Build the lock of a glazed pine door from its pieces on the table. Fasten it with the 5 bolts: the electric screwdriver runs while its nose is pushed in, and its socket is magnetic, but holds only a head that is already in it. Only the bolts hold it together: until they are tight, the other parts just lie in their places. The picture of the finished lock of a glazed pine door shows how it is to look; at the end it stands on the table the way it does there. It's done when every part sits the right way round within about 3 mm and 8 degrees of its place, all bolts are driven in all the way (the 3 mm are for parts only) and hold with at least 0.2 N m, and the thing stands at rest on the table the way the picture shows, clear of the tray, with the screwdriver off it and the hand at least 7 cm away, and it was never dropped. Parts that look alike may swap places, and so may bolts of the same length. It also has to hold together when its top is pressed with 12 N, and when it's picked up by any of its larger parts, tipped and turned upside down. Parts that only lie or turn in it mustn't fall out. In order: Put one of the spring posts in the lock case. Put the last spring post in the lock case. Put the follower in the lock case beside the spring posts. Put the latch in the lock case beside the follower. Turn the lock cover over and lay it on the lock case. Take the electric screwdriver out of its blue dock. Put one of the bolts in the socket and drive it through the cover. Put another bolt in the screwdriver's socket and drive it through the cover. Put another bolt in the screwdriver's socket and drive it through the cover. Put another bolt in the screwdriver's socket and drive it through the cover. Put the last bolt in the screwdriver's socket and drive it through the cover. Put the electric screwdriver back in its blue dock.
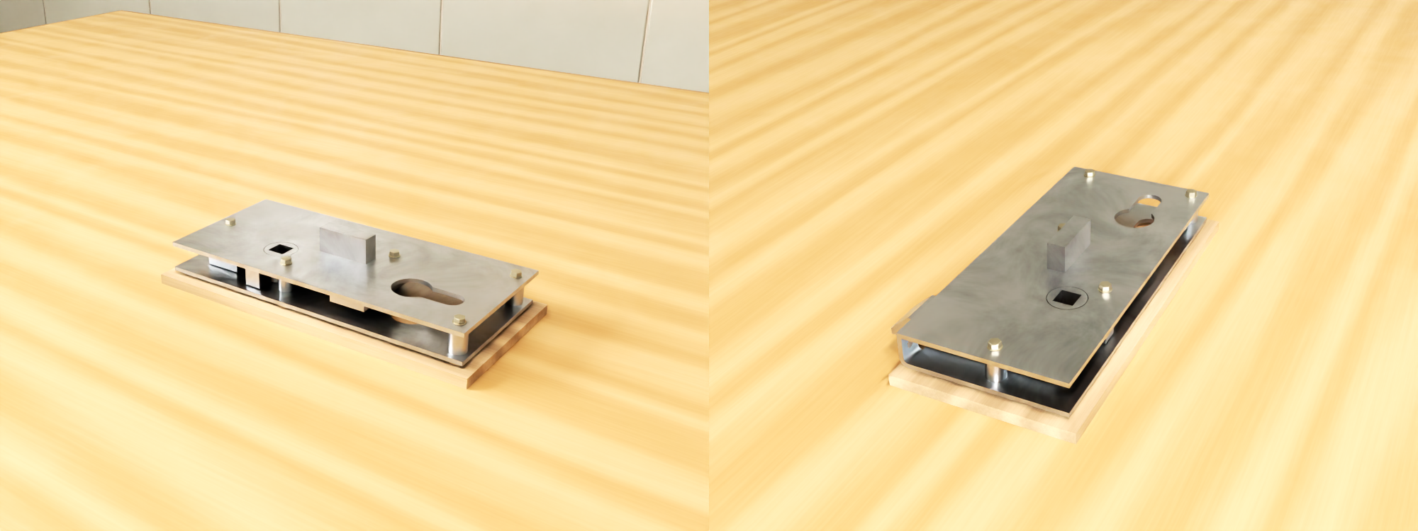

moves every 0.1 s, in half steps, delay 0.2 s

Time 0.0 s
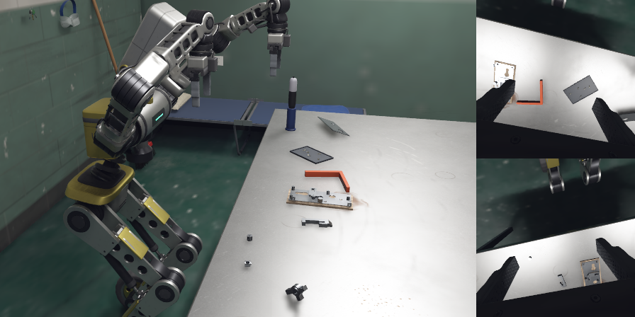C523 R475602591501600500518500598110e439581539 L531597664500600500517500598110e480575701

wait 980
R500502500 L500502500e500494507
hold
Re500488493 Le501484516
Le501478518
Re500482490 Le501474521
Re501482488 Le501476521
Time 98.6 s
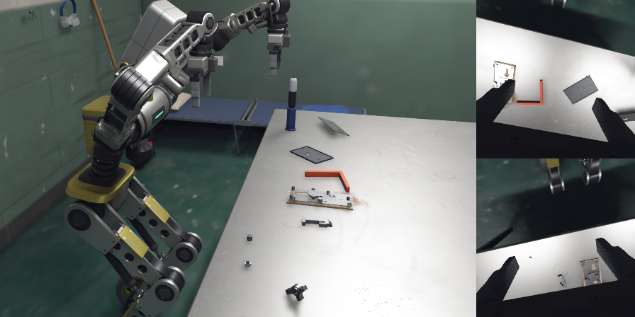C523 R475602591500600500518500598110e439580538 L531597664500600500517500598110e480573703

Re500480487 Le503472522
Re500476487 Le503470522
Re500474487 Le504468521
Re501474488 Le504468521
Re501474488 Le504468518
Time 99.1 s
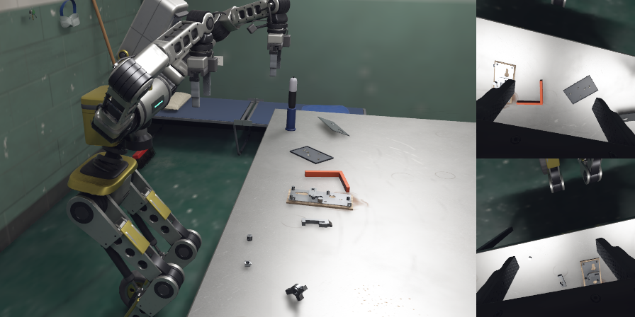C523 R475602591500600500517500598110e439574535 L531597664500600500517500598110e480566709

Re501474488 Le504466518
Re501472488 Le505466516
Re503472490 Le505468516
Re503474490 Le506468515
Re502474491 Le506470512
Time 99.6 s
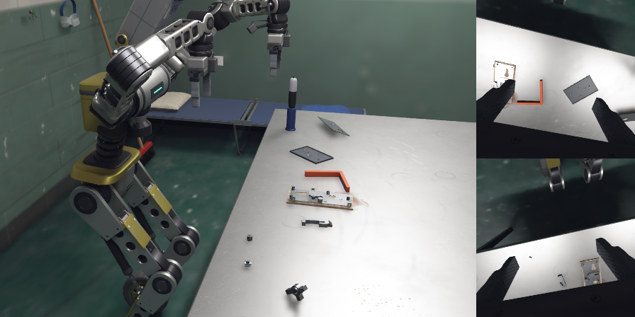C523 R475602591501600500517500598110e439566532 L531597664500600500517500598110e481557714

Re502476494 Le505472509
Re502478494 Le504474508
Re502480494 Le504476508
R500498500 L500498500
Re502484497 Le504484505
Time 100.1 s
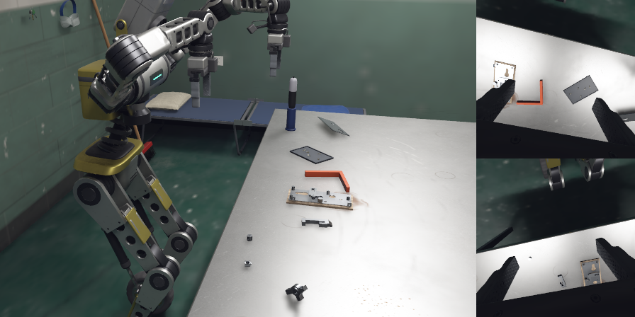C523 R475602591500600500517500598110e440559529 L531597664500600500517500598110e483549717

hold
R500498500 L500498500e502486504
hold
hold
hold
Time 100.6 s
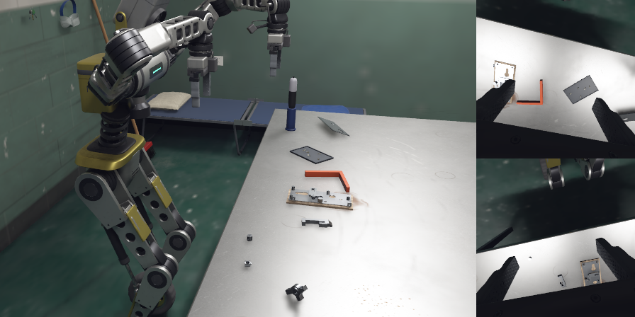C523 R475602591501600500517500598110e440556529 L531596664500600500517500598110e484545718

hold
hold
hold
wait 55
R498500499 L500500497 B500500495
R495500494500502500500 L501500488500502500500 B500500484
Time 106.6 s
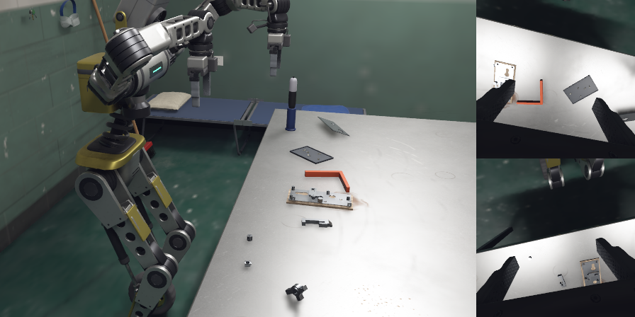C523 R475602591501600500517500598110e440555528 L531596664500600500517500598110e484544718

R489500484500506500500 L504500472500506500500 B500500471
R481500478500510500500 L505500458500510500500 B500500459
R478500476500510500500 L503500454500510500500 B500500449
R479500479500510500500 L500500457500510500500 B500500440
R479500484500510500500 L498500460500510500500 B500500433
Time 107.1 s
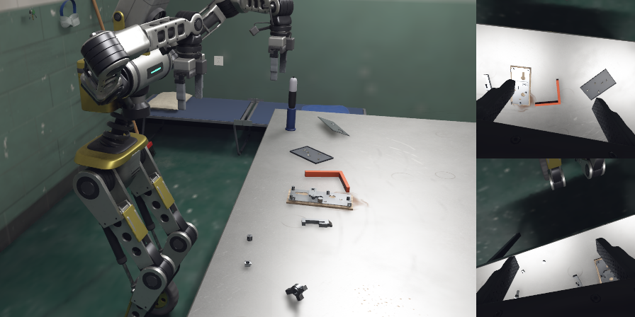C523 R466602582500600500532500595110e428557524 L533597645500600500532500595110e491545707

R483500487500508500500 L496500466500508500500 B500500428
R487500490500506500500 L495500476 B500500426
R491500495 L497498485498504499500 B500500426
B500500428
L502500501500500500500 B500500433
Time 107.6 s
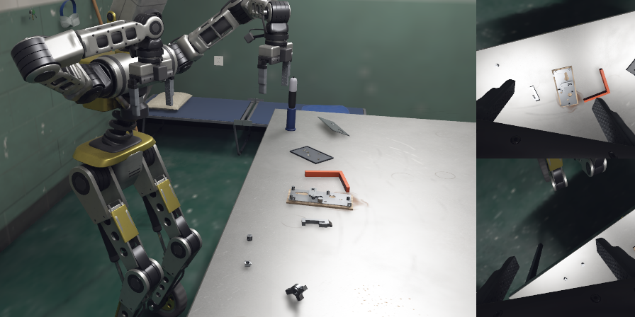C523 R442602566501600500562500578110e390560521 L526597603500600500562500579110e504546675

R508500503500498500500 L504502511500496500500e498492509 B500500439
R514500505500496500500 L508502519500494500500 B500500448
R519500505500494500500 L515498527498494499500 B500500459
R525500507500492500500 L520498533500492500500 B500500471
R530500508499490502500 L522500537500490500500 B500500483
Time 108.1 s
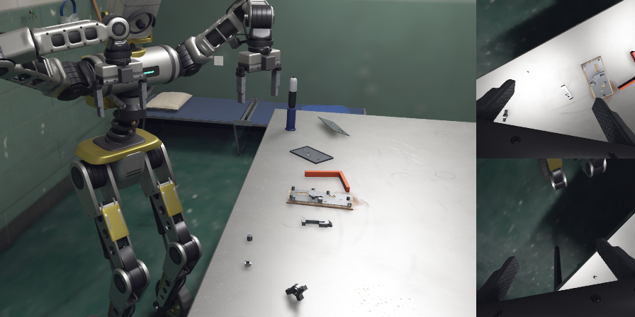C523 R425602560501600500577500564110e361559529 L515597579500600500577500564110e509545652

R531500506500488500500 L525502540500490500500 B502500496
R532500507500488500500e532484502 L525500542500490500500 B511500508
R534500508500490500500 L524500544500488500500 B524500520
R534502506500490500500 L525502540502488501500 B538501531
R531502506500490500500 L522504534502490501500 B549502539
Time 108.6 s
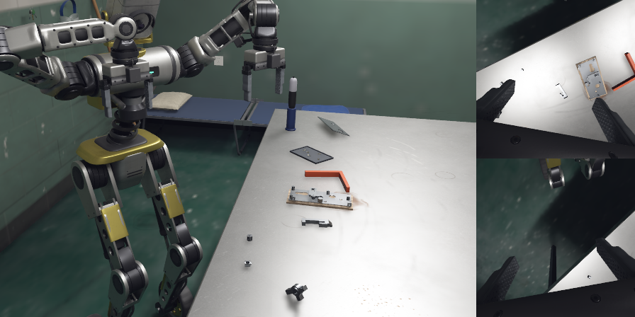C523 R433602560501600499572500569110e365556530 L521596585501600499572500569110e514545656

R525500507500490500500 L514502531500492500500e501496531 B556502545
R519500505 L509500525500494500500 B559503548
R510500503500496500500 L504500518500496500500 B559503548
B555502545
R497500500500500500500 L500500497 B548502539
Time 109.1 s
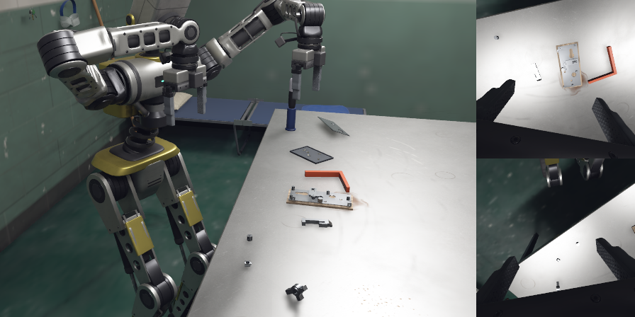C523 R478602547501600500552500586110e420554504 L556597594501600500552500585110e535544664

R490500497500504500500 L495498486500502500500 B538501531
R485498493500506500500 L493498480500506500500 B525501521
R480498490500508500500 L492498471500508500500 B511500509
R476498489500508500500 L491496465500508500500
R477500490501508498500 L492496468500508500500
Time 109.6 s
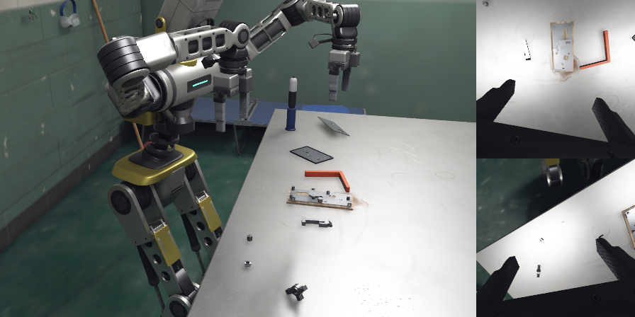C523 R499602541500600500545500589110e445554493 L574597594500600500545500589110e545544662

R488500493 L496500479
R497500498500502500500 L502502491500502500500
hold
hold
hold
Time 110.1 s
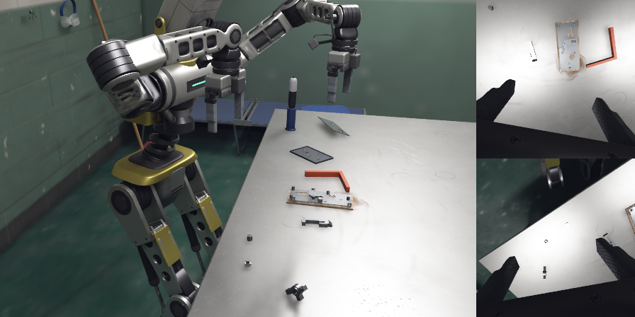C523 R495602539501600500550499587110e441556491 L572596588500600500550500587110e546545655

L500500500
R500500500
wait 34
R500500500500500500497
R502506497500508500500
R505514494500518500492
R508532486500534500500
R511548479500554500490
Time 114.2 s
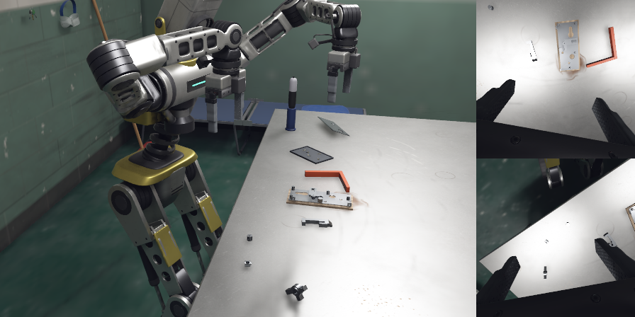C523 R495602539501600500552500586107e441556491 L572596588500600500550500587110e546545655

R515560474500568500500e498514493
R519564472500574500490
R519566472500578500500
R520566470500578500490
R520566470498578499500e508512496
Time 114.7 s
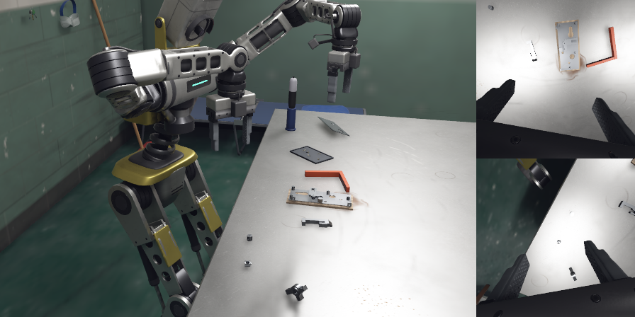C523 R498616533500600500588500548079e441560489 L572596588500600500550500587110e546545655

R521566473498578499490
R521566473500578500500
R519568472500580500490
R519566472498580499500e517516498
R518564471498578499490
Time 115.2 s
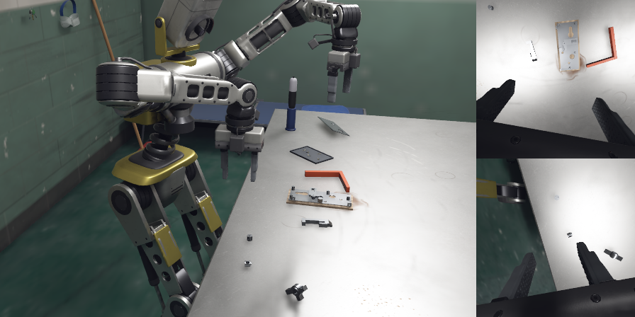C523 R504634525500600500597500476059e444565487 L572596588500600500550500587110e546545656

R516564469500578500500
R515568471500578500491e513540493
R516570472498576499500
R517572475498574499496
R514572478500562500500
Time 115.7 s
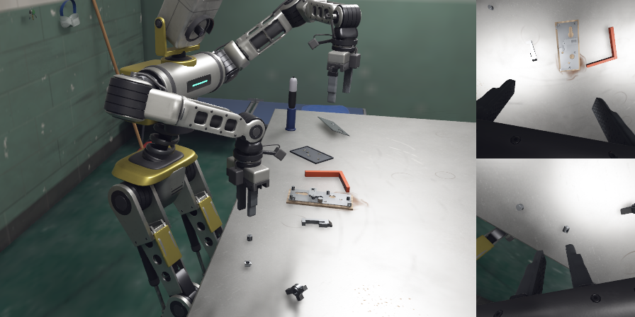C523 R509653517500600500554500416030e449572486 L572596588500600500550500587110e546545655

R512570481500544500500e514548495
R507564488498528499500
R502558494500516497500
R501546498
R500530500500502500503
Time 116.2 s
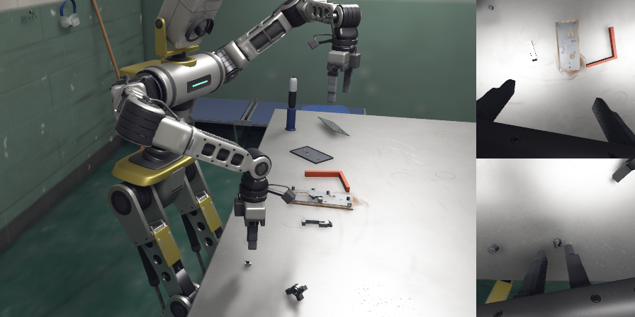C523 R512672511500600500506500400026e454584486 L572596588500600500550500587110e546545655

R502516501
R502506501500500500496
R500500500
hold
hold
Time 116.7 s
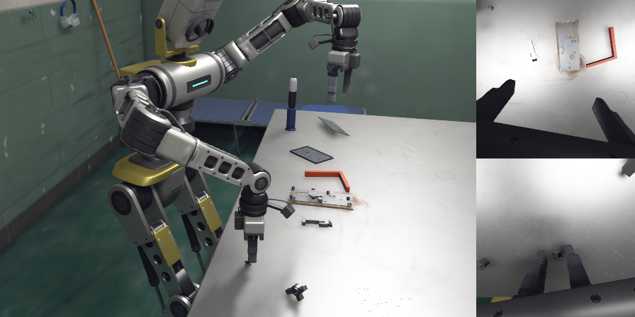C523 R512680511500600500503500400025e456588486 L572596588500600500550500587110e546545655

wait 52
R500506500
R503514500500498500500
R503518500
R500520500
R500518500
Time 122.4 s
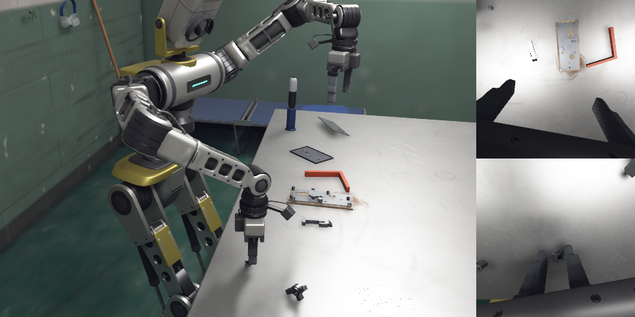C523 R513682511500600500504500400025e456588486 L572596588500600500550500587110e546545655

R500514500500500500475
hold
R500502500
hold
hold
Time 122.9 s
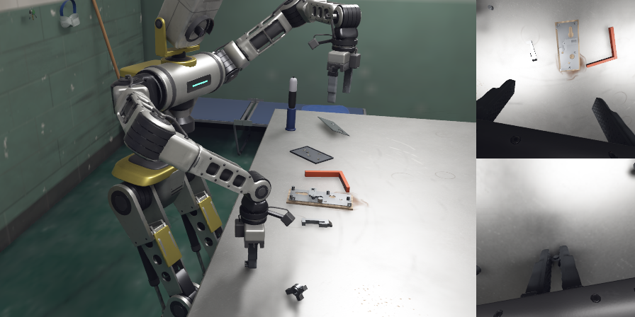C523 R513685511500600500504500400013e458590487 L572596588500600500550500587110e546545655

hold
hold
hold
hold
Re475542493
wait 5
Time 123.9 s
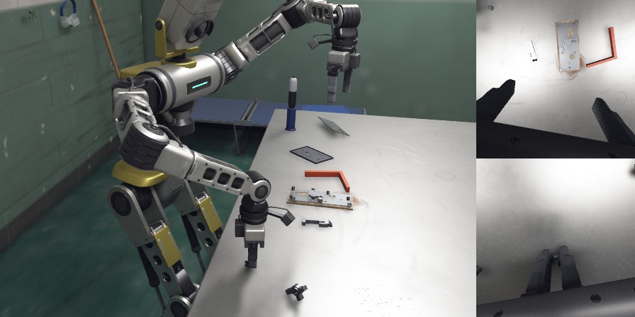C523 R513685511500600500504500400014e455596486 L572596588500600500550500587110e546546655

hold
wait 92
R500496500 L500502497499496502497
R500486500 L496502492496488502500
R500470500 L489504484494472505492
R500450500500502500500 L480508474490454510500
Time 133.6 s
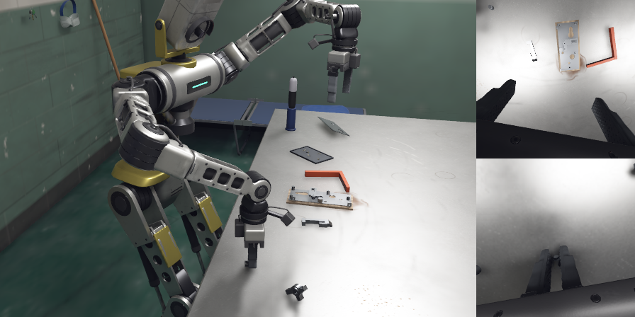C523 R513685511500600500504500400014e454596486 L572597588500600500549501587107e546546655

R503434502504508498500 L474512465487442513492
R508424503507522498500 L471514462486436515500e495494496
R511424509512538497500 L469514458488432519491
R516428515519554495500 L469512458489432521500
R519436517523562493500 L470512460489432524491e497496498
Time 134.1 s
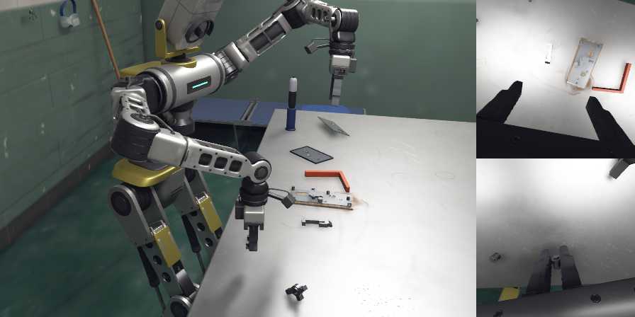C523 R513670512501600502496502400013e450590484 L567599580493599488506512599091e546545655

R521444516525566497500 L470512460489432527500
R521446516528568499500e484486498 L470512460492434530491
R521448516530566503500 L470514460494434531500e504504495
R521448516532564504500 L469512458494436534491
R519448515534564508500 L470508460495438536500
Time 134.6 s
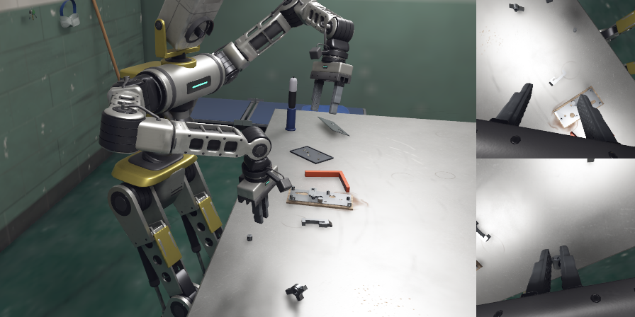C523 R518653516512597520442524422013e444586483 L558602569483594471442514580064e545544653

R518446516534564511500e487486500 L469506461496438538492e507508498
R518448516536562512500 L469508461500440540500
R516448515538560516500 L471510462500442543491
R517446513539558518500 L472512461501442544500
R518446516540556520500 L470512460503444545491
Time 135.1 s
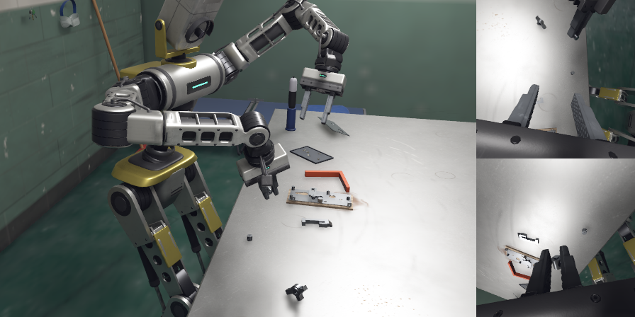C523 R524638520523589540408533479014e440584483 L550605558473585455406488533047e546546651

R519446517543554523500 L469516456502446547500
R523458520540548523500 L468524453503454542496
R527482531533540520500 L468532453503468532500
R527502534523528513500 L471536455501480521500
R516512525512512507500 L475536463500488510500
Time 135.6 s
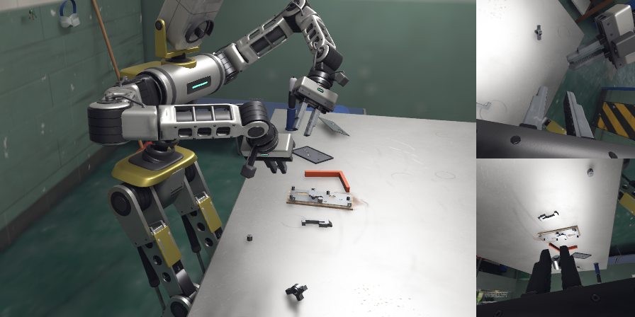C523 R530624526533574558410508542013e440582483 L540611545465573441418446482025e548549644

R507512513 L482532471
R502506507 L487524480500500500500
L494514488
L498504496500500500500
L501500498
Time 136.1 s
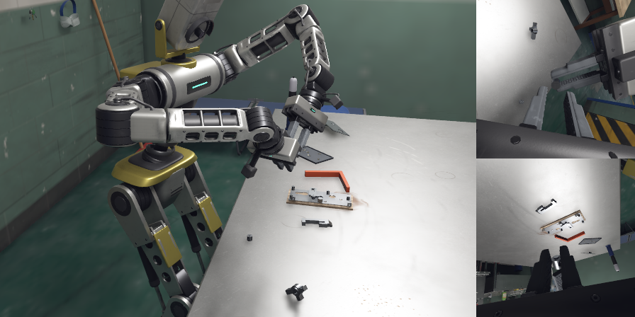C523 R533626531535571561413500550014e443583483 L535619537465571439424440475025e549552637

L500500500
hold
hold
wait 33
L501502498498502499500
L498508496496506495500
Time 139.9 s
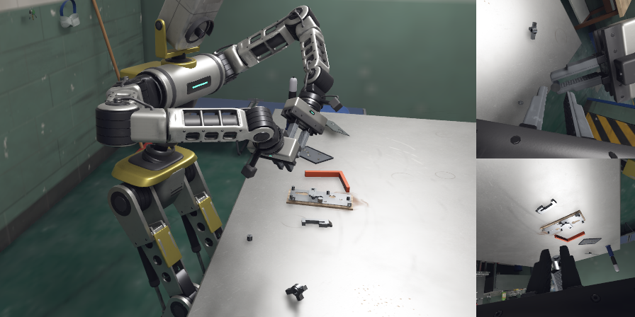C523 R533626531535571561413500550014e443583483 L535619536465571439424440475025e549552636

L495514491495510491500
L493516487
L494514485500502497500
L493512490
L496508495500500500475
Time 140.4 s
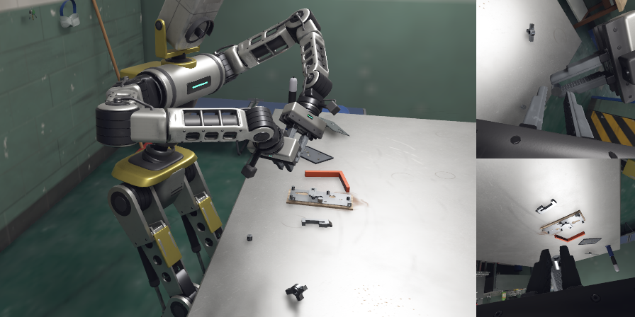C523 R533626531535571561413500550014e443583483 L534622534465571438420443481025e549555634

hold
hold
hold
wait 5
Le511514506
hold
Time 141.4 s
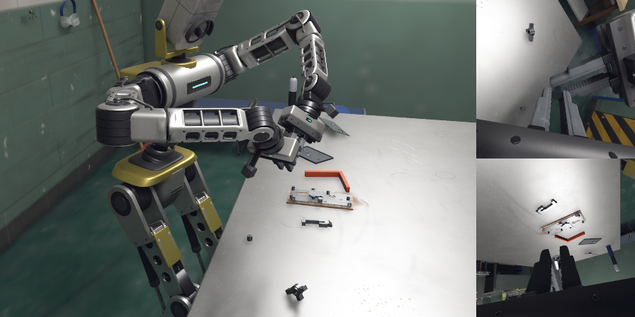C523 R533626531535571561413500550014e443583483 L533623533465571439420444481014e549555632

hold
hold
L498500499
hold
hold
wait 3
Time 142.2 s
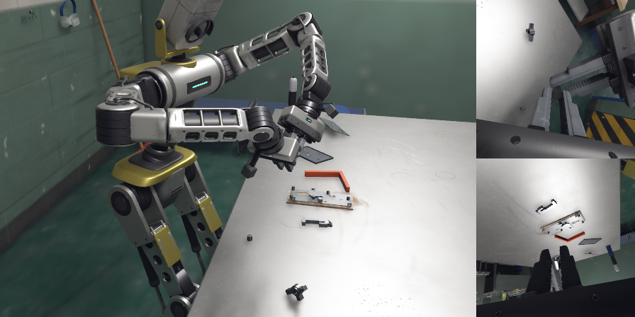C523 R533626531535571561413500550014e443583483 L533623533465571439420444481014e550557633

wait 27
R500500500500500500515
R500500500500500500511
hold
R498496496 L504496505
R494488488 L507490510
R488474476 L516494528499510489500
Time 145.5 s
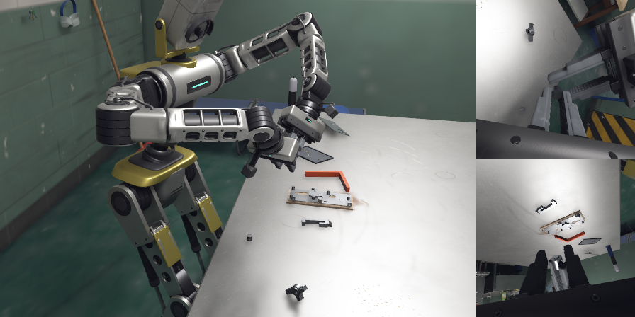C523 R533626531535571561413500550025e443583483 L533623533465571439420444481014e550557633

R481462465 L525504547500524474500
R476456459496494495500 L533522558501536463500
R475456460490484487500 L538538562501546456500
R480478474480468477500 L538548565501554453500
R488504496470452467500e494496501 L537550566503556454500
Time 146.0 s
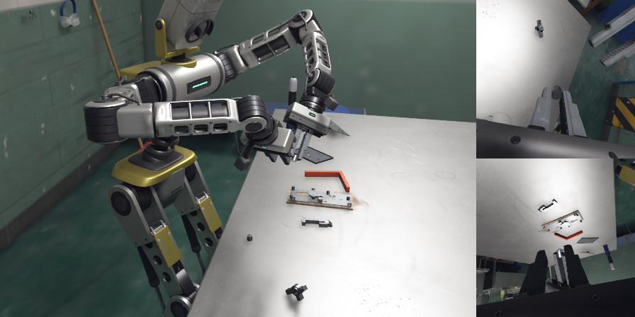C523 R528617522535571561412504547025e438582483 L539625544469578445407463500014e551556640

R491522508466444462500 L540550566505558458500
R491524511465442460500 L540548566506560459500e509510522
R491526511465440463500 L539548568508560460500
R491526511467438464500 L537550566508562463500e514526528
R493528512467438464500 L540550566510564467500
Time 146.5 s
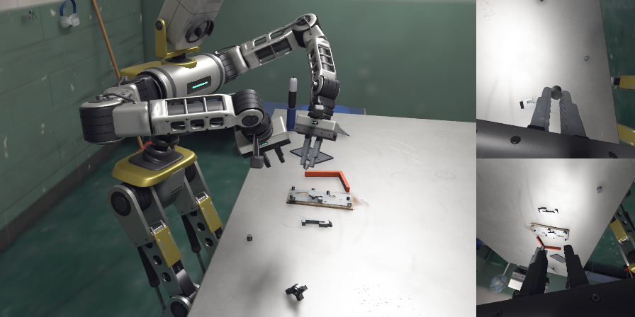C523 R525619522532577555409541496025e436582483 L550639562479590462414501551014e554559647

R493526512467438464500 L542548563510564470500e515538527
R491526511470436467500 L542546563512566471500
R493526510472434468500 L541548565515566474500e511534521
R493528510470434470500 L540548566517566478500e510538523
R493528510470434470500 L538548565517566481500
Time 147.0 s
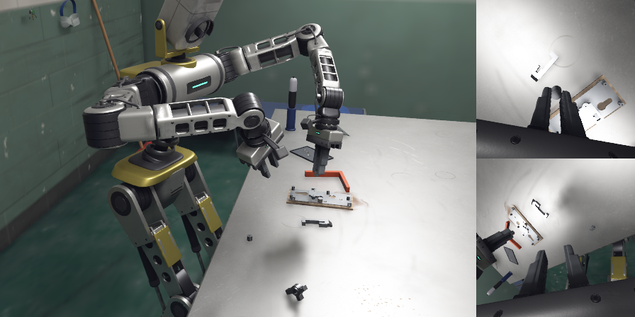C523 R522626525527584548447554435025e437584483 L562652580490598482462513592014e558568654

R494526511472434471500 L533550556515556484500e506534515
R494524511472432471500 L527556544513544490500
R491524511472430474500e510502500 L518558529509530495500
R491524511473430476500 L509554515505516496500e508532493
R491526511474430478500 L503544502
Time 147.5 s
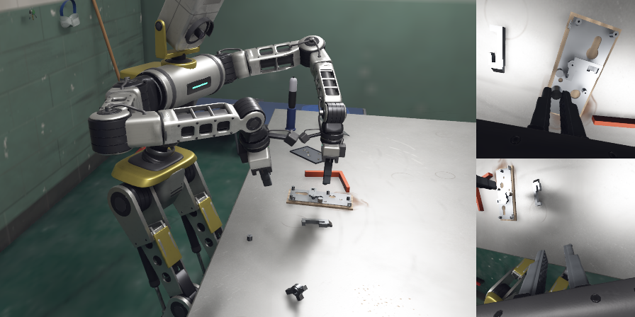C523 R521634528523589540514537408025e439587483 L571667595499600499514501599014e560578659

R493528512476430479500 L502534501
R493526510476428479500 L500516497498500499500e502516501
R491526511477428480500 L498506499
R491526511479428481500 L500500500
R491526511478426483500
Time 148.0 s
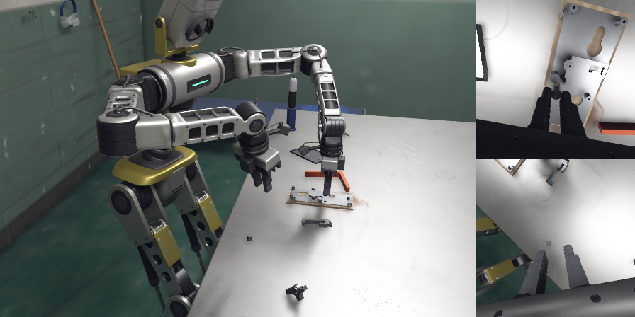C523 R519641531518593531575507434025e443588483 L571676596500600500519500598014e562585657

R493524512478426486500
R493524512480426487500e519500505
R493524510480426487500
R493524510481424488500
R491526511483424489500
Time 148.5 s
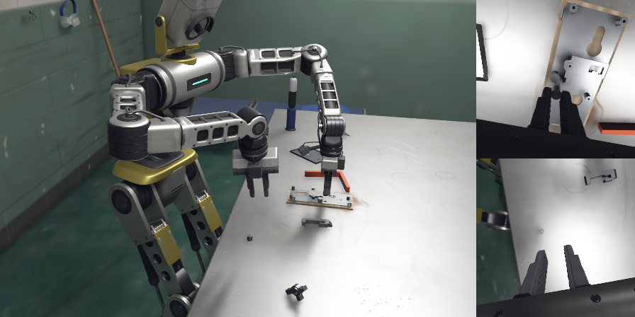C523 R517647534513597522599487500025e448590484 L571676596500600500519500598014e562584658

R494524511483424492500
R493524510483424492500
R493524510485424493500e522500507
R491526511485422496500
R493524512485422496500
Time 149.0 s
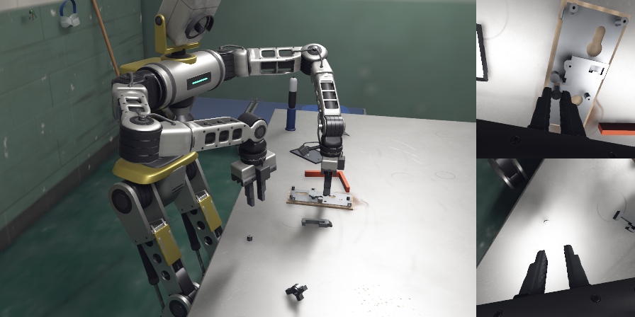C523 R514655537508599513572485568025e453592485 L571676596500600500519500598014e562584657

R493524512486424499500
R493526510487424500500
R493526510489426501500
R493522510490430503500
R494516508493444502500e521496509
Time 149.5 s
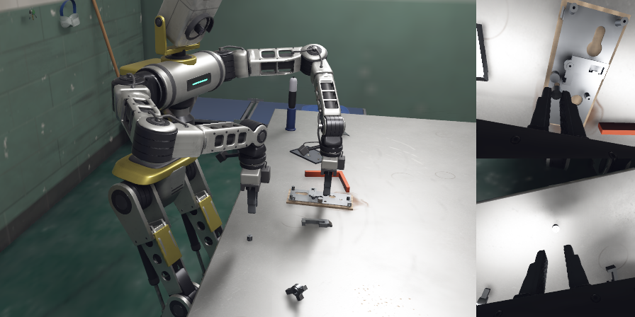C523 R513662540503600504507496600025e460593487 L571676596500600500519500598014e562584658

R496510505496464502500
R498504503497482500500
hold
hold
hold
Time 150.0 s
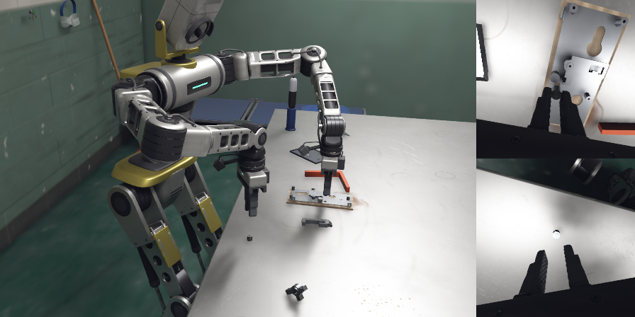C523 R511665542501600500470501595025e464593489 L571676596500600500518500598014e561586658

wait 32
L500502500
L503506502501500498500
L503510502500500497500
L502514501
L500516500
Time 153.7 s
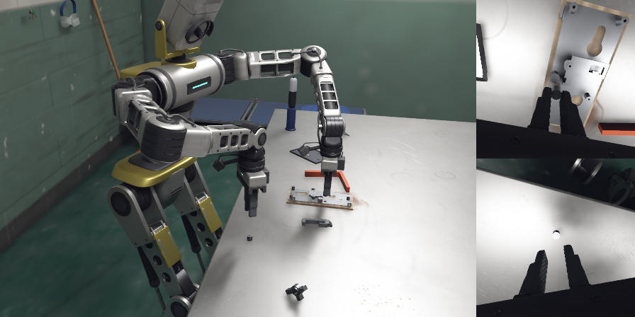C523 R511665542501600500470501595025e464593489 L572676596501600500519500598014e562586658

L500516500
L500514500
L500510500
L500506500
L500504500
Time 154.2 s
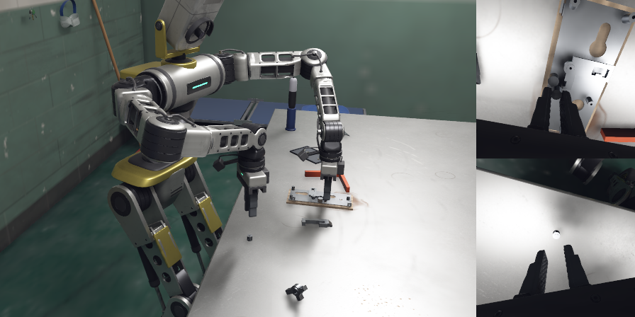C523 R511665542501600500470501595025e464593489 L572681596501600499519500598014e562588657

L500504500
L500504500
hold
hold
L500500500
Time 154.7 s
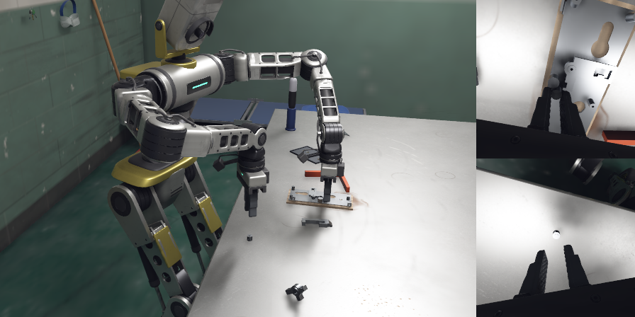C523 R511665542501600500470501595025e464593489 L572682596501600499519500598014e562589657

hold
hold
hold
hold
Le499546524
Re502500501
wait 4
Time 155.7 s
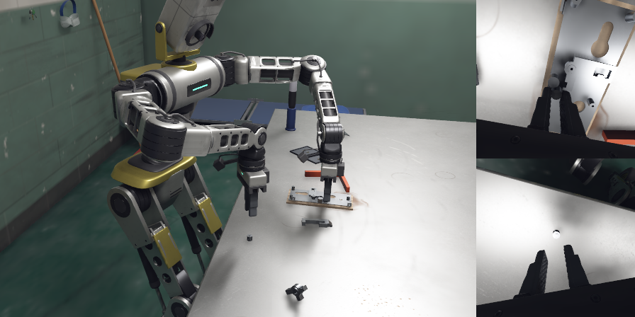C523 R511665542501600500470501595025e464593489 L572682596502600499519500598014e562594660

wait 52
L500500500500500500514
L500500500500500500507
hold
hold
R500504500 L500494500
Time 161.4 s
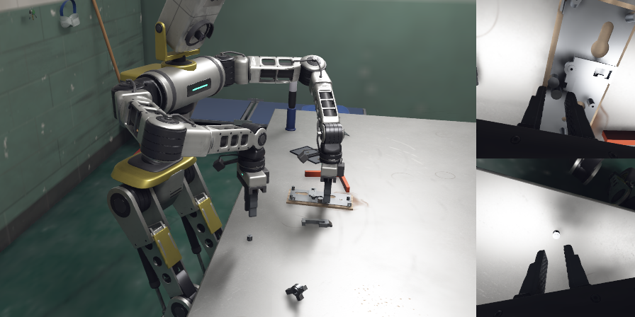C523 R511665542501600500470501595025e464593489 L572682596502600499519500598024e562594660

R500510500502500501500 L500484500
R500520500 L500468500
R500532500 L500450500
R499542502 L500434503495498504500
R500546500 L501426506488494509500
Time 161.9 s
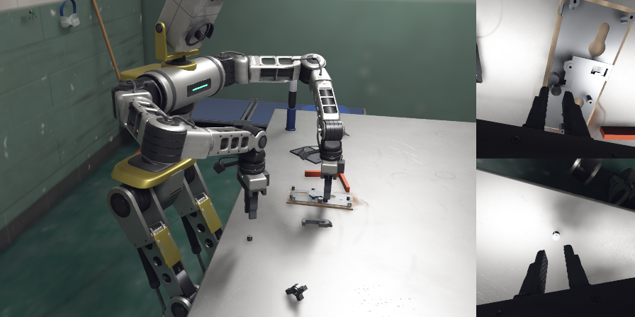C523 R511667542500600500470500596025e464595489 L572678596502600499518500598021e562592661

R500540500 L504426508479488514504
R499528502 L506432512469484521500
R500516503 L506438515463480525497
L507442518462480529500
L508444519463482532500
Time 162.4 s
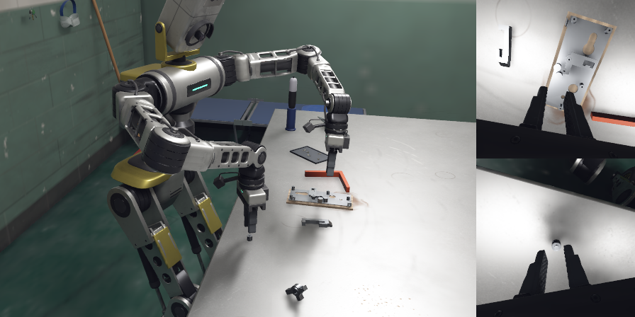C523 R511678542500600500470500595025e465600490 L573659598492598483509517598025e558587675

L508444519463482532500
L508442519464482533500
L510442520466484534500e478506536
L511442521466484537504
L510440520468486538500
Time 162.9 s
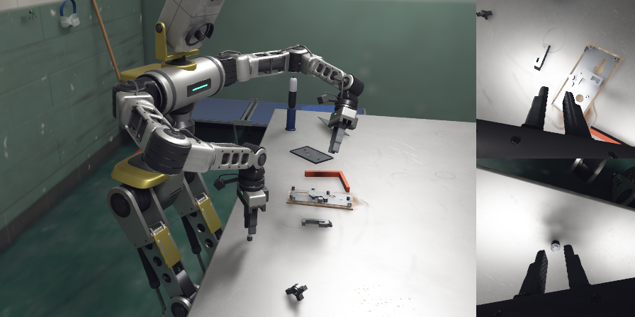C523 R511679542500600500470500595025e466601490 L575642603472580448482549585022e551591692

L510440520468488538500
L510438520467490540500
L509438522468492541500
L510438523470494542500
L510438523471494541500
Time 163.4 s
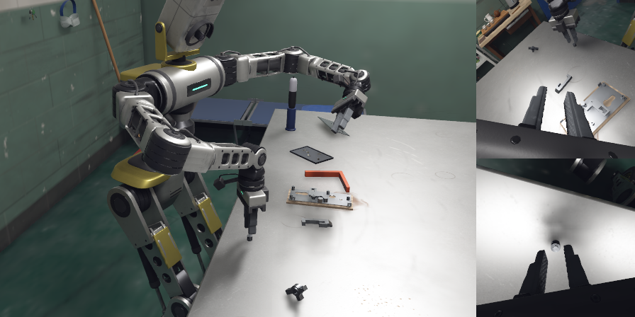C523 R511679542500600500470500595025e466601490 L578626609457546423452561563026e547594698

L510440523472496539503
L510450520474498533500
L507466513483500522496
L502480507490500513500
L500492503
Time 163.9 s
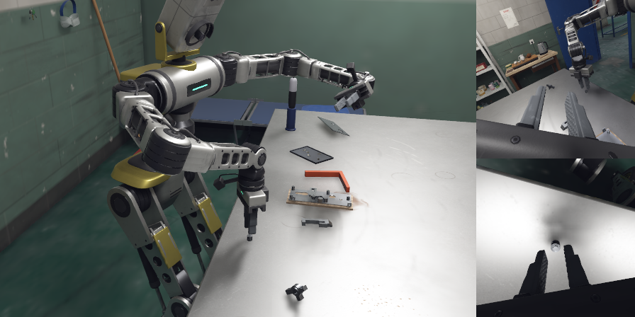C523 R511678542500600500470500595025e466601490 L581610615451507413428553545029e546597699

hold
hold
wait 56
R498502499
R498510499
R498516499
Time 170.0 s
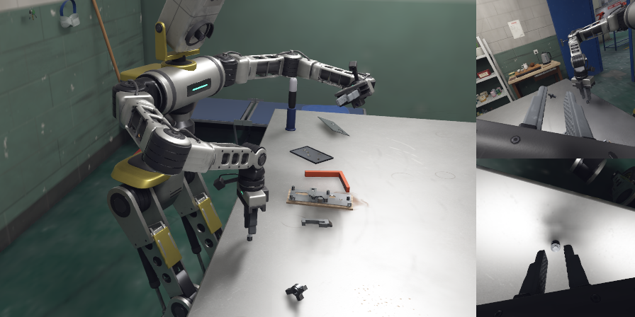C523 R511678542500600500470500595025e466601490 L581607616450500413425551543025e546597699

R500520500
R500518500
R500516500
R500512500500500500475
hold
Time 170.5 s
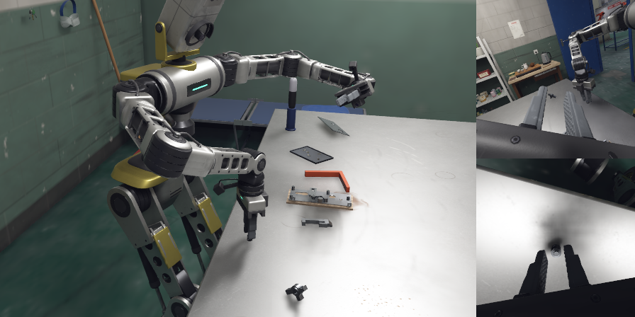C523 R511682542500600500470500595025e466603491 L581607616450500413425551543025e546597699

hold
R500500500
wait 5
Re493518500
hold
hold
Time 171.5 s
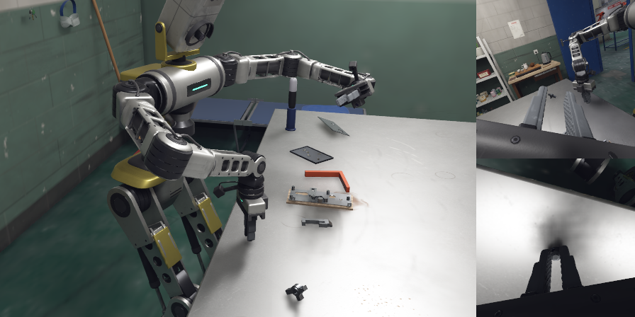C523 R511684542500600500470500595014e466603491 L581607616450500413425551543025e546597699

hold
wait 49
R500494500
R500484500
R501464498500502500500
R502442501
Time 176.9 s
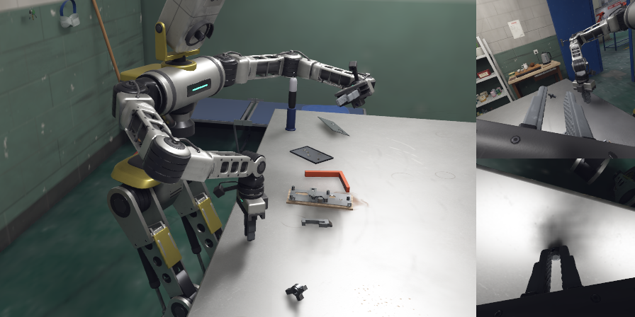C523 R511684542500600500470500595014e465605491 L581607616450500413425551543025e546597699

R507428508507510498500
R516422515516520495500
R525426520525530491500
R535432524533540487500
R540442526539546489500
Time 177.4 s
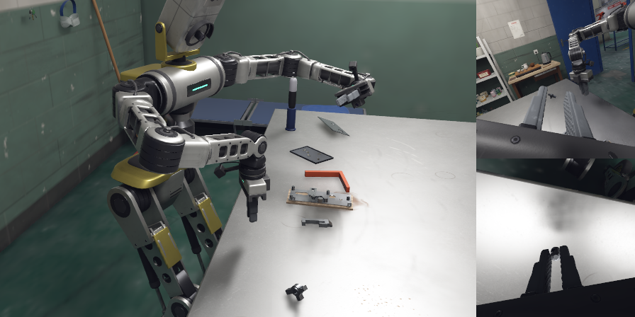C523 R514666544504600508481493598014e461598488 L581607616450500413425551543025e546597699

R542450530542548492500
R542452530545546494500
R542452527545544497500
R541450529547542501500
R542448530549540502500e491508498
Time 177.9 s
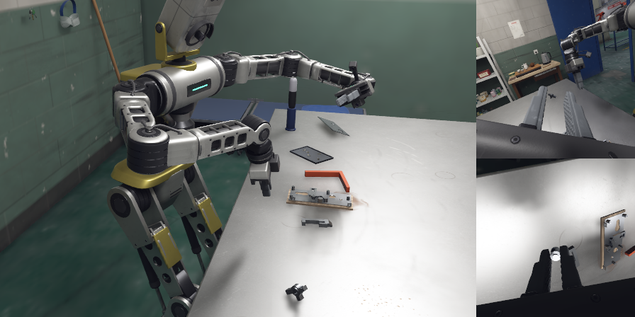C523 R525650551522589539521456588014e455600486 L581607616450500413425551543025e546597699

R542448530549536505500
R541448529551534509500
R541448529553532510500 L498500496504500508500
R540446526554530511500 L496500489509500517500
R539446525555528514500 L490502477518500532500e504490495
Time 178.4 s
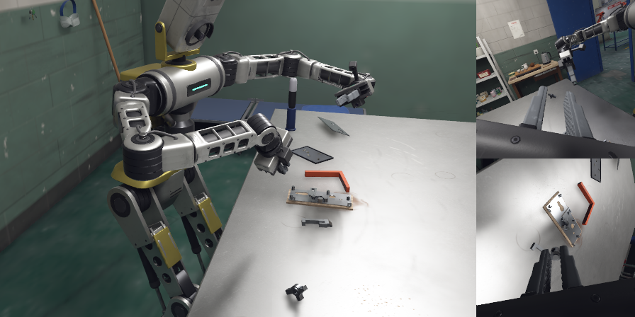C523 R535637559535569564547428551014e454602486 L581607616450500413425551543025e546597699

R539446525556524515500 L481504465529500550500
R539446525557520518500 L476504459536500565500
R537446524558518520500 L477504457539500570500
R537442524558514520500 L475502453541500572500
R539442525558510520500 L472504448541500572500e509490489
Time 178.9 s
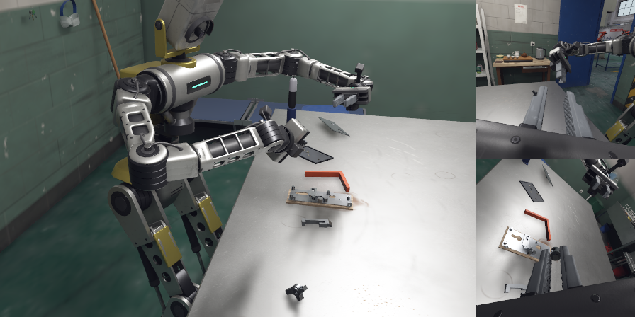C523 R546622566546536581565424497014e457609488 L577608609450500413414509549025e547596698

R541452532549506518500 L469504446535500562500
R541466545536502512500 L467504444527500546500
R534480544521502506500 L467504444518500529500
R521492531509502502500 L470500447509500515500
R511500516 L475500458504500505500e511494483
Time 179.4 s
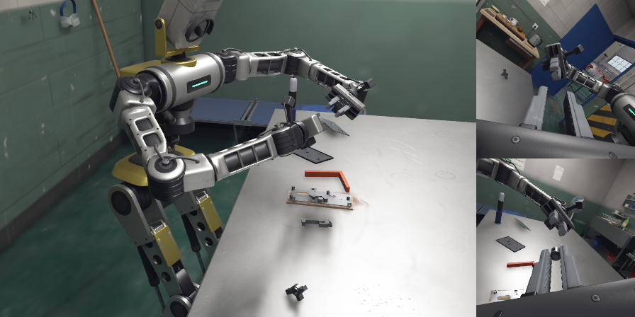C523 R557609574549503587575447460014e466619496 L569609595450500413428444541025e549594695

R504502505e508500496 L484500472
L491502485e505498494
hold
R498496499500500500500
hold
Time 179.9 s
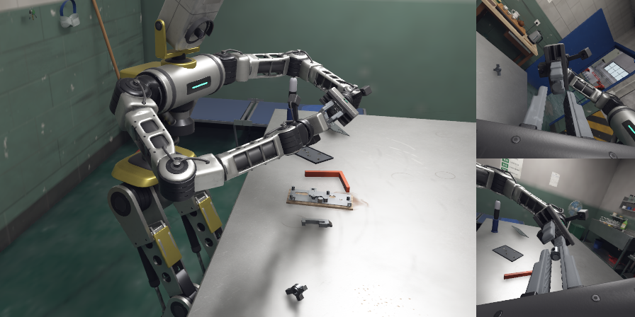C523 R560608579550500587575450457014e469620498 L563610585450500413433437539025e551595691

hold
hold
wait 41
L498500496
L491498488
L486498482
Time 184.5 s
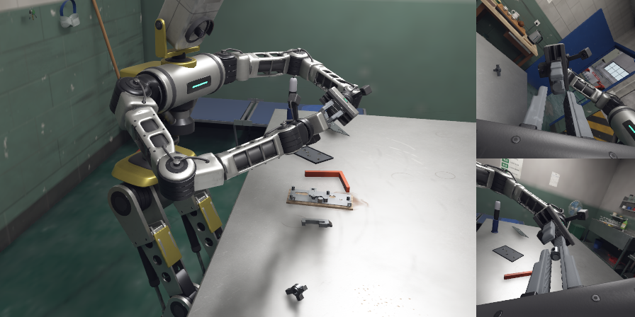C523 R560608579550500587575450457014e469619498 L563609585450500413432437539025e551594691

L485498481
L489500481
L493500487
L496500492500500500475
hold
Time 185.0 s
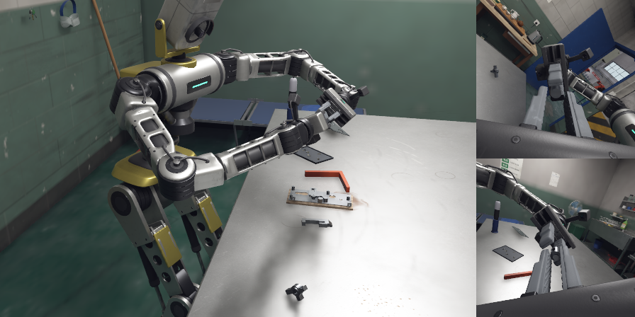C523 R560608579550500587575450457014e469619498 L560609580450500413432438539025e552594689

hold
R502500501
hold
hold
L498500499
hold
hold
Le494548505
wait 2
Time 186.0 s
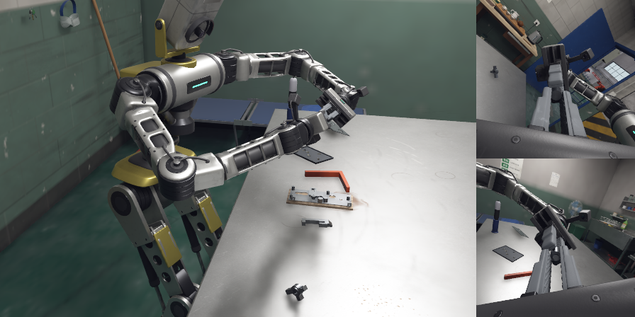C523 R560608579550500587575450457014e469619498 L560609579450500413432438539014e553594689

hold
hold
hold
hold
hold
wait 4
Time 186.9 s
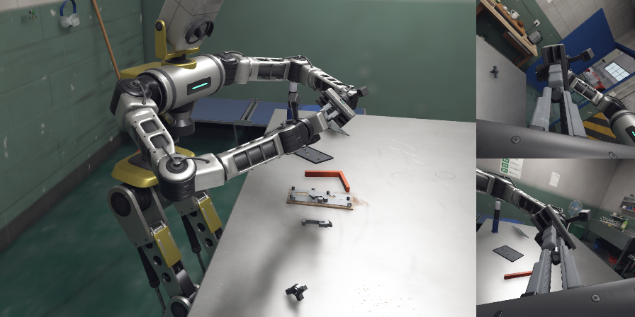C523 R560608579550500587575450457014e469619498 L560609579450500413432438539014e552600690

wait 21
R500500500500500500514
R500500500500500500511
hold
R498500493 L505502506
R492500484 L509502517
R482500468 L504514531513498503500
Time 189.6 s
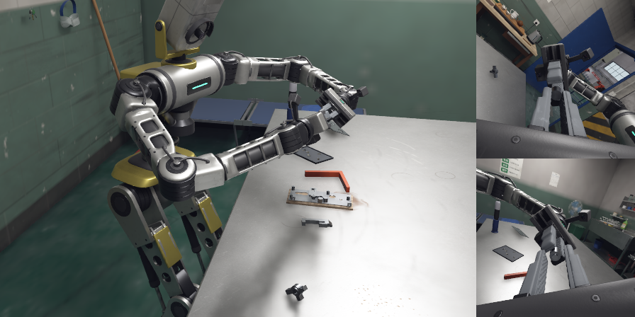C523 R560608579550500587575450457025e469619498 L560609579450500413432438539014e552600689

R473500454 L497530540529498505500
R467504442497500500500 L486544545541498506500
R467508434494500501500 L479552544550496508500
R474520429482498501500 L475554542554490506500
R480538424466496502505e468458476 L477554540554488506500
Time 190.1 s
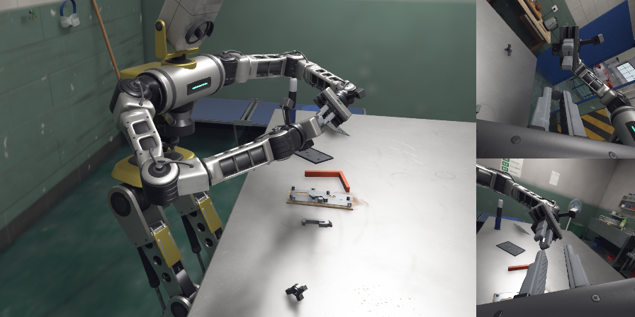C523 R554609567550502586575450457025e461620494 L559616589451519415434428521014e548597696

R487548422456496501500 L481556538552484505500
R491554423450496502497 L486556535552480502500
R491556423449492504500 L496554532552478502500
R491554423449490504500 L505552526552478502500
R490556421449490504500 L515554519550476501500
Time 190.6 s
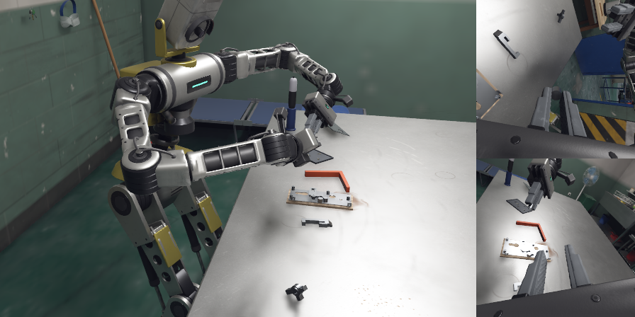C523 R549620546547533582577439481027e453611488 L554632600462557427438426474014e542591703

R487554419451488505500 L526554512548476499500
R486552416450486507500 L536552505548474499500
R487552415451484508506 L546550500550472498500
R488552417453482509500 L554550496546470495500
R488552417451480511500 L560550494545468491500
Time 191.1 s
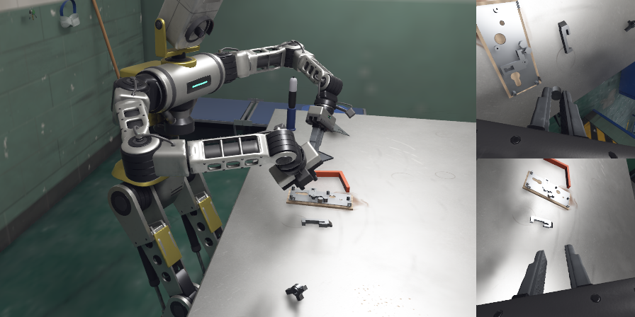C523 R546635523536570562580443519027e454603486 L560646603476586454450449431014e547588697

R486550416453480512497e524476505 L563550493543468487500e536478417
R485548415455480513500 L563548493541468483500
R483548414456478514500 L555552491534470486500
R485548415457478517500 L545558491527476488500
R486544423459480517500 L530562493517486491500
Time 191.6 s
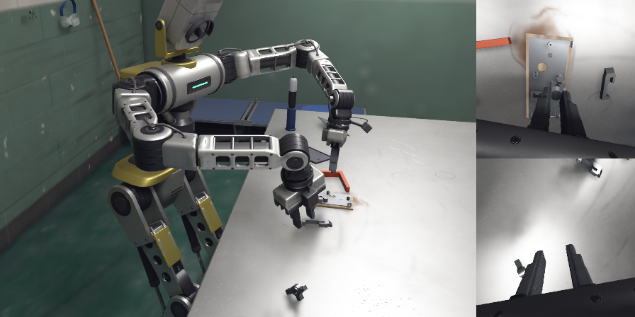C523 R542649500517594530577468555030e459597487 L577660602495599488472487405014e558583676

R487536435465480516500 L516558495509492495500
R491524453476486512505 L507546498
R496514469484492508500 L503530500
R497506485492496504496 L500516500
R498502496
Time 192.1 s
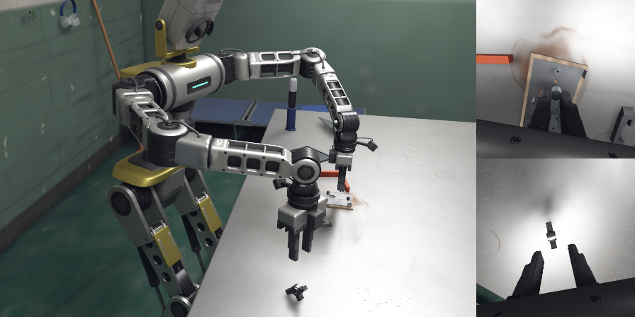C523 R538658482501600502569498572035e466596490 L583675600501600499482500402014e561588662

hold
hold
R500500500
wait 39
L500504500
L500508500
L500512500
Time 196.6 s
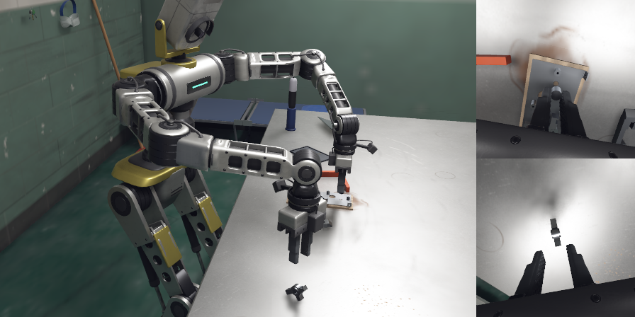C523 R538659481500600500568500573031e467596491 L583676600501600499481499402014e561589662

L500514500
L500516500
L500516500
L500512500
L500508500
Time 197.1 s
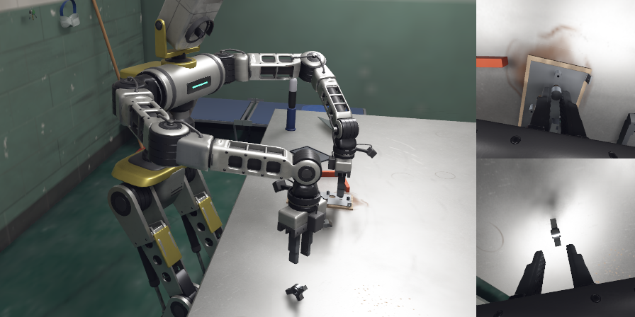C523 R538659481500600500568500573031e467596491 L583680600501600499481499402014e561591661

L500506500
L500504500
L500506500
hold
hold
hold
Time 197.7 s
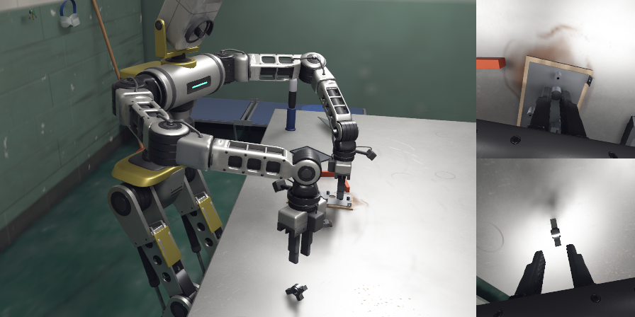C523 R538659481500600500568500573031e467596491 L583681600501600499481499402014e562592661

L500504500
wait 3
Le497542518
Re502496501
Le498516506
hold
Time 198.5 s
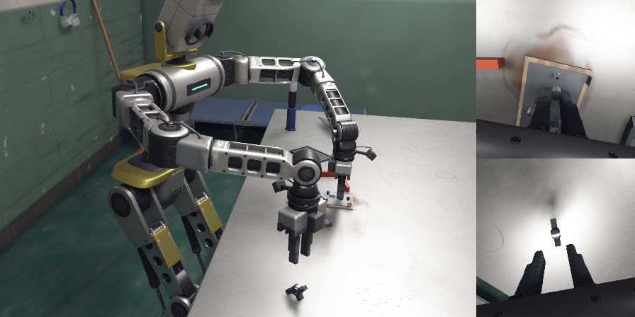C523 R538659481500600500568500573031e467597491 L583681600501600499481499402014e561595662

hold
hold
hold
hold
hold
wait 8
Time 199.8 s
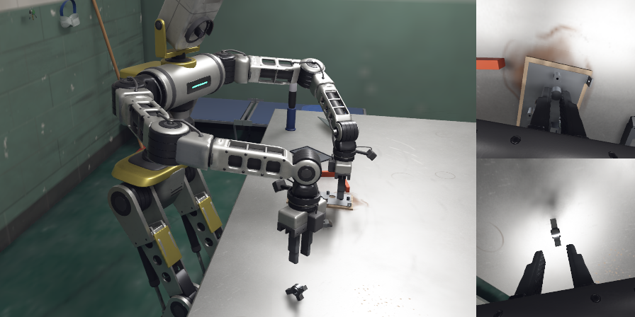C523 R538659481500600500568500573031e467596491 L583681600501600499481499402014e561597663

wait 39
L499502502
L500500500501500498500
hold
L502504501
hold
L503504500
L502504501
L500504503
hold
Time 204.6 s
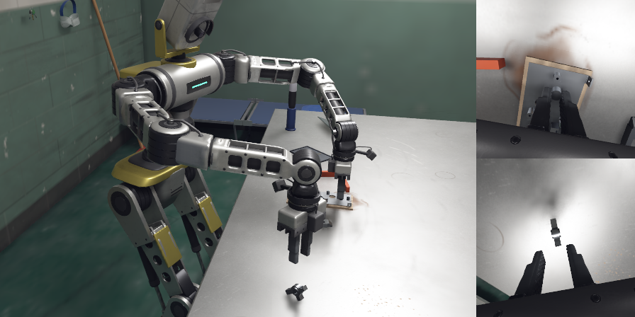C523 R538659481500600500568500573031e467596491 L583681600502600499481500402014e561597663

L498504503
L499504502
L497504500
L498504499
L501504498502500501500
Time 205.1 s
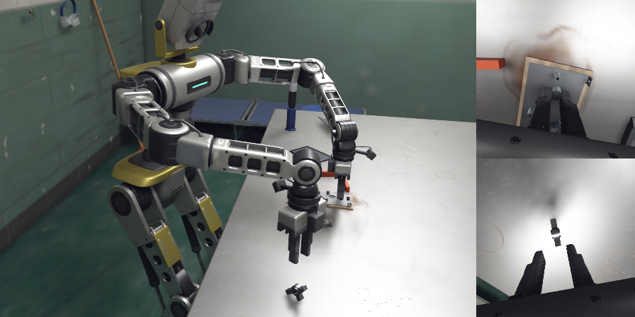C523 R538659481500600500568500573031e467596491 L583681600502600499481499402014e561597663

L501506498
L500508500
hold
L499506502
L499504502
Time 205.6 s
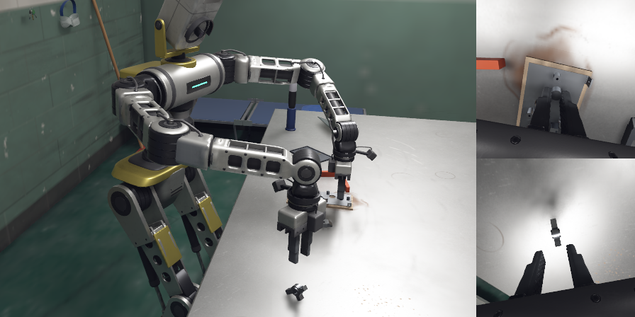C523 R538659481500600500568500573031e467596491 L583681600502600500482500402014e561597662

hold
hold
hold
Le491554518
hold
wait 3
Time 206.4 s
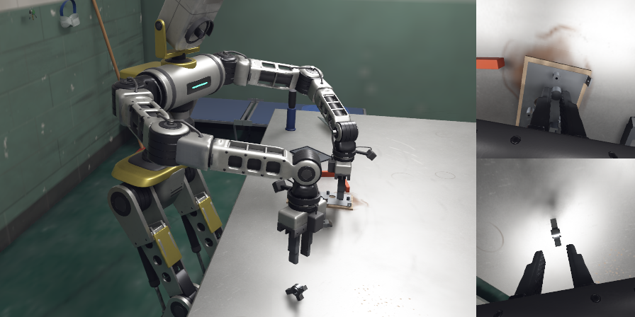C523 R538659481500600500568500573031e467596491 L583681600502600499481500402014e560604665

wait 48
L500500503501500498500
hold
L502502501
L502504501
L501502498
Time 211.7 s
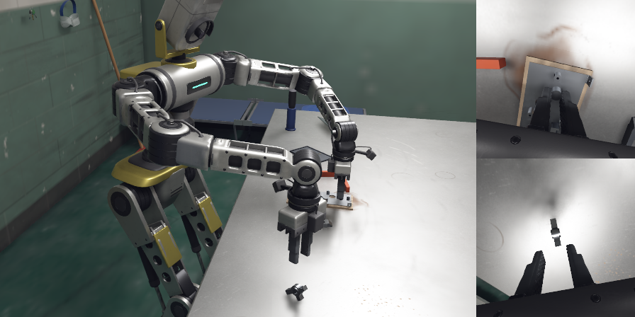C523 R538659481500600500568500573031e467596491 L583681600502600500482500402014e560604665

L501500498
L502500501
L500500500
L499500502
L497500500
L498500499
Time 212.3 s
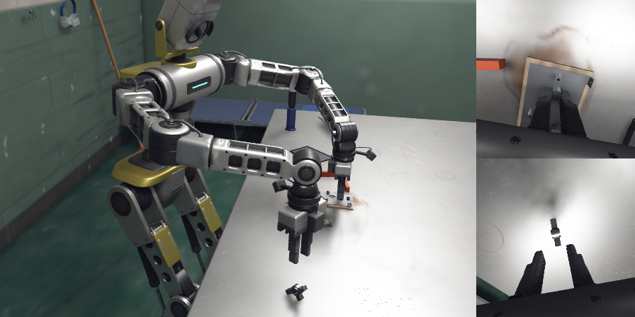C523 R538659481500600500568500573031e467596491 L583682600502600500481500402014e560604665

L498500496
L500500497
L500500497500500500500
L501502498
hold
hold
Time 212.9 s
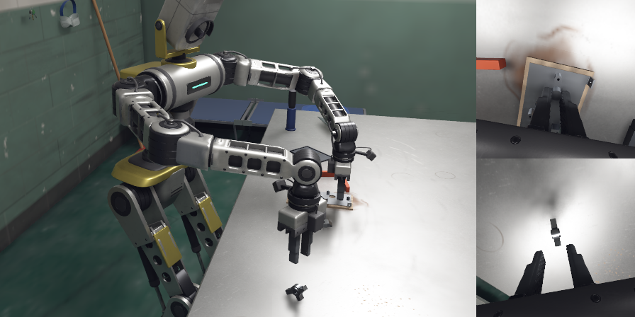C523 R538659481500600500568500573031e467596491 L583682600502600501482501402014e560604665

L500500500
hold
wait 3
Le488542509
hold
hold
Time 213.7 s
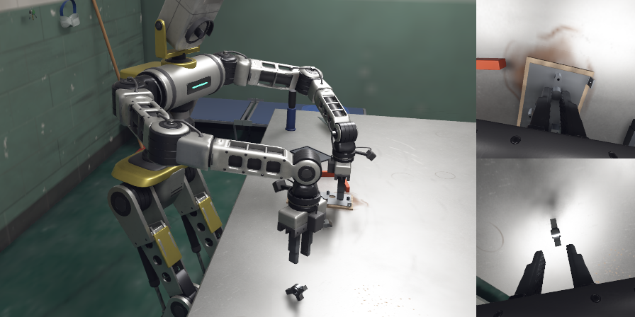C523 R538659481500600500568500573031e467596491 L583682600502600500482501402014e560604665

hold
L500500500
hold
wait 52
L500500500500500500514
L500500500500500500507
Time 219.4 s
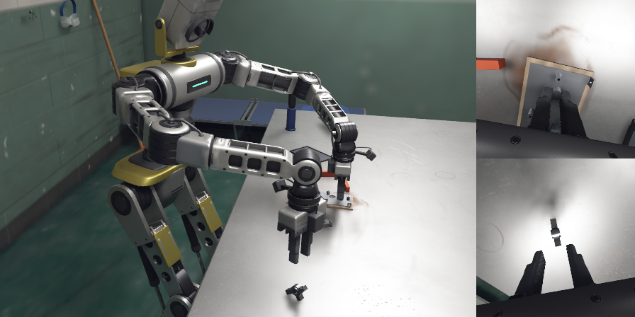C523 R538659481500600500568500573031e467595491 L583682600502600500482501402014e559609666

hold
hold
hold
R500506500 L500492500
R501514498 L500482500
R501528498 L500464500
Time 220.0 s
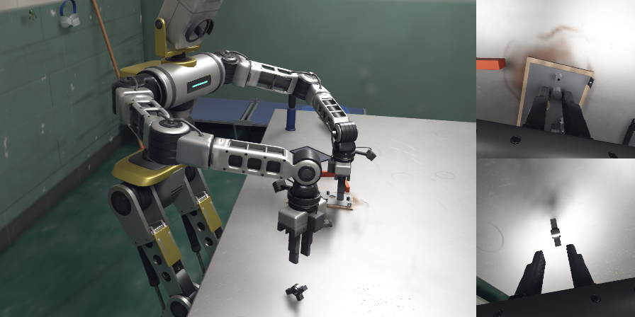C523 R538659481500600500568500573031e467595491 L583681600502600500482501402021e559609666

R502538501 L499448502500502500506
R499544502 L497436500496506502500
R498542499498498499500 L494432498492512504508
R498534499 L494426501487524507500
R501522498 L494420505480536510508
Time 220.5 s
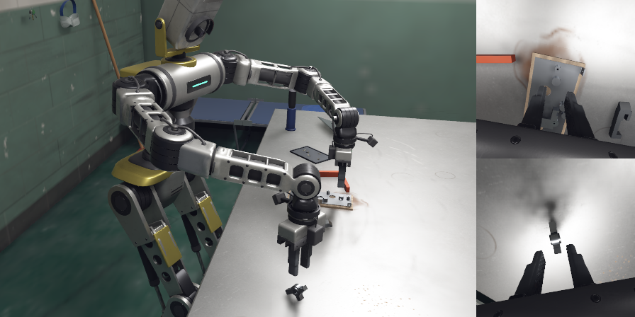C523 R538668481500600500568500573031e468599492 L583668600502600498479499402030e559605668

R503512500 L492420507474544510500
L491424505470550510508
L489428504467550507500
L488428506464550505508
L488428506463550502500
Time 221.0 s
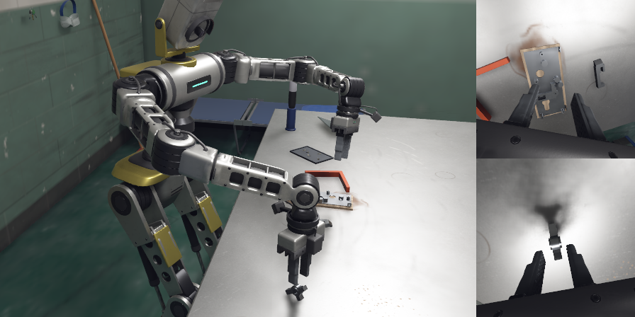C523 R538672480500600499568500574031e468602492 L580647601489597477445475421046e557599678

L490426507461548498509
L490426507460546497500
L488426509459544494507
L491428505459540491500
L490434503462536491500
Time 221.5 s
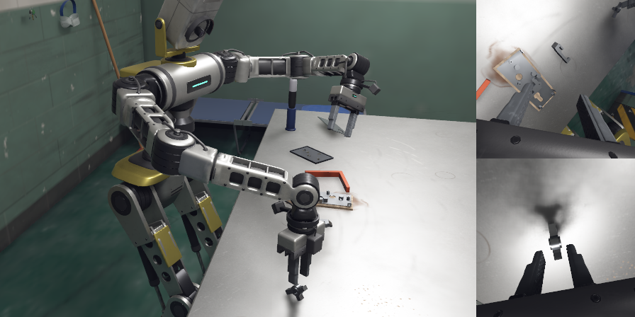C523 R538672481501600499568500574031e468602492 L577627603473584452417455466070e553597688

L493452502472526494500
L495472504482516497500
L496486502491506498500
L500496500497502498505
L500500500500500500500
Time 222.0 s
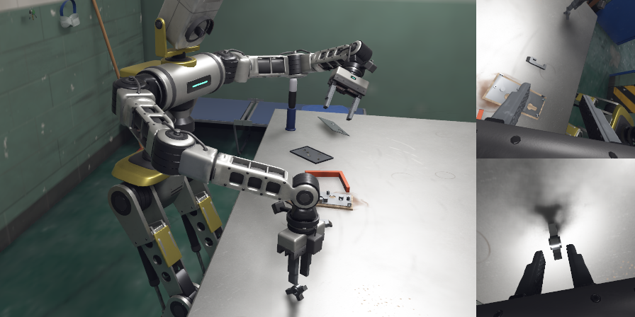C523 R538672481501600499568500574031e468602492 L575613605465571439410456500070e551597691

L500500500500500500497
L500500500500500500500
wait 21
R499502502
R498510503502502501500
R496520502
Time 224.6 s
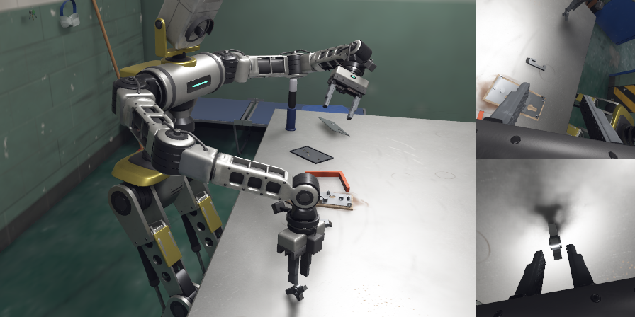C523 R538672481501600499568500574031e468602492 L575613604465571439410456501072e551597691

R499524502
R500524500
R500526500
R500524500
R500518500
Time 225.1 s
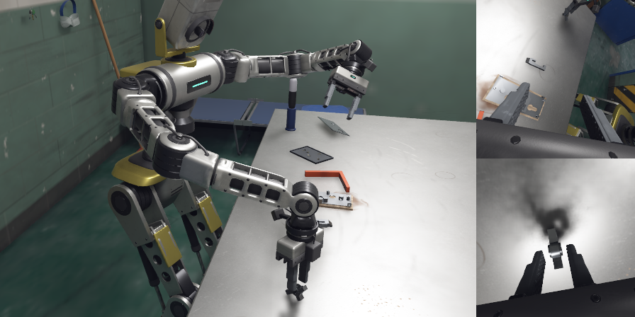C523 R538678481500600500568500573031e469604493 L575613604465571439410456501072e551597691

R500512500500500500468
R500506500
hold
hold
hold
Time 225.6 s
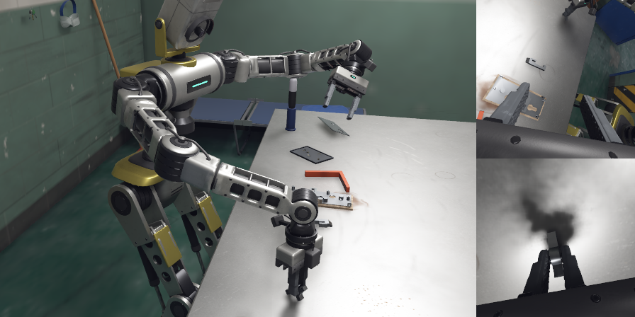C523 R538681481500600500568500573018e470606494 L575613604465571439410456501072e551597691

hold
hold
hold
hold
Re499512502
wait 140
R500496500
R500486500
R500470500
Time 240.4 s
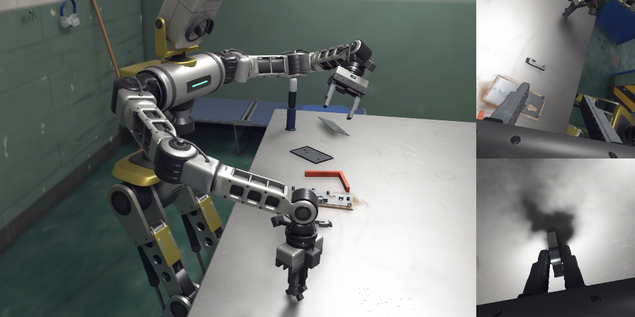C523 R538681481500600500568500573018e469608494 L575613604465571439410456501072e551596691

R500448503500502500500
R501432511503510500500
R506426528507526498500
R511436549512544497500
R515452569517562498500
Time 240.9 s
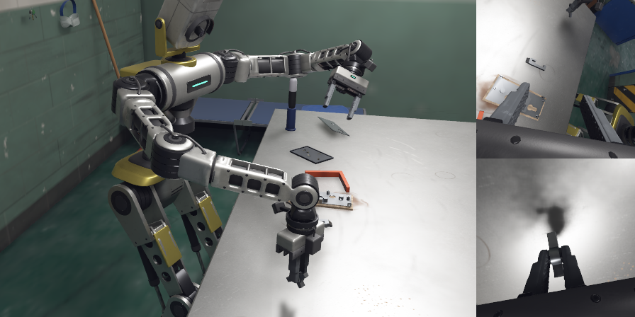C523 R538671482500600501571499571018e467603492 L575613604465571439410456501072e551596691

R518466582520572497500
R520472586521574499500
R518476585524576501500
R517478583528576504500
R517478583528574506500
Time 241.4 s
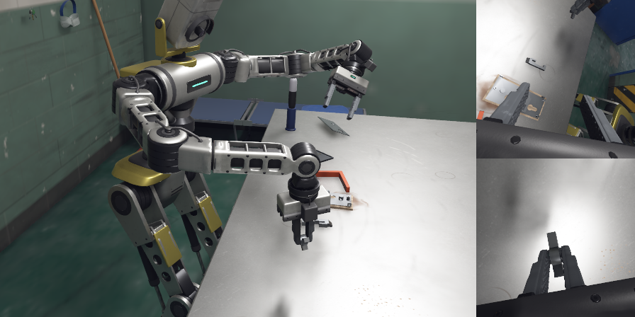C523 R542658501507599514597490520018e466600491 L575613604465571439410456501072e551596691

R518476582528574509500e506498502
R519474583529572512500
R519472583532572514500
R518472585533570516500
R517474583534570518500
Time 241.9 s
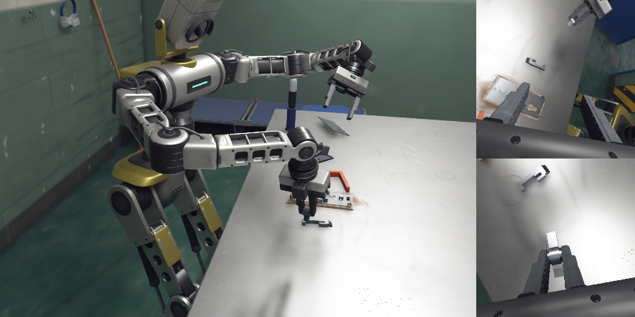C523 R547652524517594531587500450018e467600491 L575613605465571439410456501072e551597691

R515474585534568521500 L498504499
R517474583537566524500 L495512491
R518472582539564525500 L489522481e501500498
R518472585539564528500 L483536469
R518472585540562530500e523496515 L476546462
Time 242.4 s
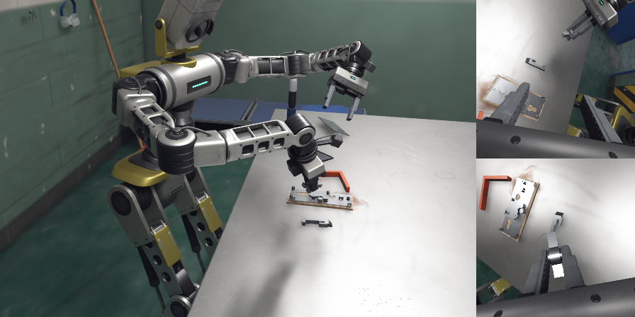C523 R552644547526585546537535414018e471602494 L575614604465571439410456501072e551597691

R518474585541558532500 L470556454
R517484579538552529500 L469556451
R520504569529538522500 L471552455
R520518556517522513500 L473546459
R516522535508510506500 L478540463
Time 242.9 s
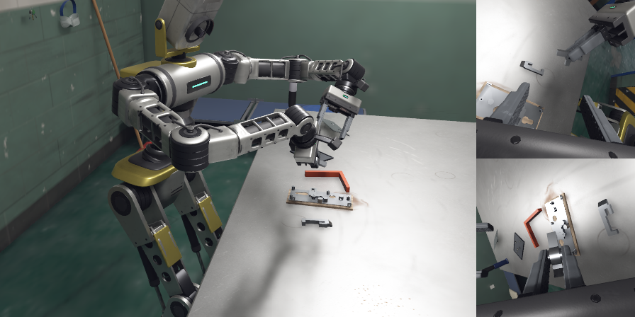C523 R557638570534573559476567430018e478602499 L568627593465571439410456501072e552601688

R509516517 L484534468
R504506505 L490526477
L493516487
hold
L498502499
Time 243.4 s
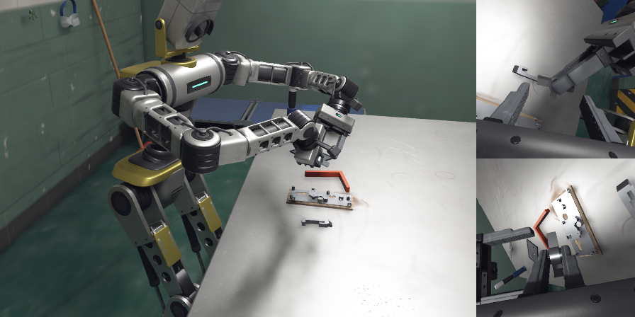C523 R561642579536570561465571439018e482605503 L563637583465571439410456501072e554605683

hold
L500500500502500501500
hold
hold
hold
hold
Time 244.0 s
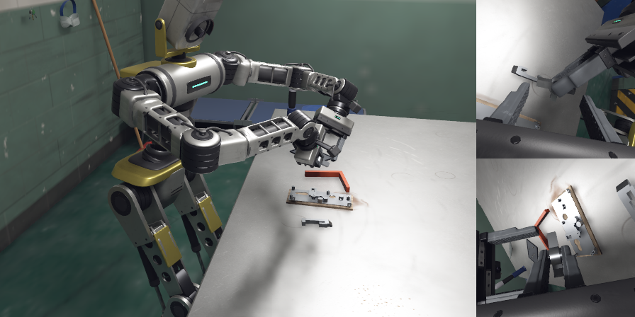C523 R561642579536570561465571439018e482605503 L562638583465571439410456501072e554606683

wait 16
L500502497
L496508492498500499500
L493514487
L492516484
L494516485
L495512491
L495506494500500500460
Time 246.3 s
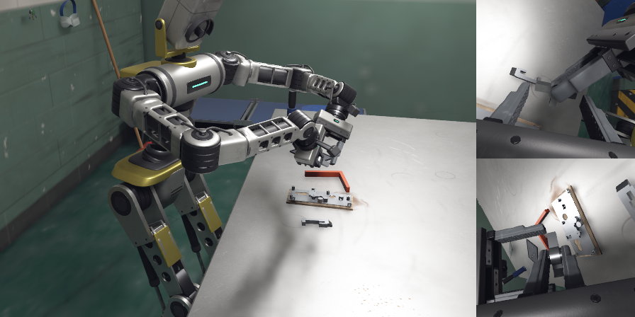C523 R561642579536570561465571439018e482605503 L561641580465571439410456501072e555607681

L498502496500500500460
R500500500 L500500500500500500460
L500500500500498500490
L500500500500498500490
L500500500500500500490
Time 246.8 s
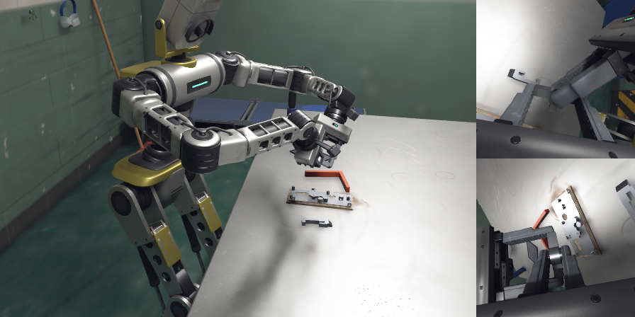C523 R561642579536570561465571439018e482605503 L560642578465571439410456501058e555608680

hold
hold
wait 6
Le496520499
hold
hold
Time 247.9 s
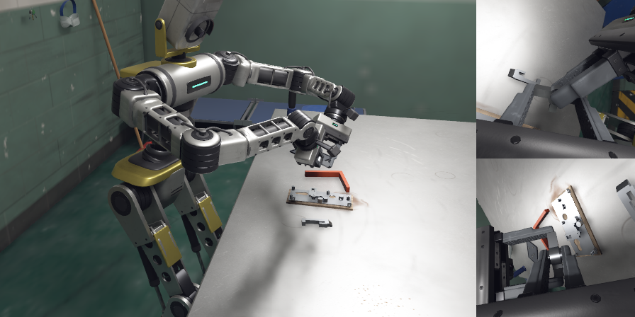C523 R561642579536570561465571439018e482605503 L560642578465571439410456501058e555609680

hold
hold
hold
hold
R500500500500502500500
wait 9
R500500500500500500514
R500500500500500500511
hold
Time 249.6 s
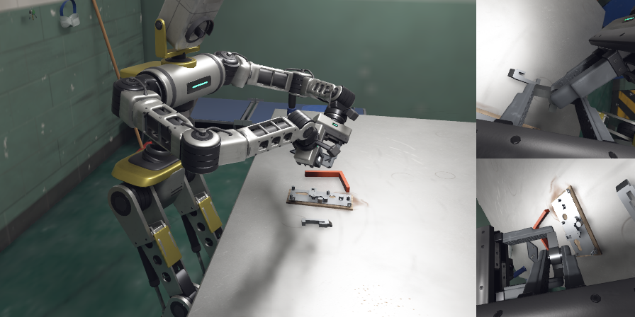C523 R561642579536570561465571439018e482605503 L560643578465571439410456501058e554610680

hold
R498498499
R496492495
R491482485
R485468473
R480458467 L502498501
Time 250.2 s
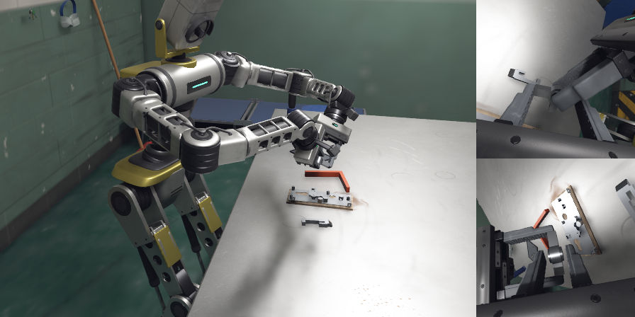C523 R560641579536570561465571439029e482605503 L560643578465571439410456501058e554610680

R478456463 L505492506
R478458466 L512490517502500497500
R484472475 L522502534511504489500
R491484485 L527518546521510479500
R496494495 L532538550531512473500
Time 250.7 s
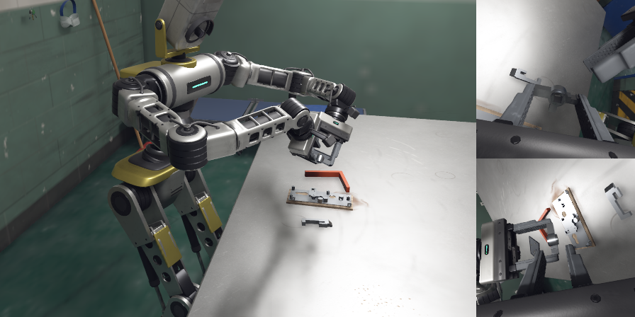C523 R555631570536570561465571439029e475600496 L561641580466572439410457500058e554609681

L535550550535514471500
R500500500 L535552550536516472500
L533552548538516471500
L533554548539516472500
L532558547537516475500
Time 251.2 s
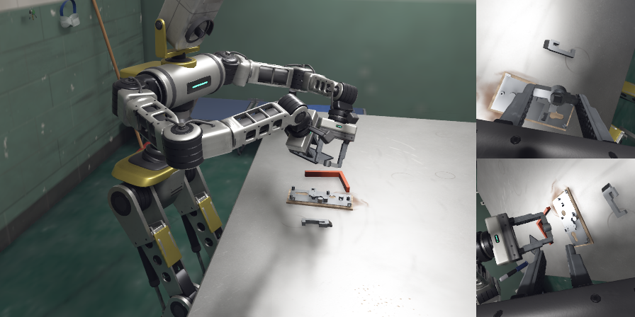C523 R554629568536570561465571439029e474599495 L570652594480592465402479503058e555606680

L528560539530514480500
L520560530524510485500
L512558517515506491500
L507552508506502495500
L500538503
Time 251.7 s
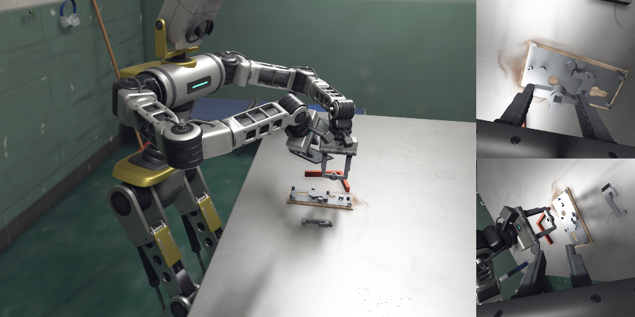C523 R554629568536570561465571439029e474599495 L578668605498600497401498513058e557607675

L498522499
hold
hold
hold
hold
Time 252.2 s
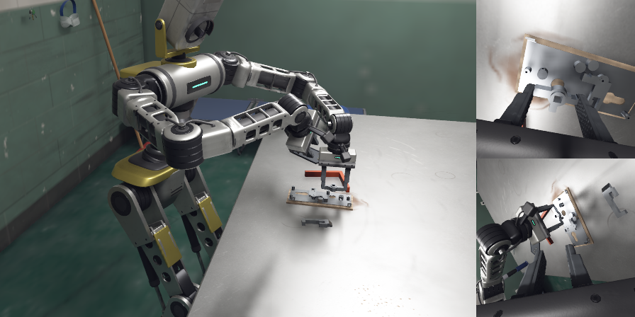C523 R554629568536570561465571439029e474599495 L579677606500600500401500514058e556611674

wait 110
L501502498
L500508497500502500500
L498514496500504500500
L500514497
L500514500
L500516500
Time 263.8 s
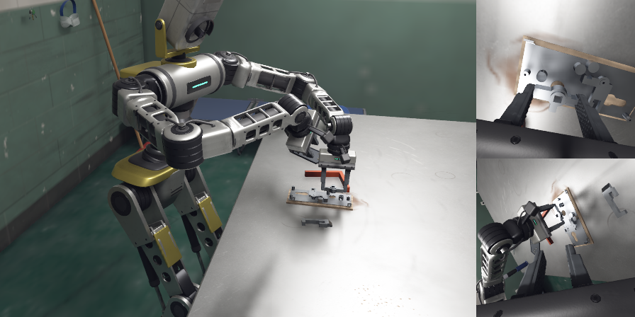C523 R554629568536570561465571439029e474599495 L579678605500600500401500515058e556611673

L500514500
L500510500500502500500
L500506500
L500504500500502500500
L500504500500502500500
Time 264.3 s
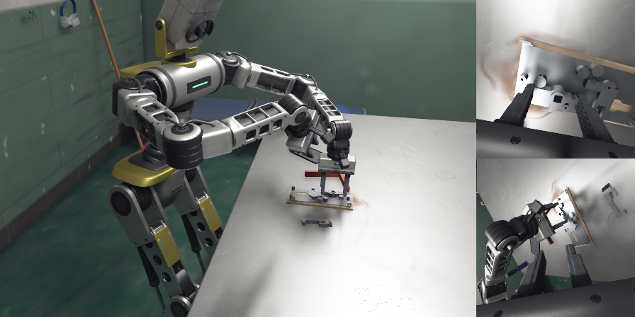C523 R554629568536570561465571439029e474599495 L579682605500600500401500516058e556613672

L500504500
hold
hold
L500500500
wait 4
Le494514501
hold
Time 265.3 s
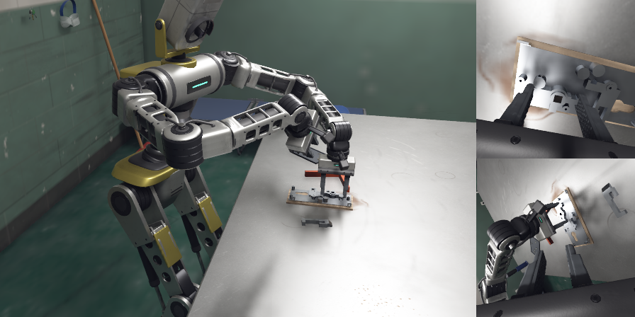C523 R554629568536570561465571439029e474599495 L579683605500600500401500517058e556613672

hold
hold
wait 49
L500502500500500500514
L500502500500500500506
hold
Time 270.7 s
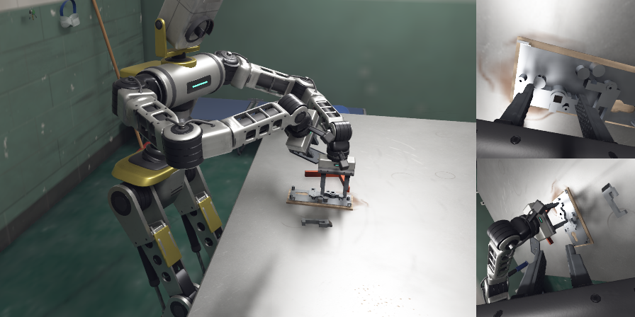C523 R554629568536570561465571439029e474599495 L579683605500600500401500517058e555615672

hold
R498498496 L500494500
R496496489 L500484500
R490492480 L500468500
R482488468 L500452497
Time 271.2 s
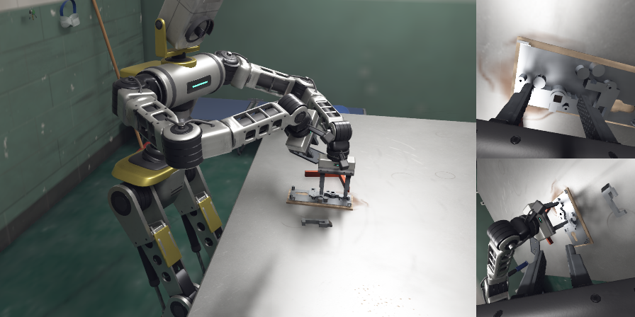C523 R554628567536570561465571439029e474599495 L579682605500600500401500517064e555615672

R473482456 L496440489500488500497
R468478443 L488436476500470500507
R467480442 L480448457500450500496
R469484448 L477472442500432500500
R476490462 L476490433500424500492
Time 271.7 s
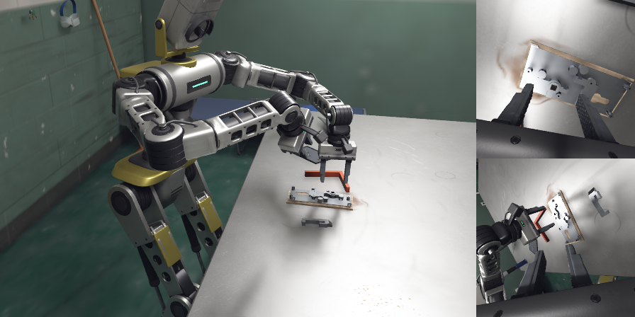C523 R547624556536570561465571439029e465598490 L577668602500600499400500501061e557610672

R487492477 L477498432500420500500
R494496488 L477500432500420500495
R498498496 L477502432500420500500
L476504433500420500496
L473504434500420500500
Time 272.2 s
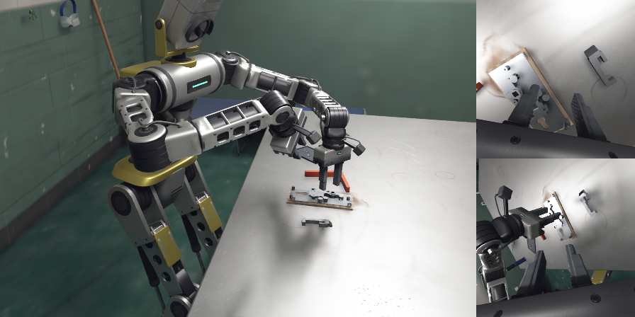C523 R542622548536570561465571439029e458597487 L570665583500600499425500434047e559613656

L475514438500422500496
L477530442500428500500
L484544455500446500500
L491554473500470500500
L496548489500486497500
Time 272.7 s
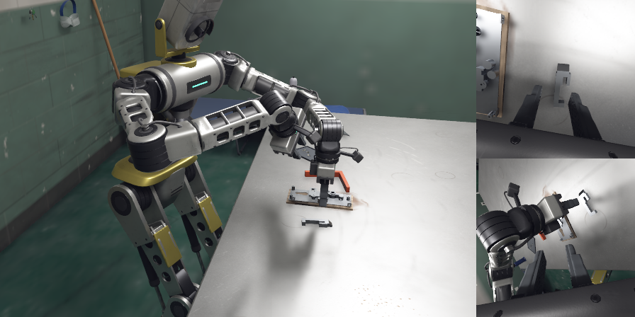C523 R542622548536571561465571439029e458597487 L564670566500600500486500401039e556618639

L497534498
L500518500500500500503
L500508500
L500502500500500500496
hold
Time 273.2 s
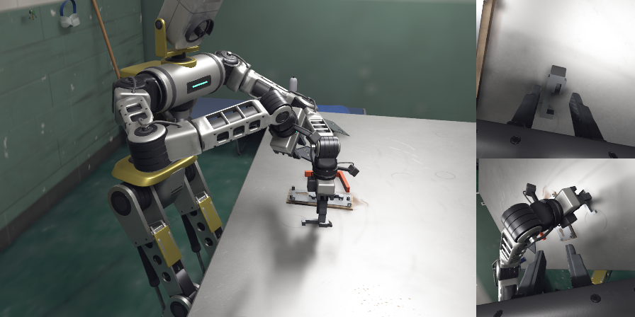C523 R542622548536571561465571439029e458597487 L563680564500600500496500400042e553622635

hold
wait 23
L500504503
L502510504
L502518501
L502520501
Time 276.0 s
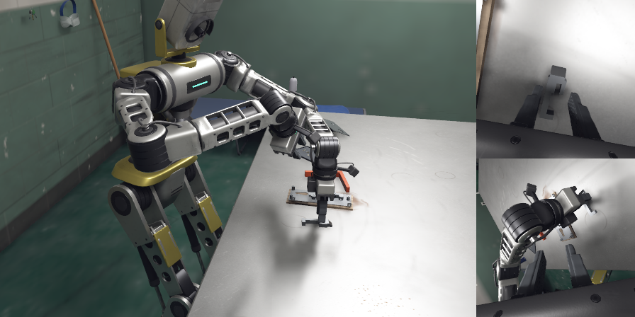C523 R542622548536571561465571439029e458597487 L563680564501600500496500400038e553623635

L500518500
L500514500500500500462
L500508500
hold
hold
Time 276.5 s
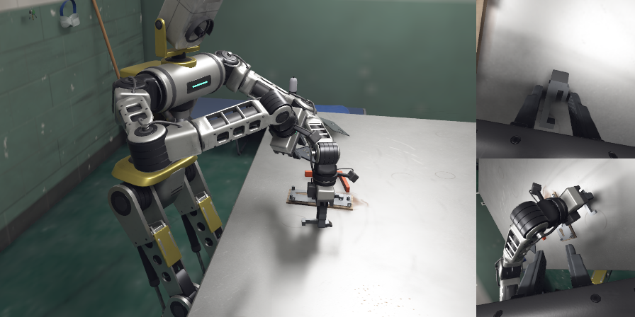C523 R542622548536571561465571439029e458597487 L563685564500600500496500400030e552624635

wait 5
Le503494502
hold
hold
hold
hold
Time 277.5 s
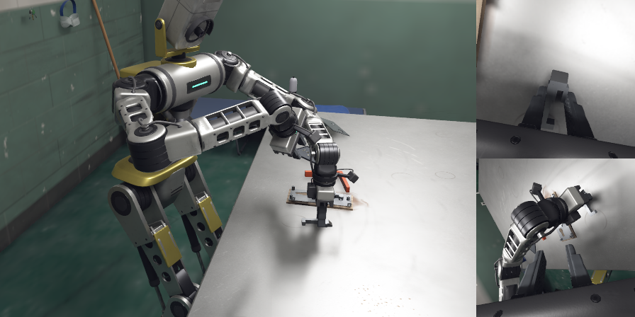C523 R542622548536571561465571439029e458597487 L563685564500600500496500400026e552624635

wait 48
L500500500
L500492500
L499476502
L500452500498502499500
L505438504500510500500
L513434515499528502500
L522442527499548502500
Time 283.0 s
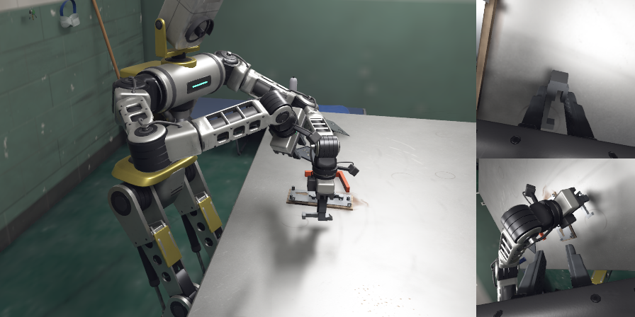C523 R542622548536571561465571439029e458597487 L563678565501600500494500400026e553622636

L529460538500564500500
L531478544502574501500
L532490547502578501500
L533494548500578500500
L532494547500578500500
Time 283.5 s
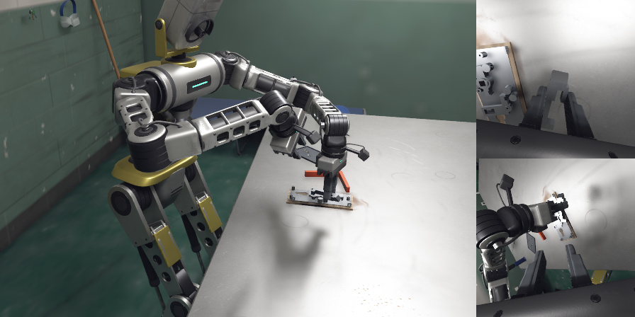C523 R542622548536570561465571439029e458597487 L570667574500600500443500418026e558614644

L532494547500578500500
L532494547500578500500
L532500547500578500500
L530516543500576500500
L525532537500564500500
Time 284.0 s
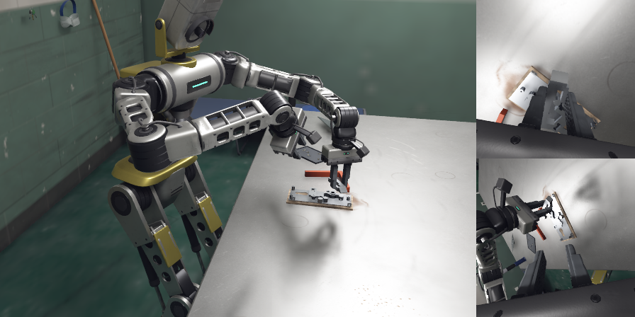C523 R542622548536570561465571439029e458597487 L579665587500600500402500478026e560610656

L515544524500540500500
L506544512501518498500
L502534504501506498500
L500518500
L500506500
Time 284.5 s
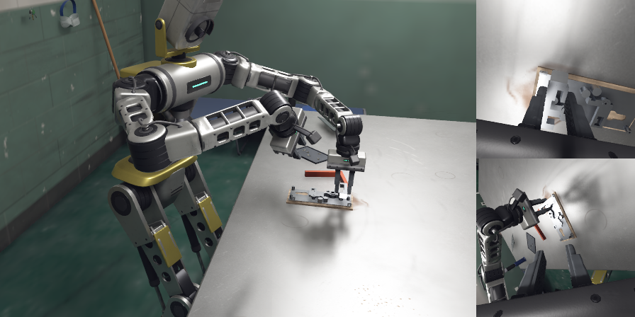C523 R542622548536571561465571439029e458597487 L583675594500600500402500519026e559611661

L500502500
hold
hold
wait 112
L500502500498502499500
L503508500
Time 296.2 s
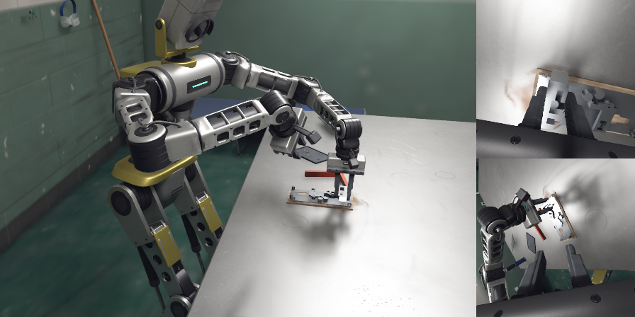C523 R542622548536571561465571439029e458597487 L584677594500600500402500519026e558613661

L503510500500500497500
L503508500
L500506500
L500504500
L500502500500500503500
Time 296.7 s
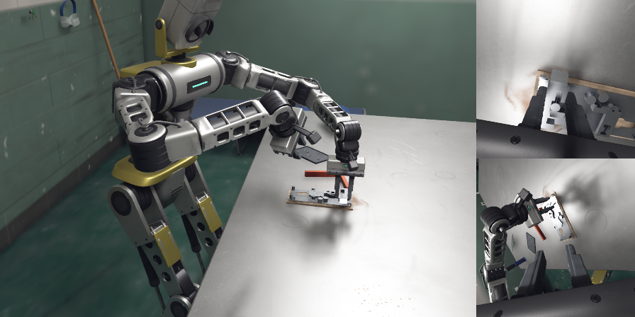C523 R542622548536571561465571439029e458597487 L584679594502600499402502519026e558613661

L497504500501500506500
hold
L497508500
L499510502500500500500
L499514502
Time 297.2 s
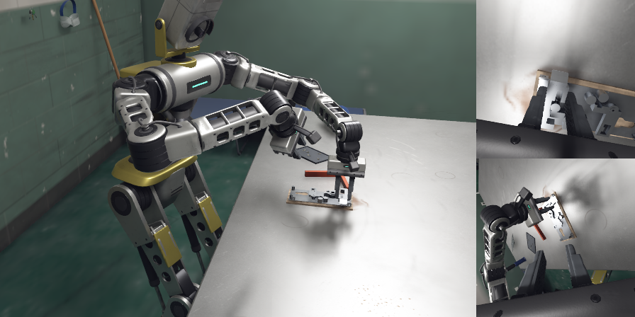C523 R542622548536571561465571439029e458597487 L584679594500600500402500519026e558613660

L500500500
hold
hold
L500498500
hold
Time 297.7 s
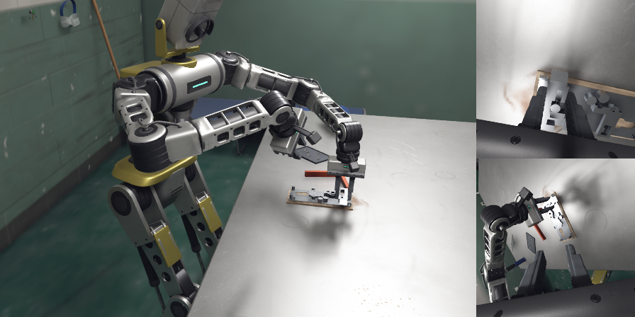C523 R542622548536571561465571439029e458597487 L584679594500600500402500519026e558614660

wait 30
L500498500
L500496500
L500494500
hold
hold
L500498500
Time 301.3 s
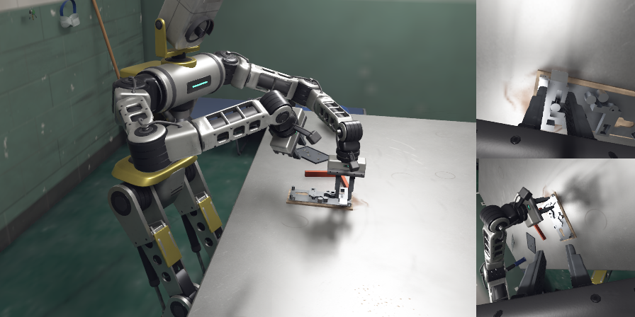C523 R542622548536571561465571439029e458597487 L584679594500600500402500519026e558613661

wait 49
L500500500498500499500
L499500502493500500500
L499502502491500498500
L500504500
L500504500
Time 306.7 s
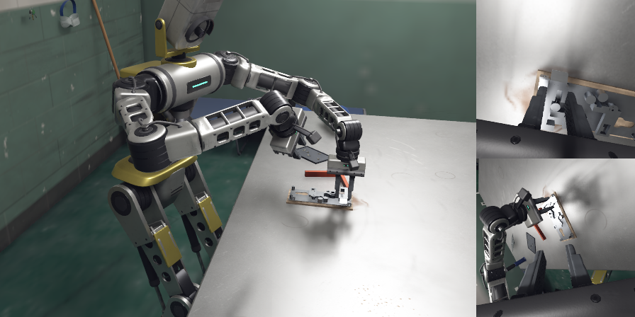C523 R542622548536571561465571439029e458597487 L584678594501600498402501519026e558613662

L500504500500500503500
L500502500501500506500
L497504500501500506500
L497506500
L499508502500500500500
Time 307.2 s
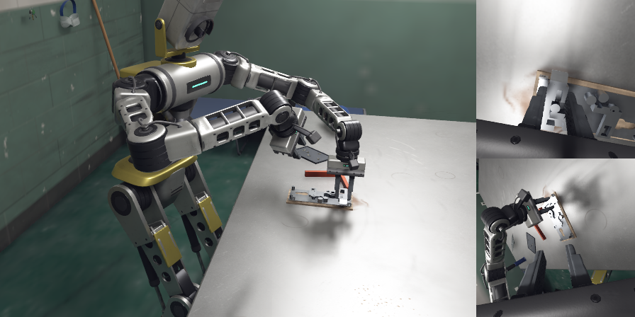C523 R542621548536571561465571439029e458597487 L584679594500600496402500519026e558614662

L499512502
L499516502
L500500500500500500500
hold
hold
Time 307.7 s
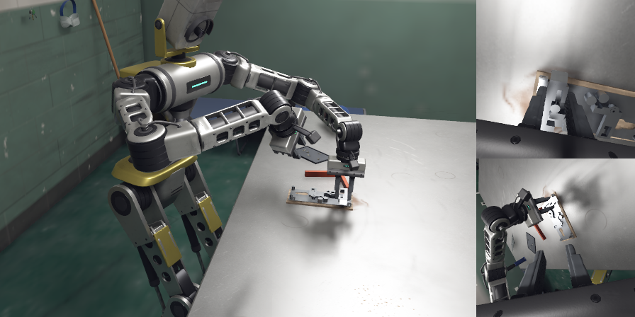C523 R542621548536570561465571439029e458597487 L584680594500600496402500519027e558614662

hold
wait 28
L500496500
L500494500
hold
hold
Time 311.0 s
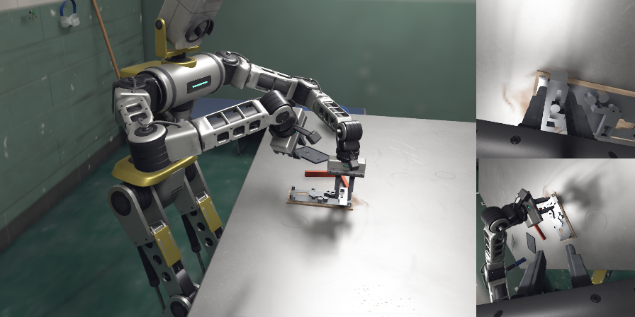C523 R542622548536571561465571439029e458597487 L584679594500600496402500519026e558614662

hold
L500498500
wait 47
L500498500495500504500
L500498500487500507500
L500500500488500506500
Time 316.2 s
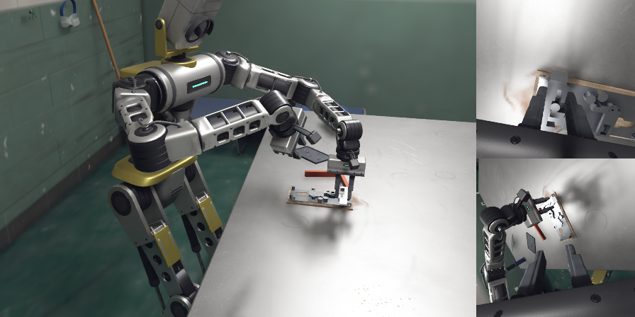C523 R542622548536571561465571439029e458597487 L584678594499600496402500519026e558614662

hold
hold
hold
L500498500
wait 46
L500500500500500497500
L500500500498500496500
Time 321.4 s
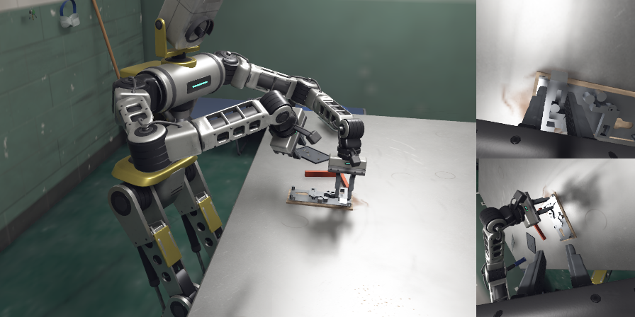C523 R542622548536571561465571439029e458597487 L584678594496599489402498519026e557614665

L500502500
L501504498
L500506500
L499504502502500501500
L499504502502500504500
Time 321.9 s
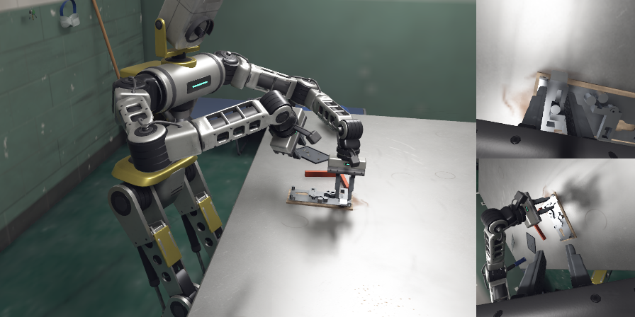C523 R542622548536571561465571439029e458597487 L584679594498599489402500519026e557614666

L497504500501500506500
L497506500
L499508502500500500500
L499514502
L499518502
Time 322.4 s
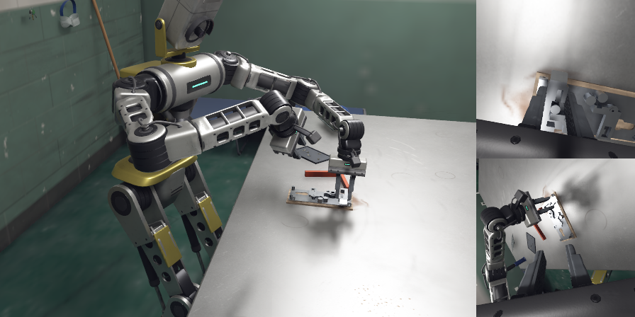C523 R542622548536571561465571439029e458597487 L584679594496599489402498519026e557614665

L500500500500500500500
hold
hold
hold
hold
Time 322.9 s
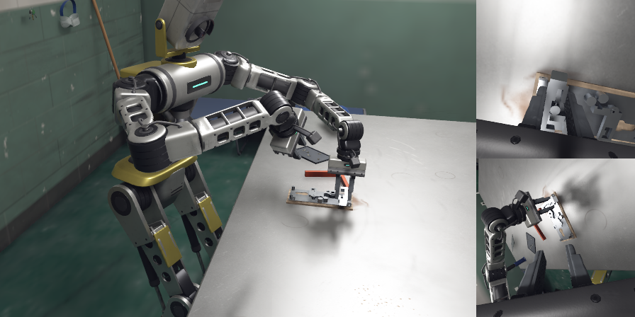C523 R542622548536571561465571439029e458597487 L584680594497599490402499519026e557615665

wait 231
L500498500497500500500
L500496500489500501500
L499496502483500502500
L497496500482498504500
L498496499485498503500
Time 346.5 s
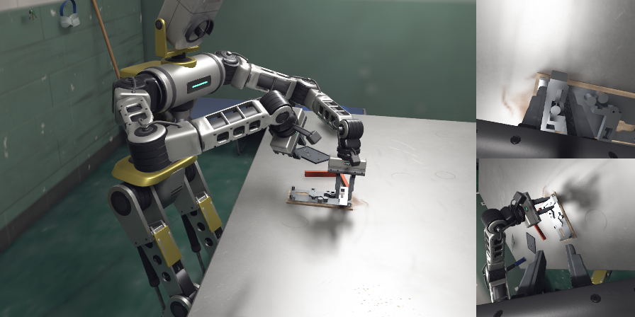C523 R542622548536571561465571439029e458597487 L584679594496599484402500519026e557615667

L500496500
hold
hold
hold
hold
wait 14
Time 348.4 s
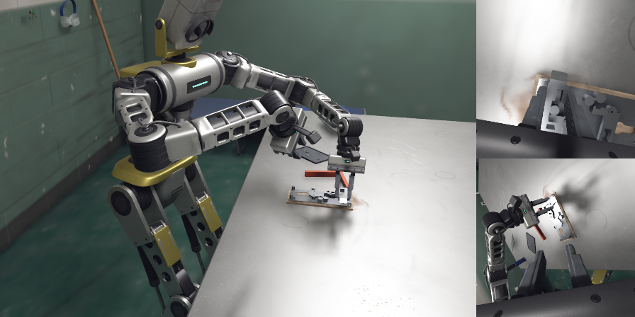C523 R542622548536571561465571439029e458597487 L584678594495597476402499519026e556615671

hold
hold
hold
hold
hold
hold
hold
hold
hold
hold
hold
hold
hold
hold
hold
hold
hold
hold
hold
hold
hold
hold
hold
hold
hold
hold
hold
hold
hold
hold
hold
hold
hold
hold
hold
hold
hold
hold
hold
hold
hold
hold
hold
hold
hold
hold
hold
hold
hold
hold
hold
hold
hold
hold
hold
hold
hold
hold
hold
hold
hold
hold
hold
hold
hold
hold
hold
hold
hold
hold
hold
hold
L500500500
L498502499
L498504499
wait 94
L500500500
hold
L500502500
hold
L500502500
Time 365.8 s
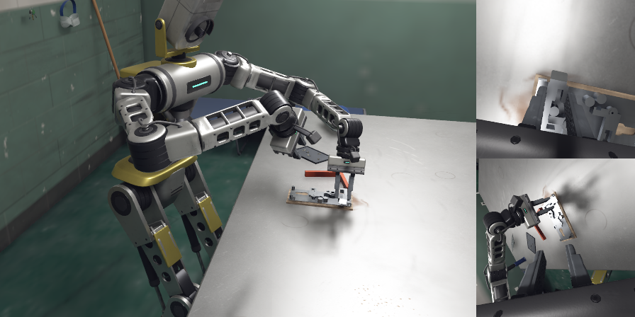C523 R542622548536571561465571439029e458597487 L584679594495597476402499519026e555616671

L500502500
L500504500
L500506500
L500508500
L500508500
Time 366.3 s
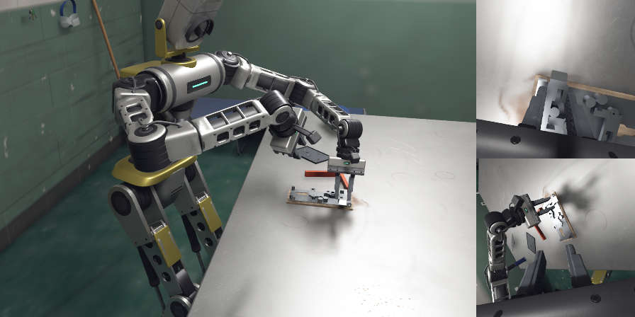C523 R542622548536571561465571439029e458597487 L584680594495597476402499519026e555616671

L500506500
L499504502
L499504502
hold
hold
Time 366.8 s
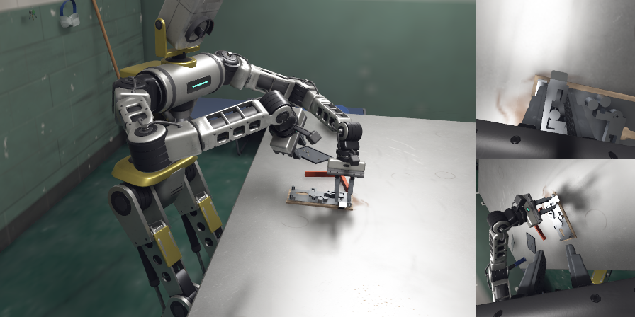C523 R542622548536571561465571439029e458597487 L584682593495597476402499519026e555617671

hold
hold
Le494516498
hold
L500500500
hold
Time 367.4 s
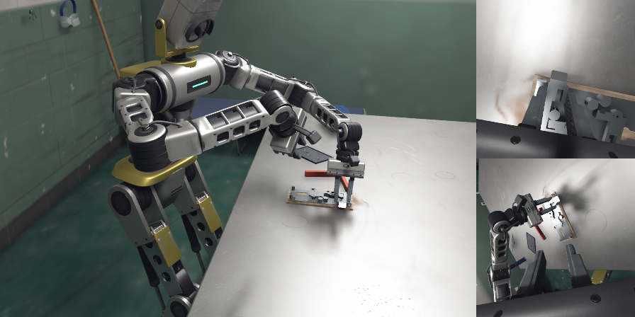C523 R542621548536571561465571439029e458597487 L584682594495597476402499519026e555618671

hold
hold
hold
hold
hold
hold
hold
hold
L500500500
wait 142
L500500500500500500515
L500500500500500500506
hold
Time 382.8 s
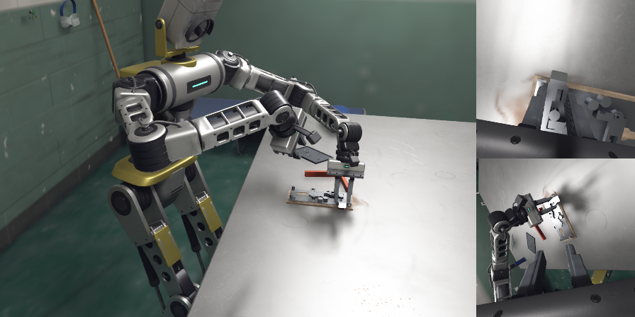C523 R542622548536571561465571439029e458597487 L584683594495597476402499519026e554619671

hold
L500498500
L500490500
L500476500
L500460500
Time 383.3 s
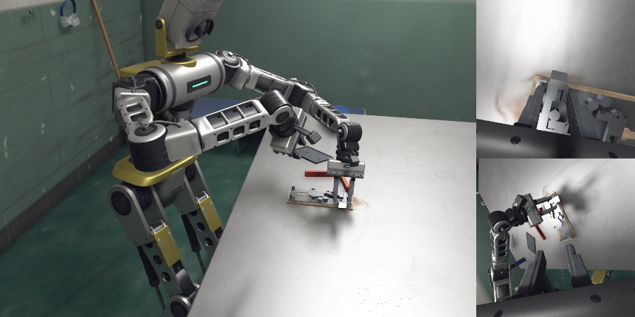C523 R542622548536571561465571439029e458597487 L584682594495597476402499519032e554619671

L498446496500500500505
L497438485503502500500
L496438472506504499518
L491446453510504497500
L488458437512506497516
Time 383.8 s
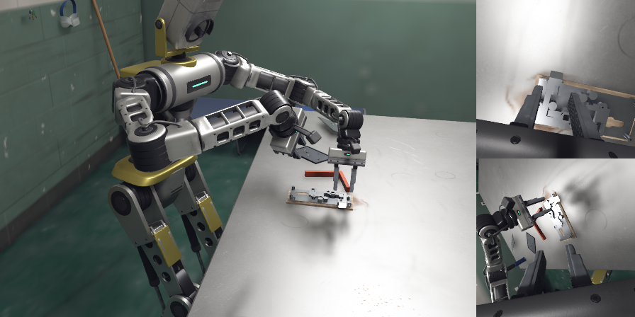C523 R542622548536571561465571439029e458597487 L583671592495597477402500519037e556615671

L487468425514508495500
L490474421514508495517
L489476419515506497500
L490476421515506497511
L491478433514508495500
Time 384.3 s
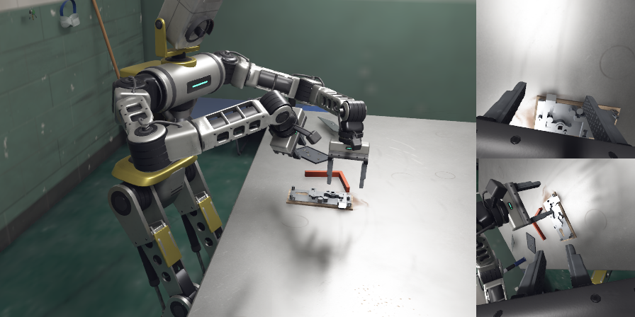C523 R542622548536571561465571439029e458597487 L580659575497599488403500525085e560609650

L495480448511506496504
L495486464505504496500
L497492478504502498500
L500496490
hold
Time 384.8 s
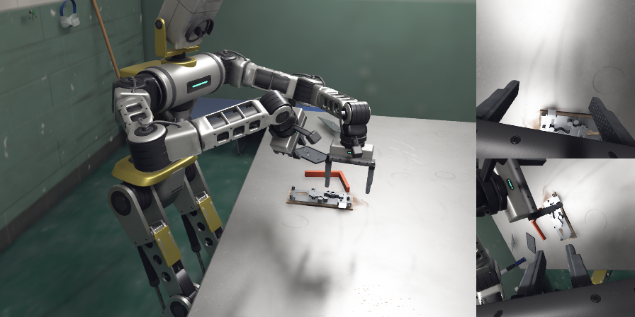C523 R542622548536571561465571439029e458597487 L578654558500600499405500530100e556603627

hold
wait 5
B500500499
R498500496 L498500496 B500500493
R493500490500504500500 L494500485500504500500 B500500485
R488500483500506500500 L490500474500506500500 B500500477
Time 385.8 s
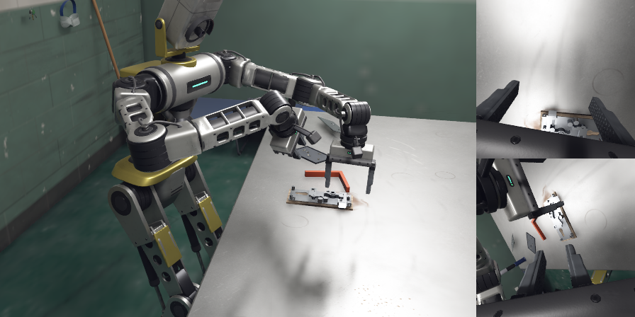C523 R542622548536571561465571439029e458597487 L578653557500600500405500531100e556603625

R484500478500506500500 L485500471500506500500 B500500469
R483500479500506500500 L485500471498506499500 B500500462
R482500481500506500500 L485500471498506499500 B500500455
R482500481500506500500 L484500472500508500500 B500500448
R482500484500506500500 L481500475500508500500 B500500442
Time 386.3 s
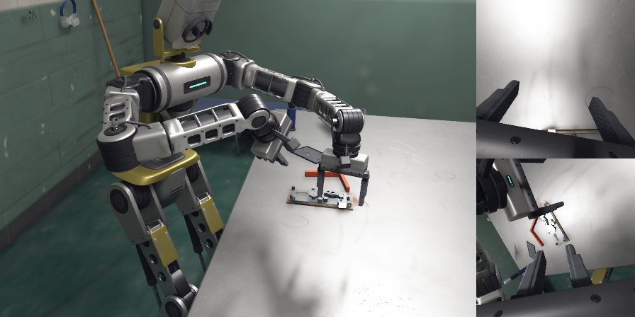C523 R530622533546571554455571446029e434597486 L567654536500600500411500546100e552602604

R482500484500506500500 L481500478500506500500 B500500436
R483500487500506500500 L483500482500504500500 B500500432
R485500491500504500500 L483498482500504500500 B500500428
R486500492500504500500 L484500485500504500500 B500500424
R486500495500504500500 L486500489498504499500 B500500421
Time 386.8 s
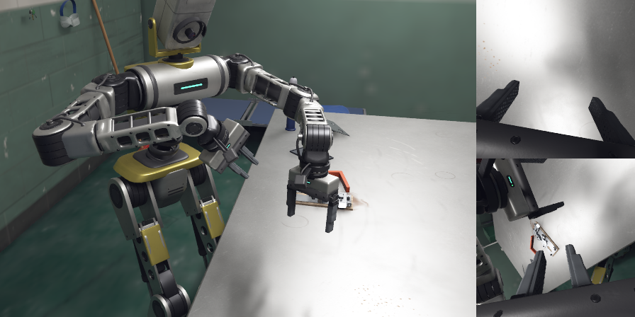C523 R507622515558571540442571459029e404597491 L543654508499600500426499568100e544601580

R488500496 L488500493498504499500 B500500419
R494500498500502500500 L491498495 B500500419
R496500499 L494500495 B500500419
L497500498 B500500419
B500500420
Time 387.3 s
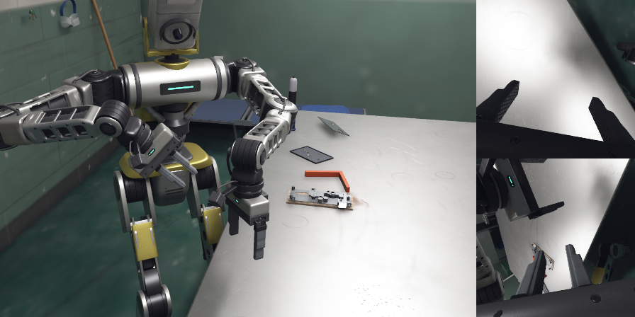C523 R472622501568570519432571480029e367597512 L504654482500600500453500588100e526600551

R503500500 L504498501 B500500422
R507500500500498500500 L509500502 B500500426
R510500500 L512500501500498500500 B500500430
R513500500500498500500 L516500502500496500500 B500500434
R514500498500496500500 L519500502500496500500 B500500439
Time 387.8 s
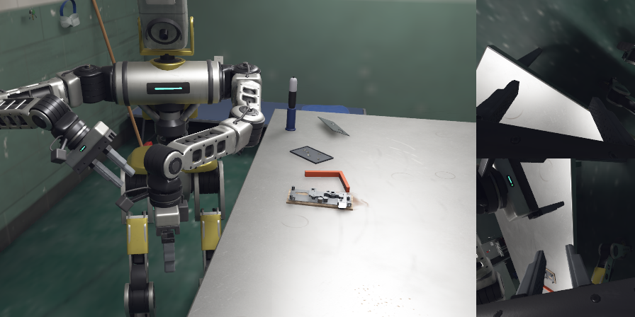C523 R438622499571570498430571501029e341597541 L463653472500600500482500598100e504600531

R515500497500496500500 L520500500500496500500 B500500445
R519500495500494500500 L523500500500496500500 B500500452
R522500494500494500500 L527500498500494500500 B500500459
R522500494502494501500 L530502498502494501500 B500500466
R523500493502494501500 L531502499502494501500 B500500473
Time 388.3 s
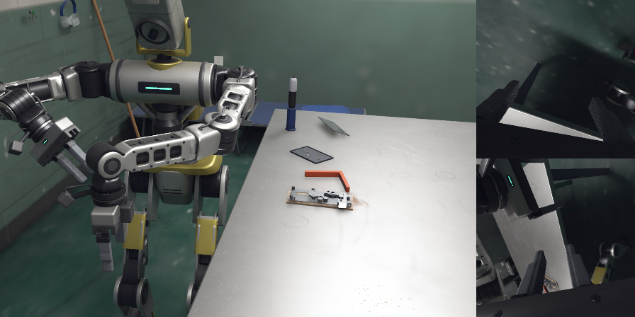C523 R418622503569570484431571515029e331597563 L437653472500600500501500600100e490601520

R526500492500494500500 L532500497500494500500 B500500481
R526500492500494500500 L534500496500492500500 B500500489
R526500492500492500500 L535500497500492500500 B499500497
R526500492500494500500 L534500496500494500500 B495500502
R522500494500494500500 L528500496500494500500 B489500504
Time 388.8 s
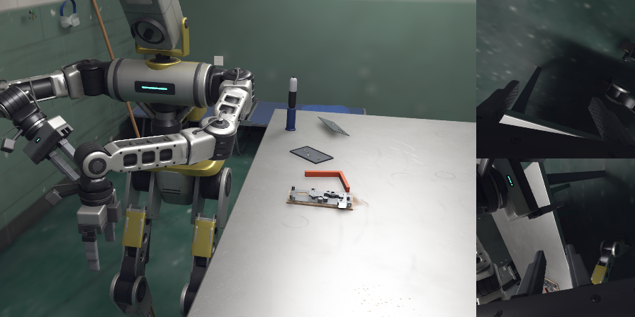C523 R414622504569571482431571517029e331597568 L432653472500600500503500600100e490602515

R515498497 L520498500 B482500506
R508498499498498499500 L512498501500498500500 B475500508
R508498499 L510498500500498500500 B469500510
R508500499500498500500 L510500500 B463499512
R508500499 L510500500500498500500 B457499515
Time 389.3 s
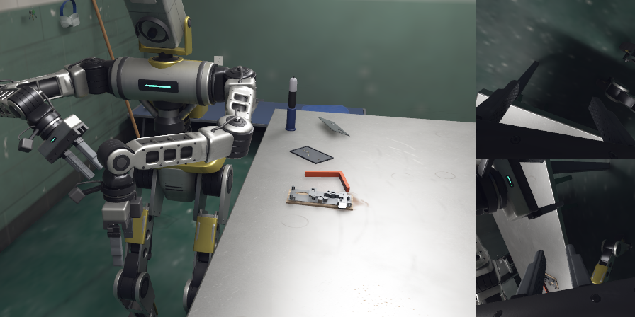C523 R424622511570570487431571512029e338598571 L444654480500600500496500600100e502602526

R507500500500498500500 L509500502 B452499516
R507498500 L509498502500498500500 B447499518
R507498500 L510500500 B443499519
R507498500499498502500 L509498502500498500500 B439499520
R506500499 L506498502 B436499521
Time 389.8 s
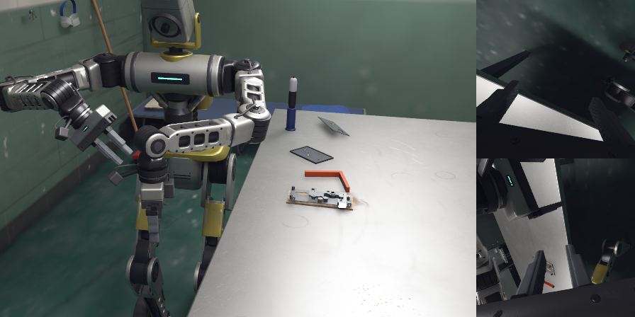C523 R435622532571570492430571508029e345598585 L457654502500600500489499599100e512603550

R504500498 L504500501 B434499523
R504500501 L506500499 B432499523
R504500501 L506500499500498500500 B429498524
B428498524
B428498524
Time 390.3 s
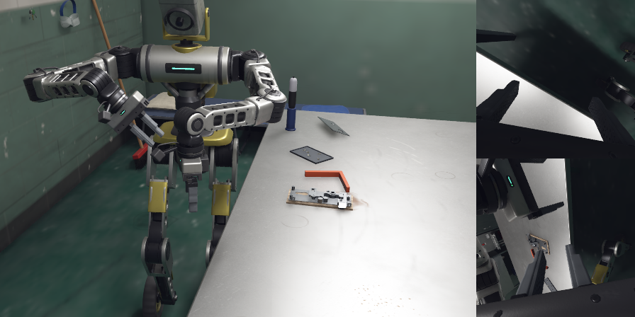C523 R449622566571571499429571501029e355598610 L474654539500600500480499598100e524603590

R501500498501498498500 L500500500 B429499524
B430499524
R500500500500500500500 B431499523
R497500500 L498500499 B433498522
R496500499 L496500499 B436498521
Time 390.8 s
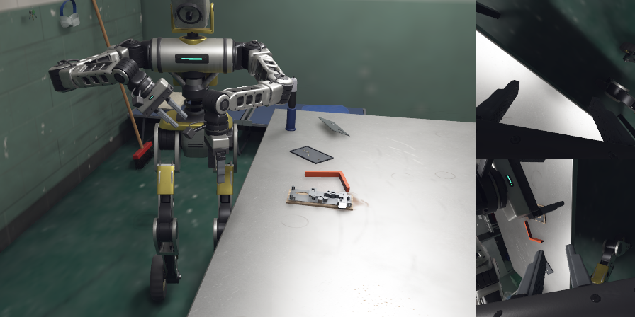C523 R460622605571570506430571494029e362598640 L487653581500600500470500596100e533603637

R496500499 L494500498500502500500 B440499521
R496500499 B444499519
R496500499500502500500 L497502498 B448499518
R494500498 L492502497 B452499516
R494502498 L491500498500502500500 B458500514
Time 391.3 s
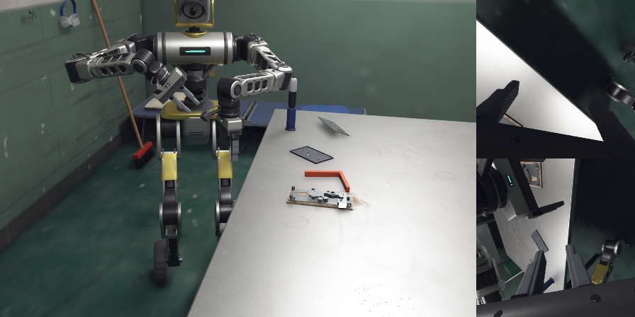C523 R465621640570571511430571488029e365598668 L494653618499600500464500593100e535603677

R494502498500502500500 L492500497 B464500512
R494500498 L492502497500502500500 B470500510
R491500498 L491502495 B475500508
R491500498500502500500 L491500495500502500500 B482500506
R492502497 L492500497 B489500504
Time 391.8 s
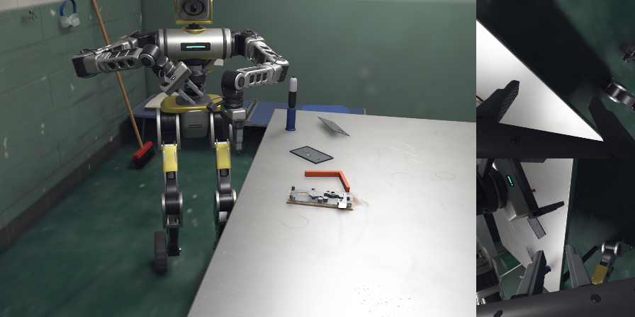C523 R466621663570571513431571486029e364598686 L496653642499600500460500592100e534603703

R492502497500502500500 L491502495500502500500
R494502498 L492502497 B499500504
R500500500 L500500500 B501500510
R512500501502498501500 L514500505500498500500 B502500517
R520500503502494501500 L524500508500494500500 B503500524
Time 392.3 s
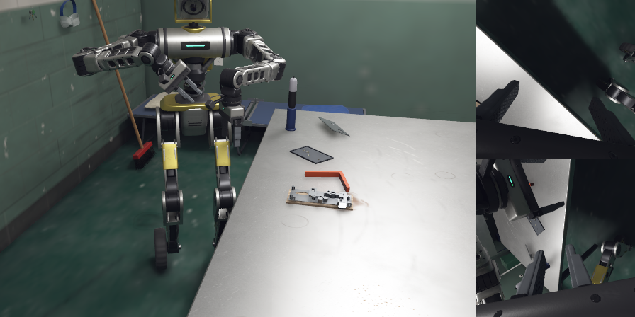C523 R465622668570570514431571485029e364598690 L495654647499600500459500591100e533602710

R525500504500494500500 L528500509500494500500 B504500531
R526500505498494499500 L529500512500494500500 B505500538
R524500505500494500500 L527500514500494500500 B506500545
R522500507500494500500 L526502515502494501500 B507500551
R522500507500494500500 L526500515502494501500 B508501557
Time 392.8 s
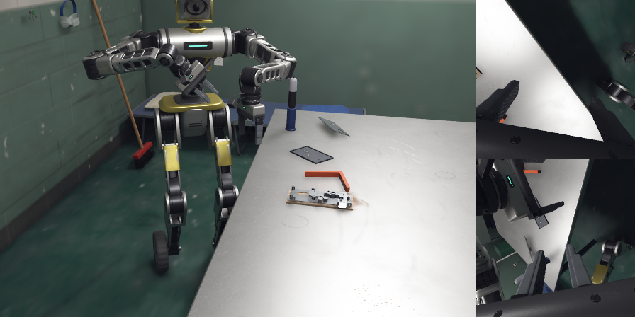C523 R481622669567570523434571476029e377598679 L514653653500600499447500585100e544603718

R521500509500494500500 L522500514500494500500 B509501562
R518500509500496500500 L519500515500494500500 B509500566
R514500508500496500500 L515500514 B509500570
R511500509500496500500 L513498513500496500500 B510501574
R511500509500496500500 L515500514 B511501577
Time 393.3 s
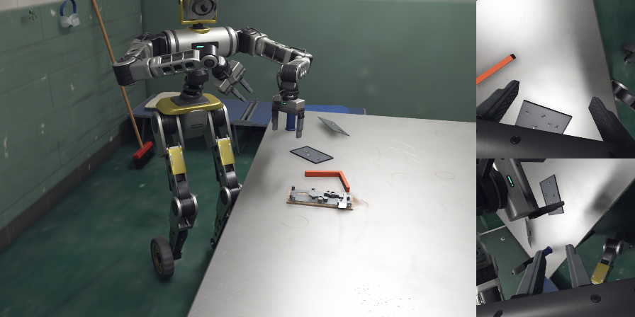C523 R512622678558571541443571459029e409598661 L548654671500600500425500567100e562603742

R511500509 L510502513500498500500 B511501580
R507498508498498499500 L505500509500498500500 B511501581
R505498506 L504498508 B511501582
L504500505500498500500 B512501583
R502502501 B512501582
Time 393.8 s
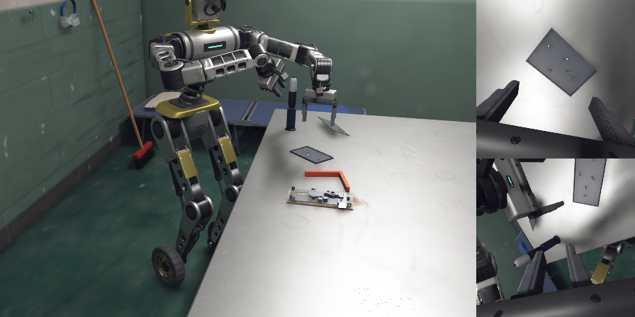C523 R543621698541571558459571442029e452598650 L579653703500600499408500539100e571604775

L500500500 B511500581
R498500499 L498500499 B510500580
R498498496 L498500496 B510501577
R496500495 L498500493502502501500 B511501574
R498500493500502500500 L499500489 B510501571
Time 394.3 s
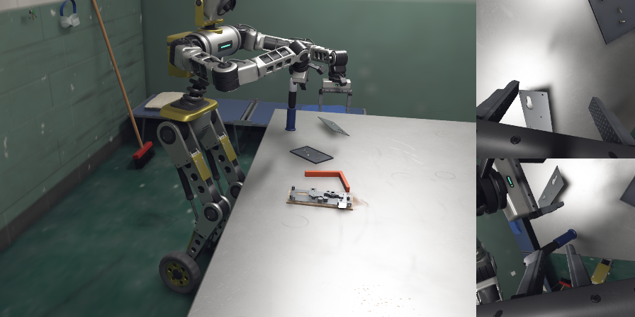C523 R566622725521571567480571432029e494598651 L599653742500600499400500508100e569604808

R497500488500504500500 L499500484500502500500 B509501567
R497498488500504500500 L499498484500504500500 B509500562
R497500485500504500500 L501498483501504498500 B508500557
R499500482500504500500 L503500477501504498500 B507500551
R497500480500504500500 L503500477500506500500 B506500545
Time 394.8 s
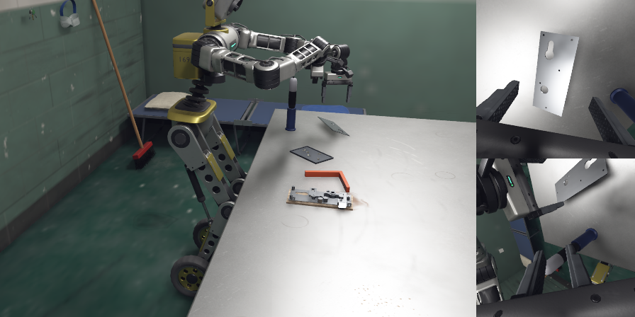C523 R578621751504571571497571429029e527598661 L606653775500600499401499483100e560603830

R497500480500504500500 L503500477500506500500 B505500539
R499500479500506500500 L502500474500506500500 B504501532
R499498479500506500500 L505500471500506500500 B504500525
R500500477500506500500 L506500469500506500500 B503500517
R501500473502506501500 L507500468500506500500 B501500510
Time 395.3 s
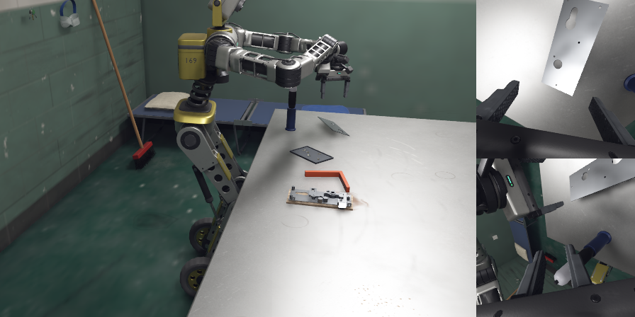C523 R582622764496571570505571429029e544598667 L606653791500600500404500472100e553603839

R501500473500508500500 L506500469500506500500
R497500478500506500500 L504500472500506500500
R501500483500504500500 L503500480
R500500490 L503500490500502500500
L501500496
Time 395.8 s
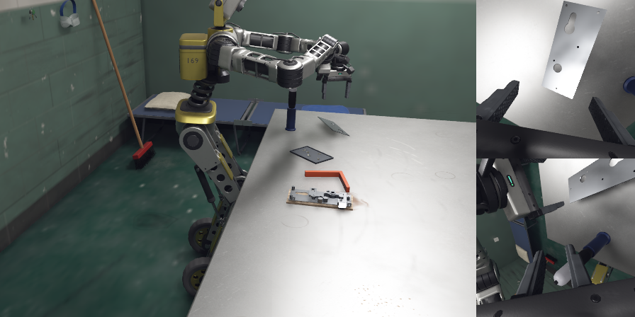C523 R582621761497571571503571429029e544598664 L608653787500600500403500475100e553602834

hold
hold
hold
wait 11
L500504497
L502510491
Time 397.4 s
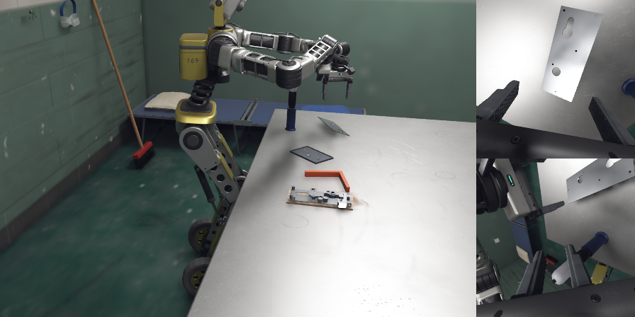C523 R582621760498571571503571429029e543598663 L608654786500600500403500475100e553602832

L501522483500502500500
L500536474500504500500
L500550474501504498500
L501558478
L503558487
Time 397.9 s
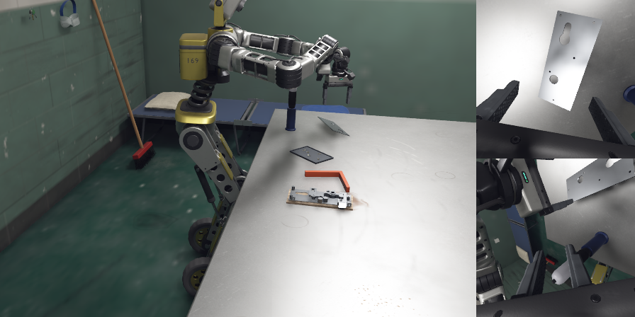C523 R582621760498571571503571429029e543598663 L608661781500600500403500478100e553605828

L502554494
L500544500
L500530500
L500516500
L500506500
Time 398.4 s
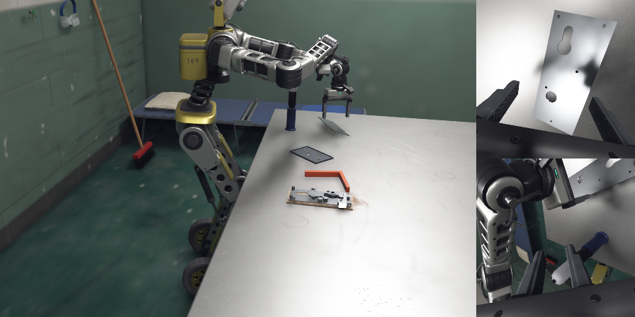C523 R582621760498571571503571429029e543598663 L608674779500600500403500478100e552610824

hold
hold
hold
L500500500
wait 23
L505502496500502500500
L510506493
L513508490
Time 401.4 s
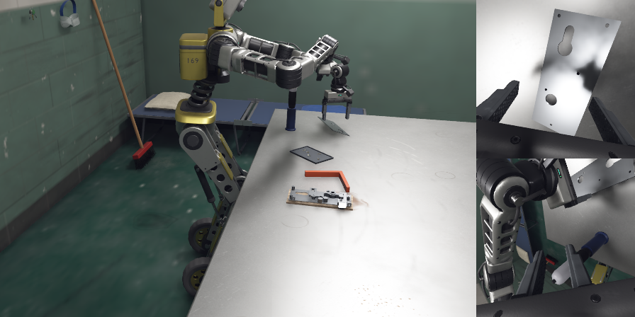C523 R582621760498571571503571429029e543598663 L609675779500600500402500478100e552611823

L513508490498502499500
L508508493
L501508498
L500508500
L500508500
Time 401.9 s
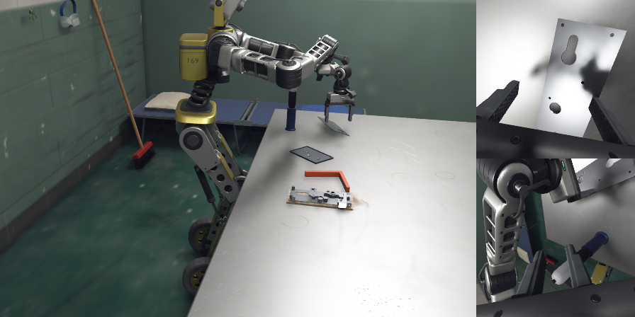C523 R582621760498571571503571429029e543598663 L611677777500600499402500479100e552611818

L500510500
L500510500
L500508500
L500508500
L500510500
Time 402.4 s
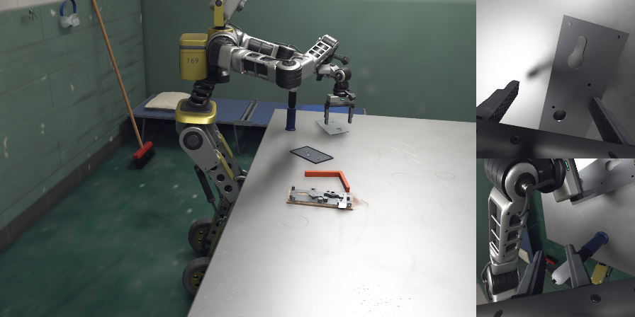C523 R582621760498571571503571429029e543598663 L611680777501600499402500479100e552612817

L500508500
L500500500
L500494500
L488490499
L476490495
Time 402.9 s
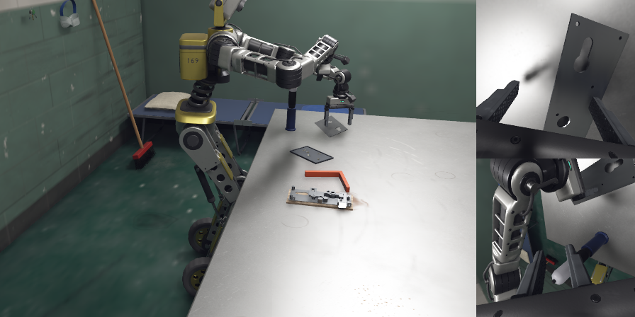C523 R582621760498571571503571429029e543598663 L611681777500600499402500479100e551613816

L469490494
L469492494
L481494495
hold
L500500500
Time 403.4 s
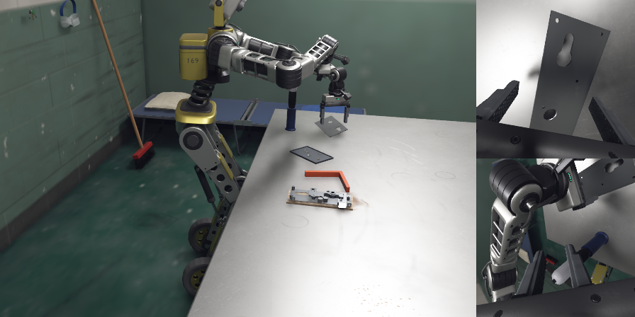C523 R582621760498571571503571429029e543598663 L605679776501600499402501479100e551613824

hold
Le506482499
hold
L500498500
hold
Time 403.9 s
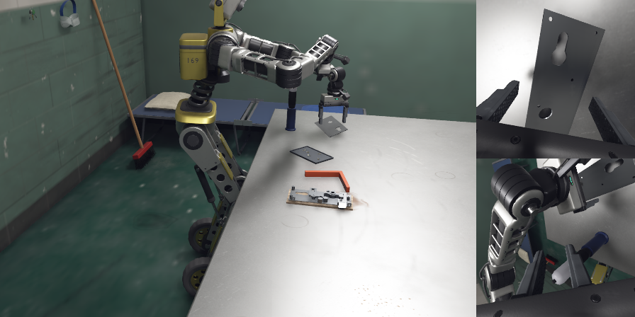C523 R582621760498571571503571429029e543598663 L605678776501600500402501479100e552612824

hold
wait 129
L500494500502500501500
L498488499500500503460
L498490499500500503460
L500496500500500500460
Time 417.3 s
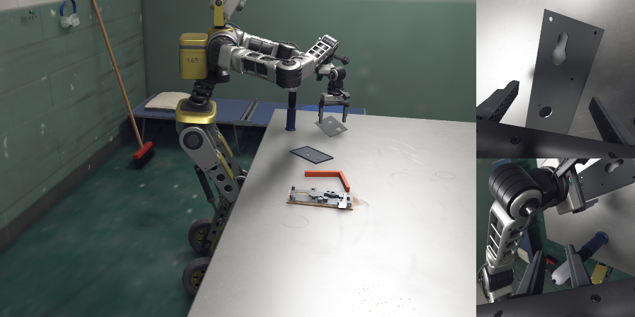C523 R582621760498571571503571429029e543598663 L604677776500600500402500479100e552611824

L500500500500500500476
hold
L500502500
L500506500
L500510500
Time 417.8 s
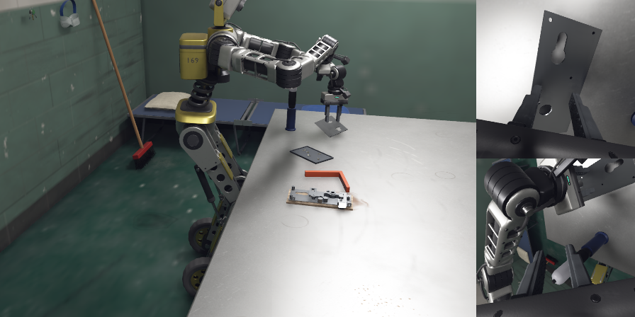C523 R582621760498571571503571429029e543598663 L604677776499600500402499479040e552610824

L500512500
L500510500
L500510500
L500508500
L500506500
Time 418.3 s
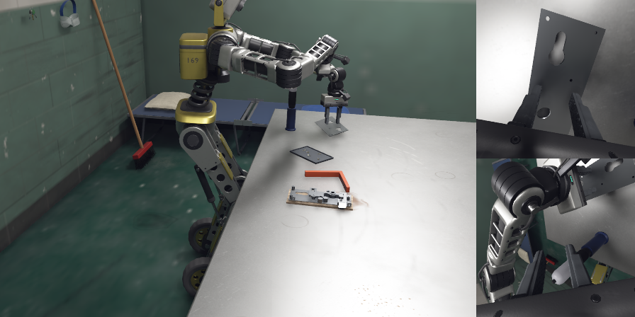C523 R582621760498571571503571429029e543598663 L604679776499600500402499479040e552611823

L500506500
L500506500
L500506500
L500506500
hold
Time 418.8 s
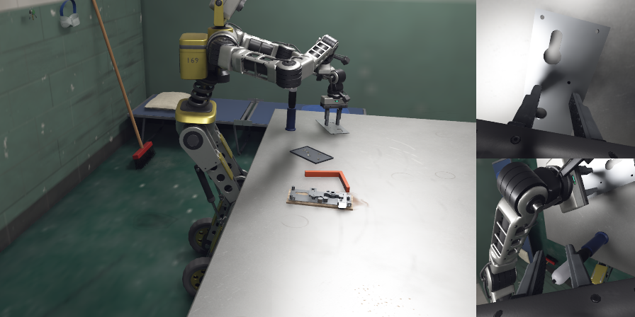C523 R582621760498571571503571429029e543598663 L604681776499600500402499479040e552612823

L500502500
hold
L500500500
L500496500
L500494500500500500540
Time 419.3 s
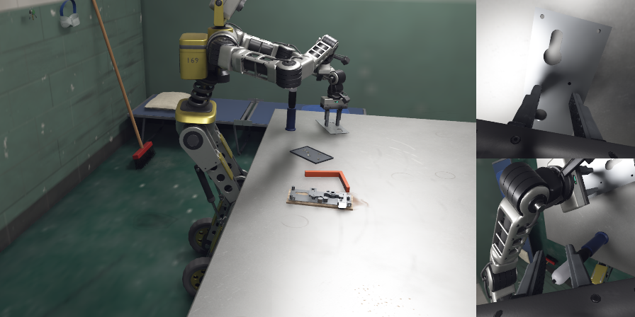C523 R582621760498571571503571429029e543598663 L604682776499600500402499479040e552613822

L500494500500500500540
L500494500500500500540
L500494500500500500519
hold
hold
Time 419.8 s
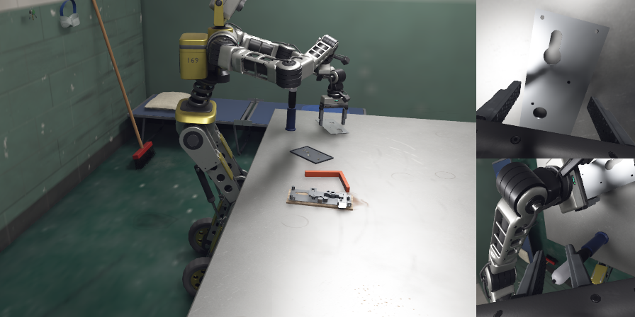C523 R582621760498571571503571429029e543598663 L604680776499600500402499479100e552612823

hold
hold
hold
Le503488502
hold
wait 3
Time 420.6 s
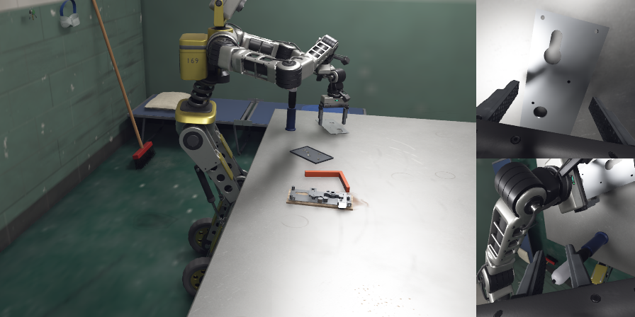C523 R582622760498571571503571429029e543598663 L604680776499600500402499479100e552610823

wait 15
L502502501500500497500
L502506501
L502512501
L500516500
L500516500
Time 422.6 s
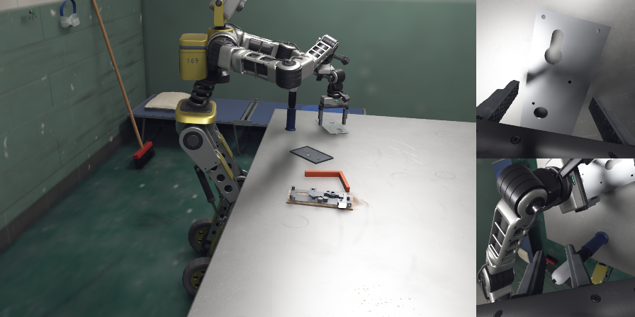C523 R582621760498571571503571429029e543598663 L605681776500600500402500479100e552611823

L500512500500500500460
L500506500500500500460
L500502500500500500460
L500500500501500498490
L500500500501500498490
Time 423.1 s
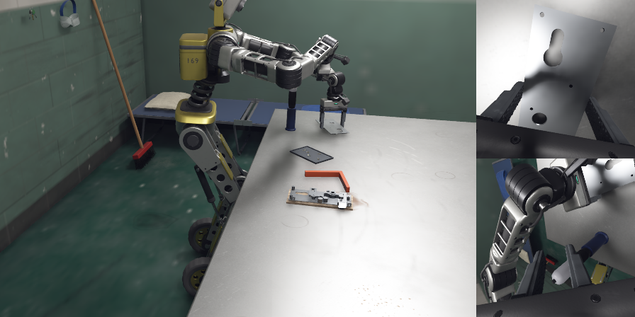C523 R582621760498571571503571429029e543598663 L604684776500600500402500479086e552612823

L500500500500500500490
hold
hold
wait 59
R499498494502504504500 L500494500
R500494487507510510503 L500486500
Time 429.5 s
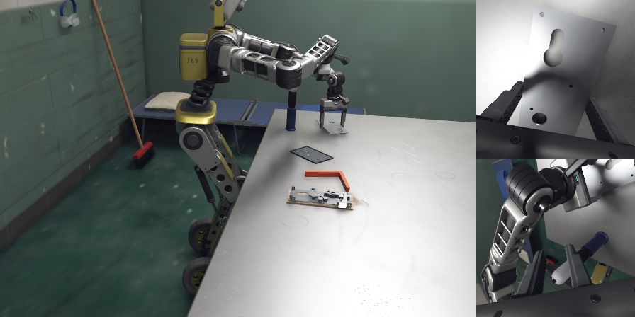C523 R582621760498571571503571429029e543598663 L604684776501600500402501479086e552612823

R500490474515520524500 L500466500
R500486460522530537494 L497444500498500499500
R501482450527534546500 L495430496493500500500
R501478446528536552493 L492422491486500499500
R504478445529534555500 L488420483476502499500
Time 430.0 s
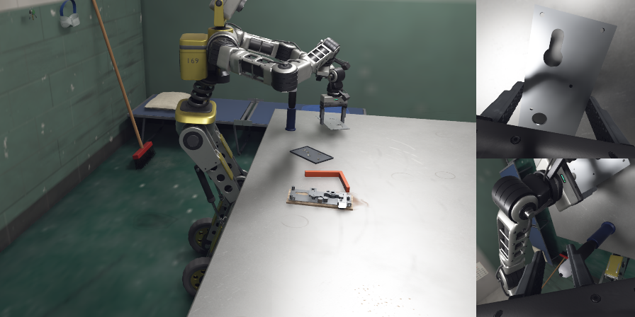C523 R582619754497562578480576438032e538600658 L604677776501600500402501479086e552609825

R504478442529530558500 L484424472464504500500
R504478442530524559500 L482430468456506499500
R504478442531522562500 L480436467454506497500
R503480444530518563500 L479438469454504497500
R501480446530514563497 L478438466452504496500
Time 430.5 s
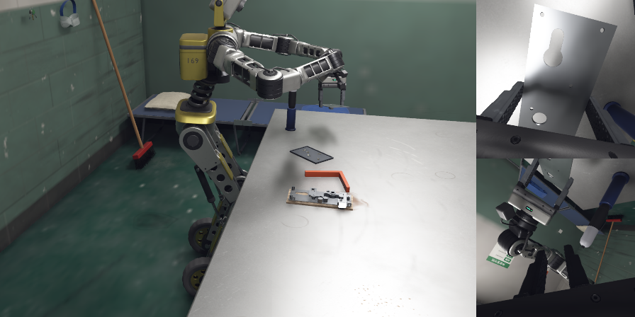C523 R583613739497536593427563473025e526604648 L600657770502596473402497482086e551604839

R501480456530510563500 L477438467452504496500
R501478473528506562500 L478438470454504495500
R500484503522502550500 L478436473454504495500
R499492534514502528500 L478436473454504495500
R497498546504500511500 L478434473454504495500
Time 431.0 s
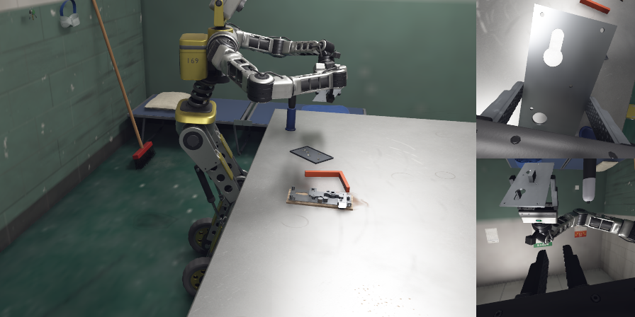C523 R584608726496507600401513496022e519606644 L594640761503575434401494489086e545610851

R496498538500500503500 L480434474454504495500
R499498522 L480436474452504493500
L478436476452502493500
L478434476454502495500
L480434474455502493500
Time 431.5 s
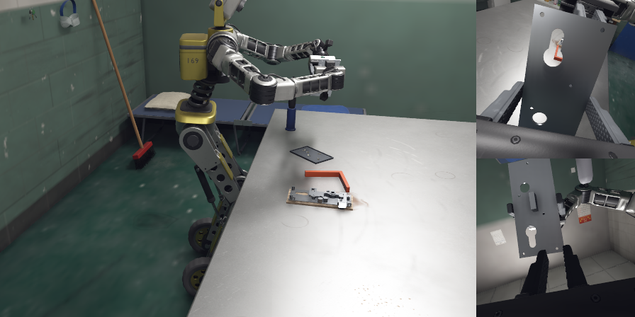C523 R584606735497500600400499497022e521608646 L589622754504539408400496495086e539620855

L484444465461500495500
L488460450472500496500
L492476451484500498500
L497490465
L501498483
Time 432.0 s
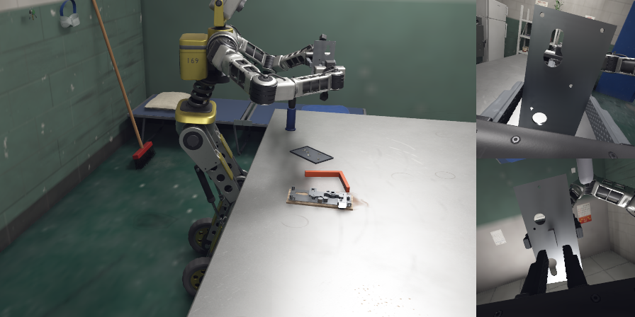C523 R584606735497500600400500497022e521608646 L584607745504503400400500496086e536631849

hold
hold
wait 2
L498498499498500499500
hold
hold
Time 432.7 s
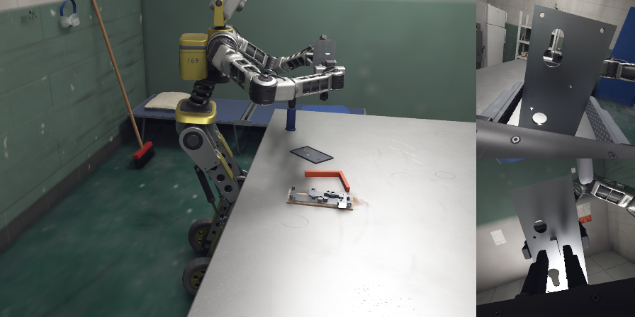C523 R584607735497500600400500497022e521608646 L584606740504500400400500496086e537632846

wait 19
R499500502
R498500509500498500500
R499498517500496500500
R500498523
R499500524
R498500519
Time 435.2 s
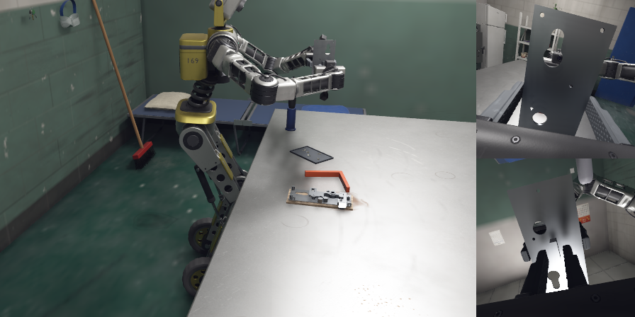C523 R583606737495500600400500495022e523608647 L584606740504500400400500496086e537632846

R499498512500500500478
R500498507
hold
R499500502 L500500500
hold
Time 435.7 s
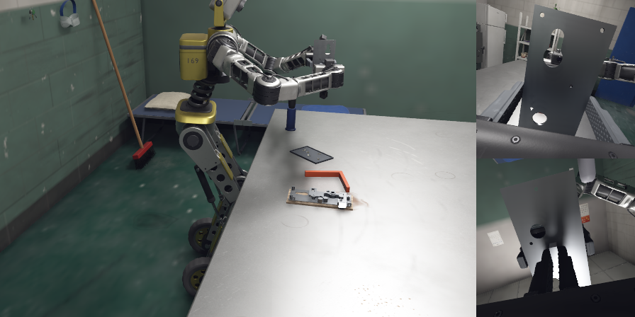C523 R583606741495500600400500495009e524609648 L584606740504500400400500496086e537632846

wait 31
L500500500500500500514
L500500500500500500512
hold
L498500499
hold
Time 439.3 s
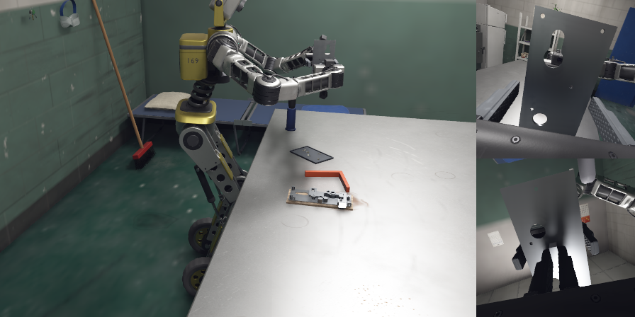C523 R583607741495501600400500495009e524609648 L584606740504499400400500496098e537632846

R500498493 L500500507
R501500483 L499498517
R501506463496500495500 L499498534
R500514444489500489500 L498500552
R496528429479498479500 L496500560
R493540421470496470500 L495500562
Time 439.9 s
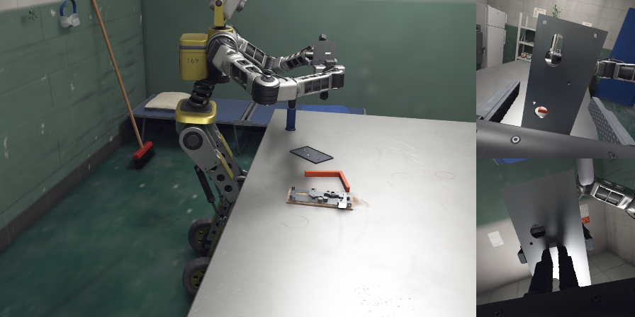C523 R583607737495502600400501495009e523608647 L584606744504500400400500496098e535632848

R492546415467494467500 L496500548
R492546415464492468500 L497500530
R493548414464490468500 L499500514
R491548413464488468500
R493546411463486469500
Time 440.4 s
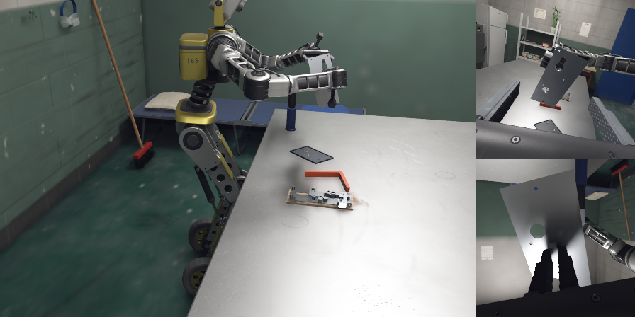C523 R582618715495531595404525487009e515602642 L583606758504500400400500496098e530633857

R494544410464482472500 L500502500
R494544412464480472500
R494544412464480472500 L500500500
R493544411464478475500
R493546411464476478500
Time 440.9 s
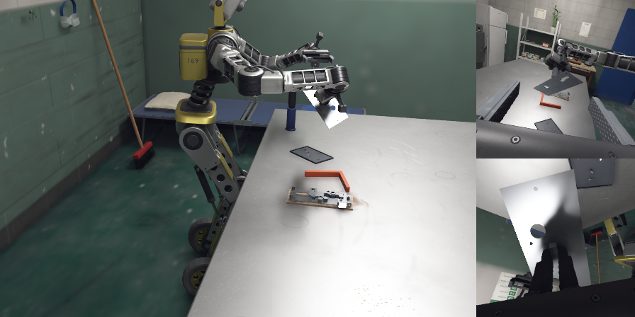C523 R580631690495563577418542461009e511599639 L583606759504500400400500496098e529633857

R494546410464474478500
R494544407463472479500
R494542407463472482500
R492542408464472485500
R492542408463470486500
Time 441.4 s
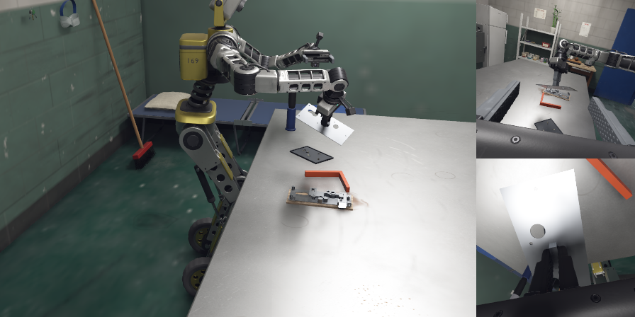C523 R578644665497587549441539429009e507598638 L583606758504500400400500496098e529633857

R494542410463470489500
R495540408463470492500
R494538410463470492500
R494542430471476495500
R496548456481484498500
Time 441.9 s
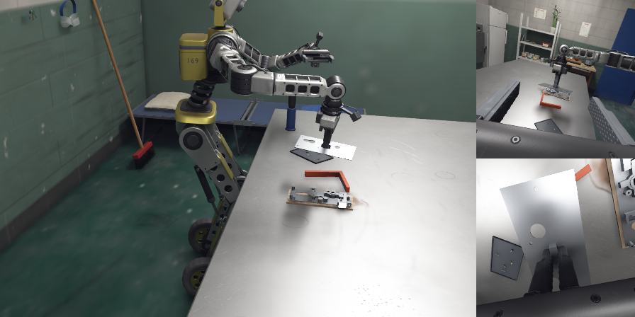C523 R576656640498599516469514406009e505598637 L583606758504500400400500496098e529633857

R497544480491492498500
R499530494
R498514499
R499502502
hold
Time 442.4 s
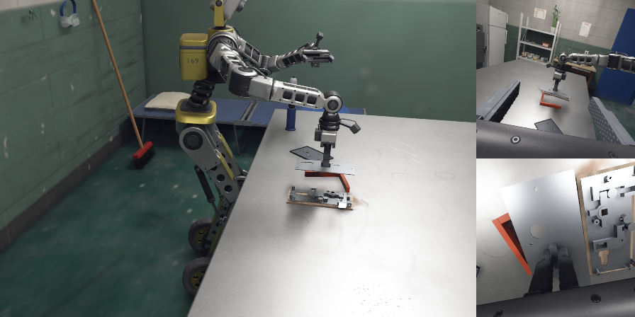C523 R575667628500600500482500402009e505599637 L583606758504500400400500496098e530633857

hold
hold
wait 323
R499500492
R495504476498502499500
R490512457
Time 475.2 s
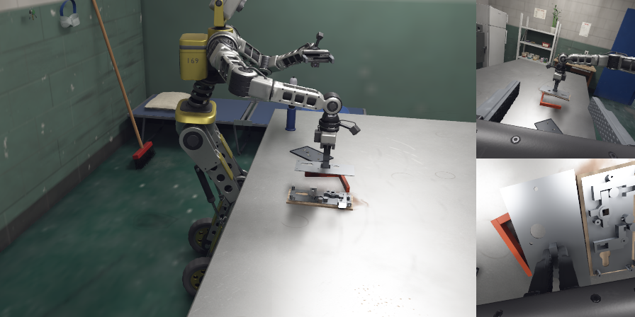C523 R575668628500600500482500402009e504599637 L583606758504500400400500496098e529633857

R484516439
R484520432
R484522432
R485520438
R488516450
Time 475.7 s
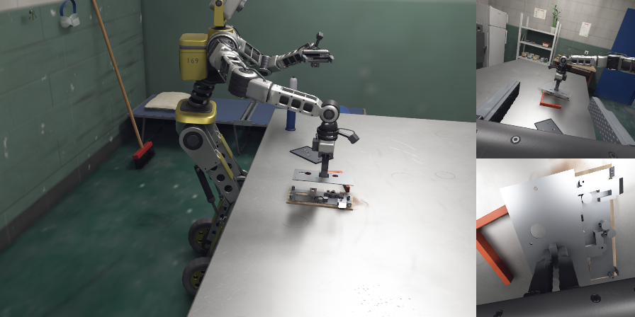C523 R572672616500600500481500402009e505600637 L583606758504500400400500496098e529633857

R491514463
R494512475
R495506486
hold
R500498500
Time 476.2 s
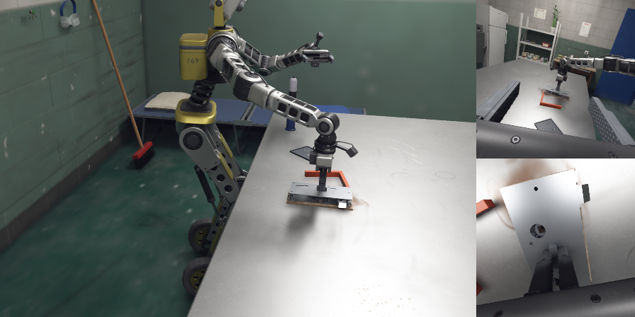C523 R569677603500600500481500402009e509604639 L583606758504500400400500496098e529633857

hold
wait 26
R500500500
hold
R502502501
R502502501
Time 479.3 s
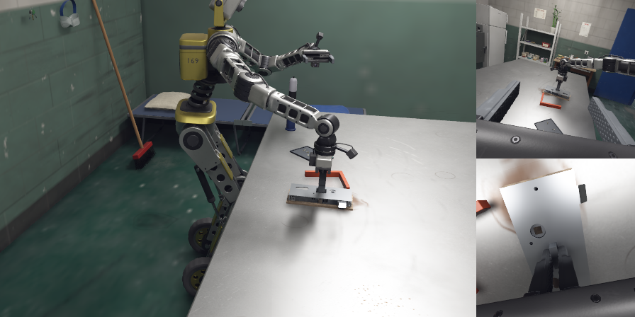C523 R568678603500600499481499402009e509604639 L583606758504500400400500496098e529633857

R499502502
R499502502
R500502500
hold
hold
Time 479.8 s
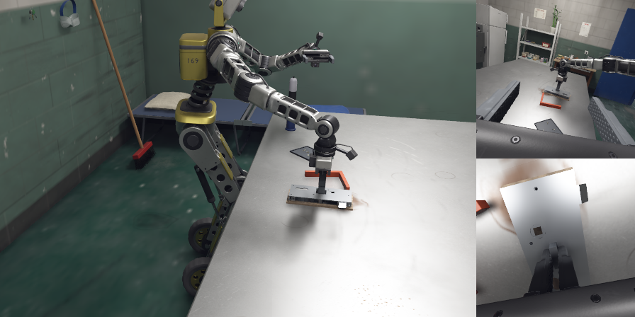C523 R568679603500600499481499402009e509604640 L583606758504500400400500496098e529633857

R500498500
hold
hold
hold
Re497508500
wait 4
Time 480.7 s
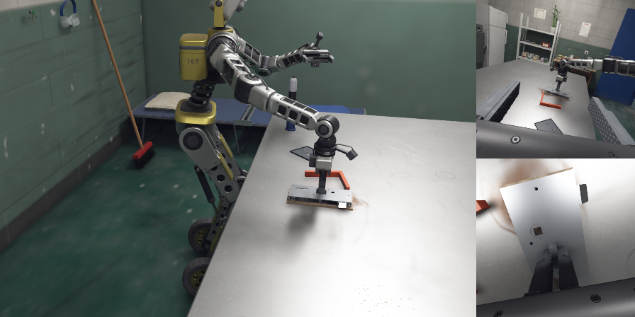C523 R568679603500600499481499402009e509606640 L583606758504500400400500496098e530633857

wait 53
R500498500499500502515
R500498500499500502513
hold
hold
hold
R500494500 L501498506
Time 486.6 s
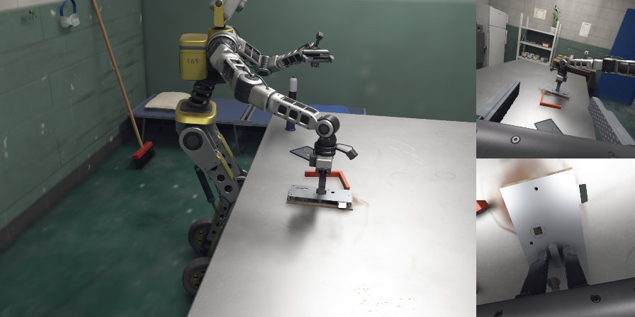C523 R568678603500600499481499402022e509606640 L583606758504500400400500496098e530633857

R499484502 L500494513
R502466501 L498490526
R502446501 L497486543
R500434513501500498500 L496480560e482482537
R498432529505498496500 L497474573
R495440552508498496500 L497470579
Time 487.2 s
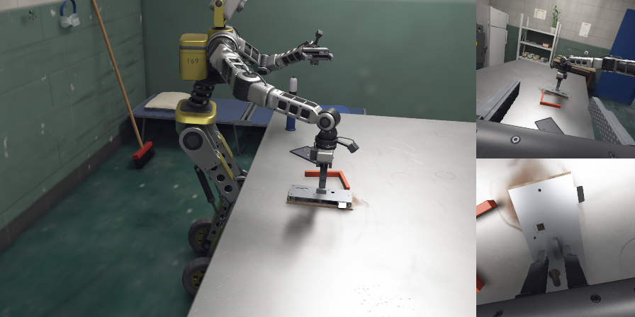C523 R569671603500600499481499402022e507603639 L583604764504500400400500496098e528632860

R497452573512498494500 L499472580
R496464588515496494500 L499472580
R492470595516496495500 L499474580
R493474598516496495500 L500476573
R496474598515496494500 L496478560
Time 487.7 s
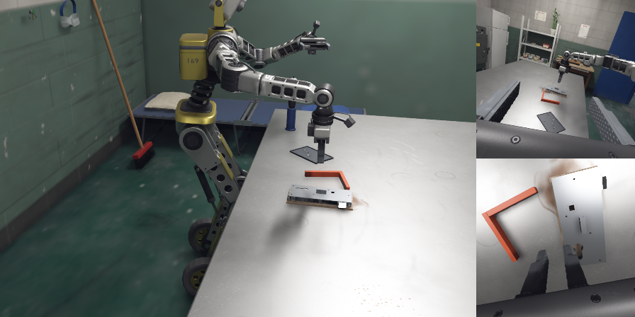C523 R568656619505600507484507402022e497595635 L582596786504500400400500496098e521627871

R496474598515496494500 L495484542
R497472596514496495500 L496490528
R494472596512494497500 L499496514
R493472598512494497500
R493474591511494499500 L500500500
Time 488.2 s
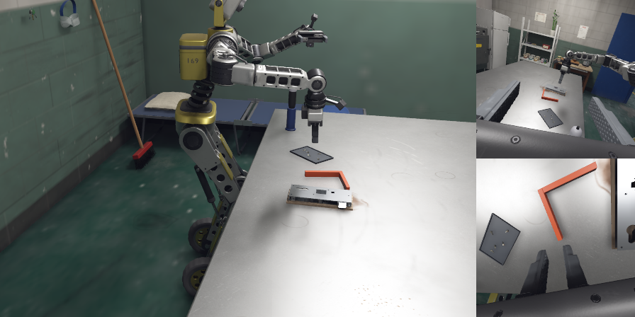C523 R566648645509598520488521403022e489590634 L581591800504500400400500496098e517623876

R493476581510494500500
R495480572507496500500
R496482565504496501500
R495480572504494501500
R495476585504494501500
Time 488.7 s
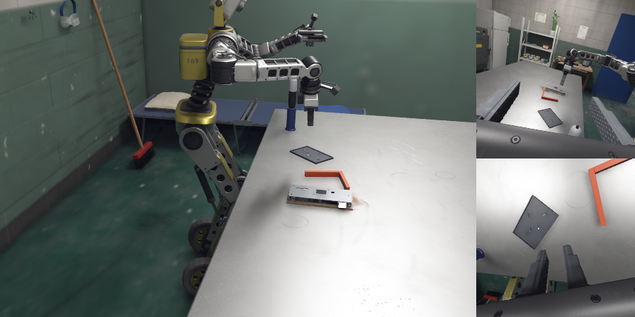C523 R565642669509595528493529405022e490590634 L581591801504500400400500496098e517623876

R495474592504494501500
R496474593503494502500
R496474593500494503500e563522516
R495472592500494503500
R494476584499494502500
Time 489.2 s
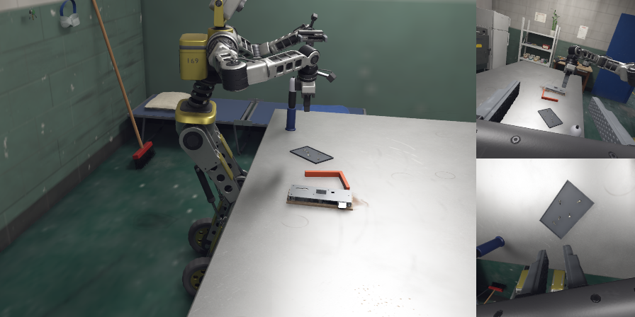C523 R563635692507595532498532405022e500595636 L581591801504500400400500496098e517623876

R495480569498496503500
R494480564498496503500e562508528
R494478564496496502503
R494474571493496502500
R494472584493496502504
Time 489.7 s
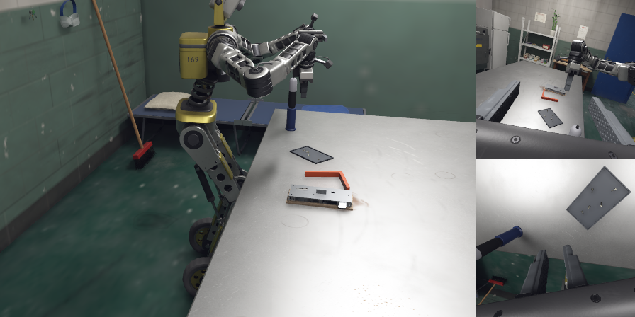C523 R562629714503595531502530405022e518600643 L581591801504500400400500496098e517623876

R495472589490496503500
R493472591489498501507
R495472592489498501500e572450583
R495474592487500500508e561434588
R495476592486500499500e552430593 Le502500501
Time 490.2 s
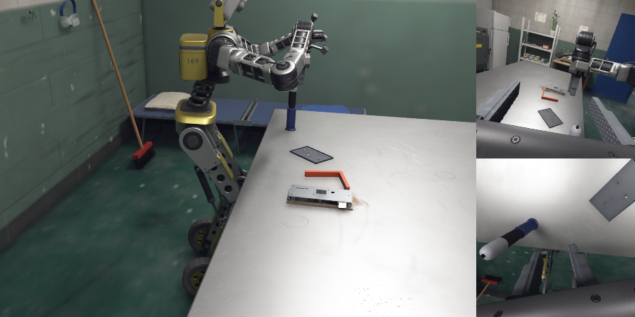C523 R560621736500597522504522403036e542598661 L581591801504500400400500496098e517623876

R496478590484500501508e540428599
R496476588483500499500e529428603
R493472588484500498503e515424605
R492496572487502500500
R497530550492502501500
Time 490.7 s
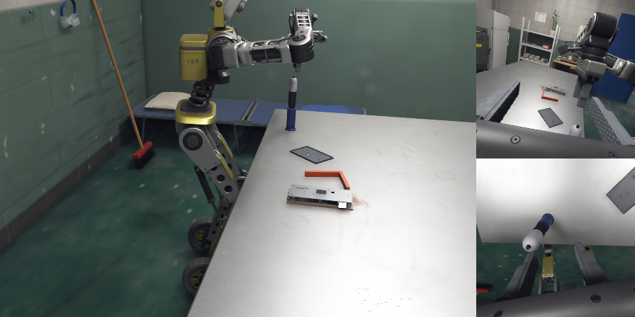C523 R559614762500600507504507400052e555578688 L581591801504500400400500496098e517623876

R500542526496500499500
R500534510
R499520502
hold
hold
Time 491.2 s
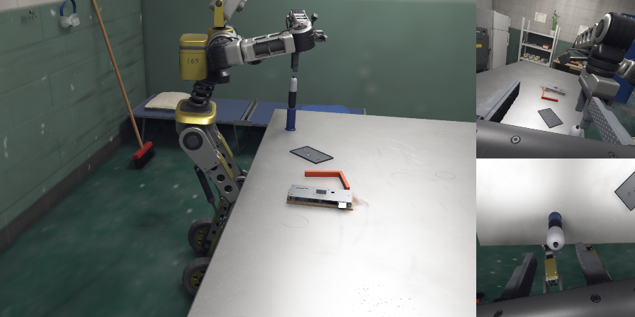C523 R558620774500600499504499400055e557575702 L581591801504500400400500496098e517623876

hold
hold
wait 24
R500502500500500500495
R500510500
R500518500
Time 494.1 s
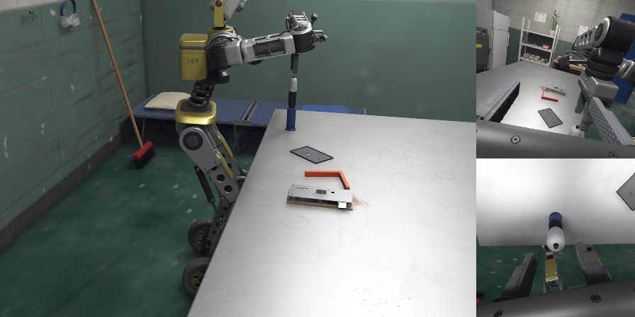C523 R558620774501600499504499400055e557575702 L581591801504500400400500496098e517623876

R500520500502500501500
R500524500
R501536498
R501548498
R498554499
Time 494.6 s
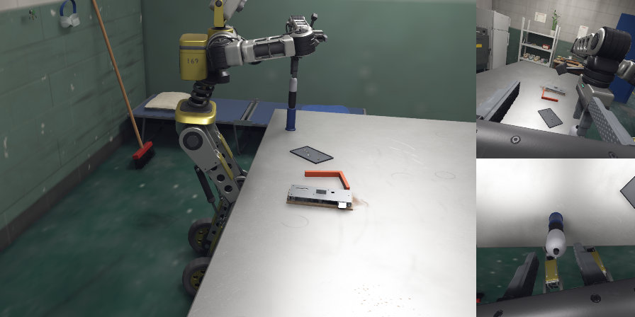C523 R558626774500600500504500400050e557578702 L581591801504500400400500496098e517623876

R500554500
R500554500
R500550500
R500536500
R500520500500500500460
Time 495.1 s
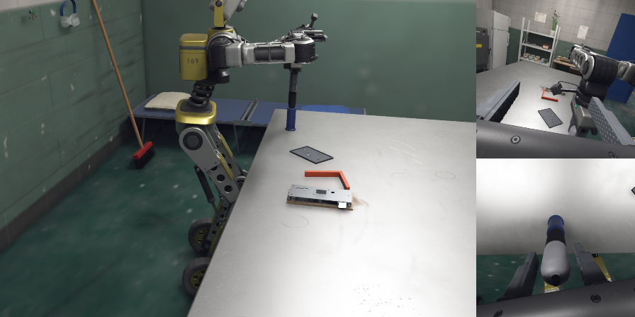C523 R558641773500600500504500400050e558585701 L581591801504500400400500496098e517623876

R500508500500500500460
R500502500500500500460
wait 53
R500500500 L500502500
R500492500 L501510498507500498500
R500482500 L502522497516500495503
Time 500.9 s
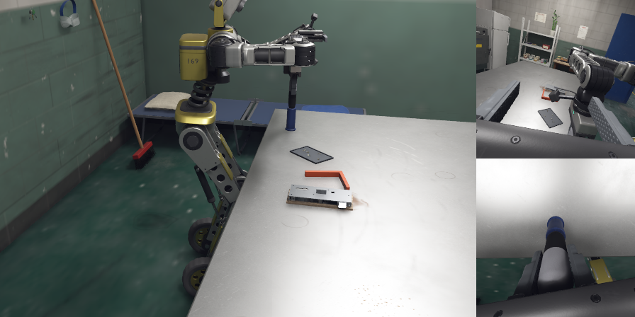C523 R558645773500600500504500400033e558588701 L581591801504500400400500496098e517623876

R500466500 L503540492529502492500
R500454500 L504556488539502489495
R501442498 L504566485545502487500
R500434500 L504568485550504488500
R500428500 L504568488550506488500
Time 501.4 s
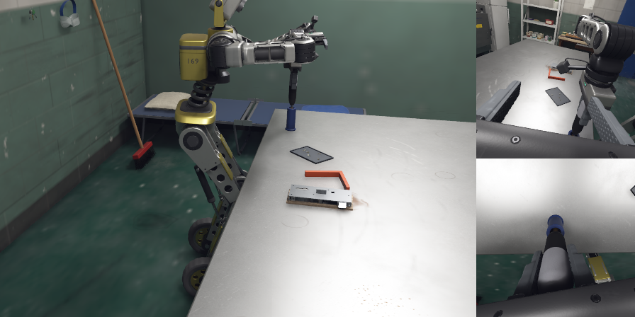C523 R558637773500600500504500400033e558585701 L582602799504524403400508498096e519620877

R500424500 L506568489550508488500
R500424500 L505568491550510488500
R502428497500502500500 L502568491549510489497
R516432482500512500500e487452487 L503568492549510489507
R531440466500524500500 L505566494550512491500
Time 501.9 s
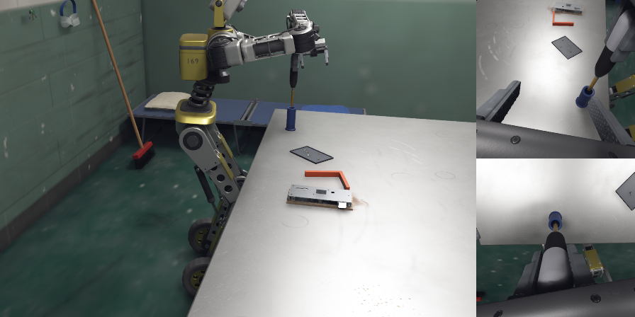C523 R558615773500600500503500400033e556573702 L583622795503568427403518513093e527613873

R547458445501534498500e484470455 L503564492550514493500
R556478434500540497500 L503564492549514495500
R553486437500538500500 L502562494549514495500
R546490447500532500500 L501560496548514497497
R532494462498524499500 L502558497545514497507
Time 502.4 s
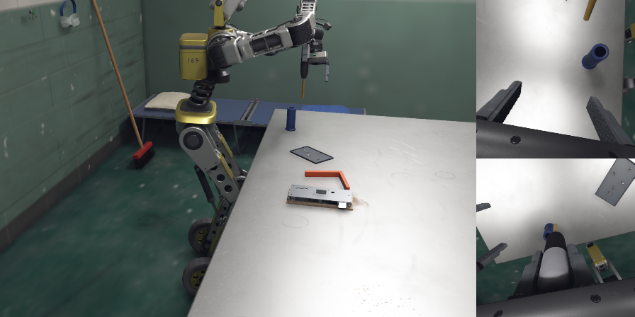C523 R569606760500600500476500403033e553567693 L584639794501592461406514532093e535610866

R520496477498514499500 L504554495541514499500
R507496490500506500500 L502540497533512500500
R502498497 L502526497520508500500
L501512498510502500500
L500502500503500500500
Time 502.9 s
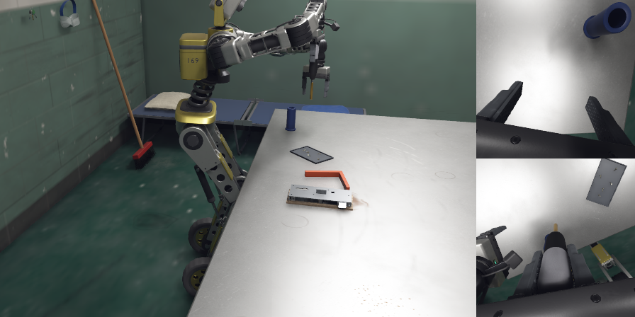C523 R576605753500600500461500408033e551567687 L585652793500600498411501546090e544609853

hold
hold
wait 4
B500500502
R501498506 L498500506500498500500 B500500509
R501498516500496500500 L495500516500496500500 B500500519
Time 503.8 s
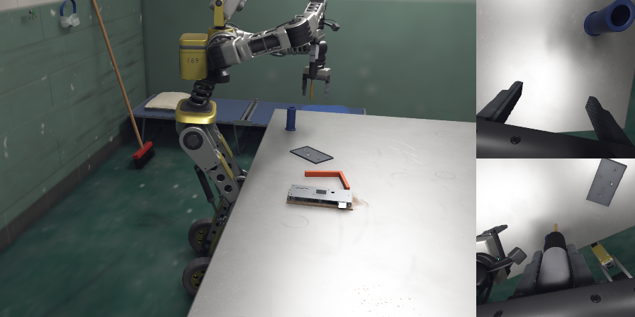C523 R576605753500600500461500408033e552567687 L585653792500600500412500547090e545609852

R500498526500494500500 L491500528500494500500 B500500529
R501498531498492499500 L490500533500492500500 B500500539
R498498532498490499500 L488500531500492500500 B500500547
R497496530500492500500 L488500531500492500500 B500500555
R496496528503494500500 L485500529500492500500 B500500562
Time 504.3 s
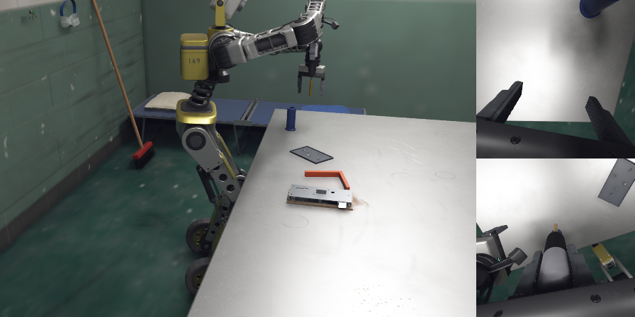C523 R576605767500600500473500404033e559567699 L580653807500600500406500535090e535609862

R496498525501494498500 L486500525500494500500 B500500567
R494498521500494500500 L487500520500494500500 B500500572
R495498516500494500500 L488500516500494500500 B500500576
R495498514 L487500513500496500500 B500500578
R495498509500498500500 L490500510 B500500579
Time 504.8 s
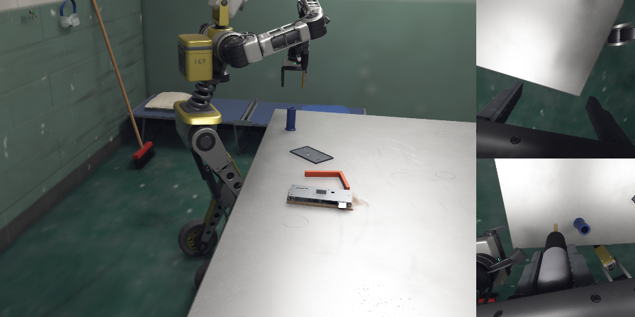C523 R570605799501600500503500400033e571566729 L562653839500600500400500504090e503609879

R496498505500498500500 L495500504500498500500 B500500579
B500500578
L501498498 B500500574
R502496494500502500500 L505498496502502501500 B500500570
R507496490500504500500 L510500493502504501500 B500500565
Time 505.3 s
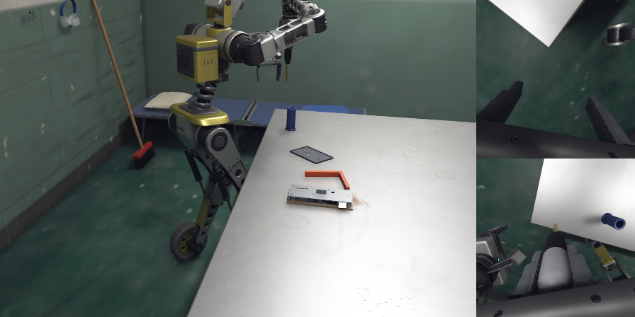C523 R553605829500600500536500407033e575566762 L533653864500600500404500472090e464609885

R511498489 L516500492500504500500 B500500559
R513498487500504500500 L519500492500504500500 B500500551
R517498485500506500500 L522500491500506500500 B500500543
R521498483500508500500 L526500490500508500500 B500500535
R522498481500508500500 L529500489500508500500 B500500525
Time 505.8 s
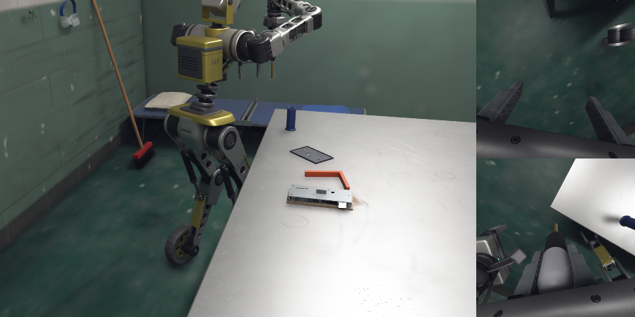C523 R538605845501600500555500416033e575566785 L510653875500600500412500452090e439609880

R523498480500508500500 L531500489500508500500 B500500515
R526496480500508500500 L534500488500508500500 B499500506
R522496481500508500500 L531500489500508500500 B494500504
R511498489 L518498493 B485500509
R497496498500500500500 L497498498 B474500517
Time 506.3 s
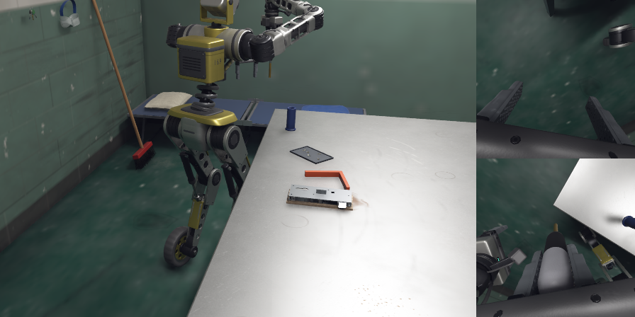C523 R537605846501600500555500417033e577567789 L509653876500600500412500452090e437609876

R485496506500496500500 L482498504501496498500 B464499524
R481496511501494498500 L477498507501494498500 B455499529
R481498511501494498500 L478498506500494500500 B448498534
R483496509500496500500 L479498501 B442498538
R485496506500496500500 L482500501500496500500 B438498540
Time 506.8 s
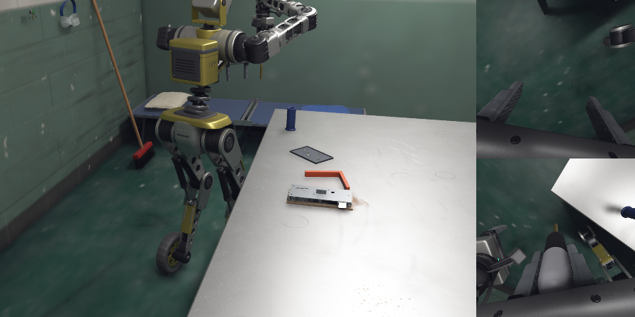C523 R522605838500600500562500421033e567567783 L492653865500600500416500445090e421609860

R489498504 L486500502 B435498542
R492498504502498501500 L490500503500498500500 B434497543
R496498502 L494500501500498500500 B434497543
B437497542
R501498498 L501500498 B440498539
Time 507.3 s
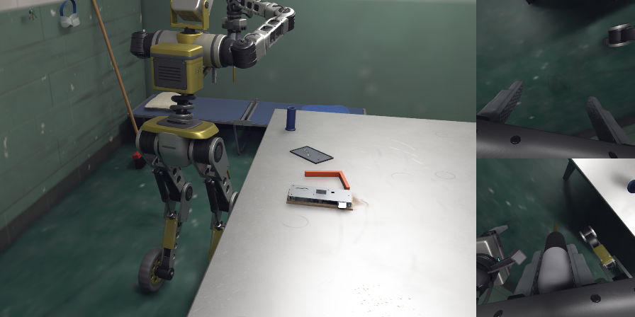C523 R490605816500600500575500434033e543567770 L455653838500600500428500431090e386609821

R507498498 L507500500 B445498536
R511498496500502500500 L513500500500504500500 B452498532
R515498497500504500500 L516500502 B460499526
R518498499500504500500 L518500503499504502500 B469500520
R518498496500506500500 L520500503499504502500 B479500514
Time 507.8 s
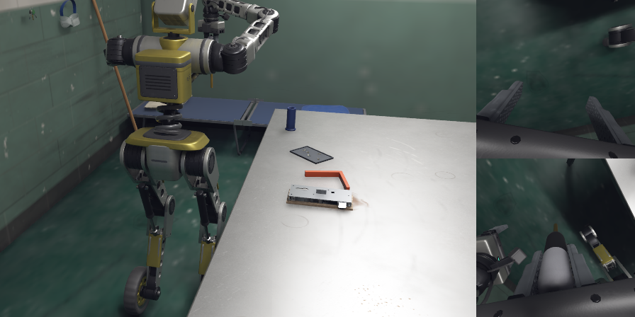C523 R467605790500600501584500446033e527567752 L430653806500600500438500421090e364609780

R521498496500506500500 L523500503500506500500 B489500508
R522500497497506500500 L528502504500506500500 B497500501
R522500497497506500500 L526502502500506500500 B501500494
R522500494500506500500 L526500502500506500500 B502500487
R523498493500506500500 L526500500500506500500 B502500480
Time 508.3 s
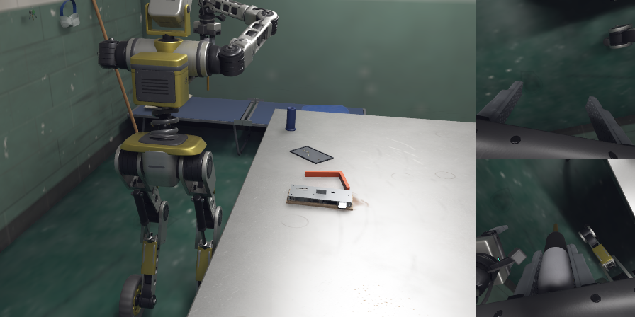C523 R466605780500600501583500445033e526567744 L429653796500600500438500421090e363608769

R522496491500506500500 L527500498500506500500 B502500473
R522498491500506500500 L526500500500506500500 B502500467
R520498490500506500500 L524500498500506500500 B503500461
R519496489500506500500 L522500497500506500500 B503500455
R517496491500506500500 L522498497500506500500 B504500449
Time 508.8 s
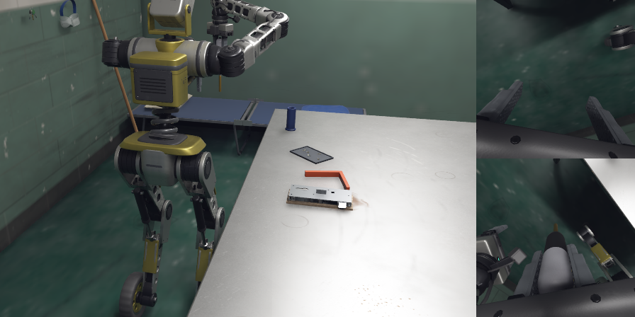C523 R481605776500600500575500434033e537568734 L446653798500600500428500431090e378608777

R517498491500504500500 L522498497501506498500 B505499444
R516498489500504500500 L521500496 B506499439
R515498491500504500500 L518500493500504500500 B506500435
R510498490500504500500 L515498494502504501500 B506500431
R507498490500504500500 L512500494500504500500 B506500427
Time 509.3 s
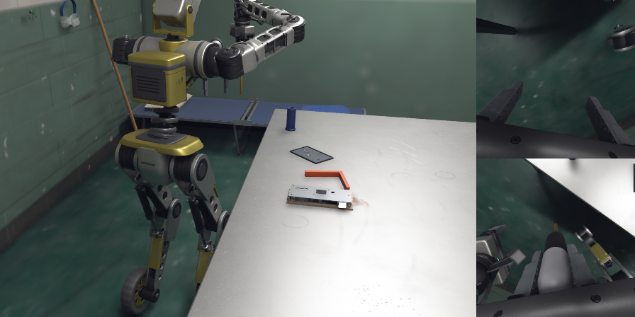C523 R505605764500600500556500417033e550568711 L477653794500600500413500451090e405608789

R510498490500504500500 L513500493500504500500 B506499424
R509498489500504500500 L512500491500504500500 B507499422
R505496491 L510500493 B507499420
R502496494500502500500 L506500495500502500500 B507500418
R502498494 L504500495 B507500417
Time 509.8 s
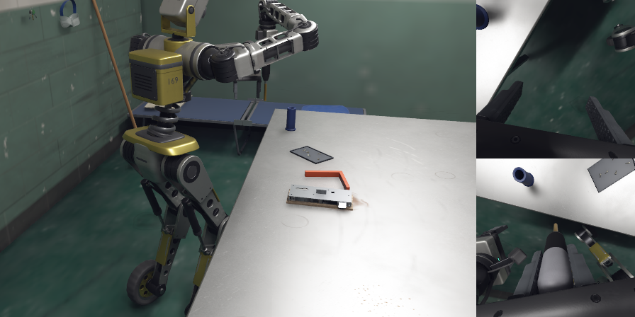C523 R529605742500600500527500404033e557569678 L512653779500600500402500481090e442607795

R502498494 L502500497 B507500416
L502500497 B507499417
B507499418
L499498502 B507499419
R499498504 L498500503 B507500420
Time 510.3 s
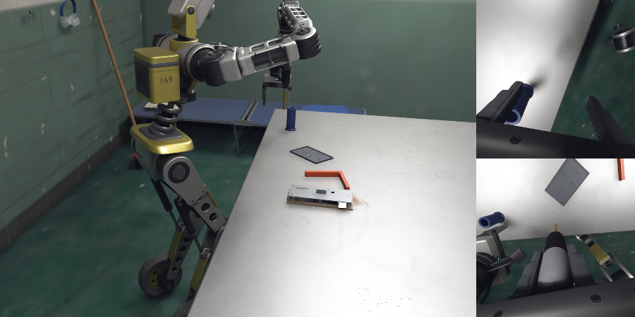C523 R546605712500600500494500400033e552569642 L542653752499600500401499514090e481607789

R498498506 L496500505 B507500423
R498498509498498499500 L497500508 B507500426
R500498510 L497500510500498500500 B506499430
R501496508500498500500 L496500512500496500500 B505499434
R500496510500496500500 L496500512498496499500 B505500438
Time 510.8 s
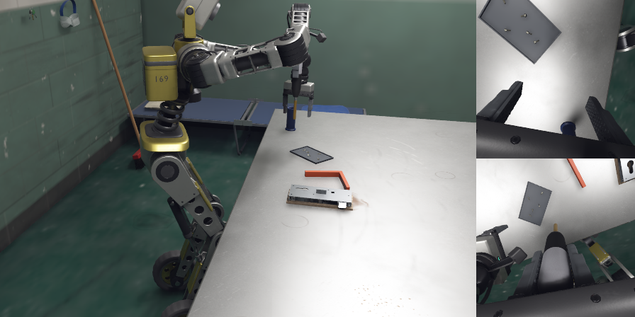C523 R552605683500600500465500406033e538569614 L560653723500600501410499543090e513607776

R499498514500496500500 L496498515498496499500 B505500443
R502498517500496500500 L498500519500496500500 B505500448
R505498516500496500500 L497500518500496500500 B504500453
R505498516500496500500 L497500518500496500500 B504500459
R504498518500494500500 L499500522500494500500 B503500466
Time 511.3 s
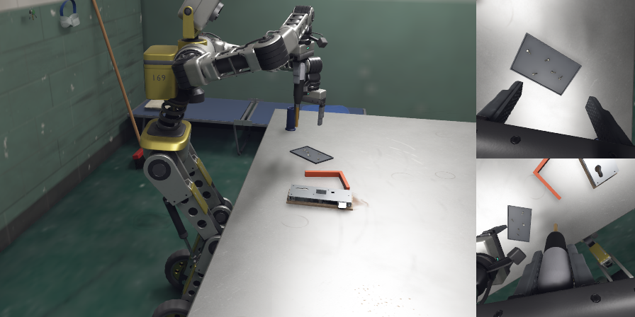C523 R552605662500600500447500415033e523568598 L568653700500600500420500560090e533608762

R505498519501494498500 L499500522500494500500 B502500472
R505498519501494498500 L497500523500494500500 B502500478
R505496519500494500500 L499498524500494500500 B502500485
R509498522500494500500 L500500526500494500500 B501500492
R507498523500494500500 L499500524500494500500
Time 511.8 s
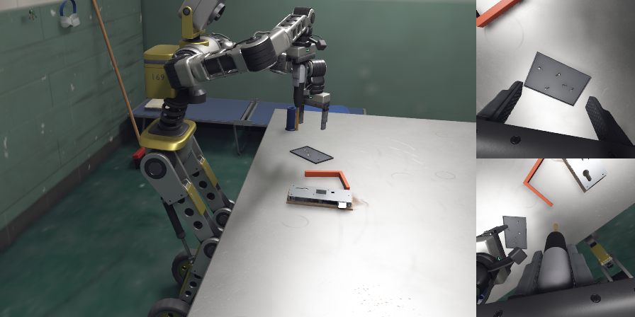C523 R551605654501600500441501419033e515568594 L569653690500600500424500566090e542608756

R504496518 L499498522500496500500
R503496512500498500500 L498500516500498500500
R502498507500498500500 L498500509500498500500
L500500503
hold
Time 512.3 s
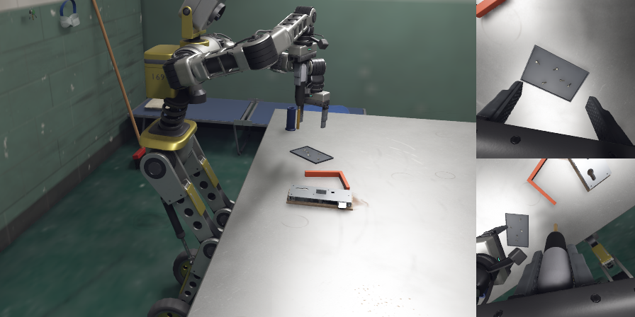C523 R553605657500600500443500418033e517567597 L570653695500600500423500563090e542608761

R500498500
hold
hold
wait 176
L500500500500500500492
L501504498500494500500
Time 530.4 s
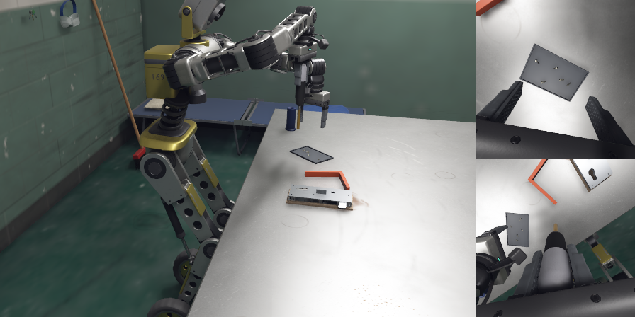C523 R553605658500600500444500417033e517567598 L570653695500600500422500563090e542608761

L504508495500484500477
L510516490500466500500
L517526485500444500474
L519536482500430500500
L520540480498426499483
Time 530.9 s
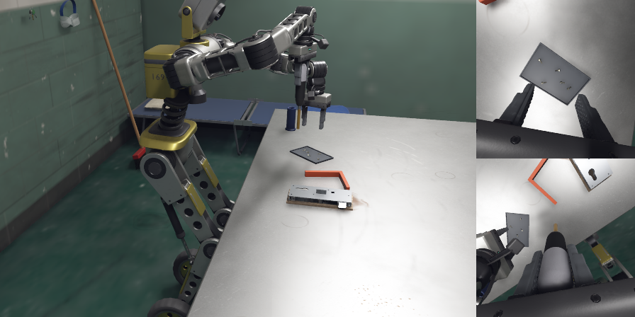C523 R553605658500600500444500417033e517567598 L571656693500600500411500546045e542609759

L517548481498430499500
L516560482500440500497
L511566489501458498500
L505560494501476498500
L501546496
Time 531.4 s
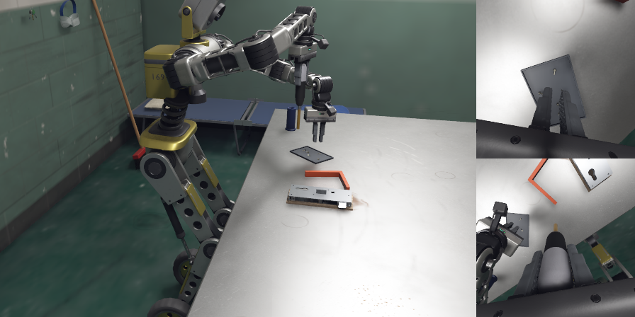C523 R553605658500600500444500417033e517567598 L576670688500600500401500486012e542616752

L501534498498498499500
L500518500
hold
L500500500
hold
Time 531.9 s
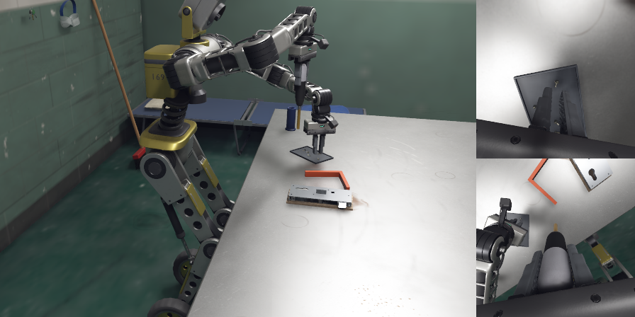C523 R553605658500600500444500417033e517567598 L577680688500600500402500479012e540621750

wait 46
L500510500
L500520500
L500522500
L500520500
L500514500
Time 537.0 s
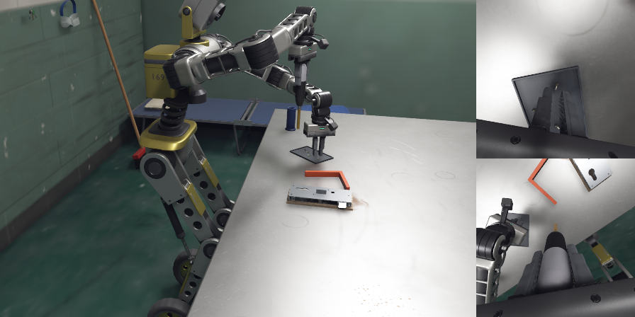C523 R553605658500600500444500417033e517567598 L577682688500600500402500479012e540621750

L500508500500500500488
hold
hold
hold
hold
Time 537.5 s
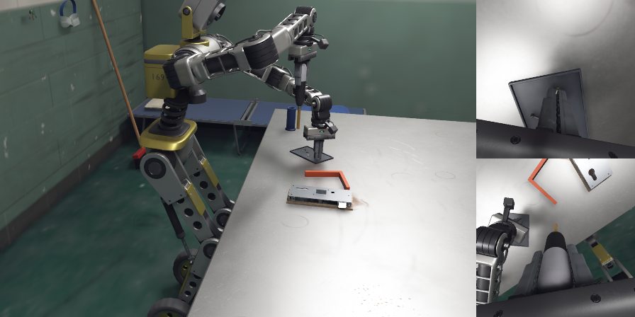C523 R553605658500600500444500417033e517567598 L577685688500600500402500479002e539623749

hold
hold
hold
hold
Le504490501
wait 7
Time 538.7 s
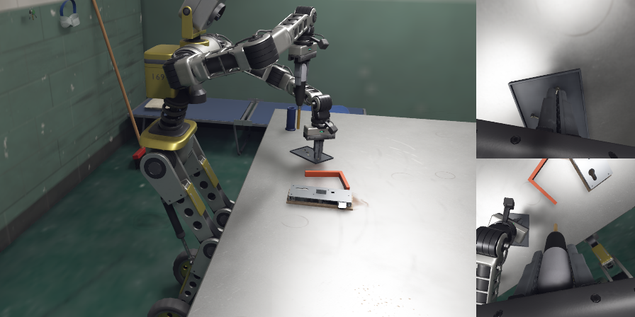C523 R553605658500600500444500417033e517567598 L577685688500600500402500479002e540621749

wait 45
R504500495 L499494502
R509502489e495496494 L499484502
R515506477e489488489 L498466499
R526508462 L499448494497500500500
R536512450 L499444479484502501500
R545518441 L499452456470506500500
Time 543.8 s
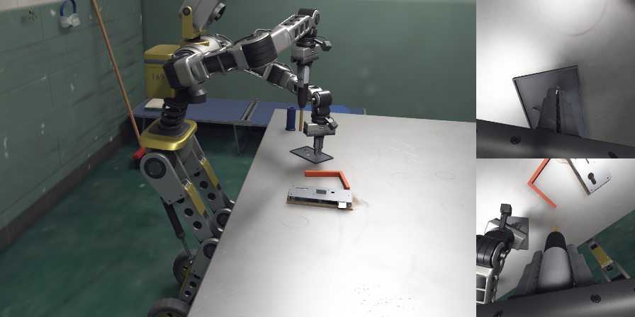C523 R555606654500600500444500417033e516566596 L577680687501600499402500479002e540620750

R549520437 L497468442458508498500
R550522432 L497484435454506497500
R543522437 L496492434451506498500
R537518445 L497494432450506497500
R528512461 L496492434451506495500
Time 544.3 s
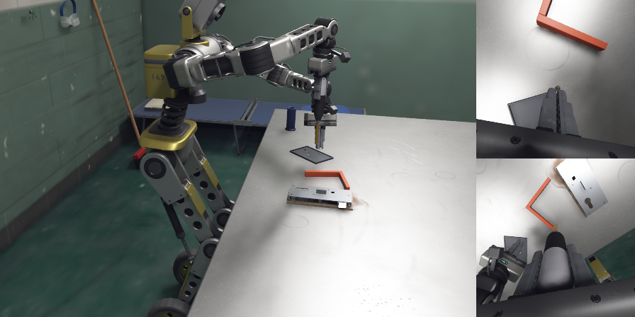C523 R568612637500600500444500417033e514571591 L576670674501594467401495485002e539620754

R515506477 L494492435452506493500
R507502488 L494492435452506493500
L498492438451506495500
L499490439451504495500
L499488439450504492500
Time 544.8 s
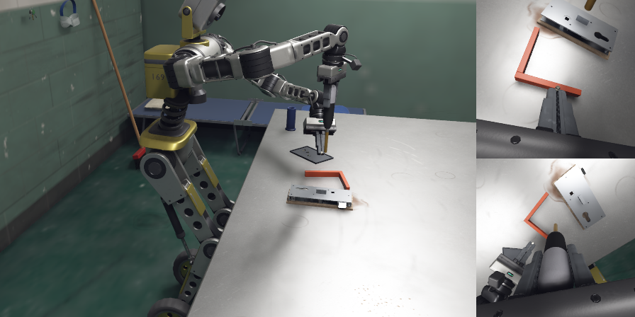C523 R573615629500600500444500417033e514573590 L575668655501569428400495493002e534631755

L499484436452504491500
L498482433453502492500
L499484436465500493500
L500488442478500496500
L499490452490500497500
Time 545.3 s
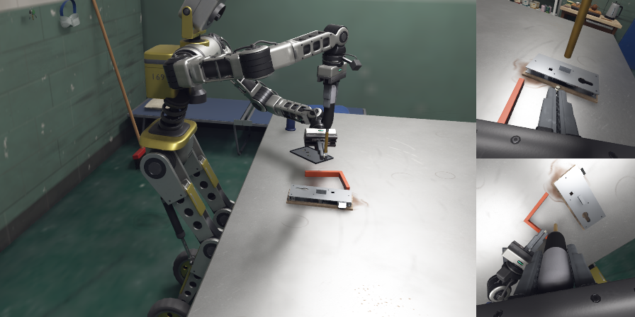C523 R573615629500600500444500417033e514573590 L575664638501531405400499498002e525643744

L498494466496500499500
L499496482
hold
hold
hold
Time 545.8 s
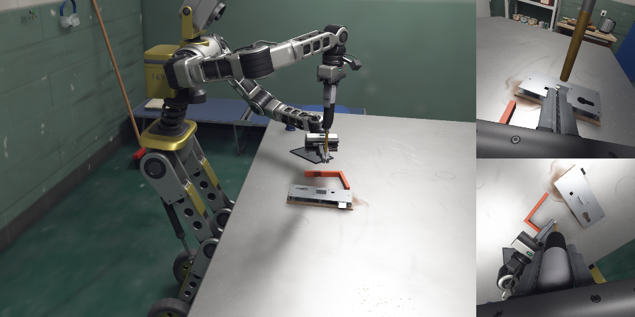C523 R573615629500600500444500417033e514573590 L574662628502524403400500498002e523644734

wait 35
L499494502
L499488502
L498486503
L498488503
L499492502
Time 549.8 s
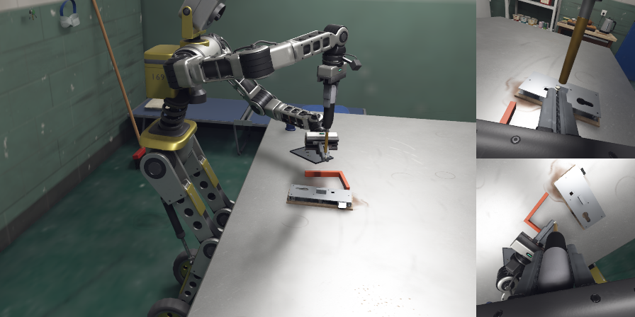C523 R573615629500600500444500417033e514573590 L574661629502524403400501498002e524644734

hold
hold
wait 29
L496498502
hold
L499496502
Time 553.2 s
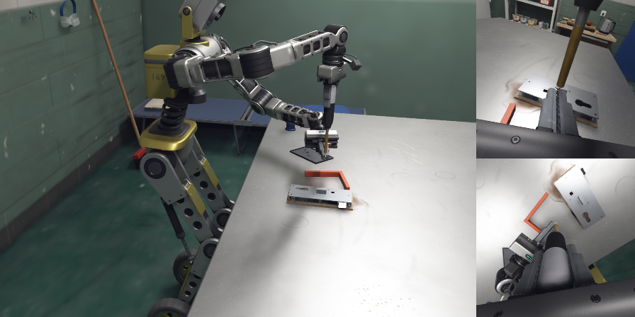C523 R573615629500600500444500417033e514573590 L574659629502524403400500498002e524644735

hold
L500496500
L500496500
L500494500
R500498500500490500500
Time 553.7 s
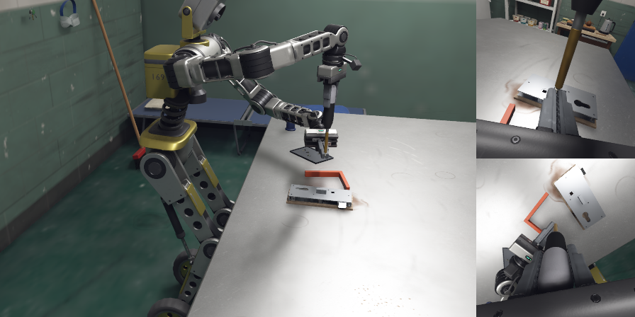C523 R573615629500600500444500417033e514573590 L574659629502524403400500498002e524644736

R498498499500472500500
R498500499500458500500
R498500499500454500500
R500500500500456500500
R500500500499456502500
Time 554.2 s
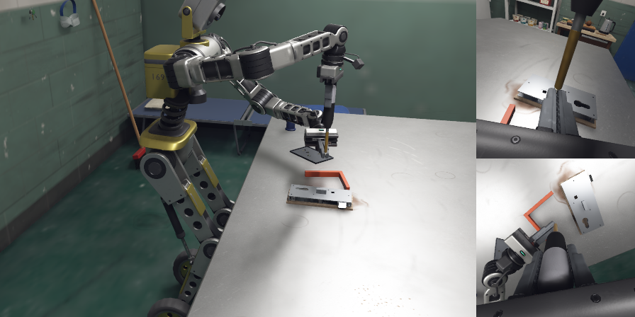C523 R573615629501600500464500407033e514574590 L574658629502524403400500498002e525644736

R500500500499454502500
R498500499500454500500
R498500499500454500500
R500500500500456500500
R500498500500456500500
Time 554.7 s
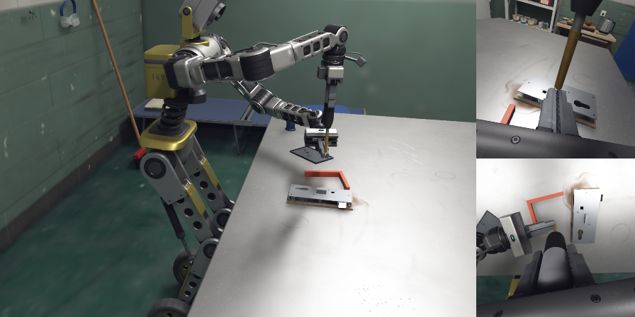C523 R573615629501600500507500400033e514575590 L574658629502524403400500498002e524644736

R499498502500454500500
R499500502500454500500 L499498502
R500498500500454500500
R500498500500464500500
R498498499500482500500
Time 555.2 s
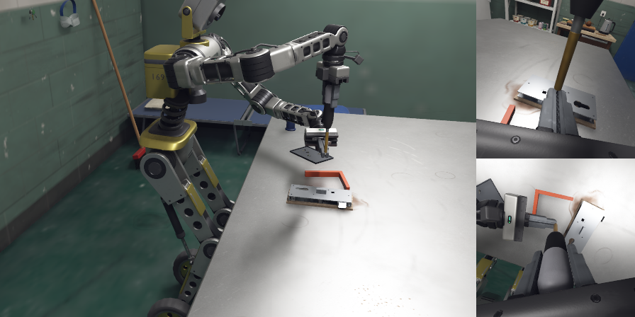C523 R573615629501600500549500413033e514576590 L574658629502524403400501498001e525644736

hold
hold
R500498500
Re508516503 Le513488510
R500498500497500500500
hold
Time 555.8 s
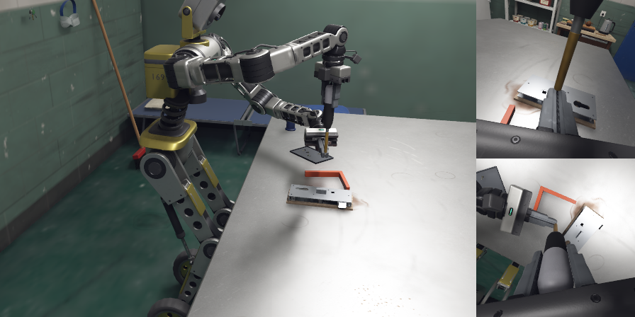C523 R573615629501600501559500419033e514576589 L574658629502524403400501498001e525644736

hold
hold
hold
hold
hold
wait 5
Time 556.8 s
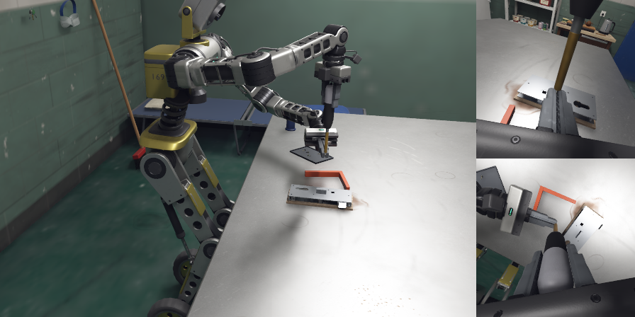C523 R573615629500600500559500419033e515578590 L574658629502524403400501498002e526642738

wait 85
L500500500500500500515
L500500500500500500510
hold
hold
hold
L500498507
L498496519
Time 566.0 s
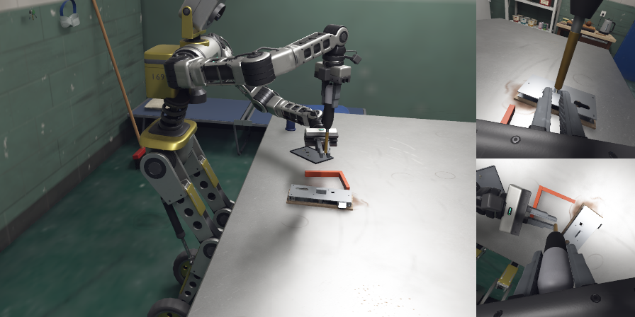C523 R573615629500600499559499419033e515578590 L574658629502524403400500498012e526642738

R500500497 L498492536502500501500
R500502487 L500488553505500504500
R502506471 L501494564515496514500
R503512457 L502504572528490526500
R504518445 L504510571536486535500
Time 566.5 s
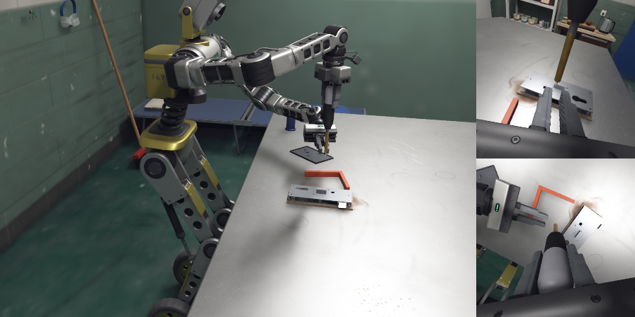C523 R573615628501600499559499419033e515578589 L574656637502526403400499498012e526642745

R503526437 L504514566539482538500
R501536443 L504516564541478539500
R500544457 L503518565542476537500
R501546476 L504516566543474536500
R501546488 L504514566543470533500
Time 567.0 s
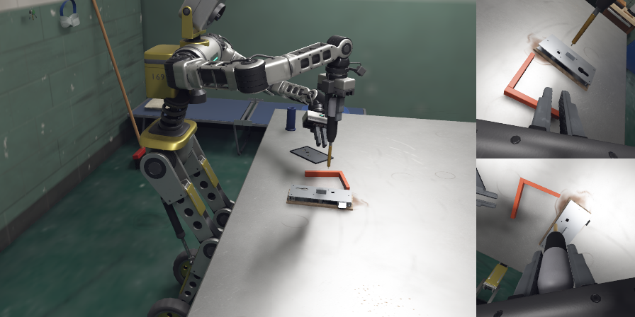C523 R574622613500600500559499419033e510582583 L575659656503556417406473479012e533629761

R501536496 L504512566542466530500
R500524497 L504512566542464527500
R500512500 L506512568542464525500
R500502500 L506512568543462520500
L505512569542460517500
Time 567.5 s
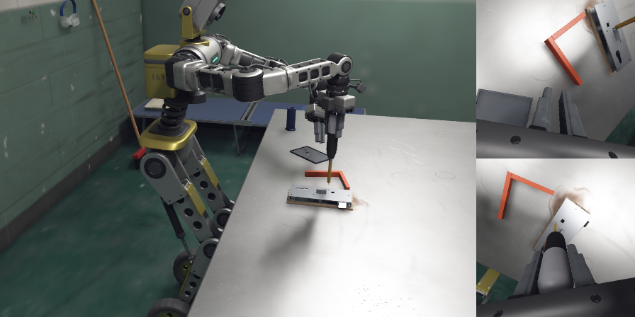C523 R574633609500600499559499419033e509587580 L576663674502585447429464440012e538618765

L503510568543458513500
L504518566543460510500
L505530562540462508500
L505544546529470505500
L502554524516484502500
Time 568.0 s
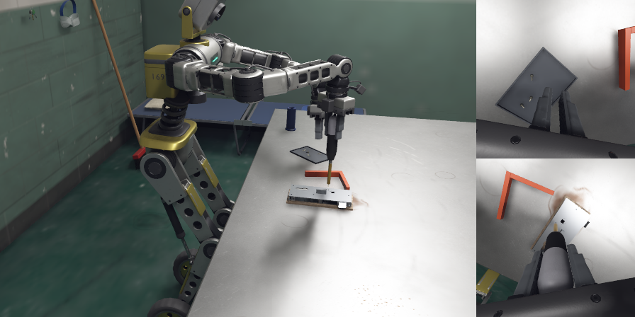C523 R574634609500600499559499419033e509588580 L577667693501599484463486408012e540611764

L500548510507494500500
L501534506503498500500
L499520502
hold
hold
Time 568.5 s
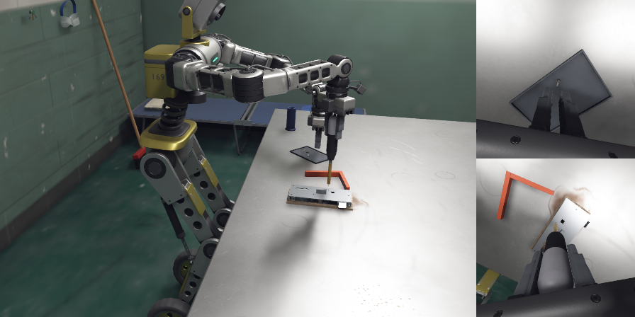C523 R575634609500600499559499419033e509587580 L578679700500600500478500402012e540614761

hold
hold
hold
hold
hold
hold
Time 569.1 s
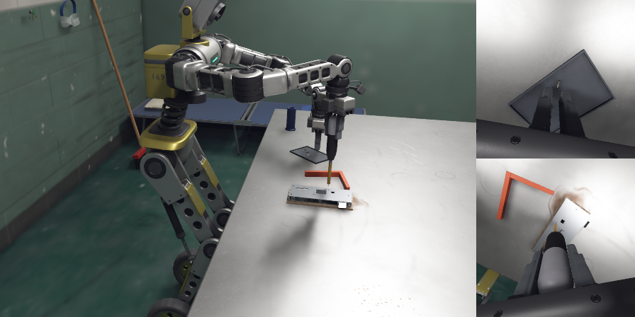C523 R575634609500600499559499419033e509587580 L578680700500600500478500403012e540614761

hold
hold
hold
hold
hold
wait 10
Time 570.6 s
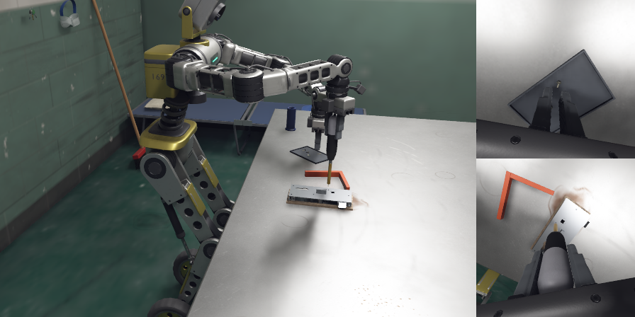C523 R575634609500600499559499419033e509587580 L578680700500600500478500403012e540614761

hold
hold
hold
hold
hold
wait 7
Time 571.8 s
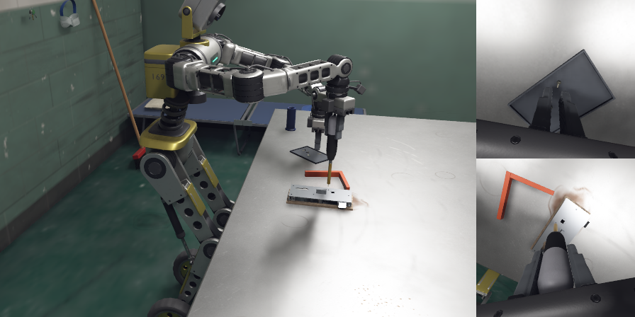C523 R575634609500600499559499419033e509587580 L578680700500600500478500403012e540614761

hold
hold
hold
hold
hold
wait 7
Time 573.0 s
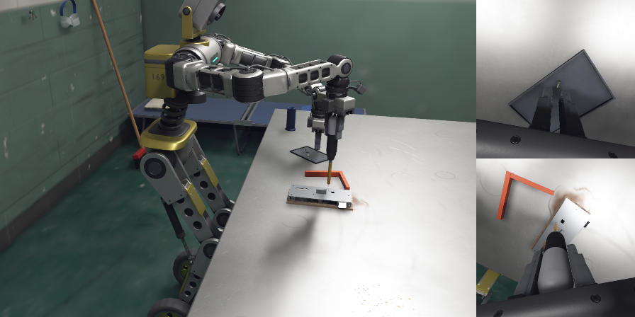C523 R575634609500600499559499419033e509587580 L578680700500600500478500403012e540614761

hold
hold
hold
hold
hold
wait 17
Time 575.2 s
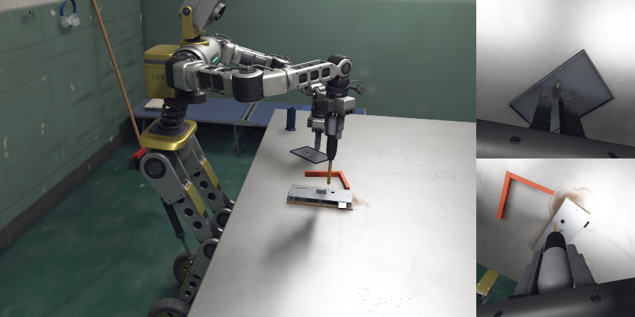C523 R575634609500600499559499419033e509587580 L578680700500600500478500403012e540614761

hold
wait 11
R500498500 L500502500
R500502500 L500512497
R500504500 L498522496
R501506498 L500524497
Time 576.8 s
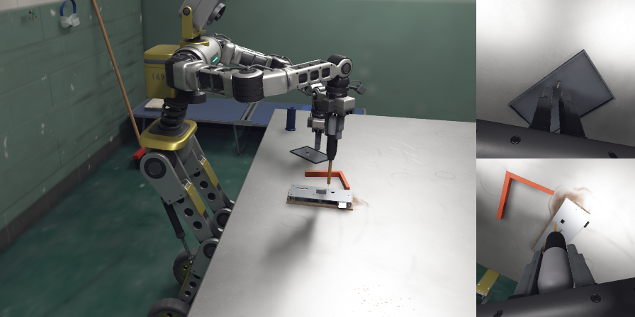C523 R575634609500600499559499419033e509587580 L578680700500600500478500403012e540614761

R501506498 L500518500
R502506501 L499512502
R500504503 L500506500500500500488
R499504502
R500504500
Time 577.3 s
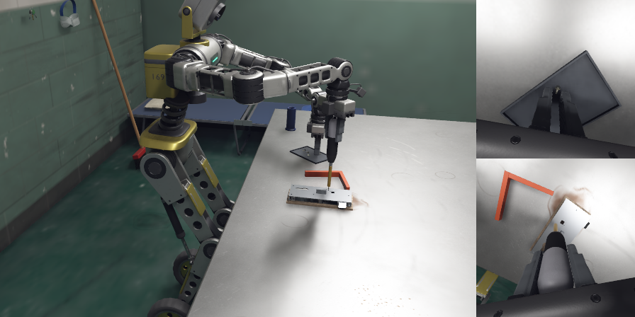C523 R575636609500600499559499419033e509588580 L578685699500600500478500403012e540617759

R500504500
R500502500
hold
hold
hold
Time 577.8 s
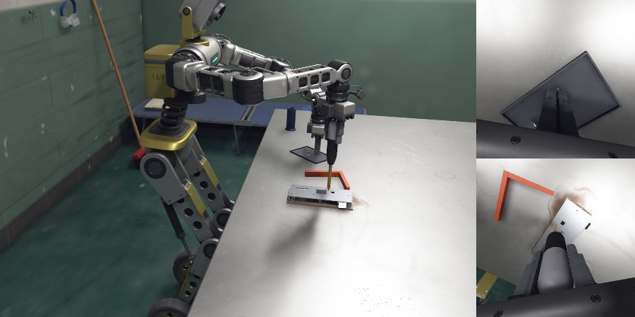C523 R575638609500600499559499419033e509589580 L578685699500600500478500403002e540617759

hold
Re502510501
hold
hold
hold
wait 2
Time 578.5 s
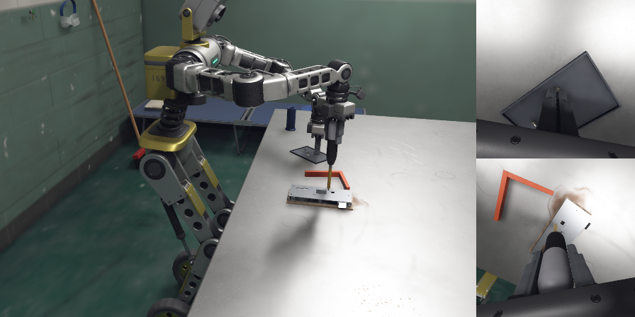C523 R575638609500600499559499419033e509591581 L578685699500600500478500403002e540617759

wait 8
R500502500
R500506500
R498508499
R500512500
R500514500
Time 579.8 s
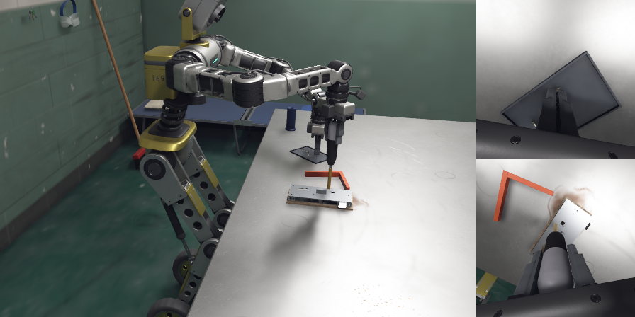C523 R575638609501600499559499419033e509591581 L578685699500600500478500403002e540617759

R500514500
R500514500
R500514500500500500500
hold
hold
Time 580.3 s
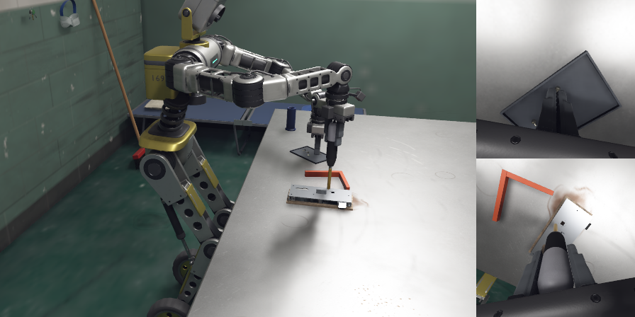C523 R575639609500600499559499419033e509591581 L578685699500600500478500403002e540617759

hold
hold
hold
hold
hold
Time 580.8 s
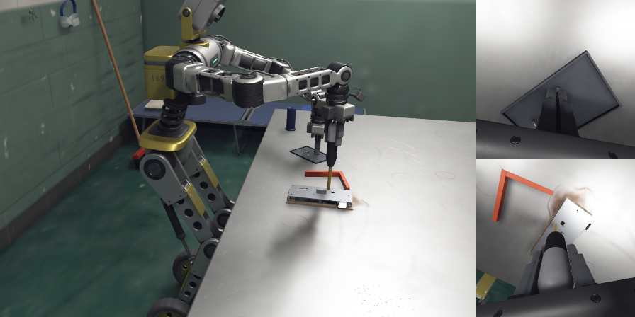C523 R575640609500600499559499419033e509591581 L578685699500600500478500403002e540617759

hold
hold
hold
hold
hold
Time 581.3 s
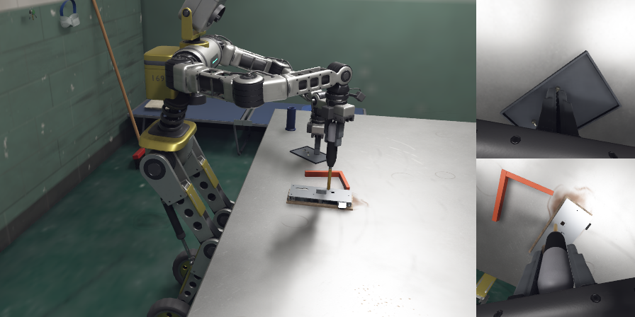C523 R575640609500600499559499419033e509591581 L578685699500600500478500403002e540617759

hold
hold
hold
hold
hold
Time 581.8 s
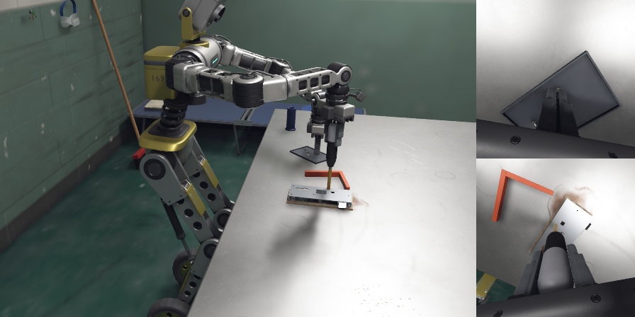C523 R575640609500600499559499419033e509591581 L578685699500600500478500403002e540617759

hold
hold
hold
hold
hold
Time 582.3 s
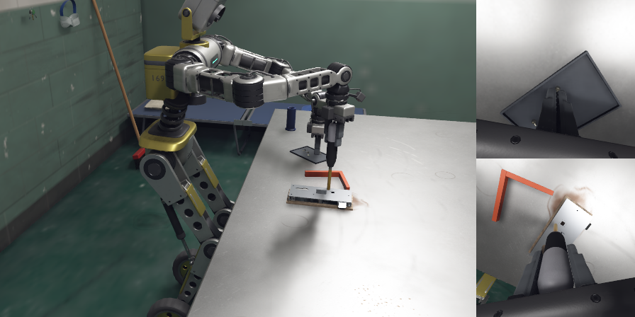C523 R575640609500600499559499419033e509591581 L578685699500600500478500403002e540617759

hold
hold
Re500532500
Le500500500
Re498514499
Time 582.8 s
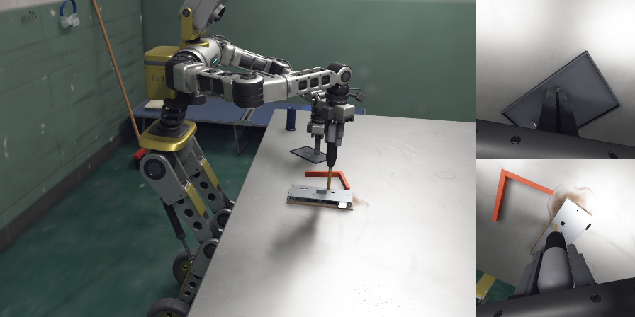C523 R575640609500600499560499420033e509591581 L578685699500600500478500403002e540617759

Le498494499
Re498508499
R500508500
hold
hold
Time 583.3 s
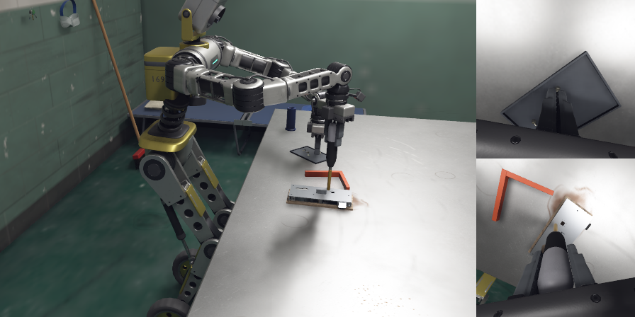C523 R575640609500600499559499420033e509594581 L578685699500600500478500403002e540618760

hold
hold
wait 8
R500504500
R500500500
R500500500500496500500
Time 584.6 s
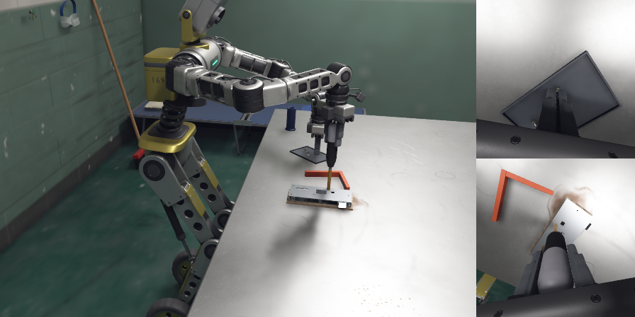C523 R575640609500600499559499419033e509595581 L578685699500600500478500403002e540618760

R500500500500492500500
R500498500500494500500
R500496500
R500494500
R500492500
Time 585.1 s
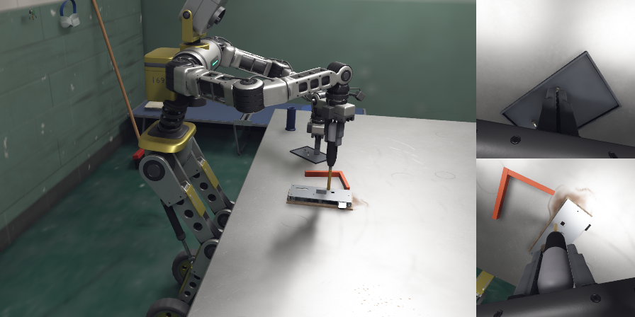C523 R575639609500600499562499422033e509595581 L578685699500600500478500403002e540618760

R500490500
R499490502
R499492502
R500490500
R500486500
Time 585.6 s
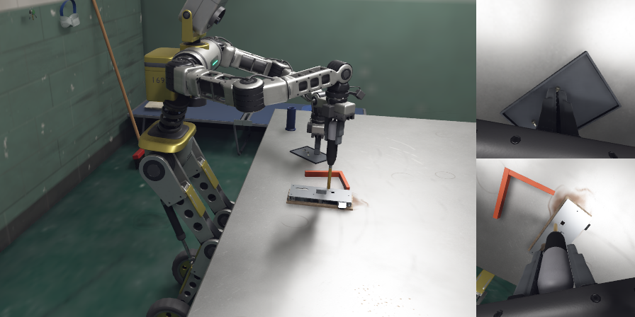C523 R575638609500600499562499422033e509594581 L578685699500600500478500403002e540618760

R500482500
R500478500
R499478502
R499484502
hold
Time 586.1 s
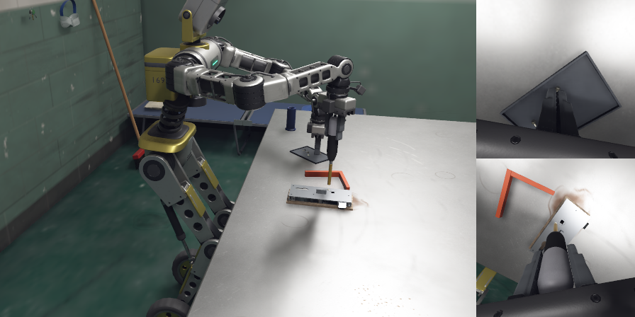C523 R575634609500600499562499422033e510592581 L578685699500600500478500403002e540618760

hold
hold
Re502510501
hold
hold
hold
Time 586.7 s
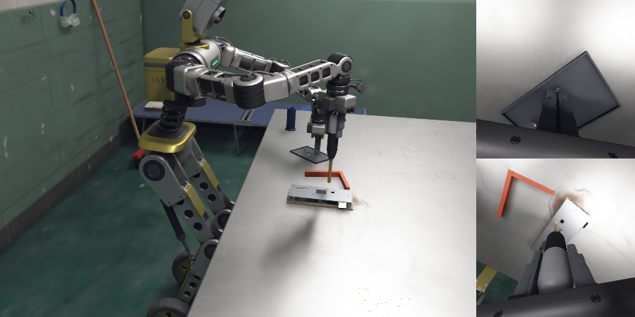C523 R575633609500600499562499422033e510593581 L578685699500600500478500403002e540618760

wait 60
R500492500 L500494500
R500482500 L498484499
R500468507500514500500 L498468499
R499456522500536500500e505468509 L501448496498504499500
R497454533500558500500 L502442481488512499500
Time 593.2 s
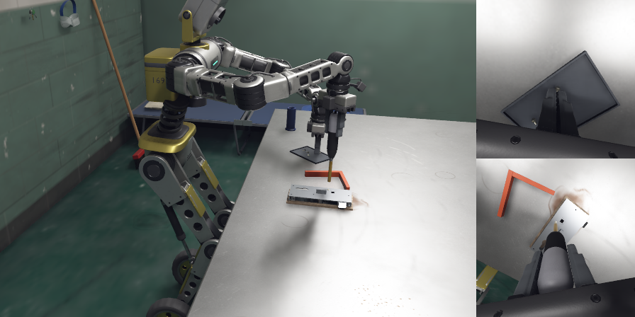C523 R575631609500600499562499422033e510592582 L578684699500600500478500403002e540618760

R495460542498574499500e507460513 L497450458474526498500
R496470545500582500500 L496466439464536495500
R496470548501584498500 L497482432459540491500
R496472548500582500500e509474522 L495494431459540488500
R496470545500578500500e506460522 L496492429458540485500
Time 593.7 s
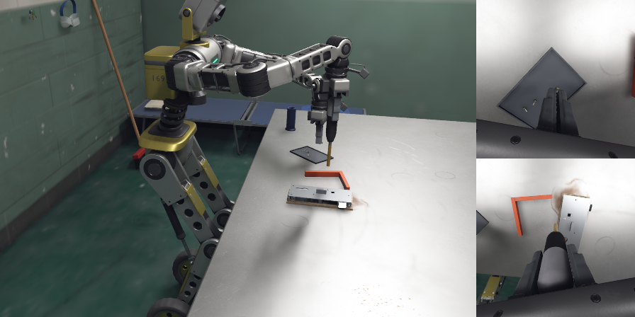C523 R574621619500600499502499400033e513583586 L577670689501598479457481412002e540615763

R498476536500566500500 L496490429456538481500
R499482524500546500500 L495490431457536477500
R499490512500526500500 L494494432458536475500
R499494504 L495492431458534473500
R499498502500502500500 L497490432459530468500
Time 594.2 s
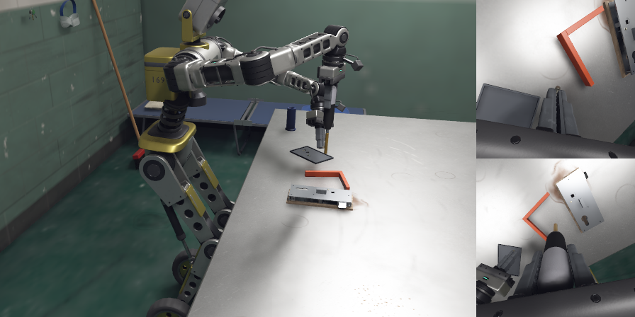C523 R573615629500600499448499414033e515577591 L577669671502584445427463442002e538622763

L497490432458528465500
R500498500 L497488435458526465500
L496486434460522464500
L495484431459520461500
L495484431460516460500
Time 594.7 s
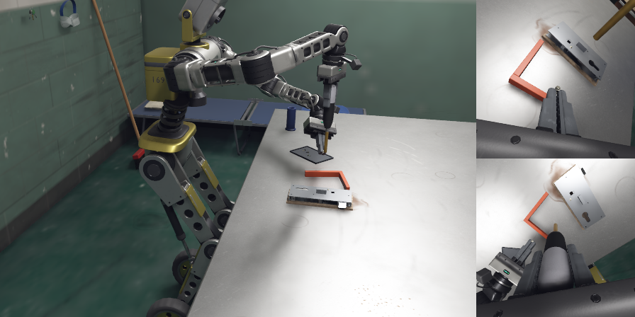C523 R573615629500600499445499417033e515577591 L575666653502555417406473480002e533634757

L496484434467512467500
L496484436480506480500
L497486448491504488500
L500490464496502495500
L500494480
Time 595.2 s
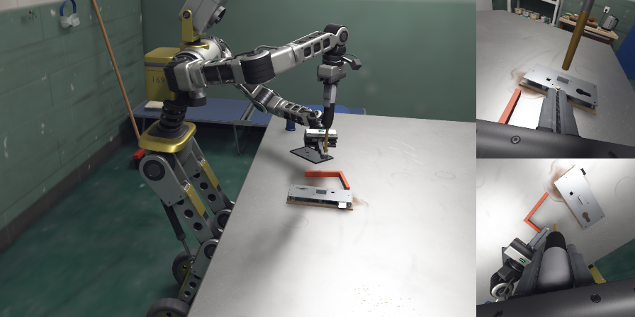C523 R573615629500600499445499417033e515577591 L574662634502526404400499497002e527644742

hold
L498498499
hold
hold
hold
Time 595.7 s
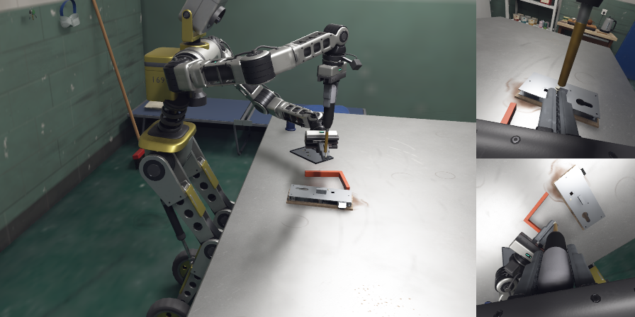C523 R573615629500600499445499417033e515577591 L574660629502525403400501498002e527644738

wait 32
L499498502
L496494502
L496494502
L497494500
hold
L500496500
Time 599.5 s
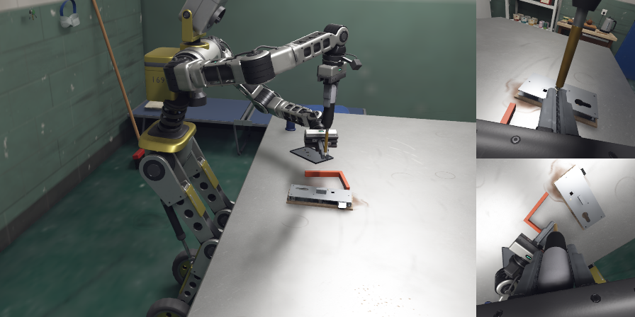C523 R573615629500600499445499417033e515577591 L574659629502525403400501498002e527644739

L500494500
hold
R500498500500486500500
R500500500501468498500 L500496500
R499500502501458498500
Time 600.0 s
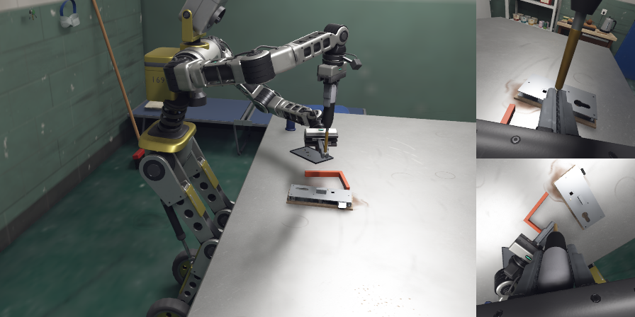C523 R573614629500600499446499416033e515577591 L574658629502525403400501498002e528643739

R499500502500454500500
R499500502500454500500
R500500500500456500500
R500500500500456500500
R500500500500454500500
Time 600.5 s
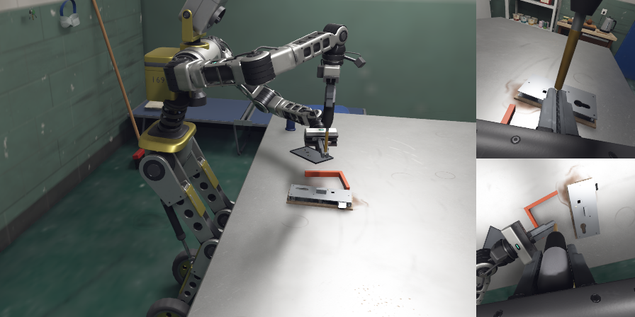C523 R573614629501600499484499401033e515578591 L574658629502525403400501498002e528643739

R499500502500454500500
R499500502500454500500
R499498502500454500500
R500498500502456501500
R498498499502456501500
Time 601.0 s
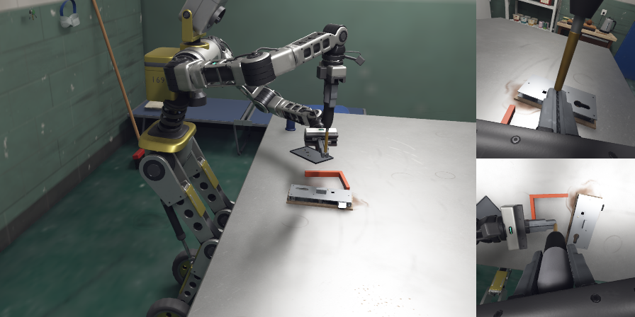C523 R573615629501600499527499404033e515578591 L574658629502525403400501498001e528643739

R497498500500456500500
R499498502500468500500
R500498500
hold
hold
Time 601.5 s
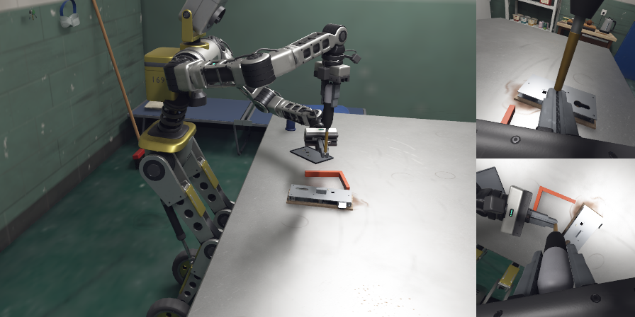C523 R573615629501600499559499419033e515579590 L574658629502525403400501498001e528643739

Re504514501 Le505496506
hold
hold
hold
hold
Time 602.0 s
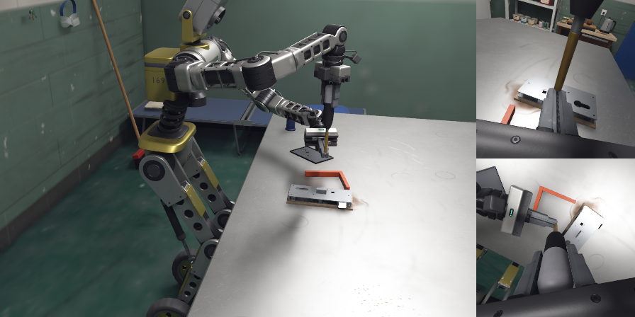C523 R573615629501600499559499419033e516581591 L574658629502525403400501498001e528643740

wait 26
L500500500500500500514
L500500500500500500511
hold
R500498500500498500500
L499500502
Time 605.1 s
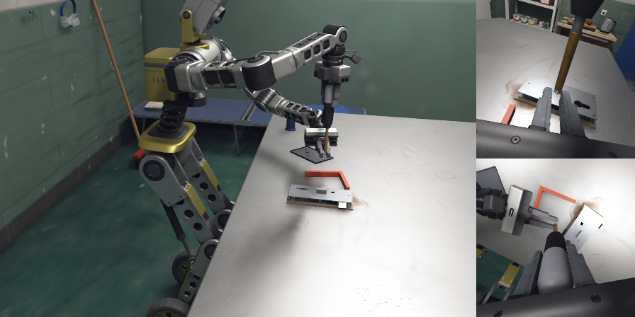C523 R573615629501600499558499419033e516581591 L574658629502525403400501498012e528643739

L498498509
L498496519
R494498495 L496492535501500498500
R484502485498500499500e483492479 L497490550504502495500
R470504470495500496500e466482462 L498494562515506481500
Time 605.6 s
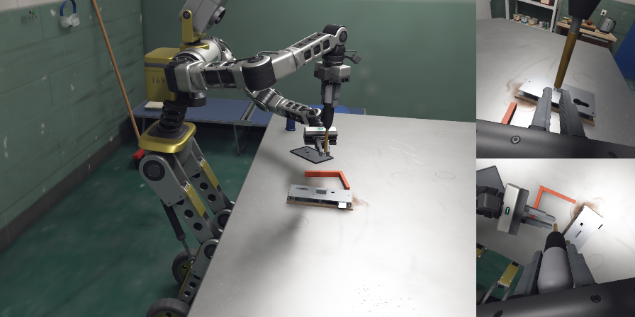C523 R573615629501600499559499419033e516581591 L573657632502525403400501498012e528643742

R457506457495500496500e453478449 L498500564527512468500
R454506455497500498500 L498506559535516461500
R457508457497500500500 L500512553538520461500
R459510455497500500500 L499514550538524461500
R455510453 L498514552539526462500
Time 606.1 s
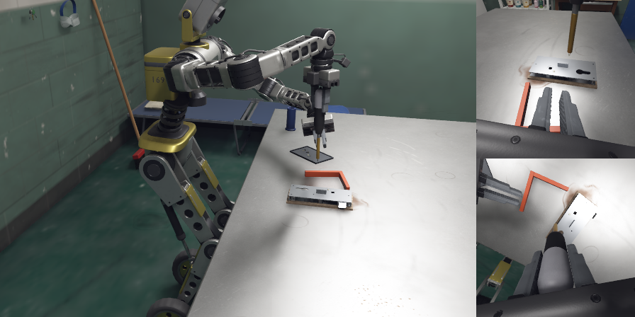C523 R563617620503600496559495420033e507578580 L573657648502545411404525510012e531636757

R454508455 L495514552541530463500
R458508460502500504500 L497514553540532465500
R460508460505502504500 L499512554539536469500
R460510460505502504500 L499512557539538472500
R461522465505500504500 L497512556538538474500
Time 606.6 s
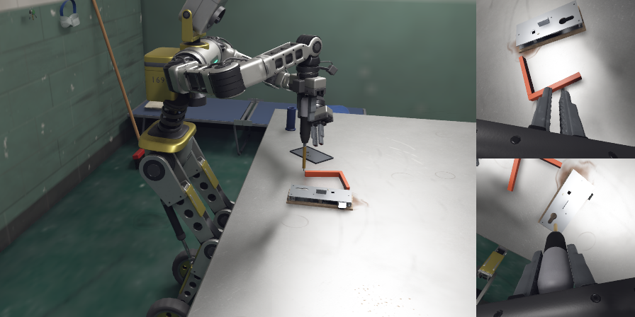C523 R552620608502600496559496420033e494581570 L572661663502574433425546548012e537624763

R468536473 L499512557538540476500
R481546483502500501500 L499510557540542480500
R493548492502500501500e483512492 L499508557539544482500
R498540499 L499508557538546486500
R500524500 L499510557539546492500
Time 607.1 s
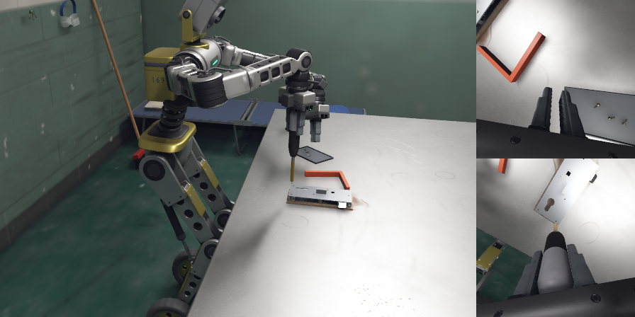C523 R544630600500600500559500419033e483587563 L572664678501593464462534586012e540615764

R500512500 L498522552538544494500
L499538547534542496500
L500548536522528497500
L501552518511514499500
L501544506
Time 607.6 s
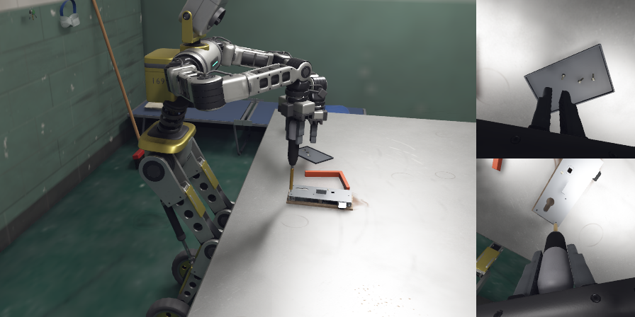C523 R544635600500600500559500419033e482588563 L572671693500600496503504600012e543610761

L500530500
L500514500
L500506500500500500500
hold
hold
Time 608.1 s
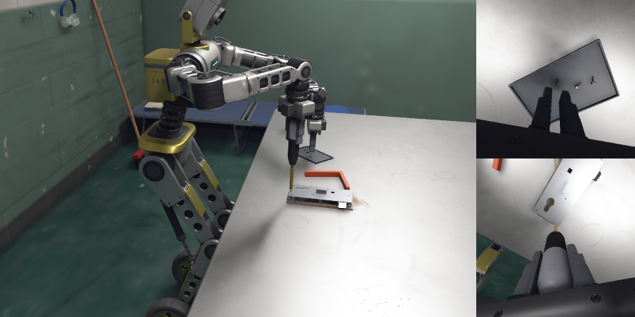C523 R544635600500600500559500419033e482588563 L572680694500600499506501600012e542613759

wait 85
R502500501 L498508499
R503504500 L497518498501498498500
R503506500 L497524498
R501506498 L498520499
R500504500 L500514500
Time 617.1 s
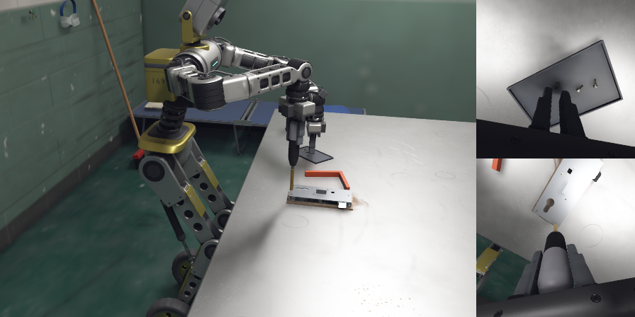C523 R544636600500600500559500419033e483588563 L572683694500600500506500600012e542615758

R500504500 L500508500500500500488
R500504500 L500504500
R500504500
hold
hold
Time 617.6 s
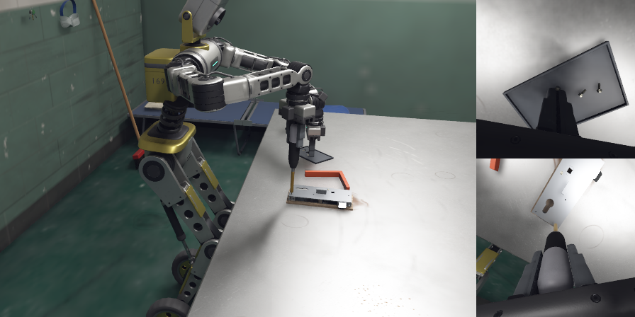C523 R544638600500600500559500419033e483589563 L572685694500600500506500600002e542616758

hold
hold
Re501524498
hold
hold
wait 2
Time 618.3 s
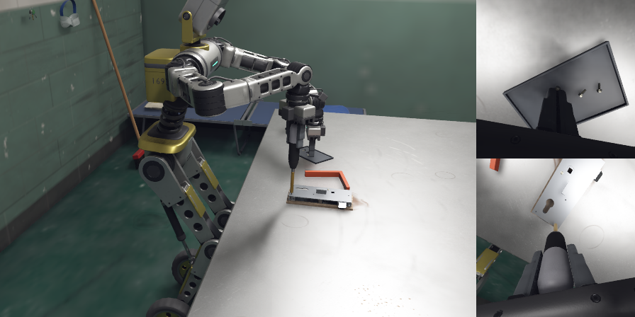C523 R544638600500600500559500419033e483592563 L572685694500600500506500600002e542616758

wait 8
R499502502
R499508502
R500510500
R500510500
R500512500
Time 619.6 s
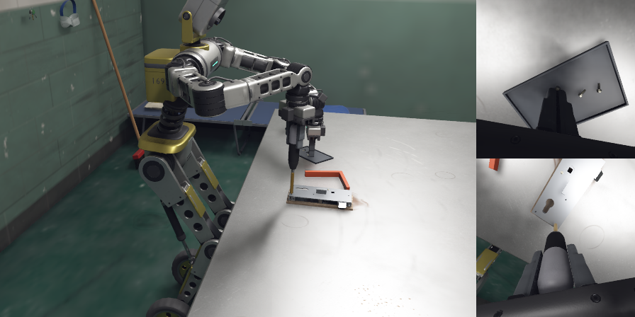C523 R544639600500600500559500419033e483592563 L572685694500600500506500600002e542616758

R500514500
R500514500
R500514500
hold
hold
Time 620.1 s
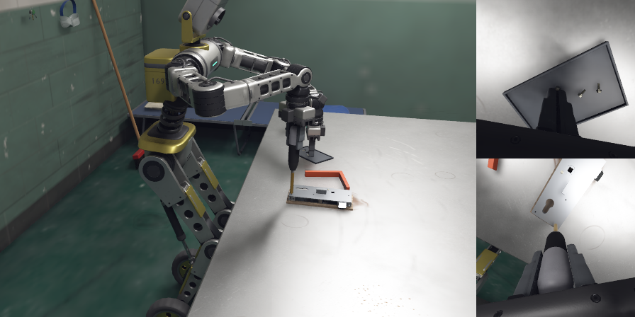C523 R544639600500600499559499419033e483593563 L572685694501600500506500600002e542616758

hold
hold
hold
hold
hold
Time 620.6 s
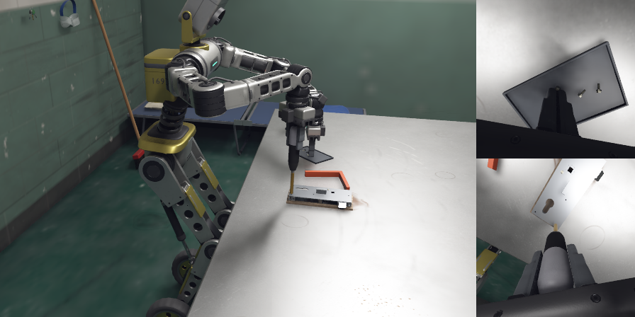C523 R544640600500600499559499419033e483593563 L572685694500600500506500600002e542616758

hold
hold
hold
hold
hold
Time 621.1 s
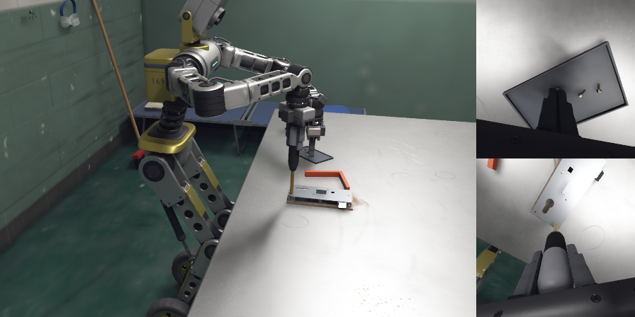C523 R544640600500600499559499419033e483593563 L572685694500600500506500600002e542616758

hold
hold
hold
hold
hold
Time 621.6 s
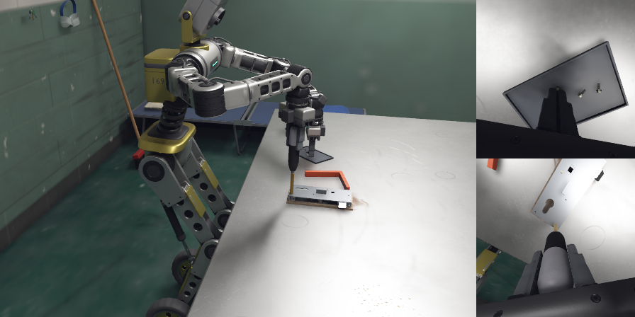C523 R544640600500600499559500419033e483593563 L572685694500600500506500600002e542616758

hold
hold
hold
hold
hold
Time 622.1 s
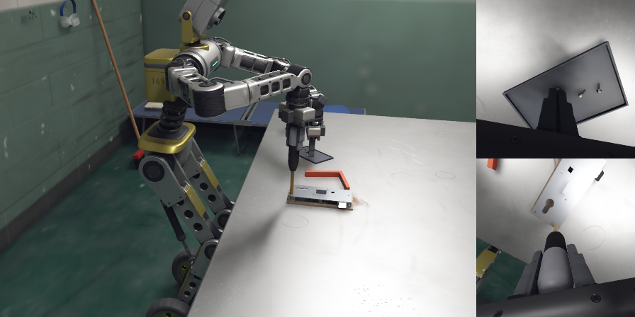C523 R544640600500600499559500419033e483593563 L572685694500600500506500600002e542616758

hold
hold
Re504570505
Le501494498
R500508497e496532502
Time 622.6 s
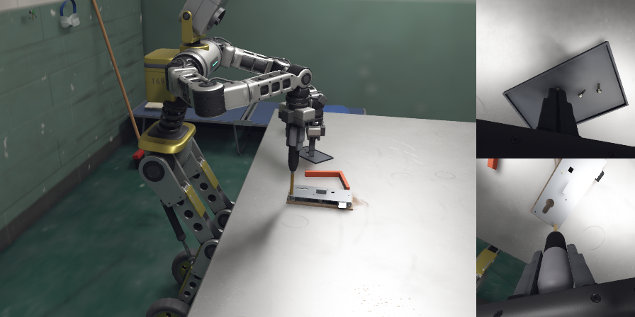C523 R544640600500600499560499420033e483593563 L572685694501600500506500600002e542616758

hold
hold
hold
hold
hold
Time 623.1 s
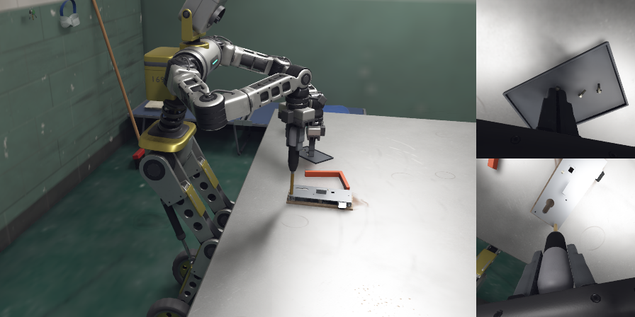C523 R544640600500600500559500420033e484601564 L572685694500600500506500600002e542614757

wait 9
R500506500
R500502500
R500500500500498500500
R500500500500494500500
R500498500500492500500
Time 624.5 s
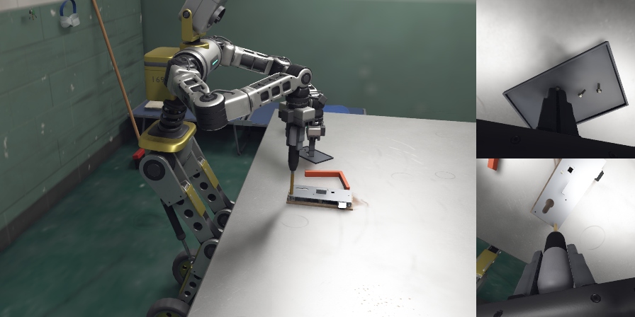C523 R544640600500600500559500419033e484601564 L572685694500600500506500600002e542614757

R500498500
R500496500500498500500
R500494500
R500492500
R500490500
R500490500
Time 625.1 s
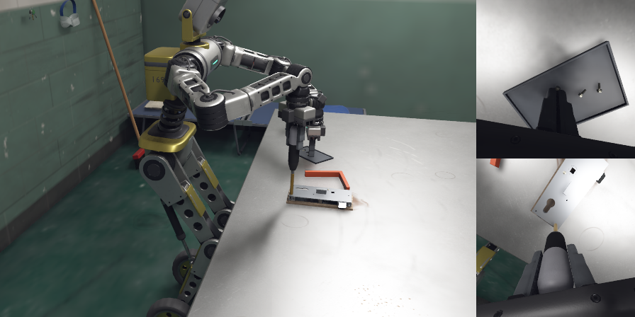C523 R544639600500600500562500422033e484601564 L572685694500600500506500600002e542614757

R500492500
R500490500
R500486500
R500482500
R500478500
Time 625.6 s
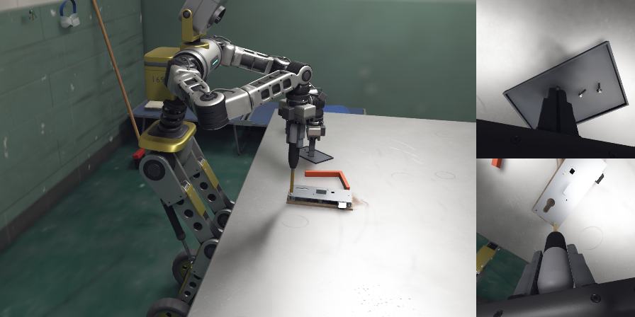C523 R544637600500600500562500422033e484600564 L572685694500600500506500600002e542614757

R499478502
hold
R500494500
hold
hold
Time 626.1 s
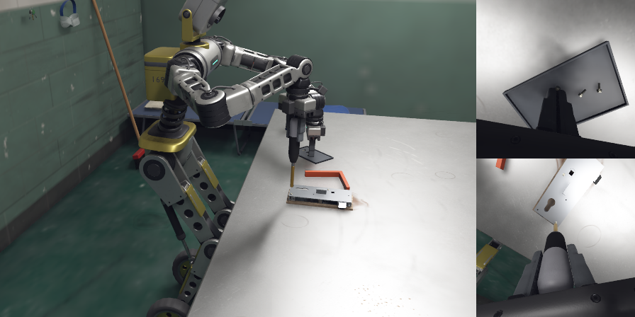C523 R544633600500600500562500422033e485599564 L572685694500600500506500600002e542614757

Re506522505
hold
hold
hold
hold
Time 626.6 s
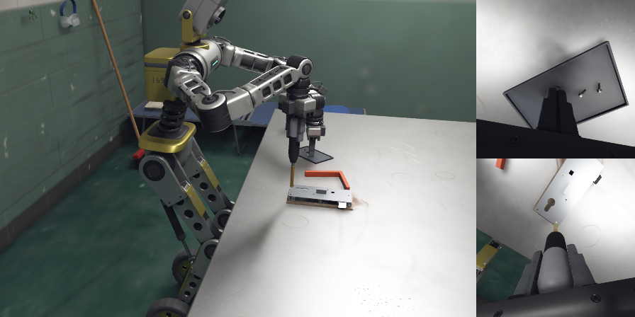C523 R544633600500600500562500422033e486602565 L572685694500600500506500600002e542615758

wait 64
L500500500
R500492500 L500492500
R502482501e503486500 L500482500
R510468510500512500500e513472503 L501464498498498499500
R520458520500526500500e527462511 L501450496497496500500
R538458539500546500500e541452522 L503446480488484503500
R554468554498564499500e553438533 L505450461475468503500e497494510
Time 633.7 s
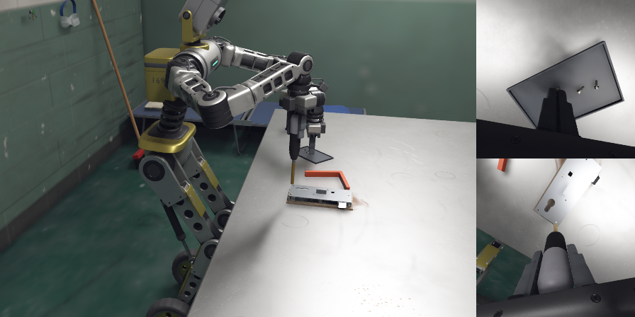C523 R545630601500600500559500420033e487599565 L572681693501600500505500600002e542613759

R561476562498572499500e558442542 L503472450466460504500
R560474564498576499500e558450550 L503488444462456506500
R560470564500576497500e556454555 L502488441461454511500
R558474562500576497500 L501494443462454514500
R554476554500568500500 L503494444462456516500
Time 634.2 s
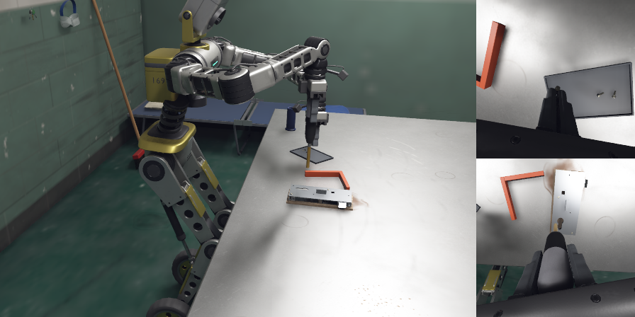C523 R559621615500600499505499400033e502584575 L573671683500597476476523594002e541613761

R546478545500558500500 L501492443461458521500
R531484532501542498500 L501492443462460524500
R520490520500526497500 L503490444462462524500
R510492510500514500500 L503488444461464528500
R502496504500504500500 L503488444461466531500
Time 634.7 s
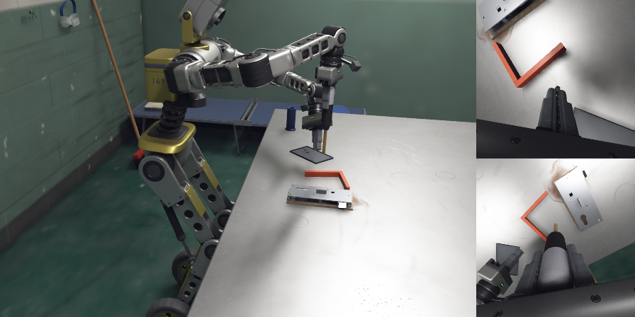C523 R572615628500600500449500414033e514578589 L573669667501583444435543563002e538622761

R500498500 L501488446462468534500
L499488446462472536500
L500488447461474538500
L503490447461476538500
L504488445462480539500
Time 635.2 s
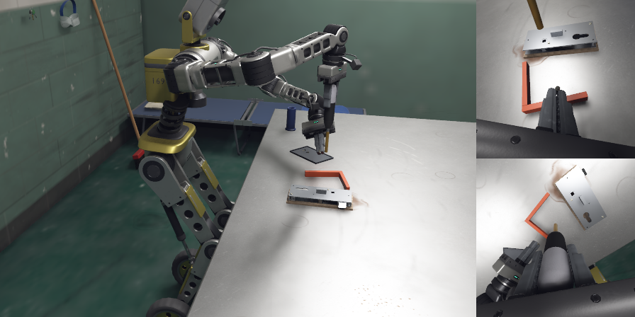C523 R574615630501600499444500417033e515578591 L574665652501557418409534523002e534633757

L502486441465484539500
L501486440474488530500
L501488443484492518500
L501490456492496507500
L500494470
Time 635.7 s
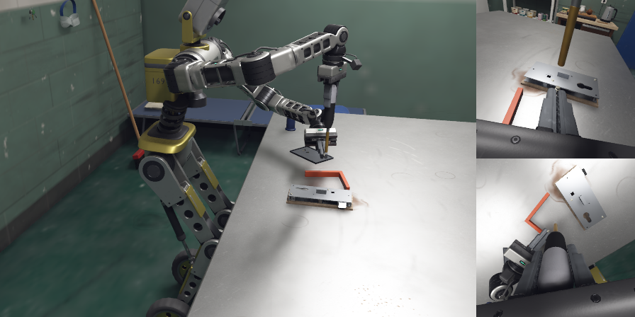C523 R574615630501600499444500417033e515578591 L574662636501528404400503500002e528644745

L501496486
L500498497
hold
hold
hold
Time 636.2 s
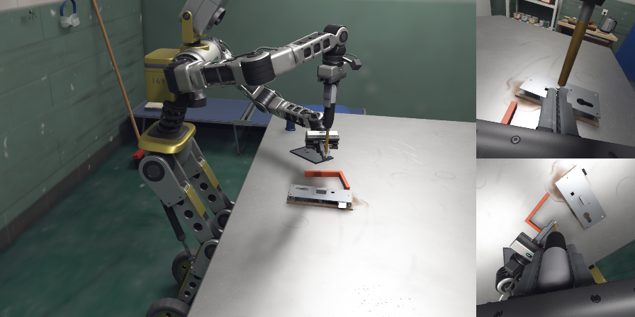C523 R574615630501600499444500417033e515578591 L575660629502525403400500498002e528643738

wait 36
L500498500
L499494502
L496490505
L498492503
L499494502
L500496500
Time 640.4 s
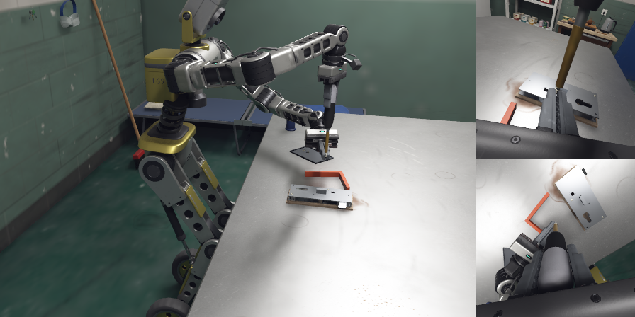C523 R574615630501600499444500417033e515578591 L574659629502525403400500498002e529643739

L500496500
L500496500
R500498500500498500500 L500494500
R500498500500480500500
R500498500500462500500
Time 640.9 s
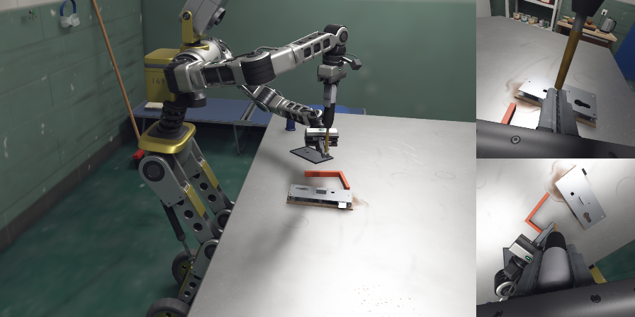C523 R574615630501600499444500417033e515578591 L574658629502525403400500498002e529643740

R500500500500456500500
R500500500500456500500
R500500500500454500500
R498500499500454500500
R499500502500456500500
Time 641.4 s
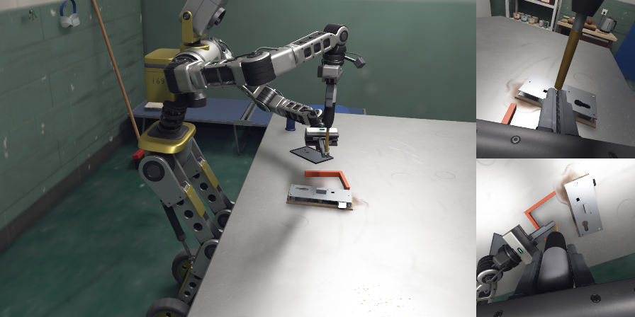C523 R574614630501600500473500404033e515578591 L574658630502525403400500498002e529642740

R499500502500456500500
R500500500500454500500
R500500500500454500500
R500500500500454500500
R500498500500454500500
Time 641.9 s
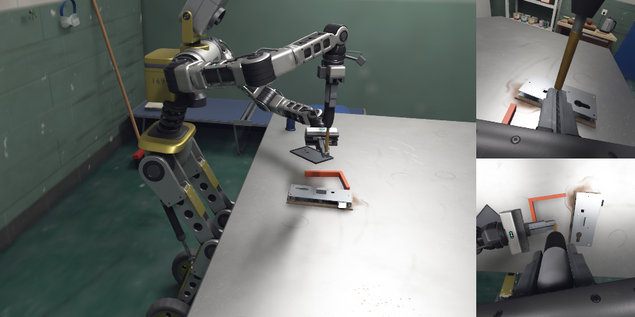C523 R574615630501600499516499401033e515579591 L574658629502525403400500498002e529642740

R500498500500456500500
R500498500500458500500
R500498500500474500500
hold
hold
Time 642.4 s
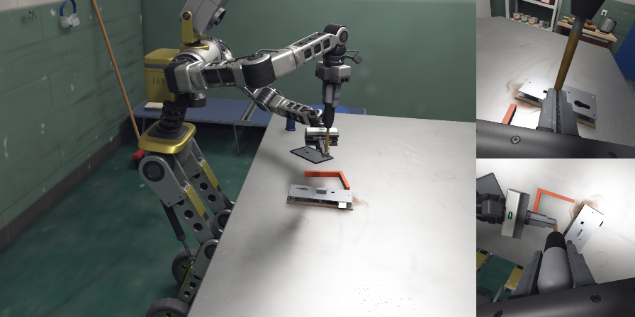C523 R574615630501600500556499417033e516580591 L574658629502525403400500498002e529642740

hold
Re502510497
Le501492498
hold
hold
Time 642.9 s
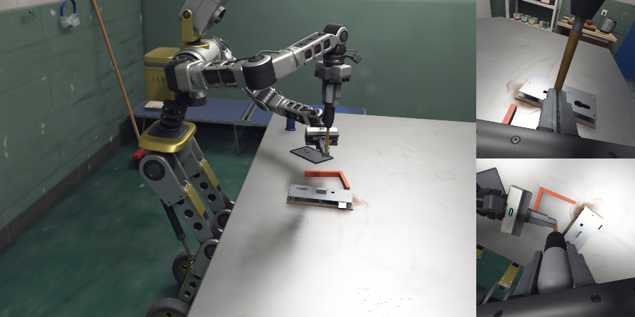C523 R574614630501600500559499419033e516581591 L574657629502525403400500498001e529642740

hold
hold
hold
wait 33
L500500500500500500515
L500500500500500500511
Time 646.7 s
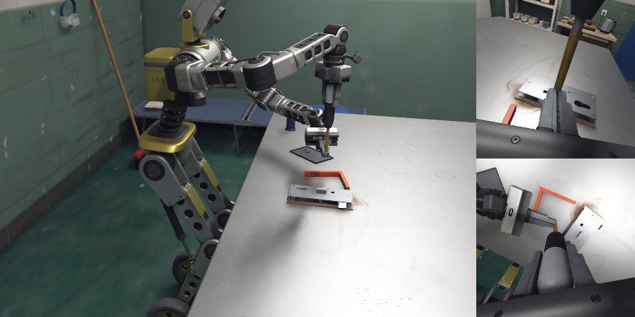C523 R574615630501600500559499419033e516582591 L574658629502525403400500498001e529641740

hold
hold
L499500502
L498498509
R498498499 L499496522
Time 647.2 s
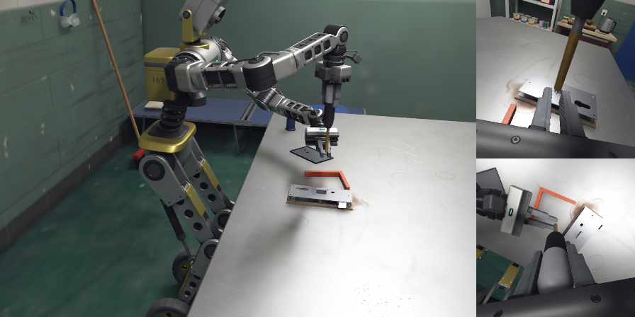C523 R574615630501600500559499419033e516582591 L574658629502525403400500498012e529641740

R503500492e495492496 L498492539502500504500
R508502483 L497490553505498509500
R514506468e492490494 L494496566514494521500
R524510453 L492504572526488535503
R533512437 L494510571533482543500
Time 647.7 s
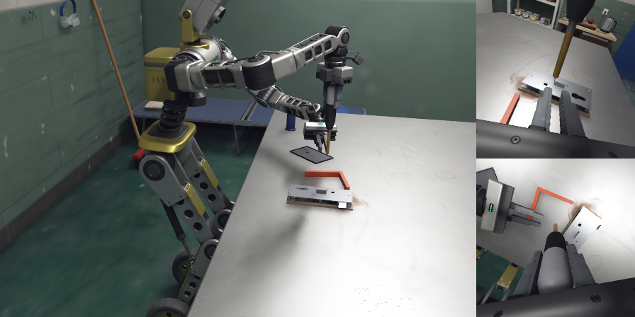C523 R576616626501600500559499419033e515580590 L573656641502531405400492495012e530639752

R536514427 L493514565535478547496
R537518422 L491516564536474548500
R536524427 L490514565539472545500
R532534442 L490514565538468542500
R525544458 L490512565537464541500
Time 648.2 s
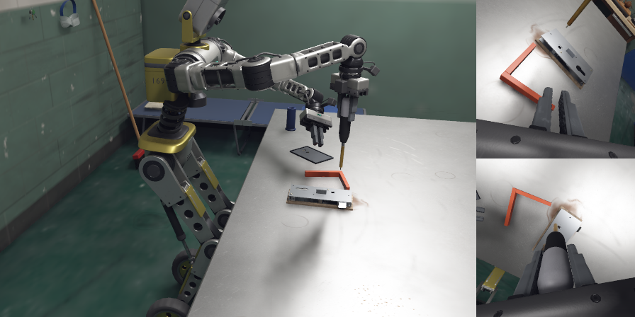C523 R584620608500600500558500419033e516581591 L571659658502558418413461470011e535627765

R514550475 L489510567536462538500
R507548488 L489510567539460535503
R502536497 L489510567538456532500
R500522500 L488510569536454528496
R499508502 L488510569536454525500
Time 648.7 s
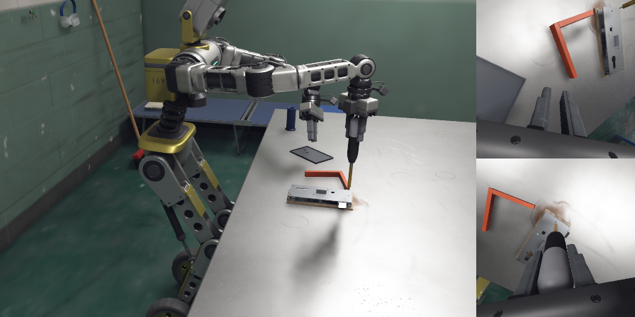C523 R589634599501600499559499419033e518588592 L568663678502585448453455424014e537614773

L490510568539452522500
L490510568539450518500
L492512567537450514500
L491524564535452510500
L492538560534456506500
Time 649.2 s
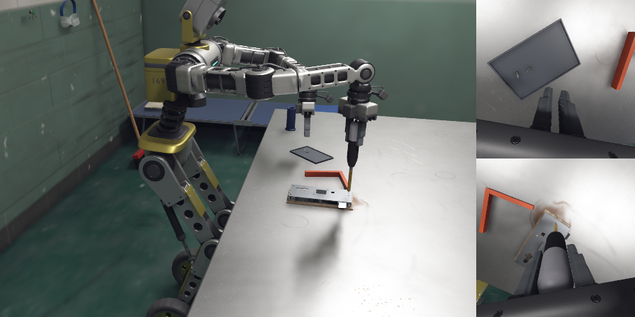C523 R589635600501600499559499419033e517588592 L566665696501598478496478402010e538609774

L495548542523470503500
L500552520512484501500
L498544506
L497530500
L498514499500500500500
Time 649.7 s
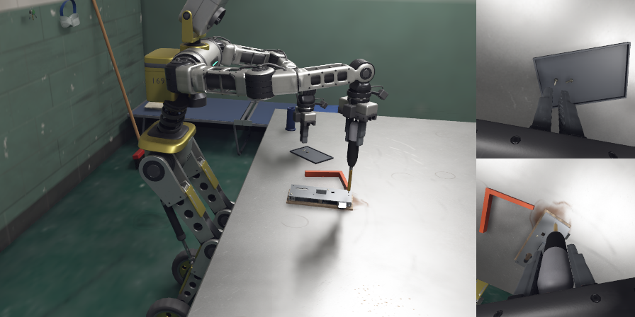C523 R589635600501600499559499419033e517588592 L565677707500600500526500403010e538610773

hold
hold
hold
hold
hold
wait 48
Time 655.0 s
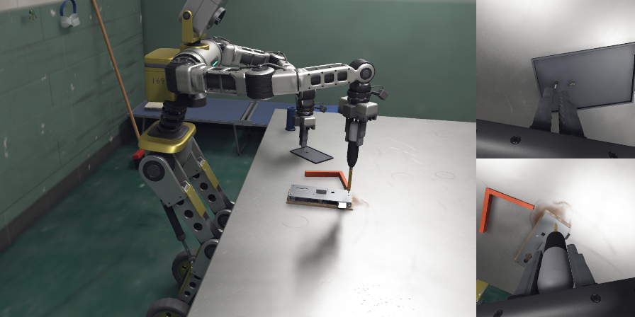C523 R589635600501600499559499419033e517588592 L564680707500600500526500403010e538612773

hold
hold
hold
hold
hold
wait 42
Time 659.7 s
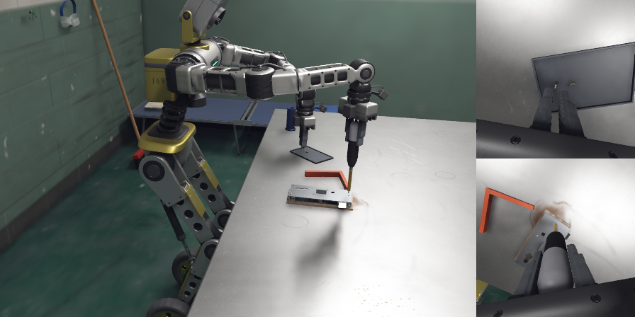C523 R589635600501600499559499419033e517588592 L564680707500600500526500403010e538612773

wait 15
R500500500 L499504502500496500500
R502504501 L498516503500490500500
R502506501 L496524502500490500500
R502504501 L497522500500494500500
R500504500 L498516499
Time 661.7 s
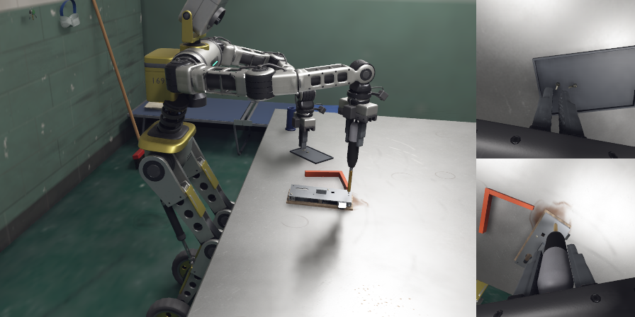C523 R589636600501600499559499419033e518589592 L564682707500600500530500405010e537613773

R500504500 L500510500
R500504500 L500504500500500500490
R500504500
hold
hold
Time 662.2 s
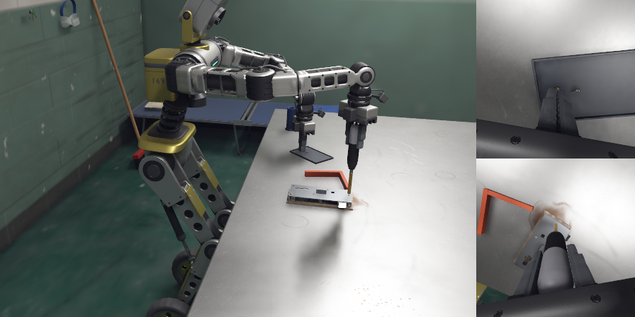C523 R589638600501600499559499419033e518589592 L564685707500600500532500405002e537615772

hold
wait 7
Le493514502
hold
hold
hold
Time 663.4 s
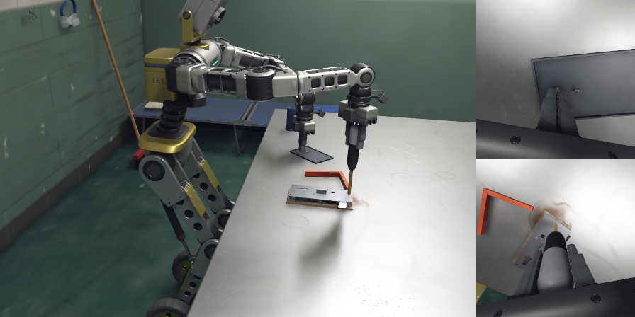C523 R589638600501600499559499419033e518590592 L564685707500600500532500405002e536616772

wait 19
R498500499
R498504499
R500508500
R500510500
R500512500
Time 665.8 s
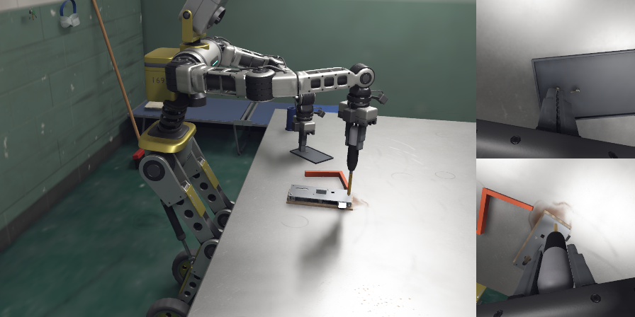C523 R589638600501600500559499419033e518590592 L564685707500600500532500405002e536616772

R500514500
R500514500
R500514500
R500516500
hold
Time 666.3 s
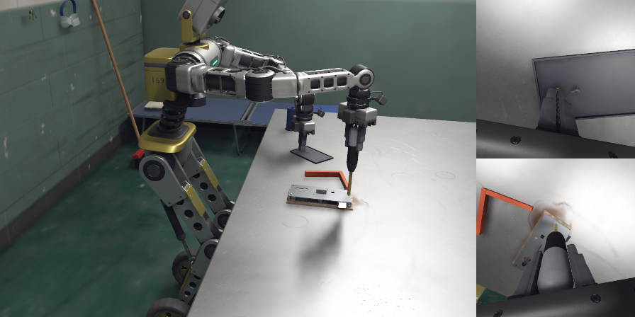C523 R589639600501600499559499419033e518590592 L564685707500600500532500405002e536616772

hold
hold
hold
hold
hold
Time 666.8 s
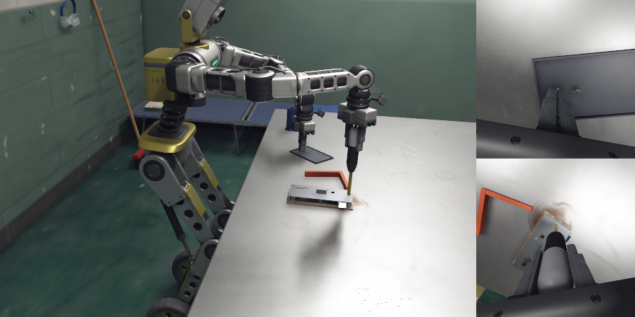C523 R589640600501600499559499419033e518590592 L564685707500600500532500405002e536616772

hold
hold
hold
hold
hold
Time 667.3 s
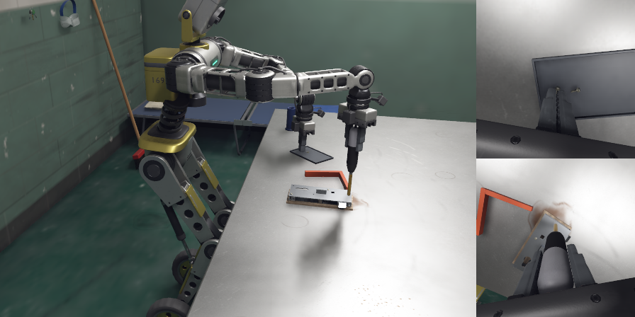C523 R589640600501600499559499419033e518590592 L564685707500600500532500405002e536616772

hold
hold
hold
hold
hold
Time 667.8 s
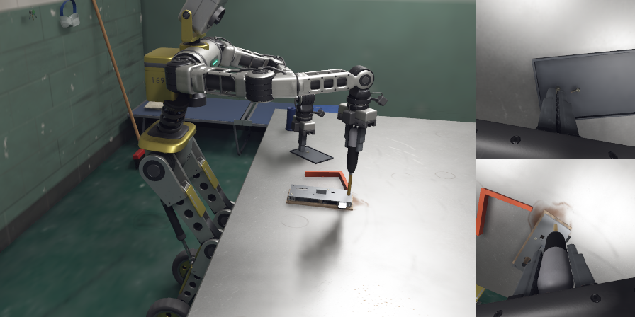C523 R589640600501600499559499419033e518590592 L564685707500600500532500405002e536616772

hold
hold
hold
hold
hold
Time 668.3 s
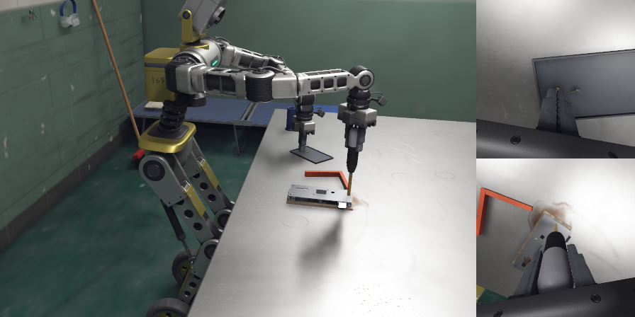C523 R589640600501600499559499419033e518591592 L564685707500600500532500405002e536616772

hold
hold
hold
Re500514500
Le499500502
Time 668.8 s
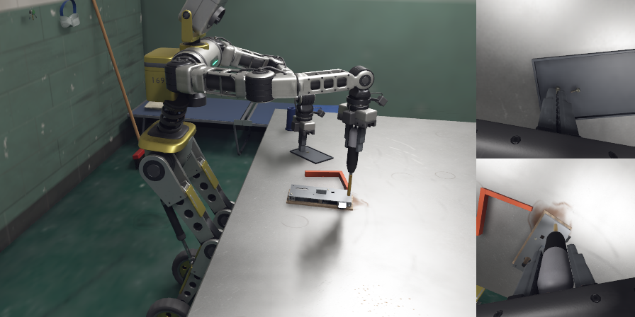C523 R589640600501600499559499419033e518591592 L564685707500600500532500405002e536616772

hold
hold
L500504500
hold
hold
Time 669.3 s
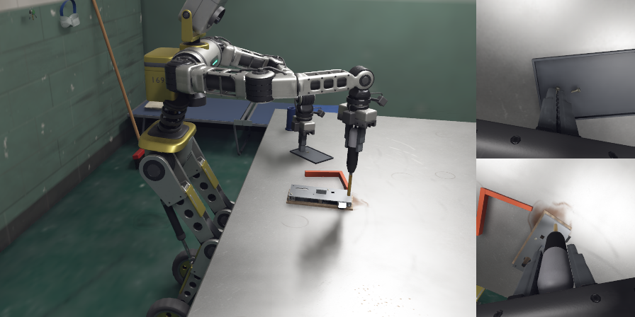C523 R589640600501600499559499419033e518591592 L564685707500600500532500405002e536616772

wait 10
R500508500
R500504500
R500500500502498501500
R500500500502492501500
R500500500500490500500
R500500500
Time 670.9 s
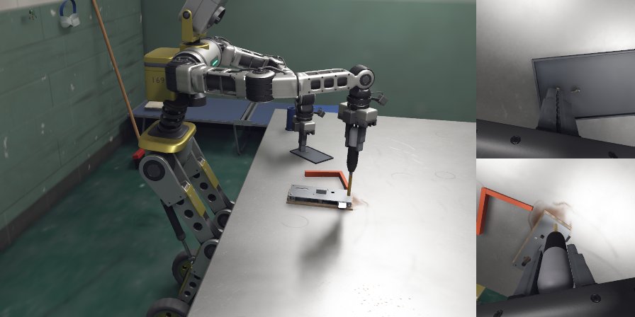C523 R589639600500600500561499420033e518590592 L564685707500600500532500405002e536616772

R500498500
R500496500
R500494500
R500492500
R500488500
R499486502
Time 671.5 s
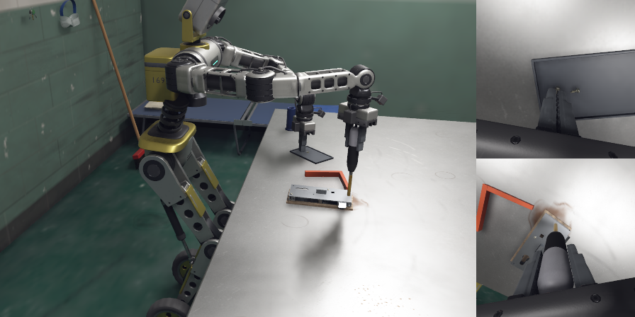C523 R589639600500600499563499422033e518590592 L564685707500600500532500405002e536616772

R499486502
R500486500
R500482500
R500478500
R500480500
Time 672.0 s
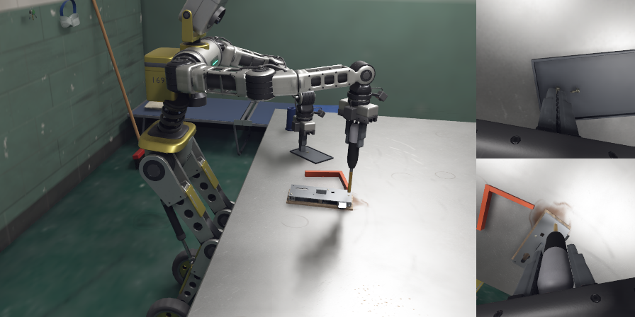C523 R589636600500600499562499422033e518589592 L564685707500600500532500405002e536616772

R499488502
hold
hold
hold
Re502510501
hold
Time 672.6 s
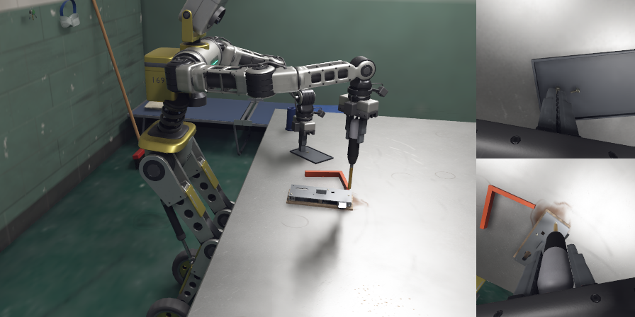C523 R589633600501600499563499422033e518587592 L564685707500600500532500405002e536616772

hold
hold
hold
R500498500
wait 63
R500496500 L500498500
R500488500 L500490500
R499478502500502500500 L500476500
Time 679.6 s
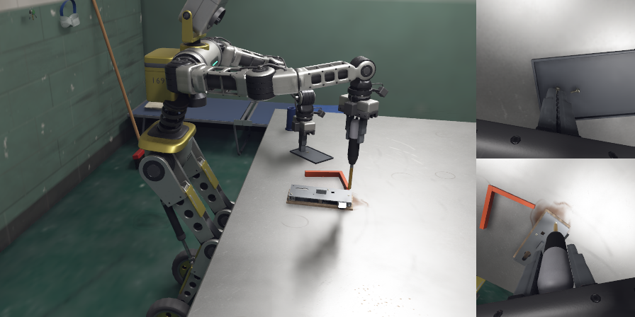C523 R589633600501600499562499422033e518589592 L564685707500600500532500405002e536617772

R493466512500514500500 L498458499498504499500
R489458524500530500500 L500444493494508498500
R478458541500550500500 L503448470483524499500
R471466554500564500500 L506458446471540498500
R468470558500572500500 L507476432465548493500
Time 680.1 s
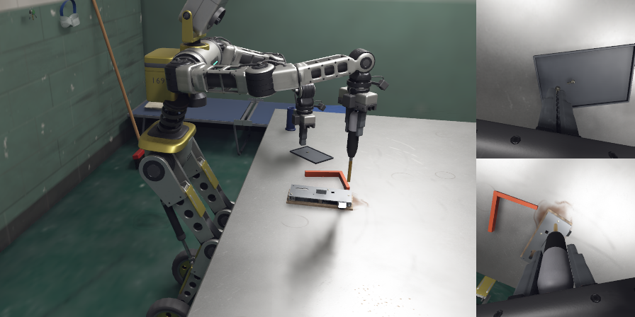C523 R588627602500600499553499415033e518586593 L564677706501600498529497404002e536613774

R468472558503574500500 L508490428461550488500
R468474558502574501500e494486495 L510494427462550484500
R467474556500572500500e494474498 L513492427462550481500
R470478552500568500500 L512492429463548476500
R472482546500560500500 L511494430462546474500
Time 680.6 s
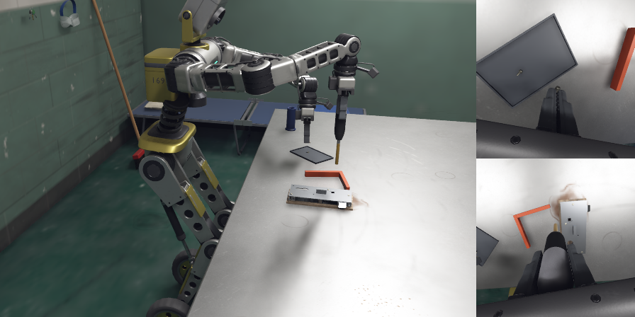C523 R580619618501600500490500401033e516583590 L566670688501594466484467407002e536615773

R482486534500544500500e499480504 L512492431462544471500
R489488521502526501500e496474505 L510490435462542468500
R495492509502512501500 L510490435462540464500
R499496502500504500500 L511490433462538461500
R500498500 L511490433462534458500
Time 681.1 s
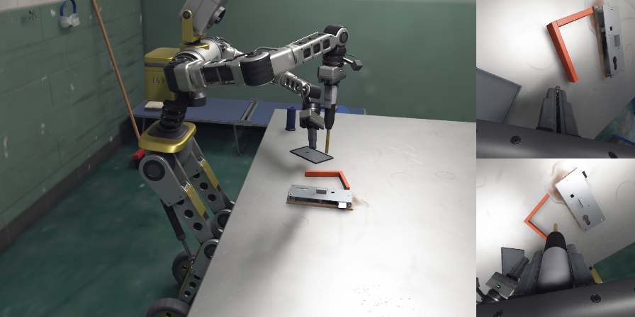C523 R574615629501600500446500416033e515577590 L569668669501576435438449440002e535623769

L510488435463532456500
L512488436464528452500
L512488436464524452500
L510486432464520452500
L506484429468516453500
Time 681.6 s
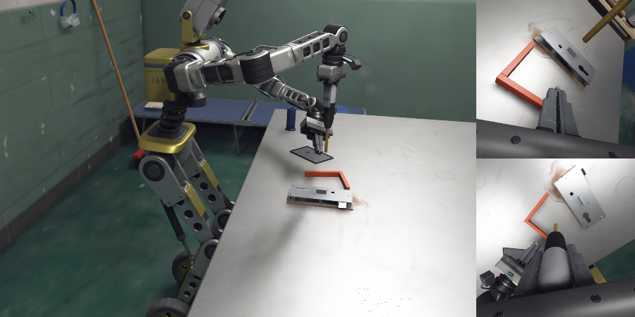C523 R573615629501600500444500417033e514577590 L572665651501548412408467481002e532635759

L504484432477510465500
L504486440486506479500
L503492454
L500494470498500496500
L500496487
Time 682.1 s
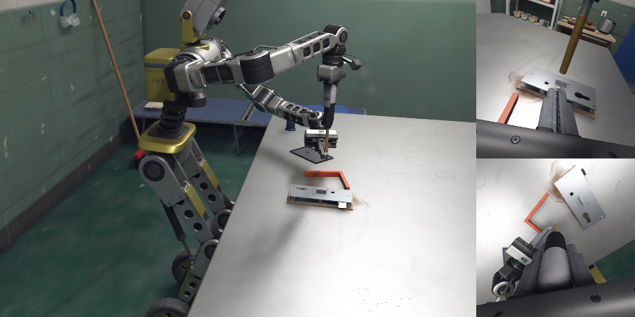C523 R573615629501600500444500417033e514577590 L574661633501524403400498498002e527644741

L500496497500500500500
hold
hold
hold
hold
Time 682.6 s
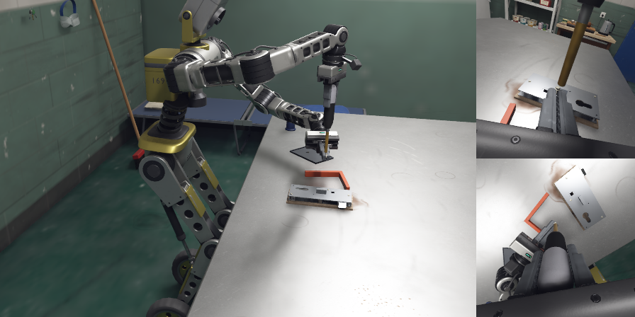C523 R573615629501600500444500417033e514577590 L574660629502523403400500498002e528644738

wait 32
L497498500
L494494501
L496494502
L497494500
L500496500
L500496500
L500496500
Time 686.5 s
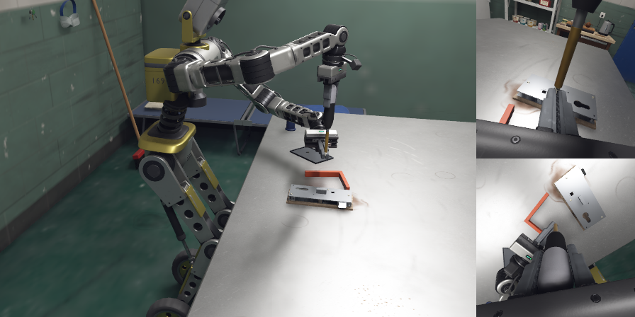C523 R573615629501600500444500417033e514577590 L574659629502523403400500498002e528644739

L500496500
R500498500500488500500 L500496500
R500498500500470500500
R500500500500458500500
R500500500500454500500
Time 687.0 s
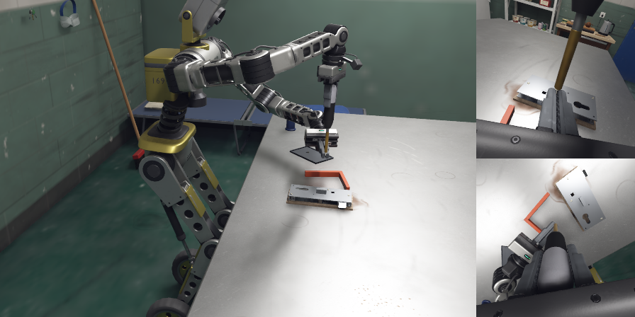C523 R573615629501600500450500413033e515577591 L574658629502523403400500498002e528643739

R500500500500454500500
R500500500500454500500
R499500502500456500500
R499500502500456500500
R500500500500454500500
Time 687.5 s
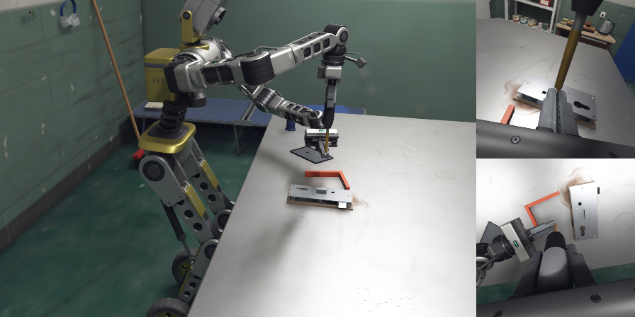C523 R574615629500600500491500400033e515578591 L574658629502524403400500498002e528643739

R500500500500454500500
R500500500500456500500
R500500500500456500500
R500500500500454500500
R500498500501454498500
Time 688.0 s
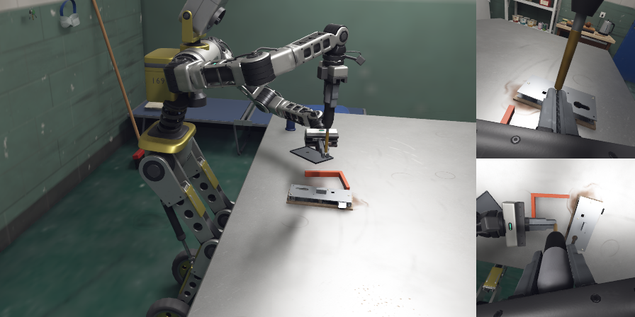C523 R574615629500600499533499406033e515578591 L574658629502523403400500498002e528643739

R500498500500466500500
R500498500500486500500
hold
hold
Re503514500
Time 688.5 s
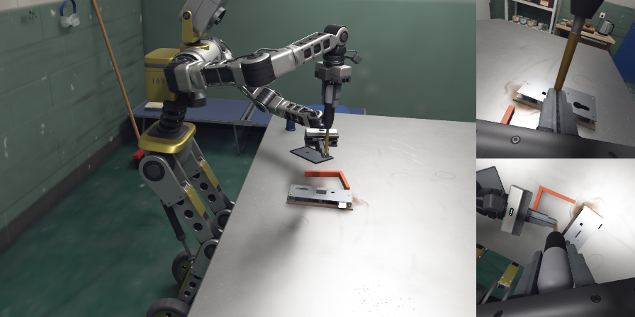C523 R574615629500600500559499419033e515579591 L574658629502523403400500498001e528643739

hold
hold
hold
hold
hold
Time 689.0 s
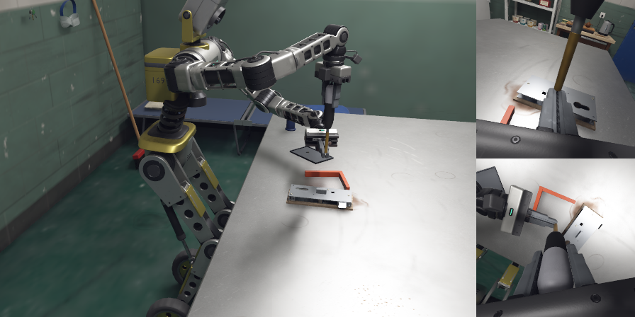C523 R574615629500600500559500419033e516581591 L574658629502523403400500498001e528643739

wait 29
L500500500500500500515
L500500500500500500510
hold
hold
L498498506
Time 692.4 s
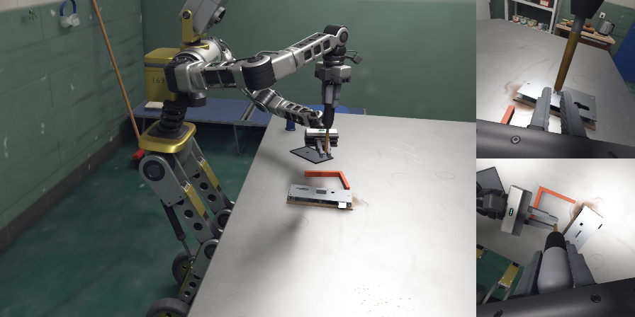C523 R574615629501600500558499419033e516581591 L574658629502523403400500498012e528643739

L499496514
R496498499 L500496530
R486502495e489496484 L500492546503500502500
R473506486500500497500e476490469 L498494559511498509500
R459510478498500496500 L493502568522496517500
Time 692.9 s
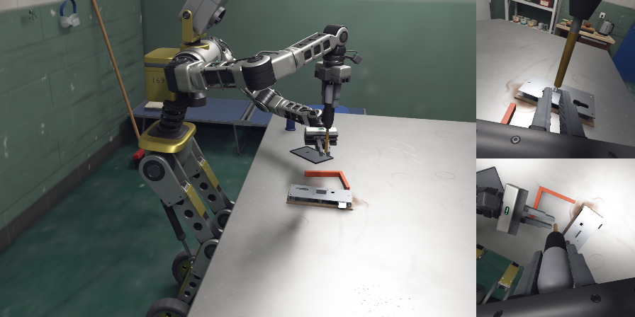C523 R573615629501600500558499419033e516581591 L574657632502523403400500498012e528643742

R451512475497500498500 L492510572535492524500e528446575
R450512477 L492514572539488528500
R451514478 L494516574542484530500
R451514478 L495514572545482530500
R451514478 L497512573545480527500
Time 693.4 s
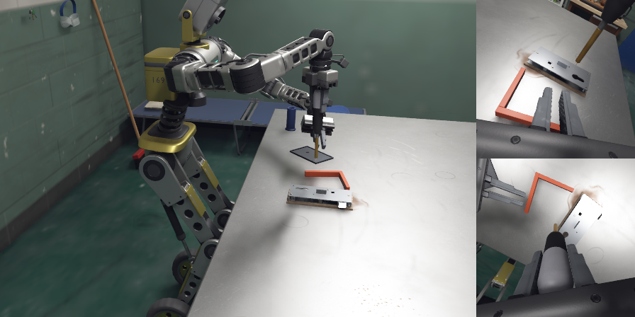C523 R563618624503600498559496419033e507581580 L572658650502546411402484490012e533632760

R453512476503500502500 L493514575543478526500
R459518478 L490514575545476524500
R467530484502500504500 L490514575544474521500
R479542491 L490512575544474519500
R492546494 L490512575545472517500
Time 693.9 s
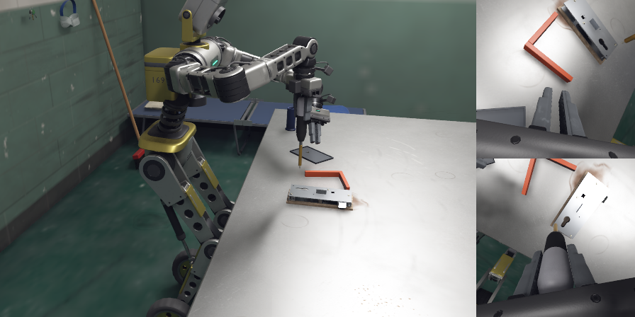C523 R550623617502600500559498419033e496585570 L571662671501578438413471461012e537618769

R498540496e492510494 L491512577545470514500
R501528498 L491510577544468511500
R500514500 L491518574544470509500
R500506500 L492532567541472506500
L494544551530478503500
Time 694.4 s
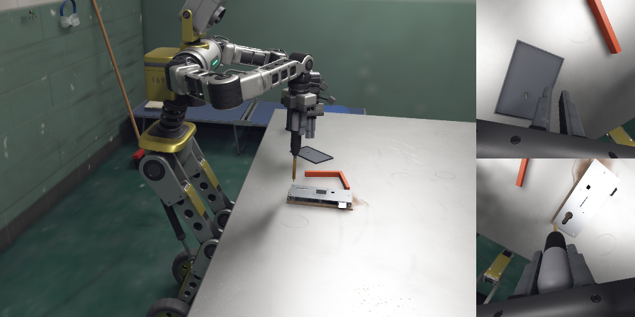C523 R547634616501600500559499419033e493589568 L568666692501597476433483428012e538609772

L498554526519488502500
L500550510509494502500
L500536503
L500518500
L498508499
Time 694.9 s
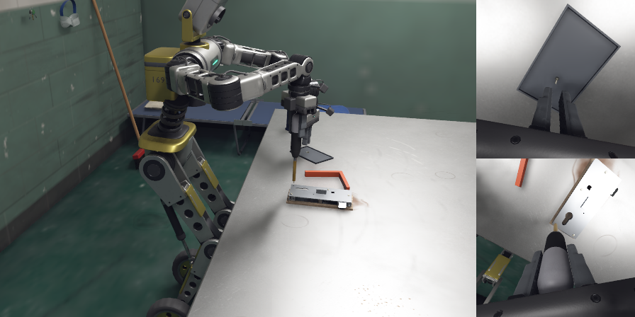C523 R547635616501600500559500419033e493589568 L567677704500600500446500416012e539611769

hold
hold
hold
hold
hold
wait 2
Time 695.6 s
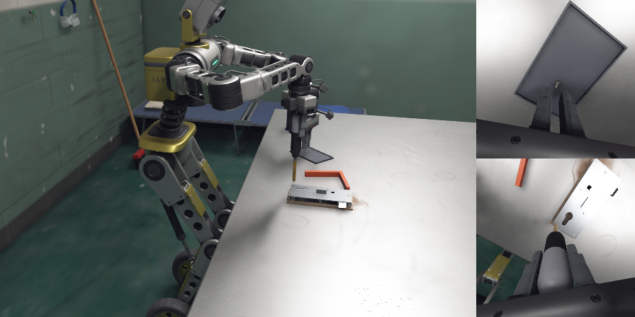C523 R547635616501600500559500419033e493589568 L567680703500600500446500416012e539612769

hold
hold
hold
hold
hold
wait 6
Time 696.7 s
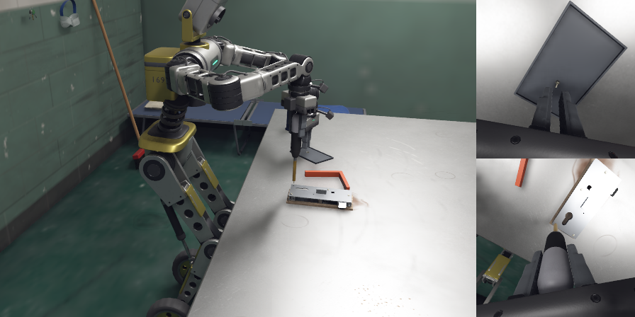C523 R547635616501600500559500419033e493589568 L567680704500600500446500416012e539612769

hold
hold
hold
hold
hold
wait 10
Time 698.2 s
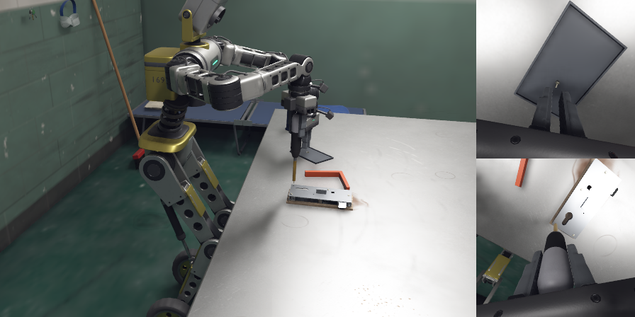C523 R547635616501600500559500419033e493589568 L567680704500600500446500416012e539612769

hold
hold
hold
hold
hold
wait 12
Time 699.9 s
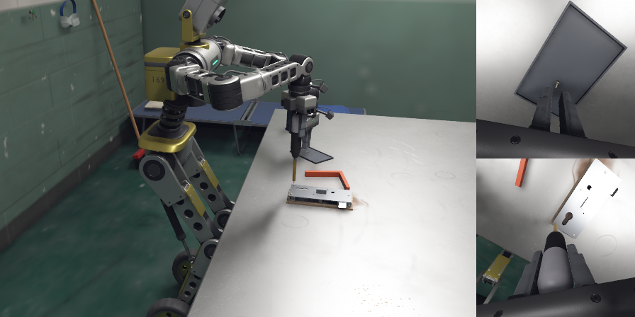C523 R547635616501600500559500419033e493589568 L567680704500600500446500416012e539612769

hold
hold
hold
hold
hold
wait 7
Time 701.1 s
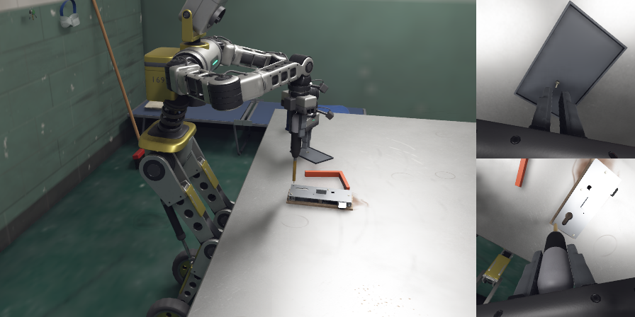C523 R547635616501600500559500419033e493589568 L567680704500600500446500416012e539612769

hold
hold
hold
hold
hold
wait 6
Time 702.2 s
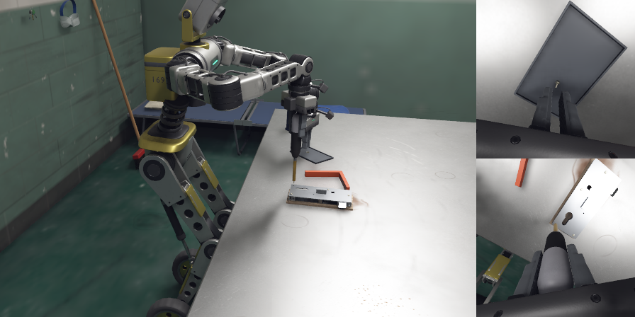C523 R547635616501600500559500419033e493589568 L567680704500600500446500416012e539612769

hold
hold
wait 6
L500502500500502500500
R499502502 L502510501500504500500
R499504502 L500520500500506500500
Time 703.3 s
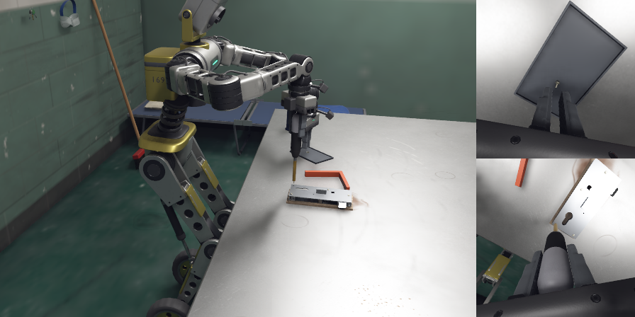C523 R547635616501600500559500419033e493589568 L567680704500600500446500416012e539612769

R500506500 L500522500
R500506500 L499518502500502500500
R500504500 L499512502
R500504500 L500506500500500500488
R500504500
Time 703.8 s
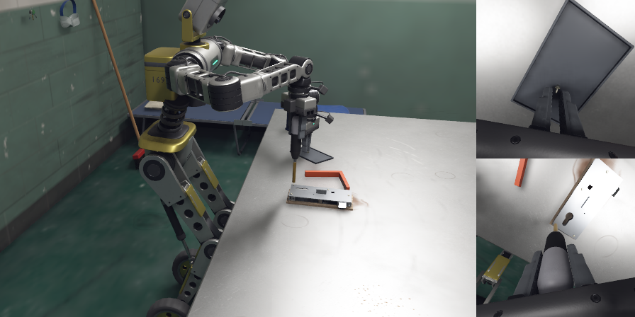C523 R547637616501600500559500419033e493590568 L567684704500600500443500418012e539614768

hold
R499500502
hold
hold
hold
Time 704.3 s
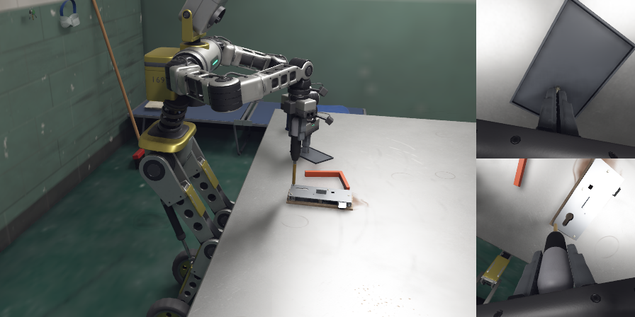C523 R547638616501600500559499419033e493591568 L567685704500600500443500418002e539614768

Re502522501 Le499508502
hold
hold
R500496500
hold
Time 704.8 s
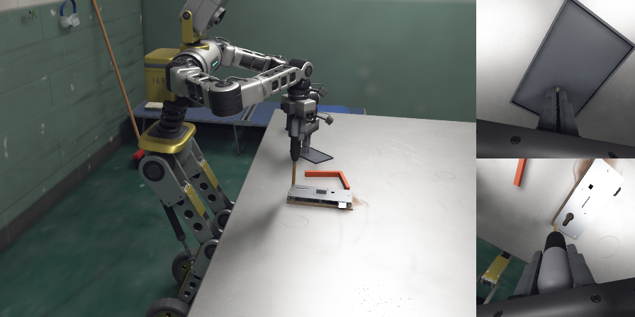C523 R547638616501600500559499419033e494594568 L567685704500600500443500418002e538615768

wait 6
R500498500
hold
hold
R500502500
R500508500
R500510500
R500512500
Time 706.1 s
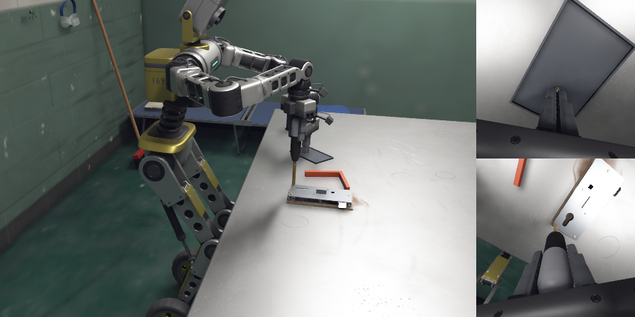C523 R547639616501600500559499419033e493593568 L567685704500600500443500418002e538615768

R500512500
R500512500
R500514500
R500514500
hold
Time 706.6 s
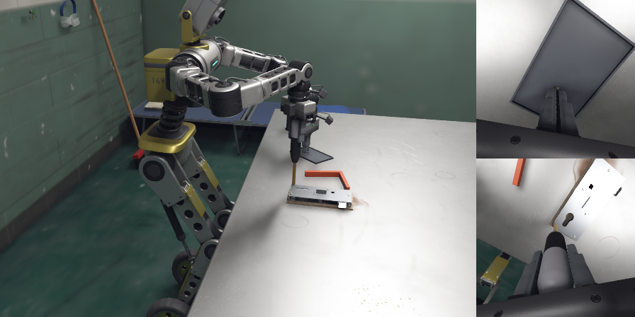C523 R547640616501600500559499419033e493594568 L567685704500600500443500418002e538615768

hold
hold
hold
hold
hold
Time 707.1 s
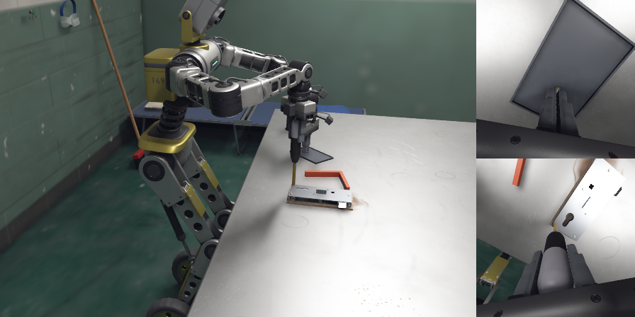C523 R547640616501600500559499419033e494594568 L567685704500600500443500418002e538615768

hold
hold
hold
hold
hold
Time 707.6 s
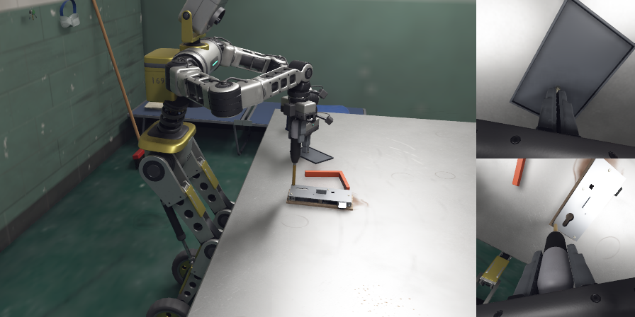C523 R547640616501600500559499419033e494594568 L567685704500600500443500418002e538615768

hold
hold
hold
hold
hold
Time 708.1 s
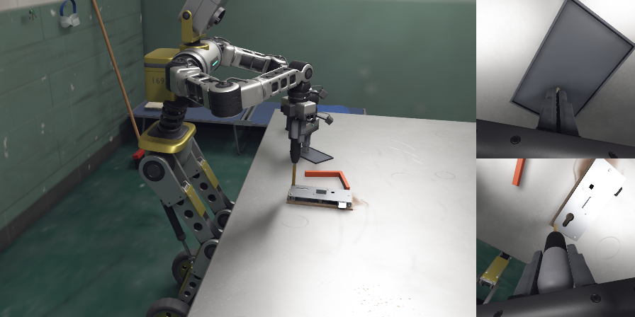C523 R547640616501600500559499419033e494594568 L567685704500600500443500418002e538615768

hold
hold
hold
hold
hold
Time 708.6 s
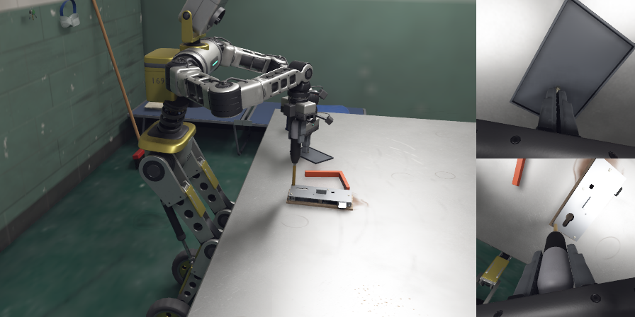C523 R547640616501600500559499419033e494594568 L567685704500600500443500418002e538615768

hold
hold
hold
Re504566508
hold
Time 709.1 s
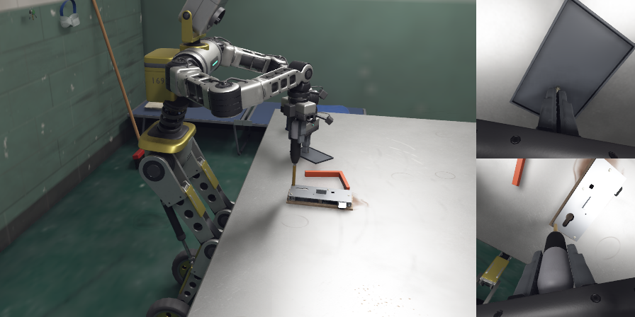C523 R547640616501600500559499419033e494594568 L567685704500600500443500418002e538615768

hold
hold
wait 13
R500506500
R500502500
R500498500500498500500
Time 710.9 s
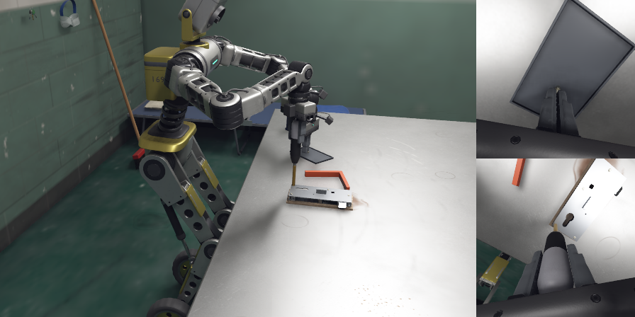C523 R547640616501600500558499419033e494602569 L567685704500600500443500418002e538615768

R499498502500494500500
R499500502500492500500
R500498500
R500496500
R500494500
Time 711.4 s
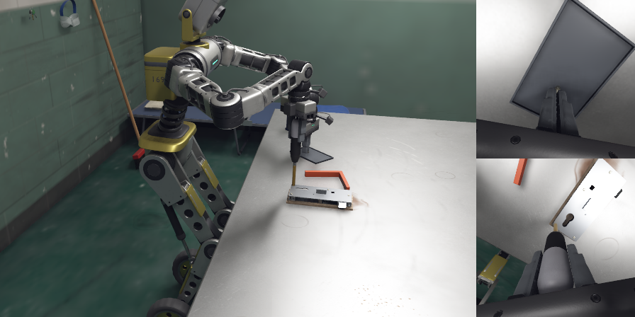C523 R547639616501600500561499421033e494602569 L567685704500600500443500418002e538615768

R499492502
R499490502
R500490500
R500492500
R500490500
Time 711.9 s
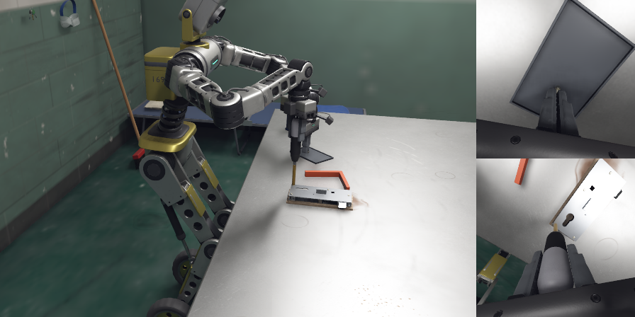C523 R547638616501600500562499421033e495602569 L567685704500600500443500418002e538615768

R500486500
R500480500
R500476500
R500480500
R500488500
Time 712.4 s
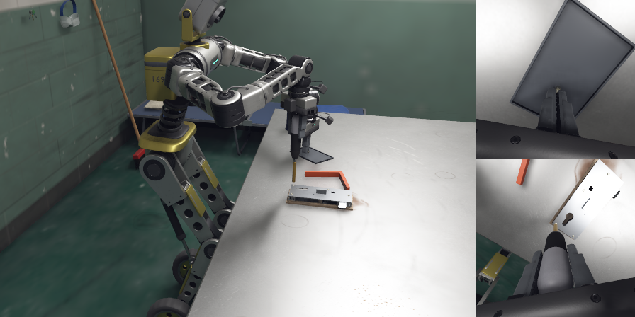C523 R547635616501600500562499421033e495600569 L567685704500600500443500418002e538615768

hold
R500498500
hold
Re502520504
hold
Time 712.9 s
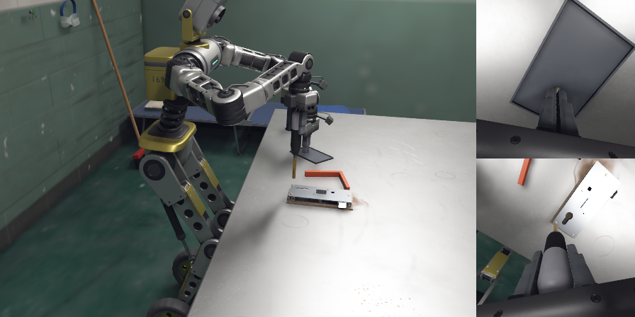C523 R547633616501600500562500421033e496599570 L567685704500600500443500418002e538615768

R500500500500498500500
R500498500
hold
hold
hold
hold
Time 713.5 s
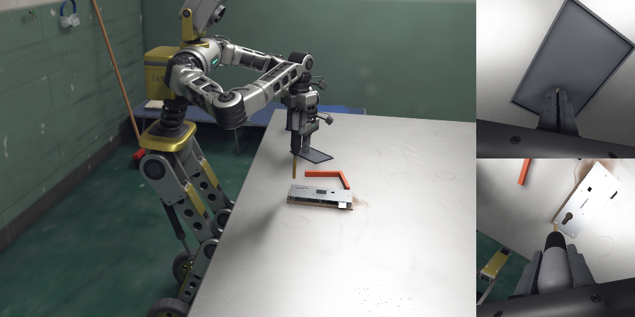C523 R547633616501600500562499422033e496602570 L567685704500600500443500418002e538614768

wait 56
R500494500 L500496500
R499486502 L500486500
R506474505500508500500e506476502 L498470499498500499500
R515460509500520500500e515460507 L500452497497502500500
R527458514500538500500e523452513 L505444481488508499500
R540466520500558500500e530448520 L504450455476518499500e501494508
R549470528501568498500e532440527 L507462435465526496500
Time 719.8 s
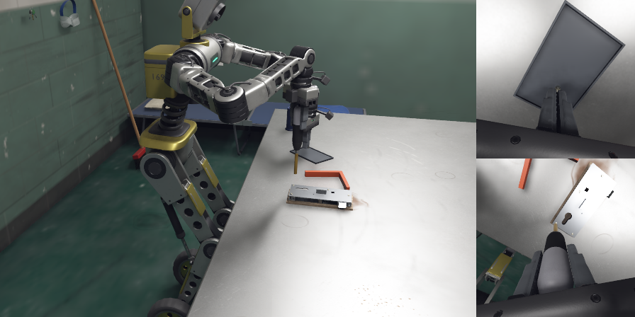C523 R549627617501600500553500415033e499595572 L567677703500600498442498418002e539610769

R554472529501570498500e533442533 L509480426459530494500
R555470527498572499500 L508488420457530490500
R553474526498572499500 L507492419457530487500
R550478526500570500500 L507494422455528486500
R546478523501564498500e530478543 L507492425455528483500
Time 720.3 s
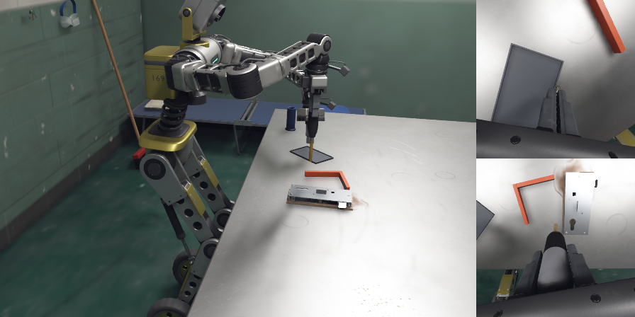C523 R562620623501600500498500400033e507583579 L569670686501595468425479437002e538612769

R537480518500552497500 L509492426455526480500
R526486512498536499500 L506490426456524479500
R512492507500520500500 L506488426457522477500
R503496502 L506488426457522474500
L507488425456520471500
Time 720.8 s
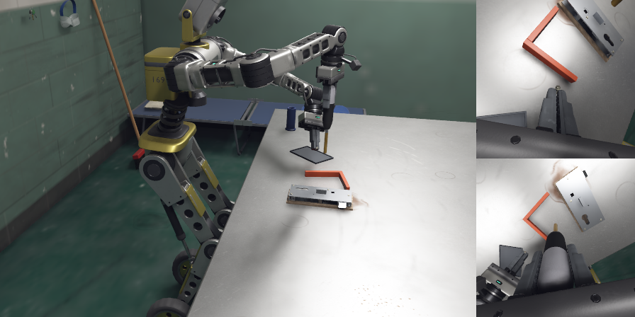C523 R573615629501600499447500415033e515579590 L571667665502573432408474470002e536623766

L507486425456516471500
L509486426459512471500
R500498500 L510484427462510471500
L508484430470506477500
L502486438481504485500
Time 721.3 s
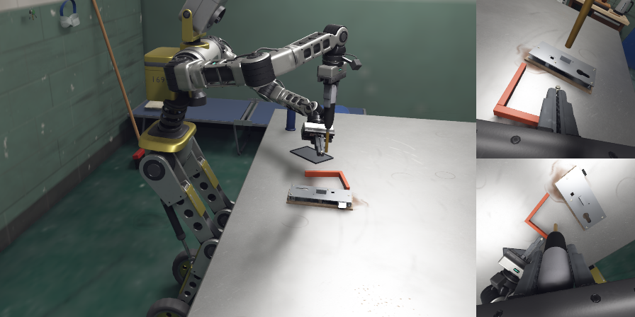C523 R574615629501600500444500417033e515579590 L573664644502539408401491494002e531638754

L499490452490502493500
L500494467
L499496482500500497500
L500496493
hold
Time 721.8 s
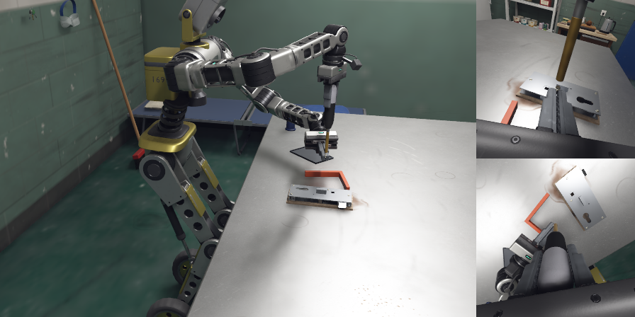C523 R574615629501600500444500417033e515579591 L574661629502523403400502498002e527643739

hold
hold
hold
L499500502
hold
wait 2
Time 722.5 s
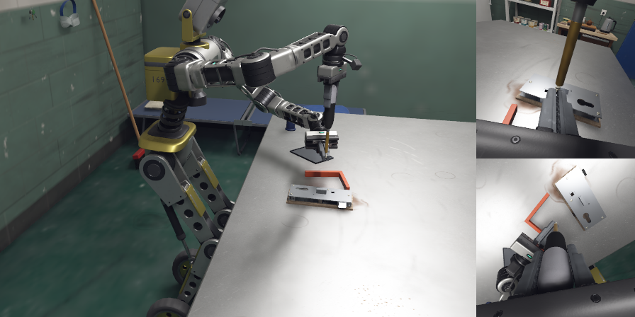C523 R574615629501600500444500417033e515579591 L574660629503524403400503498002e528643738

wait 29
L500498500
L499496502
L500494503
L500494503
L500494500
L500496500
L500496500
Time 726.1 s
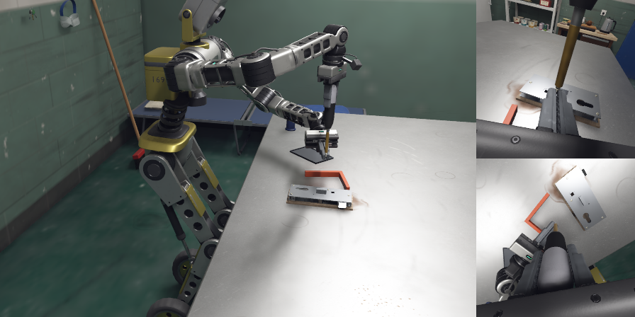C523 R574615629501600500444500417033e515579591 L574659629503523403400503498002e528642739

L500496500
R500498500500492500500 L500496500
R500498500500474500500 L500496500
R500498500500460500500
R500500500500456500500
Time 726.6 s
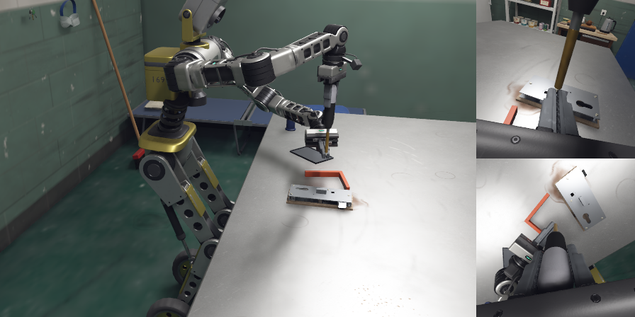C523 R574615629501600499449500414033e515579591 L574658629503524403400503498002e529642739

R499500502500456500500
R500500500500454500500
R500500500500454500500
R500500500500456500500
R500500500500454500500
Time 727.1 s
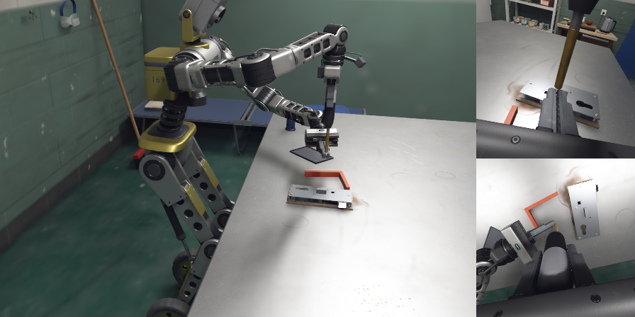C523 R574615629501600499485500401033e515579591 L574658629503524403400503498002e529642739

R500500500500454500500
R500500500500456500500
R500500500500456500500
R500500500500454500500
R500500500500454500500
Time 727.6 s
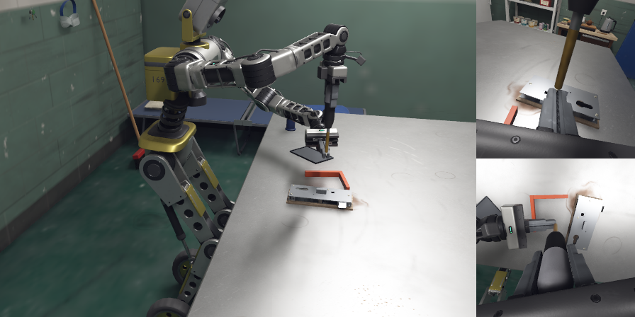C523 R574615629501600500528499404033e516579591 L574658629503524403400503498001e529642739

R500498500500462500500
R500498500500480500500
hold
hold
hold
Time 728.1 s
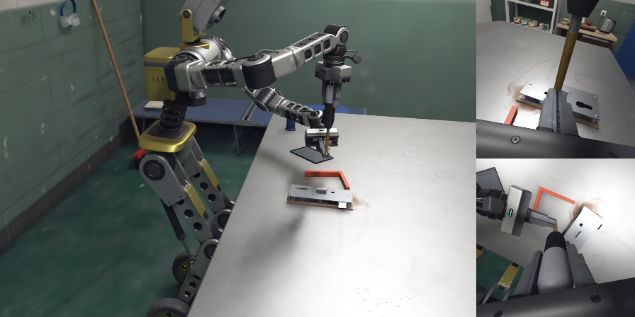C523 R574615629501600500559499419033e516580591 L574658629503524403400503498001e529642739

Re503510500
hold
hold
hold
hold
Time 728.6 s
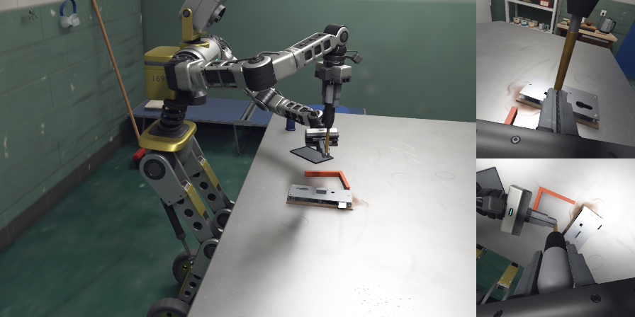C523 R574615629501600500559499419033e516581591 L574658629503524403400503498002e528641739

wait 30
L499500502500500500514
L500502500500500500510
L500502500
hold
hold
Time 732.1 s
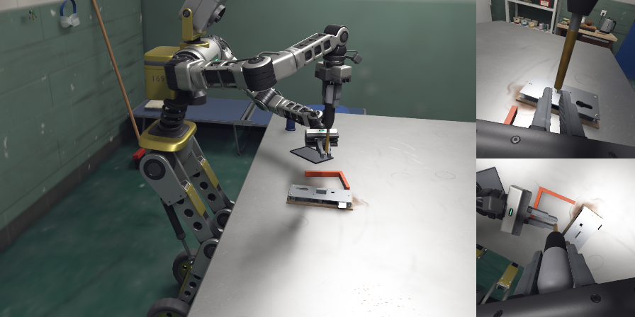C523 R574615629501600500559499419033e516581591 L574658629503524403400503498012e528641739

L500498507
L498496516
R496498495 L500492530
R494500488e490496487 L499486544
R490504474e481490475 L497476556
R483508459 L495468562
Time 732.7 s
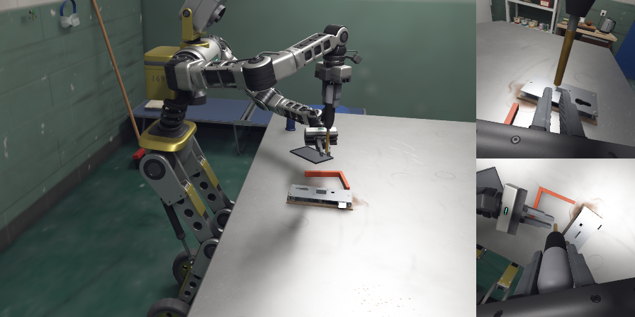C523 R574615629501600500559499419033e516581590 L574657633503524403400503498012e528642743

R475514443502500501500 L497456566
R471516432 L498444569
R469518428 L497442566
R469522428 L496452558
R475530438 L498464542
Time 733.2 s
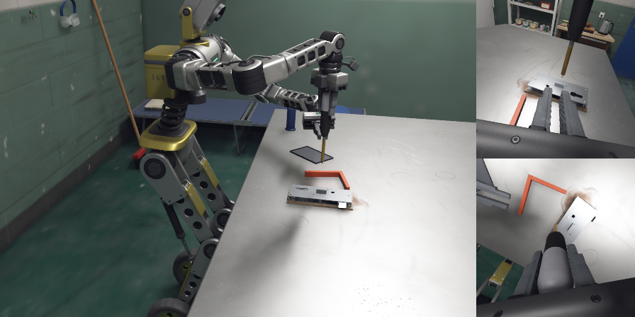C523 R569618616501600500559500419033e508582580 L574647650503524403400503498012e527638760

R481540453 L499474527
R486546472 L501486516
R492544484 L501496506
R496536495
R497526498
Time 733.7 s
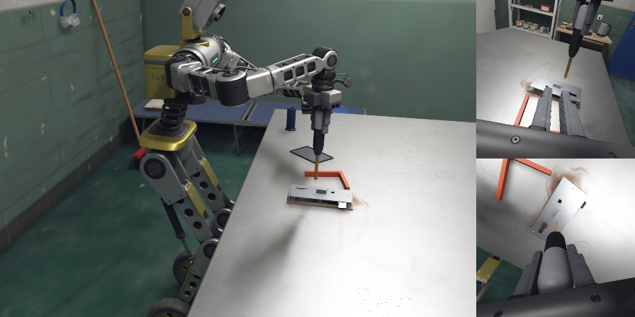C523 R562628601501600500559500419033e498588571 L573638660503524403400503498012e527634770

R500514500
R500504500
hold
hold
hold
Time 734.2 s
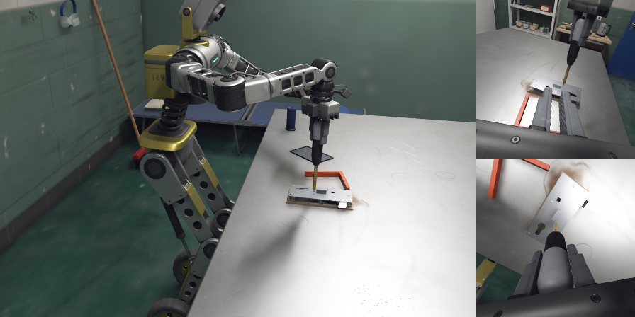C523 R562635600500600500559500419033e497590570 L573638660503523403400503498012e527634770

hold
hold
hold
hold
hold
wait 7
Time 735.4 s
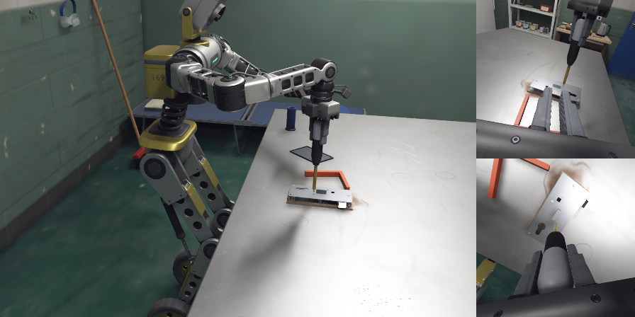C523 R562635600500600500559500419033e497590570 L573638660503523403400503498012e527634770

hold
hold
hold
hold
hold
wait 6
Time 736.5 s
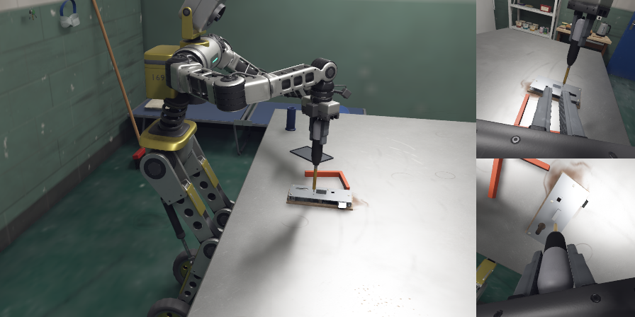C523 R562635600500600500559500419033e497590570 L573638660503523403400503498012e527634770

hold
hold
hold
hold
hold
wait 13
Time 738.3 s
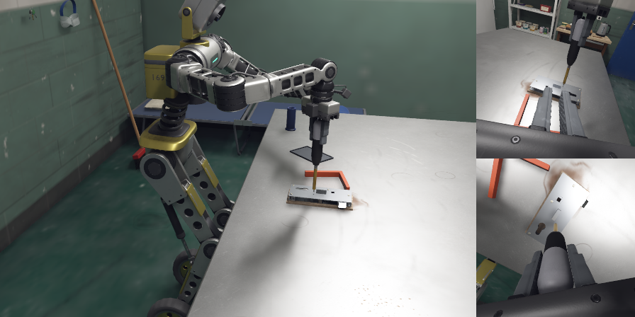C523 R562635600500600500559500419033e497590570 L573638660503523403400503498012e527634770

hold
hold
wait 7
R500500500
R498506499
R498508499
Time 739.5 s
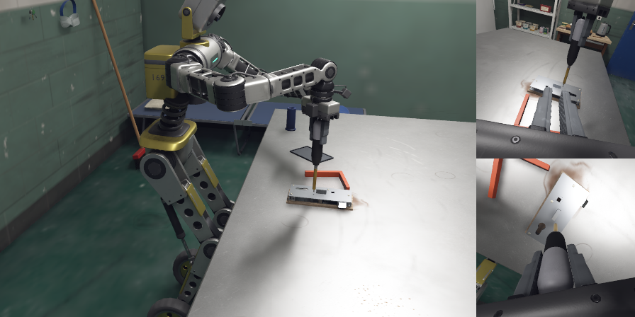C523 R562635600500600500559500419033e497590570 L573638660503523403400503498012e527634770

R500506500
R500504500
R500504500
R500502500
R499502502
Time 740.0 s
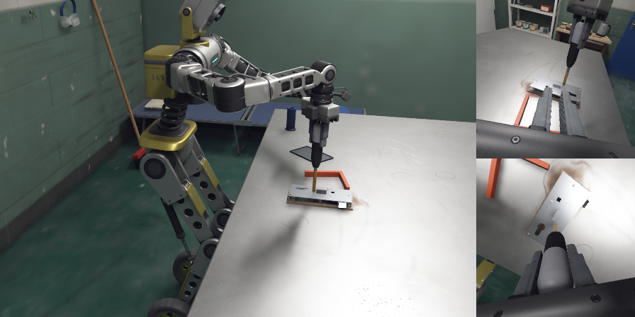C523 R562637600500600500559500419033e497591570 L573638660503523403400503498012e527634770

R499502502
hold
hold
hold
Re502516501
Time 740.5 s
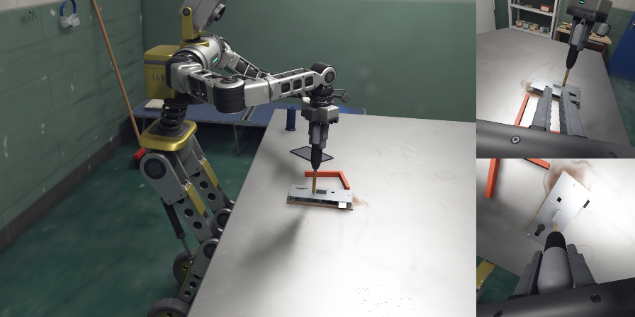C523 R562638600500600500559500419033e496592570 L573638660503523403400503498012e527634770

Le500500500
Re502504501
hold
hold
R500502500
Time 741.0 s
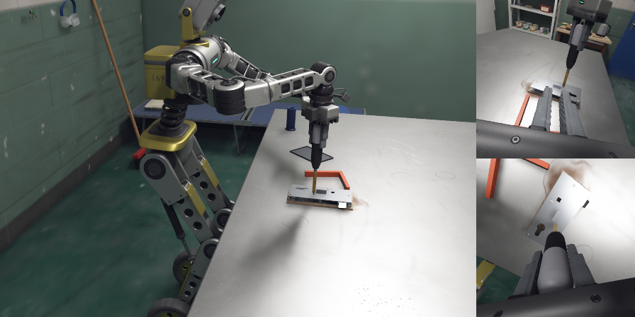C523 R562638600501600500559500419033e497593570 L573638660503523403400503498012e527634770

R500506500
R500510500
R500514500
R500514500
R500514500
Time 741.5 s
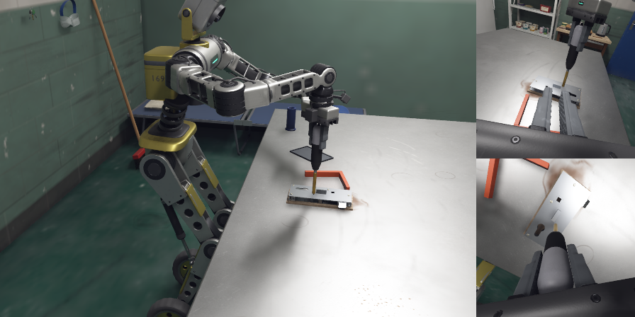C523 R562639600501600500559500419033e497594570 L573638660503523403400503498012e527634770

R500514500
R500516500
hold
hold
hold
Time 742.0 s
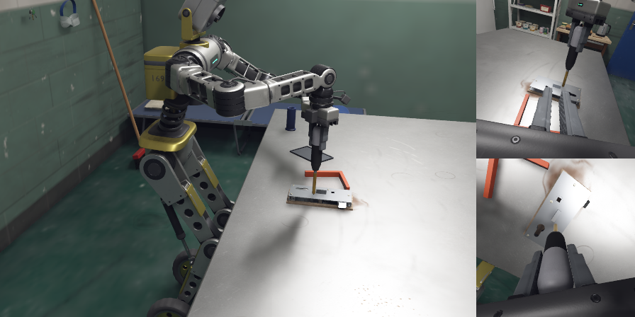C523 R562640600501600500559499419033e497594570 L573638661503523403400504498012e527634770

hold
hold
hold
hold
hold
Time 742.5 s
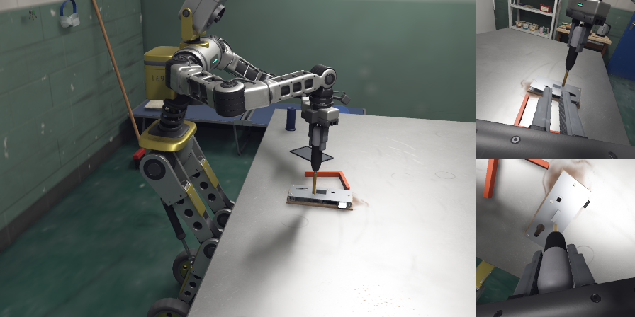C523 R562640600501600500559500419033e497594570 L573638660503523403400503498012e527634770

hold
hold
hold
hold
hold
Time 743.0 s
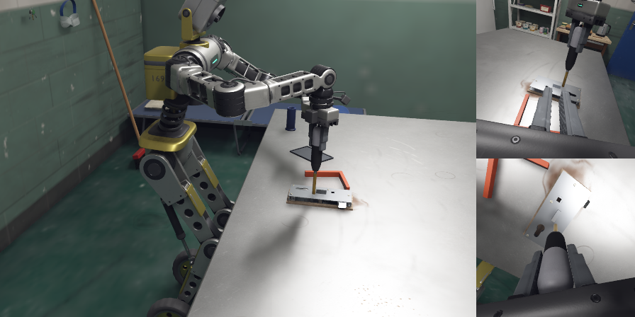C523 R562640600501600500559500419033e497594570 L573638660503523403400503498012e527634770

hold
hold
hold
hold
hold
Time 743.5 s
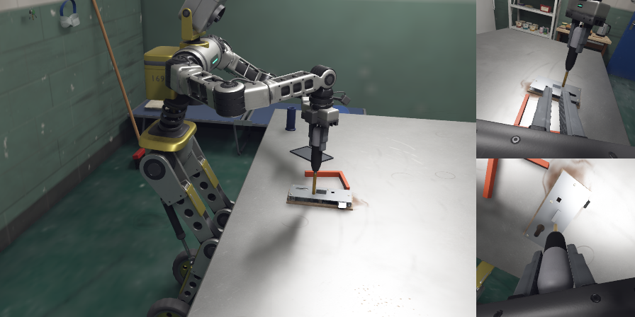C523 R562640600501600500559500419033e497594570 L573638660503523403400503498012e527634770

hold
hold
hold
hold
hold
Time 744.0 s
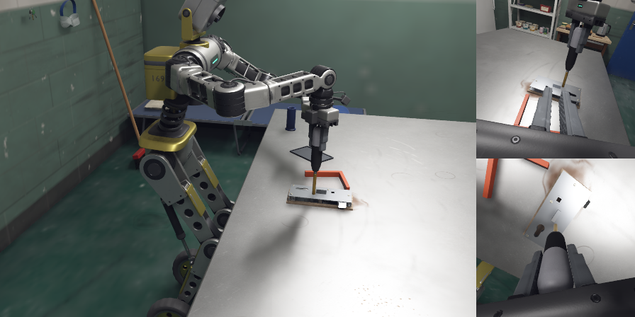C523 R562640600501600500559500419033e497594570 L573638660503523403400503498012e527634770

hold
Re501542506
hold
hold
hold
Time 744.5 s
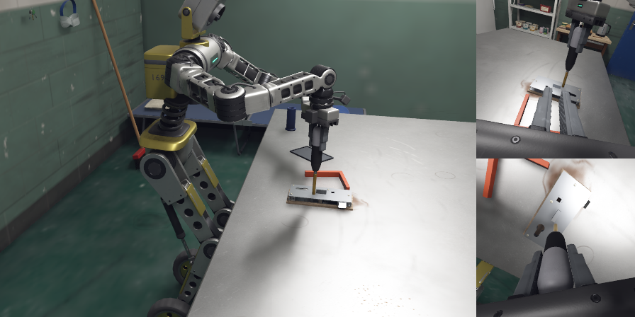C523 R562640600501600500559499419033e497599571 L573638660503523403400504498012e526633769

hold
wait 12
R498508499
R498504499
R500500500
R500500500500494500500
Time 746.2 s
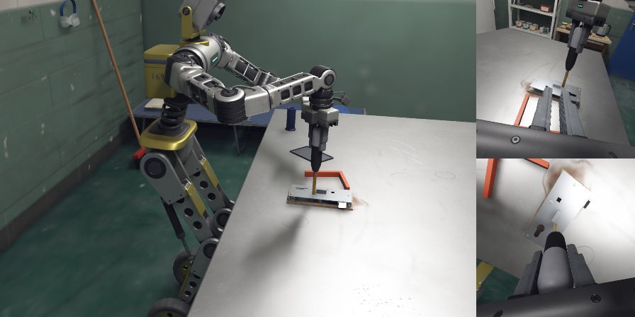C523 R562640600501600500559499419033e497599571 L573638660503523403400503498012e526633769

R500500500500490500500
R500500500
R500498500
R500496500
R500494500
R500492500
R500490500
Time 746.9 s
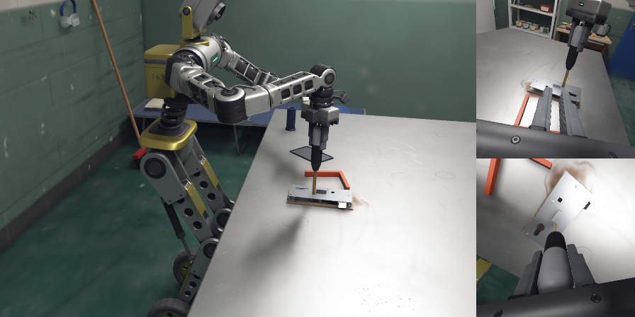C523 R562639600501600500563500422033e497599571 L573638660503523403400503498012e527633769

R500488500
R499490502
R499486502
R500482500
R500478500
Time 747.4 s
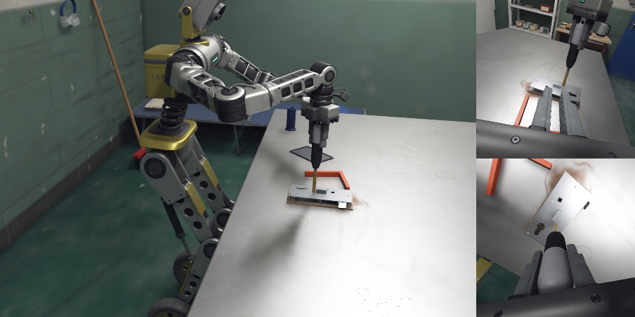C523 R562637600501600500563500422033e497598571 L573638660503523403400503498012e527633769

R500478500
R500486500
hold
R500498500
hold
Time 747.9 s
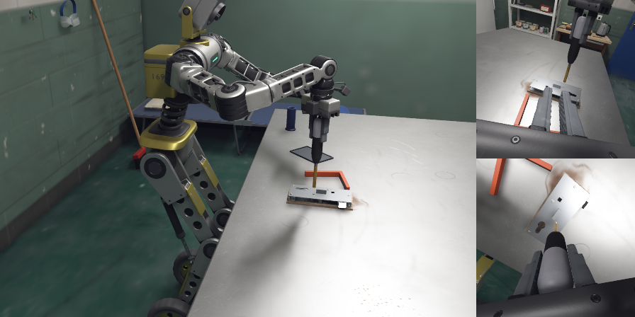C523 R562633600501600500563500422033e498597571 L573638660503523403400503498012e526633769

Re503512502
hold
hold
hold
hold
hold
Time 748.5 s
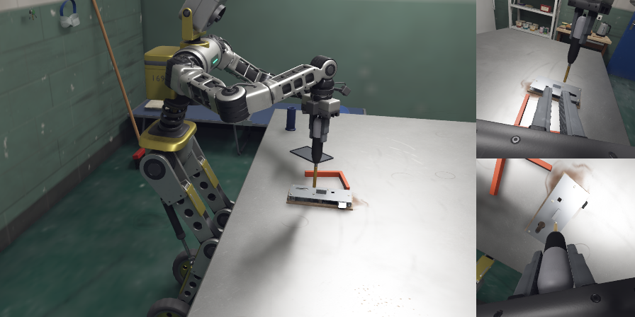C523 R562633600501600500563500422033e498598571 L573638660503523403400503498012e527634770

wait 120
R500490500
R500480500
R505468514502498501500e509470505
R507456533503494502500e519454512
R513450555504488501500e529446522
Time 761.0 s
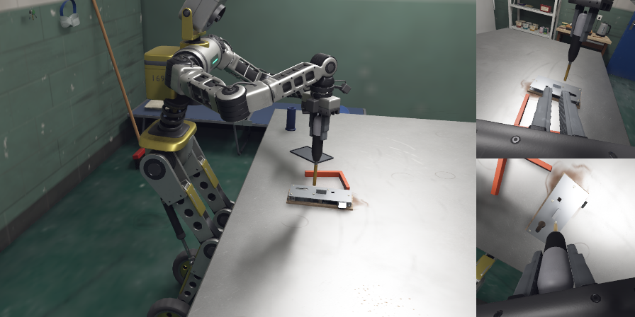C523 R562631600500600500563500422033e498597572 L573638660503524403400503498012e527634770

R518454575506486502500e536442532 Le500500500
R517462576506486502500e536452538
R514468564503490502500
R512466560502492501500e529464535
R514468564500492500500
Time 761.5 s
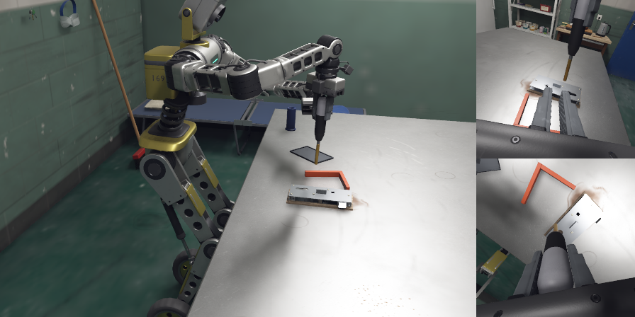C523 R566620617498600505571505430033e506584578 L573639660503523403400503498012e527634770

R517472563500492500500
R516476558500492500500e525476542
R513470558498494499500e519462545
R513466565495496496500
R515464569495496496500
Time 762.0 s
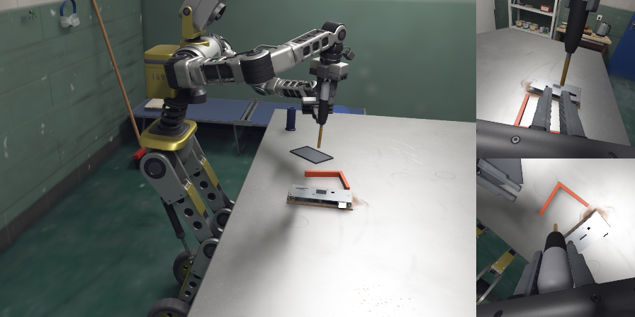C523 R570612634497600504576505435033e515576589 L573638660503523403400503498012e526634769

R519468567495498496500
R515474552496498495500
R509482535
R505490516498500499500
hold
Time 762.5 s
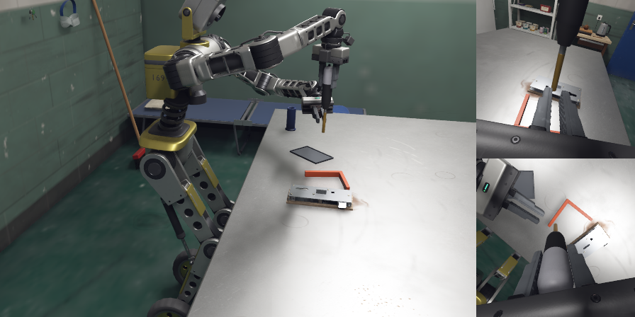C523 R574604650500600500578500437033e521569605 L573638660503523403400503498012e527634770

hold
hold
hold
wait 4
R500496503 L500500503 B500500504
R503496510500498500500 L503500510500498500500 B501500512
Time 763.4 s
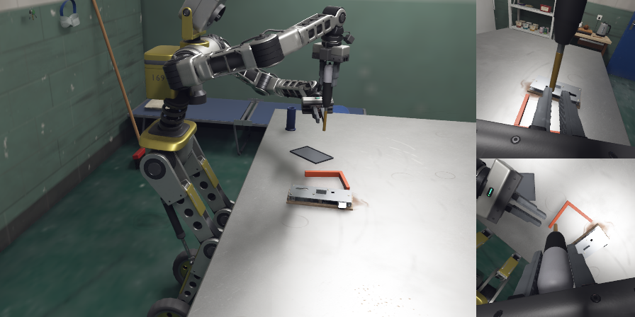C523 R575604652500600499578500437033e521568607 L573638660503523403400503498012e527634770

R506498522500494500500 L504500521500496500500 B501500522
R507498533500492500500 L504498531500492500500 B502500531
R506498535500492500500 L505498536500492500500 B502500540
R506496535500492500500 L503500535500492500500 B503500549
R505498536501492498500 L502502534500492500500 B503500556
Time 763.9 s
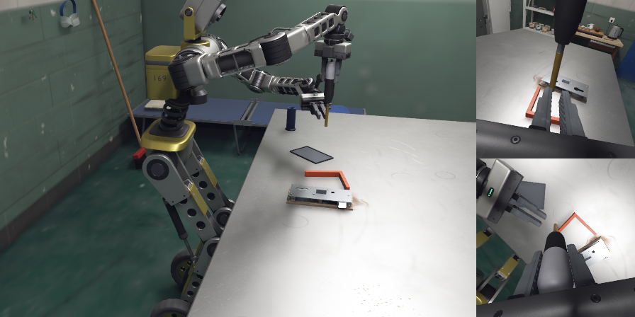C523 R579604666500600500585500447033e528568616 L576638675514524404401503486012e520634777

R502498534500494497500 L501500531500494500500 B503500562
R498498529498494499500 L499498527500494500500 B504500568
R498496526500494500500 L496498525500494500500 B504501573
R497498523500496500500 L496500522500494500500 B504501577
R497498518500496500500 L495500516 B504500578
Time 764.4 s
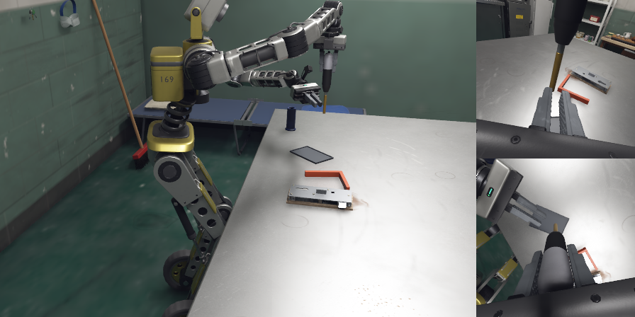C523 R581604705500600499597499475033e543568643 L577638713542524412410503457012e495632796

R497496510 L495500509500498500500 B504500579
L498500503 B504500579
R499498502 B504500578
R500498497 L501500498 B504500574
R503498492 L505500494498502499500 B504501570
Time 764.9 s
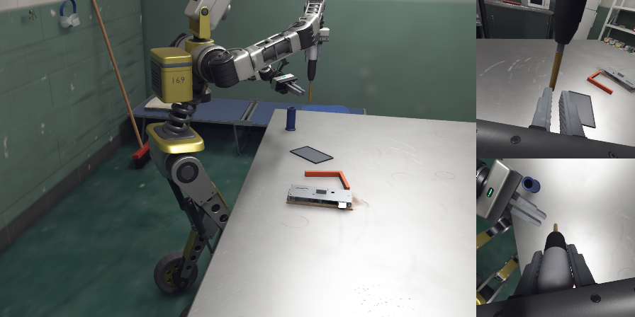C523 R571604747500600499600500507033e553568677 L564638752568524431428503430012e460632806

R507498488500502500500 L507500488 B504501565
R508498486500504500500 L510500487500504500500 B504500559
R512498481500506500500 L513498483502506501500 B503500552
R517498478502506501500 L519500479500506500500 B502500545
R518498476502506501500 L519500479500506500500 B502500536
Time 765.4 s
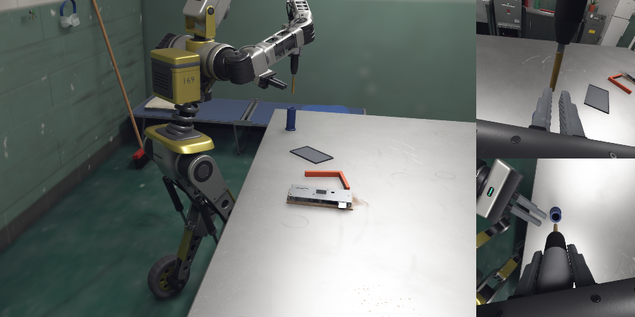C523 R557604773501600499596499530033e556568702 L549638777582523448446503416012e433633803

R521496476500508500500 L520500477500506500500 B501500526
R524498473500508500500 L525500474500508500500 B501500516
R523498470500508500500 L526500472500508500500 B500500507
R525498471500508500500 L525498474500508500500
R520496477500506500500 L520500480500506500500
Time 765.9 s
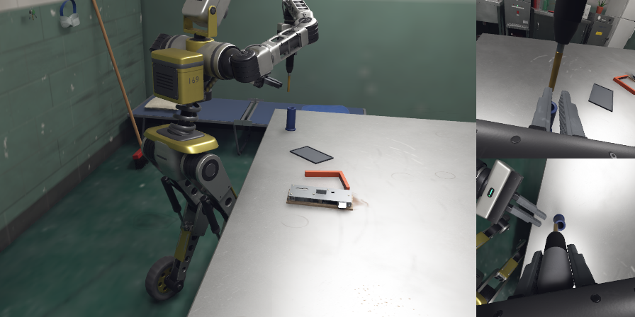C523 R554604777501600500594499533033e561568708 L546638780584523451449503414012e428634800

R510496487500504500500 L511498489500504500500
R504498495 L504500495
R500498497
hold
L500500500
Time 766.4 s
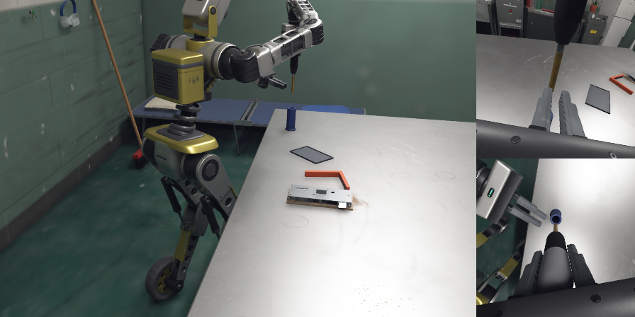C523 R558604773500600500596500529033e565569704 L550638776582523448446503416012e433634799

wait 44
R500502500 L498498503
R497508500 L492496507
R496520502 L483492515
R496534502 L470488525
R496542502 L460482535
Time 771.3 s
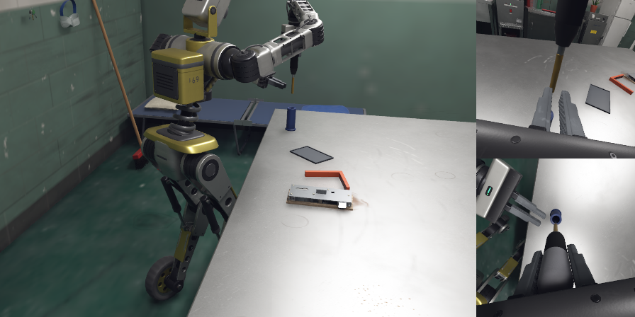C523 R557605773500600500596500529033e565569703 L549638777582523448446503416012e433634799

R499544502 L453480545
R499536502 L453480545
R499524502 L458480538
R500512500 L468484528
L478490519
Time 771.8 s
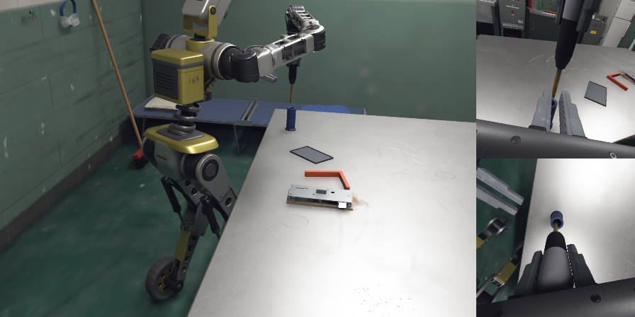C523 R557616773500600500596500529033e567574703 L538633787582524448446503416012e423631801

L490494510
hold
L500500500
hold
hold
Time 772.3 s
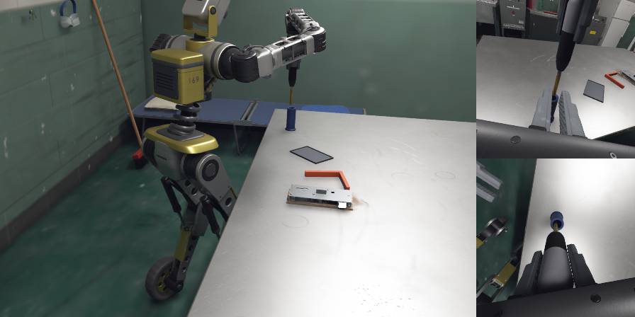C523 R557618773500600500596500529033e567575703 L533631792582523448446503416012e419629802

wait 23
R500500500
R503506500
R507516498
R504532498
R501546498
R500550500500502500500
R501550498
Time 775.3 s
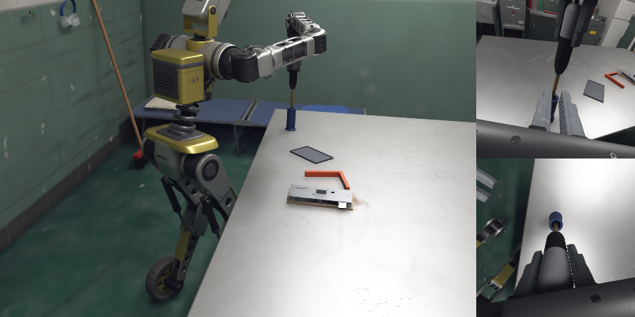C523 R558622773500600500596499529033e568578702 L533631792582523448446503416012e419629802

R500550500
R500548500
R500538500
R500526500
R498520499
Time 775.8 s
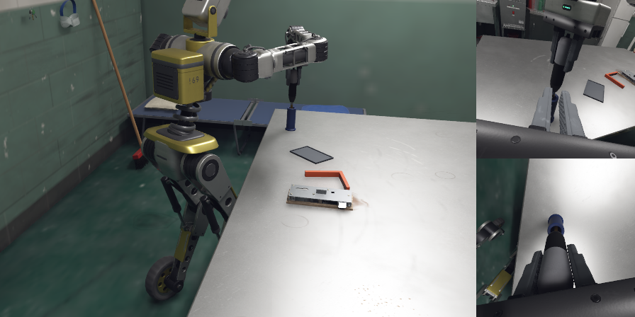C523 R558637773501600500596499528033e570585702 L533631792582523448446503416012e419629802

R498520499
R500516500
R500510500
R500506500
R500506500
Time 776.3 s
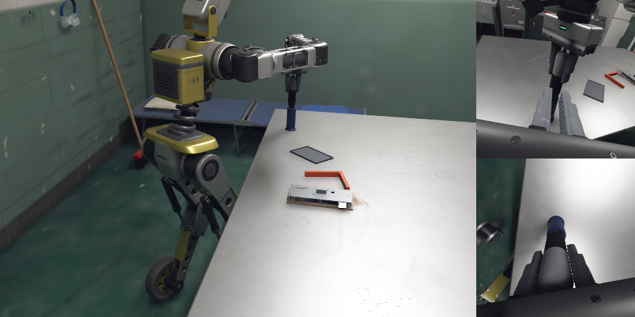C523 R558643773500600500596500528033e570588702 L533631792582523448446503416012e419629802

R498504499
hold
hold
hold
Re500516500
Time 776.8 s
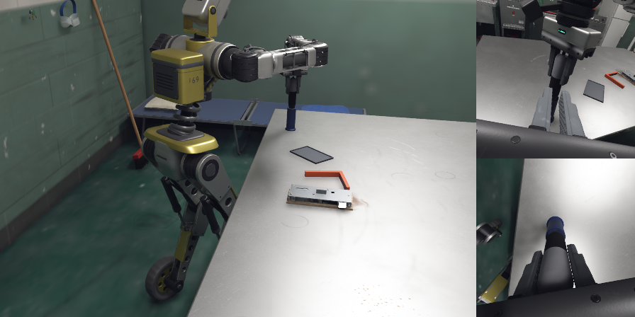C523 R558645773501600501596499528033e570589702 L533631792582523448446503416012e419629802

Le500498500
hold
hold
R498504499499500502522
hold
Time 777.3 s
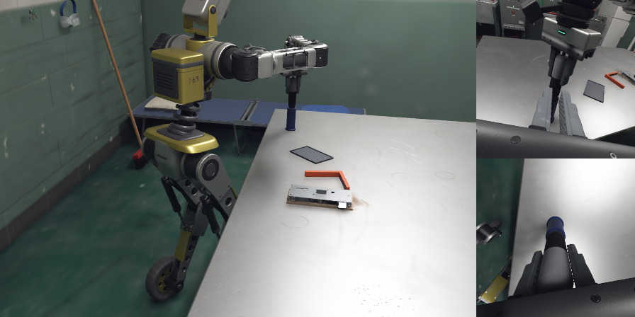C523 R558645773501600501596499528033e570589702 L533631792582523448446503416012e419629802

hold
R500498500
R500494500
R500488500
R500474500
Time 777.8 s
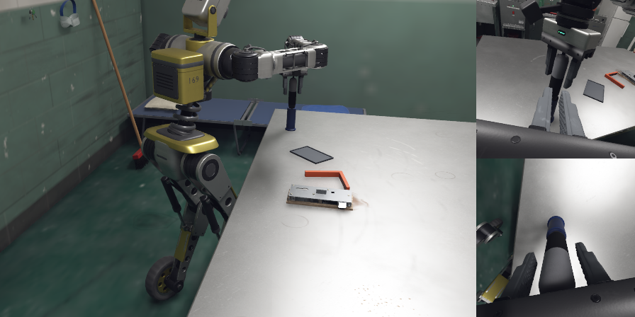C523 R558645773500600500596500528055e570590702 L533631792582523448446503416012e419629802

R500456500
R500440500
R500432500
R500430500
R500436500
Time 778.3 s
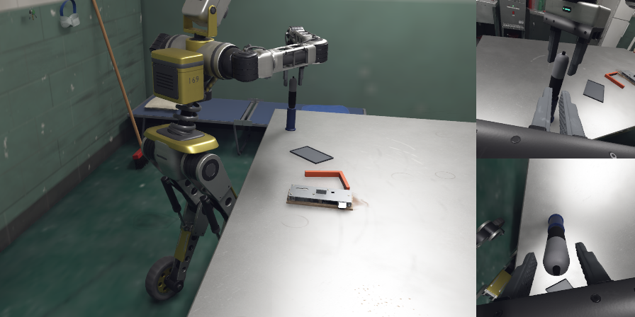C523 R558634773500600500596500528055e570585702 L533631792582523448446503416012e419629802

R499446502
R500462503
R500478500
hold
R500498500
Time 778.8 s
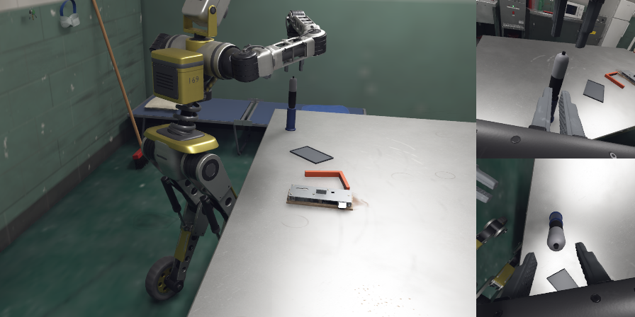C523 R558619773500600500596500528055e568578703 L533631792582523448446503416012e419629802

hold
hold
hold
hold
hold
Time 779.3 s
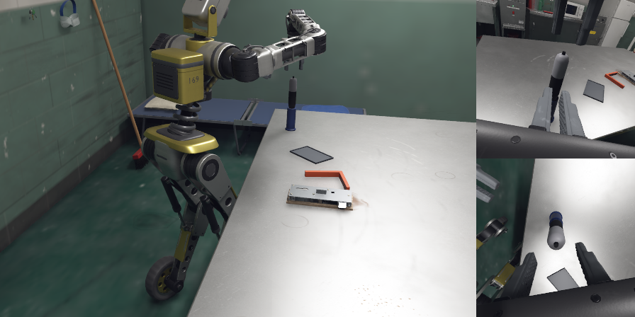C523 R558619773500600500596500528055e568577703 L533631792582523448446503416012e419629802

hold
hold
hold
hold
hold
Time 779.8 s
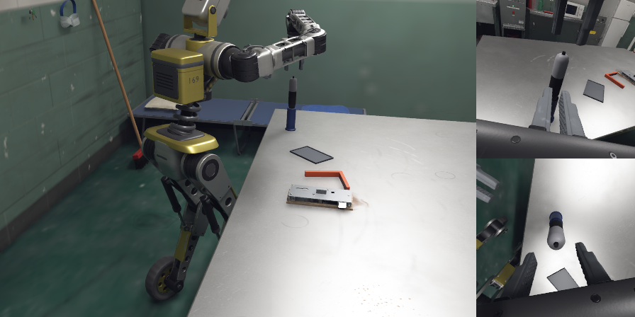C523 R558619773500600500596500528055e568577703 L533631792582523448446503416012e419629802

done
